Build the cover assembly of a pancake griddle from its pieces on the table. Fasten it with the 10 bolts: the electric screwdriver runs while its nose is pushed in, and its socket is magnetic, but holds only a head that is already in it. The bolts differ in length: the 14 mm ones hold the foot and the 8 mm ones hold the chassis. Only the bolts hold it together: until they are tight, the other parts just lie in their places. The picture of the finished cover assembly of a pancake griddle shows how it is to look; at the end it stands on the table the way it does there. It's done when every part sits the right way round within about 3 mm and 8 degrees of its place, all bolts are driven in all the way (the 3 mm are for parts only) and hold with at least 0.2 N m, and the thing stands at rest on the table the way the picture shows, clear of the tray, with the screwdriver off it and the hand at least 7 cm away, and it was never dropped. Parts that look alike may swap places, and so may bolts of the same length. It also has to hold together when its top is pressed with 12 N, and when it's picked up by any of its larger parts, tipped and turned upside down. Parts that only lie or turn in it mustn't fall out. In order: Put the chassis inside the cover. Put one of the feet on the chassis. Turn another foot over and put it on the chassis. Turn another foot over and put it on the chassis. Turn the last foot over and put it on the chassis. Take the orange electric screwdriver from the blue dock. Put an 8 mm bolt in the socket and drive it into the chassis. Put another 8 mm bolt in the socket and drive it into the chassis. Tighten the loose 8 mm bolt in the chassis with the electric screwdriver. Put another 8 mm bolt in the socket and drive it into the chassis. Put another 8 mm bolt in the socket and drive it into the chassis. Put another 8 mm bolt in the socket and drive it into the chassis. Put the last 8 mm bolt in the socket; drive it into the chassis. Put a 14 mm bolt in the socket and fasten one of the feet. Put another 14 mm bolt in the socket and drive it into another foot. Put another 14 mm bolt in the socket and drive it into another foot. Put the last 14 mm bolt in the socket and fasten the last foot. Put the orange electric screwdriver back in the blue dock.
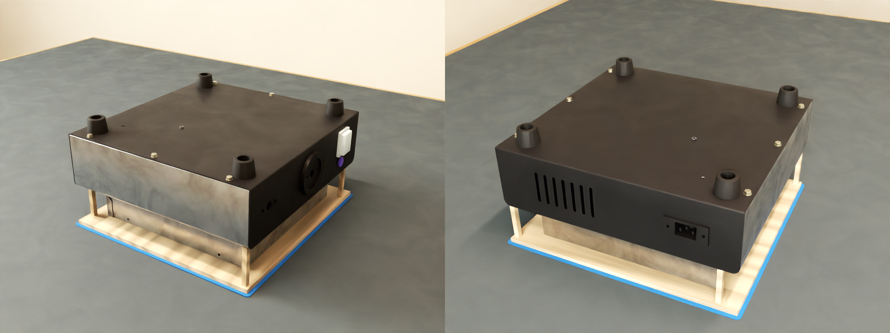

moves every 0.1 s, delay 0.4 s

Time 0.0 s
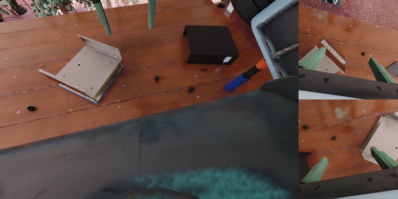C567 R490547330500600499403500478110e561521322 L406545275500600500403500477110e372494206 E487567

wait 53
R500499500 L500499500
R500494500 L500494500e503491498
R500485500 L500486500e505479496
R500477499501500500500 L500478499501500500500e506470495
R500473499 L501473499e506465495
R500470500e500471494 L500470499e506461496
R500468500e500468493 L500468500e506457497
R500468499501500500500e501467491 L500469500e504456497
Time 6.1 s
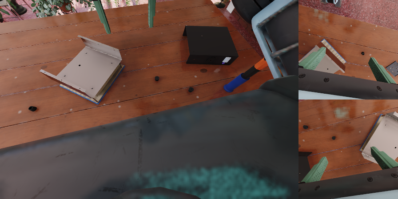C567 R490546331500600499403500478110e561521322 L406544276500600500403500477110e373492206 E487567

R500472499e501469491 L500473500e502458498
R500479500e501474491 L500478500e500463500
R500488501499500500500e500483492 L500486500e497471502
R500498502498500500500 L499496501e496482504
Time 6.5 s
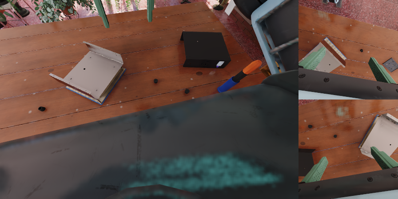C567 R489544334500600500403500478110e560518323 L405542279500600501403500477110e376488207 E487567

R499503502e499501497 L499502501499500500500
R500503501
hold
hold
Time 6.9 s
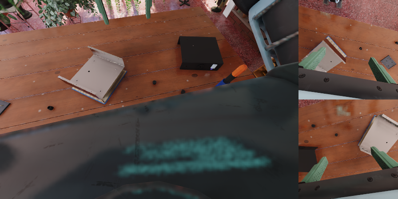C567 R488546340500600501403500478110e559519326 L404545284500600501403500477110e377486212 E487567

hold
hold
hold
hold
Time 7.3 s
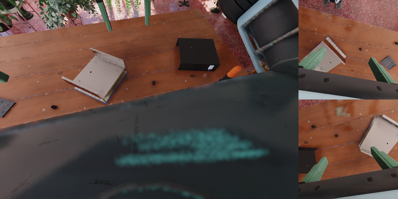C567 R487552343500600499403500478110e558524327 L403550287500600500403500477110e376488215 E487567

hold
hold
hold
hold
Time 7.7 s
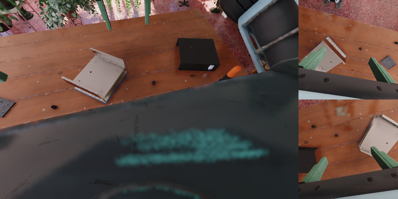C567 R487551343500600499403500478110e558524327 L403549287500600500403500477110e376488215 E487567

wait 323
E504495
E520475
E540450
E553435
E548442
hold
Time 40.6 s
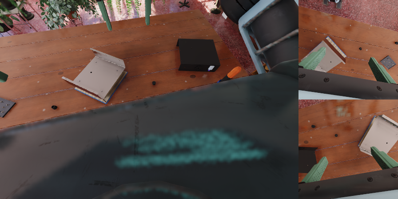C565 R490551342500600499402500480110e560524326 L404549289500600500402500479110e376488217 E488565

hold
hold
hold
hold
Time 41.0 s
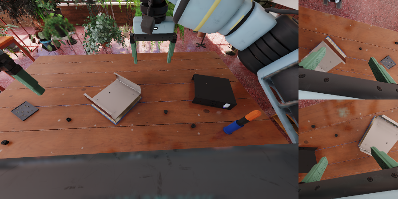C551 R510554338500600499400500499110e576527308 L416553303500600500400500499110e374491238 E499551

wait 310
B501498499
B503495498
B505491497
L502500501 B507487496
B509483495
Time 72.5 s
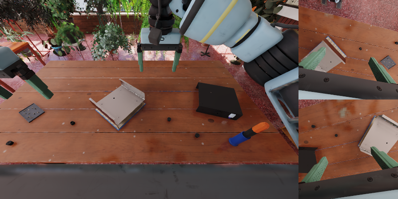C550 R512555338500600499400500501110e577527307 L417553304500600500400500500110e374491240 E500550

B511479494
B513476493
B514474492
B515471492
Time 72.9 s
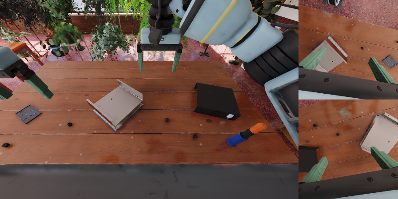C550 R512555338500600500400500501110e579527307 L417553304500600500400500500110e375491241 E500550

B517468491
B518466490
B519465489
B519463489
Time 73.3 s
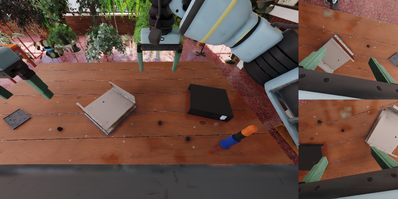C550 R512555338500600499400500501110e579527307 L417553304500600500400500500110e376491241 E500550

B520462489
B520462488
B521462488
B521461488
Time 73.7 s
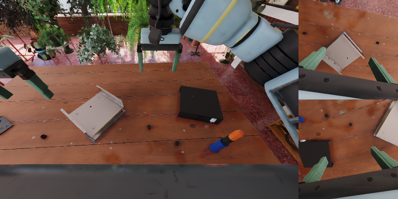C550 R512555338500600499400500501110e577527307 L417553304500600500400500500110e374491240 E500550

B520462489
B519463489
B519464489
B518466490
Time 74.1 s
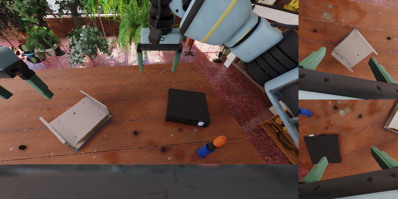C550 R512555338499600500400499501110e577527307 L417553304500600500400500500110e374491240 E500550

B517468491
B516471491
B514473492
B513476493
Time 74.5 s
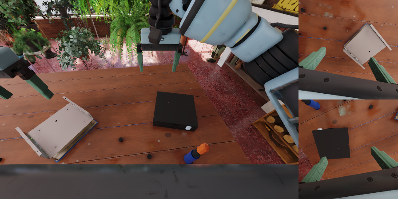C550 R512555338499600500400499501110e577527307 L417553304500600500400500500110e374491240 E500550

B511479494
B509483494
B507487496
B505490497
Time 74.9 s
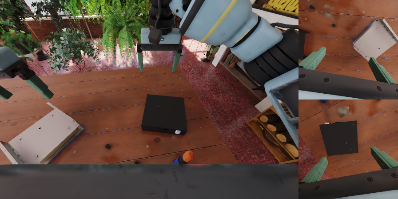C550 R512555338499600499400499501110e577527307 L417553304500600500400500500110e374491240 E500550

B503494498
hold
hold
hold
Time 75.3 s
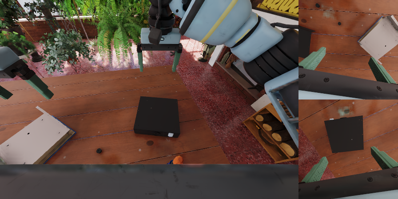C550 R512555338499600499400499501110e577527307 L417553304500600500400500500110e374491240 E500550

hold
hold
hold
hold
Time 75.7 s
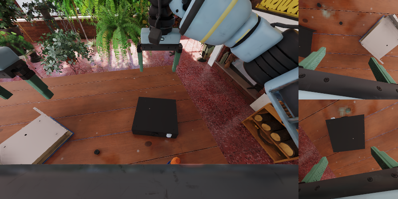C550 R512555338500600499400500501110e577527307 L417553304500600500400500500110e374491240 E500550

hold
hold
hold
hold
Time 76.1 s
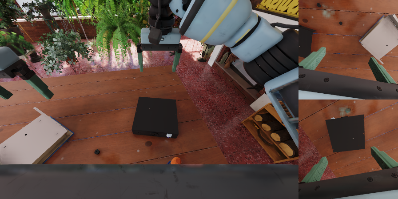C550 R512555338500600499400500501110e577527307 L417553304500600500400500500110e374491240 E500550

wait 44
R501501500500501500500
R504505501500505500500
R509512502500510500500e512498498
R515520502500517500500e521494496
R521525504500524500500e526493494
R525531505500529500500e527496493
R526533506500531500500
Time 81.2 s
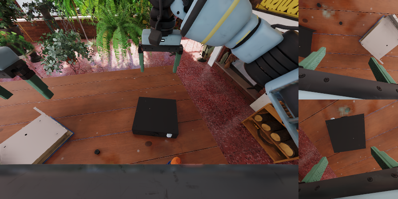C550 R514557338500600499400500509110e580528306 L417553304500600500400500500110e374491240 E500550

R527537506499531501500
R527539507500531501500
R526538507500531500500
R525539506500531499500
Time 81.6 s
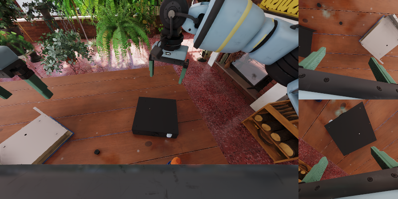C550 R524570340500600500412500548110e591527304 L417553304500600500400500500110e374491240 E500550

R526539505500531500500
R527540505500530500500
R527541505500529500500
R524543504500528500500
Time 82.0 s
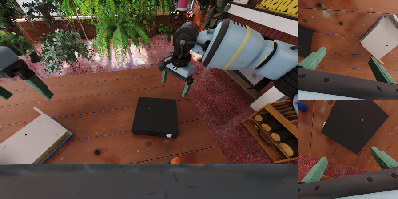C550 R534585343499600499439500579110e598533302 L417553304500600500400500500110e374491240 E500550

R522545504500526500500
R520545504500522500500
R515541503501516500500
R508534502501510500500
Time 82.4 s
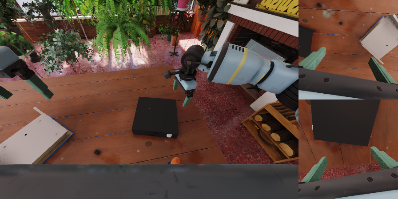C550 R545603345499600499480501598110e606542298 L417553304500600500400500500110e374491240 E500550

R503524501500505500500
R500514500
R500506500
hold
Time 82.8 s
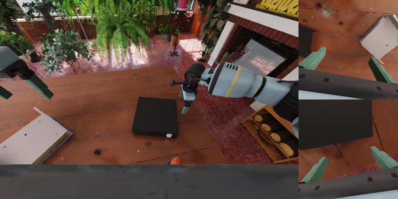C550 R553623346499600499511501599110e609553295 L417553304500600500400500500110e374491240 E500550

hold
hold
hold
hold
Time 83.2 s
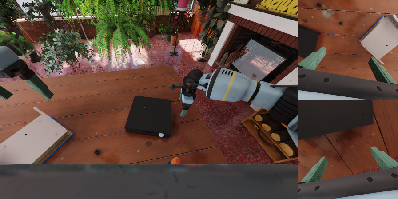C550 R553627346499600499513501599110e609555295 L417553304500600500400500500110e374491240 E500550

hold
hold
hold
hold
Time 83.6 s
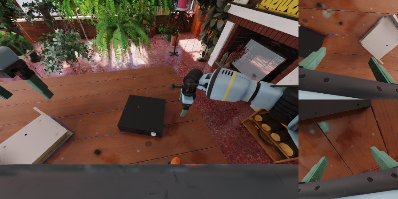C550 R553627346499600499512501599110e609555295 L417553304500600500400500500110e374491240 E500550

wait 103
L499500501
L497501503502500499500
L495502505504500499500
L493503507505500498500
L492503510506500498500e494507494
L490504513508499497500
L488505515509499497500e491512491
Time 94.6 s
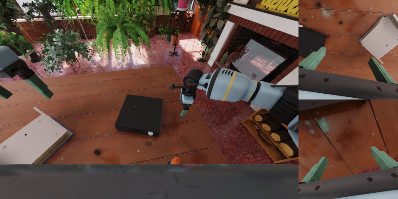C550 R553627346499600499512501599110e609555295 L417553304500600501400500500110e373492240 E500550

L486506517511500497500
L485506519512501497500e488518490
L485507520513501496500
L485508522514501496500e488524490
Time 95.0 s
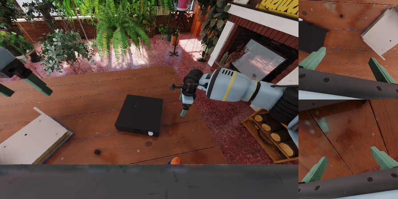C550 R553627346499600499512501599110e609555295 L413554308504599510400504500110e370496237 E500550

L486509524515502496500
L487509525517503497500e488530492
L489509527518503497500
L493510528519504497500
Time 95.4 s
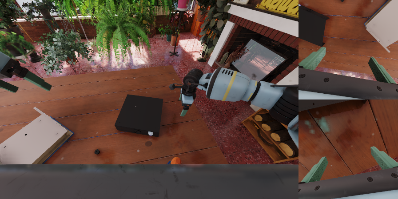C550 R553627346499600499512501599110e609555295 L406558318510595530401510502110e364507233 E500550

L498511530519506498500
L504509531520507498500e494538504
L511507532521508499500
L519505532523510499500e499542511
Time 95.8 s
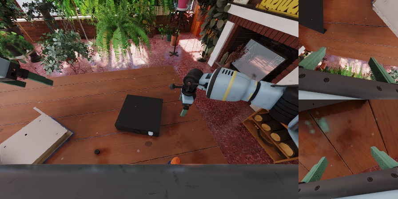C550 R553627347499600499512501599110e609555295 L401561328516586549401513509110e360517231 E500550

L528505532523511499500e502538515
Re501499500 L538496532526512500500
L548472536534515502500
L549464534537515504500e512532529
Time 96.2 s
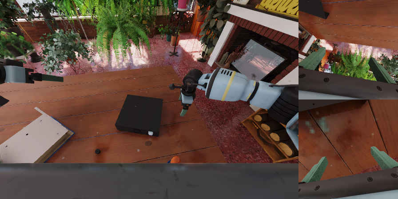C550 R553627348499600500512500599110e608555296 L403566342525567570403511523110e357538234 E500550

L541476526532512505500e512526526
Re500502499 L534461520535511510500e510514523
L530465513535511515500
L529468507536510519500
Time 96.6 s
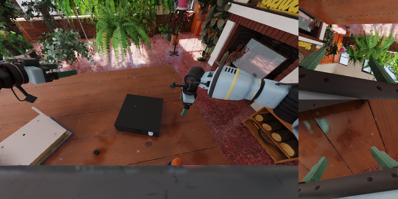C550 R553625346499600500513500599110e609554295 L420561355541533585411495545110e360555244 E500550

L531469502537510522500
L536476497537511523500
L540481492537512523500e511502522
L544489487536512524500
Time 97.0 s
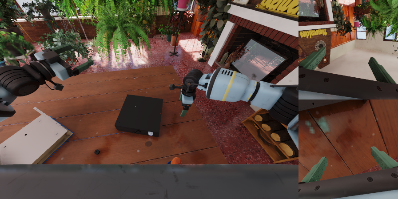C550 R553627346499600499512501599110e609555295 L435546363554496584424456547110e365561254 E500550

L546497482535513526500
L545504479535515526500
L543512477534516526500
L541520476533516527500
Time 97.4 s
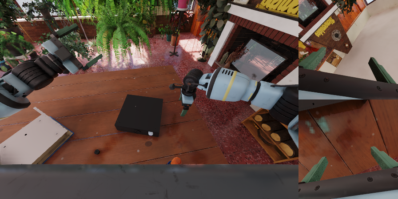C550 R553627346499600499512501599110e609555295 L451537361572475565453414520110e369561264 E500550

L536526477532517527500
L530533478530518527500
L524538480528519528500
L517541484527519528500
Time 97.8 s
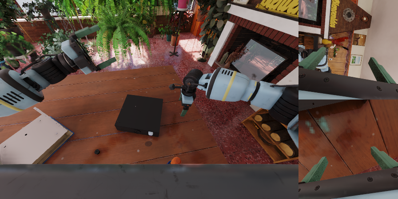C550 R553627346499600499512501599110e609555295 L468539353590479538486403482110e373560271 E500550

L509543488525519527500
L502543491523519527500
L495541495521518527500
L488538499519517527500
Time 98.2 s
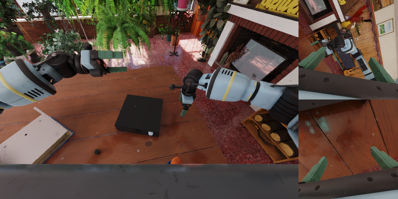C550 R553627346499600499512501599110e609555295 L483555343599513505513425435110e380554282 E500550

L482535502517517527500
L478531505515516526500
L475526509513514525500
L474521510512513524500
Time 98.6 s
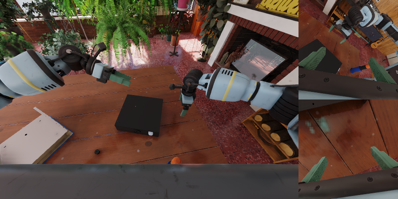C550 R553627346499600499512501599110e609555295 L483571339588547491515455412110e384550286 E500550

L473516511510512523500
L472511511509511522500
L473507512508509520500
L474504511506508518500
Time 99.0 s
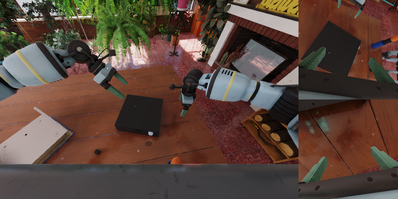C550 R553627346499600499512501599110e609555295 L474585342560579488505481402110e389544291 E500550

L477501510505506516500
L479499510505505514500
L482499508504504512500
L485498506502504510500
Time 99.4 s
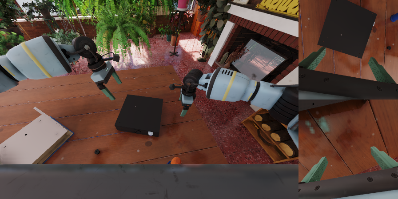C550 R553627346499600499512501599110e609555295 L462590347530595493492495400110e393538294 E500550

L489498505502503508500
L493498504502502506500
L496499502
L498499501500500501500
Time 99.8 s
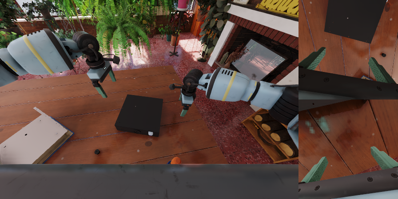C550 R553627346499600499512501599110e609555295 L453590351509600498485499401110e395535296 E500550

hold
hold
hold
hold
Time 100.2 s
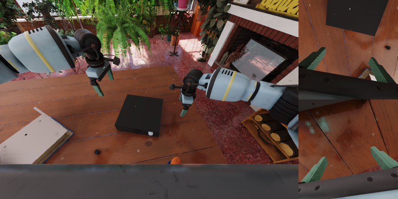C550 R553627346499600499512501599110e609555295 L449590352500600500481500402110e396533296 E500550

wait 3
R498500499500500500496 L500502500500500500496
R495500498500501500500 L501507499
R488501496500501500488 L503516499500500500489
R480502493500502500500 L504526499
R472502490500502500484 L505536498500500500485
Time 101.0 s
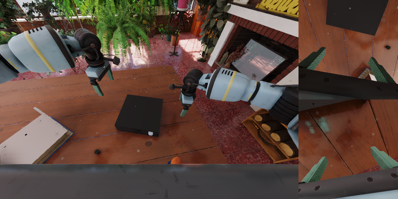C550 R553627346499600499512501599106e608555295 L449590353500600500481500402107e396533296 E500550

R464501488500502500500 L506544497
R461501487500503500487 L507547498500500500487
R466501487500503499500 L508547499
R474501490500502500497 L507543500500500500495
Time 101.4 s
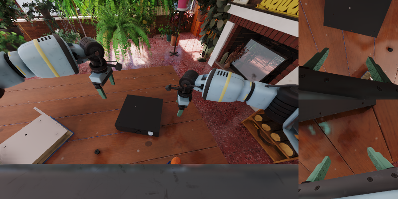C550 R545627343499600499515501599080e605556297 L451600352500600500481500402082e397538297 E500550

R483501494 L504536500
R490500497 L502526500
L501515500
L500508500
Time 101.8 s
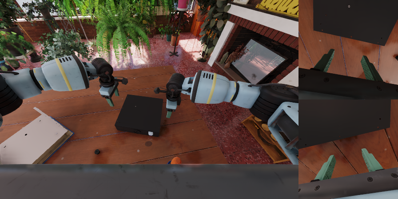C550 R530628338500600499519501598064e596558301 L454620351500600499481499402064e401548299 E500550

hold
hold
hold
hold
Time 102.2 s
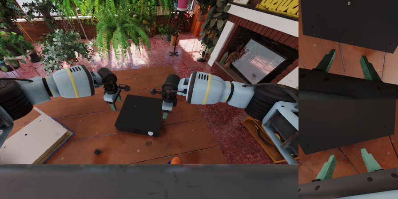C550 R528628337499600499519501598064e594558301 L454628351500600499481499402064e402552299 E500550

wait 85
R500503500 L501503500
R500507500 L501506499500499500500
R500514500500500499500 L501512498
R501519500 L501518498
R500524500500499500500 L502523498
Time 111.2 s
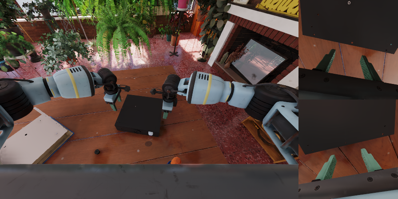C550 R528628338499600499519501598064e594558301 L454629351500600500481500402064e402552299 E500550

R499525500 L502523499501499500500
R497520500 L503519499
R496514500 L504513499
R496507501 L504507499
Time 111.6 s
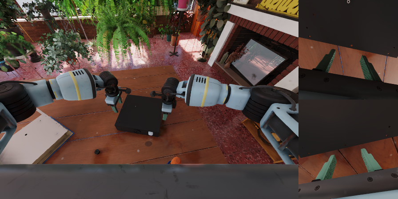C550 R528633338500600499519501598064e593561301 L455634351500600499482499402064e403555299 E500550

R497503501 L503502499
R498500501 L502500499
R499500500
L501500500
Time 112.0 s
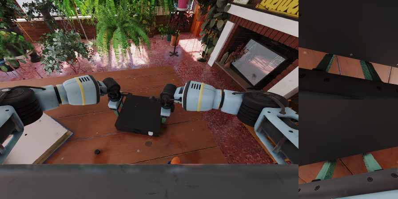C550 R527642338500600499518501598064e590566301 L456642350500600500483500401064e406559299 E500550

hold
hold
hold
hold
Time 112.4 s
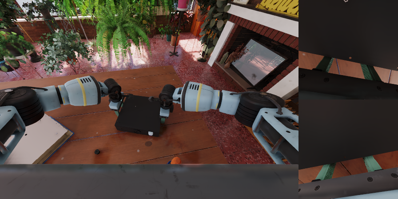C550 R526643338500600499518501598064e590566301 L457642350500600500483500401064e406559299 E500550

R499500500
R497500501 L503500499
R494500501 L506500499
R493500501 L508500499
R492500501 L510500498
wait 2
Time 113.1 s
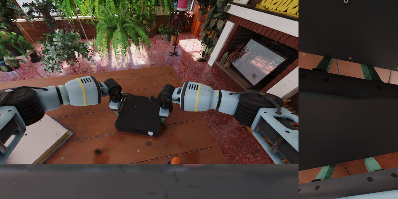C550 R525643338500600499518501598064e589566301 L457642350499600500483500401064e406559299 E500550

R493500501 L509500498
hold
hold
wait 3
L508500499e504506500
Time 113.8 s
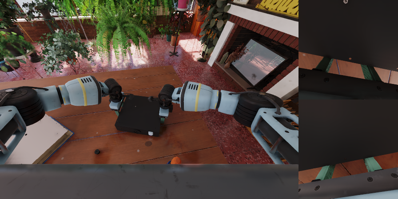C550 R525643338500600499518501598064e589566301 L457642350499600500483500401064e407560299 E500550

Re495504500
hold
R494500501500499500500 L508500497500499500500
R494500502500497500500 L508500494500497500500
R495500504500494500500 L509500488500494500500
R496499506500490500500 L509501481499490499500
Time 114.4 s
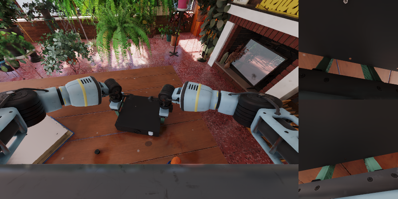C550 R525643338500600499518501598064e589566301 L457642350499600500483500401064e406561299 E500550

R496499508500486500500 L510500475499486499500
R495500509500484501500 L511500472500484500500
R493500509500483501500 L513500471500483500500
R491499508500483500500 L515501471499483499500
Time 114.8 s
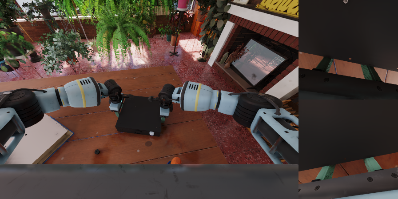C550 R526643340501600499510501600064e589566301 L458642346499600500492500400063e404561298 E500550

R489499507500483500500 L516500471499483499500
R488500506500483501500 L516501472499483499500
R486500507500482501500 L518499473499483500500
R485500506500482501500 L519500473499482500500
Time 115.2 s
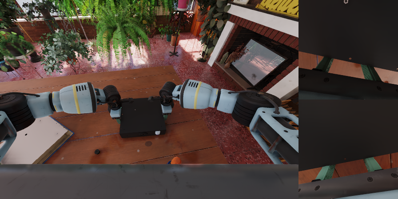C550 R527643345501600500486501599064e587565302 L459642334499600501516501401064e399562295 E500550

R484500504500483501500 L520501475500483499500
R483499503500483500500 L520500476500483499500
R482500503500483500500 L519500478499484499500
R482500501500485501500 L519500481499485499500
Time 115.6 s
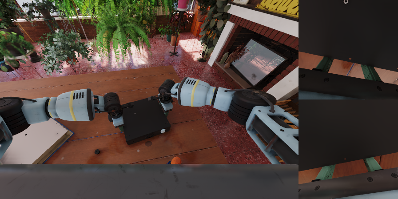C550 R526643349500600500462501592064e583565303 L463642322498600500540501408064e396564292 E500550

R484500499500488501500 L516500488499489499500
R486500498500492501500 L513500493499492499500
R489500496 L510500498
R490499495501498500500
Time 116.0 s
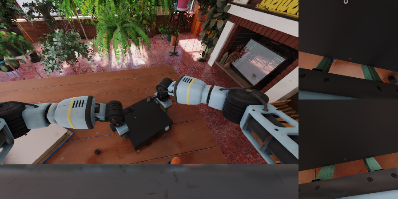C550 R524643352500600500443500582064e580565304 L467642312499600500558501418064e396566292 E500550

L507500503500499500500
R491500495500499501500
hold
hold
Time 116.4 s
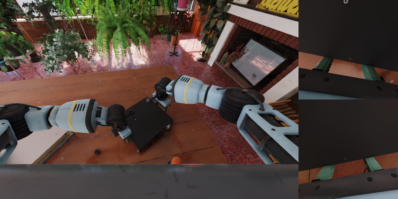C550 R522643353500600499436500577064e577565304 L470642308499600500565500424064e398568291 E500550

R491500495e498505499 Le503526490
R492500495 L505500503
R493500496 L503500502
R496500499 L500499500
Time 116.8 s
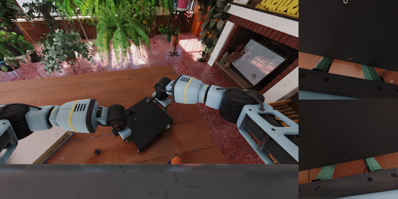C550 R522643353500600500436500577064e577565304 L470642308499600500565500424064e398568292 E500550

R500500502 L497499497
R504500505 L494499495
R506500506 L493501494
R504500505 L496501496
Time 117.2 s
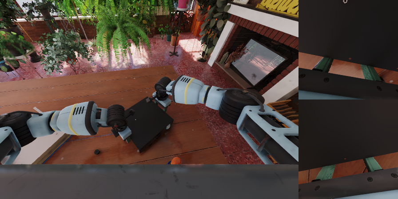C550 R522643353500600500435500576064e577566303 L470642308499600500565500424063e397574288 E500550

L499500498
hold
hold
hold
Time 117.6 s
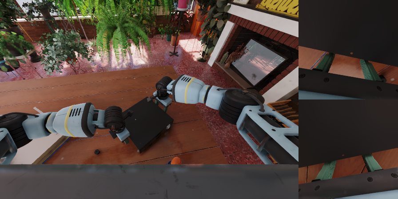C550 R524643355499600500435500576064e577566304 L468642306499600500566500424064e395574286 E500550

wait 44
R500498500 L499498500
R500494500 L499495500
R500488500 L499488501
R500482500 L500482500
R501477499 L499477500500501500500
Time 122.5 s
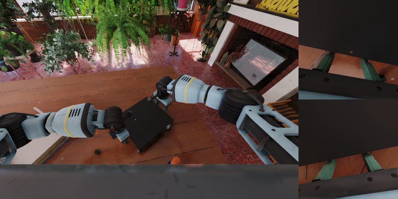C550 R524643355499600500435500576064e577566304 L468642305499600500566500425064e394574286 E500550

R502475497500502500500 L498475502500502500500
R504477493500506500500 L496477506500505500500
R507482488499510500500 L494483511500510500500
R510489483499515500500 L490489518500515500500
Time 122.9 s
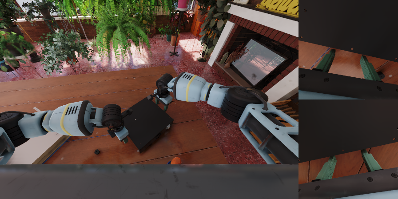C550 R524636355499600500435500576064e579562304 L467636306499600500565500424064e393571287 E500550

R511495478500520500500 L487495524500520499500
R511499474500522500500 L487499527500523499500
R510501472499524500500 L489500530500524500500
R508501471499524500500 L492501531500524500500
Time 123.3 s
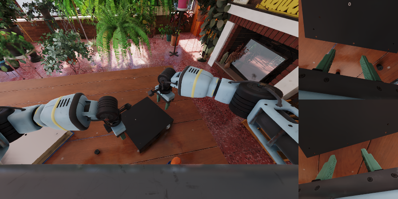C550 R525628352500600500442500581064e584558304 L466628308499600500559501419064e392567288 E500550

R505501470500524500500 L496502531500524500500
R501501469500524500500 L498502531500524500500e512492511
R499502469499525500500 L500501531500525500500
R497502470499525500500 L503500531501525500500
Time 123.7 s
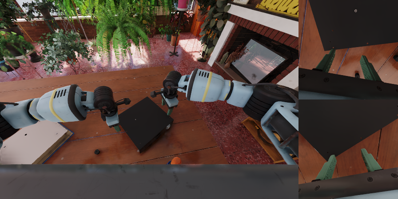C550 R530627341500600500471500596064e595559301 L461626320500600500530500405064e390563288 E500550

R495502471500524500500 L506501529501524500500
R492501471500524500500 L510501529500524500500
R489500472500524500500 L512501529500525500500
R486501473499524500500 L514501528501525500500
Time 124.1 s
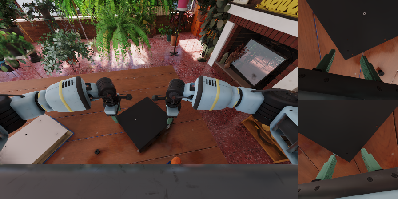C550 R531627328500600500507500600064e601561298 L459627334500600499494499400064e395560293 E500550

R484501475499524500500 L516501526501524500500
R484501478500523500500 L517501522501522500500
R484500482500520500500 L516500518500520500500
R488500486500515500500 L512500513500515500500
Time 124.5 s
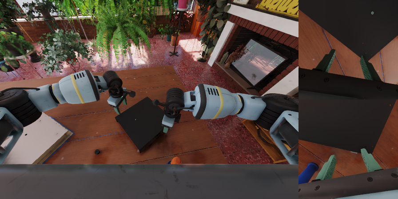C550 R527628314500600500546500589064e601566296 L464628348500600499454499411064e407560300 E500550

R492500491500510500500 L508501509500510500500
R495500496500506500500 L505501505501505500500
R498500498
hold
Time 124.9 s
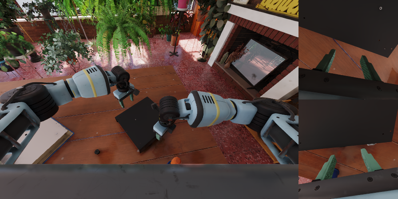C550 R520628305500600499572501569064e596570297 L471628357500600499428500430064e418559304 E500550

R500500500 L499500500500500500500
hold
hold
hold
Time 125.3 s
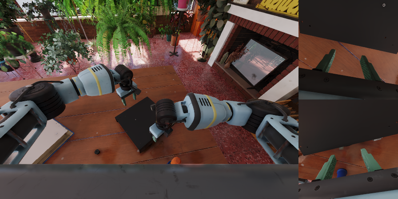C550 R518628303500600500577500564064e595571297 L473628359500600500424500435064e420559304 E500550

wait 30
R500501500 L500501500
R501504500 L501505499
R501509500499499500500 L501510498
R501516500 L501516498500499500500
R501522499500499500500 L501520498
R501524500e499507497 L501522499
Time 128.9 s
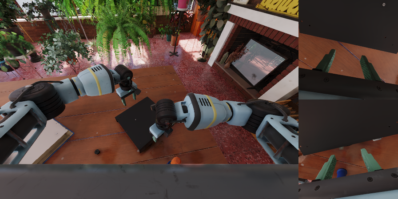C550 R518629303500600499577500564064e595571297 L473629359500600500424500435064e420559304 E500550

R500522502 L501521499
R499517504 L502516498
R498511503 L503510497
R497505503 L502505496
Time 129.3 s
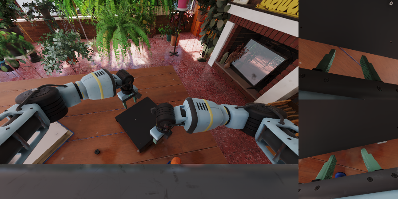C550 R519636303500600498576501565064e595574295 L473636358500600500424500435064e421563304 E500550

R498501502 L502501497
L500500499
hold
L500500500
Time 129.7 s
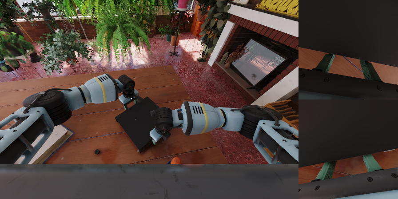C550 R518643304500600499576501565064e594576295 L474642356500600500424500435064e423566303 E500550

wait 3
R499500500
R498500502 L502500498
R496500504 L503500496
R495500505 L504500495
R494500507 L506501494
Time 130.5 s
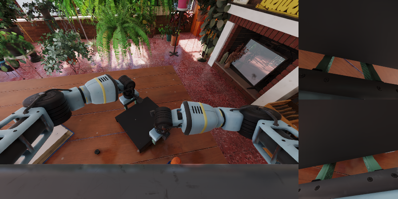C550 R518643305500600499576501565064e593576295 L474642356500600500424500435064e423566303 E500550

R493500508 L508501492499500500500
R492500509 L509501491
R492500510 L510501490
hold
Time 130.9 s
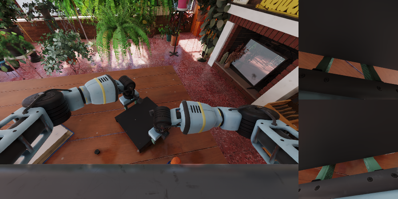C550 R517643305500600498576501565064e592576295 L475642356499600501424500435063e422566303 E500550

hold
hold
hold
hold
Re493509498
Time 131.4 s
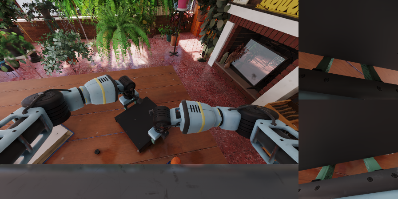C550 R517643306500600498576501566064e592576296 L474642356499600501425500434063e422566303 E500550

hold
hold
hold
hold
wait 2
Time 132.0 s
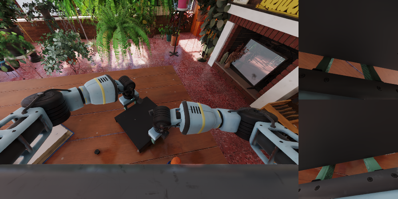C550 R517643306500600498575501566064e592579294 L474642355499600501425500434063e422566303 E500550

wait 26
R493498510 L512499491
R493496510 L512497491
R493490510 L512491491
R493483509 L512486490
R493473509 L513479490
R493466509 L513473489
R493460510 L513466490
R492457510 L512462490
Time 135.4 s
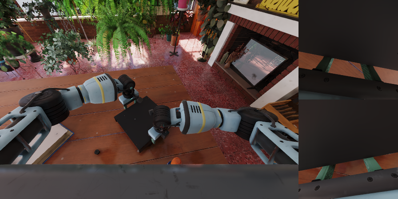C550 R517640305501600497575501566064e592578294 L474638355499600501425500434063e421564303 E500550

R492455510 L512460490
R492455510 L511460491
R489459514502499500500 L506464493499499499500
R486463520501497500500 L499469496499497499500
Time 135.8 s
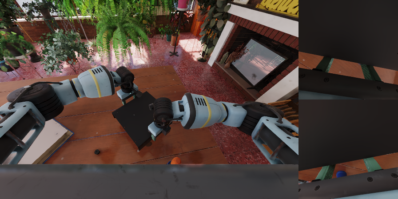C550 R517628305501600498575501566064e593573296 L474627355499600501425500434063e419560304 E500550

R480472526501495501500 L490477500498495499500
R476481530502494501500 L482485505498493499500
R475488532501493501500 L480492507499493499500
R476491530501493500500 L481497507499493499500
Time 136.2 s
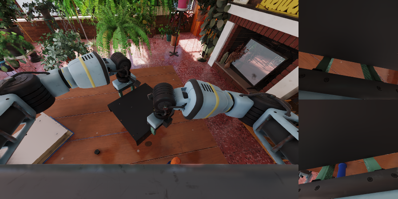C550 R515610308501600498574501568064e591564301 L471609357499600501427500432063e414550304 E500550

R481495523501495501500 L487499505499495499500
R486496516502497501500 L494500502499497499500
R491496509 L502499500
L506499497
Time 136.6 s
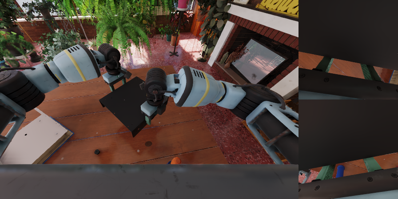C550 R509606317501600497567501575064e585561303 L460605361499600500433499425063e411548303 E500550

R495497504 L507499496500500500500
hold
Re495505500 Le502504500
hold
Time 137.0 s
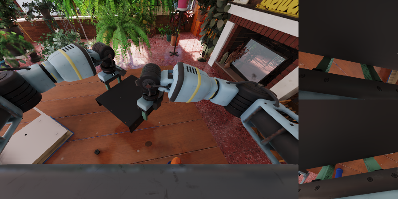C550 R505606322501600498563501577064e580559305 L455605364500600500437499423063e409548302 E500550

hold
hold
hold
hold
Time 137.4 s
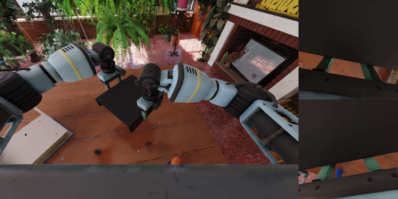C550 R505606322501600498563501577064e579560305 L454605364499600500437500422063e409548302 E500550

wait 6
B500501500
B499504501
B499507502
B499510502
B498513503
B498516503
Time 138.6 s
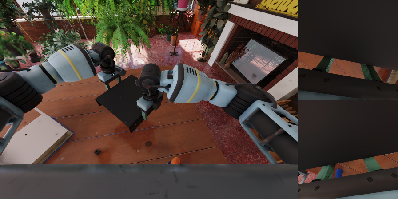C550 R505606322500600498563501577064e579561304 L454605364499600500437500422063e409549302 E500550

B498518504
B497521504
B496523505
B496525506
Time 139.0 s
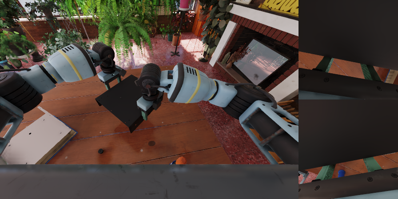C550 R505606322500600498563501577064e580561304 L454605364499600500437499422063e409549302 E500550

B496527506
B496530506
B496532507
B496533507
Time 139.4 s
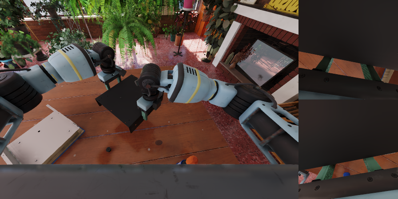C550 R505606322501600498563501577064e581561304 L454605364499600500437500422063e410549302 E500550

B495534507
B495536508
B495537508
B494538508
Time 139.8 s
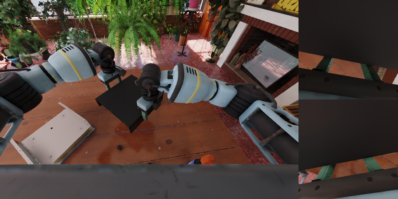C550 R505606322501600498563501577064e581561304 L454605364499600500437500422063e411549302 E500550

B494539509
B494539509
B495539509
B495540508
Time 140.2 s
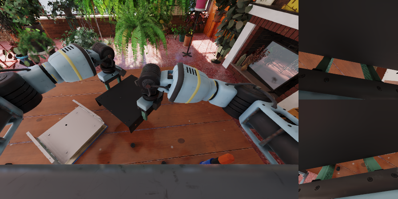C550 R505606322501600498563501577064e579561304 L454605364499600500437500422063e409549302 E500550

B494540508
B494539508
B494539509
B495538509
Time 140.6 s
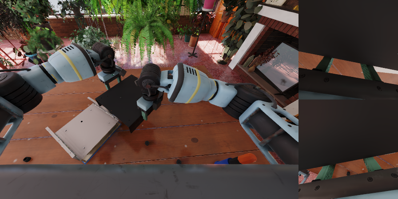C550 R505606322501600498563501577064e582561304 L454605364499600500437500422063e411549303 E500550

B495537508
B495536507
B495534507
B495533507
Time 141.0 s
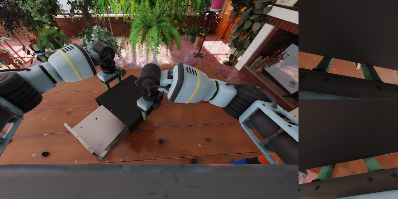C550 R505606322501600498563501577064e579561305 L455605364499600500437500422063e409549302 E500550

B496531507
B496529507
B496527506
B496525505
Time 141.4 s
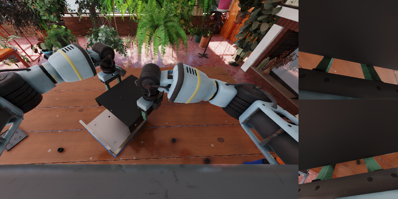C550 R505606322501600498563501577064e581561305 L455605364499600500437500422063e411549303 E500550

R496496503 B497523505
B497520505
B498518504
B498515503
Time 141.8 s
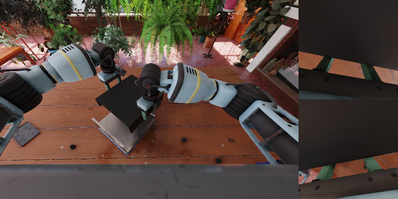C550 R505606322501600498563501577064e581561304 L455605364499600500437500422063e410549302 E500550

B498512502
B499510502
B499507502
B499504501
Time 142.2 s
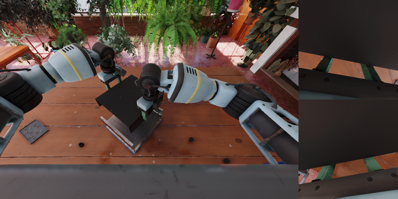C550 R505606322501600498563501577064e579561304 L455605364499600500437500422063e409549302 E500550

hold
hold
hold
hold
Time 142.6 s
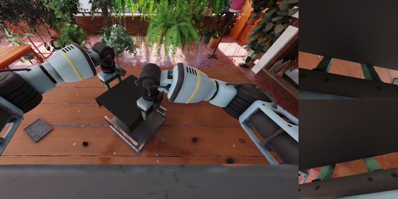C550 R505606322501600498563501577064e580561304 L455605364499600500437500422063e409549302 E500550

hold
hold
hold
hold
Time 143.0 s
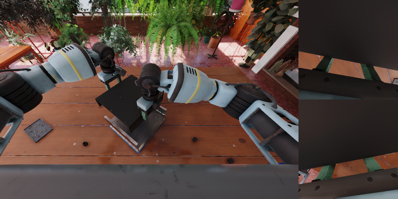C550 R505606322501600498563501577064e579561304 L454605364499600500437500422063e408549302 E500550

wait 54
R496498502 L511499492
R497499500501500501500 L514501489
R498500497 L516503485
R499501494 L518503482500500500500
R501503492502500502500 L518503481
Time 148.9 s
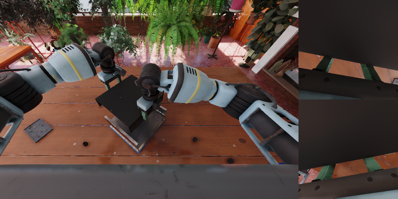C550 R505606322501600498563501577064e579561304 L455605364499600500437500422063e409549302 E500550

R502503492 L519504481
R503502491 L518504482
R503501491 L517503482500500500500
R502502492502500501500 L515504483
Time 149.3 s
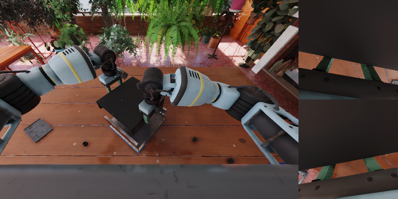C550 R508608317500600499563501578064e583563303 L457606359498600501437500422063e407550301 E500550

R501504494502500502500 L514505485
R499504497 L512506489
R496503502 L511505492
R493502505 L509505494
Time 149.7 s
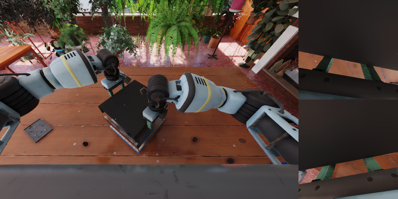C550 R511610312499600499563501578064e587565302 L460608354497600502438500422063e406551300 E500550

R491500507 L509504494
R490498508 L510502495
R489497508 L510500496500501499500
R490498508 L511501495
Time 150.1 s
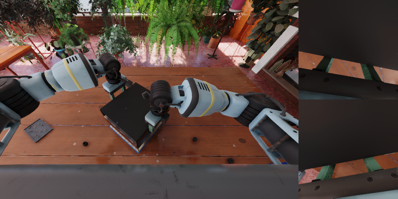C550 R512614310498600500563501578064e589567300 L461611352497600502438499422063e405552300 E500550

R490499508 L511502494
R490500508 L511503494
R490499508500500500500 L511506493498500498500
R491501507 L511508493498500497500
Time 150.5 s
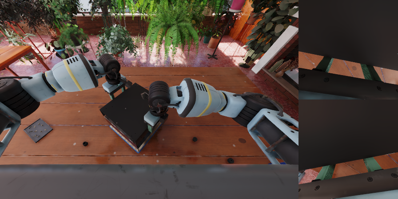C550 R511615311499600500563501578064e588567301 L460612353497600502437500422063e405553300 E500550

R491501507500500499500 L511510493497500497500
R492505507 L511511493498500497500
R492508507500500500500 L512513493
R492511507 L512515493
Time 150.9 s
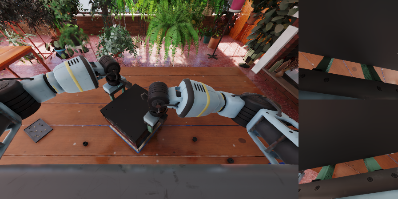C550 R511616311500600499563501578064e587568301 L460614353497600502438500422063e405554300 E500550

R491512507 L512515493
R491513507 L512516493
R491512508 L512516493
R491509508 L512513493
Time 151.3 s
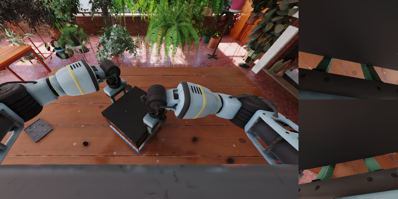C550 R511620311502600498563501578064e586569300 L460619353499600500438500422063e405556299 E500550

R491506507 L512510493
R491501507 L512506493
hold
R492496508
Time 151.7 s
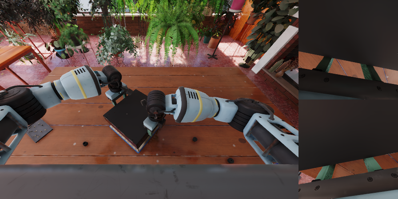C550 R511627311502600498563501578064e586572299 L460626353499600500438500422063e406560299 E500550

hold
R491496507e493503500 Le505511499
hold
R491495507
L513500494
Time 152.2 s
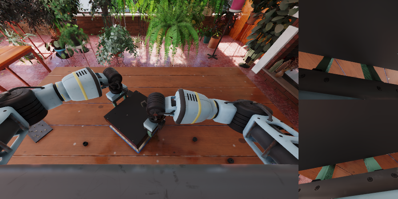C550 R511629311502600498563501578064e586574299 L460628353499600500438500422063e407561299 E500550

hold
hold
hold
hold
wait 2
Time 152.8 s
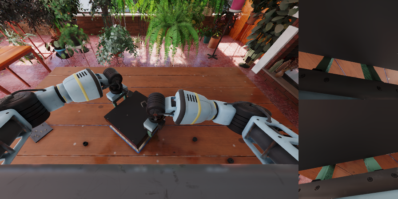C550 R511630311502600497563501578064e586575298 L460629353499600500438500422063e407563298 E500550

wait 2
R492495507 L512499493
R494495506 L511499495499501498500
R496495505 L510500497
R496494503500501500500 L509500497
R496495503 L508500497499500499500
R496497503 L507501497
R496499503 L507502497
R496499502
R496499502 L507502496
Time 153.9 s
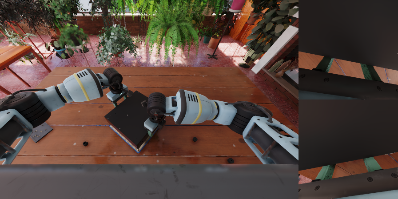C550 R511629311502600497563501578064e586575298 L461629353500600499437499422063e408564298 E500550

hold
hold
hold
hold
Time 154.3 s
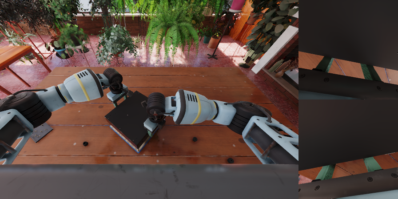C550 R512630311502600497563501578064e586575298 L461629353500600499437499422064e408564299 E500550

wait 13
R496496502 L507500496
R496495502 L507499496
R496494502
L507498496
hold
R496497502501500501500
R496498503 L507500497
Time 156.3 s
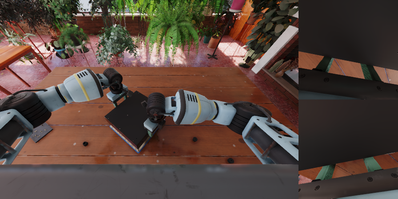C550 R512630311502600497563501578064e586575298 L461629353500600499437499422064e408564298 E500550

R496499503 L507501497
R496499502 L507501496
R496499502 L507502496
hold
hold
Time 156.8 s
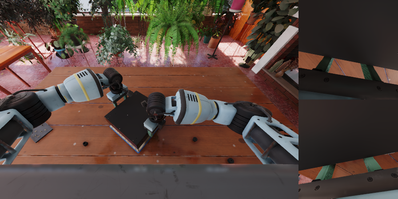C550 R512629311502600497563501578064e586575298 L461629353500600499437499422064e408564298 E500550

hold
hold
Re497503500
hold
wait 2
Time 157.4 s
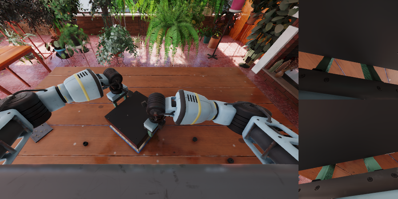C550 R512630311502600498563500578064e586575298 L461629353500600499437499422064e408564298 E500550

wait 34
R497498502 L506503497
R498499501 L505504498
R499501500 L503505499
R502502498 L501506501
R504499496 L499502503
R506493495 L496494504
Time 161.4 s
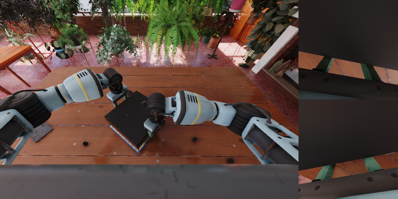C550 R512630311502600498563500578064e586576297 L461629353500600499437499422064e408564298 E500550

R505482495 L496481504
R503473496 L497472502
R502468499500499500500 L498468500500499500500
R503468502500498500500 L497469498500498500500
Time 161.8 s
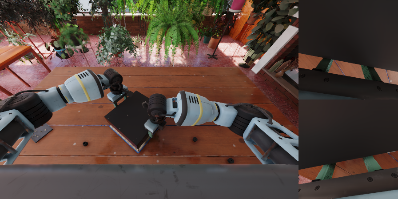C550 R512630310501600498563501578064e588576297 L461631353501600498437499422064e408564298 E500550

R507469506501495501500 L492470496500495500500
R512472509501491502500 L487472494501491500500
R513479508500491501500e514481502 L487479494500491500500
R511486506500493500500e511479503 L490486495500493500500
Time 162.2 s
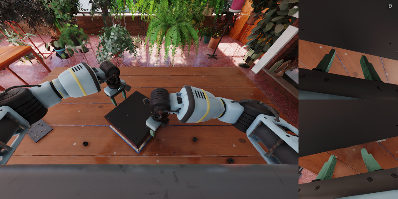C550 R514619309501600498563501578064e589572298 L459620354501600499438500422064e406559299 E500550

R506493504500496500500 L495493497500495500500
hold
hold
hold
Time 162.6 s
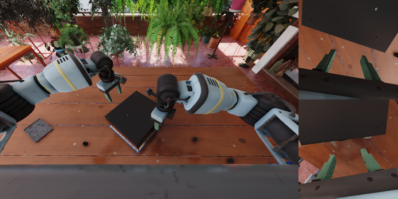C550 R519607312499600499553501585064e595562300 L454607352501600500447500415064e399554297 E500550

hold
hold
hold
hold
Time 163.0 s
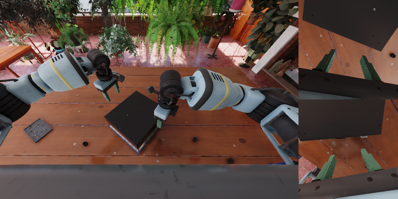C550 R520606313499600499551501586064e596561300 L454606351501600500450500413064e399554297 E500550

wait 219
L499501499500500500495
L497502497500499501500
L493503493500498501488
L489505486500496501500
L484507479500494500493
L478507472499492500500
L474506467499491500500
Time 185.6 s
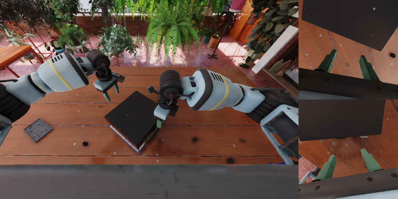C550 R520606313499600499551501586064e596561300 L453607351500600500450500413059e398554296 E500550

L473506462500490500500
L472504460500489500500
L471502460499488500500
L471501460499488500500
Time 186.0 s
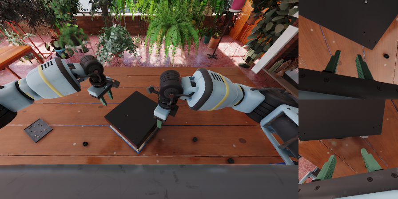C550 R520606313499600499551501586064e596561300 L445609341500600500460500409040e386555287 E500550

L472501460500489500500
L472501460500489500500
L472503461499489500500
L474507466499490500500
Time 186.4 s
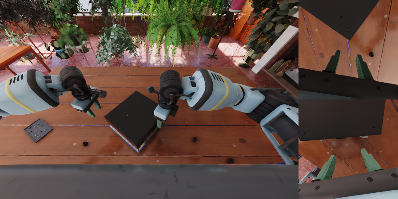C550 R520606313499600499551501586064e596561300 L432611323500600500476500403040e372554271 E500550

L479513474499493500500
L486519483499496500500
L494526491500498500500
L498530497500499500500
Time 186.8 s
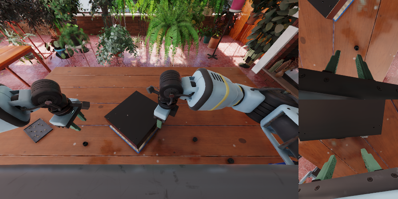C550 R520606313499600499551501586064e596561300 L421612308500600500490500400040e364551257 E500550

L499531500
L500530500
L500528500
L500523500
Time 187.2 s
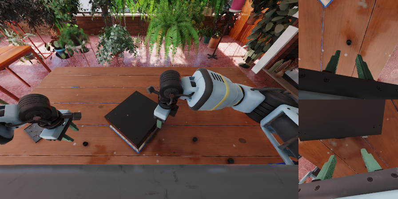C550 R520606313499600499551501586064e596561300 L415620300500600500498500400040e361550248 E500550

L500516500
L499509500
hold
hold
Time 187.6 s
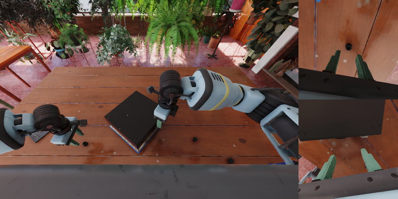C550 R520606313499600499551501586064e596561300 L415633300500600499498499400040e362555249 E500550

L501500499
hold
L500500500
hold
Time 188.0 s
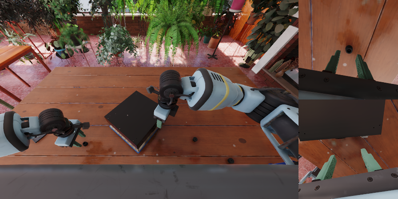C550 R520606313499600499551501586064e596561300 L415637300500600499498499400040e362556250 E500550

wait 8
L500501500500500500503
L500504500
L501509499500500500494
L501513499
L500515499500500500497e502503504
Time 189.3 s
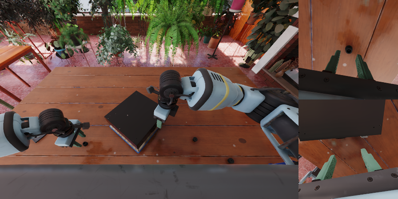C550 R520606313499600499551501586064e596561300 L415637300500600499498499400040e362556250 E500550

L500514499
L500511499
L500508499
L500505500
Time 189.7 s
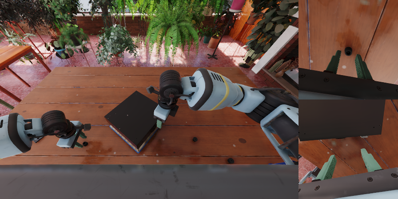C550 R520606313499600499551501586064e596561300 L415641300500600499498499400037e363558251 E500550

hold
hold
L500500500500500500494
hold
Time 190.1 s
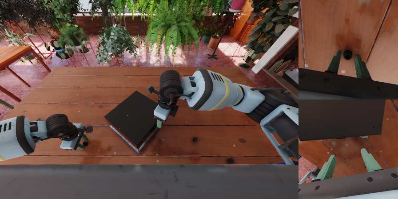C550 R520606313499600499551501586064e596561300 L415646299500600499498499400034e364559252 E500550

hold
L500500500500500500494
hold
L500500500500500500494
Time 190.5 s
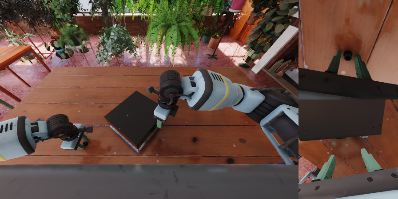C550 R520606313499600499551501586064e596561300 L415647299500600499498499400028e364559252 E500550

hold
hold
hold
L500500500500500500494
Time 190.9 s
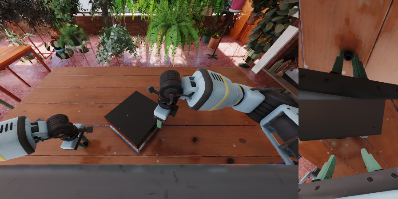C550 R520606313499600499551501586064e596561300 L415647299500600499498499400022e364559252 E500550

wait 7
R503498500500499500500 L500497500
R507494500500498500500 L501493500
R515488502500496500500 L502486502
R525483504500494499500 L504479504500499500500
R532479505500492499500 L508471509500497500500
R537476506500491500500 L514466514500495500500
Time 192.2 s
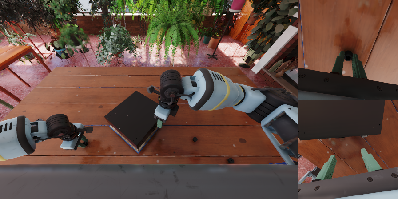C550 R521604313499600499550501587064e597560300 L415645299500600499498499400020e363559252 E500550

R541477506499490500500 L519463519500494500500
R544482507499489500500 L523463522500494500500
R546488507500489500500 L526464525500493501500
R548493508500489499500e533490474 L528465528500492501500e518497535
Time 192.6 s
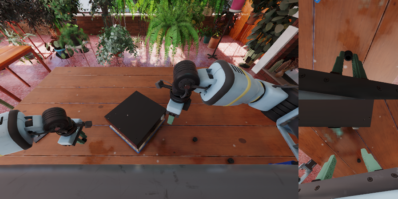C550 R534596315500600500540500592064e608555296 L419633303500600500502500400020e364557254 E500550

R549497508500488499500 L529465529500492500500
R550499508500488500500 L527465529500492500500
R547501507500489500500 L527469529500492500500
R542500506500490500500 L528472529500492500500
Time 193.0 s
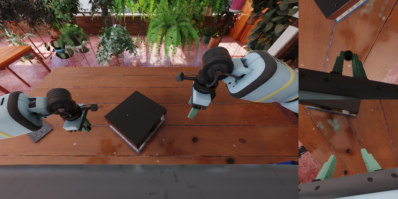C550 R551590317499600499526501597064e619551289 L428619312499600500511500401020e367557262 E500550

R532500505500492500500 L531480530500491500500
R521499503500495499500 L533488532500490500500
R511499502500497499500 L535494534501490500500
L535497535501490500500
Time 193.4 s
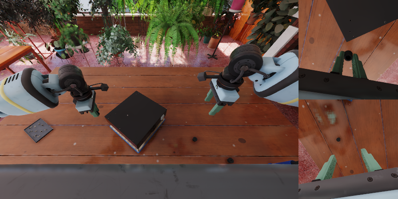C550 R572590321499600499509501600064e632549276 L440605325500600499523500403020e377555278 E500550

L536499536501490500500
L536500537501490500500
L536500537501489500500
L536502537501489500500
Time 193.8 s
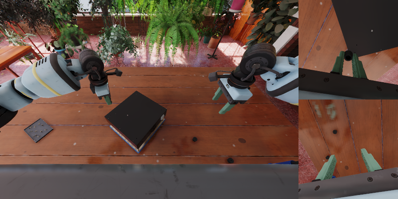C550 R580590322500600499502501600064e636548270 L455600339500600499537499407020e392555292 E500550

L533504535501490500500
L530505531501491500500
L523509524501493500500
L515514516501496500500
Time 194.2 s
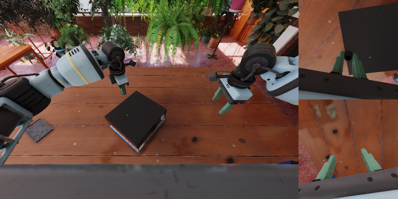C550 R580590322500600499502501600064e636548270 L473600356500600499554499416020e417553305 E500550

L507516509501498500500
L502513504
L500508501
hold
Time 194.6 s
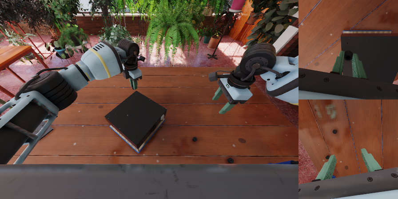C550 R580590322500600499502501600064e636548270 L483603366500600499562499422020e432552308 E500550

hold
hold
hold
hold
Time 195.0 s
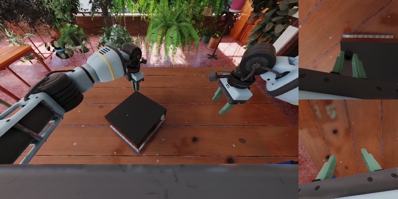C550 R580590322500600499502501600064e636548270 L484608368500600499563500422020e436554308 E500550

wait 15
L500503500
L500506500
L499512500
L499515501
L500515500
L501513500
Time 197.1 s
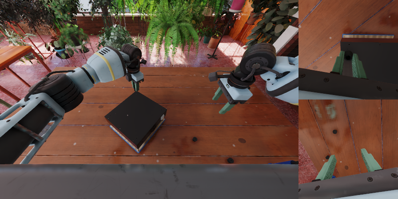C550 R580590322500600499502501600064e636548270 L484609368500600499563500422020e436554308 E500550

L500510500
L500506500
L500503500
L500502500500500500515
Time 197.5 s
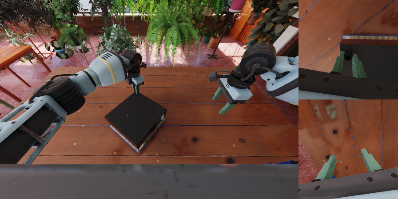C550 R580590322500600499502501600064e636548270 L484615368500600499563500422020e437557307 E500550

L500501500500500500512
L500500500
hold
hold
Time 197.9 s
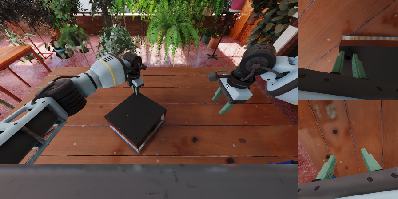C550 R580590322500600499502501600064e636548270 L484617368500600499563500422020e437558307 E500550

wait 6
L500499500
L500497500
L500491500
L500485500
L500480500
L499479500
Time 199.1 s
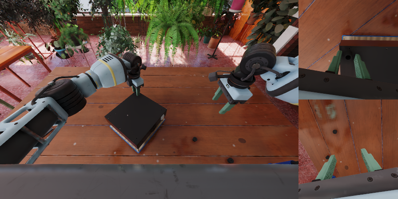C550 R580590322500600499502501600064e636548270 L483617368500600499563500422032e437558307 E500550

L499481500
L500485500
L501492500
hold
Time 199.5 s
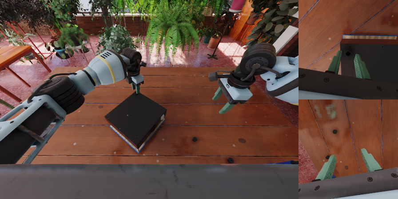C550 R580590322500600499502501600064e636548270 L484611368500600499563500422032e436555307 E500550

hold
hold
hold
hold
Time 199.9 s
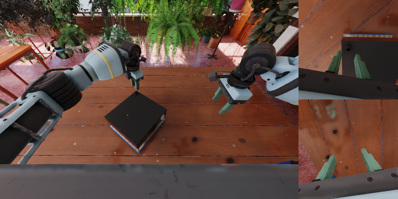C550 R580590322500600499502501600064e636548270 L484605368500600500563500422032e435552308 E500550

B500502500
B501508499
L499500500 B501516498
L497500501 B502523497
B502527497
B502527497
B502522498
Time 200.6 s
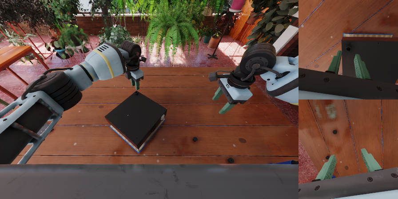C550 R580590322499600499502501600064e635548271 L483605368499600499563500422032e435552308 E500550

B501515498
hold
hold
hold
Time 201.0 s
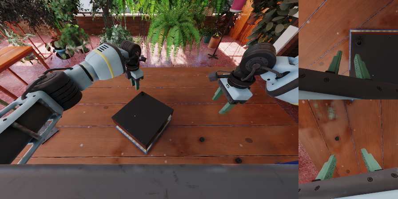C550 R580590322500600499502501600064e636548270 L484605368500600499563500422032e436552308 E500550

hold
hold
hold
hold
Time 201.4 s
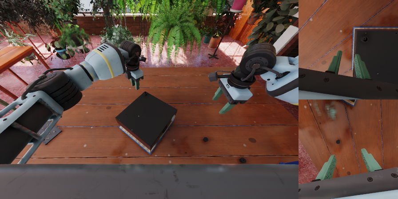C550 R580590322500600499502501600064e636548270 L484605368500600499563500422032e436552308 E500550

hold
hold
hold
hold
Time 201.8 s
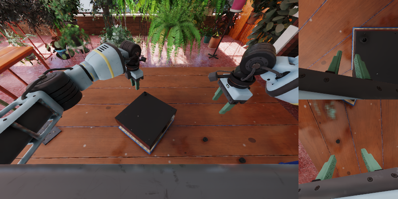C550 R580590322500600499502501600064e636548270 L484605368500600499563500422032e436552308 E500550

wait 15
L498500498500500500504
L494501495500501500500
L486503489500502500500
L478505483500503500500
L471506477500504500503
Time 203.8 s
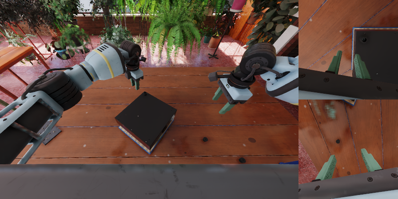C550 R580590322500600499502501600064e636548270 L483605368500600499563500422033e435552308 E500550

L466507472500506499500
L464507469500506499500
L463508469500506500500
L463508469499506500500
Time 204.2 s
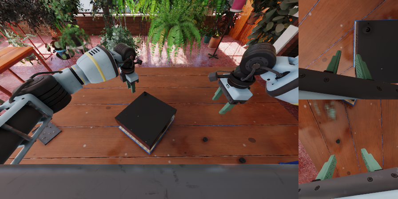C550 R580590322500600499502501600064e636548270 L476606362499600500560500420039e426554307 E500550

L462508470499506500500
L461508469499506500500
L461508468499506500500
L462508468500506500500
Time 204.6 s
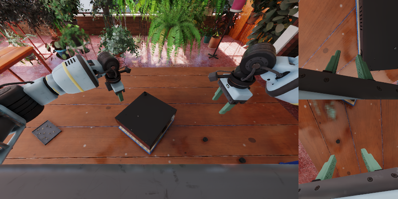C550 R580590322500600499502501600064e636548270 L460609349500600501552501415039e405558299 E500550

L462509468500506500500
L461509468499506500500
L461508468499506500500
L461507467500506500500
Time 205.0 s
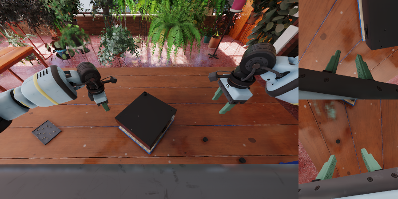C550 R580590322500600499502501600064e636548270 L442613334500600501543500410039e383559283 E500550

L461508468500506500500
L461508469499506500500
L463510469499506500500
L463510470500506500500
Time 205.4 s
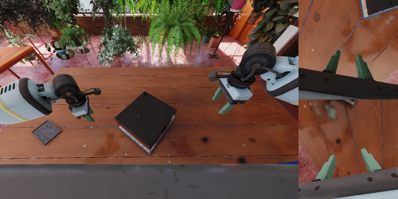C550 R580590322500600499502501600064e636548270 L427617322500600500536500407039e372557271 E500550

L462509471500506500500
L461507469500506500500
L461507467500506500500
L461507466500506500500
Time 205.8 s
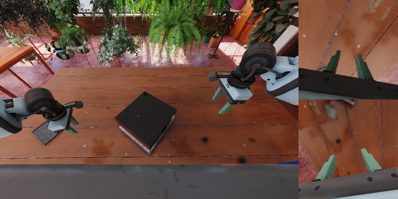C550 R580590322500600499502501600064e636548270 L408621306500600500526500403039e360550247 E500550

L461507466499506500500
L462507467500506500500
L461507467500506500500e503481466
L461506468500506501500
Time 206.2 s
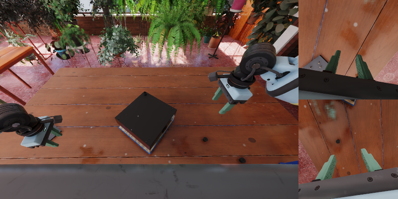C550 R580590322500600499502501600064e636548270 L393624294500600500518500402039e357543234 E500550

L462506470500506500500
L464509471499505500500
L468512474500504500500
L475515480500504500500
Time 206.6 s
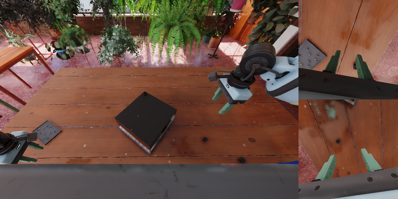C550 R580590322500600499502501600064e636548271 L376627280500600500509500400039e357533218 E500550

L482517486
L490516493500502501500
L497513498
L500508500500500500500
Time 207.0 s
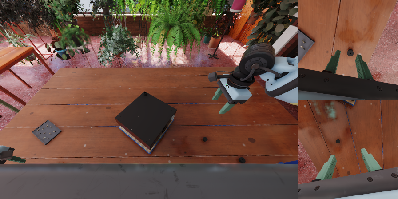C550 R580590322500600499502501600064e636548270 L361632268500600500502500400039e359527209 E500550

hold
hold
hold
hold
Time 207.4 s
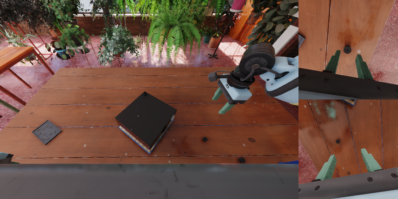C550 R580590322500600499502501600064e636548270 L358638266500600500499500400039e359528211 E500550

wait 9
L500501500500500500503
L500504500
L501508500500500500494
L501513501
L500515502500500500494
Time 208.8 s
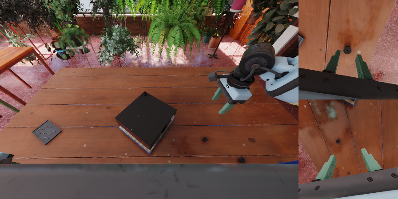C550 R580590322500600499502501600064e636548271 L357638266500600500499500400042e359529211 E500550

L500513501
L500510500
L500507500
L500504500
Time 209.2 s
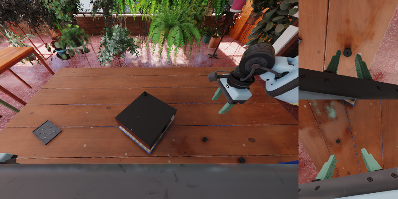C550 R580590322500600499502501600064e636548271 L358642266500600500499500400034e358530213 E500550

hold
hold
L500500500500500500494
hold
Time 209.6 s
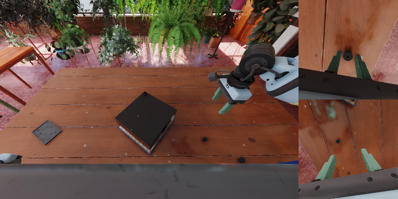C550 R580590322500600499502501600064e636548271 L358647266500600500499500400034e358533216 E500550

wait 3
L500500500500500500494
hold
L500500500500500500494
hold
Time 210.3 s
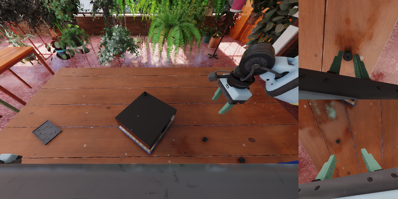C550 R580590322500600499502501600064e636548271 L358647266500600500499500400028e358533216 E500550

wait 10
R498499500499501501503 L500498500
R494498499497503503500 L500495500
R488495498495505505489 L501489501
R480491498491509509500 L504482502500500499500e502495489
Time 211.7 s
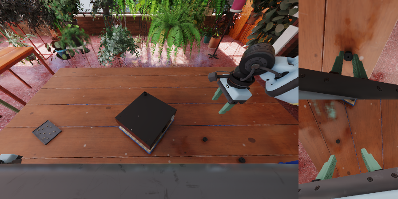C550 R580590322500600499502501600064e636548271 L358647266500600500499500400022e358533216 E500550

R472487498488512512491 L511477504500500497500
R466485498486515515500 L521475508500500495500
R462483498484516517492 L531474512499500492500
R461482498483516517500 L539474515499500490500
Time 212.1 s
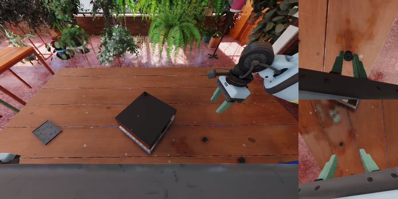C550 R576588321494600494508507599056e635548272 L358643266500600500499500400022e358531215 E500550

R461482498483517517495 L544476517500500489500
R463483498483517517500 L545477518500500488500
R464485499483517518500 L545476518500500488500e499508505
R466489500483517518500e499513500 L545476518500500488500
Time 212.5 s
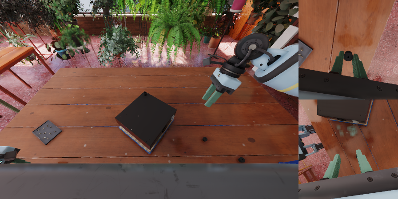C550 R559580321464590475527536589040e629551280 L371631271511599499499499400022e359529211 E500550

R467491500484517518500 L544476519500500488500
R467490501484517517500 L543476520500500488500
R468494502483517517503 L544479519500500487500
R469493503483517518500 L545478520500500487500
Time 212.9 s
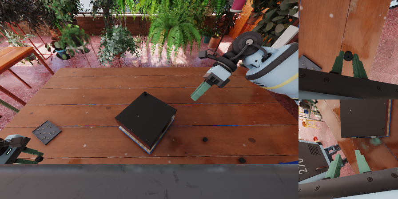C550 R545574320439572467534562571035e627553281 L388621277526597499499500400022e359529212 E500550

R470493503484518518500 L546478520500500487500
R471494503484517517496 L546479521500500487500
R472494503484516517500 L545479521501500486500
R472495503485515516500 L545479521500500486500
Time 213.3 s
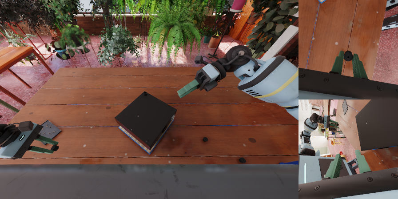C550 R531570321416545471530585544038e626560280 L407611286543590499499500400022e357534218 E500550

R473496503488513513500 L546478521500500486500
R475497503490511510500 L546478521500500487500
R480498502493508508500 L545477521500499487500
R486499500496505505500 L546478520500499486500e508510532
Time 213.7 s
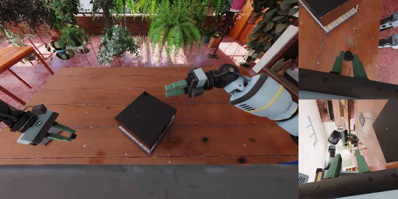C550 R518568322402517486514598515034e625569276 L427602295560580499499500400022e357539229 E500550

R493500500498503503500 L546478520501500486500
R497500500 L546477520501500487500
L545478519500500487500
R500499500500500500500 L544477519500499486500
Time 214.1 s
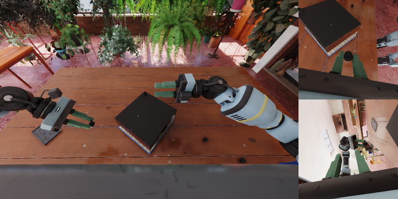C550 R508566324400501499501600501034e622576275 L447592304574567499499499400022e359546242 E500550

L543478519500499486500e516512532
L543477519500500487500
L542476519501500486500
L541476517501500483500
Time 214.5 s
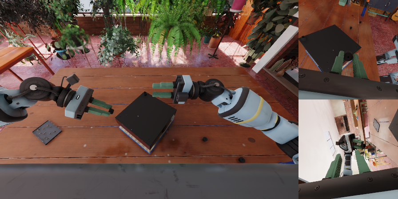C550 R507567324400500501500600500034e621578275 L467583313586551499499500400022e364552258 E500550

R500501500 L537482512500499481500
L532487508500499480500
L524492504500500482500
L516496502500500487500
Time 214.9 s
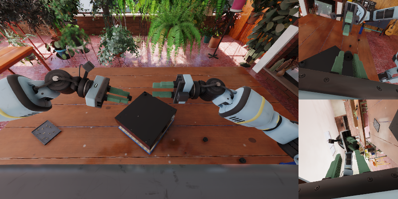C550 R507566323400500501500600499034e621577275 L488571321596528499499500400022e375559274 E500550

L509498501500499492500
hold
L500500499500500499500
hold
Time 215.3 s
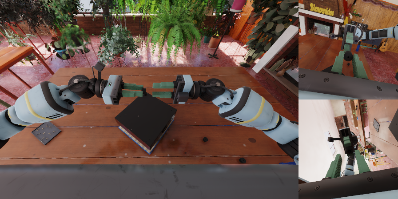C550 R507566323400500501500600499034e621578275 L499566323600503499499500400022e384573277 E500550

hold
hold
hold
hold
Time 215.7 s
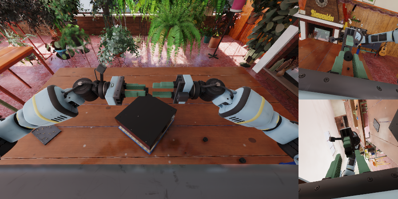C550 R507566323400500501500600499034e621578275 L500566323600500499499500400022e384575277 E500550

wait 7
R497500500
R494501499
R492501499
R491500499
R491499500
R493500501
R495501500
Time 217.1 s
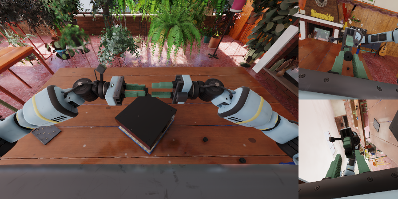C550 R505567323400500501500600499034e620578276 L500566323600500499499500400022e384575277 E500550

R497501499
hold
hold
R500499500500500500494
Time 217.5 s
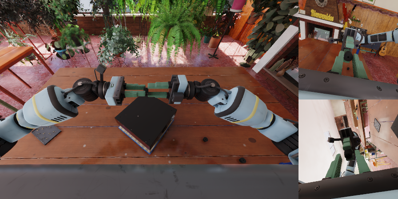C550 R502566323400500501500600499034e619578278 L500566323600500499499500400022e384575277 E500550

hold
R500500500500500500494
hold
R500500500500500500494
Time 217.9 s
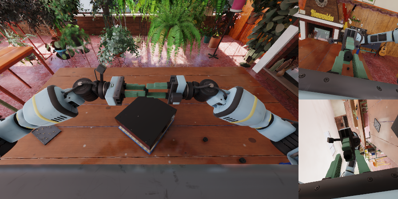C550 R501567323400500501500600499034e618578278 L500566323600500499499500400022e384575277 E500550

hold
R500501500500500500494
hold
hold
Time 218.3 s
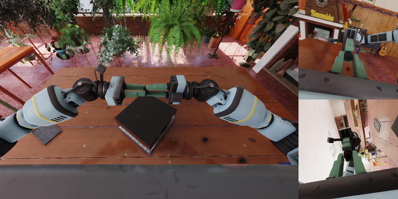C550 R501566323400500501500600499020e618578278 L500566323600500499499500400022e384575277 E500550

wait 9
L500500500500500500508
hold
L498500500500500500515
R500500500 L493500500500500500511
R501499501 L487501500
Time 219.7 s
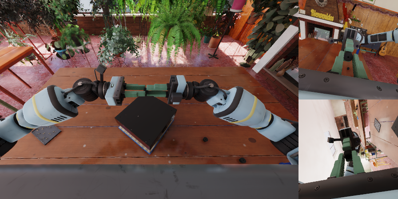C550 R501567323400499501499600499020e618578278 L500566323600500499499500400022e384575277 E500550

R504500501500500499500 L480501500500500502500
R507502501500500496500 L474501501500500505503
R511505502500500491500 L472503500500500511500
R513510504500500484500 L471504500500501517500
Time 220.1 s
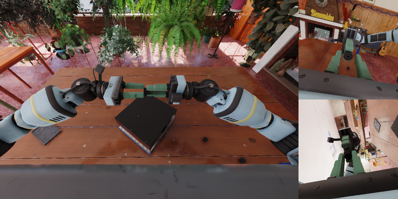C550 R501567323400500501500600499020e618578278 L498566323600501499499500400034e384574276 E500550

R515516506500500477500 L471505500500501524500e483457497
R516520507500500472500 L471507501500500529500
R516521508500500469500 L470507500500500531500
R517522509499500468500 L469508500500500531503
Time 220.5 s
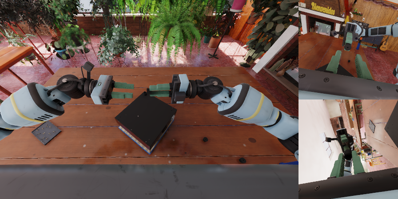C550 R505568324400509501509600499020e621574278 L487567323599512499499500400037e377569272 E500550

R518521509500500468500 L467507501500500531500
R520522509500500468500 L465506501500500532500
R522524509500500468500 L464504500500500532500
R524527510500500467500e478472518 L463502500500500531500e506476509
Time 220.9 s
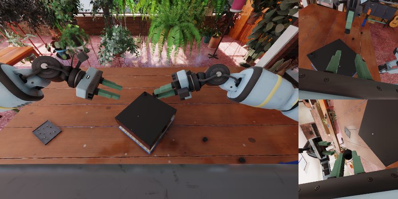C550 R513578328416554500554584499020e623552285 L472571324582557499499500400038e371549272 E500550

R526529510500500467500 L463501500500500531500
R527529510500500468500 L464499500500501531500
R525529509500500472500 L468498499500501528500
R521528507500500476500 L473498499500501523500
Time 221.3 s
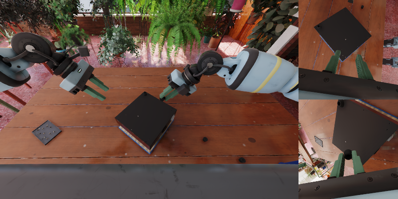C550 R521588331445583500583555498020e618542290 L459573324553585500500500400040e372542274 E500550

R514525505500500483500 L481498499499501516500
R508520503500500490500 L489499500499500510500
R504514501 L495499500500500505500
R501508500500500499500
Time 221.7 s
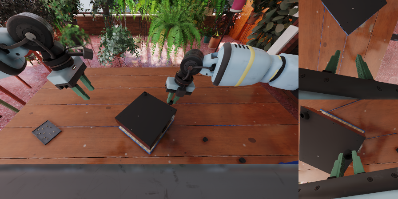C550 R532600335486599499599514498020e607535297 L443572324513599500500500400040e376533278 E500550

hold
R499501499
hold
hold
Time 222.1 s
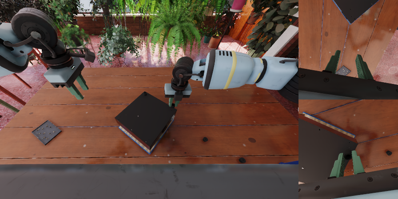C550 R535608336500600499600500498020e602536300 L439572324500600500500500400040e377531280 E500550

R500500500
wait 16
R500502500
R501505501
R501510501
R500513501
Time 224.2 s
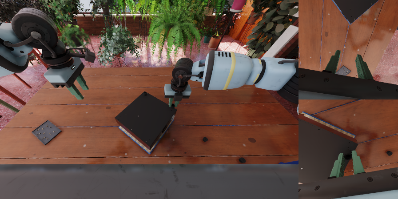C550 R535608336500600499600500498020e602536301 L439572324500600500500500400040e377531280 E500550

R500514501
R500512501
R500509500
R500506500
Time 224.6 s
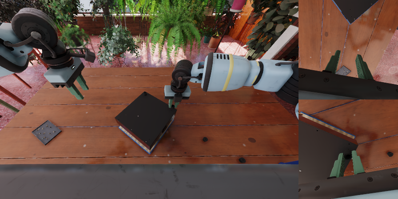C550 R535611336500600499600500498020e601538301 L439572324500600500500500400040e377531280 E500550

hold
R500502500500500500514
R500501500500500500512e499496500
hold
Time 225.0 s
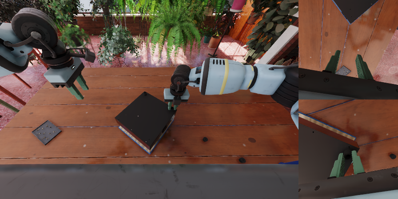C550 R536616336500600499600500498020e601540301 L439572324500600500500500400040e377531280 E500550

hold
L500501500
hold
hold
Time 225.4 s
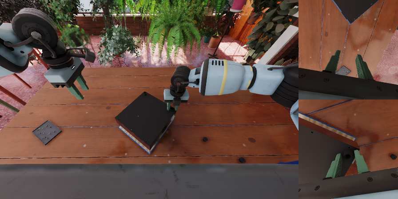C550 R536617337500600499600500498032e600540301 L439572324500600500500500400040e378531280 E500550

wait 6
R501498500
R501495500
R501488500
R501483499500499500504
R505481497501495500500
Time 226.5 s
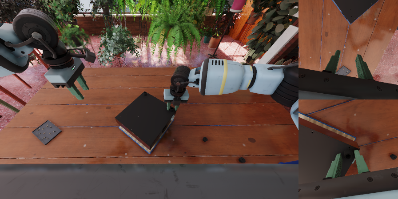C550 R536617337500600499600500498032e600540301 L439572324500600500500500400040e378531280 E500550

R510483494501491500505
R517491489500485500500
R523500485499479500500
R528509482500474500500
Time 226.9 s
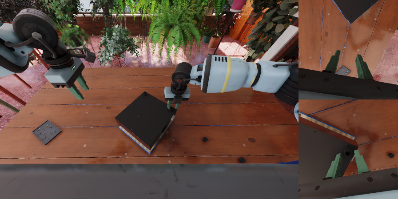C550 R536612336500600499600500499034e601538301 L439572324500600500500500400040e378531280 E500550

R530515481500472500500
R530518479500471500500
R530517478499470500504
R530517478499470500500e525503478
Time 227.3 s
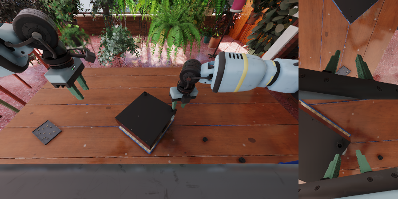C550 R543608332500600499598500521039e609536297 L439572324500600500500500400040e378531280 E500550

R530517479500471500500
R531516479500471500497
R532517479500471500500
R531517479500471500500
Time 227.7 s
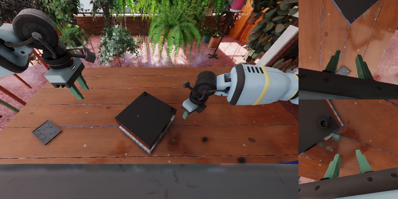C550 R557616322499600499576501565043e624539285 L439572324500600500500500400040e377531280 E500550

R530518479500471500500
R526519482500474500500
R522520486500479500500
R516521491500485499500e505503492
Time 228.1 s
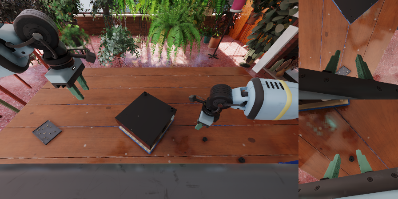C550 R569623314499600500547501589040e632541277 L439572324500600500500500400040e378531280 E500550

R510520495500491499500
R504515498500495500500
R501510499
R500505500
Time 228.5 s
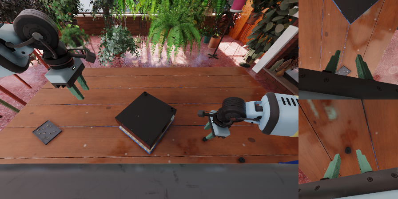C550 R580631306499600500510500600040e639544266 L439572324500600500500500400040e377531280 E500550

hold
hold
hold
hold
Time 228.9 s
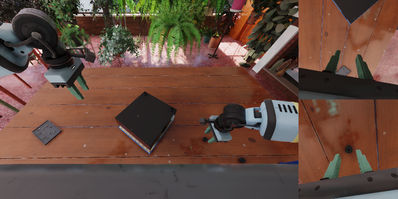C550 R583638304499600500501500600040e639545266 L439572324500600500500500400040e377531280 E500550

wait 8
R500501500500500500503
R500503500
R500507500500500500494
R500512501
R500515501
R500515501
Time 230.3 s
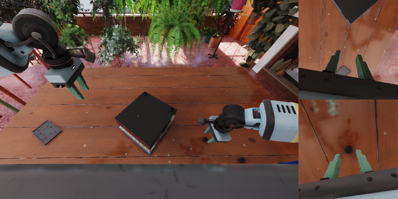C550 R583638304499600500501500600042e639545266 L439572324500600500500500400040e378531280 E500550

R500512501
R500508500
R500504500500500500503
R500502500
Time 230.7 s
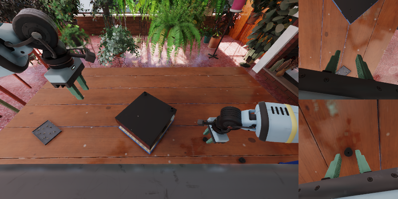C550 R583643304499600499501501600036e638547268 L439572324500600500500500400040e378531280 E500550

R500501500500500500494
hold
R500500500500500500494
hold
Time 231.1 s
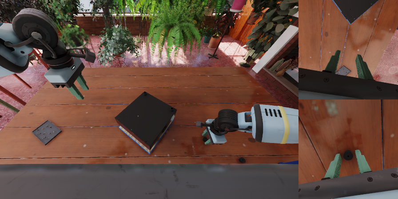C550 R583646304499600499501501600039e637549269 L439572324500600500500500400040e378531280 E500550

R500500500500500500494
hold
R500500500500500500494
hold
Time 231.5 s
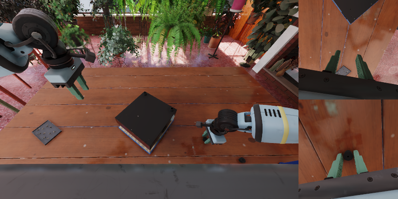C550 R583647304499600499501501600027e637549269 L439572324500600500500500400040e378531280 E500550

R500500500500500500494
hold
hold
hold
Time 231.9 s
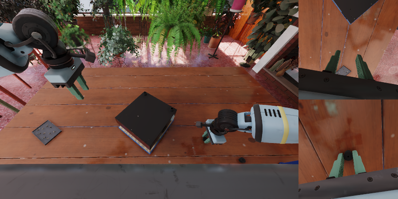C550 R583647304499600499501501600022e637549269 L439572324500600500500500400040e378531280 E500550

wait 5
R500497500 L502500500499499499500
R500494500 L506500499497497497503
R499488500 L512500498494494494500
R497482500500500502500 L518499498490491490497
R491475502500500504500 L523499497487487487500
R484469504500500507500e504487496 L528499497485484485500e506505507
R477464507500501511500 L531498497483483484500
R470463507499500514500 L532497497483483483500
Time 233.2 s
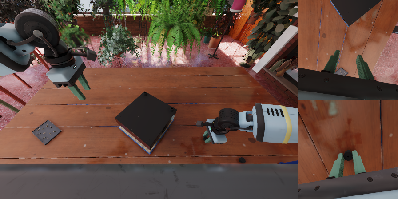C550 R583643304499600500501500600022e638547267 L443572323507600493506493400042e379532282 E500550

R466463508499500516500 L532497497484484482500
R465463509500500518500 L531498499483483482503
R465464509500500519500 L529498500483483483500
R464465509500500520500 L528498500483483483494
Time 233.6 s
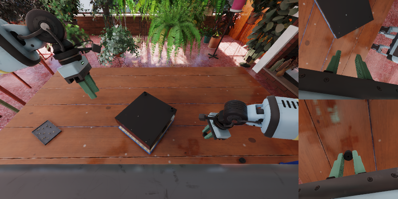C550 R576630306489599500501500600022e639543265 L454571322528593477522470407037e381534284 E500550

R462465510500500521500e498496504 L527497500483483483500
R461464511500500522500 L526498500483483482500e495517493
R461463512500500522500 L525498501483483482500
R462463511500500523500 L525498502483482483500
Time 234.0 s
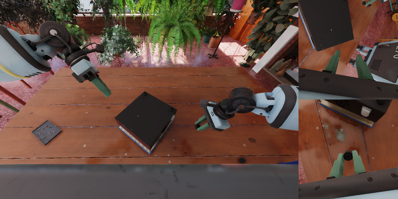C550 R562614310464593500501501600022e640541265 L467570321558575467533441426040e382540285 E500550

R463464510500500523500 L525498502483482483500
R463464511500501523500 L525496502484483483500
R462463511500500523500 L525497502485484484500
R463462511500500522500 L526498502486485485500
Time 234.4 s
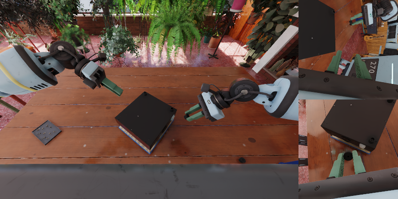C550 R543597316433574500501501600022e638541268 L480569322585544470529415456034e380551282 E500550

R464464509500500523500 L526498502488488487500
R466469508500500525500 L524498502490490490500
R470476507500500524500 L519498502493493493500
R474483504500501522500 L512499500496495495500
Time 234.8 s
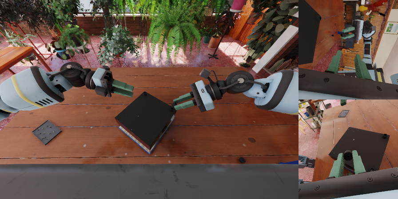C550 R527580321412548501501501600022e634546273 L491568323598516486514402484034e380560279 E500550

R480490501500501518500 L506499500498497497500
R487496499500500512500
R494499499500500507500
hold
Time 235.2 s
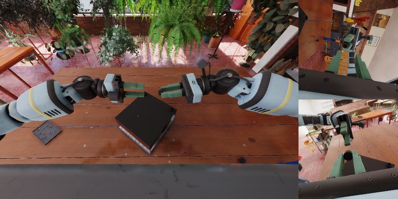C550 R514569324402520501501501600022e629556277 L500567323600502497502400498034e382566280 E500550

hold
hold
hold
hold
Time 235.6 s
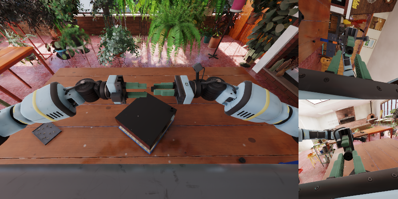C550 R508566324400500501501501600022e625567278 L502567323600500499500400500034e383567280 E500550

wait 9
L502500501
L505499503
L508499503
L509499503
L508500502
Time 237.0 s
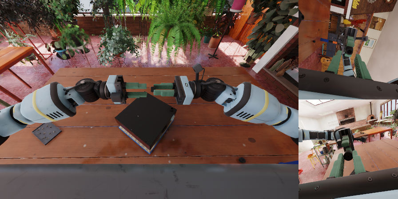C550 R508566324400500501501501600022e625568277 L502567323600500499500400500034e383567280 E500550

L507500501
L505500501
L503500500
hold
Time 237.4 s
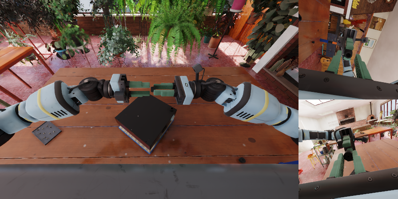C550 R508566324400500501501501600022e625568277 L505566325600500499500400500034e385567282 E500550

hold
L500500500500500500494
hold
L500500500500500500494
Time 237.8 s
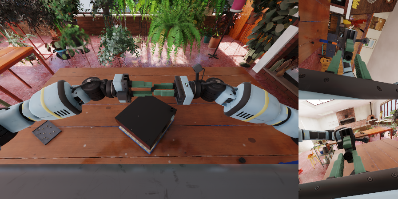C550 R508566324400500501501501600022e625568277 L507566325600500499500400500034e387568283 E500550

L500500500500500500494
L500500500500500500494
hold
L500500500500500500494
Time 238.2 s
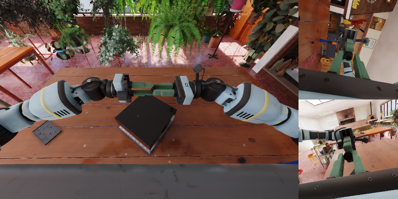C550 R508566324400500501501501600022e625568277 L507566325600500499500400500024e387568283 E500550

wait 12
R500500500500500500508
hold
R502500500500500500515
R507500500500500500511
R513501499 L499500500
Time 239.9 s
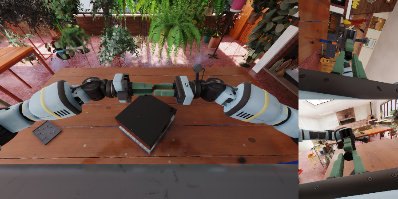C550 R508566324400500501501501600022e625568277 L507566325600500499500400500019e387568283 E500550

R521502498500500499500e513492489 L496500500500500501500
R528505496500500496500 L491502500500500504500
R533510493500500491500 L486506500500500510500
R537517488500500486503 L483512501500500517500
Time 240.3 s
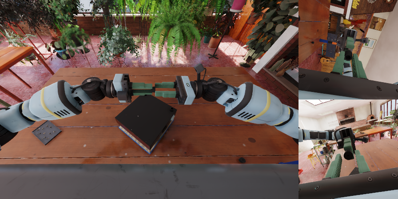C550 R510566324400500502501501600034e626568277 L507566325600500499500400500019e387568283 E500550

R540523483500500481500 L482517501500501524500
R542527480500499478500 L482520500500501528500e495441507
R543529480500499476500 L481521500500500531500
R544529480500500475500 L480522501500500532500
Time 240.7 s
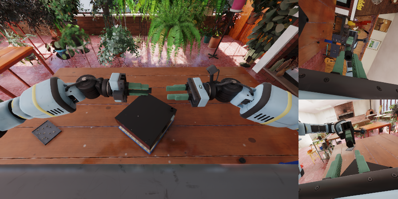C550 R523569321400509502502501600034e633562270 L502568325599510500510401500019e384563283 E500550

R545528481500500475500 L478521502500500533500
R545529481500499476505 L475523501500500533500
R545530480500499476500 L472525501501500532500
R545530479500500475500 L470528501500500532500
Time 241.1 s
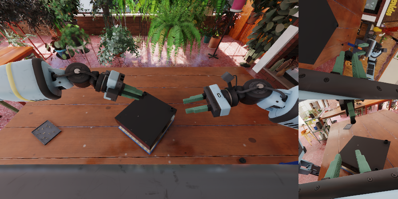C550 R543582311411545502502501600037e644549254 L493578325584555499555416500019e383534285 E500550

R545528479500500476500 L468529501500500533500
R546527480499500477500 L467529501500500532500
R546527480499500478500 L470529500500500529500e526491514
R545526480500500480503 L475528500500500523500e519507515
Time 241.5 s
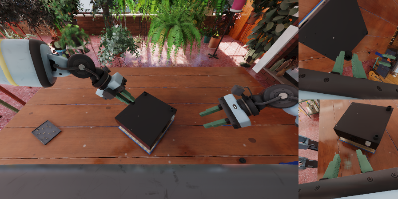C550 R563595302433574501502500600042e648544242 L481589325549587499587451499019e391516289 E500550

R543526480500499483500 L484525501500501516500e513513513
R542527480499499485497 L491521500499501510500
R542525481500500486500 L497512500
R543525481500500487500 L500507499
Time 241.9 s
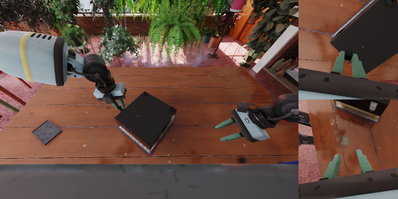C550 R580606295456590501502500600042e649543235 L469600326512599500599488500019e400511293 E500550

R542526481500500487500
R539526483500500487500
R536527485500500488500
R530527487500500491500
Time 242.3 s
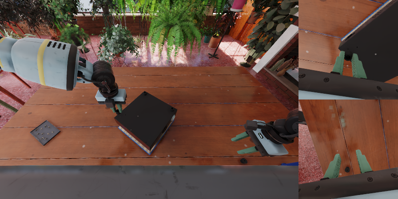C550 R599615285477597500501500600039e650539223 L465605325500600500600500499019e404513296 E500550

R520525491500500494500
R511522495500500496500
R504516498
R500510499
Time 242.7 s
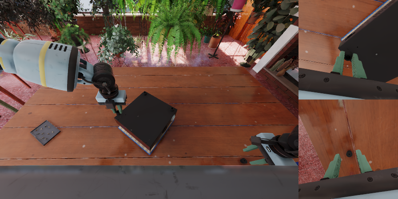C550 R615627277495600500501500600039e650536217 L465606325500600500600500499019e404514296 E500550

hold
hold
hold
hold
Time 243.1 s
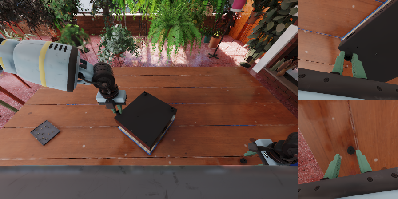C550 R620636275500600500502500600039e650537219 L465606325500600500600500499019e404514296 E500550

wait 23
R500502501500500500503 L500502500
R501504502 L500504501e498506501
R502509503500500500495 L500508501
R503514504 L499513500
R503516504 L500515500
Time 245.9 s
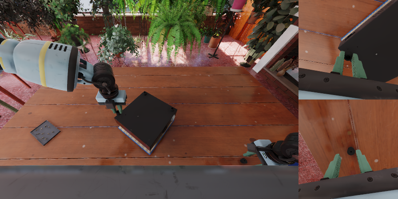C550 R619636275500600500502500600039e650538220 L465606325500600500600500499019e404514296 E500550

R502513503 L500513501e498513503
R500510502 L500510501
R500506500 L499507500e496512501
R501503500 L500503500
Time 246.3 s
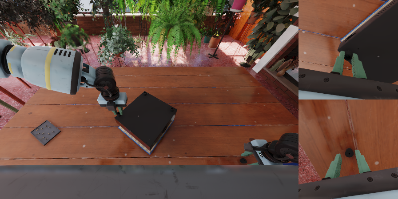C550 R621642277500600500502500600035e650540223 L465612325500600499600500499019e404518297 E500550

R500502499500500500503 L500503500
L501502500
R500500500500500500496
hold
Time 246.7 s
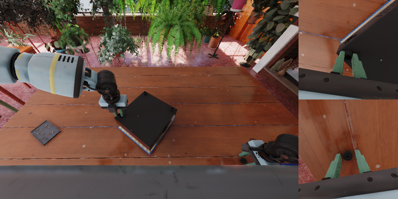C550 R621645278500600500502500600035e650542225 L465615326500600500600500499019e403523298 E500550

hold
R500500501500500500494 L500500500500500500515
L500500500500500500512
R500499500500500500494
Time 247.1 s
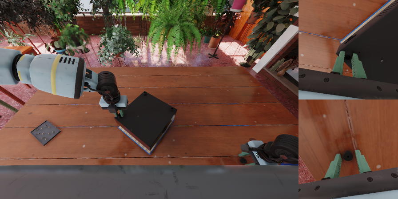C550 R621645277500600500502500600034e650542225 L465615326500600500600500499019e403523298 E500550

hold
R500500500500500500494
hold
hold
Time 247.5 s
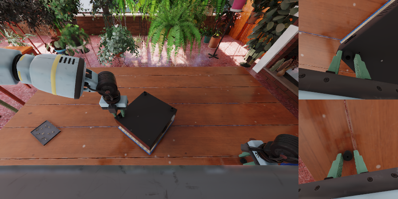C550 R621645278500600500502500600023e650542225 L465615326500600500600500499031e403523298 E500550

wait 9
R500499500
R500496500 L500498500
R499491500 L500493500
R497485500500500501500 L501485500
R494480501500500502500 L502477500500500498500
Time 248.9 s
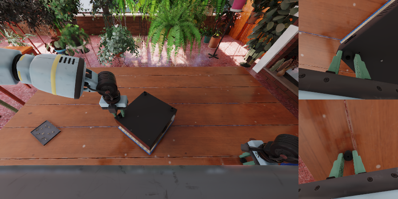C550 R621645278500600500502500600022e650542225 L465615326500600500600500499031e403523298 E500550

R485475505500500505500 L505468499500500493500
R476472509500500507500 L508460499500500488504
R468470513500500510500 L513454498500500480500
R462471516500500512500 L518451498500500474500
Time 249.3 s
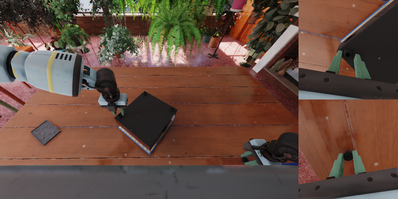C550 R620640278499600500502500600022e650540223 L465611326500600500600500499031e403521297 E500550

R459472516500500513500 L522451498499500471500
R459472515500500514500 L523455498499500469500
R459472516500500514500 L523464498500500468500
R458471517500500514500 L522473497500500468503e479526485
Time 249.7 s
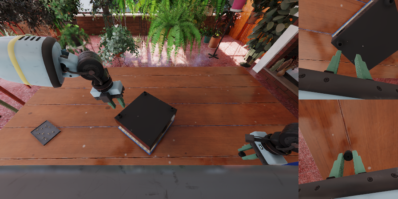C550 R609628282487599500502500600022e650538222 L470593325523597500597477499035e394518291 E500550

R458472517500500515500 L520482498499500467500
R458473517500500515500 L519487499499500468495
R457474518500500516500 L518490500500500468500
R456475519500500516500 L517491500500499469500
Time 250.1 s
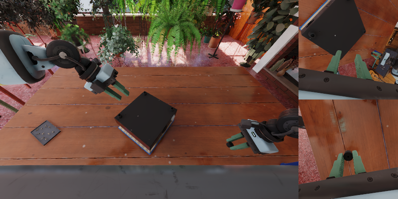C550 R588614290465594500502500600022e650541229 L481573324568573499573432499038e379527281 E500550

R457475519500500516500 L519492500500499472500
R458474520500500516500e494505527 L522493500500500475500
R458472520500500517500 L524495500500500480500
R458471520500500516500 L522498500499499485500
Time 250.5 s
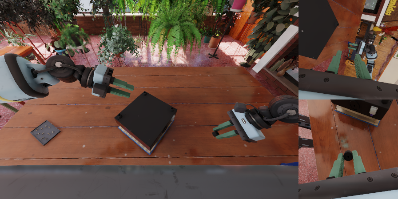C550 R570602298444583500501501600022e648545239 L489568323594535499535406500033e375545277 E500550

R459473518500500516500 L517499500499500490500
R459475518500501516500 L511500500500500494500
R458475518500501517500 L506500500
R458474519501500517500
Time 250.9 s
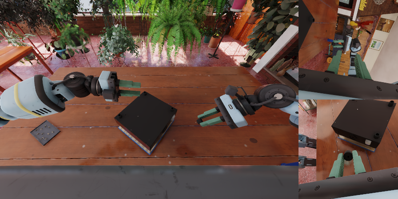C550 R554591306428569500501501600022e646546248 L497565323600508499508400500033e378558278 E500550

R459473519501500516500
R460474517500500516500e481512527
R461476514500501518500
R463478512500501520500
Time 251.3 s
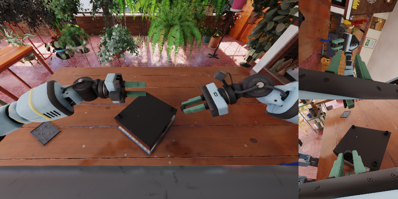C550 R533579315412547501501501600022e639553263 L501565323600500500500400500033e382565279 E500550

R468484507500500521500
R475489504500500519500
R483494502500501515500
R490496500500500509500
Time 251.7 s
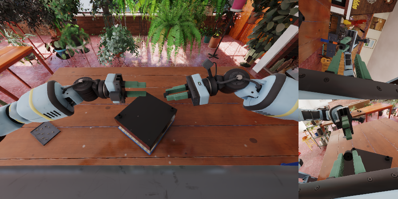C550 R518569321404527501501501600022e633557272 L501565323600500500500400500033e382565279 E500550

R495499500500500504500
hold
R500500500
hold
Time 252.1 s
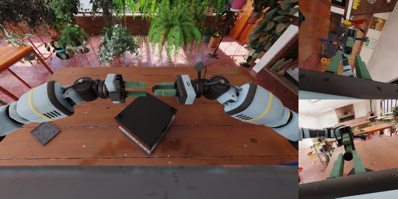C550 R508565323400501501501502600022e624573275 L501565323600500500500400500033e382565279 E500550

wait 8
L501500500
L503500500
L506500501
L509500501
L509499501
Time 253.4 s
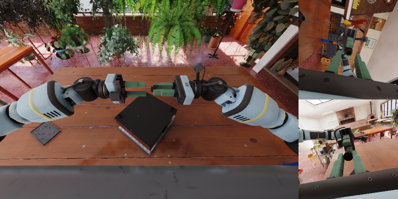C550 R508565323400500501501502600022e623573275 L501565323600500500500400500033e382565279 E500550

L509499501
L507499500
L504500500
L502500500
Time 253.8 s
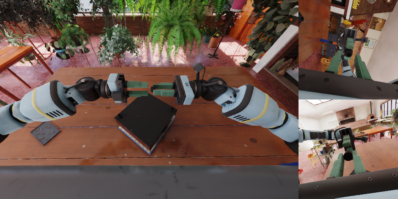C550 R508565323400500501501502600022e623573275 L504565323600500499500400500033e385566282 E500550

hold
hold
L500500500500500500494
hold
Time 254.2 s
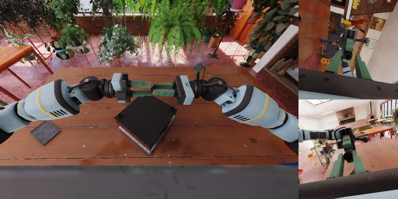C550 R508565323400500501501502600022e623573275 L506565323600500500500400500033e386566283 E500550

L499500500500500500494
hold
L500500500500500500494
hold
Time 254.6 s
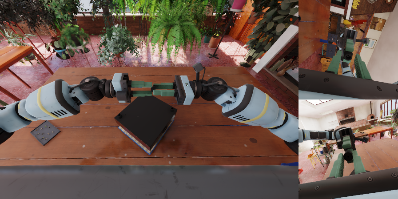C550 R508565323400500501501502600022e623573275 L507565323600500500500400500028e386566283 E500550

L500500500500500500494
R500500500
hold
hold
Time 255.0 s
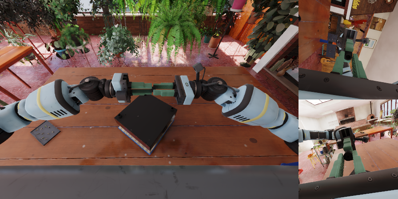C550 R508565323400500501501502600022e623573275 L506565323600500500500400500019e386566283 E500550

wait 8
R500500500500500500508
hold
R501500500500500500515
R505500500500500500511
R511500500
R518500500500500499500 L498501499
R524501500500500497503 L496501499500500502500
R527502501500500492500 L495505496500500507500
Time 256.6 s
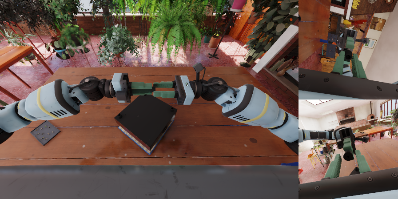C550 R508565323400500501501502600037e624573275 L506565323600500500500400500019e386566283 E500550

R529504500500500486500 L495509492500501513500
R529506500501499479500 L498514488500501520500
R529507500500499473500 L502518484500500526500e500443512
R530507500500500470500 L504520482500500530500e509439515
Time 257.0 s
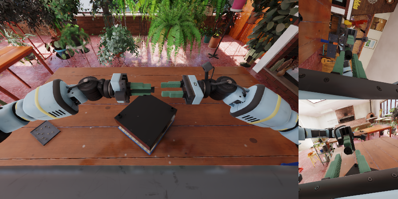C550 R517565323400504502502502600037e628572271 L505565323600503500503400500019e385565282 E500550

R531507500500500469503e506462502 L503521482500500532500e518438516
R533506501500500468500 L502522482500500533500
R534504501500500468500 L501522482500500533500e539435516
R535503500500500469500 L500524482500499532500
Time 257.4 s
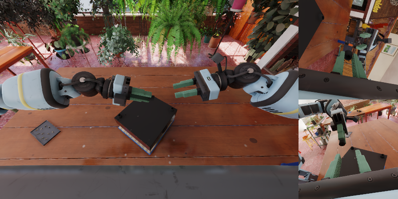C550 R529567323407536501501501600037e635557269 L505572317594534499534406500019e383547285 E500550

R536502500500500469500 L499526480500499532500
R537501500500499468500 L497528479500499532500
R537501500500499468500 L496529478500500532500
R534500500500500471500 L496529479500500530500
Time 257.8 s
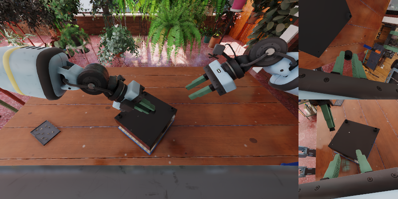C550 R543570323433574500501501600040e636543270 L506582309568573499573432499019e395520292 E500550

R531499500500500475500 L496528481500500526500
R523499499500499481500e493487507 L498524485500500519500e551496503
R514500499499499487500 L499521490500500513500
R506500499499499493500 L499515495500500506500
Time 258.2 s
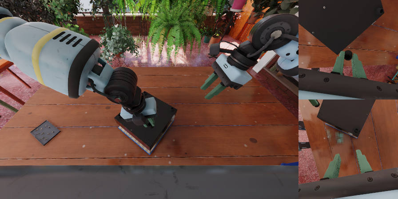C550 R561570322478598500502500600040e632533275 L504596299521598500598479499019e427501298 E500550

R502500500 L499510498
R500500500500500500500 L500505500500500500500
hold
hold
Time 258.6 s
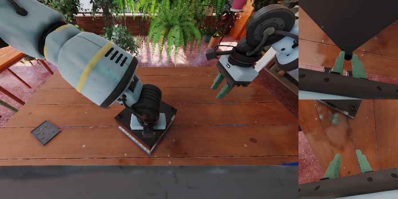C550 R569570322498600499501501600040e630530277 L503604294500600500600500499019e442500299 E500550

hold
hold
hold
hold
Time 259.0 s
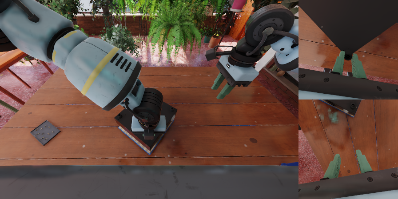C550 R569570322499600499501501600040e630529277 L503606294500600500600500500019e445501299 E500550

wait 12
L500502500
L500504500
L501509501
L501513502
L501514501
L500512501
L500509500
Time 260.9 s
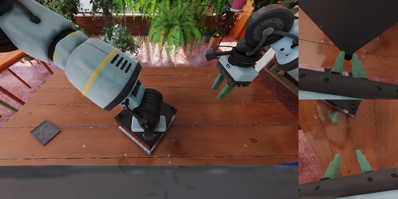C550 R569570322499600499501501600040e630529277 L503607294500600500600500500019e445502299 E500550

L500507500
L500505500
L500503500500500500515
L500501500500500500513
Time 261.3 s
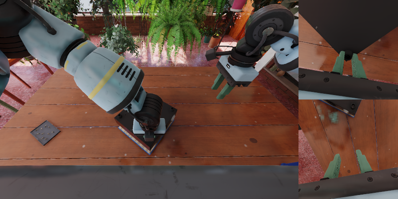C550 R569570322499600499501501600040e630529277 L504613295500600500600500500019e447505301 E500550

hold
hold
hold
hold
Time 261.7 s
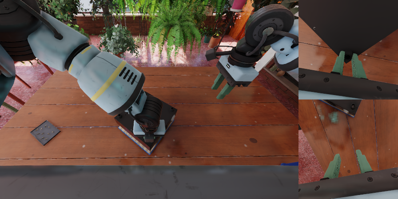C550 R569570322499600499501501600040e630529277 L504615295500600500600500500021e448507301 E500550

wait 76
R501500500500500500504
R504500498 L500498501
R510501495500500500507 L500494501
R519501490 L500487500
R528502485500500500504 L498480500500501500500
R536503481 L492473502500505500500
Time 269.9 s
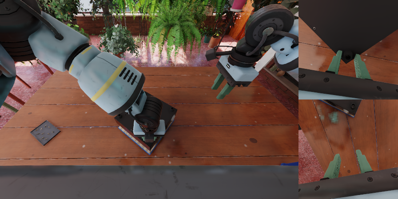C550 R569570322499600499501501600044e631530277 L504615295500600500600500500032e448507301 E500550

R541504479 L484470506500509500500
R543503478 L473472510499514500500
R543502477 L464476513499518501500
R543502478 L459479515500522501500e451494488
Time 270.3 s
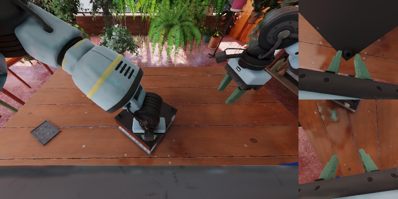C550 R579571317499600499501501600055e638532266 L503608295500600500600500498032e443502300 E500550

R543503479 L457480516500524500500
R544503478 L455483516500524500500
R543502477 L455486517500524500500
R542503476 L454491517500525501500
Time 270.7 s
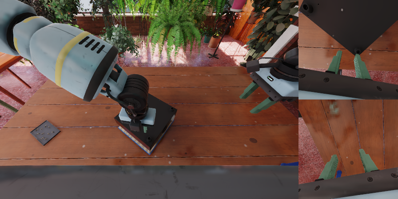C550 R595572308498600500501500600055e645535252 L493598299500600500598500479032e429499297 E500550

R543503476 L453495517500526501500e454519482
R543504476 L452498518500526501500
R543504476e498507465 L451499519500526500500
R544504477 L451500519500526500500
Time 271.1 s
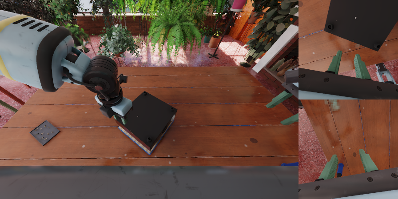C550 R614573298498600500501500600055e649537233 L473589306501600500584500446032e406500290 E500550

R544503478 L452501519500526501500
R544502479 L457500518500524501500e476519482
R544503479 L462501514500521500500
R543503479e495491479 L472501510501515500500
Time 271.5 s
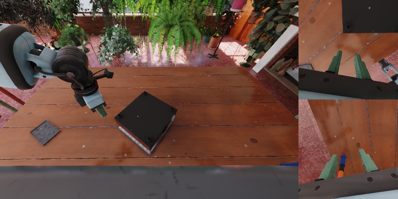C550 R635574286498600500501500600055e649540212 L450588315500600500553499416032e383510278 E500550

R542503478500500499500 L483499506501510501500
R538506479 L493500503
R532511483 L498502501
R523514488 L500499501500500500500
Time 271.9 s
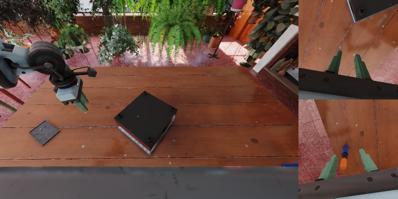C550 R654575276498600500501500600055e647539201 L432587321500600500523499403032e375516271 E500550

R513516493
R506514497
R501509499
R499505500
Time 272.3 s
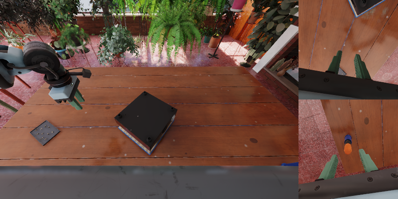C550 R669579269499600500501500600055e645538197 L429588323499600500517500401032e374517271 E500550

hold
hold
hold
hold
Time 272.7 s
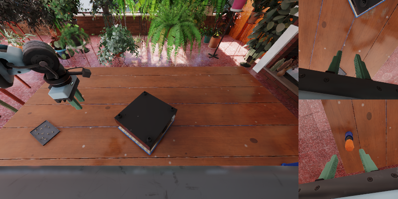C550 R672584267499600500501500600055e645538196 L429588323500600500517500401032e374517271 E500550

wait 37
R500501500500500500503
R500503501500498500500
R500508502500496500488
R500514502500494500500e501504501
R500520502500494500486 Le499504500
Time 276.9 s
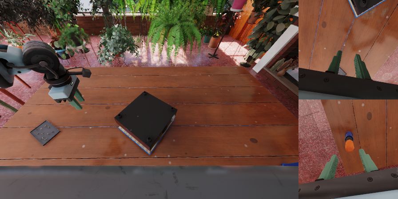C550 R671584267499600500501500600055e645538196 L429588323500600500517500401032e374517271 E500550

R500526502500495500500e500502500
R499531501500497500500 L499502499
R500529502
R500533501
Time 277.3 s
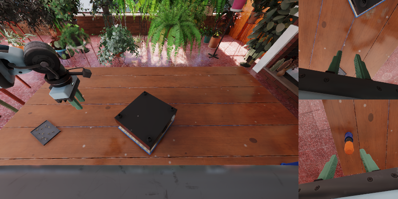C550 R671590269499600501494499600058e645540197 L429588323500600500517500401032e374518271 E500550

R500529501
R500525500e501504503
R500518500 Le499504500
R500512500
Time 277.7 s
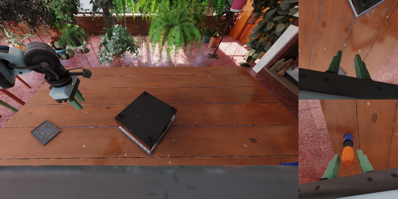C550 R671604269499600500491500600044e645540198 L429589323500600500517500401032e374518271 E500550

R500507499
R500502500
hold
R500501500
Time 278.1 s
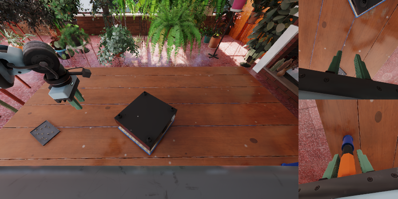C550 R671612269499600500491500600044e646540198 L429588322499600500517500401032e374518271 E500550

R500501500500500500460
R500501500500500500460
R500501500500500500463
hold
hold
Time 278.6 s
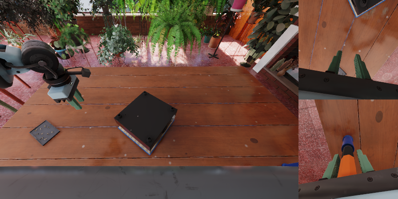C550 R671612269499600501491499600044e646541198 L429588323500600500517500401032e374518271 E500550

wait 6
R499499500
R499496500
R500489500
R500480500
R500472499
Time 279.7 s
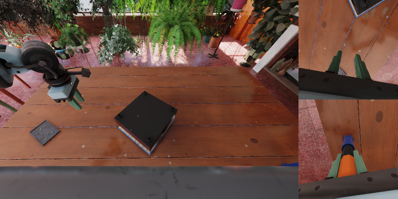C550 R671612269499600500491499600027e646540198 L429588323500600500517500401032e374518271 E500550

R500466498
R501463499
R502461501
R502460501e502500503
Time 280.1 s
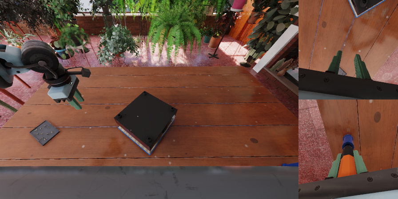C550 R671607268499600501491499600027e645540197 L429588323500600500517500401032e374518271 E500550

R501461500 Le500500500
R501464500
R499470500e501494505
R499474501
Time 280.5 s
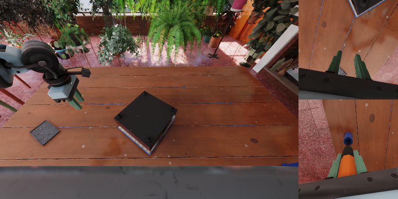C550 R672589269499600501491499600027e645539197 L429589323499600500517500401032e374518271 E500550

R499485501e501491502
R500493501
R500498500
hold
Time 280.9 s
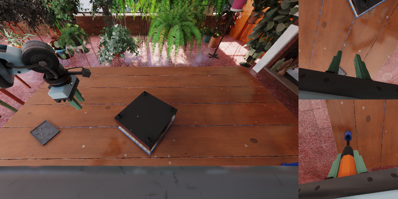C550 R672576268499600501491499600027e646538198 L429588323500600500517500401032e374518271 E500550

hold
hold
hold
hold
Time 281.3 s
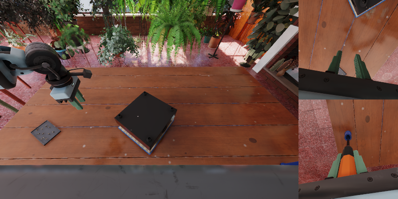C550 R672575269499600501491499600027e646537199 L429589323499600500517500401032e374518272 E500550

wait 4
B505506500
B511514500
B517521499
R496497503 B519525499
B518523500
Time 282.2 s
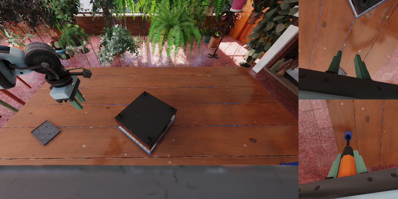C550 R672575269499600501491499600027e646537199 L429589324499600500517500401032e374518272 E500550

B513516500
hold
hold
hold
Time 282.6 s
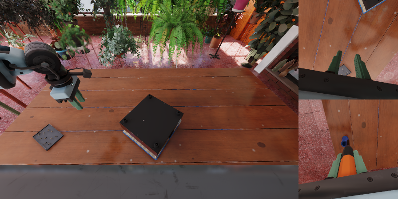C550 R672574269499600501491499600027e648537197 L429589323500600500517500401032e376518270 E500550

hold
hold
hold
hold
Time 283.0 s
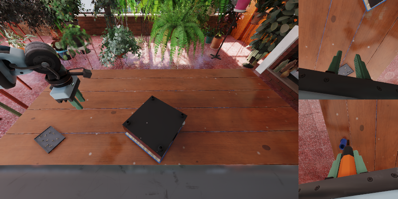C550 R672575269499600501491499600027e645537199 L429589324500600500517500401032e374518272 E500550

hold
hold
hold
hold
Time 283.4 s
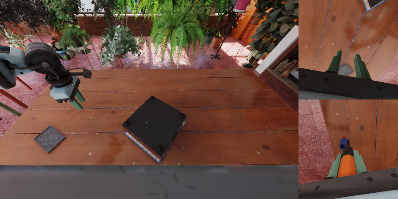C550 R672574269499600501491499600027e646537199 L429589323500600500517500401032e374518271 E500550

hold
hold
hold
hold
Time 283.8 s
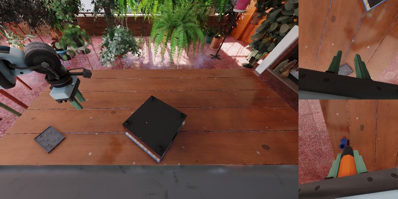C550 R672575269499600501491499600027e646537199 L429589323500600500517500401032e374518271 E500550

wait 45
L500500500500500500497
L497501499500499500500
L492504498500497500494
L484509497500494500494
L475515496500490500494
L467519495500487499494
L461521493500485499495e481524474
L457522492500483500500
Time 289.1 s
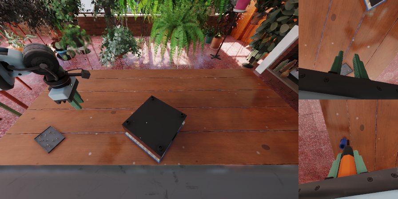C550 R672575269499600501491499600027e646537199 L426590323499600500520500402023e373519270 E500550

L456523492500483501500
L457521494500483501500
L458523493500483500500
L458523493500483500500
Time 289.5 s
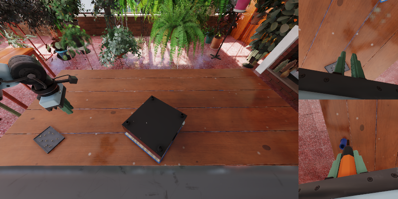C550 R672574268499600500491499600027e646536198 L411598320501600500539499408014e366525261 E500550

L457522493500484500500
L457522493500484501500
L457522494500483501500
L457522494501483500500
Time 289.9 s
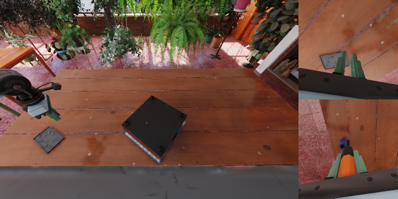C550 R672573268499600501491499600027e646536198 L393607317500600500562500421014e361533250 E500550

L457522493501483500500
L458523492500484501500
L460523492500485501500
L467524493500487500500
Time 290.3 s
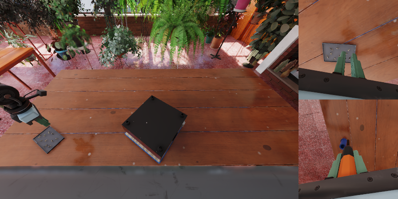C550 R672573268499600501491499600027e646536198 L374617314500600500580500439014e359538243 E500550

L476524495500491500500
L486524498500495501500
L494522500500497501500
L498518500
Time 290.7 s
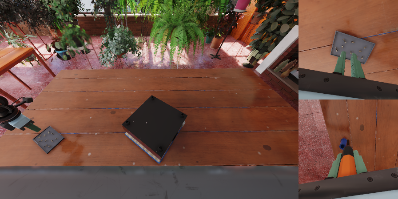C550 R672573268499600501491499600027e646536198 L355628310500600500593500462014e358541241 E500550

L500512500
L500506500
hold
hold
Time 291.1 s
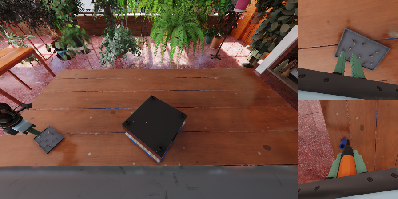C550 R672573268499600501491499600027e646536198 L351637310500600499594500467014e359542244 E500550

hold
hold
hold
hold
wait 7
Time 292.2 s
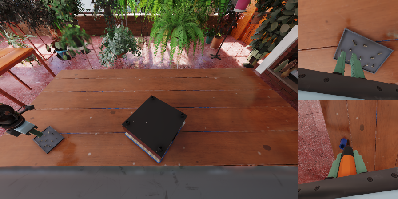C550 R672573268499600501491499600027e646536198 L351639310499600500594500467014e359543246 E500550

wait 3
L500500500500500500503
L501502499
L501505498500499499491
L501508497500498499500
L501509497500497500500
L502509497500497500500e500505499
L501509498
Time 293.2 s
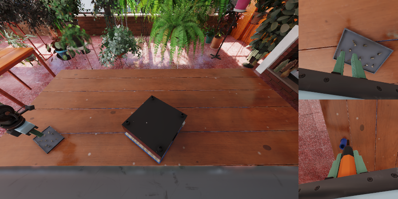C550 R672573268499600501491499600027e646536198 L351640309500600500594500467017e359543246 E500550

L500508499
L500506500
L500504500
L500502500
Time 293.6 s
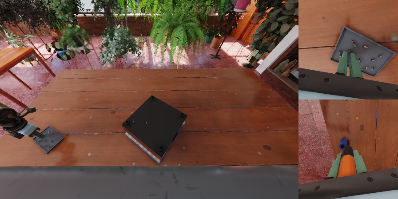C550 R672573268499600501491499600027e646536198 L352643308500600499596500471007e360544246 E500550

hold
L500501500501500500493
hold
hold
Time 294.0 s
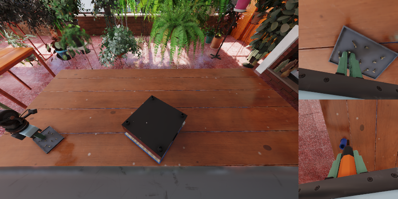C550 R672573268499600501491499600027e646536198 L352646308500600500596500471007e360545247 E500550

hold
hold
hold
hold
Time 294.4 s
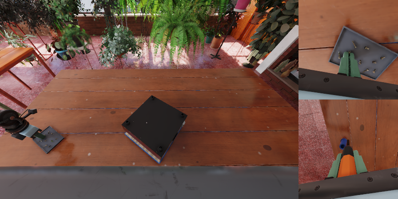C550 R672573268499600501491499600027e646536198 L352646308500600501596500471002e360545246 E500550

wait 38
R498499500
R493498501 L500498500
R486497503e499493498 L500494500
R475496506 L502486500500500499500
R464496509 L507480500500502498500
R457495512 L515476501501504496500
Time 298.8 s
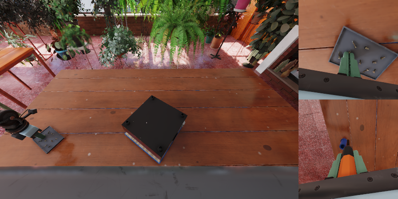C550 R671573268499600501491499600027e645536198 L352646308500600500596500471002e360545246 E500550

R453494514 L524473502501506493500
R451495514 L533470503502508490500
R451496513 L540469504503510488500
R452494513 L544469504504511487500
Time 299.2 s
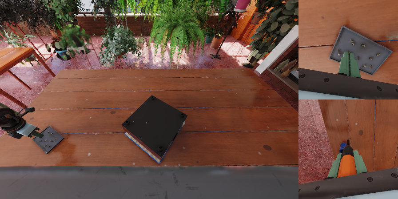C550 R661572271500600501491499600027e645534197 L353640308501600501595499470002e359544243 E500550

R452493514 L547471504505511486500
R451494514 L549475504505511486500
R451494514 L551479504506511486500
R451493514 L552482504507512485500
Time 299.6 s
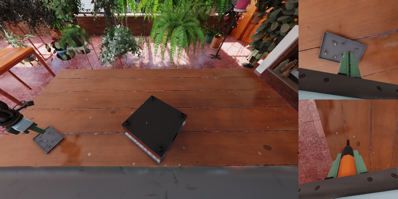C550 R640570277500600500491500600027e647534202 L367627309515599503590488459002e358542237 E500550

R451493513 L552483504508512485500
R451494512 L553485504509511485500
R451494512e495503552 L553487503509511485500
R451493513e491499555 L552488503510511485500
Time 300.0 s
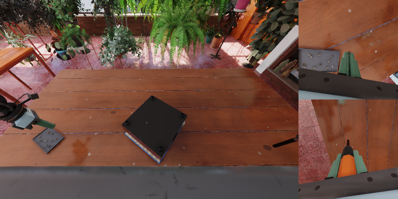C550 R619567283500600500491500600027e649534215 L388616311535593507578475443002e357542235 E500550

R450492514 L552489504511510485500
R450494513 L553493503511509485500
R450493513e476493555 L554490505513509486500
R450494513e473486550 L554492504513508486500
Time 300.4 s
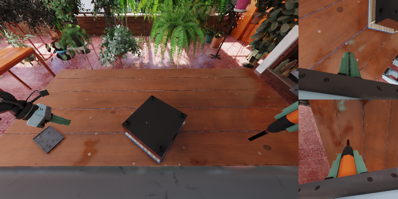C550 R598565288500600500490500600027e649537237 L411610313556582510560468427002e358542237 E500550

R451494512e471480544 L553493503513508486500
R451494512e469476539 L553494503514507485500
R452495512e467477536 L553493503515506485500
R452494513 L553493503515505486500e511518526
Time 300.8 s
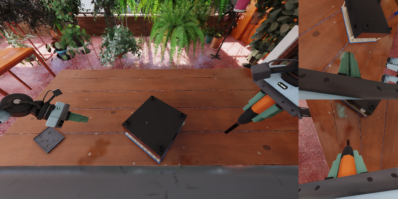C550 R576563295500600499490501600027e641536262 L434606314574566513541471414002e359543244 E500550

R452493513 L552493503514505487500
R452491513 L548490505514504488500
R452496513 L543496503511503490500
R451494513 L535494504507501493500
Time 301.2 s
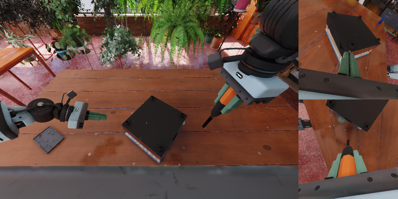C550 R555560299500600499491501600027e627525280 L457601315588546515526482405002e362547253 E500550

R451494513 L526495503504501496500
R452494513 L516497502
R451494513 L509499502
R451495513
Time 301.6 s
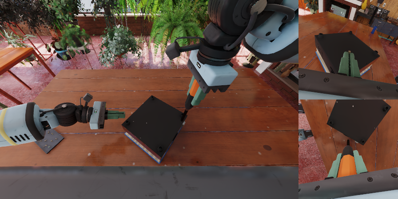C550 R531557306500600499491501600027e603519296 L480598316595525516517498401002e370559265 E500550

R451495513
R455496513
R462498511
R472501508
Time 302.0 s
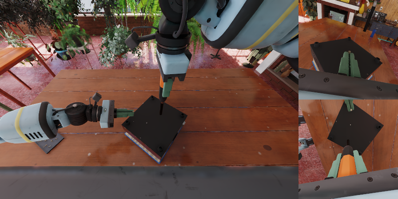C550 R513555311500600499491501600027e587517302 L487597317596523516516500401002e372561268 E500550

R483503505
R493503503
R498503502
hold
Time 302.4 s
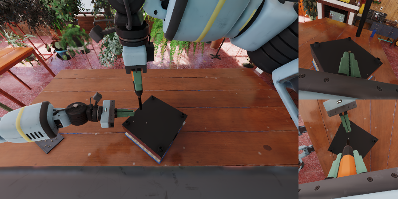C550 R494554316500600499491501600027e568516304 L487597317596523516516500401002e373561268 E500550

hold
hold
hold
hold
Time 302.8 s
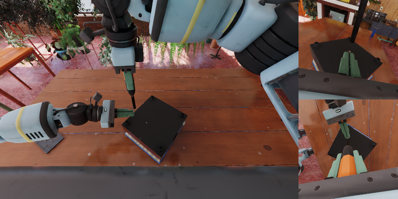C550 R489555318500600500491500600027e563516304 L487597317596523516516500401002e372561268 E500550

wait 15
R497504499
R494509498
R495511498
R498509499e500502500
R500507500 L500499500
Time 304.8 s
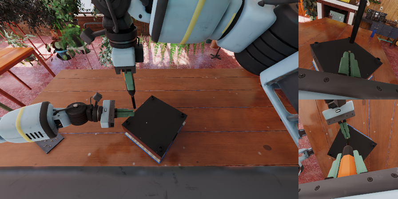C550 R488556318500600500491500600027e563517304 L487597317596523516516500401002e372561268 E500550

R500504501500497500500
R500504501499478500500
R500501501500456500500
R499501501500444500500
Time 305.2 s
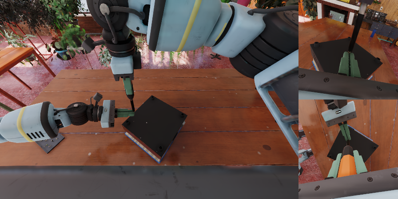C550 R487561318500600500491500600027e562519305 L487597318596523516516500401002e373562269 E500550

R499501500500447500500
R499501500500486500500
R500501499500530500500
R500501499500553500500
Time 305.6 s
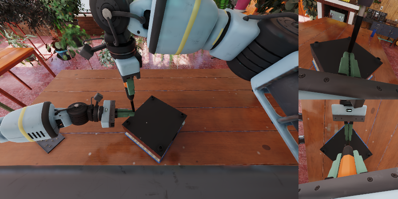C550 R487562319499600499449500586027e562521306 L487598318596523516516500401001e373561269 E500550

R501501498500559500500e503491498
R500501498500559500500
R500501499500558500500
R500502499500558500500
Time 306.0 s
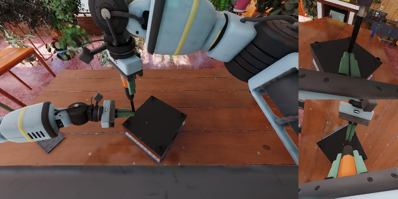C550 R487562319500600499459501591027e562522306 L487598318596523516516500401002e373561269 E500550

R500501500500553500500
R500501500500515500500
R500500500500470500500
R500500501500446500500
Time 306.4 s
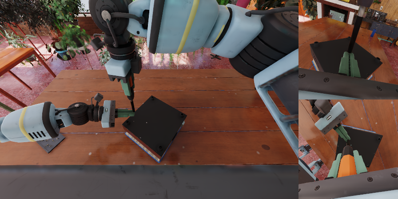C550 R487562319500600499544501590027e562518305 L487598318596523516516500401001e373562269 E500550

R500500501500444500500
R500500500500464500500
R500500500500487500500
hold
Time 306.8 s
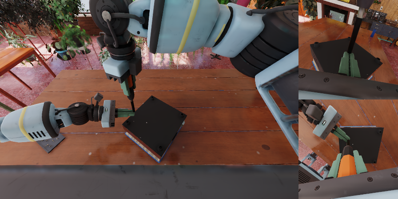C550 R487563319500600499523501597027e562520305 L487598319596523516516500401001e373562269 E500550

R500500500500500500500
hold
hold
hold
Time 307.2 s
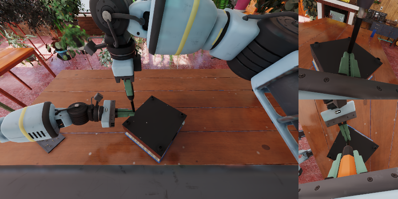C550 R487563319500600499491501600027e562521306 L487598318596523516516500401001e373562269 E500550

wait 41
L500500500500500500514
L500499500500500500506
L499499500500500500507
L494498499
L489496498
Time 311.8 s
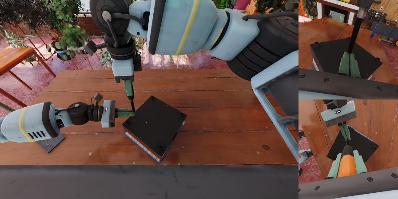C550 R487563319500600499491501600027e562521306 L487598318596523516516500401001e373562269 E500550

R501499500 L482497497498499500500
R501499499 L475499496495498502507
R497499498 L468503497489496504500
R494501496 L463506498483494506500
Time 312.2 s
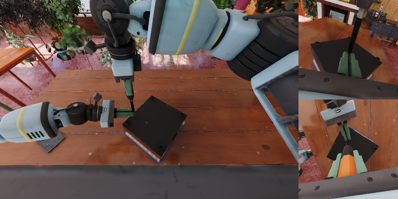C550 R487563319499600499491501600027e562521306 L484597318596523516516500401005e371561267 E500550

R489506493 L459510498478492509500
R483512489 L458513498474491510503
R480517487 L457515498473489510500
R480521488 L456516498474487511500
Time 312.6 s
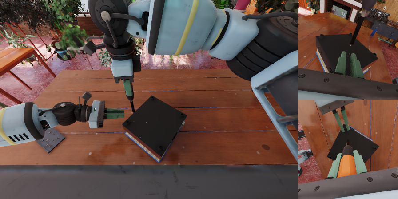C550 R486563318500600499491501600027e561521306 L471598317593531517523485404012e366553260 E500550

R486520491 L456515499475486511500e494484486
R491517494 L455515499475485511500
R496511498 L455515499476483512500
R499506500 L456515498477482512500
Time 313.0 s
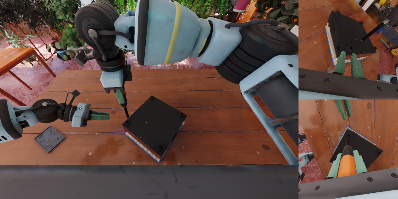C550 R479569314500600499491501600027e556523306 L455604316586549516539459418015e362546255 E500550

R500503500 L455515498478481512500
L455515498479480512500
L454514498481478512500
L454513498482478512500
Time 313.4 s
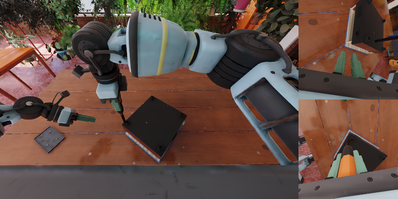C550 R475576312500600499491501600027e552527306 L433611315570570514567442453015e360541247 E500550

L455513498483477513500
L455513498485476513500
L455513498486475513500
L454513499487475513500
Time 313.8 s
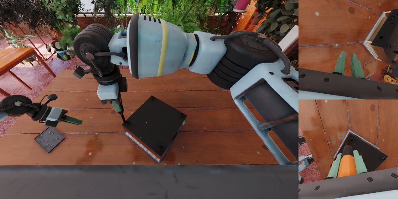C550 R475576312500600499491501600027e552527306 L415616315555583511584446489015e359540243 E500550

L455513499489475514500
L455513499491474514500
L456513498492474514500
L457514498493475514500
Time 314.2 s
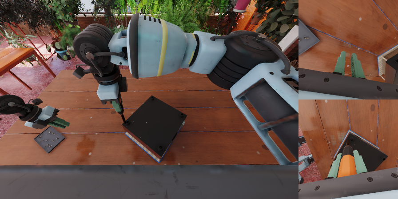C550 R476576312500600499491501600027e552527306 L395622314534594507588465532015e358541241 E500550

L464516498495479512500
L472519499497484509500
L483521499498490506500
L493521499
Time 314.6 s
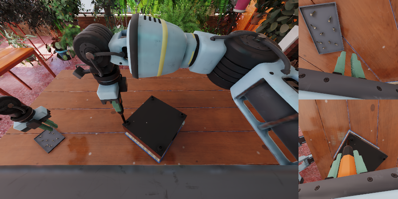C550 R476576312500600499491501600027e552527306 L373628313510599503570491570015e359541242 E500550

L498517500500499501500
L499512500
L500506500
L500502500500500500500
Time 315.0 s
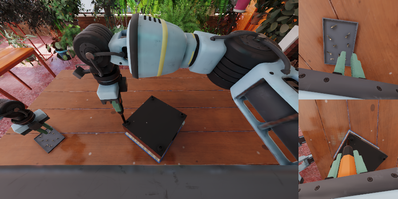C550 R476576312500600499491501600027e552527306 L365637313500600500558500581015e360542247 E500550

hold
hold
hold
hold
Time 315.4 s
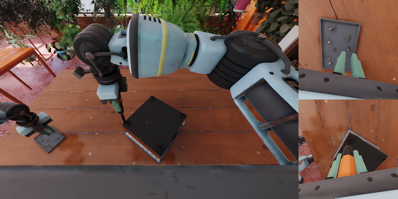C550 R476576312500600499491501600027e552527306 L365640313500600500558500581015e360543249 E500550

hold
hold
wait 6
R500500500
R500501500
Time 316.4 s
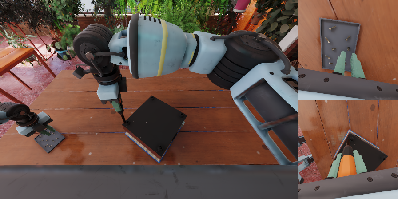C550 R476576312500600499491501600027e552527306 L365640313500600500558500581015e360543249 E500550

R500503500
R501504500
R501505500
R500504500
R500504500
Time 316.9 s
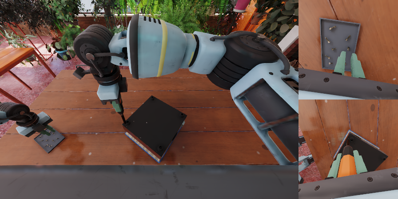C550 R475577312500600499491501600027e552528306 L365640313500600500558500581015e360543249 E500550

R500504500
R500504500
R499504500
R499504499
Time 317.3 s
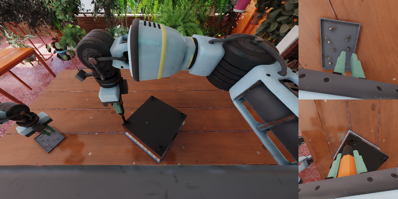C550 R476579312500600499491501600027e553529306 L365640313500600500558500581015e360543249 E500550

R500504500
R500504500
R500503500
R500502499
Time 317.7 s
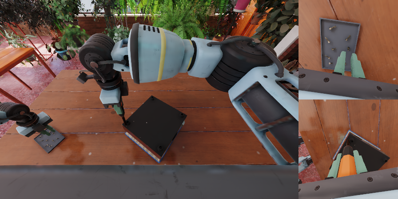C550 R475581312500600499491501600027e552530306 L365640313500600500558500581015e360543249 E500550

R501502499
R501502500
R500502500
R500502500
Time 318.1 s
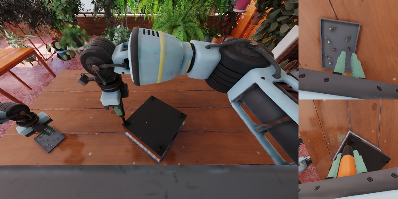C550 R475583312500600499491501600027e552531306 L365640313500600500558500581015e360543249 E500550

R500502500
R500502500
R500502500
R500499500
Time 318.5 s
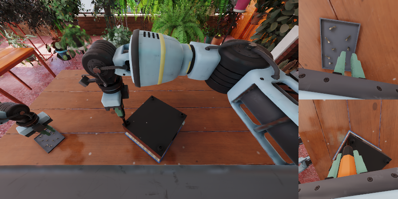C550 R476584312500600499491501600027e553532307 L365640313500600500558500581015e360543249 E500550

hold
hold
hold
hold
hold
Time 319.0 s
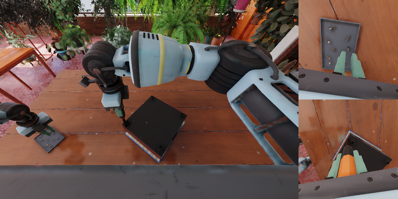C550 R475585312500600499491501600027e553532307 L365641313500600500558500581015e360543249 E500550

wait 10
R501500500
R501502500
R501503500
R500505501
R500505501
hold
hold
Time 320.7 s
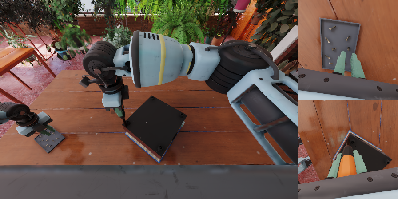C550 R476585312500600499491501600027e553532307 L365640313500600500558500581015e360543249 E500550

hold
hold
hold
L500502500500498500496
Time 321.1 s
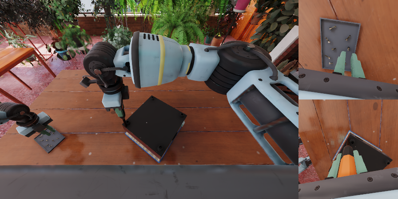C550 R476585312500600499491501600027e553532307 L365640313500600500558500581015e360543249 E500550

L500505501500495500500
L500509500500493500500
L501511500500492500497
L501511500500493500500e501507502
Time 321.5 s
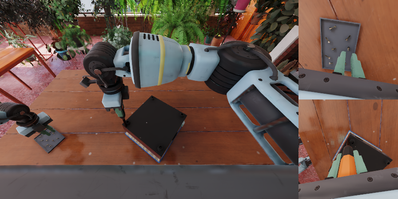C550 R475585312500600499491501600027e553532307 L365640313500600500558500581015e360543249 E500550

L500509500
L499507500
L500503501
L500502500
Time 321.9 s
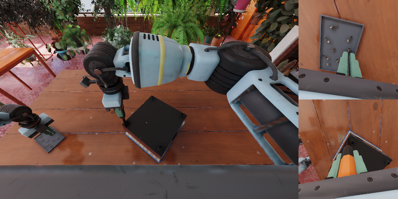C550 R476585312500600499491501600027e553532307 L365644313500600500549500587005e361545251 E500550

hold
hold
L500500500500500500495
hold
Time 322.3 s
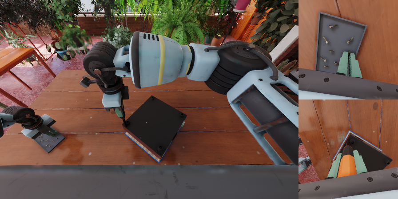C550 R476585312500600499491501600027e553532307 L365647313500600500547500588005e361546251 E500550

hold
hold
hold
hold
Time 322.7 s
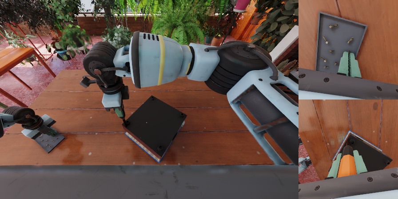C550 R476585312500600499491501600027e553532307 L365647313500600500547500588002e361546251 E500550

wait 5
R500502500
R500499500
R500497500
R500497501
R500495501
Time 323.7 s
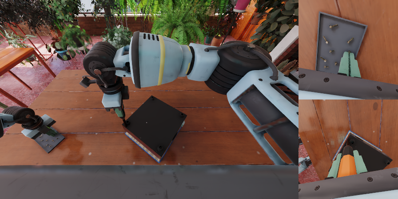C550 R475585312500600499491501600027e553532307 L365647313500600500547500588002e361546251 E500550

R500493500
R500495500
hold
hold
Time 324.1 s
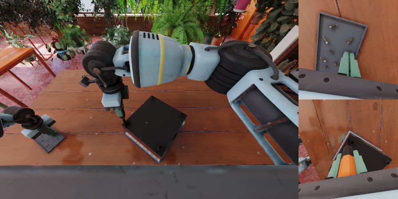C550 R476584312500600499491501600027e553532306 L365647313500600500547500588002e361546251 E500550

hold
hold
hold
hold
hold
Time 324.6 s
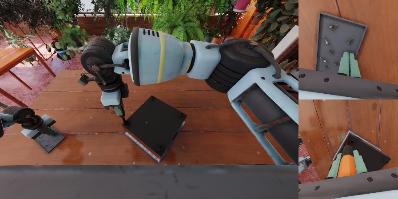C550 R475583312500600499491501600027e552531306 L365647313500600500547500588002e361546251 E500550

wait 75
R500498500 L500498500
R500496500 L501495500
R500493500 L501490501
R500491499 L502484501500502499500
R500486499 L508478501501506497500
R500479500 L517473500503510494500
R501471501 L526470501504516492500
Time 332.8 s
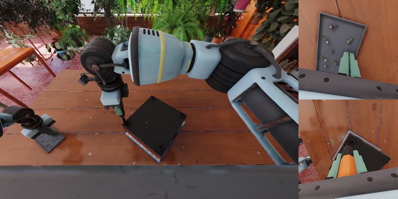C550 R476582312500600499491501600027e552530306 L365645313500600500547500588002e361545250 E500550

R503465502 L534468501504521489500
R509463505 L539469502505524488500
R515465508 L542471501507525487500
R521473510 L544474502508525487500
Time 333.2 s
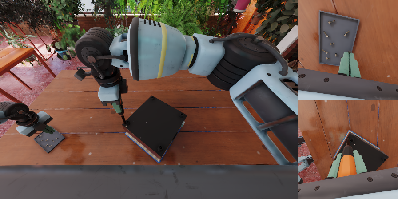C550 R476577312500600499491501600027e552528306 L369637313504600502555496584002e359543245 E500550

R524481512500499500500 L546477503510525488500
R520489511 L546481504511524488500
R515495508 L545483503512524487500
R508500504 L543485502514524487500
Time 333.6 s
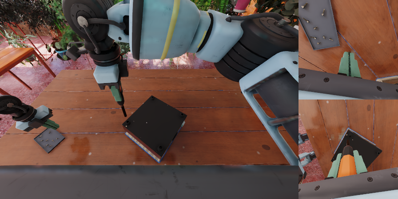C550 R479562314500600499491501600027e555520305 L385624314522597505578479559002e358542240 E500550

R503503501 L542486501515523488500
L542487501517522489500
L542489501518521489500
L542491501519520489500e502499509
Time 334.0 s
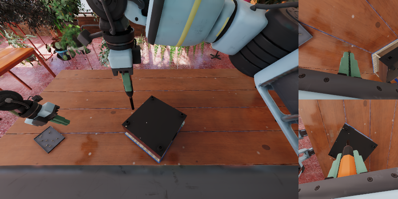C550 R488556318500600499490501599027e562518305 L405615315542590508587457523002e358542240 E500550

L542491501520520489500
L542490502521519489500
L541492501521518489500
L542491502523516490500
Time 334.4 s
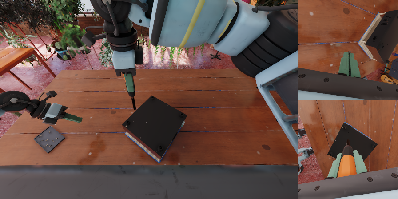C550 R489557318500600499490501599027e563519305 L426609315562577512577441476002e359542243 E500550

L542492502524515490500
L541492502525514490500
L541493502525513490500
L541493502526512490500
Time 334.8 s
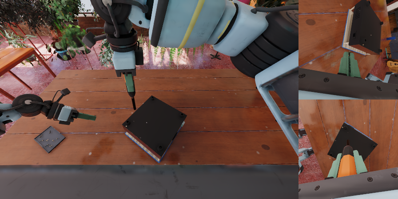C550 R489558319500600499490501599027e563519305 L444605316578561514556444439002e361545250 E500550

L542492501527511490500e510522517
L540491501525509491500
L538491502521507493500
L532493502515505495500
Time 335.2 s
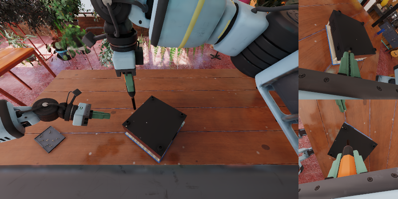C550 R489558319500600499490501599027e563519305 L462602317589543517533465412002e364552257 E500550

L525495502509503497500
L517497502505501498500
L511498501
L506499500
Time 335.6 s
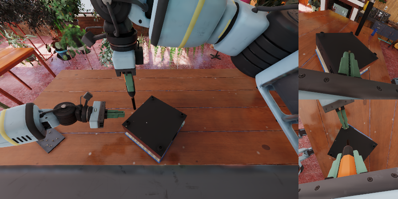C550 R489557318500600499490501599027e563519305 L479598317595526516519494402002e370562264 E500550

hold
hold
hold
hold
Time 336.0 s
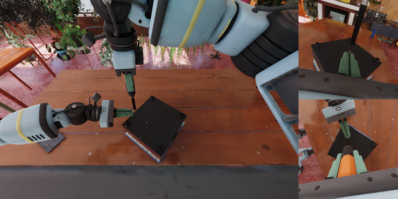C550 R489557318500600499490501599027e563519305 L486597318596523517517500401002e372564267 E500550

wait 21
R498501500
R495504500
R494506500
R497506500
R499505499
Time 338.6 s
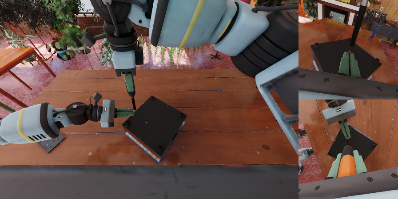C550 R488557318500600499490501599027e563519305 L486597318596523516517500401002e372564267 E500550

R500505500 L500499500
R500504501500487500500
R500503501500464500500
R500502501500448500500
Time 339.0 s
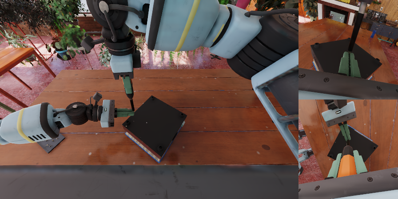C550 R487560318500600499490501599027e561520306 L486597318596523516517500401002e372564267 E500550

R500502501500442500500
R500502500500467500500e500494499
R500502499500514500500e502485497
R500501498500547500500 L500498500
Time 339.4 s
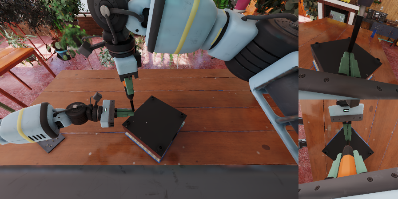C550 R487561319500600499447501585027e561522306 L486597318596523517517500401001e372564267 E500550

R500501498500557500500
R501502499500558500500
R501502499499559500500e503490497
R501501499499559500500
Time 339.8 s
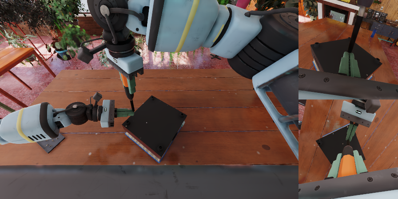C550 R487561319500600499451501587027e562519305 L486597318596523516517500401002e372564267 E500550

R500501499500558500500
hold
R499500500500486500500
R500500501500453500500
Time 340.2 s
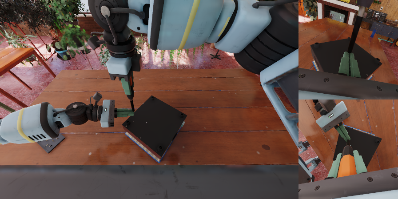C550 R487561319499600499525501597027e562516305 L486597318596523516517500401001e372564267 E500550

R500500501500443500500
R500499500500455500500
R500499500500478500500
hold
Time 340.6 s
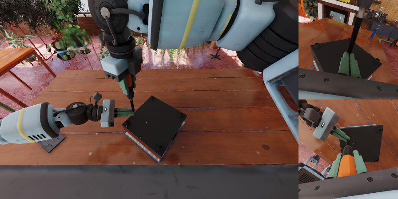C550 R487561319499600499541501591027e563514304 L486597318596523517517500401001e372564267 E500550

R500500500
hold
hold
hold
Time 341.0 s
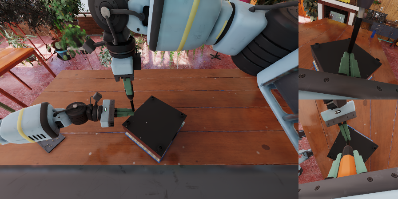C550 R487561319500600499490501599027e562517305 L486597318596523517517500401001e372564267 E500550

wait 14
L500500500500500500514
L499500500500500500506
L497499500500500500504
L492498499
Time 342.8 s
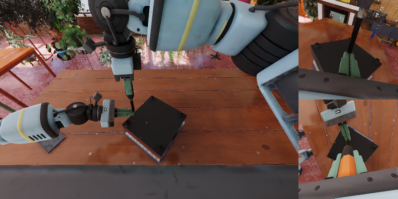C550 R487561319499600499490501600027e562517305 L486597318596523516517500401001e372564267 E500550

R500498500 L487498497499500500500
R501497499 L481498497496499500500
R503497500 L477499498492497501500
R509498502 L474503497486495502500
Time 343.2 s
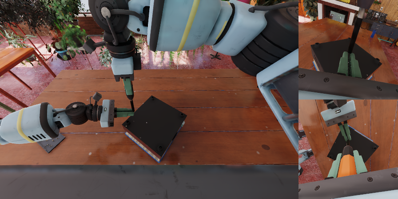C550 R487562319499600499490501600027e562518305 L485597318596523516517500401008e371564266 E500550

R518500504 L473506497480493503504
R529503506 L473508497475491504500
R538506507 L472509498472490504500
R544507508 L471509498471490504500
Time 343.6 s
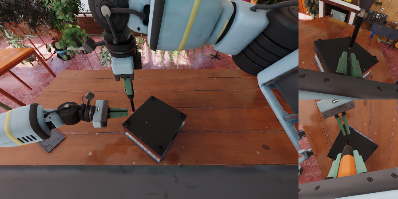C550 R487561319499600499490501600027e563517305 L478596317595525517519494402008e368561262 E500550

R546507509e543505495 L471510498471489504503
R548507509 L472510497472488505500e495484491
R549507508 L472509497473487505500
R549505508 L472507499474485504500
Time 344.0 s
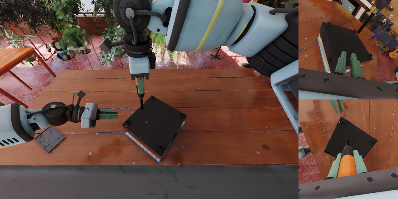C550 R499562321499600499490500600027e574519305 L466599316592536518532462413012e364553256 E500550

R548510508 L472512496473484504500
R546507508 L471508497475483505500
R543508507 L471509497475483506500
R538510506 L471510497475483505500
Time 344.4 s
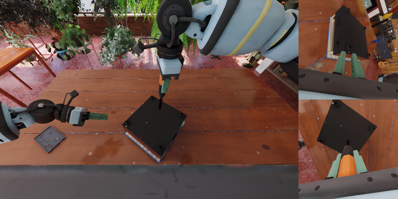C550 R522566325499600500490500600027e598523300 L452604316585551517551432448015e361546250 E500550

R530511505 L471509498476482505500
R519512503 L471510498477480505500
R510511502 L471510498478479505500
R504509500 L470510498479478505500
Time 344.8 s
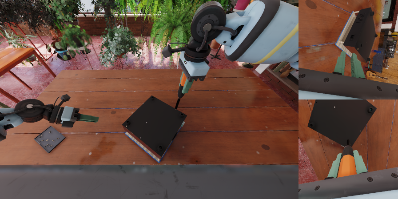C550 R540570328499600499490501600027e609526295 L441608314577562516563424485015e360543246 E500550

R501505500 L470509498480477506500
L470509498480477506500
L470509498480477506500
R499499500 L470510497481477506500
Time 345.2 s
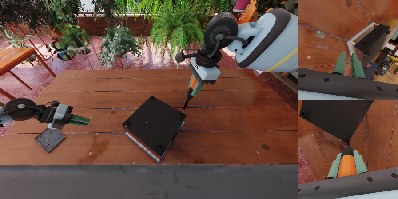C550 R549575329499600499490501600027e616529291 L428612313568572514566432530015e358543242 E500550

L471510497482476506500
L471509497483475506500
L471508497485474507500
L470508497486473507500
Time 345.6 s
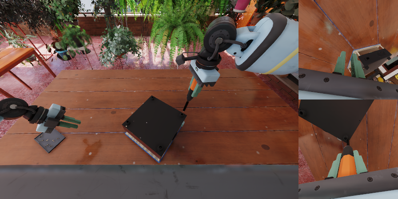C550 R550577329499600499490501600027e616530291 L415616312557582512554452570015e358542239 E500550

L469509497487473507500
L469509497487473507500
L470509496488473507500
L471509497489472507500
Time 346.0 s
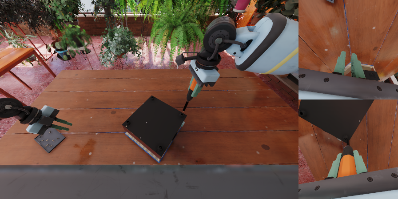C550 R549577329499600499490501600027e616530291 L402620311544589510526477594015e358542237 E500550

L471508498490472508500
L471508498492472508500
L470508497493471508500
L470508497494471508500
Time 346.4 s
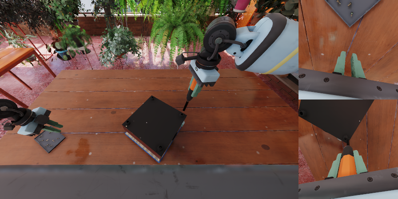C550 R549577329499600499490501600027e616530291 L387624310530595507482498598015e357543235 E500550

L471507497495471508500
L473509497495472508500
L475511497495475508500
L480514498496481506500
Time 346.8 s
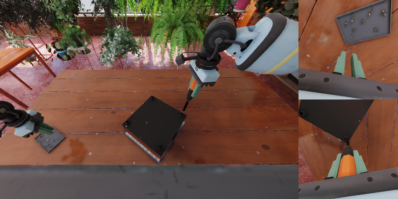C550 R549577329499600499490501600027e616530291 L376627309517598505446505584015e357543235 E500550

L486518498498488504500
L493520499499494502500
L498519499e502500511
L500513500500499500500
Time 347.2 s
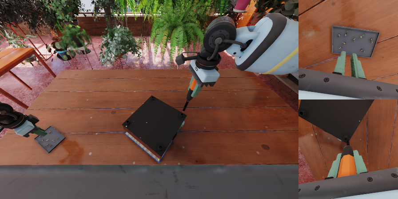C550 R549577329499600499490501600027e616530291 L364631308504600502416502555015e358543237 E500550

L500507500
hold
hold
hold
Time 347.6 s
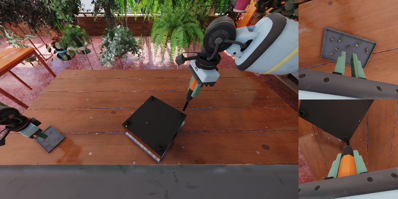C550 R549577330499600499490501600027e616530291 L360640307500600500411500545015e359545241 E500550

hold
hold
hold
hold
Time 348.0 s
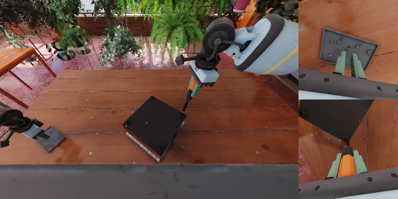C550 R549577330499600499490501600027e616531291 L360642307500600500410500544015e359545243 E500550

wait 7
R500501500
R500502500
R500504500
R500504501
R500505501
R500505501
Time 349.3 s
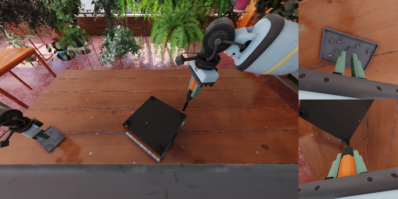C550 R549578330499600499490501600027e616531291 L360642307500600500410500544015e359545243 E500550

R500505501
R500504501
R500504501
R500504500
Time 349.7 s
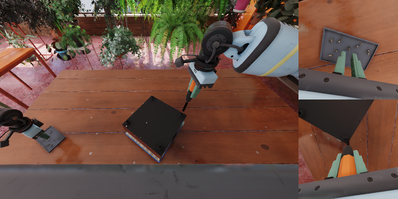C550 R549580330499600499490501600027e616532291 L360642307500600500410500544015e359545243 E500550

R500504500
R500504500
R500503500
R500502500
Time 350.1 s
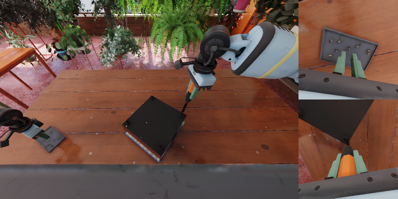C550 R549582331499600499490501600027e616533292 L360642307500600500410500544015e359545243 E500550

R500502500
R500502500
R500502500
R500501500
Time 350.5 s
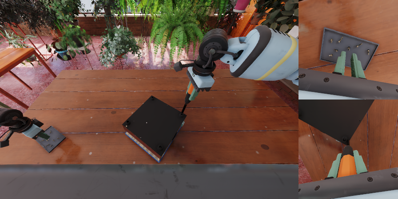C550 R549584331499600499490501600027e616534292 L360642307500600500410500544015e359545243 E500550

R500501500
R500502500
R500502500
R500499500
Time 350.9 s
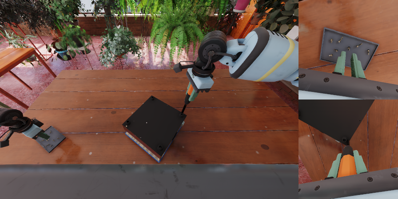C550 R549585331499600499490501600027e616534292 L360642307500600500410500544015e359545243 E500550

hold
hold
hold
hold
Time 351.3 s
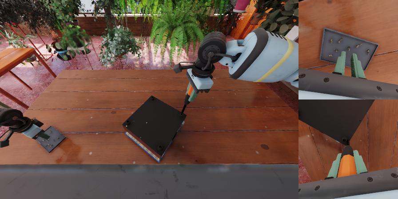C550 R550586331499600499490501600027e616535292 L360642307500600500410500544015e359545243 E500550

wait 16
R500500500
R500502500
R500504500
R500505500
hold
R500504500
hold
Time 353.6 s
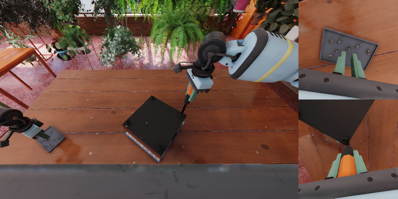C550 R549586331499600499490501600027e616535292 L360642307500600500410500544015e359545243 E500550

R500504500
hold
R500504500
hold
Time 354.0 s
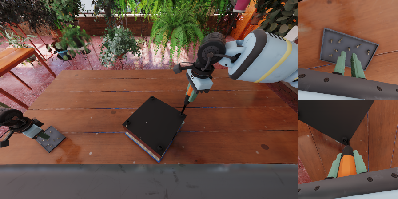C550 R549586331499600499490501600027e616535292 L360642307500600500410500544015e359545243 E500550

hold
R500504500
hold
hold
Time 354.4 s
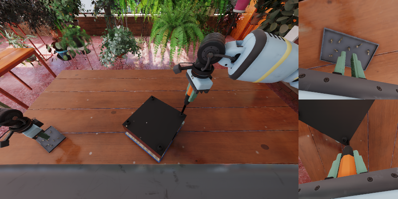C550 R549586331499600499490501600027e616535292 L360642307500600500410500544015e359545243 E500550

R500505500
hold
hold
hold
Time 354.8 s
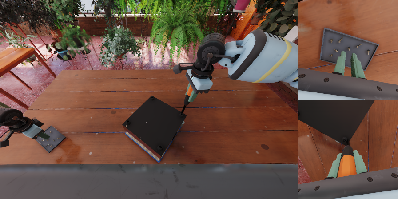C550 R549587331499600499490501600027e616535292 L360642307500600500410500544015e359545243 E500550

hold
hold
hold
hold
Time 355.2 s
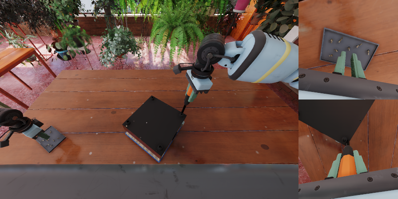C550 R549587331499600499490501600027e616535292 L360642307500600500410500544015e359545243 E500550

hold
hold
Re498537501
hold
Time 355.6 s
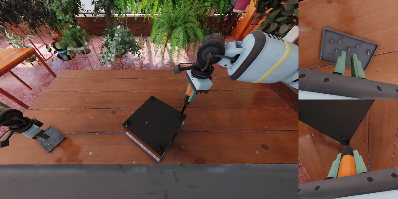C550 R549587331499600499490501600027e616535292 L360642307500600500410500544015e359545243 E500550

hold
R501504501
hold
hold
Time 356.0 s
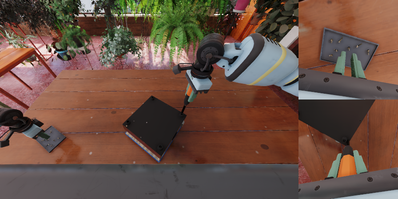C550 R549587331500600500490500599027e615544293 L360642307500600500410500544015e359545243 E500550

hold
R501505500500501500500
hold
hold
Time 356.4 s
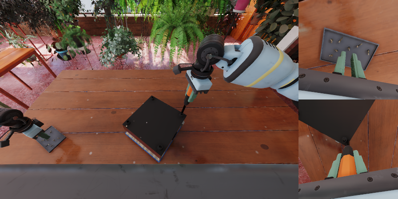C550 R549587331499600499490501599027e615545293 L360642308500600500410500544015e359545243 E500550

hold
hold
hold
hold
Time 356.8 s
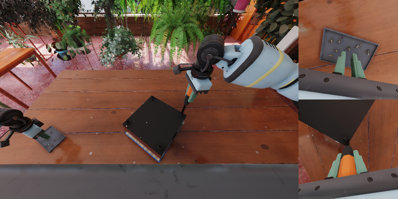C550 R549588331499600499490501600027e615545293 L360642308500600500410500544015e359545243 E500550

Re499512500
hold
hold
hold
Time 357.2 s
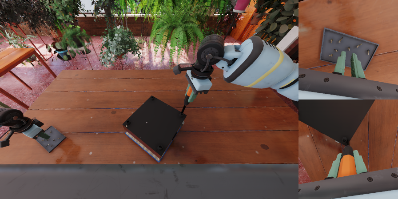C550 R549588331499600499490501600027e615545293 L360642308500600500410500544015e359545243 E500550

hold
hold
hold
hold
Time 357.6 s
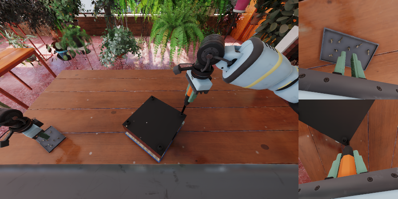C550 R549587331499600499490501600027e615547293 L360642307500600500410500544015e359545243 E500550

hold
hold
hold
hold
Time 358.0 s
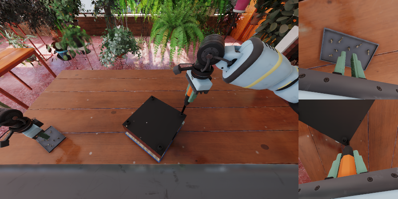C550 R549587331499600499490501600027e615547293 L360642307500600500410500544015e359545243 E500550

hold
hold
hold
hold
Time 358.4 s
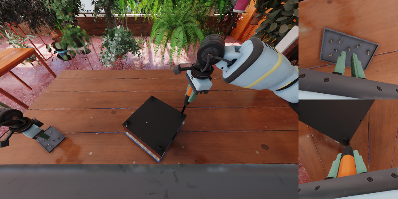C550 R549587331499600499490501600027e615547293 L360642307500600500410500544015e359545243 E500550

hold
hold
hold
hold
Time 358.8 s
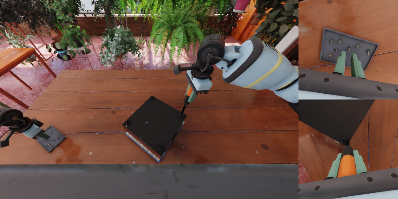C550 R549587331499600499490501600027e615547293 L360642307500600500410500544015e359545243 E500550

hold
hold
hold
hold
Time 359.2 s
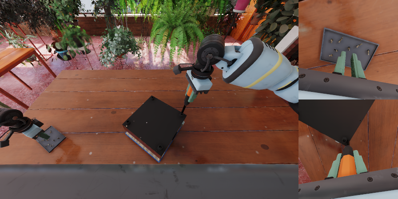C550 R549587331499600499490501600027e615547293 L360642307500600500410500544015e359545243 E500550

hold
hold
hold
hold
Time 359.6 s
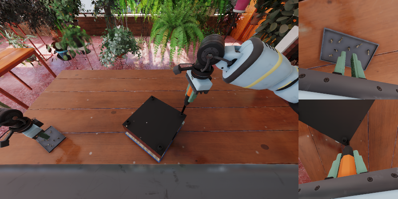C550 R549587331499600499490501600027e615547293 L360642307500600500410500544015e359545243 E500550

hold
hold
hold
hold
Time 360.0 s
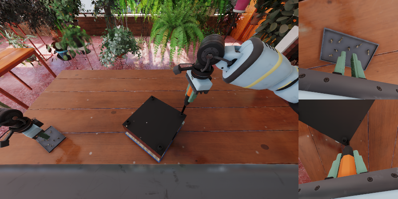C550 R549587331499600499490501600027e615547293 L360642307500600500410500544015e359545243 E500550

hold
R500503500
R500502500
R500498500
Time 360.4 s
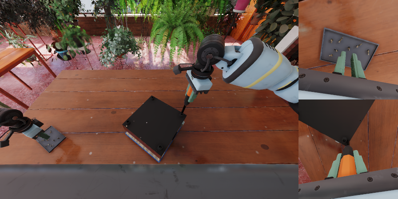C550 R549587331499600499490501600027e615547293 L360642307500600500410500544015e359545243 E500550

R501494500
R501486500e500490501
R501474500e500477501
R498469499e498472502
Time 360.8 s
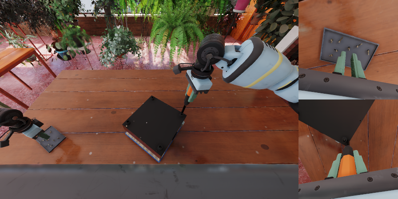C550 R549587331499600499490501600027e615547293 L360642307500600500410500544015e359545243 E500550

R494467499e496470502
R486471497
R475478493e483482509
R464488490e477480512
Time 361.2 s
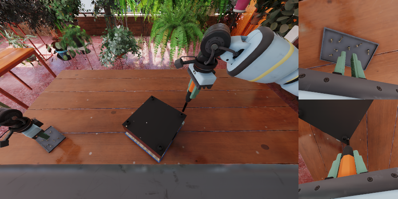C550 R550579331499600499491501600027e615542293 L360642307500600500410500544015e359545242 E500550

R455495489
R450500488e465491516
R450501488
R451502488
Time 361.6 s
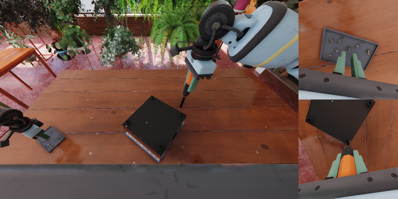C550 R539568328499600499491501600027e608529296 L360642307500600500410500544015e359545242 E500550

R451503487
R450502487
R450502487
R451503487
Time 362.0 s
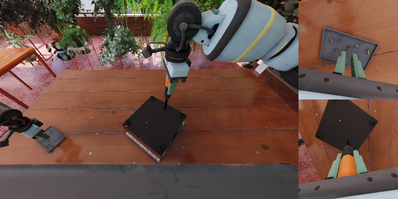C550 R520568324500600499491501600027e596526302 L360642307500600500410500544015e359545242 E500550

R451503486
R454504486
R460505488e463497497
R469507492
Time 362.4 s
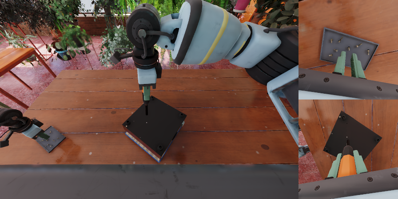C550 R499569318500600499491501600027e577526306 L360642307500600500410500544015e359545242 E500550

R480510495
R490511498
R496508500
R499504501
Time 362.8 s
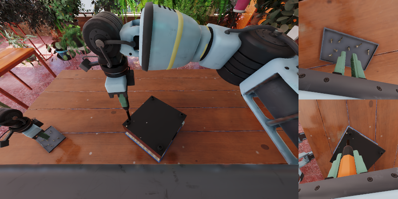C550 R479572313500600499491501600027e555525306 L360642308500600500410500544015e359545243 E500550

R500502500
hold
R500499500
hold
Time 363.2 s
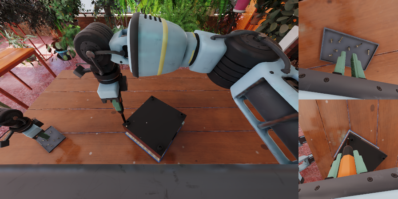C550 R476576312500600499491501600027e552527306 L360642307500600500410500544015e359545243 E500550

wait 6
R500503500
R501508499
R501511499
R501511500
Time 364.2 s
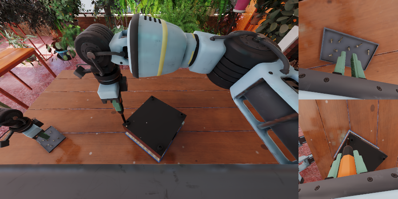C550 R475576312500600499491501600027e552527306 L360642307500600500410500544015e359545243 E500550

R500511500
R500510500
R500509500
R500507500
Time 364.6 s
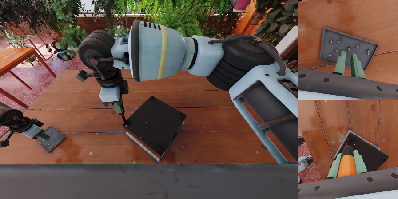C550 R476580312500600499491501600027e553529307 L360642307500600500410500544015e359545243 E500550

R500505500
R500503500
R500502500
R500503500
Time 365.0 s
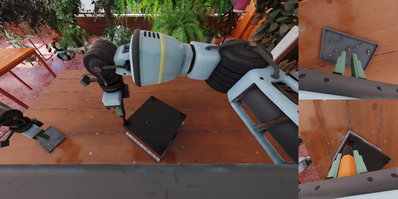C550 R476585312500600499491501600027e553532307 L360642307500600500410500544015e359545243 E500550

hold
R499502500
hold
R499502499
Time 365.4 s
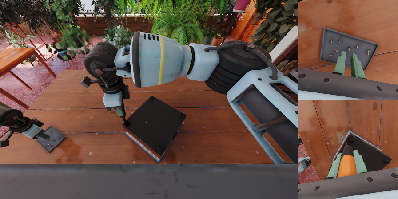C550 R476586313500600499491501600027e553532307 L360642307500600500410500544015e359545243 E500550

R500502499
R501502499
hold
R501502500
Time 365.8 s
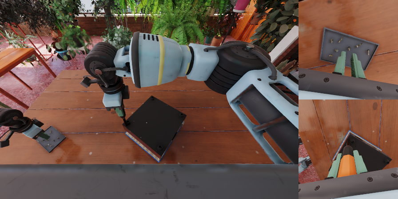C550 R476586312500600499491501600027e553532307 L360642307500600500410500544015e359545243 E500550

R501502501
R500502501
hold
R499502499
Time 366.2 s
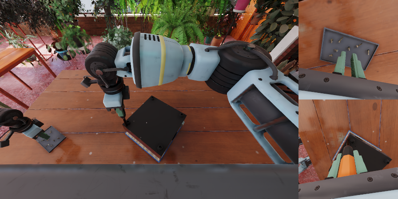C550 R476586312499600499491501600027e553532307 L360642307500600500410500544015e359545243 E500550

hold
hold
hold
hold
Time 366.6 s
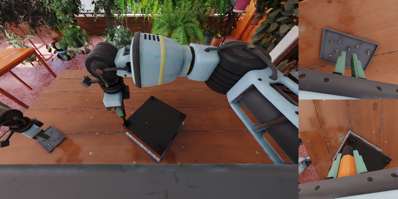C550 R476586313499600499491501600027e553533307 L360642307500600500410500544015e359545243 E500550

hold
hold
hold
R500503500
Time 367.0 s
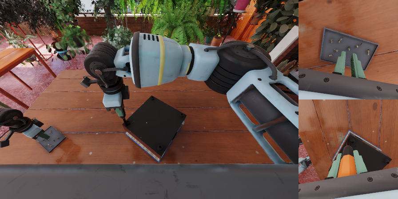C550 R476586312500600499491501600027e553532307 L360642307500600500410500544015e359545243 E500550

hold
R500504500
hold
hold
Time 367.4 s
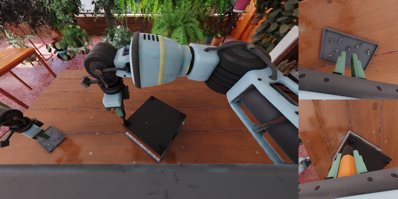C550 R476586312500600499491501600027e553532307 L360642307500600500410500544015e359545243 E500550

hold
R500503500
hold
R500503500
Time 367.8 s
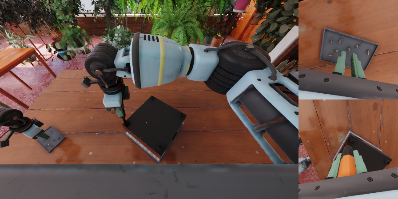C550 R476586312500600499491501600027e553533307 L360642307500600500410500544015e359545243 E500550

R501503500
R501504500
hold
R500503500
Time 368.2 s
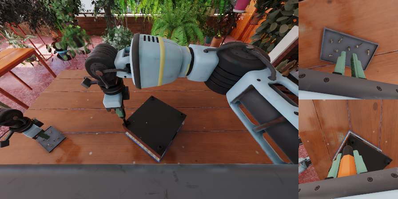C550 R476587312500600499491501600027e553533307 L360642307500600500410500544015e359545243 E500550

R500503500
hold
R500504500
hold
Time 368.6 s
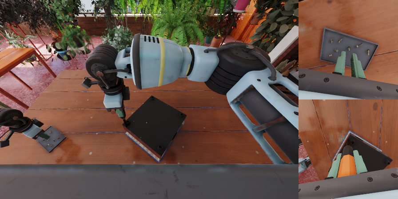C550 R476587312499600499491501600027e553533307 L360642307500600500410500544015e359545243 E500550

hold
hold
hold
R501504500
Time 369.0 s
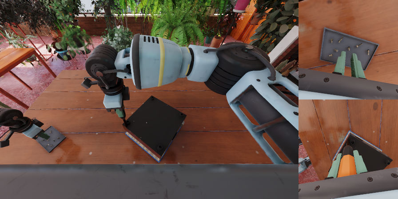C550 R476587312500600499491501600027e553533307 L360642307500600500410500544015e359545243 E500550

hold
hold
hold
hold
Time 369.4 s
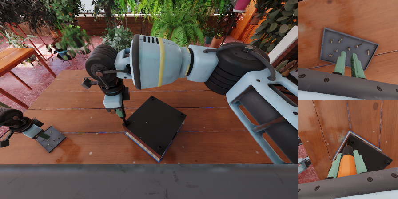C550 R476587312500600499491501600027e553533307 L360642307500600500410500544015e359545243 E500550

hold
Re499510501
hold
hold
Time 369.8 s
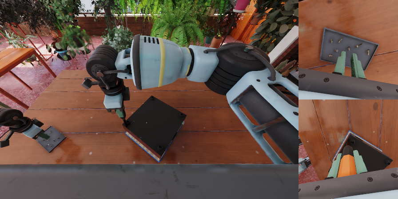C550 R476587312499600499490501600027e553533307 L360642307500600500410500544015e359545243 E500550

hold
R500504500
hold
hold
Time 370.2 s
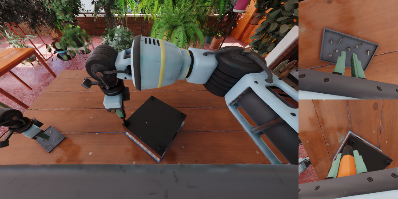C550 R476587312499600499491501600027e553535307 L360642307500600500410500544015e359545242 E500550

hold
R501504500
hold
hold
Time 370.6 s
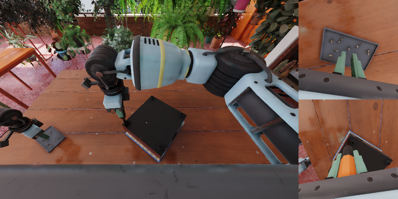C550 R476587312500600499491501600027e553535307 L360642307500600500410500544015e359545243 E500550

hold
hold
hold
hold
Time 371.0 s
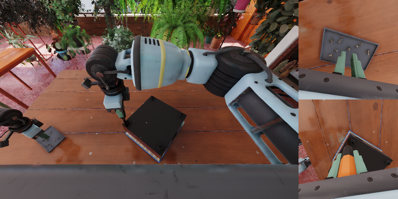C550 R476587312499600499491501600027e553535307 L360642307500600500410500544015e359545243 E500550

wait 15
L500500500500500500496
L500502500
L500506500500499500497
L500510500
L500512500
L500510501
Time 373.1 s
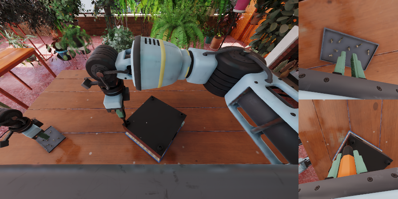C550 R476587312499600499491501600027e553535307 L360642307500600500410500544011e359545243 E500550

L500508501
L500506500
L500504500500499500500
hold
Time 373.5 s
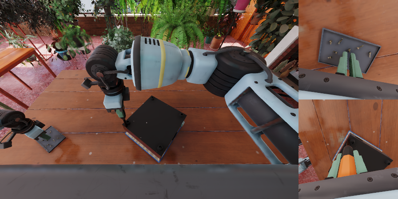C550 R476587312499600499491501600027e553535307 L360645307500600500410500543007e359546244 E500550

hold
L500500500500500500493
hold
hold
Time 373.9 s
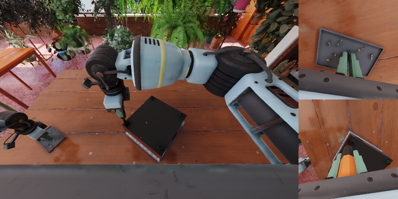C550 R476587312499600499491501600027e553535307 L360648307500600500410500543007e360546246 E500550

hold
hold
hold
hold
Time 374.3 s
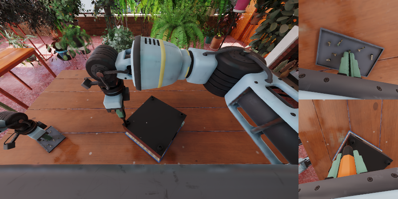C550 R476587312499600499491501600027e553535307 L360648307500600500410500543002e360546246 E500550

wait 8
L500500500
R500502500 L500497500
R500499500 L500493500500501500500
R501495500 L501488501500502500500
R501490500 L504483502501504499500
R501479500 L509479502502509497500
R501471500 L515478500502515495500
R503466502 L522479501504521494500
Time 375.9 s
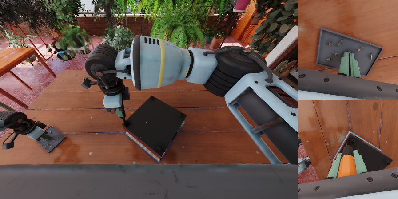C550 R476586312500600499491501600027e553535307 L360646307500600500410500543002e359546245 E500550

R506463504 L527480502505526493500
R512463507 L529478502505528492500
R517466509 L530476502505529491500
R521472511e518477497 L531477503506529491500
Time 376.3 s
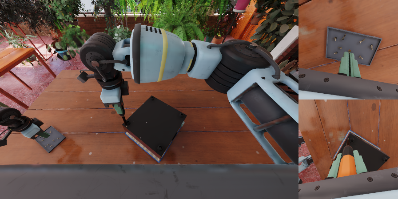C550 R476577312500600499491501600027e553529307 L365637308505600503419503558002e358544238 E500550

R522480511 L531480504507529492500
R518488509 L532482504509528493500
R511496506 L531485503510528493500
R505500503 L530487503511527493500
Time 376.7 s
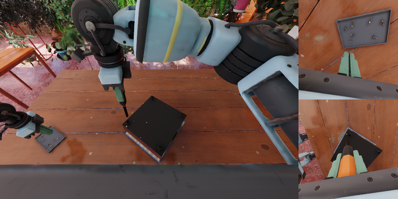C550 R481563315500600499491501600027e556523306 L376628309517598506446505584002e358543235 E500550

L530489503512527493500
R500501500 L530489502513527493500
L530489502514527492500
L530490502514526493500
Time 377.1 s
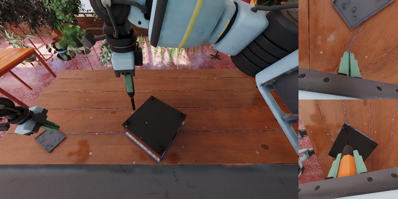C550 R488558319499600499491501600027e563518305 L390620310531595507486497599002e357542235 E500550

L530491503515526494500
L530492503517525494500
L530493503518524494500
L530494503519523494500
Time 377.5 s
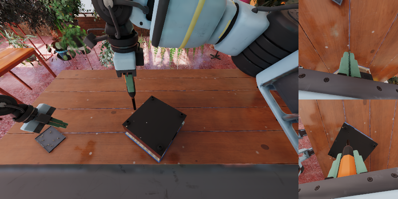C550 R489558319500600499491501600027e563519306 L403615311545589510525477594002e357542236 E500550

L530493504520523494500
L529493503520522494500e502499510
L529494502520522494500
L530495502521521495500
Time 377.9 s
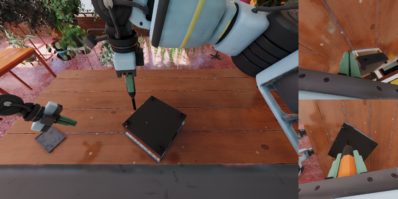C550 R489558319500600499491501600027e563519306 L416612312556582512554453570002e358543238 E500550

L530497501522520495500
L530495502524519495500
L529495501525518495500
L529495502525518495500
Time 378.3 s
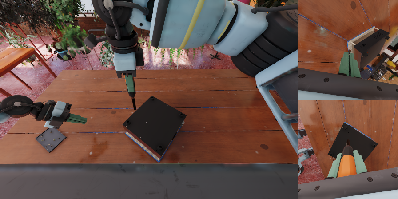C550 R489559319500600499491501600027e563519306 L429609314568572514566432531002e359543242 E500550

L529495502525517495500e504505514
L529495502525517495500
L528495502526516496500
L529494502527514496500
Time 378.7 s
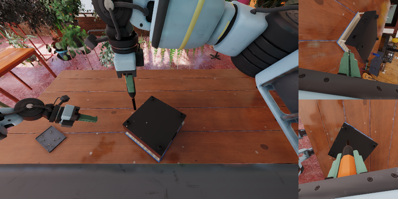C550 R489559319500600499491501600027e563519306 L443608315577562516564424486002e360546247 E500550

L529494502527513496500
L529493503528512496500
L529493503529511495500
L529494502529510495500
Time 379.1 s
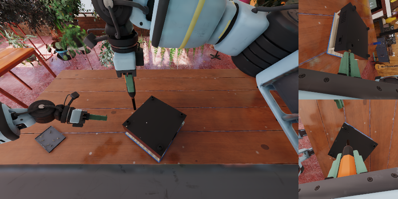C550 R489558319500600499491501600027e563519305 L455605315585550516549434444002e362548252 E500550

L528495502528510496500
L527495502524509497500
L526495502519507497500
L522495502513504498500
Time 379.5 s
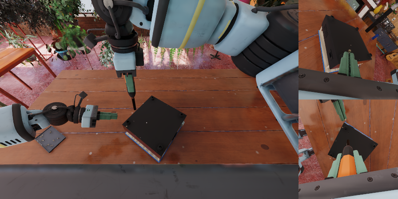C550 R489558319500600499491501600027e563519306 L468602317591536518533461414002e365556257 E500550

L518496502508502499500
L513497502e506501510
L508498501
L503499501
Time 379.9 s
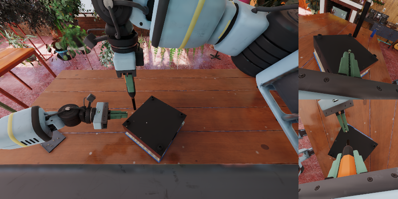C550 R489558319500600499491501600027e563519306 L480600317595525517519493402002e370565262 E500550

hold
hold
hold
hold
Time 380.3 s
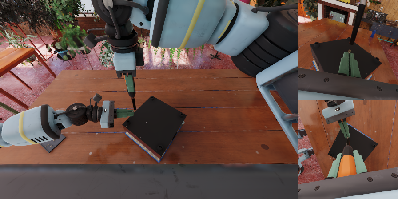C550 R489558319500600499491501600027e563519306 L486598318596523517517500401002e372567266 E500550

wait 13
R498501500
R495504500
R493505499
R495505499
R498504499
R500504499
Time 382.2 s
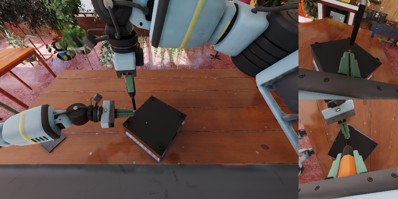C550 R488559319500600499491501600027e563519306 L486598318596523517517500401002e372567266 E500550

R501503500500491500500
R500502501500469500500
R500501501500450500500
R499500501500443500500
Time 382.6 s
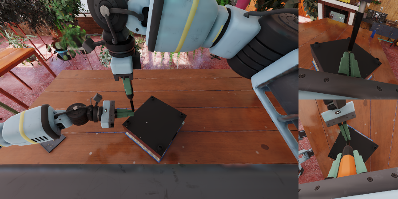C550 R486561319500600499491501600027e562520306 L486598318596523517517500401002e372567266 E500550

R499500500500460500500e499494499
R499500499500504500500e502483496
R500500499500542500500
R501499499501556500500
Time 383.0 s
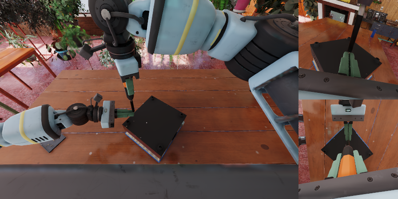C550 R486562319500600499451501587027e561522306 L486599318596523517517500401001e372567266 E500550

R501501499500558500500
R501500499500558500500
R501500499500558500500e502488497
R500500499500558500500 Le500500500
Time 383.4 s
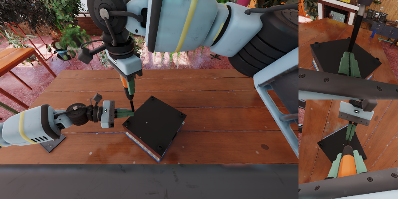C550 R486562319500600499448501585027e561518305 L486598318596523517517500401001e372567266 E500550

R500499499500540500500e500493497
R499496500501496500500
R500504501499458500500
R500501502499444500500
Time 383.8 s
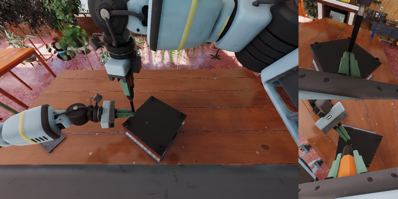C550 R487561318499600499542502591027e562511303 L486598317596523516517500401001e372566265 E500550

R500498501500451500500
R500499499500473500500 L500499499
hold
hold
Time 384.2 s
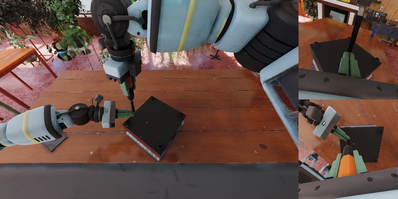C550 R487564320500600499525501597027e562517305 L486600319596523517517500401001e373568266 E500550

hold
hold
hold
hold
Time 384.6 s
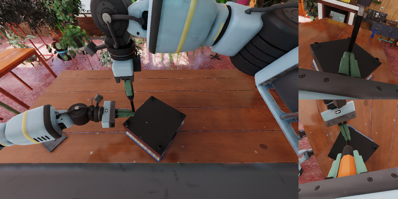C550 R487564320500600499490501600027e562518306 L486600319596523517517500401001e373568266 E500550

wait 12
L500500500500500500514
L499500500500500500506
R500499500 L497499500
L492498498500500500503
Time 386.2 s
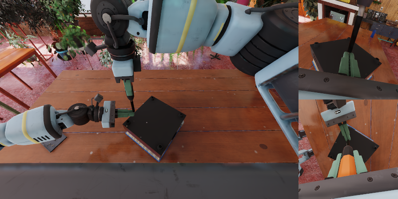C550 R487564320500600499491501600027e562518306 L486600319596523517517500401001e373568266 E500550

R500498500 L486498497499500500500
R500497501 L479499496496499501500
R503497505 L473502496491497503504
R508500512 L467505496484495506500
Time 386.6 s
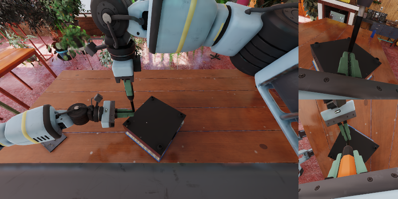C550 R487564320500600499491501600027e562518306 L485599319596523517517500401004e372567265 E500550

R514503521 L464509496478493508500
R520506530 L461513496475490509500
R525509538 L460516495473489510504
R527511542 L458516494472487510500
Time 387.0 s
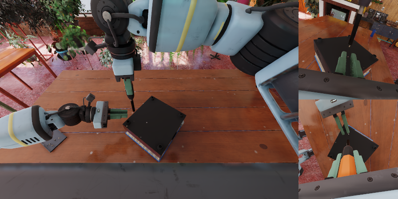C550 R487563321500600499491501600027e562518306 L477599318595526517519494402011e368564261 E500550

R528511543 L458516494473486510500
R528511543 L458516494474484511500
R527511541501500500500 L458516495475483511500
R524512538 L457515495475482511500
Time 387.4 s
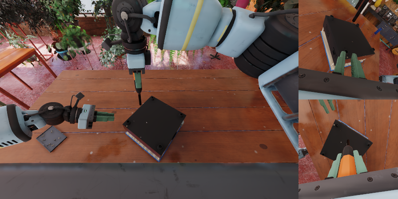C550 R495566333500600499491501600027e567521307 L460605316588544517535463414015e363553254 E500550

R519512530 L457515494476481511500
R512514519 L457514493478479511500
R506513510 L456513493480478512500
R502510503 L457514493481477512500
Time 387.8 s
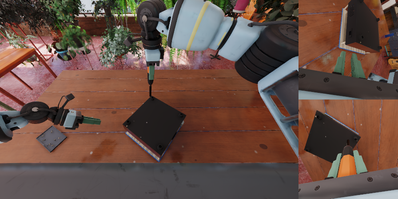C550 R509572353500600499491501600027e570526308 L439612313574566515563441449015e359546245 E500550

R500506500 L458515494482476512500
L459514494483475512500
L459513494485475513500
L457514493486474513500
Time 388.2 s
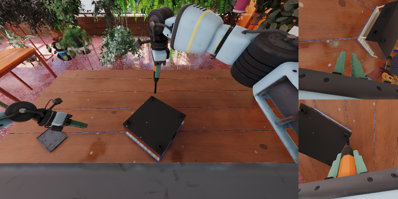C550 R514577361500600499491501600027e569529308 L423618311559580512581442486015e358545240 E500550

L457514493488473513500
L456514494490473514500
L457514495491473514500
L458514495492473513500
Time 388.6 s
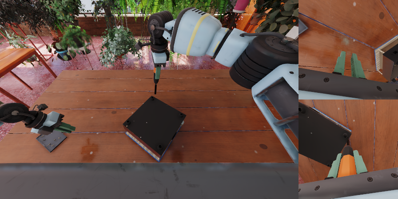C550 R514579361500600499491501600027e570530308 L402625308537593508586463535015e358544236 E500550

L462516495494475512500
L470518496496481510500
L480520497497487507500
L490520498498493504500
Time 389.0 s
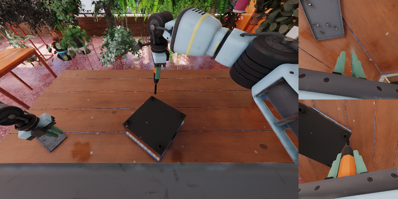C550 R514579361500600499491501600027e570530308 L385630306517598505572484568015e357544235 E500550

L496519498e502501510
L499513499
L499507501
hold
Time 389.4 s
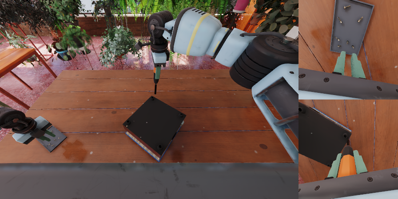C550 R514579361500600499491500600027e570530308 L372638304502600501550498587015e358545237 E500550

L500500500
hold
hold
hold
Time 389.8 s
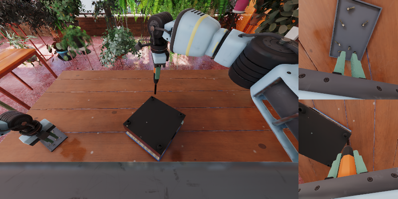C550 R514580362500600499491501600027e569530309 L371645304500600500548500588015e359547242 E500550

hold
hold
hold
hold
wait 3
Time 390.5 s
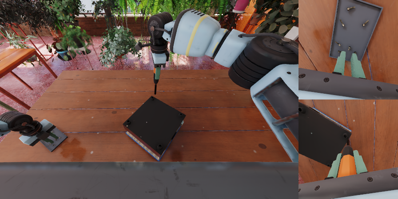C550 R514580362500600499491501600027e569530308 L371645304500600500548500588015e358547241 E500550

hold
R500500500
R500501500
R499503499
R499504499
R499504499
R499504500
R499504500
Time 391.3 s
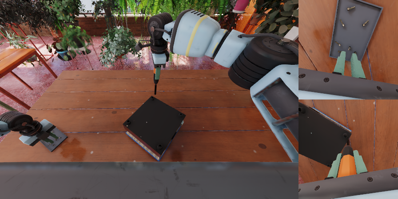C550 R513581362500600499491501600027e569531308 L371645304500600500548500588015e358547241 E500550

R499505500
R499505499
R500504499
R500504500
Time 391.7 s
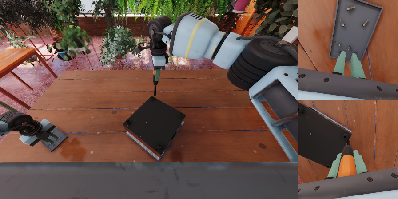C550 R513583362500600499491501600027e569531309 L371645304500600500548500588015e358547241 E500550

R500504500
R499504499
R500503499
R500502499
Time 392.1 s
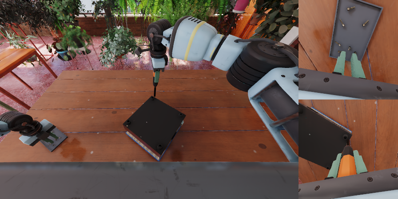C550 R513585361500600500491500600027e569533309 L371645304500600500548500588015e359547241 E500550

R500501500
R500502500
R500502500
R500502500
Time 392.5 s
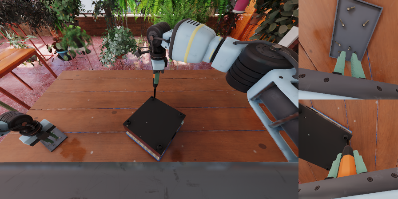C550 R513587361500600499491501600027e569534309 L371645304500600500548500588015e359547241 E500550

R500501500
R499501500
R500502500
R500499500
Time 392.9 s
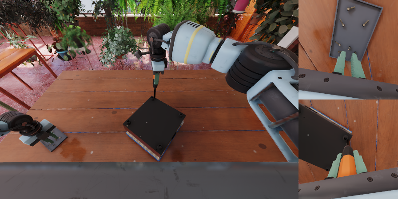C550 R513588361499600499491500600027e570534309 L371645304500600500548500588015e358547241 E500550

hold
hold
hold
hold
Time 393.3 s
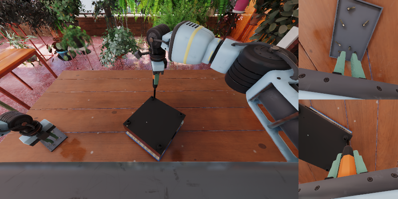C550 R513588361500600500491500600027e569534309 L371645304500600500548500588015e359547242 E500550

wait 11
R500501500
R500503500
R500505500
hold
R500504500
hold
hold
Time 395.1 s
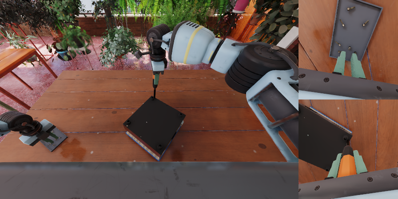C550 R513589361500600499491500600027e569535309 L371645304500600500548500588015e358547242 E500550

hold
hold
R500504500
L500501501500501500495
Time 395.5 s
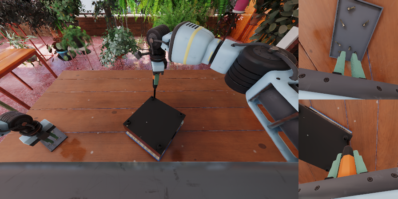C550 R513589361500600500491500600027e569535309 L371645304500600500548500588015e359547242 E500550

R500504500 L499504501500502500500
L499508500500503500497
R500505500 L500511500500504500500
L500511500500503501500
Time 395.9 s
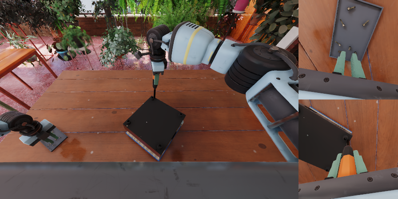C550 R513589361500600500491500600027e569535309 L371645304500600500548500588015e358547242 E500550

L500508501
L499506501500501500500
L499504500
hold
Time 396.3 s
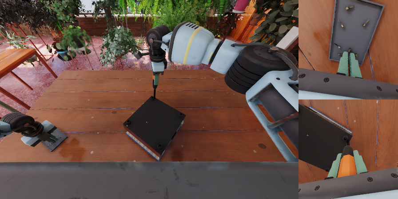C550 R513589361500600500491500600027e569535309 L371649304500600500552500585005e359548244 E500550

R500505500
L500501501500500500495
hold
hold
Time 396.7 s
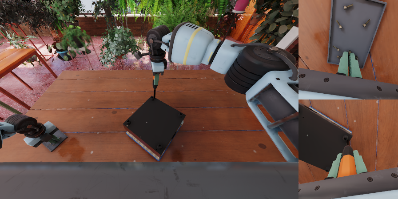C550 R513589361500600500491500600027e569535309 L370651304500600500553500585005e359549244 E500550

hold
hold
R500505500
hold
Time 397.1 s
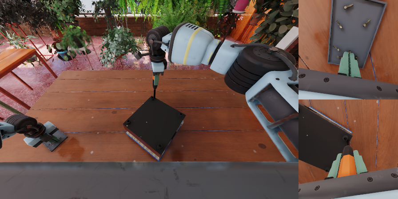C550 R513590361500600500491500600027e569535309 L370651305500600500553500585002e359549244 E500550

hold
hold
R500505500
hold
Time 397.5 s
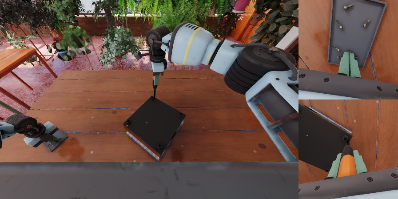C550 R513590361500600500491500600027e569535309 L370651304500600500553500585002e359549244 E500550

hold
hold
hold
hold
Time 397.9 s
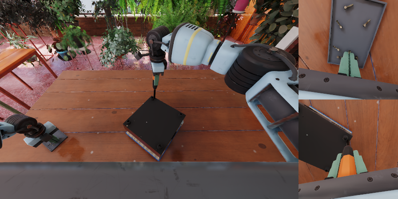C550 R513590361500600500490500600027e569535309 L370651305500600500553500585002e359549244 E500550

hold
R500505500
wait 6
Re500508500
hold
hold
hold
hold
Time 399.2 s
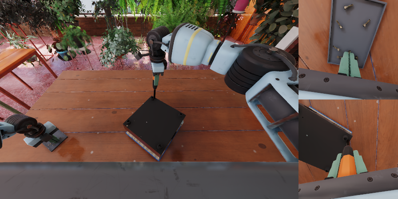C550 R513590361500600500491500600027e569535309 L370651305500600500553500585002e359549244 E500550

hold
hold
hold
hold
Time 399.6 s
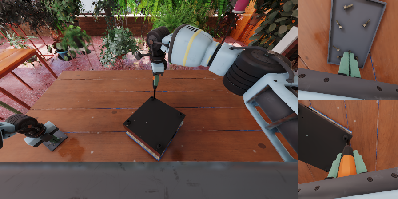C550 R513590362500600500491500600027e569537309 L370651305500600500553500585002e359549245 E500550

hold
hold
hold
hold
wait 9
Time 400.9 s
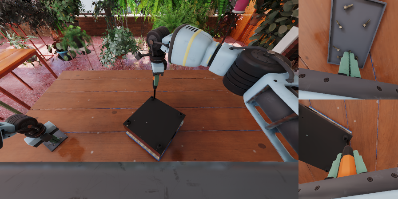C550 R513590362500600500491500600027e569537309 L370651305500600500553500585002e359549245 E500550

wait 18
R500503500 L500498500
R500500500 L500493501
R500496500 L501487501
R500491500 L505482501501503498500
R500481500 L512477501502508496500
R499471499 L521472502502513493500
R498468495 L528471503503517491500
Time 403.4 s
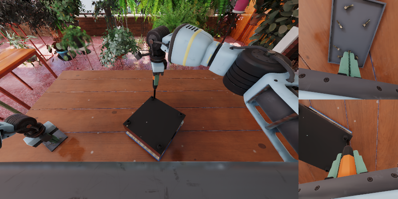C550 R513590361500600500491500600027e569537309 L370650305500600500553500585002e359549244 E500550

R496466491 L534470504505521489500
R493469484 L538470505506523487500
R487474476 L540473505507524487500
R482480468 L541476505509524488500
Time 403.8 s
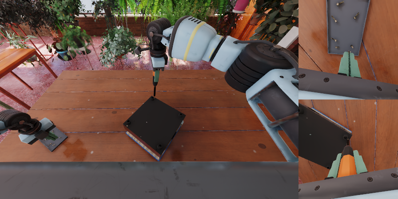C550 R512581361500600500491500600027e569531309 L377638306508600503565493576002e358545238 E500550

R478486463 L542479505510524488500
R477489462 L542482505511524487500
R476490461 L543484506513524487500
R476489460 L543485506514523488500
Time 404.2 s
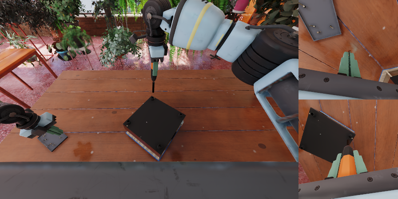C550 R509569355500600500491500600027e570526308 L391627307525597506582476552002e357544236 E500550

R477489461 L543486505516523488500
R480491464 L543488504517522488500
R484496470 L542489504518521489500
R489499479e494495499 L542490506519520489500
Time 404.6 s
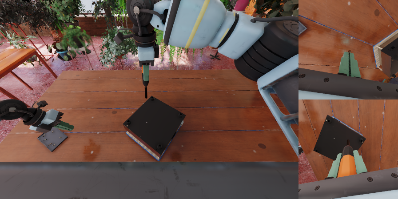C550 R498563336500600499490500600027e568522307 L412618310547588510587452509002e358544238 E500550

R493502487 L543491506520519489500e503504516
R497503495 L542492505522518489500
R499501499 L540492505523516489500
R500501500 L539494504523515489500
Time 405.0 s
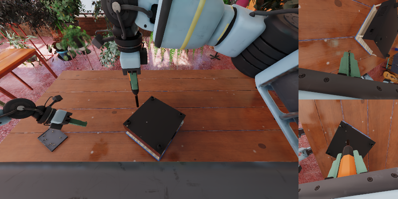C550 R490560323500600500491500600027e565520307 L429613312563577512577442473002e358545242 E500550

L539493505524515490500
L539493505525514490500
L539492505525512490500
L539491505526510490500
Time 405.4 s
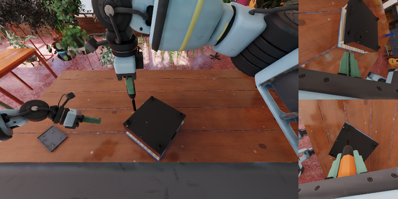C550 R488561319500600499490501600027e563519306 L447609314578561515555446436002e360548248 E500550

L539491504526509491500
L537492504522508492500
L533492504517506494500
L527494503511503496500
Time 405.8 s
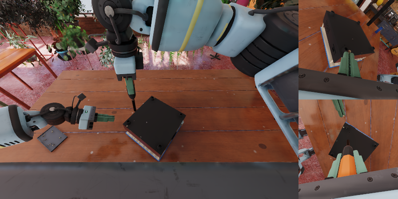C550 R488561319500600499491501600027e563519306 L466605316590540517529471409002e365559257 E500550

L520496502506502498500
L513497501
L507498501
hold
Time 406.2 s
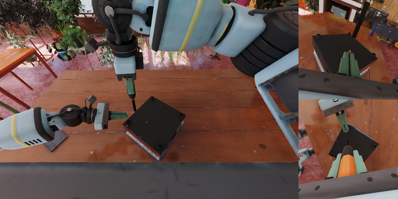C550 R488561319500600499491501600027e563519306 L482602318596525516518497402002e371569263 E500550

hold
hold
hold
hold
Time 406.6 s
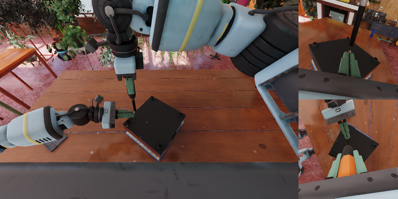C550 R488561319500600499491501600027e563519306 L487601318596523516516500401002e373570266 E500550

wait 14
R498502500
R496505499
R496506499
R498504499
R499504500
R500504500499498501500
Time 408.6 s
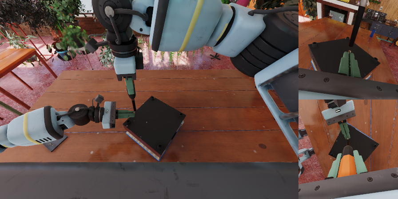C550 R488562319500600499491501600027e563520307 L487601318596523516516500401002e373570266 E500550

R501503501500480500500
R500502501500457500500 L500498500501500499500
R500501501500445500500
R499501501500446500500 L500498500500500499500
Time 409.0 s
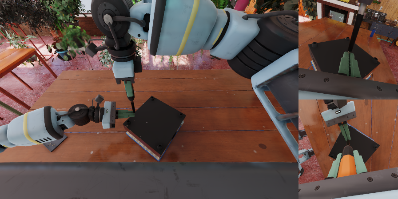C550 R487564319500600499491501600027e562521307 L487601318596523516516500401002e373570266 E500550

R499501500501481500500
R500501498501526500500
R500501498500551500500
R500501498500558500500
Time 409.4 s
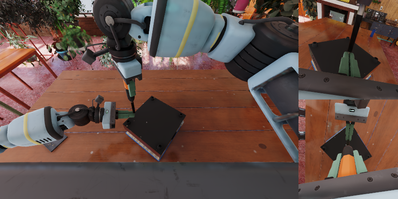C550 R487564319499600498442501581027e562523307 L487601318596523516517500401001e373570265 E500550

R500501499500558500500e502490498
R501500499500558500500
R500499499500558501500
R500499500500555501500
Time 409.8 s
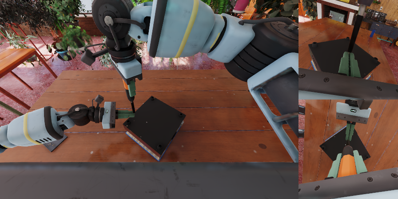C550 R487564319500600499467501594027e562522307 L487601318596523516516500401001e373570265 E500550

R500500500499519500500
R500500501500474500500
R500499501500448500500
R500499500500444500500
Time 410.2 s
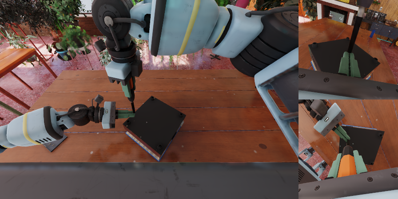C550 R487564318499600499541501591027e563519306 L487600318596523516516500401001e373570265 E500550

R500499500500462500500
R500499500500484500500
hold
hold
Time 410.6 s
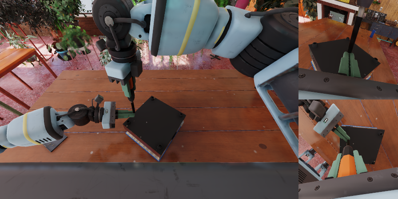C550 R487564319500600499514501599027e563521307 L487600318596522516517500401001e373570265 E500550

hold
hold
hold
hold
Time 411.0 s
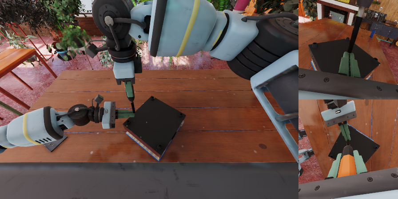C550 R487564319500600499490501599027e563521307 L487600318596522516517500401001e373570265 E500550

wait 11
L500500500500500500514
L499500500500500500506
L498500500
L494499499500500500497
L489498498e494492493
R500498499 L483497497497499501500
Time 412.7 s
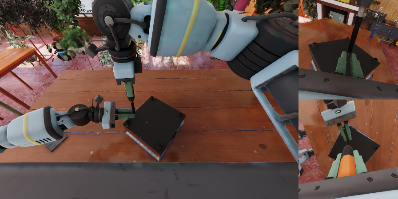C550 R487564319500600499490501600027e563521307 L487600318596522516517500401015e373570265 E500550

R501497498 L478498497494497501503
R505499494 L476503496487495502500
R509500488 L474504496481493503500
R516504479 L473506496476492504500
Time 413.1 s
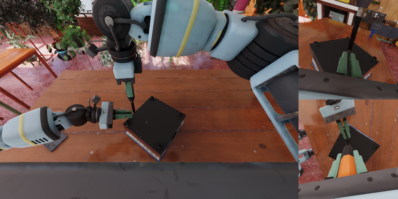C550 R487565319500600499490501600027e563522307 L483600318596523516517499401007e372570264 E500550

R521508471 L473509495472490504504
R525511466 L473511496471489505500
R527512464 L473511496471489505500
R528512463 L472511496471488505500
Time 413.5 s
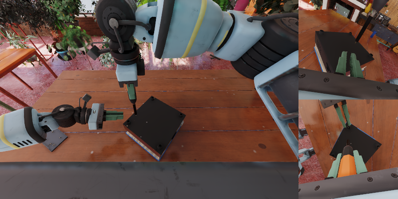C550 R490565315500600499490501600027e565521307 L472601317594530518526478406010e366562258 E500550

R527511464 L472510495472486505500
R524513468e521503497 L472510495473485505500
R520515473 L472511496474483505500
R514515482 L472511496474482505500
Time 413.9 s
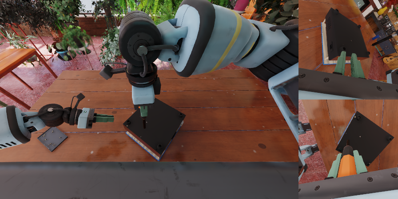C550 R501570300500600499490501600027e576523307 L460606315588545517542444429014e363554254 E500550

R507513490 L472511495474482505500
R503509496 L471510495475482506500
R501505499 L471509496476481506500
R500502500 L472510496476480506500
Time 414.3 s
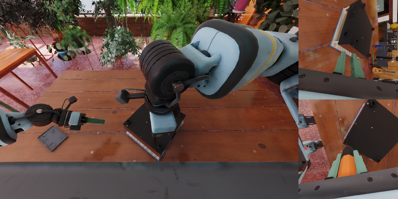C550 R510576287500600499490501600027e585525306 L448611313580558517560427468014e360548249 E500550

L472510497478478506500
L473510497479477506500
L472510496480477506500
L472509496480477506500
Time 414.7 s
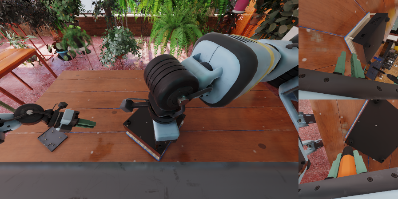C550 R512580286500600499490501600027e587528306 L435615311570570514569429514014e359546244 E500550

L472509496480476507500
L472509496481475507500
L471509496483474507500
L471508495485473507500
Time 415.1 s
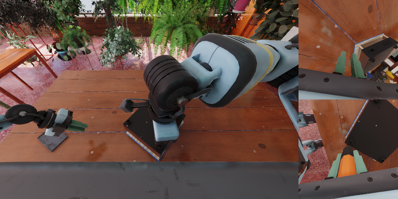C550 R512580286500600499490501600027e586528306 L422620309557581512560449561014e358544239 E500550

L472508495486473507500
L471509495487473507500
L471509495487473508500
L471509495487472508500
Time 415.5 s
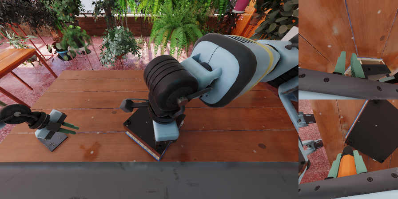C550 R512580286500600499490501600027e586528306 L411623308545589510538471588014e358544238 E500550

L471509495489471508500
L471510495491471508500
L471509495492471508500
L471508496493471508500
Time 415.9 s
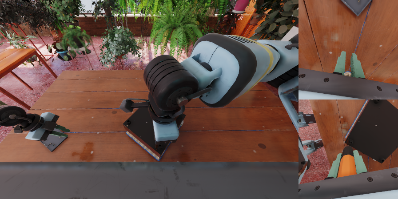C550 R512580286500600499490501600027e586528306 L396627305530595507495495600014e357543235 E500550

L471507496494470509500
L473508495495471509500
L475510495495474508500
L479515496496479507500
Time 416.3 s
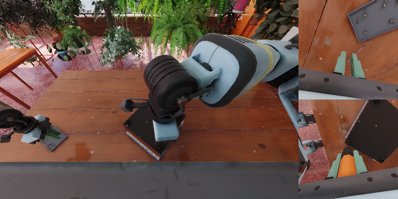C550 R512580286500600499490501600027e586528306 L385631303517598505458503591014e357543234 E500550

L485519497497485505500
L491521498498491503500
L496520500
L500515500500499500500
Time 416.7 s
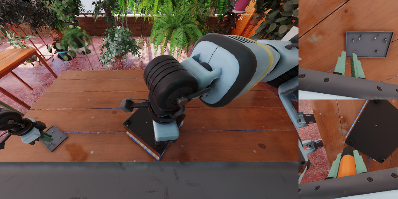C550 R512580286500600499490501600027e586528306 L373636301502600501423501564014e357544235 E500550

L501509500
hold
L500501500
hold
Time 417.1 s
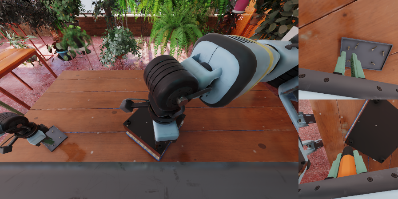C550 R512580286500600499490501600027e586528306 L370643301500600499418500557014e358546238 E500550

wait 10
R500500500
R500501500
R501503499
R501504499
R500505500
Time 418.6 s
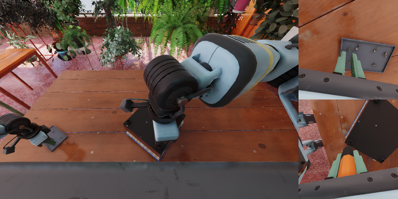C550 R512580286500600499490501600027e586528306 L370645301500600499418500557014e358547239 E500550

R500505500
R500504500
R500504500
R500504500
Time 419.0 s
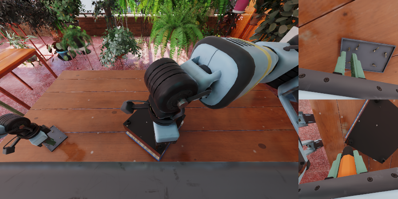C550 R512582285500600499490501600027e587529306 L370645301500600499418500557014e358547239 E500550

R500505500
R500504500
R500504500
R500503500
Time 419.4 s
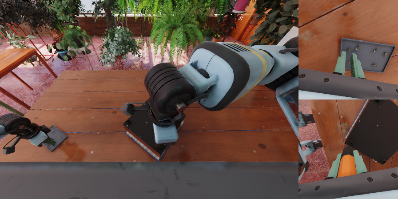C550 R512584286500600499490501600027e587530306 L370645301500600499418500557014e358547239 E500550

R500503500
R501502499
R501502499
R500502500
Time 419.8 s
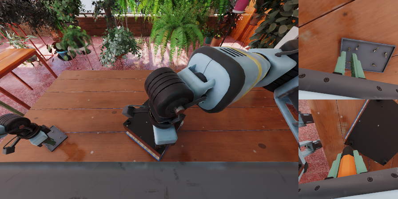C550 R512586286500600499490501600027e587532306 L370645301500600499418500557014e358547239 E500550

R500503500
R500502500
R501502500
R501502500
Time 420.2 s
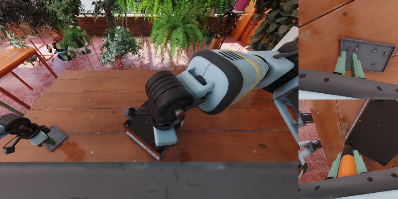C550 R512588286500600499490501600027e587533306 L370645301500600499418500557014e358547239 E500550

R500499500
hold
hold
hold
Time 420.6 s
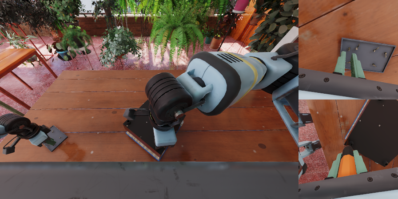C550 R512589286500600499490501600027e587534306 L370645301500600499418500557014e358547239 E500550

hold
hold
hold
hold
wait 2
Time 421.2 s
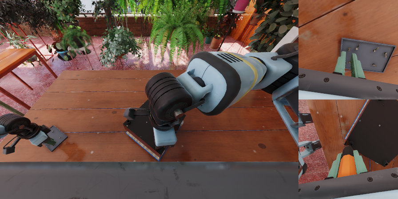C550 R512589286500600499490501600027e587533306 L370645301500600499418500557014e358547239 E500550

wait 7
R500501500
R500503499
R501504499
R501504500
hold
hold
hold
hold
Re500510501
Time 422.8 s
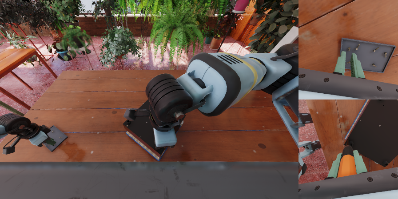C550 R512589286500600499490501600027e587534306 L370645301500600499418500557014e358547239 E500550

R500503500 L500500500500500500496
L500502500500497500500
L499505501500493500496
L499509501500491500500
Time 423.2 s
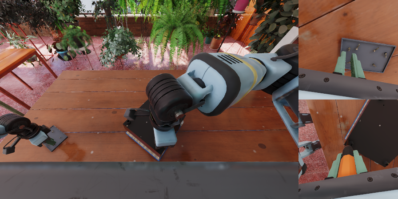C550 R512589286500600499490501600027e587535307 L370645301500600499418500557014e358547239 E500550

R500503500 L499511500500490500500
L500510500500492500500
L500508500
R501503500 L499506500
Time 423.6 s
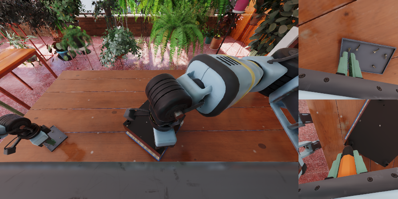C550 R512589286500600499490501600027e587536307 L370647301500600499414500551006e358547240 E500550

L499504500
L500502500501500500494
R500503500
R500504500
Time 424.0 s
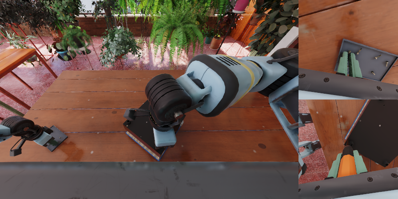C550 R512589286500600499490501600027e587536307 L370650301500600499410500543006e359548241 E500550

hold
hold
hold
hold
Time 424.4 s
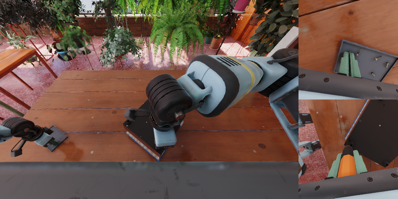C550 R512590286500600499490501600027e587536307 L370651301500600500410500543002e358549241 E500550

hold
hold
R500503500
hold
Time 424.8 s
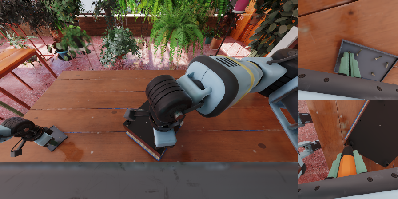C550 R512590286500600499490501600027e587536307 L370651301500600500410500543002e359549241 E500550

hold
R500503500
hold
hold
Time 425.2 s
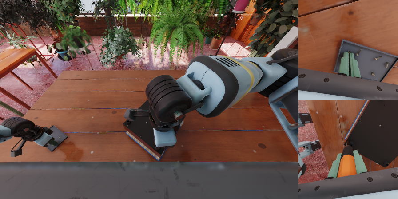C550 R512590286500600499490501600027e587537307 L370651301500600500410500543002e359549241 E500550

R500504500
hold
hold
hold
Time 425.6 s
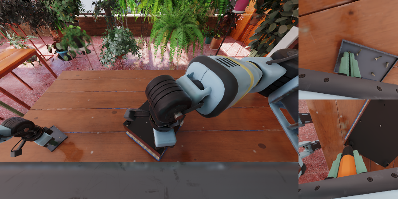C550 R512590286500600499490501599027e587537307 L370651301500600500410500543002e358549241 E500550

hold
hold
hold
Re500516500
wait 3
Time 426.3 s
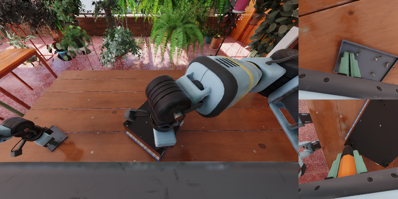C550 R512590286500600499490501600027e587537307 L370651301500600500410500543002e358549241 E500550

hold
hold
hold
hold
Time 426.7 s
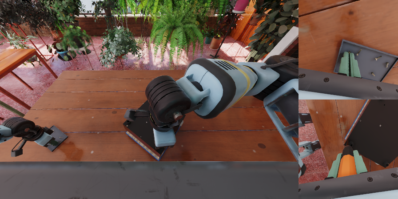C550 R512591286500600499490501599027e587541307 L370651301500600500410500543002e359549242 E500550

L500501500
R500501500 L500499500
R501499500 L501495500
R501495499 L501489501500501500500
R501491499 L503484501500503499500
R500481499 L508480501501508498500
R499472500 L514478502502514496500
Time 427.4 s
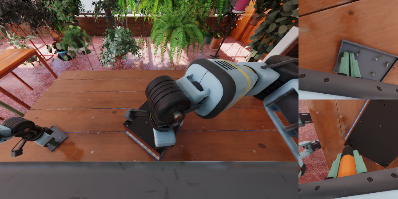C550 R512590286500600499490501599027e587540307 L370651301500600500410500543002e359549241 E500550

R497466503 L520477504504521494500
R495464507 L525477505505526492500
R490468515 L528478505505528492500
R484473523 L529478505505528492500
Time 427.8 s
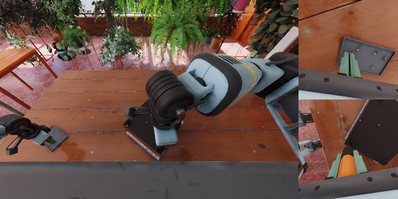C550 R512586285500600499490501600027e586538307 L372645301501600501413501549002e358547238 E500550

R478480531e483486501 L528479505506529492500
R474484536e481478500 L527480504507529492500
R472487539 L527482503508528492500
R473487540 L528484503509528492500
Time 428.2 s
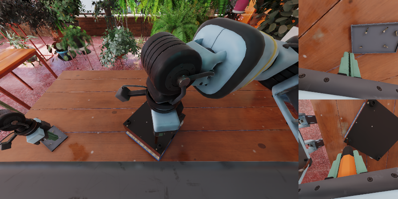C550 R510571289500600499490501600027e584530307 L382635304513599505436504577002e357544235 E500550

R474488537e474492499 L528485505512528493500
R477493532500501500500 L528489504512527493500
R483496524 L529490505513527493500
R489501516 L528491504513527493500
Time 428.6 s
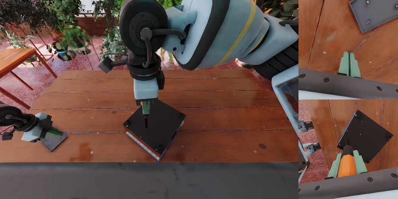C550 R499563303500600498490502599027e575522306 L394625304527596506474501597002e357543233 E500550

R495502508 L528489505514526493500
R499503503 L529489504515526493500
L528491504517525494500
L527493504518524494500
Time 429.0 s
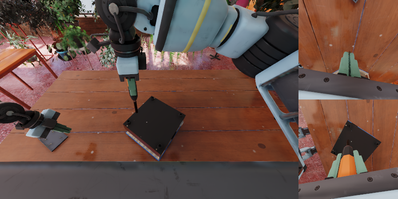C550 R490560318500600498491502600027e565520307 L406620307540591509515484598002e357543235 E500550

L527493504519523494500
L527493504519523494500
L527493505519523494500
L527493505520522494500
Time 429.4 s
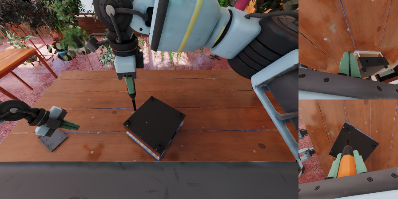C550 R489561320500600498491502600027e563521307 L419616309553584511547460579002e358544237 E500550

L527494505521521495500
L527495504522520495500e502503512
L527495503523519495500
L527494504525518495500
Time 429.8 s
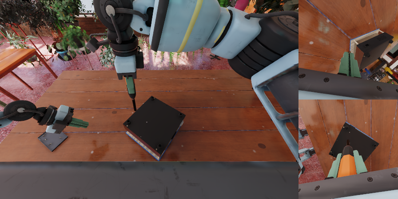C550 R489561320500600498491502600027e563521307 L432612311566574513565435539002e359546242 E500550

L527494504525518495500
L526495503525518495500
L526494504525517495500
L526494504526516495500
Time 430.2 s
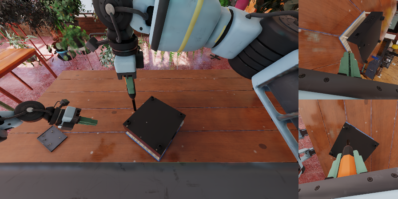C550 R489561319500600498491502600027e563521307 L442609312574565515566425501002e359547245 E500550

L527494504527514496500
L527495504527513496500
L527495504528512496500
L527495505529511495500
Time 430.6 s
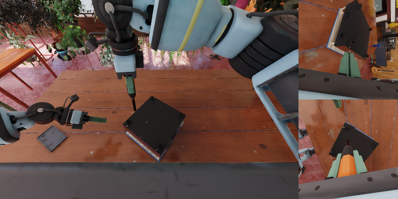C550 R489560319500600498491502600027e563521307 L454607314583553516554429456002e361551250 E500550

L527495505529510496500
L526495504528510496500
L526494504525509496500
L526494504521508497500
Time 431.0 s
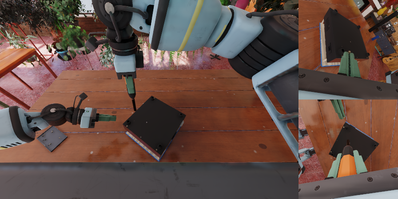C550 R489560319500600498491502600027e563521307 L466605315590541518538451421002e364558255 E500550

L523496504514505498500
L519497503508503499500
L513498501504501499500
L508499500
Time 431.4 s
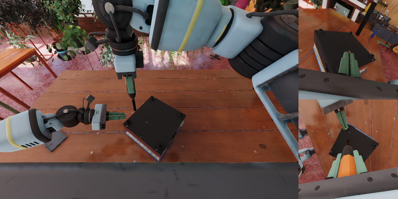C550 R489560319500600498491502600027e563521307 L478602317595527518522486404002e369568259 E500550

hold
L501499500
hold
hold
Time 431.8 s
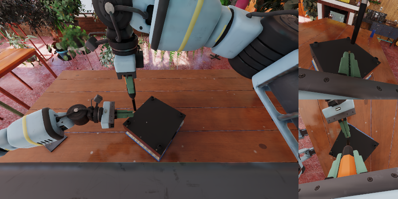C550 R489560319500600498491502600027e563521307 L486601319596522516517500401002e373574263 E500550

hold
hold
hold
hold
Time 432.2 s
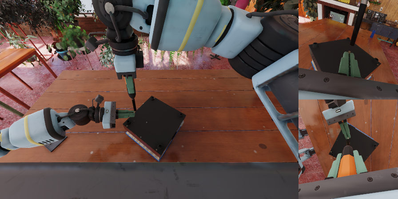C550 R489560319500600498491502600027e563521307 L487600319596522517517500401002e374574264 E500550

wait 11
R498503500
R495507500
R495508500
R497507501
R499506500
R499504500501498500500
R499502500501480500500
R499502501500458501500
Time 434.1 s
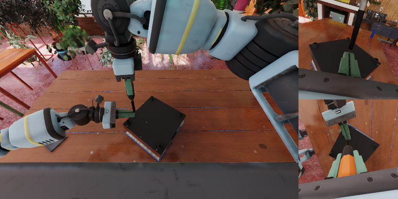C550 R487563319500600498491502600027e562522307 L487601319596522517517500401002e374574264 E500550

R499501501500445501500e500504500
R499501501500445501500
R499501500501481500500
R501503499500527500500
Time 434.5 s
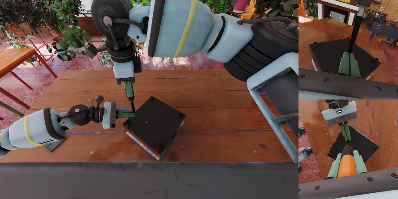C550 R487565319500600499479502598027e561523307 L487601319596523517517500401002e374574264 E500550

R502500499500552501500
R502500499500558501500
R501500499500558500500
R501500498500558500500
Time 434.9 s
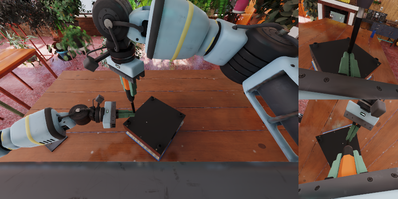C550 R486566320501600499427501568027e561525308 L487602319596523517517500401001e374574264 E500550

R501500499500558500500
R501500500500555500500
R500500501500520500500
R499499501500473499500
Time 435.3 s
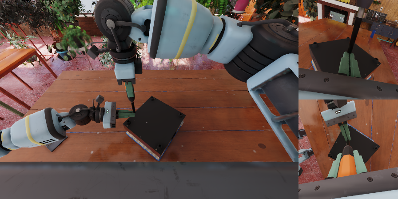C550 R487566320500600498500502600027e562523307 L487601319596522516517500401002e374574264 E500550

R499499501500448499500e497503501
R499499500500444500500
R500500500500461501500
hold
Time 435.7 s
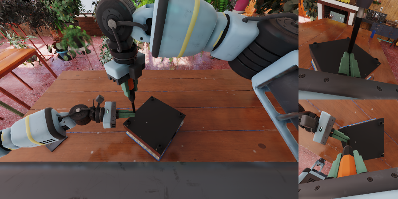C550 R487566320499600499560502580027e563521307 L487601319596522517517500401001e374574264 E500550

R500500500500497500500
hold
hold
hold
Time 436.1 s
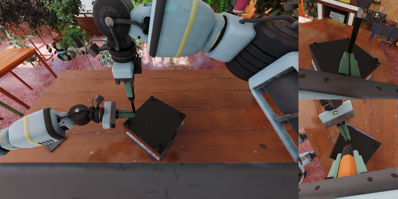C550 R487565319500600498494502600027e562522307 L487600319596522517517500401002e374574264 E500550

hold
hold
hold
hold
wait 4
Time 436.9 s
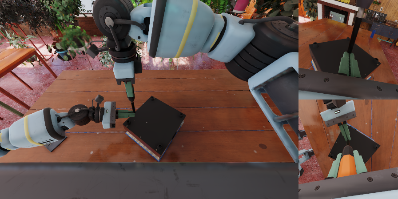C550 R487565319500600498491502600027e562523307 L487600319596522517517500401002e374574264 E500550

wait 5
L500500500500500500515
L499500500500500500506
L498500500
L494499499
R500498499 L489498498500500500504
L482498497497499501500
R500497500 L478499496494498502500
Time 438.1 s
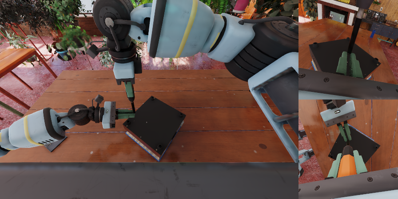C550 R487565319500600499491501600027e562523307 L486600319596522517517500401005e374574263 E500550

R505498504 L473502496489496503500
R512499508 L470507497483494505504
R521502514 L468511497478492507500e488472490
R529505519 L468513497474491508500
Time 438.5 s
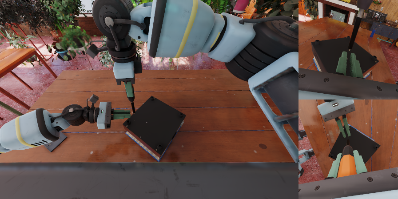C550 R487565319500600498491502600027e562522307 L481600318596524517518497402009e371572260 E500550

R536507522 L466514497473490508500
R540509523500500500500 L465515497473488508500
R541507525 L465513498475487509500
R541507526 L465513497475486509504
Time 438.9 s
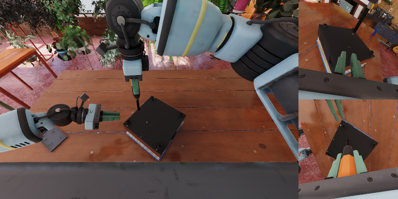C550 R495566325500600499491501600027e570524308 L466604317590539518531469410013e364560255 E500550

R540508525 L465513497475484509500
R539508524 L466514498476483509500
R535509521501500500500 L466513497477482509497
R529511517 L465512497478481509500
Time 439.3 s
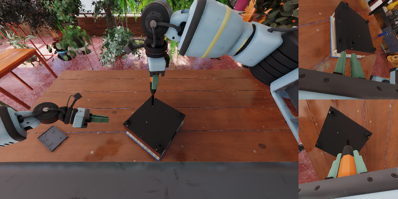C550 R511570334499600499491501600027e580527307 L452610316582554516549446432013e362554251 E500550

R519512511 L465512497479480509500
R511512507 L466513497480479510500
R505510504 L465512497481479510500
R501508501 L465512496482478510500
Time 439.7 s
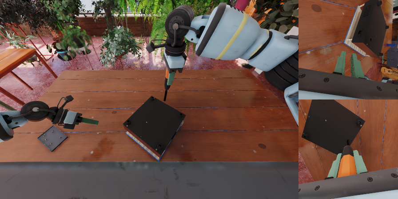C550 R527574344499600500491500600027e591530305 L437615314570570514570436470014e360550247 E500550

L464512496483477510500
L464511496485476511500
L464511496486475511500
L463512496487475511500
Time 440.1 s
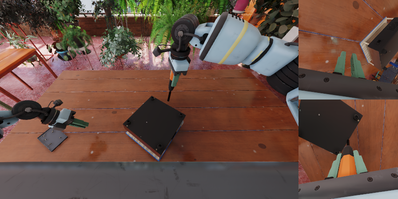C550 R532579347499600500491500600027e595533304 L422621313555583511582444512014e359547244 E500550

L464512496488474511500
L465511496489474511500
L464510496491474512500
L464510496493474512500
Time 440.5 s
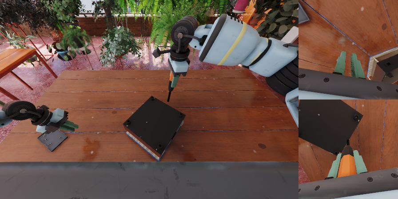C550 R531580347499600500491500600027e595534304 L406626312537593508577464553014e358546241 E500550

L465511497494474512500
L468513497494475511500
L475516497496480509500
L482519497497486507500e502502509
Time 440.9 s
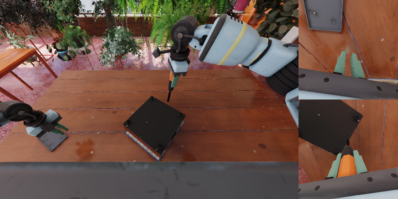C550 R531580347499600500491500600027e595534304 L388631310516599504550488585014e358546240 E500550

L490520499498492504500
L495519501500496502500
L499517499
L500509500
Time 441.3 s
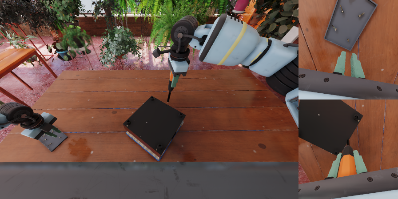C550 R531580347499600500491500600027e595534304 L378637308502600501525499597014e358547241 E500550

L500504500
hold
hold
hold
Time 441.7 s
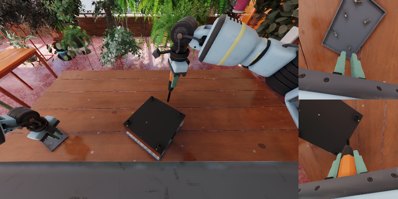C550 R531580347499600500491500600027e595534304 L376645309500600500520500598014e359549245 E500550

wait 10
R500501500
R500503500
R500505500
R500505500
R500505500
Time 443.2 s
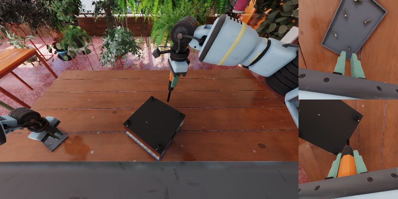C550 R531580347499600500491500600027e595534304 L376645309500600500520500598014e360550245 E500550

R500505500
R500505500
R501504500
R500504500
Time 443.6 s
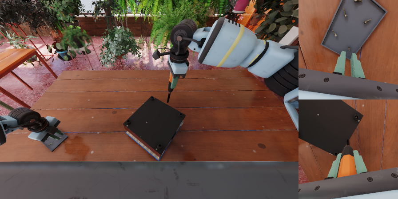C550 R531582347499600500491500600027e595535304 L376645309500600500520500598014e360550245 E500550

R499504500
R499505500
R500505500
R500504500
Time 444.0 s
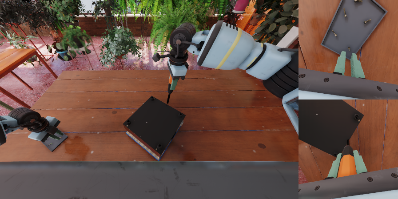C550 R531584347499600500491500600027e595536304 L376645309500600500520500598014e360550245 E500550

R500503500
R500502500
R500501499
R500501500
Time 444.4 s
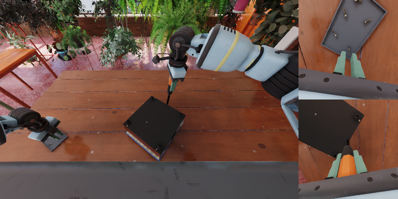C550 R531587347499600500491500600027e595537304 L376645309500600500520500598014e360550245 E500550

R500502500
R500502500
R500502499
R501502499
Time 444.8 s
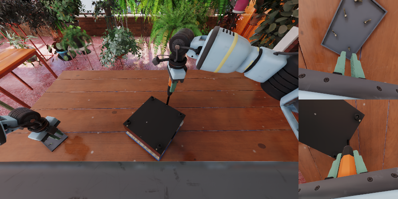C550 R531588347499600500491500600027e595538304 L376645309500600500520500598014e360550245 E500550

R500499500
hold
hold
hold
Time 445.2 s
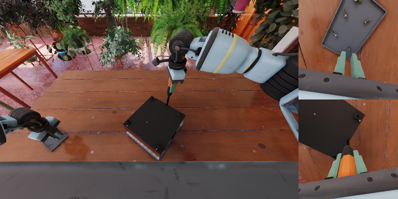C550 R531589347499600500491500600027e595538304 L376645309500600500520500598014e360550245 E500550

hold
hold
hold
hold
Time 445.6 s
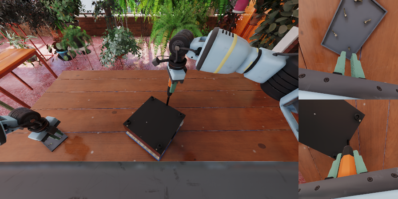C550 R531589347499600500491500600027e595538304 L376645309500600500520500598014e360550245 E500550

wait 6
R501501500
R501503500
R501505500
R500505500
hold
hold
hold
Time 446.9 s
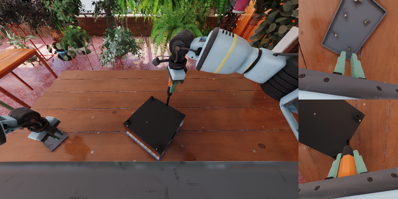C550 R531589347499600500491500600027e596538304 L376645309500600500520500598014e360550246 E500550

hold
hold
R501504500
L500500500500500500497
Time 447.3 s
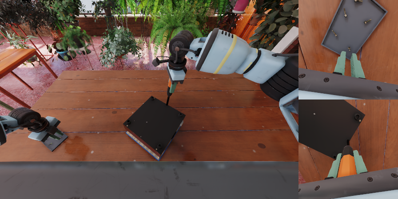C550 R531590347499600500491500600027e595539304 L376645309500600500520500598014e360550246 E500550

L500503500500502500507
R500504500 L501507500500504500505
L501510501500505500500
R500505500 L500511501500505500500
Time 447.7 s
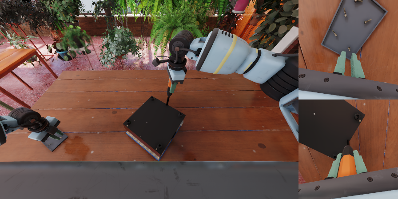C550 R531590347499600500491500600027e596539304 L376645309500600500520500598014e360550246 E500550

L500510500
L500507500
L500504500
L500503500
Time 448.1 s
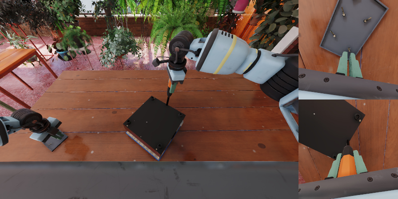C550 R531590347499600500491500600027e595539304 L376648309500600500525500597006e360551247 E500550

hold
L500501500500500500493
R501505500
hold
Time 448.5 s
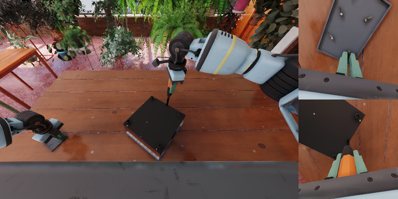C550 R531590347499600500491500600027e595539304 L376651309500600500527500596006e360552248 E500550

hold
R500504500
hold
R500505500
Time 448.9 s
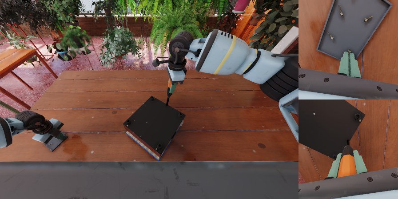C550 R531590347499600500491500600027e595539304 L376651309500600500527500596002e360552248 E500550

hold
hold
hold
hold
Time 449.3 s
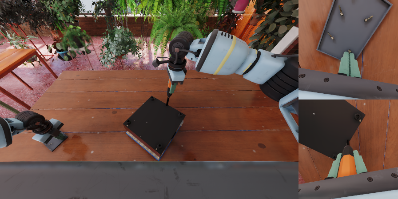C550 R531590347499600500491500600027e595539304 L376651309500600500527500596002e360552248 E500550

hold
R501505500
hold
hold
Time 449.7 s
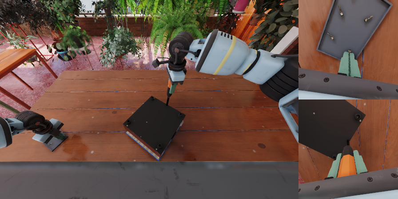C550 R531591347499600500490500600027e595539304 L376651309500600500527500596002e360552248 E500550

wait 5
Re499511500
hold
hold
hold
hold
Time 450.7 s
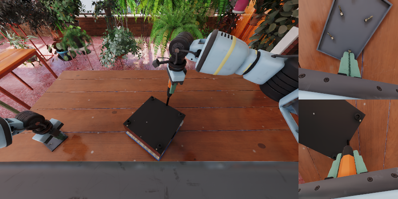C550 R531591347499600500491500600027e596539304 L376651309500600500527500596002e360552248 E500550

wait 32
L500500501
R500503500 L500498501
R501501500 L500494501
R501497500 L502487501500501499500
R501492500 L505481501501504498500
R500481500 L513475502502509496500
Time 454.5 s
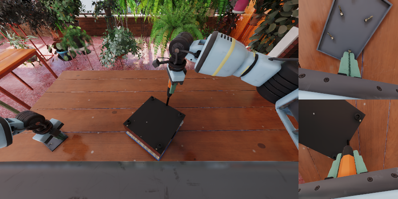C550 R531591347499600500491500600027e595542304 L376651309500600500527500596002e361552248 E500550

R500471500 L521471501503515493500
R497467498 L529470501504521490500
R493466495 L535469503505525488500
R485468490 L538470504507527488500
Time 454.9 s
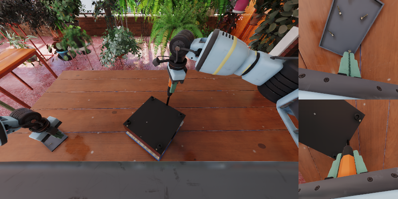C550 R531588347499600500491500600027e595541304 L377645309502600501531498595002e360550245 E500550

R477473484 L538472503508527488500
R468480478e481480503 L539476503510527487500
R462486475e478478503 L539480503512527487500
R460488474 L539483503513527488500
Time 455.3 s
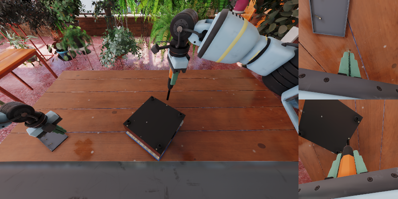C550 R529574346499600500491500600027e594534305 L391631311518598505559485579002e358547241 E500550

R460489474 L538484503514526489500
R460488473 L537485504515525489500
R461490473499500500500 L537488503516524489500
R464491476 L538490504518523489500
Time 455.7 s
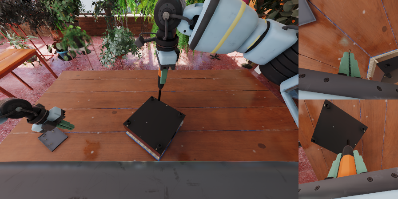C550 R515566336500600500491500600027e586526306 L408621312538592509581462546002e358545240 E500550

R469493481 L539490504519523489500
R478498486 L538490503520522490500e503503510
R485502491 L538490504522520490500
R493504496 L538491504523519490500
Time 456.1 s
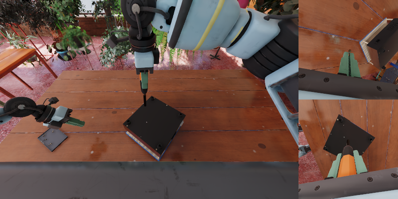C550 R496560324500600499491501600027e570521307 L426614313558580512581441498002e359547243 E500550

R498506498 L538495503523518490500
L537493504525517490500
L537492503526516490500
L537493503526515491500e507516515
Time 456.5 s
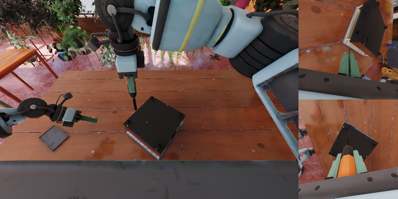C550 R489562320500600499491501600027e564521307 L441612316572568514567437460002e360549247 E500550

L537493504527514491500
L537493504528512491500
L536492503528510491500
L535493502525508492500
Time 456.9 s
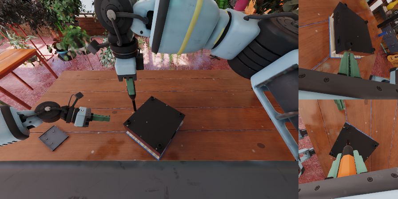C550 R488562320500600499491501600027e563521307 L457608317585550516543451424002e362555252 E500550

L533493502521507494500
L529494503514505496500
L523496503508503497500
L515497502
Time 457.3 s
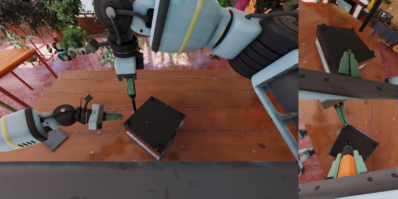C550 R489562319500600499491501600027e563521307 L473605318593531517524482404002e367565257 E500550

L509499500
L504499500
hold
hold
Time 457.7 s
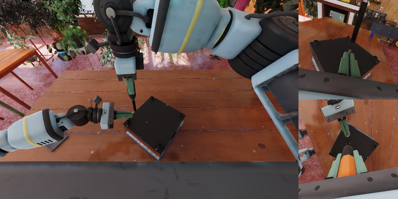C550 R489562319500600499491501600027e563521307 L485602319596522516517499401002e374575263 E500550

hold
hold
L500500500501500500500
hold
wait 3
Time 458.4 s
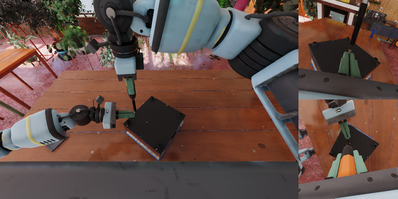C550 R489562319500600499491501600027e563521307 L487602319596522516517499401002e374575264 E500550

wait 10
R499501500
R496505499
R495507499
R497506500
R499505501
R500505501
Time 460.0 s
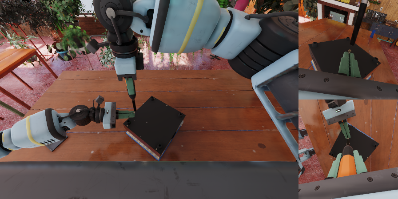C550 R488562319500600499491501600027e563522307 L487602319596522516517500401002e374575264 E500550

R500504501500489500500
R500501501500466499500
R500500501500448499500
R500501501501443500500
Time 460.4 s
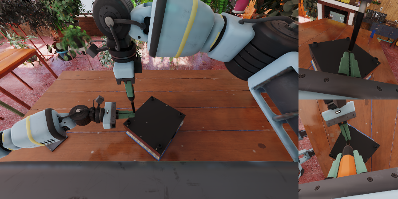C550 R487565319500600499491501600027e562523307 L487602319596522516517500401002e374575264 E500550

R500501501501464500500
R500500500500509500500
R500500499500544499500
R500501498501557499500e502491499
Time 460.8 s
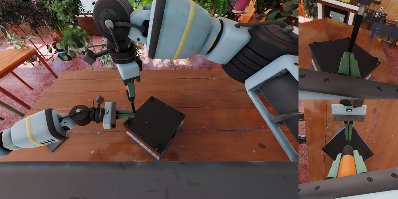C550 R487566320500600499449501586027e562525308 L487602319596523517517500401001e374575264 E500550

R501501498501558500500
R501501499500558500500
R501499500500558500500
R500502500500558500500
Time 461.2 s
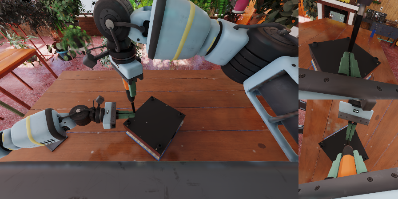C550 R487566320500600498449502586027e562525308 L487602319596523516517500401001e374575264 E500550

R500501500500536500500
R500500500500491500500
R500500500500456500500
R500500501500444500500
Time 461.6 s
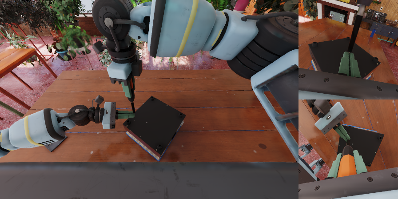C550 R487565319500600499533501594027e563521307 L487601318596523516517500401001e374574263 E500550

R500500501500453500500
R500500500500475500500
hold
hold
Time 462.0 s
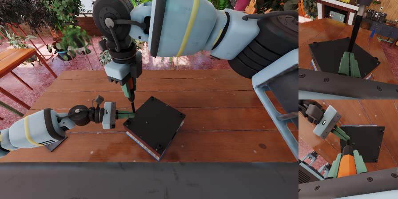C550 R487565319500600499523501597027e562522307 L487601318596523516517500401001e374574263 E500550

hold
hold
hold
hold
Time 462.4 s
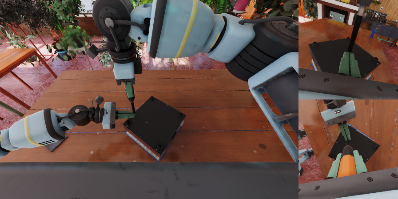C550 R487565319500600499490501599027e562523307 L487601318596522516517500401002e374574263 E500550

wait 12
L499500500500500500515
L499499499500500500506
L498499499
L494498499500500500493
L488498498
R500498500 L478499498501501502500
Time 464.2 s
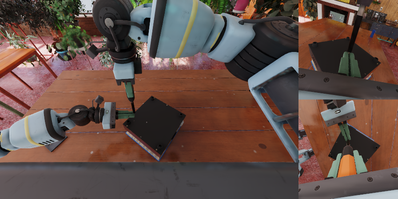C550 R487565319500600499490501600027e562523307 L486601318596522516517500401008e374574263 E500550

R500497498 L469502497503502505503e487483485
R503500493 L461506498506503509500
R505504485 L456510499509504513503
R509512475 L452515500510505517500
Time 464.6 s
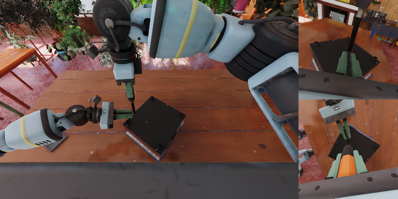C550 R487565319500600499490501600027e562523307 L484601318596523516517500401008e372573261 E500550

R511515468 L450515502511507519500
R511520467 L449517502511508519500
R509521471 L449517503511508519500
R507520481 L448516502510509519500
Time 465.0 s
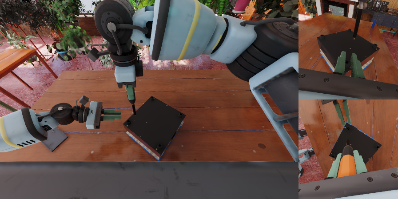C550 R489567315500600499490501600027e566524308 L465604318592536515511513401014e364563253 E500550

R504516489 L447515501509510519500
R502511495 L446516500509511519500
R501507499 L446516500508512518500
L445515500507512518500
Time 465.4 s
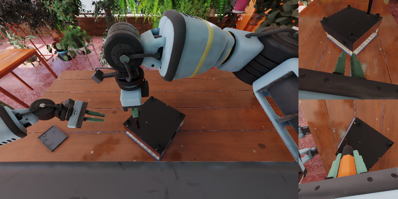C550 R492575303500600499490501600027e569527308 L445611319582556513496528404014e362557249 E500550

L446514501507513519500
L445515501506514519500
L446516500505514518500
L446515501504514518500
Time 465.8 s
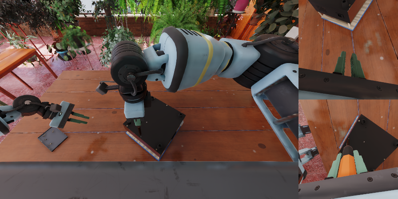C550 R494581300500600499491501600027e570530309 L419618319563577509468537413014e360552244 E500550

L446515502503515518500e501498505
L446514502502515518500
L445514502502515518500
L447515501500515517500
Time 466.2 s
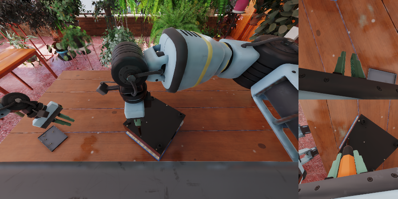C550 R494581300500600499491501600027e570530309 L398624319545589506445533424014e359551244 E500550

L451515500499515516500
L461517501500512513500
L471520502500508509500
L484522502500505505500
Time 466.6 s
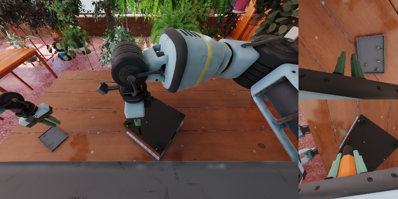C550 R494581300500600499491501600027e570530309 L374630320521598503422518440014e360552246 E500550

L494521501500502503500
L499516500
L500510499
L501505500
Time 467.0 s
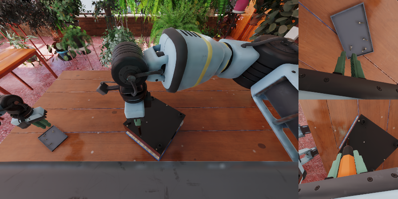C550 R494581300500600499491501600027e570530309 L356638321502600500411502455014e361555249 E500550

hold
hold
hold
hold
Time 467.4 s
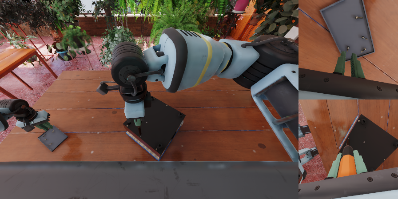C550 R494581300500600499491501600027e570530309 L354645321500600499410500457014e363558251 E500550

hold
hold
hold
hold
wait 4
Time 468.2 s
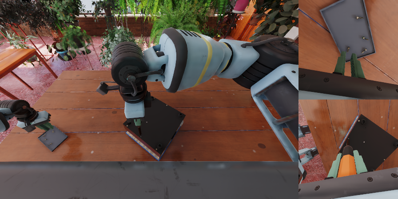C550 R494581300500600499490501600027e570530309 L355645321500600500410500456014e363558251 E500550

hold
R500501500
R500503500
R500504500
R500504500
R500505500
R500505500
R501505500
R501504500
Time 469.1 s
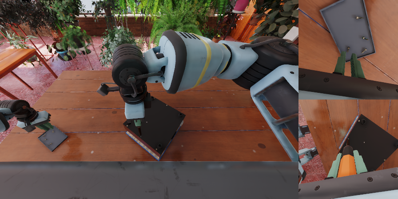C550 R494582300500600499491501600027e570531309 L355645321500600500410500456014e363558251 E500550

R500504500
R500504500
R500504500
R500504500
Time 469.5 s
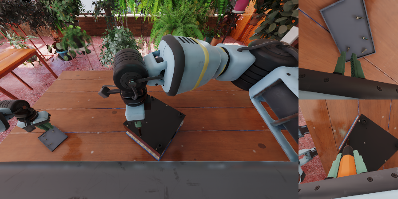C550 R494585300500600499490501600027e571532309 L355645321500600500410500456014e363558251 E500550

R500503500
R500502500
R500502500
R500502500
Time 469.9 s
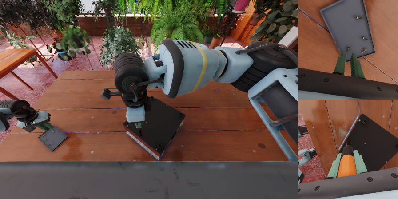C550 R494587300500600499491501600027e571534309 L355645321500600500410500456014e363558251 E500550

R500502500
R500502500
R500502500
R500499500
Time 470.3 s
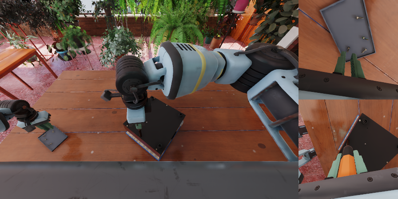C550 R494588300500600499491501600027e571534309 L355645321500600500410500456014e363558251 E500550

hold
hold
hold
hold
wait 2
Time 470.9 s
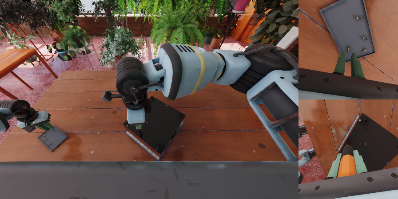C550 R494589300500600499491501600027e571535309 L355645321500600500410500456014e363558251 E500550

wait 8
R500501500
R500503500
R500505500
hold
hold
hold
R500503500
hold
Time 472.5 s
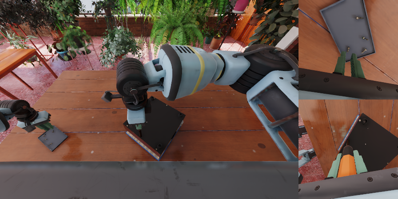C550 R494590301500600499491501600027e571535309 L355645321500600500410500456014e363558251 E500550

hold
hold
hold
hold
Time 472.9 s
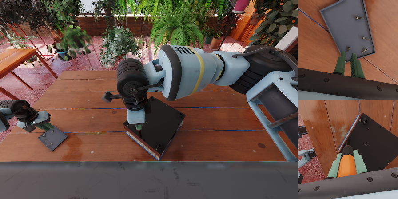C550 R494590300500600498491502600027e571535309 L355645321500600500410500456014e363558251 E500550

Re501510500
R501503500 L500500500500500500496
L500503500
R500504501 L500507500500499500494
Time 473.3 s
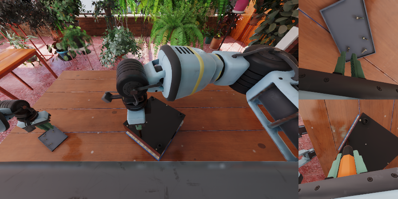C550 R494590300500600498490502600027e570535309 L355645321500600500410500456014e363558251 E500550

L501509500500498500500
L501511500500498500500
L501510500
L501508500500499500500
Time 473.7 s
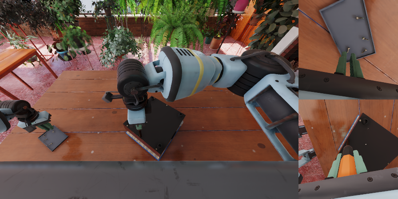C550 R494590301500600498490502600027e571538309 L355646321500600500410500456005e363558252 E500550

L500505500
R500503500 L500504500
L500504500
R500504500
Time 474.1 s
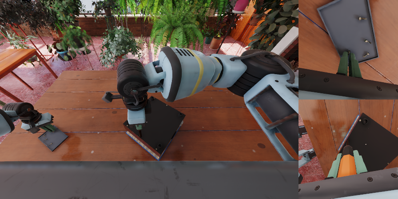C550 R494590301500600498490502600027e571538309 L355650321500600500411500454005e364561253 E500550

hold
hold
hold
hold
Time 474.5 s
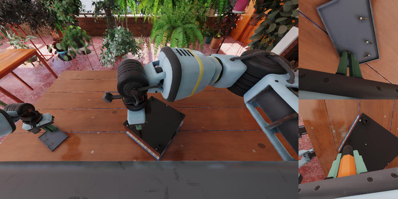C550 R494590301500600499490501600027e571538309 L355651321500600500411500454007e364561253 E500550

hold
hold
hold
hold
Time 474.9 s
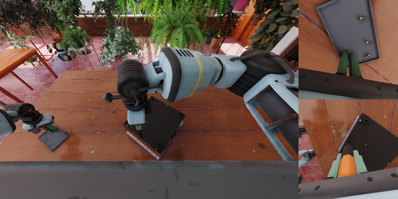C550 R494591301500600499490501600027e570538309 L355651321500600500411500454007e364561253 E500550

R500504500
hold
hold
hold
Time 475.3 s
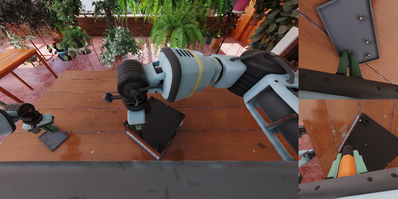C550 R494591301500600499490501600027e570538309 L355651321500600500411500454007e364561253 E500550

hold
R500504501
hold
hold
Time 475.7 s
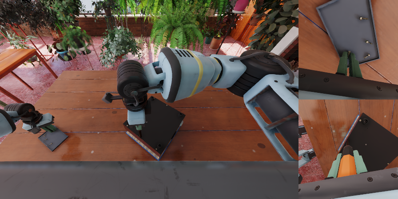C550 R494591301500600499489501599027e570538309 L355651321500600500411500454007e364561253 E500550

hold
hold
hold
hold
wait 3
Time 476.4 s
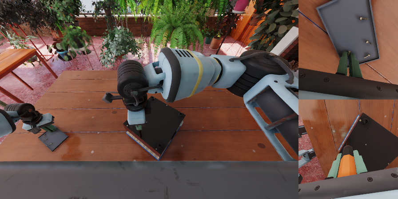C550 R494591301500600499490501600027e570538309 L355651321500600500411500454007e364561253 E500550

hold
hold
hold
hold
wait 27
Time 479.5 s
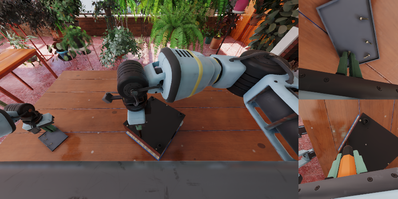C550 R494591301500600499490501600027e570538309 L355651321500600500411500454007e364561253 E500550

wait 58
L499501500500500500497
L499500500
hold
L500500501500500500505
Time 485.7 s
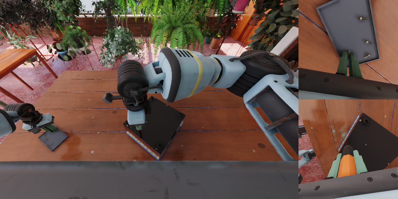C550 R494591301500600499490501600027e570538309 L355651321500600500411500454007e364561253 E500550

L500499501500500500506
L500496500
L500493500500500500503
L500491501
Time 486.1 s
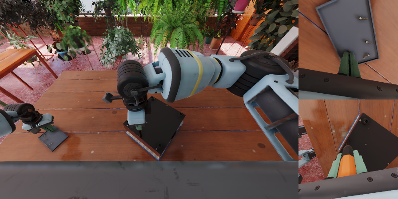C550 R494591301500600499490501600027e570538309 L355651321500600500411500454002e364561253 E500550

L500491501500500500504
L500491501
L500493501
L500496500
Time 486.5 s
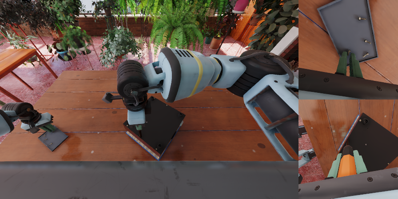C550 R494591301500600499490501600027e570538309 L355649321500600500411500454008e363560252 E500550

L500499500
hold
L500500500500500500506
L500500500
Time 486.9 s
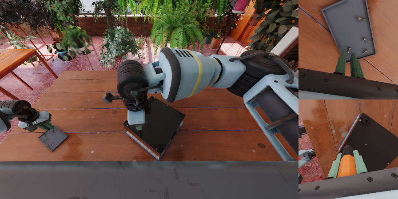C550 R494591301500600499490501600027e570538309 L355646321500600500411500454012e363559252 E500550

L500501500500500500496
hold
hold
hold
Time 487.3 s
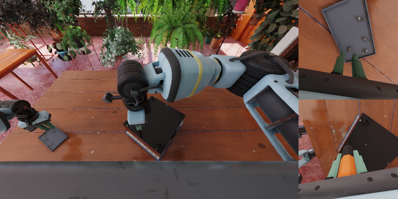C550 R494591301500600499490501600027e570538309 L355645321500600500411500454018e363558251 E500550

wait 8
L500500500500500500496
L500502500
L499506500500499500494
L500509500500498500500
L500511499500497500500
L500510499
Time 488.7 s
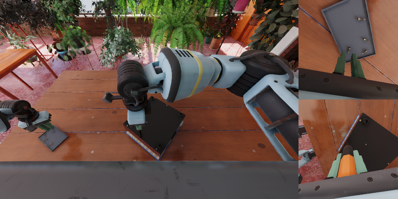C550 R494591301500600499490501600027e570538309 L355646321500600500411500454010e363559252 E500550

L500508500
L500506501
L500505501
hold
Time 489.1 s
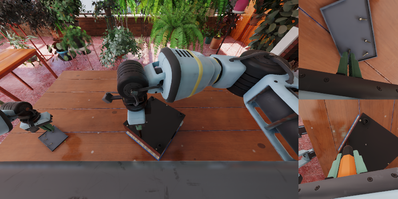C550 R494591301500600499490502600027e570538309 L355649321500600500413500451005e363560252 E500550

hold
hold
hold
hold
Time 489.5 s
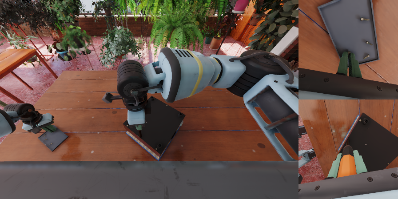C550 R494591301500600499490501600027e570538309 L355652321500600500413500451005e364561253 E500550

hold
hold
hold
hold
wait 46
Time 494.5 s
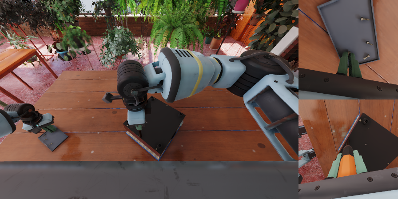C550 R494591301500600499490501600027e570538309 L355652321500600500413500451005e364561253 E500550

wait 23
L500500501500500500494
hold
hold
hold
hold
hold
hold
hold
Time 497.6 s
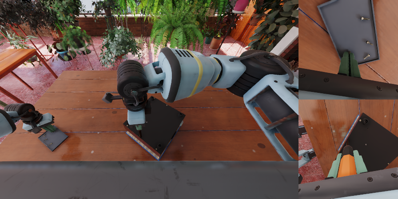C550 R494591301500600499490501600027e570538309 L355652321500600500413500451002e364561253 E500550

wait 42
R501503500 L500500500
R501501500 L500497500
R501498500 L501492500
R501494500 L502486500500499499500
R501488500 L507482500500498498500
R500476500 L515476499500496495500
R499469501 L524473499500494492500
R498464505 L534472499500491489500
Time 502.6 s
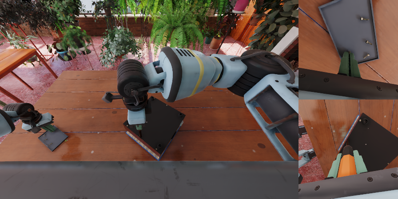C550 R494590301500600499490501600027e571538309 L355650321500600500413500451002e364561252 E500550

R496462512 L541471499500489487500
R494463521 L543470498500488485500
R492467527 L545471499500488484500
R490474531 L547474500499488484500
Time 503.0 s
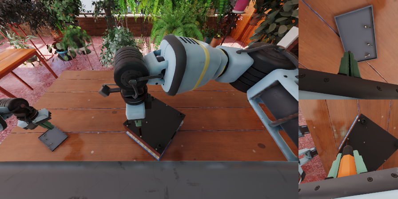C550 R494580301500600499490501600027e570531309 L363638321509600501417508445002e361555248 E500550

R490483530501500501500e489482496 L548478500498487483500
R492491524e493482496 L550482500497487482500
R495496515 L551484500496487482500
R498502506 L553487498495488481500
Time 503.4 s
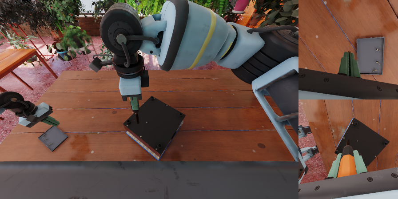C550 R491564311500600498490502600027e566524308 L382626320529596504432524431002e359551244 E500550

R500501502 L553486499496488481500
L554488500495488481500
L554488500493489481500
L554489500492490481500e503507508
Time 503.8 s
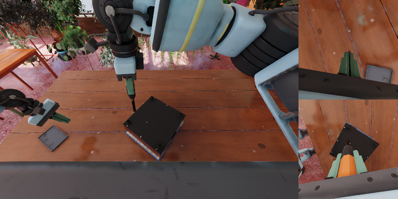C550 R488561319499600499490501600027e564519307 L401619320549587507451533419002e359550243 E500550

L553490499492490481500
L552491499492490480500
L551494498491492480500
L550493499490493481500
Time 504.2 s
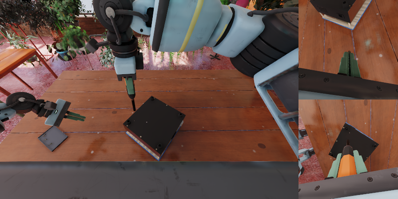C550 R488562319499600499490501600027e564520307 L425613319570571510476536410002e360553244 E500550

L550491499490493481500
L551490499490494481500
L550490499490495481500
L547491500491496483500
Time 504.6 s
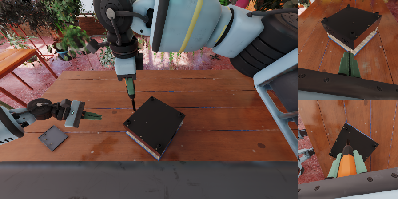C550 R488562320499600499490501600027e564520307 L448609319586550513499528404002e362559249 E500550

L541493501493497487500e517523514
L532494501495498492500
L523495502498499496500
L514497502499500498500
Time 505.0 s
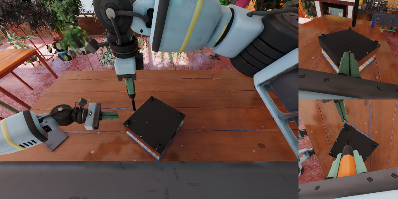C550 R488562320499600499490501600027e564520307 L470605319595526515513510401002e368571255 E500550

L508498502
hold
hold
hold
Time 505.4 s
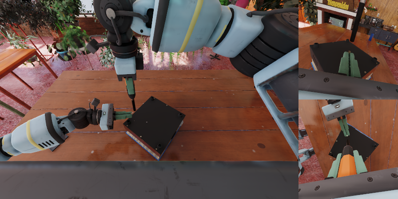C550 R488562320499600499490501600027e564520307 L484603319598514517517500401002e374578260 E500550

hold
hold
hold
hold
hold
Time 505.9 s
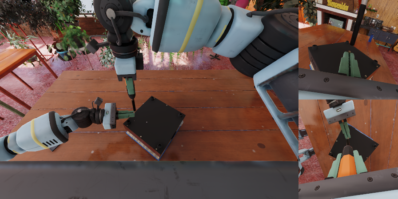C550 R488562320499600499490501600027e564520307 L486602320598514516517500401002e375579262 E500550

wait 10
R499500500
R497503500
R495506500
R497507501
R499507501
R500506500
R500504499500493500500
R500501500500471500500
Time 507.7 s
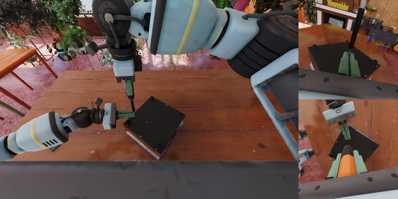C550 R487564320499600499490501600027e563521307 L486602320598514516517500401002e375579262 E500550

R500500501500451500500
R500501502500443500500
R499501501500457500500
R500500500500500500500
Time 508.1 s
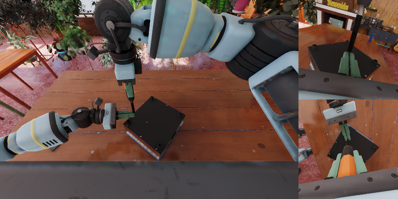C550 R487566320499600499481501598027e563522307 L486602320598514516517500401002e375579262 E500550

R500499498500539500500
R501499498500556500500
R501499498500558500500
R501499499500558500500
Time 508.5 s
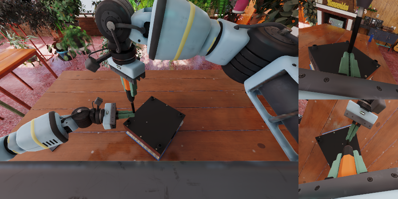C550 R487567320499600499430500572027e562525308 L486602320598514516517500401001e375579261 E500550

R500500499500558500500e501490498
R500499499500558500500
R500499499500543500500
R500499500500500500500
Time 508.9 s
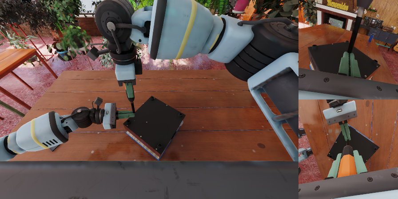C550 R487567320499600499497501600027e563523308 L486602320598514516517500401001e375579262 E500550

R500500501500461499500
R500499501500445499500
R500498501500449500500
R500499500500471500500
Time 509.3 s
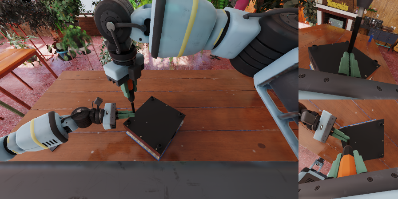C550 R487566319499600499554501584027e563520307 L486602320598514516517500401002e375579262 E500550

R500499500500491500500
hold
hold
hold
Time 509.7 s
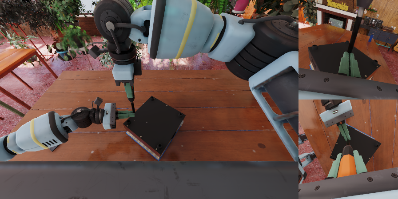C550 R487566320500600499493501600027e563522307 L486602320598514516517500401001e375579261 E500550

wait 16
L500500500500500500514
L500500499500500500506
L497499499
L492498498500500500494
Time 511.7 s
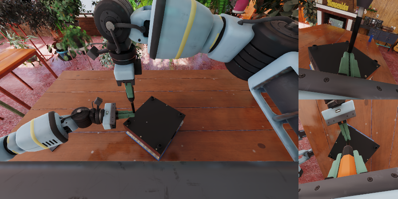C550 R487566320500600499491501600027e562523307 L486602320598514516517500401001e375579261 E500550

L487498497500500501500
R499498500 L480500495499500502500
R497499500 L473502494498499504503
R492503499 L465506494496499508500
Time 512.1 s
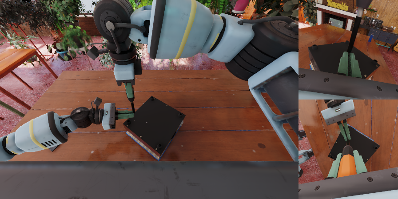C550 R487566320500600499491501600027e562523307 L485602319598514516517500401004e375579261 E500550

R486510498 L459510493494499512500
R482517497 L455515493492499515500
R483520497 L452517493491498516503
R487520498 L451517494491498517500
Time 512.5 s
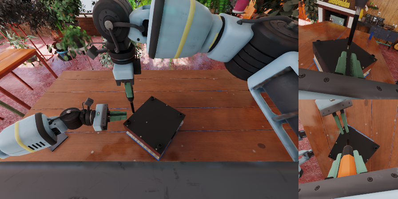C550 R486566320500600499491501600027e562522307 L475602317597519517518498402011e370574256 E500550

R492516499 L451517493491498518500
R497510500 L450518492492497518500
R500505500 L449517492492496517500
L449516492492496517500
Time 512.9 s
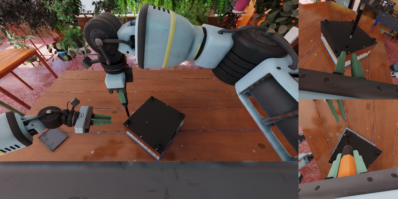C550 R478575319500600499491501600027e555527307 L453610314588545515522490403014e362558247 E500550

L449516492492496518500
L450516492493496518500
L450516492493495517500
L449516492493495517500
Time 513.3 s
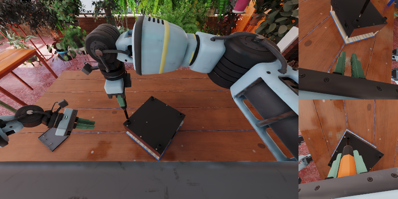C550 R478578319500600499491500600027e554529308 L430617311572568513531485406014e358550240 E500550

L448515492493495518500
L448515491494495518500
L449514491495494518500
L449514491495494518500
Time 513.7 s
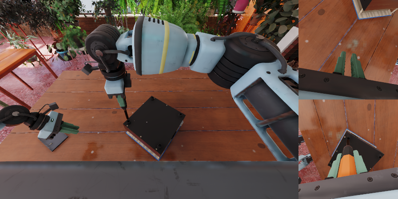C550 R478578319500600499491501600027e554529308 L411623308554583510540485410014e358546236 E500550

L449514491495494518500
L451515492496494517500
L456516494497495515500
L465518495497496512500
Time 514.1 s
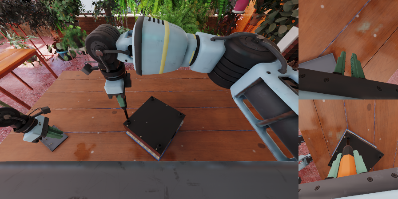C550 R478578319500600499491501600027e554529308 L386630303526596505552490415014e357543233 E500550

L477520497498498509500
L489520498499499505500
L497518498
L500513500
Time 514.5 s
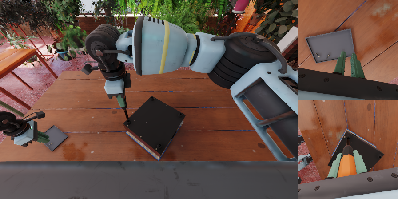C550 R478578319500600499491501600027e554529308 L368636301506600501560497420014e357543233 E500550

L501507500
L501503500
hold
hold
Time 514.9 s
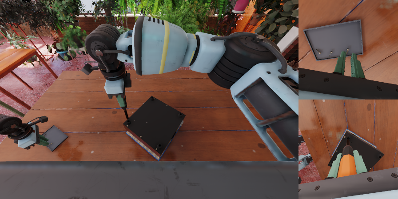C550 R478578319500600499491501600027e554528308 L364644300500600500561500421014e358547235 E500550

hold
hold
hold
hold
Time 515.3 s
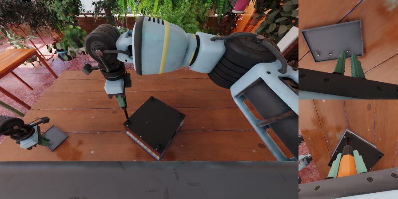C550 R478578319500600499491501600027e554529308 L364646300500600500561500421014e358548236 E500550

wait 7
R500500500
R500502500
R500503500
R500504500
R500505500
R500505500
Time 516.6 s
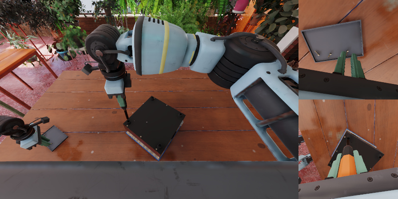C550 R478578319500600499491501600027e554529308 L364646300500600500561500421014e358548236 E500550

R500505500
R500504500
R500504501
R500504501
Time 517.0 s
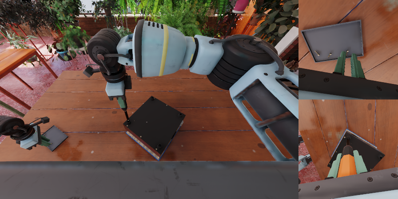C550 R478581319500600499491501600027e554530308 L364646300500600500561500421014e358548236 E500550

R500505500
R500504499
R500503499
R500503500
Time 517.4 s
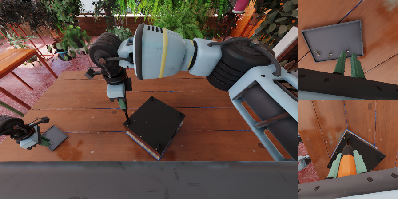C550 R478583319500600499491501600027e554531308 L364646300500600500561500421014e358548236 E500550

R500503500
R500504500
R500505500
R500506500
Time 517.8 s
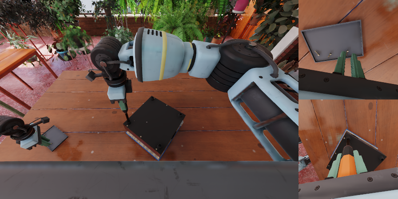C550 R478585319500600500491500600027e554532308 L364646300500600500561500421014e358548236 E500550

R500506500
R499502500
R499504500
R499505500
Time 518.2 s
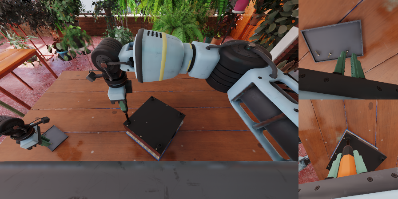C550 R478587319500600499491501600027e554533308 L364646300500600500561500421014e358548236 E500550

hold
R500504500
hold
hold
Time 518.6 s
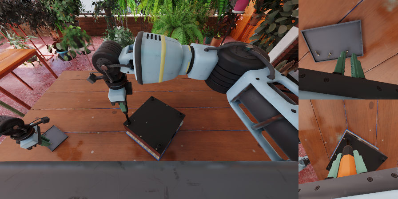C550 R477587319500600499491501600027e554533308 L364646300500600500561500421014e358548236 E500550

hold
hold
hold
hold
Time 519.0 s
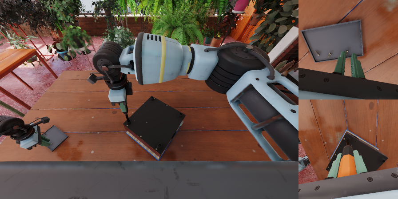C550 R477588319500600500491500600027e554534308 L364646300500600500561500421014e358548236 E500550

hold
hold
R499503501
R499503500
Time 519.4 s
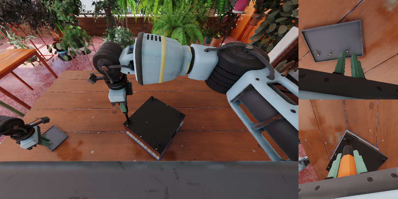C550 R477588319500600499491501600027e554534308 L364646300500600500561500421014e358548236 E500550

R500503499
hold
R501503500
R502503501
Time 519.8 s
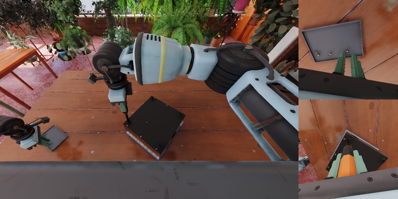C550 R477588319500600499491501600027e554534308 L364646300500600500561500421014e358548236 E500550

hold
R500503501
hold
hold
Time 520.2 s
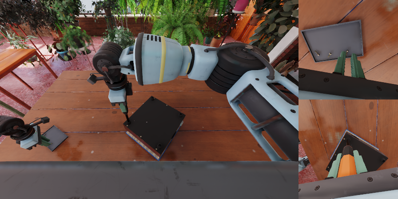C550 R477588319500600500491500600027e554534308 L364646300500600500561500421014e358548236 E500550

hold
hold
hold
hold
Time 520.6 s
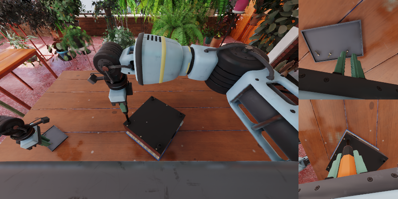C550 R477588319500600499491501600027e554534308 L364646300500600500561500421014e358548236 E500550

hold
Re500506500
hold
R500503500
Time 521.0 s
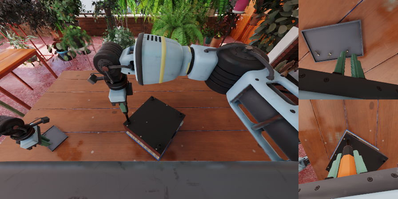C550 R477588319500600499491501600027e554534308 L364646300500600500561500421014e358548236 E500550

hold
R500504500
hold
hold
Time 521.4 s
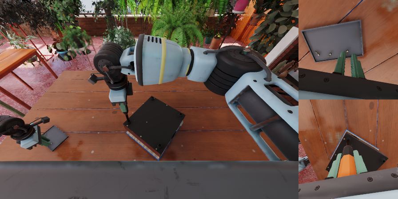C550 R477588319500600499491501600027e554535309 L364646300500600500561500421014e358548236 E500550

hold
hold
hold
R500504500
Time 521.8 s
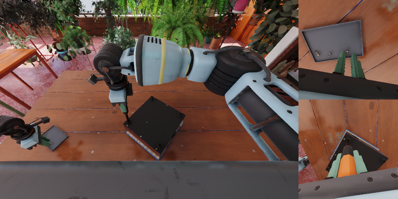C550 R477589319500600499491501600027e554536309 L364646300500600500561500421014e358548237 E500550

hold
hold
hold
hold
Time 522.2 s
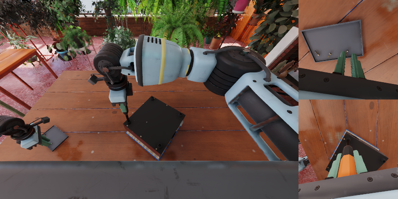C550 R477589319500600499491501600027e554536309 L364646300500600500561500421014e358548237 E500550

hold
hold
R500504500
hold
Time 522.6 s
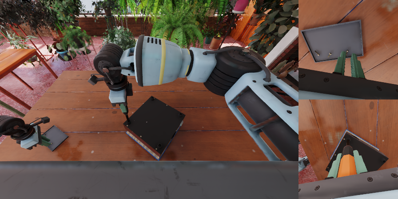C550 R477589319500600499491501600027e554536309 L364646300500600500561500421014e358548236 E500550

hold
hold
hold
hold
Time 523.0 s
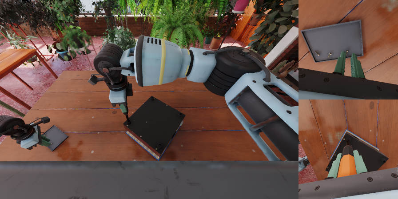C550 R477589319500600500491500600027e554536309 L364646300500600500561500421014e358548237 E500550

hold
hold
hold
hold
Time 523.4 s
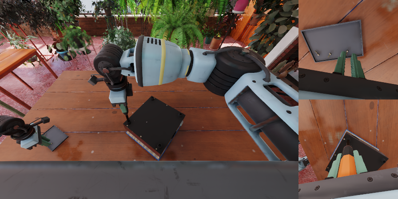C550 R477589319500600500490500600027e554536309 L364646300500600500561500421014e358548237 E500550

hold
Re500507501
hold
hold
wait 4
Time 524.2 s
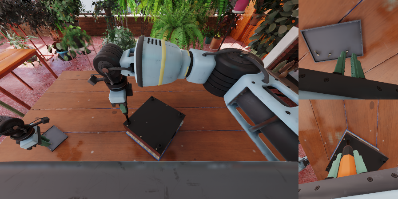C550 R477589319500600500491500600027e554537309 L364645300500600500561500421014e358548236 E500550

hold
hold
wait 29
L500502501500500500495
L500506502
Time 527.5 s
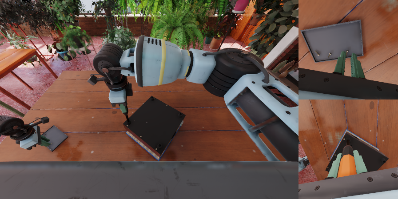C550 R477589319500600500491500600027e554537309 L364645300500600500561500421014e358548236 E500550

L500509502
L500510502500501500500
L500509501
L500508501
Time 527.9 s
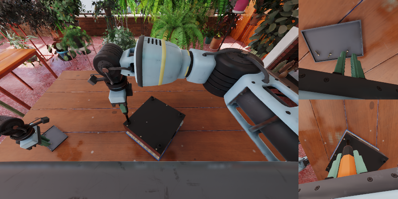C550 R477589319500600500491500600027e554537309 L364646300500600500561500421009e358548236 E500550

L500506501
L500504500
L500503500500500500497
hold
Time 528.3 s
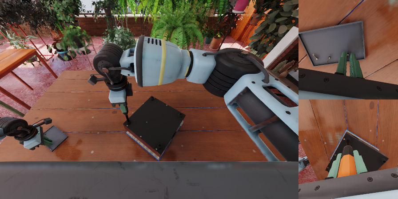C550 R477589319500600499491500600027e554537308 L364649301500600500560500420009e358550238 E500550

hold
hold
hold
hold
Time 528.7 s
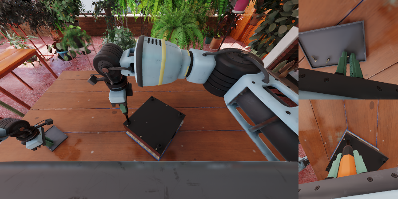C550 R477589319500600500491500600027e554537309 L364651301500600500560500420007e358551239 E500550

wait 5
L500499500
L500497500
L500494502
L503493505
L505494507
L505499508
L503504507
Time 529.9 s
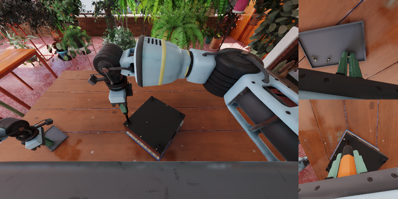C550 R477589319500600500491500600027e554537309 L364650301500600500560500420006e358551238 E500550

L502506504
L501506501
L500505500
L499503500500500500504
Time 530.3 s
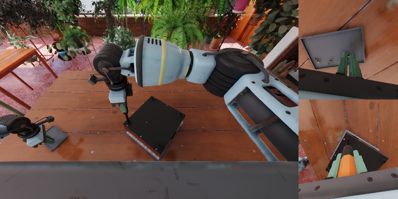C550 R477589319500600500491500600027e554537309 L366649304500600500560500420006e358551239 E500550

hold
hold
hold
hold
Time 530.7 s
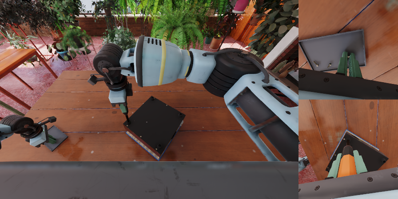C550 R477589319500600500491500600027e554537309 L366651304500600500560500420007e359553241 E500550

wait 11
L500499500
L500496500
L499492501
L499491500500500500505
L498491498
L497492497499499500500
L496493497
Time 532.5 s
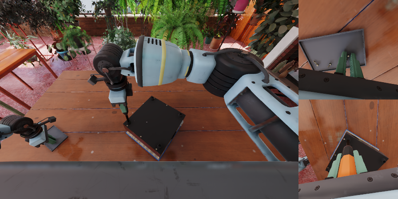C550 R477589319500600499491500600027e554537309 L366651304500600500560500420010e359553240 E500550

L496496497
L496498497
hold
L499500500
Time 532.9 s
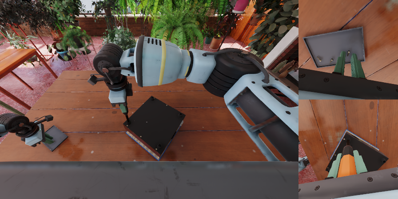C550 R477589319500600500491500600027e554537309 L365646304500600500561500420015e358551239 E500550

hold
hold
hold
hold
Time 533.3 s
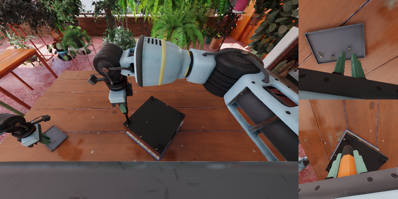C550 R477589319500600500491500600027e554537309 L364645302500600499561500421015e358549238 E500550

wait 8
L500501500500500500495
L500504500
L500508499500501500500
L500511500
L500512501
L500510500
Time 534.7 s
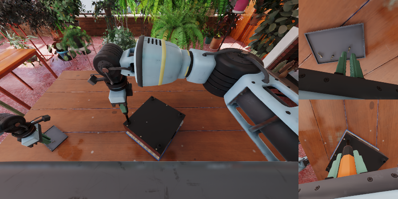C550 R477589319500600500491500600027e554537309 L364645302500600500561500421010e358549238 E500550

L500507500500500500503
L500505501
L500503501
L500501500500500500495
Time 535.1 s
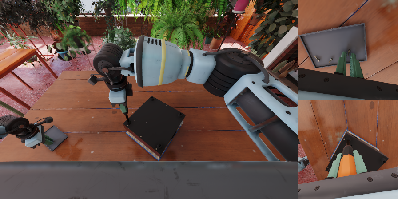C550 R477589319500600499491500600027e554537309 L364650302500600500560500420010e358551239 E500550

L500501500500500500487
hold
hold
hold
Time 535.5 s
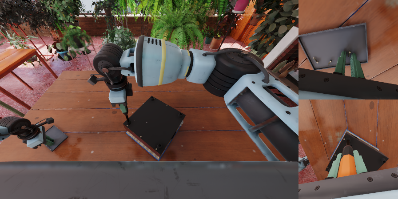C550 R477589319500600500491500600027e554537309 L364651303500600500560500420011e359553240 E500550

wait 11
L500500500
R500502501 L500497500
R500499501 L501491500
R501495500 L503485501501501499500
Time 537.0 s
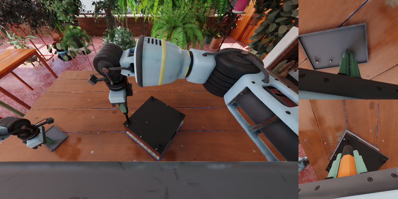C550 R477589319500600500491500600027e554537309 L364651302500600500560500420002e359553240 E500550

R501489500 L509479501501501497500
R500479501 L518473502501502494500
R501470501 L528469504502503491500
R503466500 L537469505503504488500
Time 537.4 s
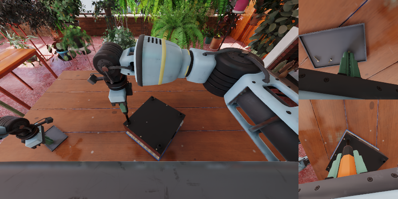C550 R477588319500600499491501600027e554537308 L364649302500600500560500420002e359552239 E500550

R507463501 L543469506503505485500
R512464500 L546469507503505484500
R517468501 L547471508504505484500
R520475502 L549475508505505483500
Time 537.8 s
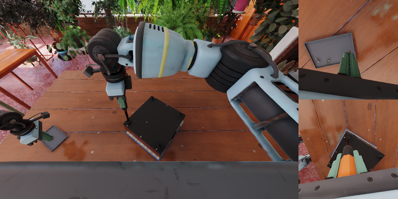C550 R478579319500600499491500600027e554532308 L374637304510599503557496418002e358546236 E500550

R519484502e517485498 L550479508505506482500
R514492501e514485497 L551483508506506482500
R508497501 L552484508506505482500
R503502500 L553486507506505482500
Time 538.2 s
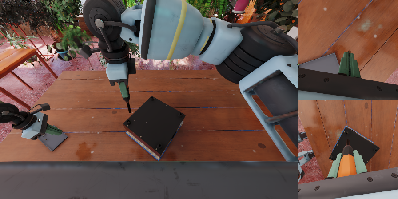C550 R484564319500600500491500600027e558525308 L394624307533594506549489413002e357543234 E500550

R501502500 L553486507507505482500
L554488508508504482500
L554489509508504482500
L553489508508504482500e506519518
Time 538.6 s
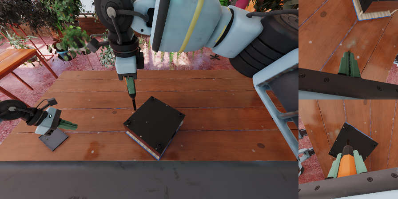C550 R489562320500600500490500600027e564520307 L416617310557581510537485409002e358546237 E500550

L553489507508503482500
L552490507509503482500
L550490507509503482500
L550492507509502482500
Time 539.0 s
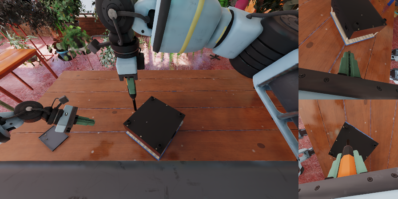C550 R489562320500600499490501600027e564521307 L443611314580559514526487404002e360555244 E500550

L549491508509501484500
R500500500 L546491508508501486500
L540491506506501489500
L532494504504501493500
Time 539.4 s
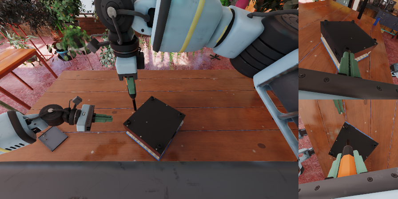C550 R489562320500600499490500600027e564520307 L462607316592536515519493402002e364564250 E500550

L523496502502500496500
L513497501
L506498500
hold
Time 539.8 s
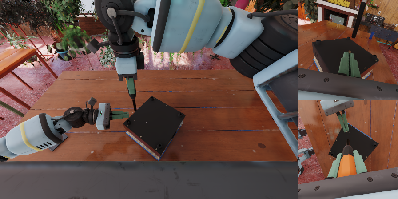C550 R489562320500600499490501600027e564521307 L481603319597517517517500401002e373579256 E500550

L501500500
hold
L500500500
hold
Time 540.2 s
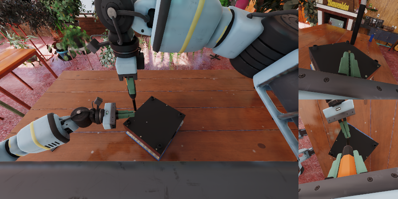C550 R489562320500600499490501600027e564521307 L486602320598514517517500401002e376582259 E500550

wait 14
R497502500
R493506500
R494508500
R497507500
R499506500
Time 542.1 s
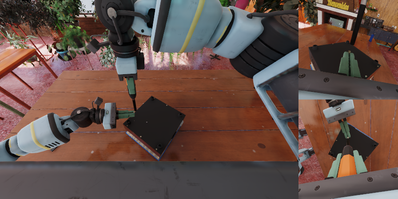C550 R489562320500600499490501600027e564521307 L487602320598514517517500401002e376582259 E500550

R500505500500499500500e500499500
R500503500500482500500
R500501501500459500500 L500498500
R499501502500446500500
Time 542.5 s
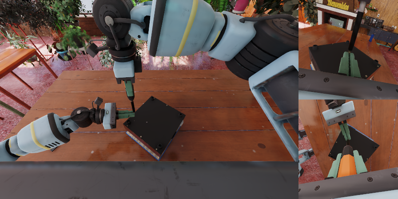C550 R487565320500600499491501600027e562522307 L487602320598514517517500401002e376582259 E500550

R499501501500444500500
R499501500500476500500
R500501499500523500500
R501501498500550500500
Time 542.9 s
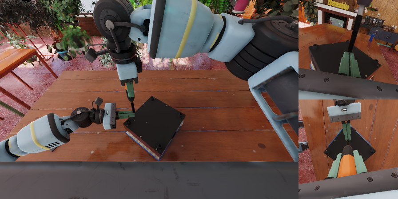C550 R487566320500600499453500588027e562523308 L487602320597515517517500401001e376582259 E500550

R502502497500557500500
R502501498500558500500
R501500499499558500500
R501500499499559500500e501490498
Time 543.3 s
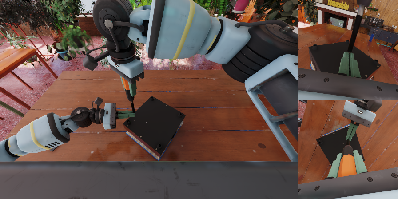C550 R487566320500600499446501584027e562523308 L487602320597515517517500401001e376582259 E500550

R500500499500557500500
R500499500500523500500
R500499501500477500500
R500500501500450500500
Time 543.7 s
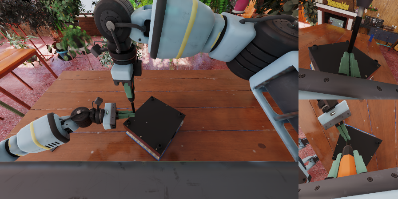C550 R487566320500600499519501598027e563522307 L487602320598515517517500401001e376582259 E500550

R500500501500443500500
R500500501500459500500
R500500500500483500500
hold
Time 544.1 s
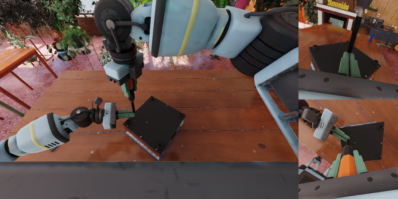C550 R487566319499600499537501593027e563521307 L487601320597514517517500401001e376582259 E500550

hold
R500499500499500500500
hold
hold
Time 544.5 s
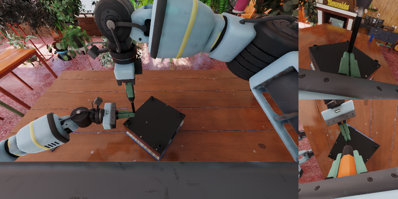C550 R487566320499600499491501600027e563522307 L487602319597514517517500401001e376582259 E500550

hold
hold
hold
hold
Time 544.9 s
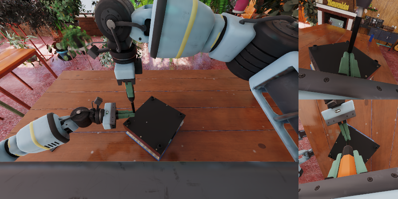C550 R487566320499600499490501600027e563522307 L487601319598514517517500401001e376582259 E500550

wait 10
L500500500500500500514
L499500500500500500506
L496500499500500500508
L491498497
L485497496500500501500
R500498499 L478500496499500502500e488485490
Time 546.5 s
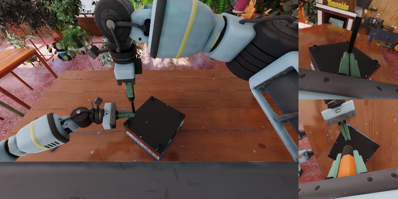C550 R487566320499600499490501600027e563522307 L486601319598514517517500401008e376582259 E500550

R503497500 L470504496499500505503
R508497501 L461508496498500510500
R517500503 L454512496497500513500
R528500505 L450513496497500516500
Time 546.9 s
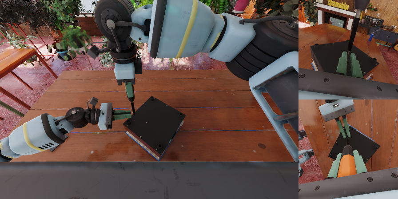C550 R487566320499600498491501600027e563522307 L481601318597515517517500401008e374581257 E500550

R537502507 L448515496497500517503
R543504507 L448516495496500518500
R545506506 L449517495496500518500
R547506507 L448517495496500518500
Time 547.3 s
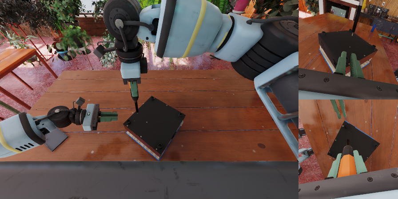C550 R492566321499600499491501600027e567522308 L464605317594531517517500402011e366570251 E500550

R548505508500500499500 L447517495496500518500
R548504508e541503487 L447516495497500518500
R548504508 L446515494497500518500
R547504508 L446516493496500518500
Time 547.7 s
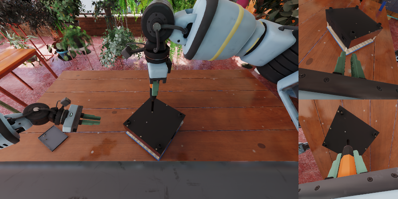C550 R511568324499600499490501600027e583525306 L441612315582555515518499402014e361557244 E500550

R544505507 L446516494496500518500
R537509505 L447516495496500517500
R528511504 L446516495497500518500
R517511502 L444517495497500518500
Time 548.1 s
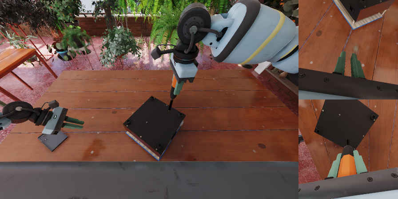C550 R532570327500600499490501600027e601527301 L417619312564576511518499402014e358550239 E500550

R509510501 L443516495496500518500
R503508500 L443514494496500518500
R500505500 L444513494497500518500
R500502500 L447513494497500518500
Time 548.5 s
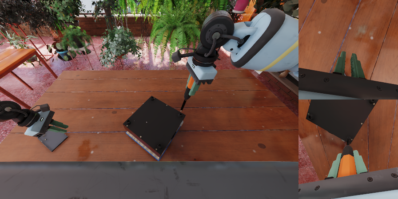C550 R547574329500600499490501600027e614531294 L393626310542590507519499402014e358546236 E500550

L454514495497499516500
L464517497498499512500
L475521498499500508500
L486522499499501505500
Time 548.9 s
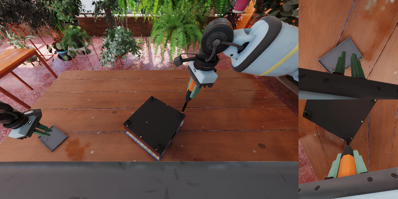C550 R548578329500600499490501600027e616533293 L366632307514599502519499402014e358546236 E500550

L494520500
L499514501
L501508500
L501504500
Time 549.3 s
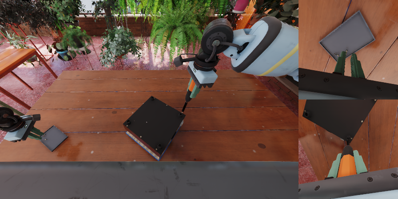C550 R548578329500600499490501600027e616533293 L355640306501600499520499402014e358549238 E500550

hold
hold
hold
hold
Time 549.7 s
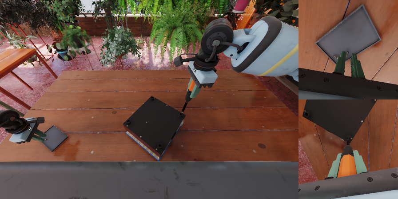C550 R548578329500600499491501600027e616533293 L354645306500600499519499402014e359553240 E500550

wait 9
R500500500
R500502500
R500504500
R500504500
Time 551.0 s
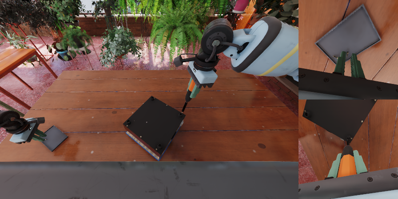C550 R548578329500600499490501600027e616533293 L354645307500600499519499402014e359553240 E500550

R499504500
R499505500
R499505500
R500504500
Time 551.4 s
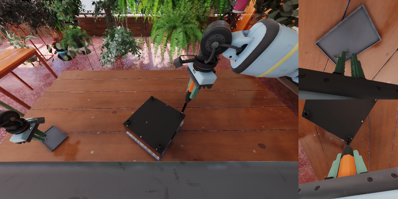C550 R548579329500600499490501600027e616534293 L354645307500600499519499402014e359553240 E500550

R500504501
R499505501
R499505500
R500503500e501498499
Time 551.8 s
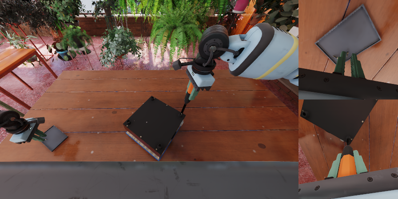C550 R548582329500600499491501600027e616535293 L354645307500600499519499402014e359553240 E500550

R501502500
R500502500
R500504500
R500503499
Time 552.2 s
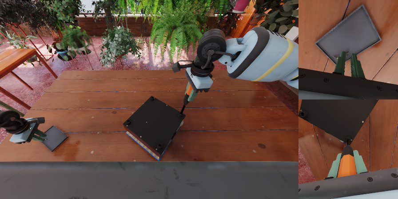C550 R548584329500600499490501600027e615536293 L354645307500600499519499402014e359553240 E500550

R500502499
R499502499
R499502500
R500502500
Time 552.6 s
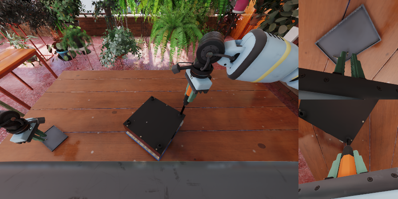C550 R548586329500600499491501600027e616536293 L354645307500600499519499402014e359553240 E500550

R501503500
R501504499
hold
R500504500
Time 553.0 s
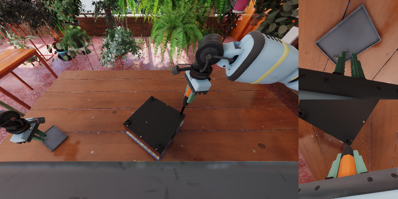C550 R548587329500600499491501600027e616537293 L354645307500600499519499402014e359553240 E500550

hold
hold
R501503500
hold
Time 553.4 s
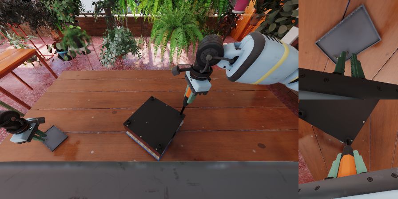C550 R548587329500600499491501600027e616537293 L354645307500600499519499402014e359553240 E500550

hold
R502503499
hold
R502504499
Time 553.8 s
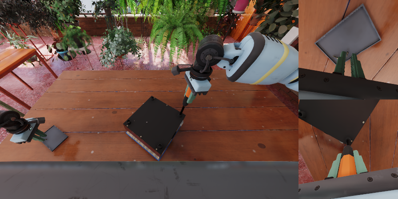C550 R548587329499600500491500600027e616537293 L354645307500600499519499402014e359553240 E500550

R501504499
hold
R501503498
R502504498
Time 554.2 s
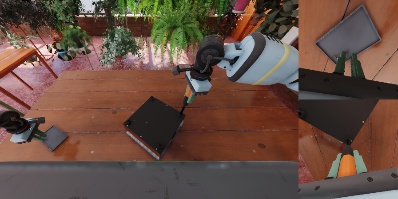C550 R548587329499600500491500600027e616537293 L354645307500600499519499402014e359553240 E500550

hold
R502504500
hold
R501504501
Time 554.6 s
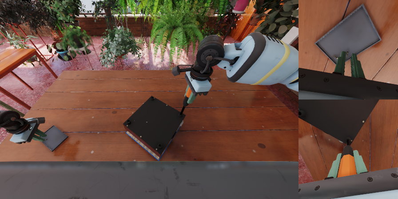C550 R548587329499600500491500600027e616537293 L354645307500600499519499402014e359553240 E500550

R500504500
hold
R500504498
hold
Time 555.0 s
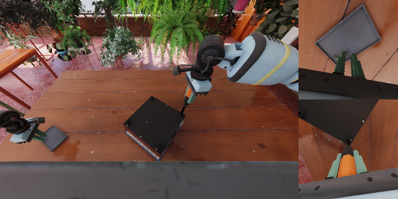C550 R549587329499600500491500600027e617537293 L354645307500600499519499402014e359553240 E500550

hold
hold
hold
Re498526501
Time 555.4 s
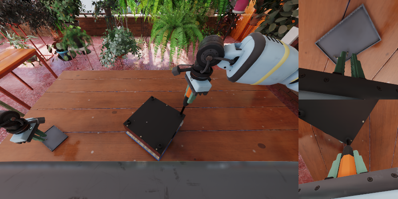C550 R548587329499600500491500600027e616537293 L354645307500600499519499402014e359553240 E500550

hold
R501505499
R500503498
R500504498
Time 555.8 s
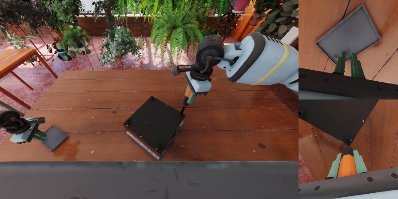C550 R548587329500600500490500600027e616537293 L354645307500600499519499402014e359553240 E500550

R500504500
hold
R500504499
R499504498
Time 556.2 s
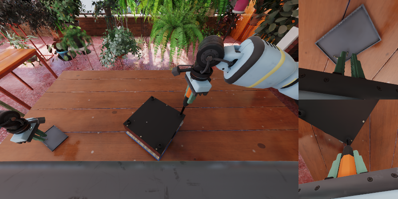C550 R548588329499600500490500600027e616543293 L354646307500600499519499402014e359553240 E500550

hold
R500504498
R501504497
R502504497
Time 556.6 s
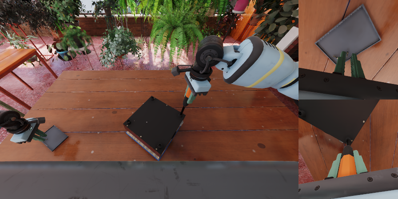C550 R548588329500600500490500600027e616543293 L354646307500600499519499402014e359553240 E500550

R502504498
R502504499
R502504499
R502504500
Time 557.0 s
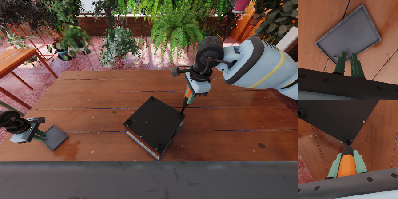C550 R548588329500600501490499600027e616544293 L354646307500600499519499402014e359553240 E500550

hold
R501504500
R500504500
hold
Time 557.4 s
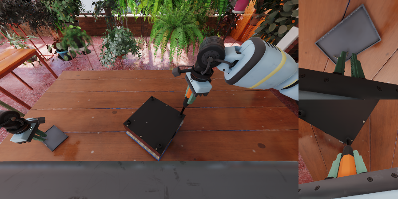C550 R548588329499600500490500600027e617544293 L354646307500600499519499402014e359553240 E500550

R500504499
R501504498
hold
hold
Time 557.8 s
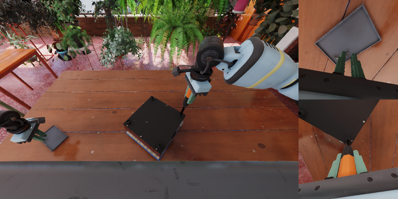C550 R548588329499600500490500600027e616544293 L354646307500600499519499402014e359553240 E500550

hold
Re495526501
hold
R501505499
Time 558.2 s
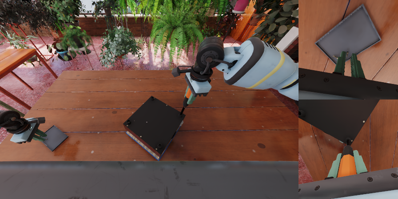C550 R548588329499600500490500600027e616544293 L354646307500600499519499402014e359553240 E500550

hold
R501505499
hold
hold
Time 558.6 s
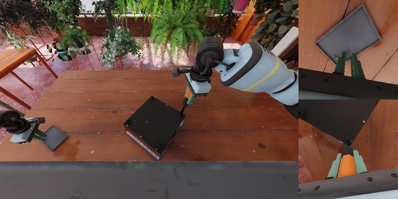C550 R548588329499600500490500600027e615550293 L354646307500600499519499402014e359553240 E500550

hold
R501505499
hold
hold
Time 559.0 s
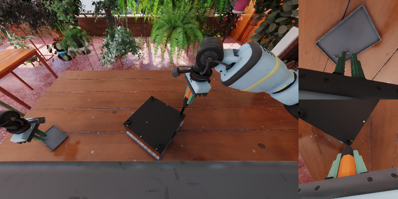C550 R548589329499600500490500600027e615550293 L354646307500600499519499402014e359553240 E500550

hold
hold
R501505499
hold
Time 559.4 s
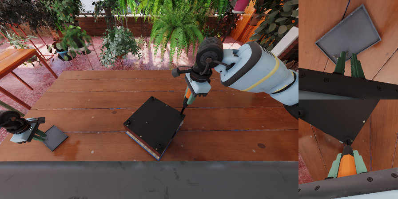C550 R548589329499600500490500600027e615550293 L354646307500600499519499402014e359553240 E500550

hold
hold
hold
R501505499
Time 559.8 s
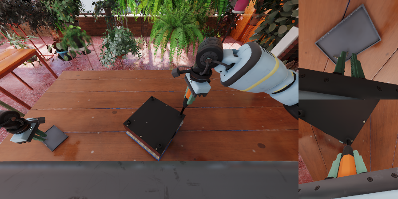C550 R548589329499600500490500600027e615550293 L354646307500600499519499402014e359553240 E500550

R501506499
R501504499
R501504499
R501505499
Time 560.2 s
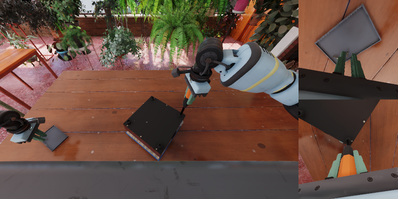C550 R548589329499600500490500600027e615550293 L354646307500600499519499402014e359553240 E500550

hold
hold
hold
hold
hold
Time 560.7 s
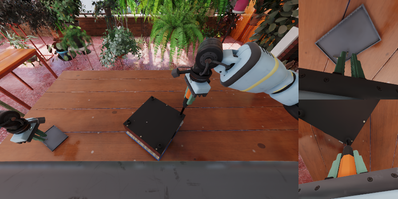C550 R548589329499600500490500600027e615550293 L354646307500600499519499402014e359553240 E500550

Re496518499
hold
hold
hold
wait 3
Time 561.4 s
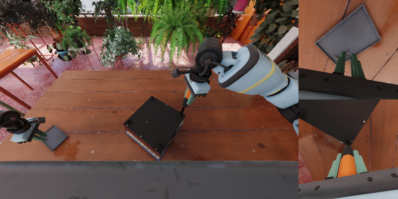C550 R548590329500600500490500600027e614555293 L354646307500600499519499402014e359553240 E500550

hold
hold
hold
hold
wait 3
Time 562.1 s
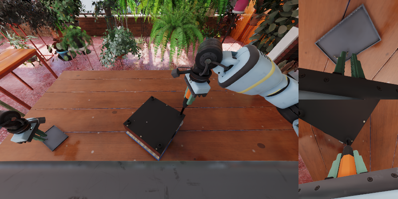C550 R548589329499600500490500600027e614555293 L354646307500600499519499402014e359553240 E500550

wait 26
L500500500500499500495
L501504501501498500500
L501508501501497500500
L500511501500496500500
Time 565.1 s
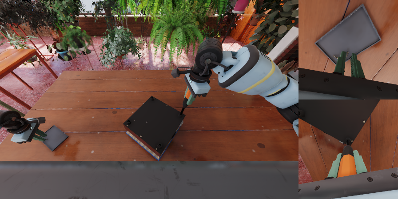C550 R548589329499600500490500600027e614555293 L354646307500600499519499402014e359553240 E500550

L500511501500497500500e501503505
L501509500
L500505500
L500504500
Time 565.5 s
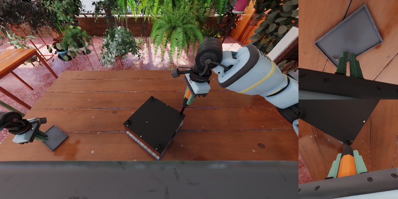C550 R548589329499600500490500600027e614555293 L354648307500600500523500403009e359554241 E500550

L500504500500500500497
hold
hold
hold
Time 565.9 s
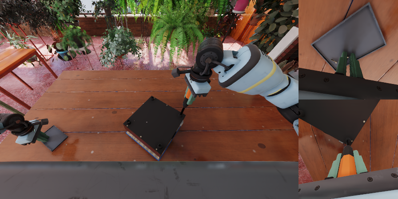C550 R548589329499600500490500600027e614554293 L354651307500600500525500403009e360555242 E500550

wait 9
L500498500
L500496501
L502493504
L504492506
L504496507
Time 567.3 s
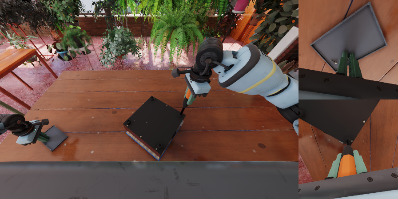C550 R548589329499600500490500600027e614555293 L354651307500600500525500403006e360555242 E500550

L504502506
L503506504
L501506502
L500505500
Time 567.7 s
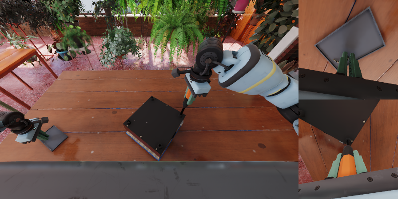C550 R548589329499600500490500600027e614555293 L355649309500600500525500403006e360555242 E500550

L500504500500500501504
hold
hold
hold
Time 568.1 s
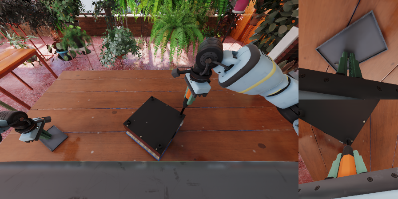C550 R548589329499600500490500600027e614555293 L356651310500600500525500403006e360556244 E500550

hold
hold
hold
hold
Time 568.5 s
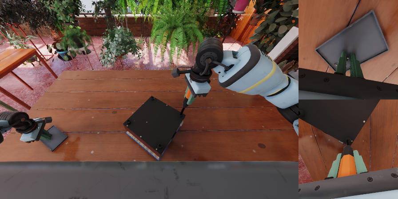C550 R548589329499600500490500600027e614555293 L356651310499600500525500403010e360557244 E500550

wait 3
L500498500
L500496500
L500493501
L499491501500500500505
L497490500
L495491499
L493493498500500499500
L493496499
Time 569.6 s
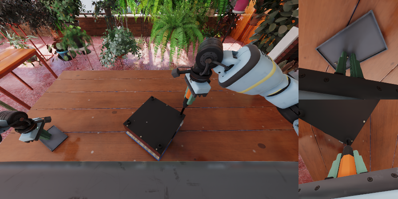C550 R548589329499600500490500600027e614555293 L356650310499600500525500403010e360556243 E500550

L494498499
hold
L498500500
hold
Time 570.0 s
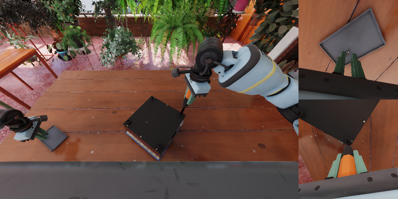C550 R548589329499600500490500600027e614555293 L354646309500600500525500403015e359554242 E500550

hold
L501500500
hold
hold
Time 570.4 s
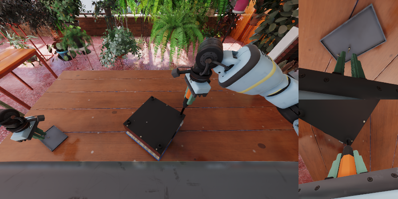C550 R548589329499600500490500600027e614555293 L352645309500600500525500403015e359554242 E500550

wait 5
L500501500499499500495
L500504500
L500507500500499500500
L500510500500498500500
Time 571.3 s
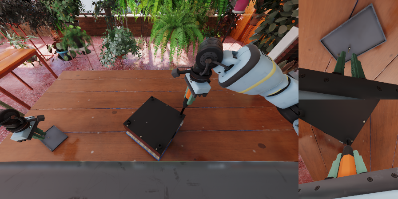C550 R548589329499600500490500600027e614555293 L352645309500600500525500403015e359554242 E500550

L500511500
L500509500500499500500
L500507500500499500503
L500505500
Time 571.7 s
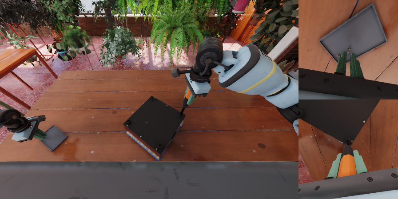C550 R548589329499600500490500600027e614555293 L352648309500600500526500404010e360555243 E500550

L500503500500500501495
hold
hold
L500501500500500500494
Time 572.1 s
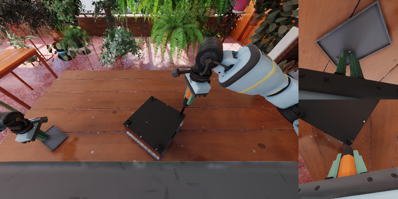C550 R548589329499600500490500600027e614555293 L352651309500600499528499404013e360557243 E500550

hold
hold
hold
hold
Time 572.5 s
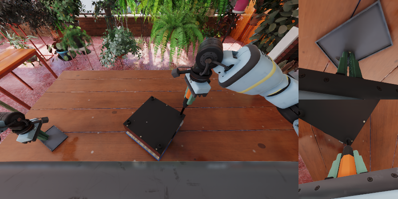C550 R548589329499600500490500600027e614555293 L352651309500600500528500404006e360557244 E500550

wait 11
R501503499e502497499 L500498499
R501501499 L500494499
R501497498e502490500 L502487501500500499500
R501493499 L506482501500501498500
R501484499e502481501 L514477501500501496500
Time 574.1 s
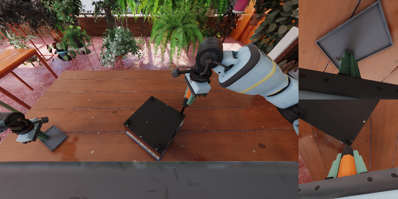C550 R548589329499600500490500600027e614555293 L352651309500600500528500404002e360557244 E500550

R500474499e501472503 L522474500501500493500
R497468499e499466503 L532471502502500489500
R492466499e496464503 L540470503502501487500
R484469498e490465505 L544469504503501486500
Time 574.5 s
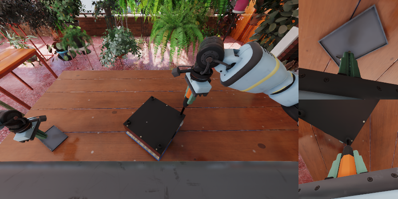C550 R548588329499600500490500600027e615551293 L353647309501600500527500404002e360554242 E500550

R475476496e483470508 L546472504502501485500
R465482494e475475512 L547475505502502485500
R457487493 L549478505503502484500
R454492493 L551481504503501483500
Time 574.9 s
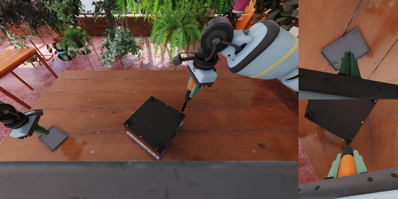C550 R546573329500600499490501600027e612534295 L369633310517598503526498404002e358547238 E500550

R454491494 L552482504504501483500
R454491493 L554484503504501483500
R453490492e459488509 L554485504504501483500
R452490491 L554487505504501483500
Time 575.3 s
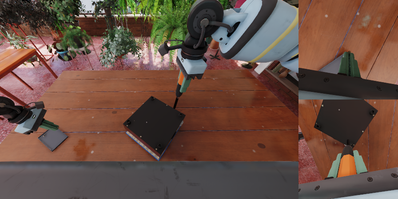C550 R532567326500600499491501600027e603527300 L387623312536593505524496403002e358546237 E500550

R453491491 L554488505504501483500
R457494493 L554490504504501483500
R464496495 L553491504504501483500
R474500497 L553492505504501483500
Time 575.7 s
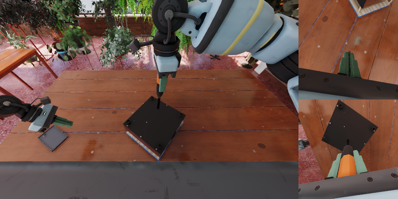C550 R512563323500600499491501600027e585523305 L410616314558581510521496402002e358547238 E500550

R483502498 L553493505504501483500e507521516
R491503498 L553492504504500483500
R496503499 L553491504504500484500
L552491503504500483500
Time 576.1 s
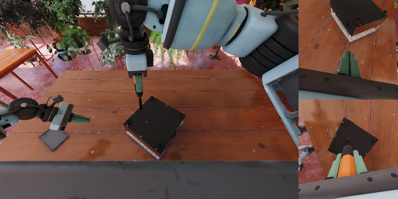C550 R494560320500600499491501600027e568520307 L434611316577563513519497402002e360554242 E500550

L551492502504500483500
R501500500 L548491502504500485500
L544491503504500488500
L536493503503500491500
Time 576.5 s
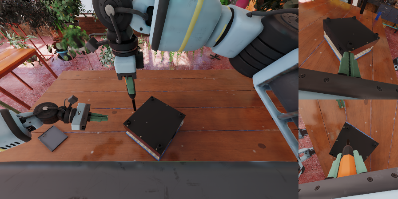C550 R488561319500600499490501600027e563520307 L457607317590541515517498402002e363564249 E500550

L527495503501500495500
L518496502500500498500
L510498502
L504499500
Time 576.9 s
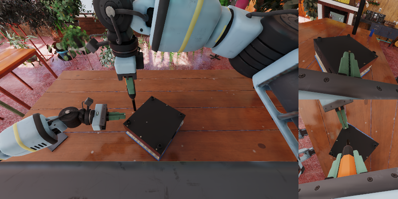C550 R489561319500600499490501600027e564520307 L478603318597519516516500401002e372578255 E500550

hold
hold
hold
hold
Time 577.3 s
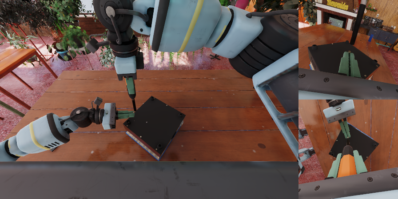C550 R489561319500600499490501600027e563520307 L487602319598514516516500401002e376583259 E500550

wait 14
R499500500
R496504500
R494507499
R495508499
R498507500
R500506500
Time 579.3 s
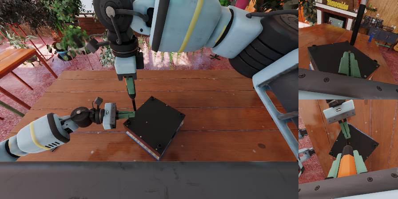C550 R488562320500600499490501600027e563521307 L487602319598514516516500401002e376583259 E500550

R501504500500494500500
R501503501500473500500
R500502502500453500500 L500498501501500499500
R499502501500444500500
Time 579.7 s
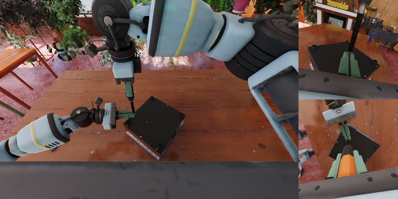C550 R487565319500600499490501600027e562522307 L487602319598514516516500401002e376583259 E500550

R499501500500453499500
R499501498499494500500e499498499
R500501498499536500500
R501500497499555500500 L500499500
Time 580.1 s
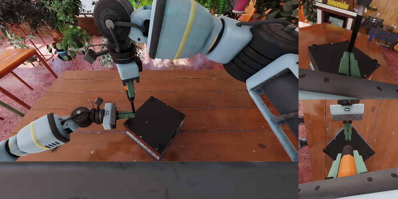C550 R487566320500600499446501584027e562525308 L487602319598515516516500401001e376583259 E500550

R501502497499558500500
R501500498499558500500
R501500498499558500500
R500500499499558501500
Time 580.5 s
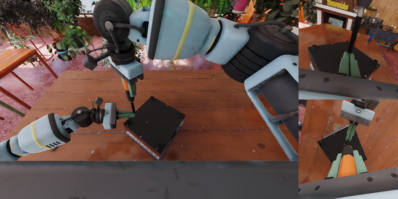C550 R487567320500600499444501583027e562524308 L487602320598514516516500401001e377583259 E500550

R500500499499547500500
R500500500499505500500
R500500501499463500500
R500500501499445500500
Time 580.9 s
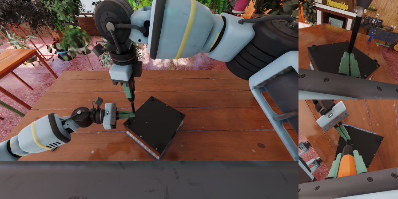C550 R487567320500600499528501596027e563522307 L487602320598514516516500401001e377583259 E500550

R500500500500448500500
R500500500500468500500
hold
hold
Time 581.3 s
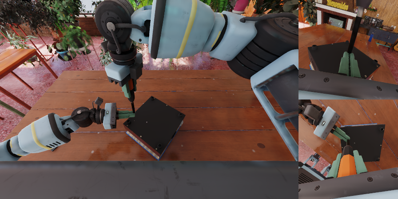C550 R487567320499600499539501592027e563522307 L487602320598514516516500401001e377583259 E500550

hold
R500500499
hold
hold
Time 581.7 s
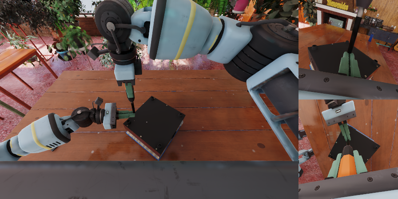C550 R487567320500600499490501600027e562524308 L487602320598514516516500401002e377583259 E500550

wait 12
L500500500500500500514
L499500500500500500506
L498500499
L493499498
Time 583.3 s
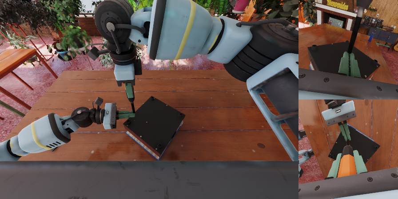C550 R487567320500600499491501600027e562524308 L487602320598514516516500401002e377583259 E500550

L487498497500500500504
R501498500 L479500497500500502500
R501497501 L472502497500500504506
R505498508 L464506497501501508500
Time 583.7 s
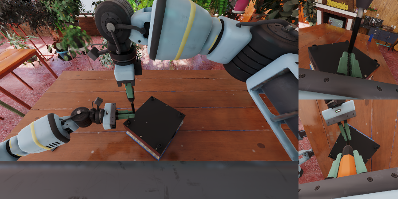C550 R487567320499600499490501600027e562524308 L485602319598514516516500401006e376583258 E500550

R509500516 L458510498501501512506e481472489
R515503527e509501501 L453514499501501514500
R519505536 L451516499501502516500
R522505541 L449515499501502517500
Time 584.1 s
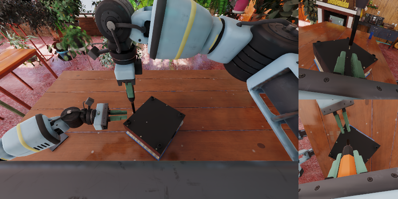C550 R488566321500600499490501600027e563524308 L474603318597521516516502401015e370577253 E500550

R525507543 L449516499501502517500
R526507544 L448516499501502517500
R524507542 L448515499501502517505
R521510537 L448514498500503517500
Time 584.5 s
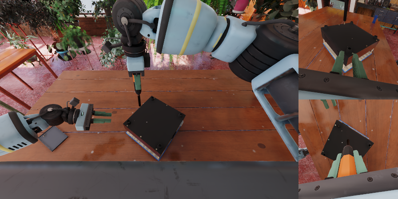C550 R496568335500600498490502600027e567525308 L452609317590542515513507401021e363564247 E500550

R517511531 L448514498500503517497
R512512522 L447514498500503517500
R507512512 L447513498500503517500
R502511504 L448513498500504517500
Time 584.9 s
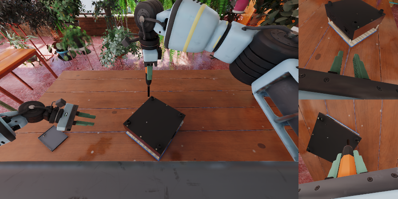C550 R505571351499600498491502600027e568527308 L432615317578561513508511401026e360557243 E500550

R500506501 L448514498500504517500
R500502500 L448515498500504517500
L447514497499504517500
L447513497499504517500
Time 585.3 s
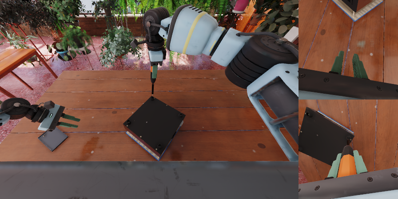C550 R510577359500600499491501600027e567530309 L409621316561578510501512401023e359552240 E500550

L447513497499504517500
L447513497498504517500
L448512497498504516500
L450512498498504516500
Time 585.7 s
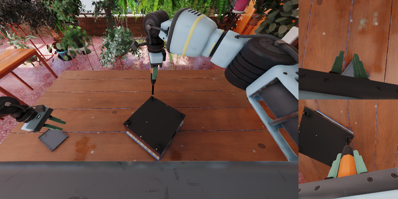C550 R510578359500600499491501600027e568531309 L386627315540591506492510401023e358550240 E500550

L454513498498504515500
L463516499499503512500e502505508
L473520500499502509500
L484522500500501506500
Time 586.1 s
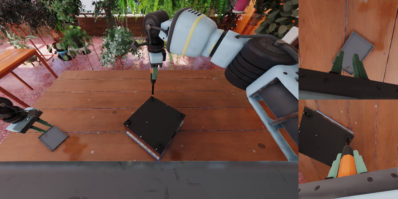C550 R510578359499600499491501600027e568531309 L363632314518598502484505401023e359551240 E500550

L493522499500501503500
L498516500
L500509500
L500504500
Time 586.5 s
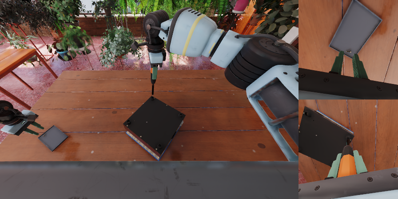C550 R510578359500600499491501600027e568531309 L348639314502600499479500402023e360554244 E500550

hold
hold
hold
hold
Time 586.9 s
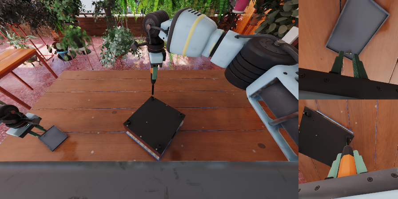C550 R510578359500600499491501600027e568531309 L347645314500600500478500402023e361557245 E500550

hold
hold
hold
hold
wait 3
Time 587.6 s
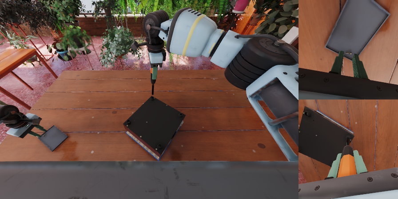C550 R510578359500600499491501600027e568531309 L347646314500600500479500402023e361558245 E500550

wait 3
R499500500
R499502500
R500504499
R500505499
R500505499
R500505500
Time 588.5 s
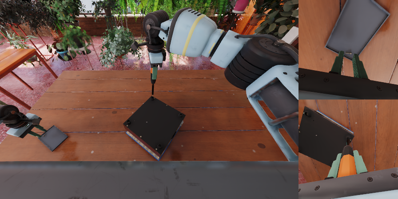C550 R510578360499600499491501600027e567531309 L347646314500600500479500402023e361558245 E500550

R500504500
R500504500
R500504500
R501505500
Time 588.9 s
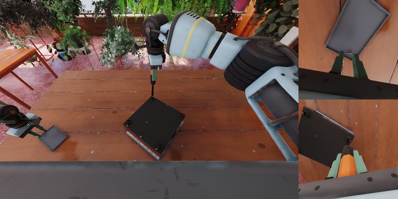C550 R510581359500600499491501600027e568532309 L347646314500600500479500402023e361558245 E500550

R501504500
R500503500
R500502500
R499503500
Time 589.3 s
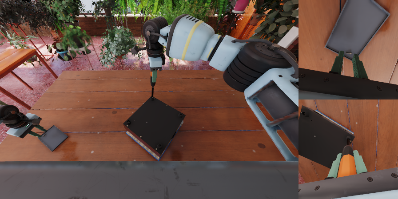C550 R510583359500600499491501600027e568534309 L347646314500600500479500402023e361558245 E500550

R499503500
R499504501
R499505501
R499506500
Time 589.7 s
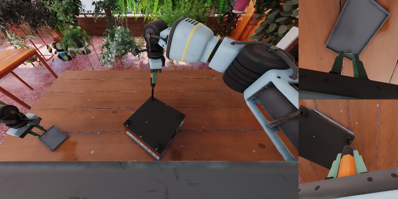C550 R510585359500600499491501600027e568534309 L347646314500600500479500402023e361558245 E500550

R499506500
R500507500
R500502501
R500504501 L500500500
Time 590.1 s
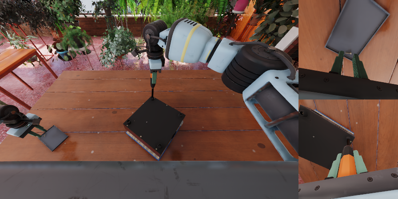C550 R510585360500600499491501600027e567535309 L347646314500600500479500402023e361558246 E500550

R499505501
hold
R500503500
hold
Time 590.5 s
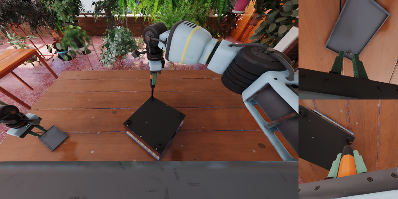C550 R509587360499600499491501600027e568536309 L347646314500600500479500402023e361558246 E500550

hold
hold
hold
R500503501
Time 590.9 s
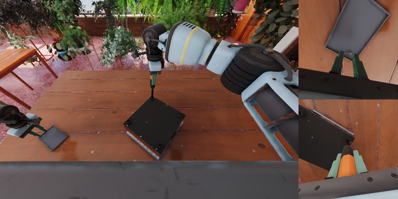C550 R509588360500600499491501600027e568536309 L347646314500600500479500402023e361558246 E500550

hold
R499503501
R499503500
hold
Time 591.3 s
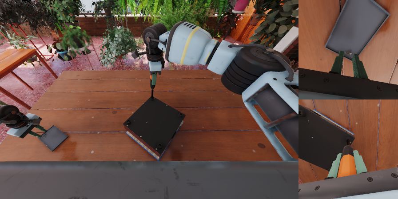C550 R509588360499600499491501600027e568536309 L347646314500600500479500402023e361558246 E500550

R500503499
hold
R501503500
R501503501
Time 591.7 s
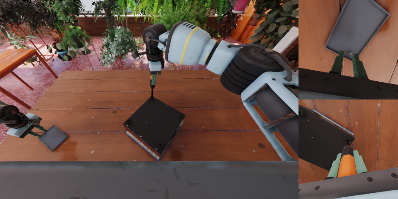C550 R509588360500600499491501600027e567536309 L347646314500600500479500402023e361558246 E500550

R501504501
R500503501
R500503501
hold
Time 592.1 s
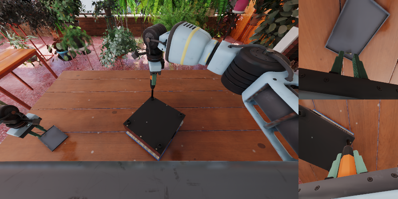C550 R509588360499600499491501600027e568536309 L347646314500600500479500402023e361558246 E500550

R500503500
hold
R500503500
hold
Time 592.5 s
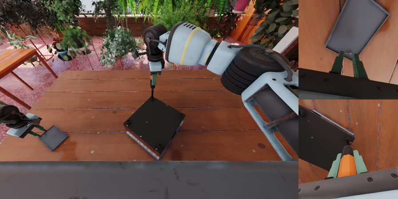C550 R510588360499600499490501600027e568536309 L347646314500600500479500402023e361558246 E500550

hold
hold
hold
R500503500
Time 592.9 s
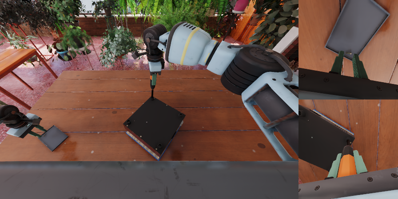C550 R509588360499600499490501600027e568536309 L347646314500600500479500402023e361558246 E500550

R500504500
hold
hold
R500504501
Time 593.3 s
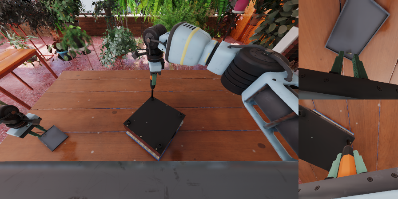C550 R509588360499600499491501600027e568536309 L347646314500600500479500402023e361558246 E500550

hold
hold
R500504500
hold
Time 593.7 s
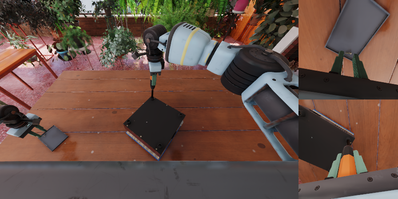C550 R509588360499600499491501600027e568536309 L347646314500600500479500402023e361558246 E500550

hold
hold
R500504500
hold
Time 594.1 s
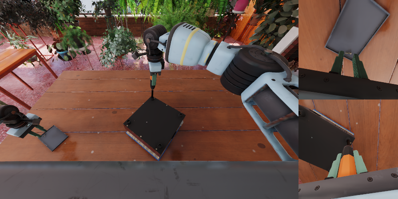C550 R509589360499600499491501600027e568537310 L347646314500600500479500402023e361558246 E500550

hold
R500504501
hold
R500504500
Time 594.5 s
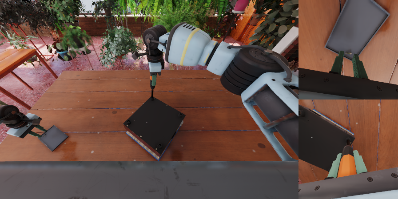C550 R509589360499600499491501600027e568537310 L347646314500600500479500402023e361558246 E500550

hold
hold
R500504501
hold
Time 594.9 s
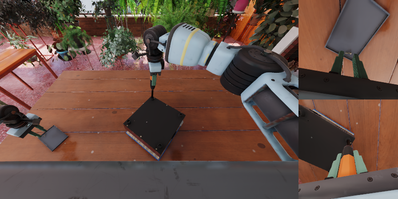C550 R509589360500600499490501599027e568537310 L347646314500600500479500402023e361558246 E500550

hold
hold
hold
hold
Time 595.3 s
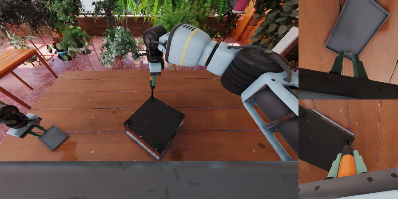C550 R509589360499600499490501600027e568537310 L347646314500600500479500402023e361558246 E500550

hold
Re501509500
hold
R500505500
hold
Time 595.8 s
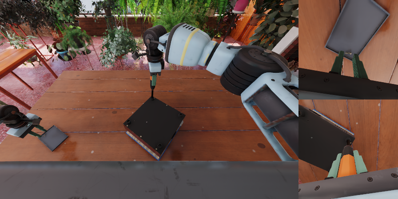C550 R509589360499600499490501600027e567537310 L347646314500600500479500402023e361558246 E500550

hold
hold
hold
hold
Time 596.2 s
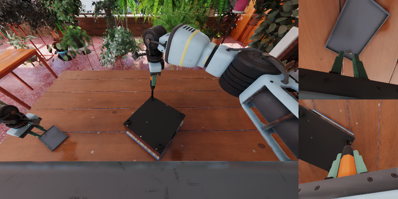C550 R509589360500600499490501600027e568538310 L347646314500600500479500402023e361558246 E500550

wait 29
L500501500500498500497
L501503500500495500500
L502505500500491500500
L503507500500487500500
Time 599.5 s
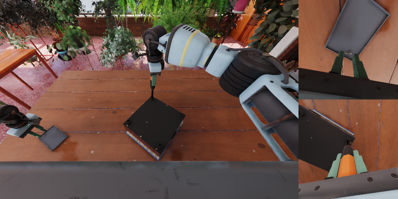C550 R509589360500600499491501600027e568538310 L347646314500600500479500402023e361558246 E500550

L502509500500485500500
L501508500500490500500
L500507500500496500503
L500506501
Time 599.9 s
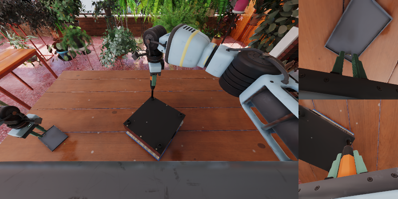C550 R509589360500600499491501600027e568538310 L348647314500600500488500401020e361558246 E500550

L501505501499500500496
L500503500
L499502500500500500495
hold
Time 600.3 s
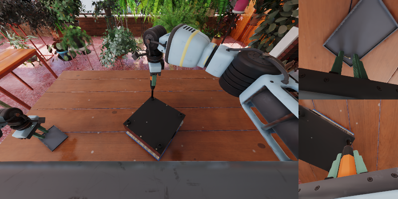C550 R509589360500600499491501600027e568538310 L348650313500600500501500400023e361560246 E500550

L500501500500500500495
hold
hold
hold
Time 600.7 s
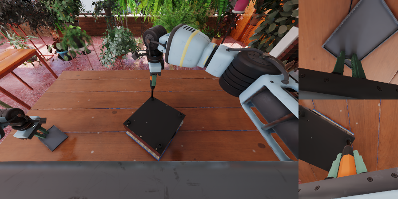C550 R509589360499600499491501600027e568538310 L348651313500600499501499400017e362561247 E500550

hold
hold
L500501501
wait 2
L500500500
L500497500
L499494500500498500500
L500492501500493500500
L502494501500486500500
L502497501500478500500
L502499500500472500500
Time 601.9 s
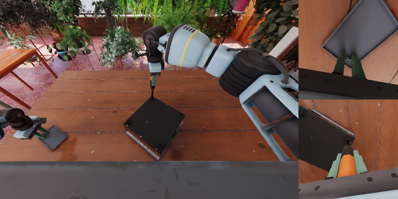C550 R509589360500600499491501600027e568538310 L348651313500600499501499400016e362560247 E500550

L502500500500470500500
L502500500500470500500
L503500501500470500500
L503500501500470500500
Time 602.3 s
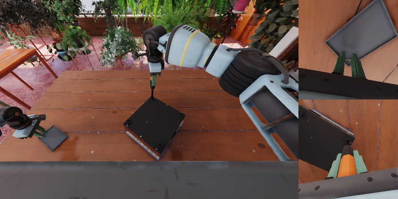C550 R509589360500600499491501600027e568538310 L349648313500600499521499402016e361559246 E500550

L502501500500471500500
L502502500500475500500
L501504500500484500500
L501505500500492500500
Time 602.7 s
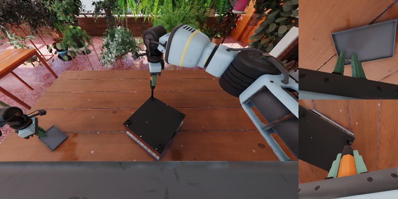C550 R509589360500600499491501600027e568538310 L350648313500600500566500425016e361559246 E500550

L500506500
L500506501500499500500
L500505501
L500504501500500500515
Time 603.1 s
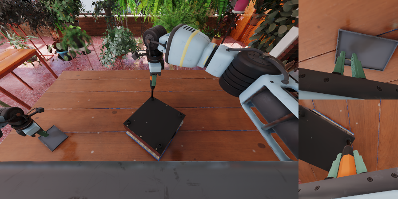C550 R509589360500600499491501600027e568538310 L351649313500600500586500448016e361559246 E500550

L500502500500500500504
hold
L499500500500500500495
hold
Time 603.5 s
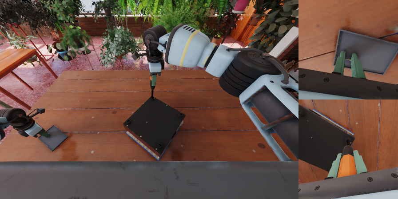C550 R509589360500600499491501600027e568538310 L351651313500600500587500451016e362561246 E500550

hold
L500500501500500500495
hold
hold
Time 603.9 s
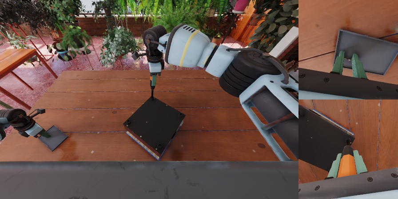C550 R509589360500600499491501600027e568538310 L351652313500600500587500451026e362561246 E500550

hold
hold
hold
L500501500
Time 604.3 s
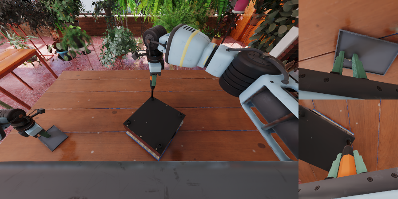C550 R509589360500600499491501600027e568538310 L351652313500600500587500451021e362561246 E500550

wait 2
L500500500
L500498500
L500495500
L500491501500502500500
L500489501500505500497
L499490501500510500507
L498493501500517500500
L499496500500524500500
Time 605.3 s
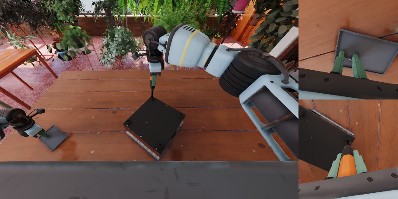C550 R509589360500600499491501600027e568538310 L350650313500600500587500451021e361559245 E500550

L499498500500529500500
L499500500499531500500
L499501500499531500503
L499500500500531500500
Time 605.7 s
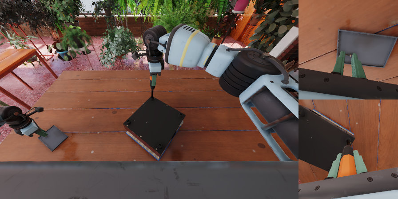C550 R509589360500600499491501600027e568538310 L350646314500600500575500434018e361558245 E500550

L498500500500532500495
L499499500500532500500
L499500500500532500500
L498500500500531500500
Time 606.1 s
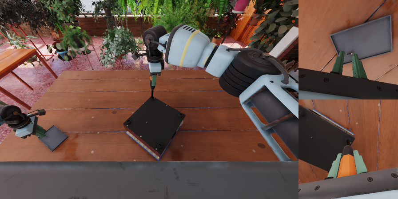C550 R509589360500600499491501600027e568538310 L350646313500600499544499410021e361558245 E500550

L498500500500530500500
L499500500500527500500
L499500500500522500500e499496501
L500500500500515500500
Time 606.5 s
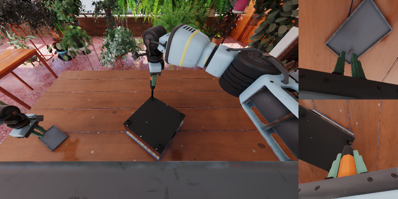C550 R509589360500600499491501600027e568538310 L349646313500600500497500400016e361558245 E500550

L500500501500509500500
hold
hold
L500500500
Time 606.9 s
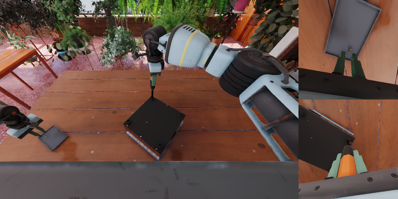C550 R509589360500600499491501600027e568538310 L349645313500600500458500409016e360557245 E500550

hold
hold
hold
hold
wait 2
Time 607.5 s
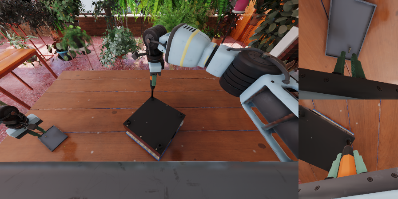C550 R509589359500600499491501600027e568538309 L349645313500600500451500413016e360556245 E500550

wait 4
L500501500500500500495
L499504500
L498508500500500500497
L499511499
L499512499
L500510500
L500508501
L500505501
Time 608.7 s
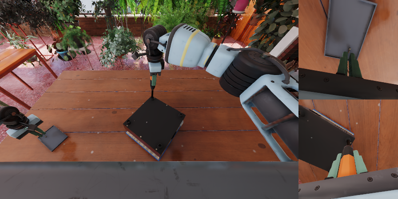C550 R509589359500600499491501600027e568538309 L348647312500600500451500413005e361558245 E500550

L500503501
L500501500500500500494
hold
hold
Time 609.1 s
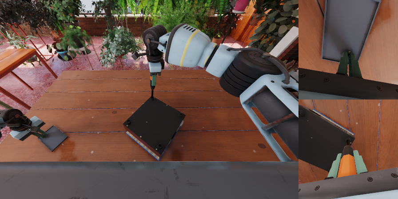C550 R509589359500600499491501600027e568538309 L348651312500600500451500413005e361559246 E500550

hold
hold
hold
hold
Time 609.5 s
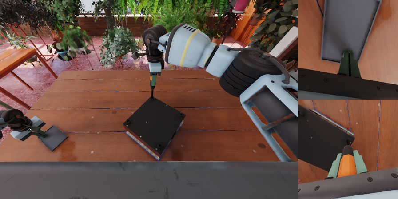C550 R509589359499600499491501600027e568538309 L348651312500600500451500413002e361560246 E500550

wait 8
L500501501
R500502501 L500498501
R500500501 L500495501
R500495501 L501489501
R500490501 L504484500500499499500
R500479500 L512477500500498496500
R499469498 L521474500501497493500
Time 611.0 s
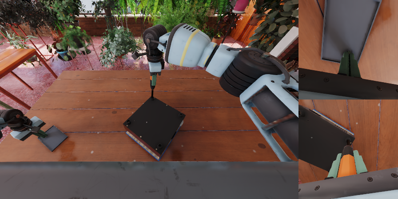C550 R509588359500600499491501600027e568538309 L348650312500600500451500413002e361559246 E500550

R497464495 L530472500501495491500
R494464490 L537473500501494489500
R490469481 L542472502501494487500
R486476472 L544473502501494485500
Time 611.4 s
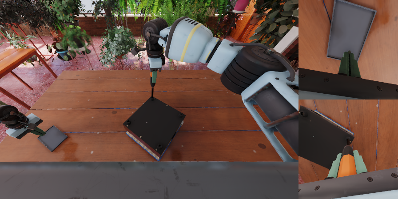C550 R509582359500600499491501600027e567536309 L352642312504600500453502412002e360556243 E500550

R481483463 L546474502500494485500
R477487457 L547476502500494485500
R476490455 L548480502500493484500
R477491455500500500500e496485497 L550483502500493483500
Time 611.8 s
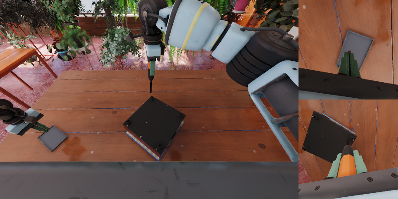C550 R506568353499600499490501600027e567528308 L368630313520598503462511408002e358550239 E500550

R479492458e495480495 L551485503499494484500
R482494464 L552485503499494484500
R486498473 L552487503499494484500
R491502483 L551490503498494483500
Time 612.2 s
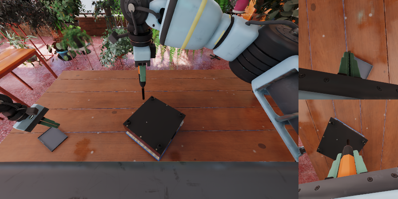C550 R495562332500600499490501600027e566523307 L392620314544589507476519405002e358546237 E500550

R496502492 L550489504498494483500
R499502498 L550489504498494483500
R500502500 L550490504498495483500
L550492504497495483500
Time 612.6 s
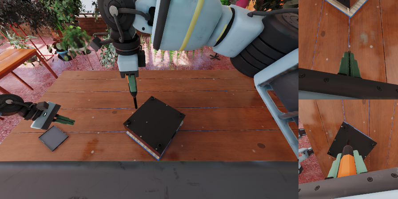C550 R489562321500600499490501600027e564520307 L412615315561579510488521403002e358548239 E500550

L550493503496496483500e506517513
L550493502496496483500
L551494502497496483500
L552494501496497483500
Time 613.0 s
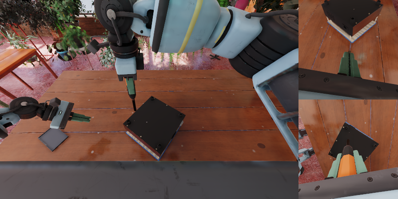C550 R489562320500600499490501600027e564520307 L433611317578561513501519402002e359554242 E500550

L551492501496497483500
L549491502496497483500
L546491502497498485500
L540492502497498488500
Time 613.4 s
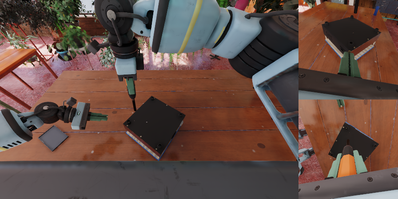C550 R489563320500600499490501600027e564521307 L456608318590540514511511401002e363563248 E500550

L532493502498499493500
L524495502499500496500
L515497502
L508499502e502500507
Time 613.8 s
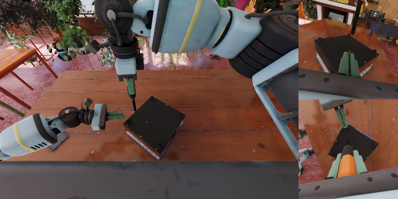C550 R489563320500600499490501600027e564521307 L477604319597519516516502401002e371577254 E500550

L503499501
hold
hold
hold
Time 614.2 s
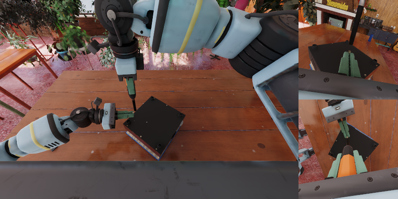C550 R489562320500600499490501600027e564520307 L486602320598514516516500401002e376582259 E500550

hold
hold
hold
hold
hold
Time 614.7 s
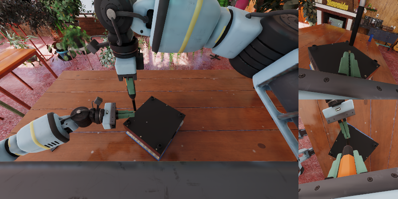C550 R489562320500600499490501600027e564520307 L486602319598514516516500401002e376582260 E500550

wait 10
R498501499
R495504499
R495505500
R497505500
R499504500
R500504500
R499503500500487500500
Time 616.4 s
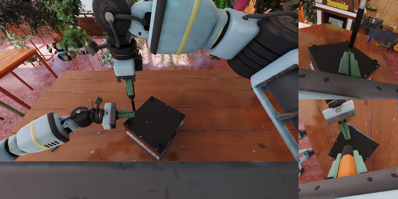C550 R487564320500600499490501600027e563521307 L486602319598514516516500401002e376582260 E500550

R499501501500464500500
R499500501500447500500
R499500501500443500500
R499501500500468500500
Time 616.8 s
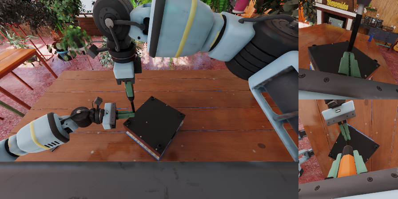C550 R487565320500600499488501599027e562522307 L486602319598514516516500401002e376582260 E500550

R500501499500514500500
R501501498500547500500e503492499
R501500498500557501500
R501500498500558501500
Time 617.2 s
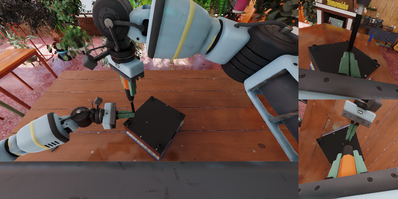C550 R486565320500600499426500567027e561524308 L486602319598515516516500401001e376582260 E500550

R500498499500558500500
R500500499500558500500
R500500499500558500500
R501499500500532500500
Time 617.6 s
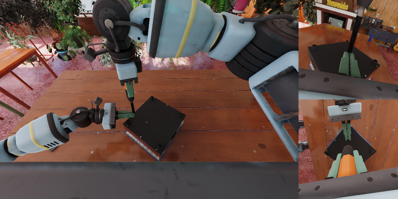C550 R487565319499600499492501600027e562521307 L486601319598514516516500401002e376581259 E500550

R501499501500486499500
R500500501501454499500
R500499501501443500500
R500499500500455500500
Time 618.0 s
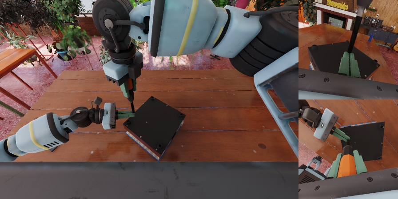C550 R487565319499600499560501580027e563519306 L486601319598514516516500401001e376581259 E500550

R501499500500478500500
hold
R500499500
hold
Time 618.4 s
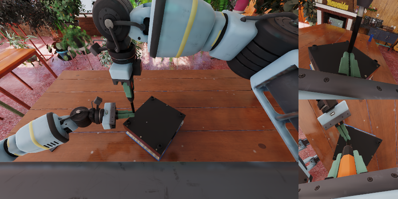C550 R487565319500600499501501600027e563521307 L486601319598514516516500401001e376581259 E500550

hold
hold
hold
hold
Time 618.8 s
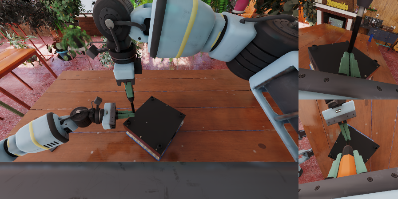C550 R487565319500600499490500599027e563522307 L486601319598514516516500401001e376581259 E500550

hold
hold
hold
hold
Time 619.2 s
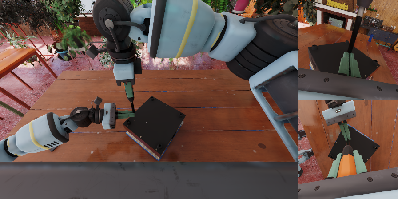C550 R487565319500600500490500600027e562522307 L486601319598514516516500401002e376582259 E500550

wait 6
L500500500500499500515
L500500499500499500506
L499500499500500500503
L495500499
L490499498
R500498500 L484498498500500502500
R500497500 L477497498499500506500
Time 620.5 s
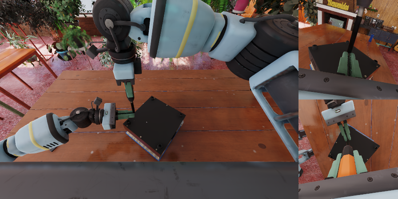C550 R487565319500600499490500600027e562522307 L486601319598514517517500401007e376581259 E500550

R504497496 L472496498498501512500
R509499491 L468497497497501519500
R517501483 L465498498496500525500
R524504475 L463498499495500529500
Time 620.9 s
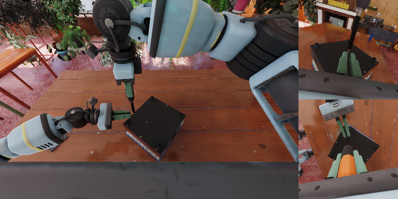C550 R487565319500600499490500600027e562522307 L481601318597517517517500401007e373580257 E500550

R530507470e531500498 L460498499494500530500
R533508467 L458498499494500531500
R533508465 L457497499495500532500
R533509464 L456496498495500532500
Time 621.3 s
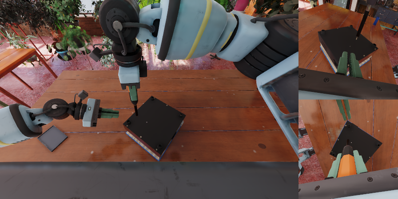C550 R494566312500600500490500600027e570522307 L464599317585551514516500401007e364559255 E500550

R530510468 L456494498494500531500
R525512474 L456493499494500531500
R517513482 L460493500495500529500
R510513489 L465493499495501526500e507491517
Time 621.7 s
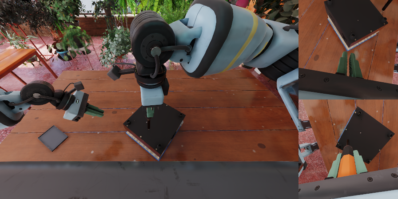C550 R506570300500600500490500600027e581523306 L448599317557581510517501401007e363551256 E500550

R505511495 L473495499495501520500
R502507498 L482497500497501514500
R500503500 L491499499498500508500
R500501500
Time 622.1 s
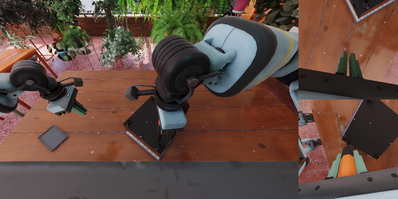C550 R515575289500600500490500600027e591526304 L430596317518598504518501402007e364547260 E500550

hold
hold
hold
hold
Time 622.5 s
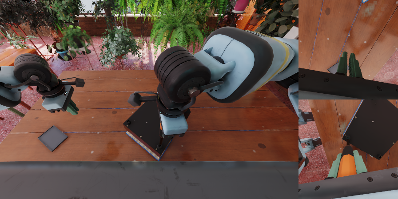C550 R516578289500600499490501600027e592528304 L423594317500600500517501402007e366545265 E500550

hold
hold
hold
hold
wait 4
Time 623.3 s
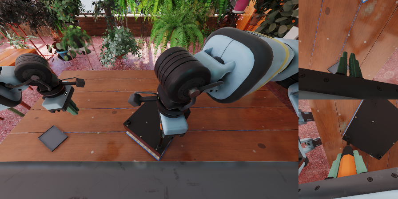C550 R516578289500600499490501600027e592528304 L423594317500600500517500401007e366545265 E500550

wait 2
R499501500
R499503499
R500505499
R501505500
R501504500
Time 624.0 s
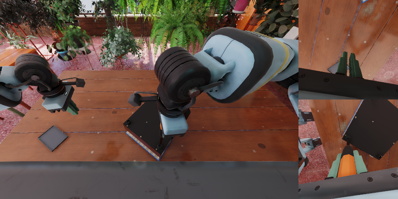C550 R516578289500600499490501600027e592528304 L423594317500600500517500401007e366545265 E500550

R500504500
R500505500
R501505500
R501504500
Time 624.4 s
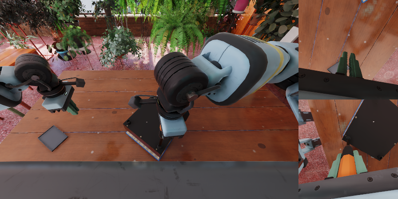C550 R516580288500600499490501600027e592529305 L423594317500600500517500401007e366545265 E500550

R500503500
R500503500
R500503500
R500502500
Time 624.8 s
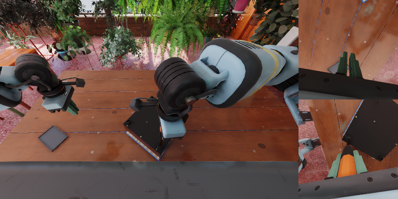C550 R517583288500600499490501600027e592531305 L423594317500600500517500401007e366545265 E500550

R500502500
R499502499
R499503499
R499505499
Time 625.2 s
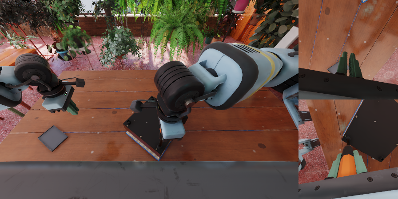C550 R516585288500600499490501600027e592532305 L423594317500600500517500401007e366545265 E500550

R500505500
R500506500e501501499
R500506500
R499502500
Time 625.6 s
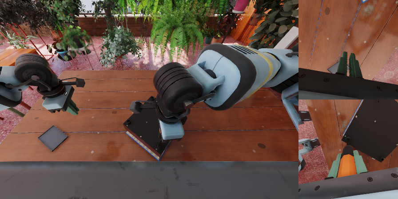C550 R516585288500600500490500600027e592532305 L423594317500600500517500401007e366545265 E500550

R499503500
R500503500
hold
hold
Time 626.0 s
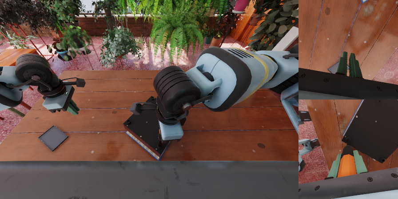C550 R516587289500600499490501600027e592533305 L423595317500600500517500401007e366545265 E500550

hold
hold
hold
hold
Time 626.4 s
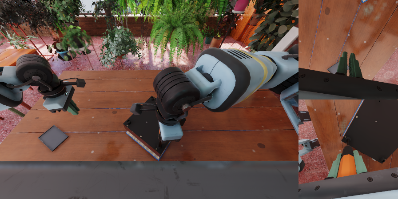C550 R516588289500600500490500600027e592533305 L423595317500600500517500401007e366545265 E500550

hold
R500503500
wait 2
R500502499
R501502499
hold
R502503500
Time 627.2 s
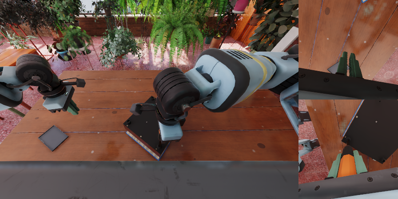C550 R516588289500600500490500600027e592533305 L423595317500600500517500401007e366545265 E500550

hold
R501502501
R500502501
hold
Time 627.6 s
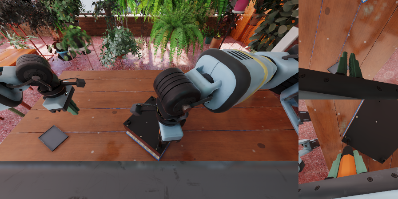C550 R516588289500600500490500600027e592533305 L423595317500600500517500401007e366545265 E500550

R500503499
hold
hold
hold
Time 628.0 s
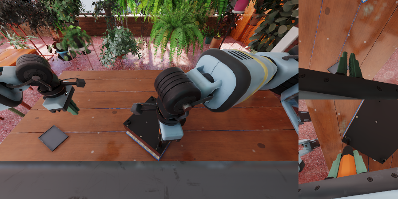C550 R516588289500600499490501600027e592533305 L423595317500600500517500401007e366545265 E500550

hold
Re499529502
hold
hold
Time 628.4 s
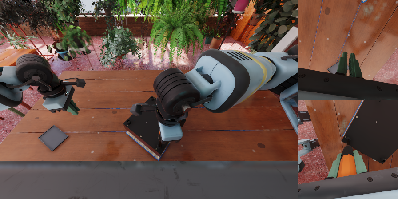C550 R516588289500600500490500600027e592533305 L423595317500600500517500401007e366545265 E500550

R501502500
hold
hold
R501503500
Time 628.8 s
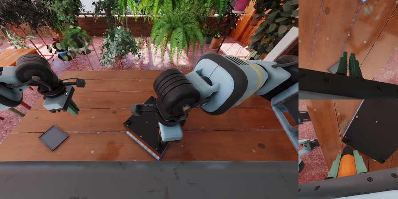C550 R516588288500600500490500600027e591540306 L423595317500600500517500401007e366545265 E500550

hold
hold
hold
R500503500
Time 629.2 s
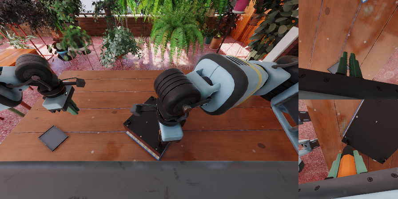C550 R516588289500600500490500600027e592540306 L423594317500600500517500401007e366545265 E500550

hold
hold
hold
R501503500
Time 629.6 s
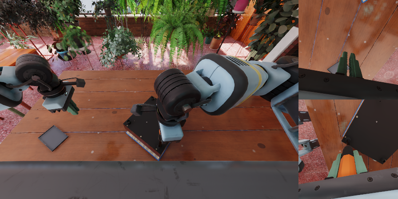C550 R516588289500600500490500600027e592540306 L423594317500600500517500401007e366545265 E500550

hold
hold
hold
hold
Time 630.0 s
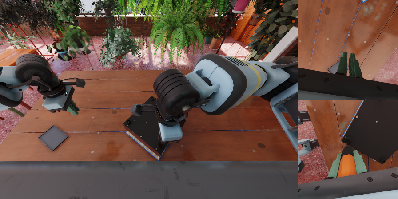C550 R516588289500600500490500600027e591541306 L423594317500600500517500401007e366545265 E500550

R501503500
hold
hold
R500503500
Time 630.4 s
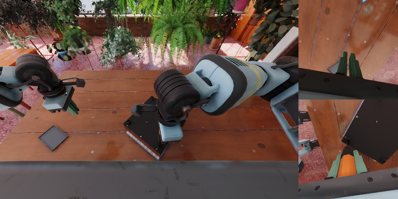C550 R516589289500600500490500600027e592541306 L423594317500600500517500401007e366545265 E500550

hold
hold
R501503500
hold
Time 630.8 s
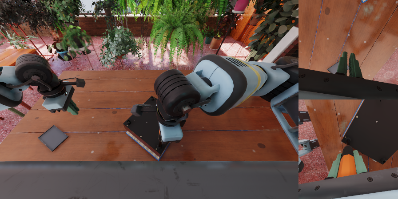C550 R516589289499600500490500600027e592541306 L423594317500600500517500401007e366545265 E500550

hold
hold
hold
hold
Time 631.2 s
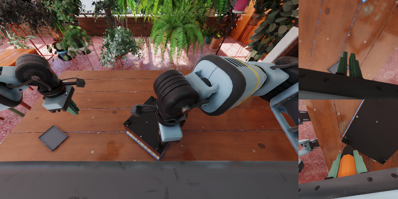C550 R516589289500600500489500599027e592541306 L423594317500600500517500401007e366545265 E500550

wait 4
Re495538499
hold
R501504500
hold
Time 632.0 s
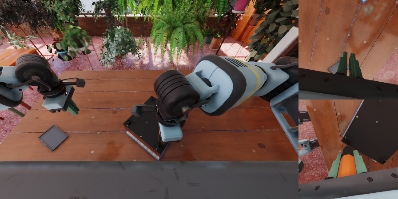C550 R516589289500600500490500600027e592541306 L423594317500600500517500401007e366545265 E500550

hold
hold
hold
hold
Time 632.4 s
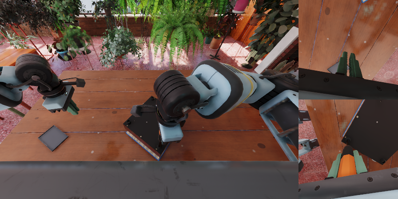C550 R516589289500600500489500599027e590550305 L423594317500600500517500401007e366545265 E500550

hold
hold
hold
hold
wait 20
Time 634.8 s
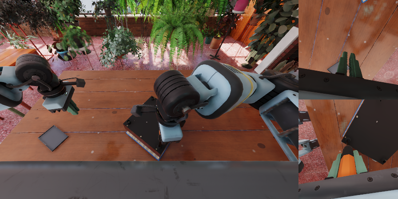C550 R516589289500600500490500600027e590550305 L423594317500600500517500401007e366545265 E500550

hold
hold
hold
hold
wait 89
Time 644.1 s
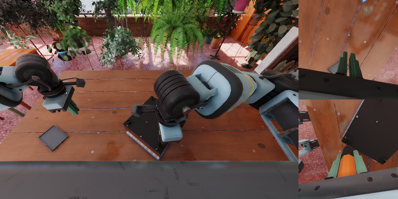C550 R516589289500600500490500600027e590550305 L423594317500600500517500401007e366545265 E500550

hold
R500501500e501495501
R501498500e501489501
R501494500e502486501
R501488500
R501477500e500473501
R501470501e502462499
R504466503
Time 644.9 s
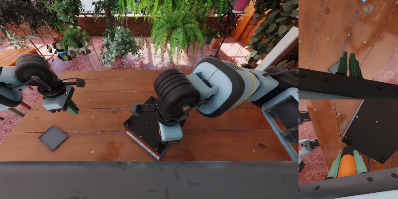C550 R516588288500600499490500600027e591548305 L423594317500600500517500401007e366545265 E500550

R510467507
R520475514e523482490
R529484520e534481484
R537492524
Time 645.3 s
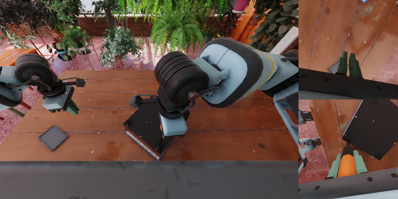C550 R517578289500600500490500600027e591537306 L423594317500600500517500401007e366545265 E500550

R541497527
R543499528
R544499526
R546499521500500499500e534504474
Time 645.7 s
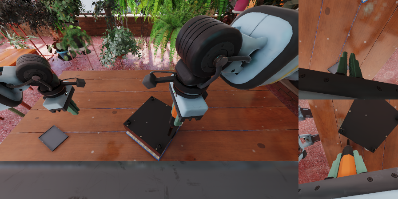C550 R529569297500600499490501600027e605528299 L423595317500600500517500401007e366545265 E500550

R547500516
R548500511
R549500508
R549500505
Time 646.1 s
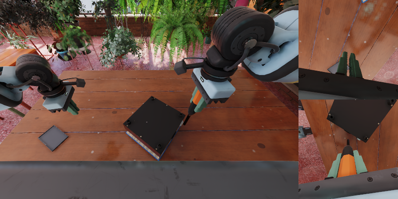C550 R546569307499600499490501600027e617532292 L423595317500600500517500401007e366545265 E500550

R549500502
R549501499
R550501496
R550501492 L500500500
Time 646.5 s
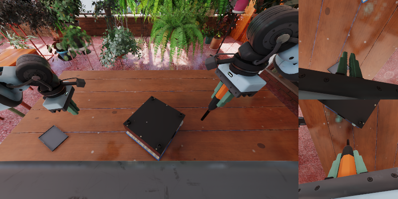C550 R570569312499600499490501600027e634535275 L423595317500600500517500401007e366545265 E500550

R550501489
R548502486
R547502485
R547502484
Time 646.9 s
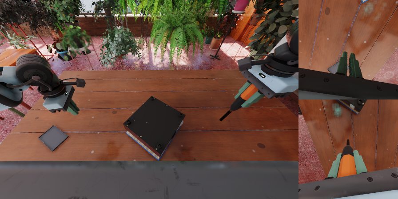C550 R588570310499600500490500599027e641537262 L423595317500600500517500401007e366545265 E500550

R548502483
R547502481
R546502478
R544502477e500502464
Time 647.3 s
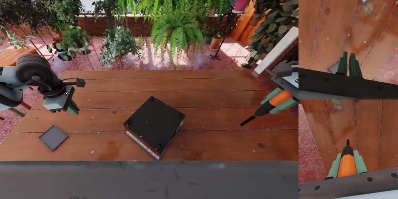C550 R610571304499600500490500599027e648538244 L423595317500600500517500401007e366545265 E500550

R543502476
R543503475
R544502475e496501470
R545505474
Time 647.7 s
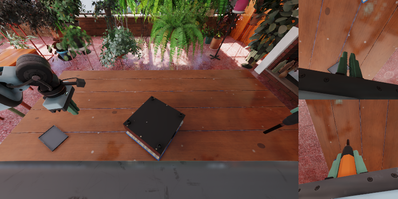C550 R632572294499600500490500599027e650537222 L423594317500600500517500401007e366545265 E500550

R545505474
R544504473
R543502474e496501484
R542503474e496497486
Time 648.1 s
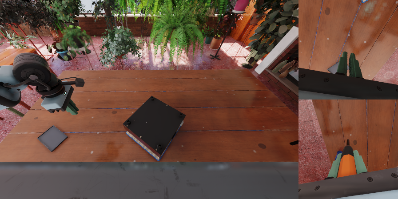C550 R649573284499600501490499599027e648537211 L423594317500600500517500401007e366545265 E500550

R540504475
R535507478
R528510483
R519515488
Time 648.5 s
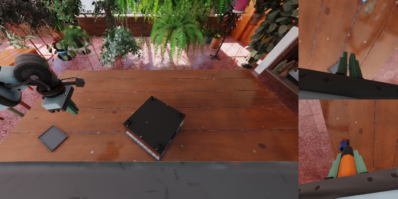C550 R668575273499600501490499600027e646538202 L423594317500600500517500401007e366545265 E500550

R511519494
R505520498
R501517500
R499512501
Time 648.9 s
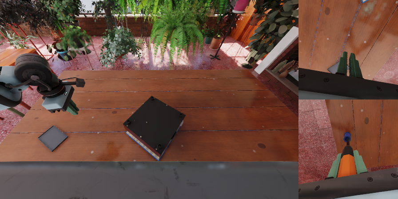C550 R682579264499600501490499600027e645536198 L423594317500600500517500401007e366545265 E500550

R499507501
R499503500
hold
R500499500
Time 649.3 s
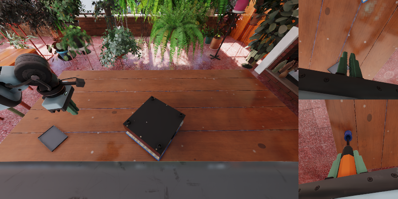C550 R684587263500600501490499600027e645536197 L423594317500600500517500401007e366545265 E500550

hold
hold
hold
hold
hold
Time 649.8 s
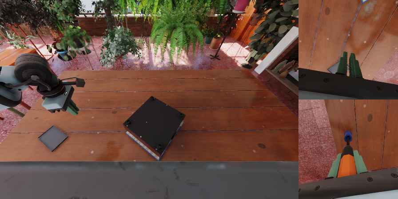C550 R684589263500600501490499600027e645536197 L423594317500600500517500401007e366545265 E500550

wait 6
R499502500
R499505500
R498510500
R498515500
R498521500
R498525499e501505500
R498527500
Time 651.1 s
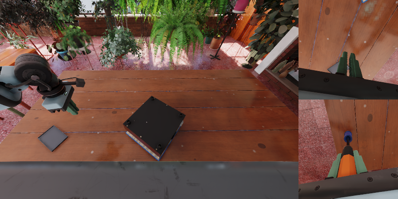C550 R684590263500600501490499600027e645536197 L423594317500600500517500401007e366545265 E500550

R499528501
R499527500
R499524500
R500520500
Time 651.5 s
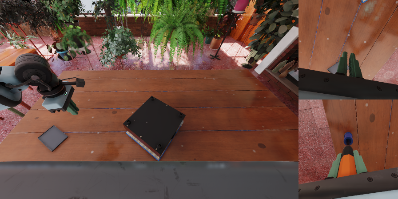C550 R683600263500600500490500600027e645538197 L423594317500600500517500401007e366545265 E500550

R501515500e501505504
R501510500
R500507500
R500504500
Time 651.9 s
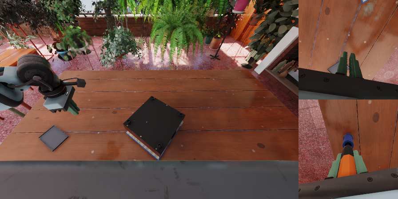C550 R683612263500600500491500600027e645539199 L423595317500600500517500401007e366545265 E500550

R500504500500500500528
hold
hold
R500500499
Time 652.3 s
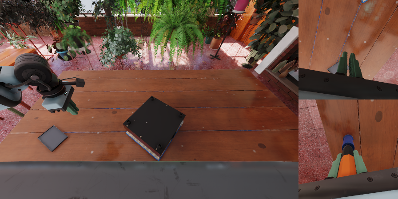C550 R683617263500600501491499600027e646539200 L423594317500600500517500402007e366545265 E500550

hold
hold
hold
hold
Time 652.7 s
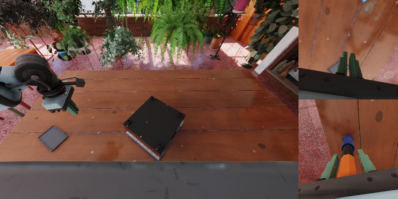C550 R683618263500600501491499600055e646539200 L423594317500600500517500401007e366545265 E500550

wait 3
R500498500
R500494500
R500487500
R500481500
R500475500
R500469501e499499496
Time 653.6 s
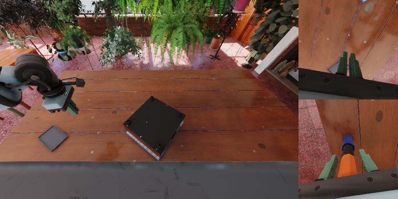C550 R683617263500600501491499600055e646539200 L423594317500600500517500401007e366545265 E500550

R500466501
R500466500
R500469499
R500472499
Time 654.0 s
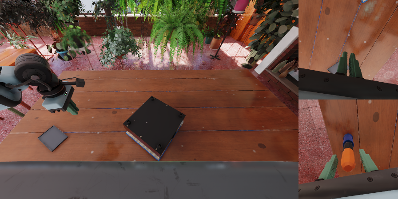C550 R683608263500600501490499600055e645538198 L423594317500600500517500401007e366545265 E500550

R500479499e500501500
R500486500
R500493501
R500497501
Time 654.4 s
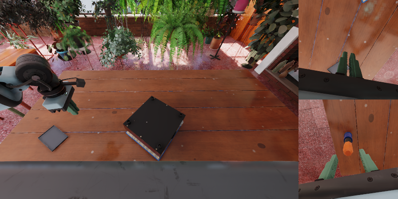C550 R683594263500600501490499600055e645537197 L423594317500600500517500401007e366545265 E500550

R500500500
hold
hold
hold
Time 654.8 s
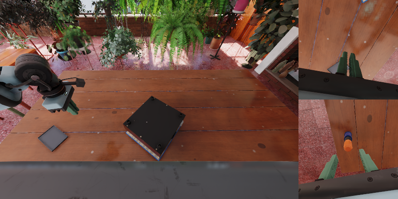C550 R683588263500600501490499600055e645537197 L423594317500600500517500401007e366545265 E500550

hold
hold
hold
hold
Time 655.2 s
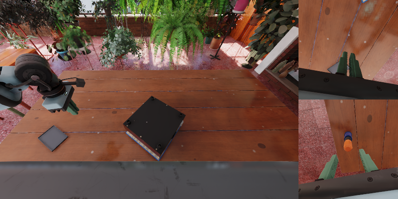C550 R683588263500600501490499600055e645536197 L423594317500600500517500401007e366545265 E500550

hold
hold
hold
hold
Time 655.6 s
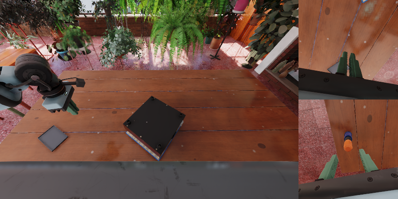C550 R683588263500600501490499600055e645536197 L423594317500600500517500401007e366545265 E500550

done
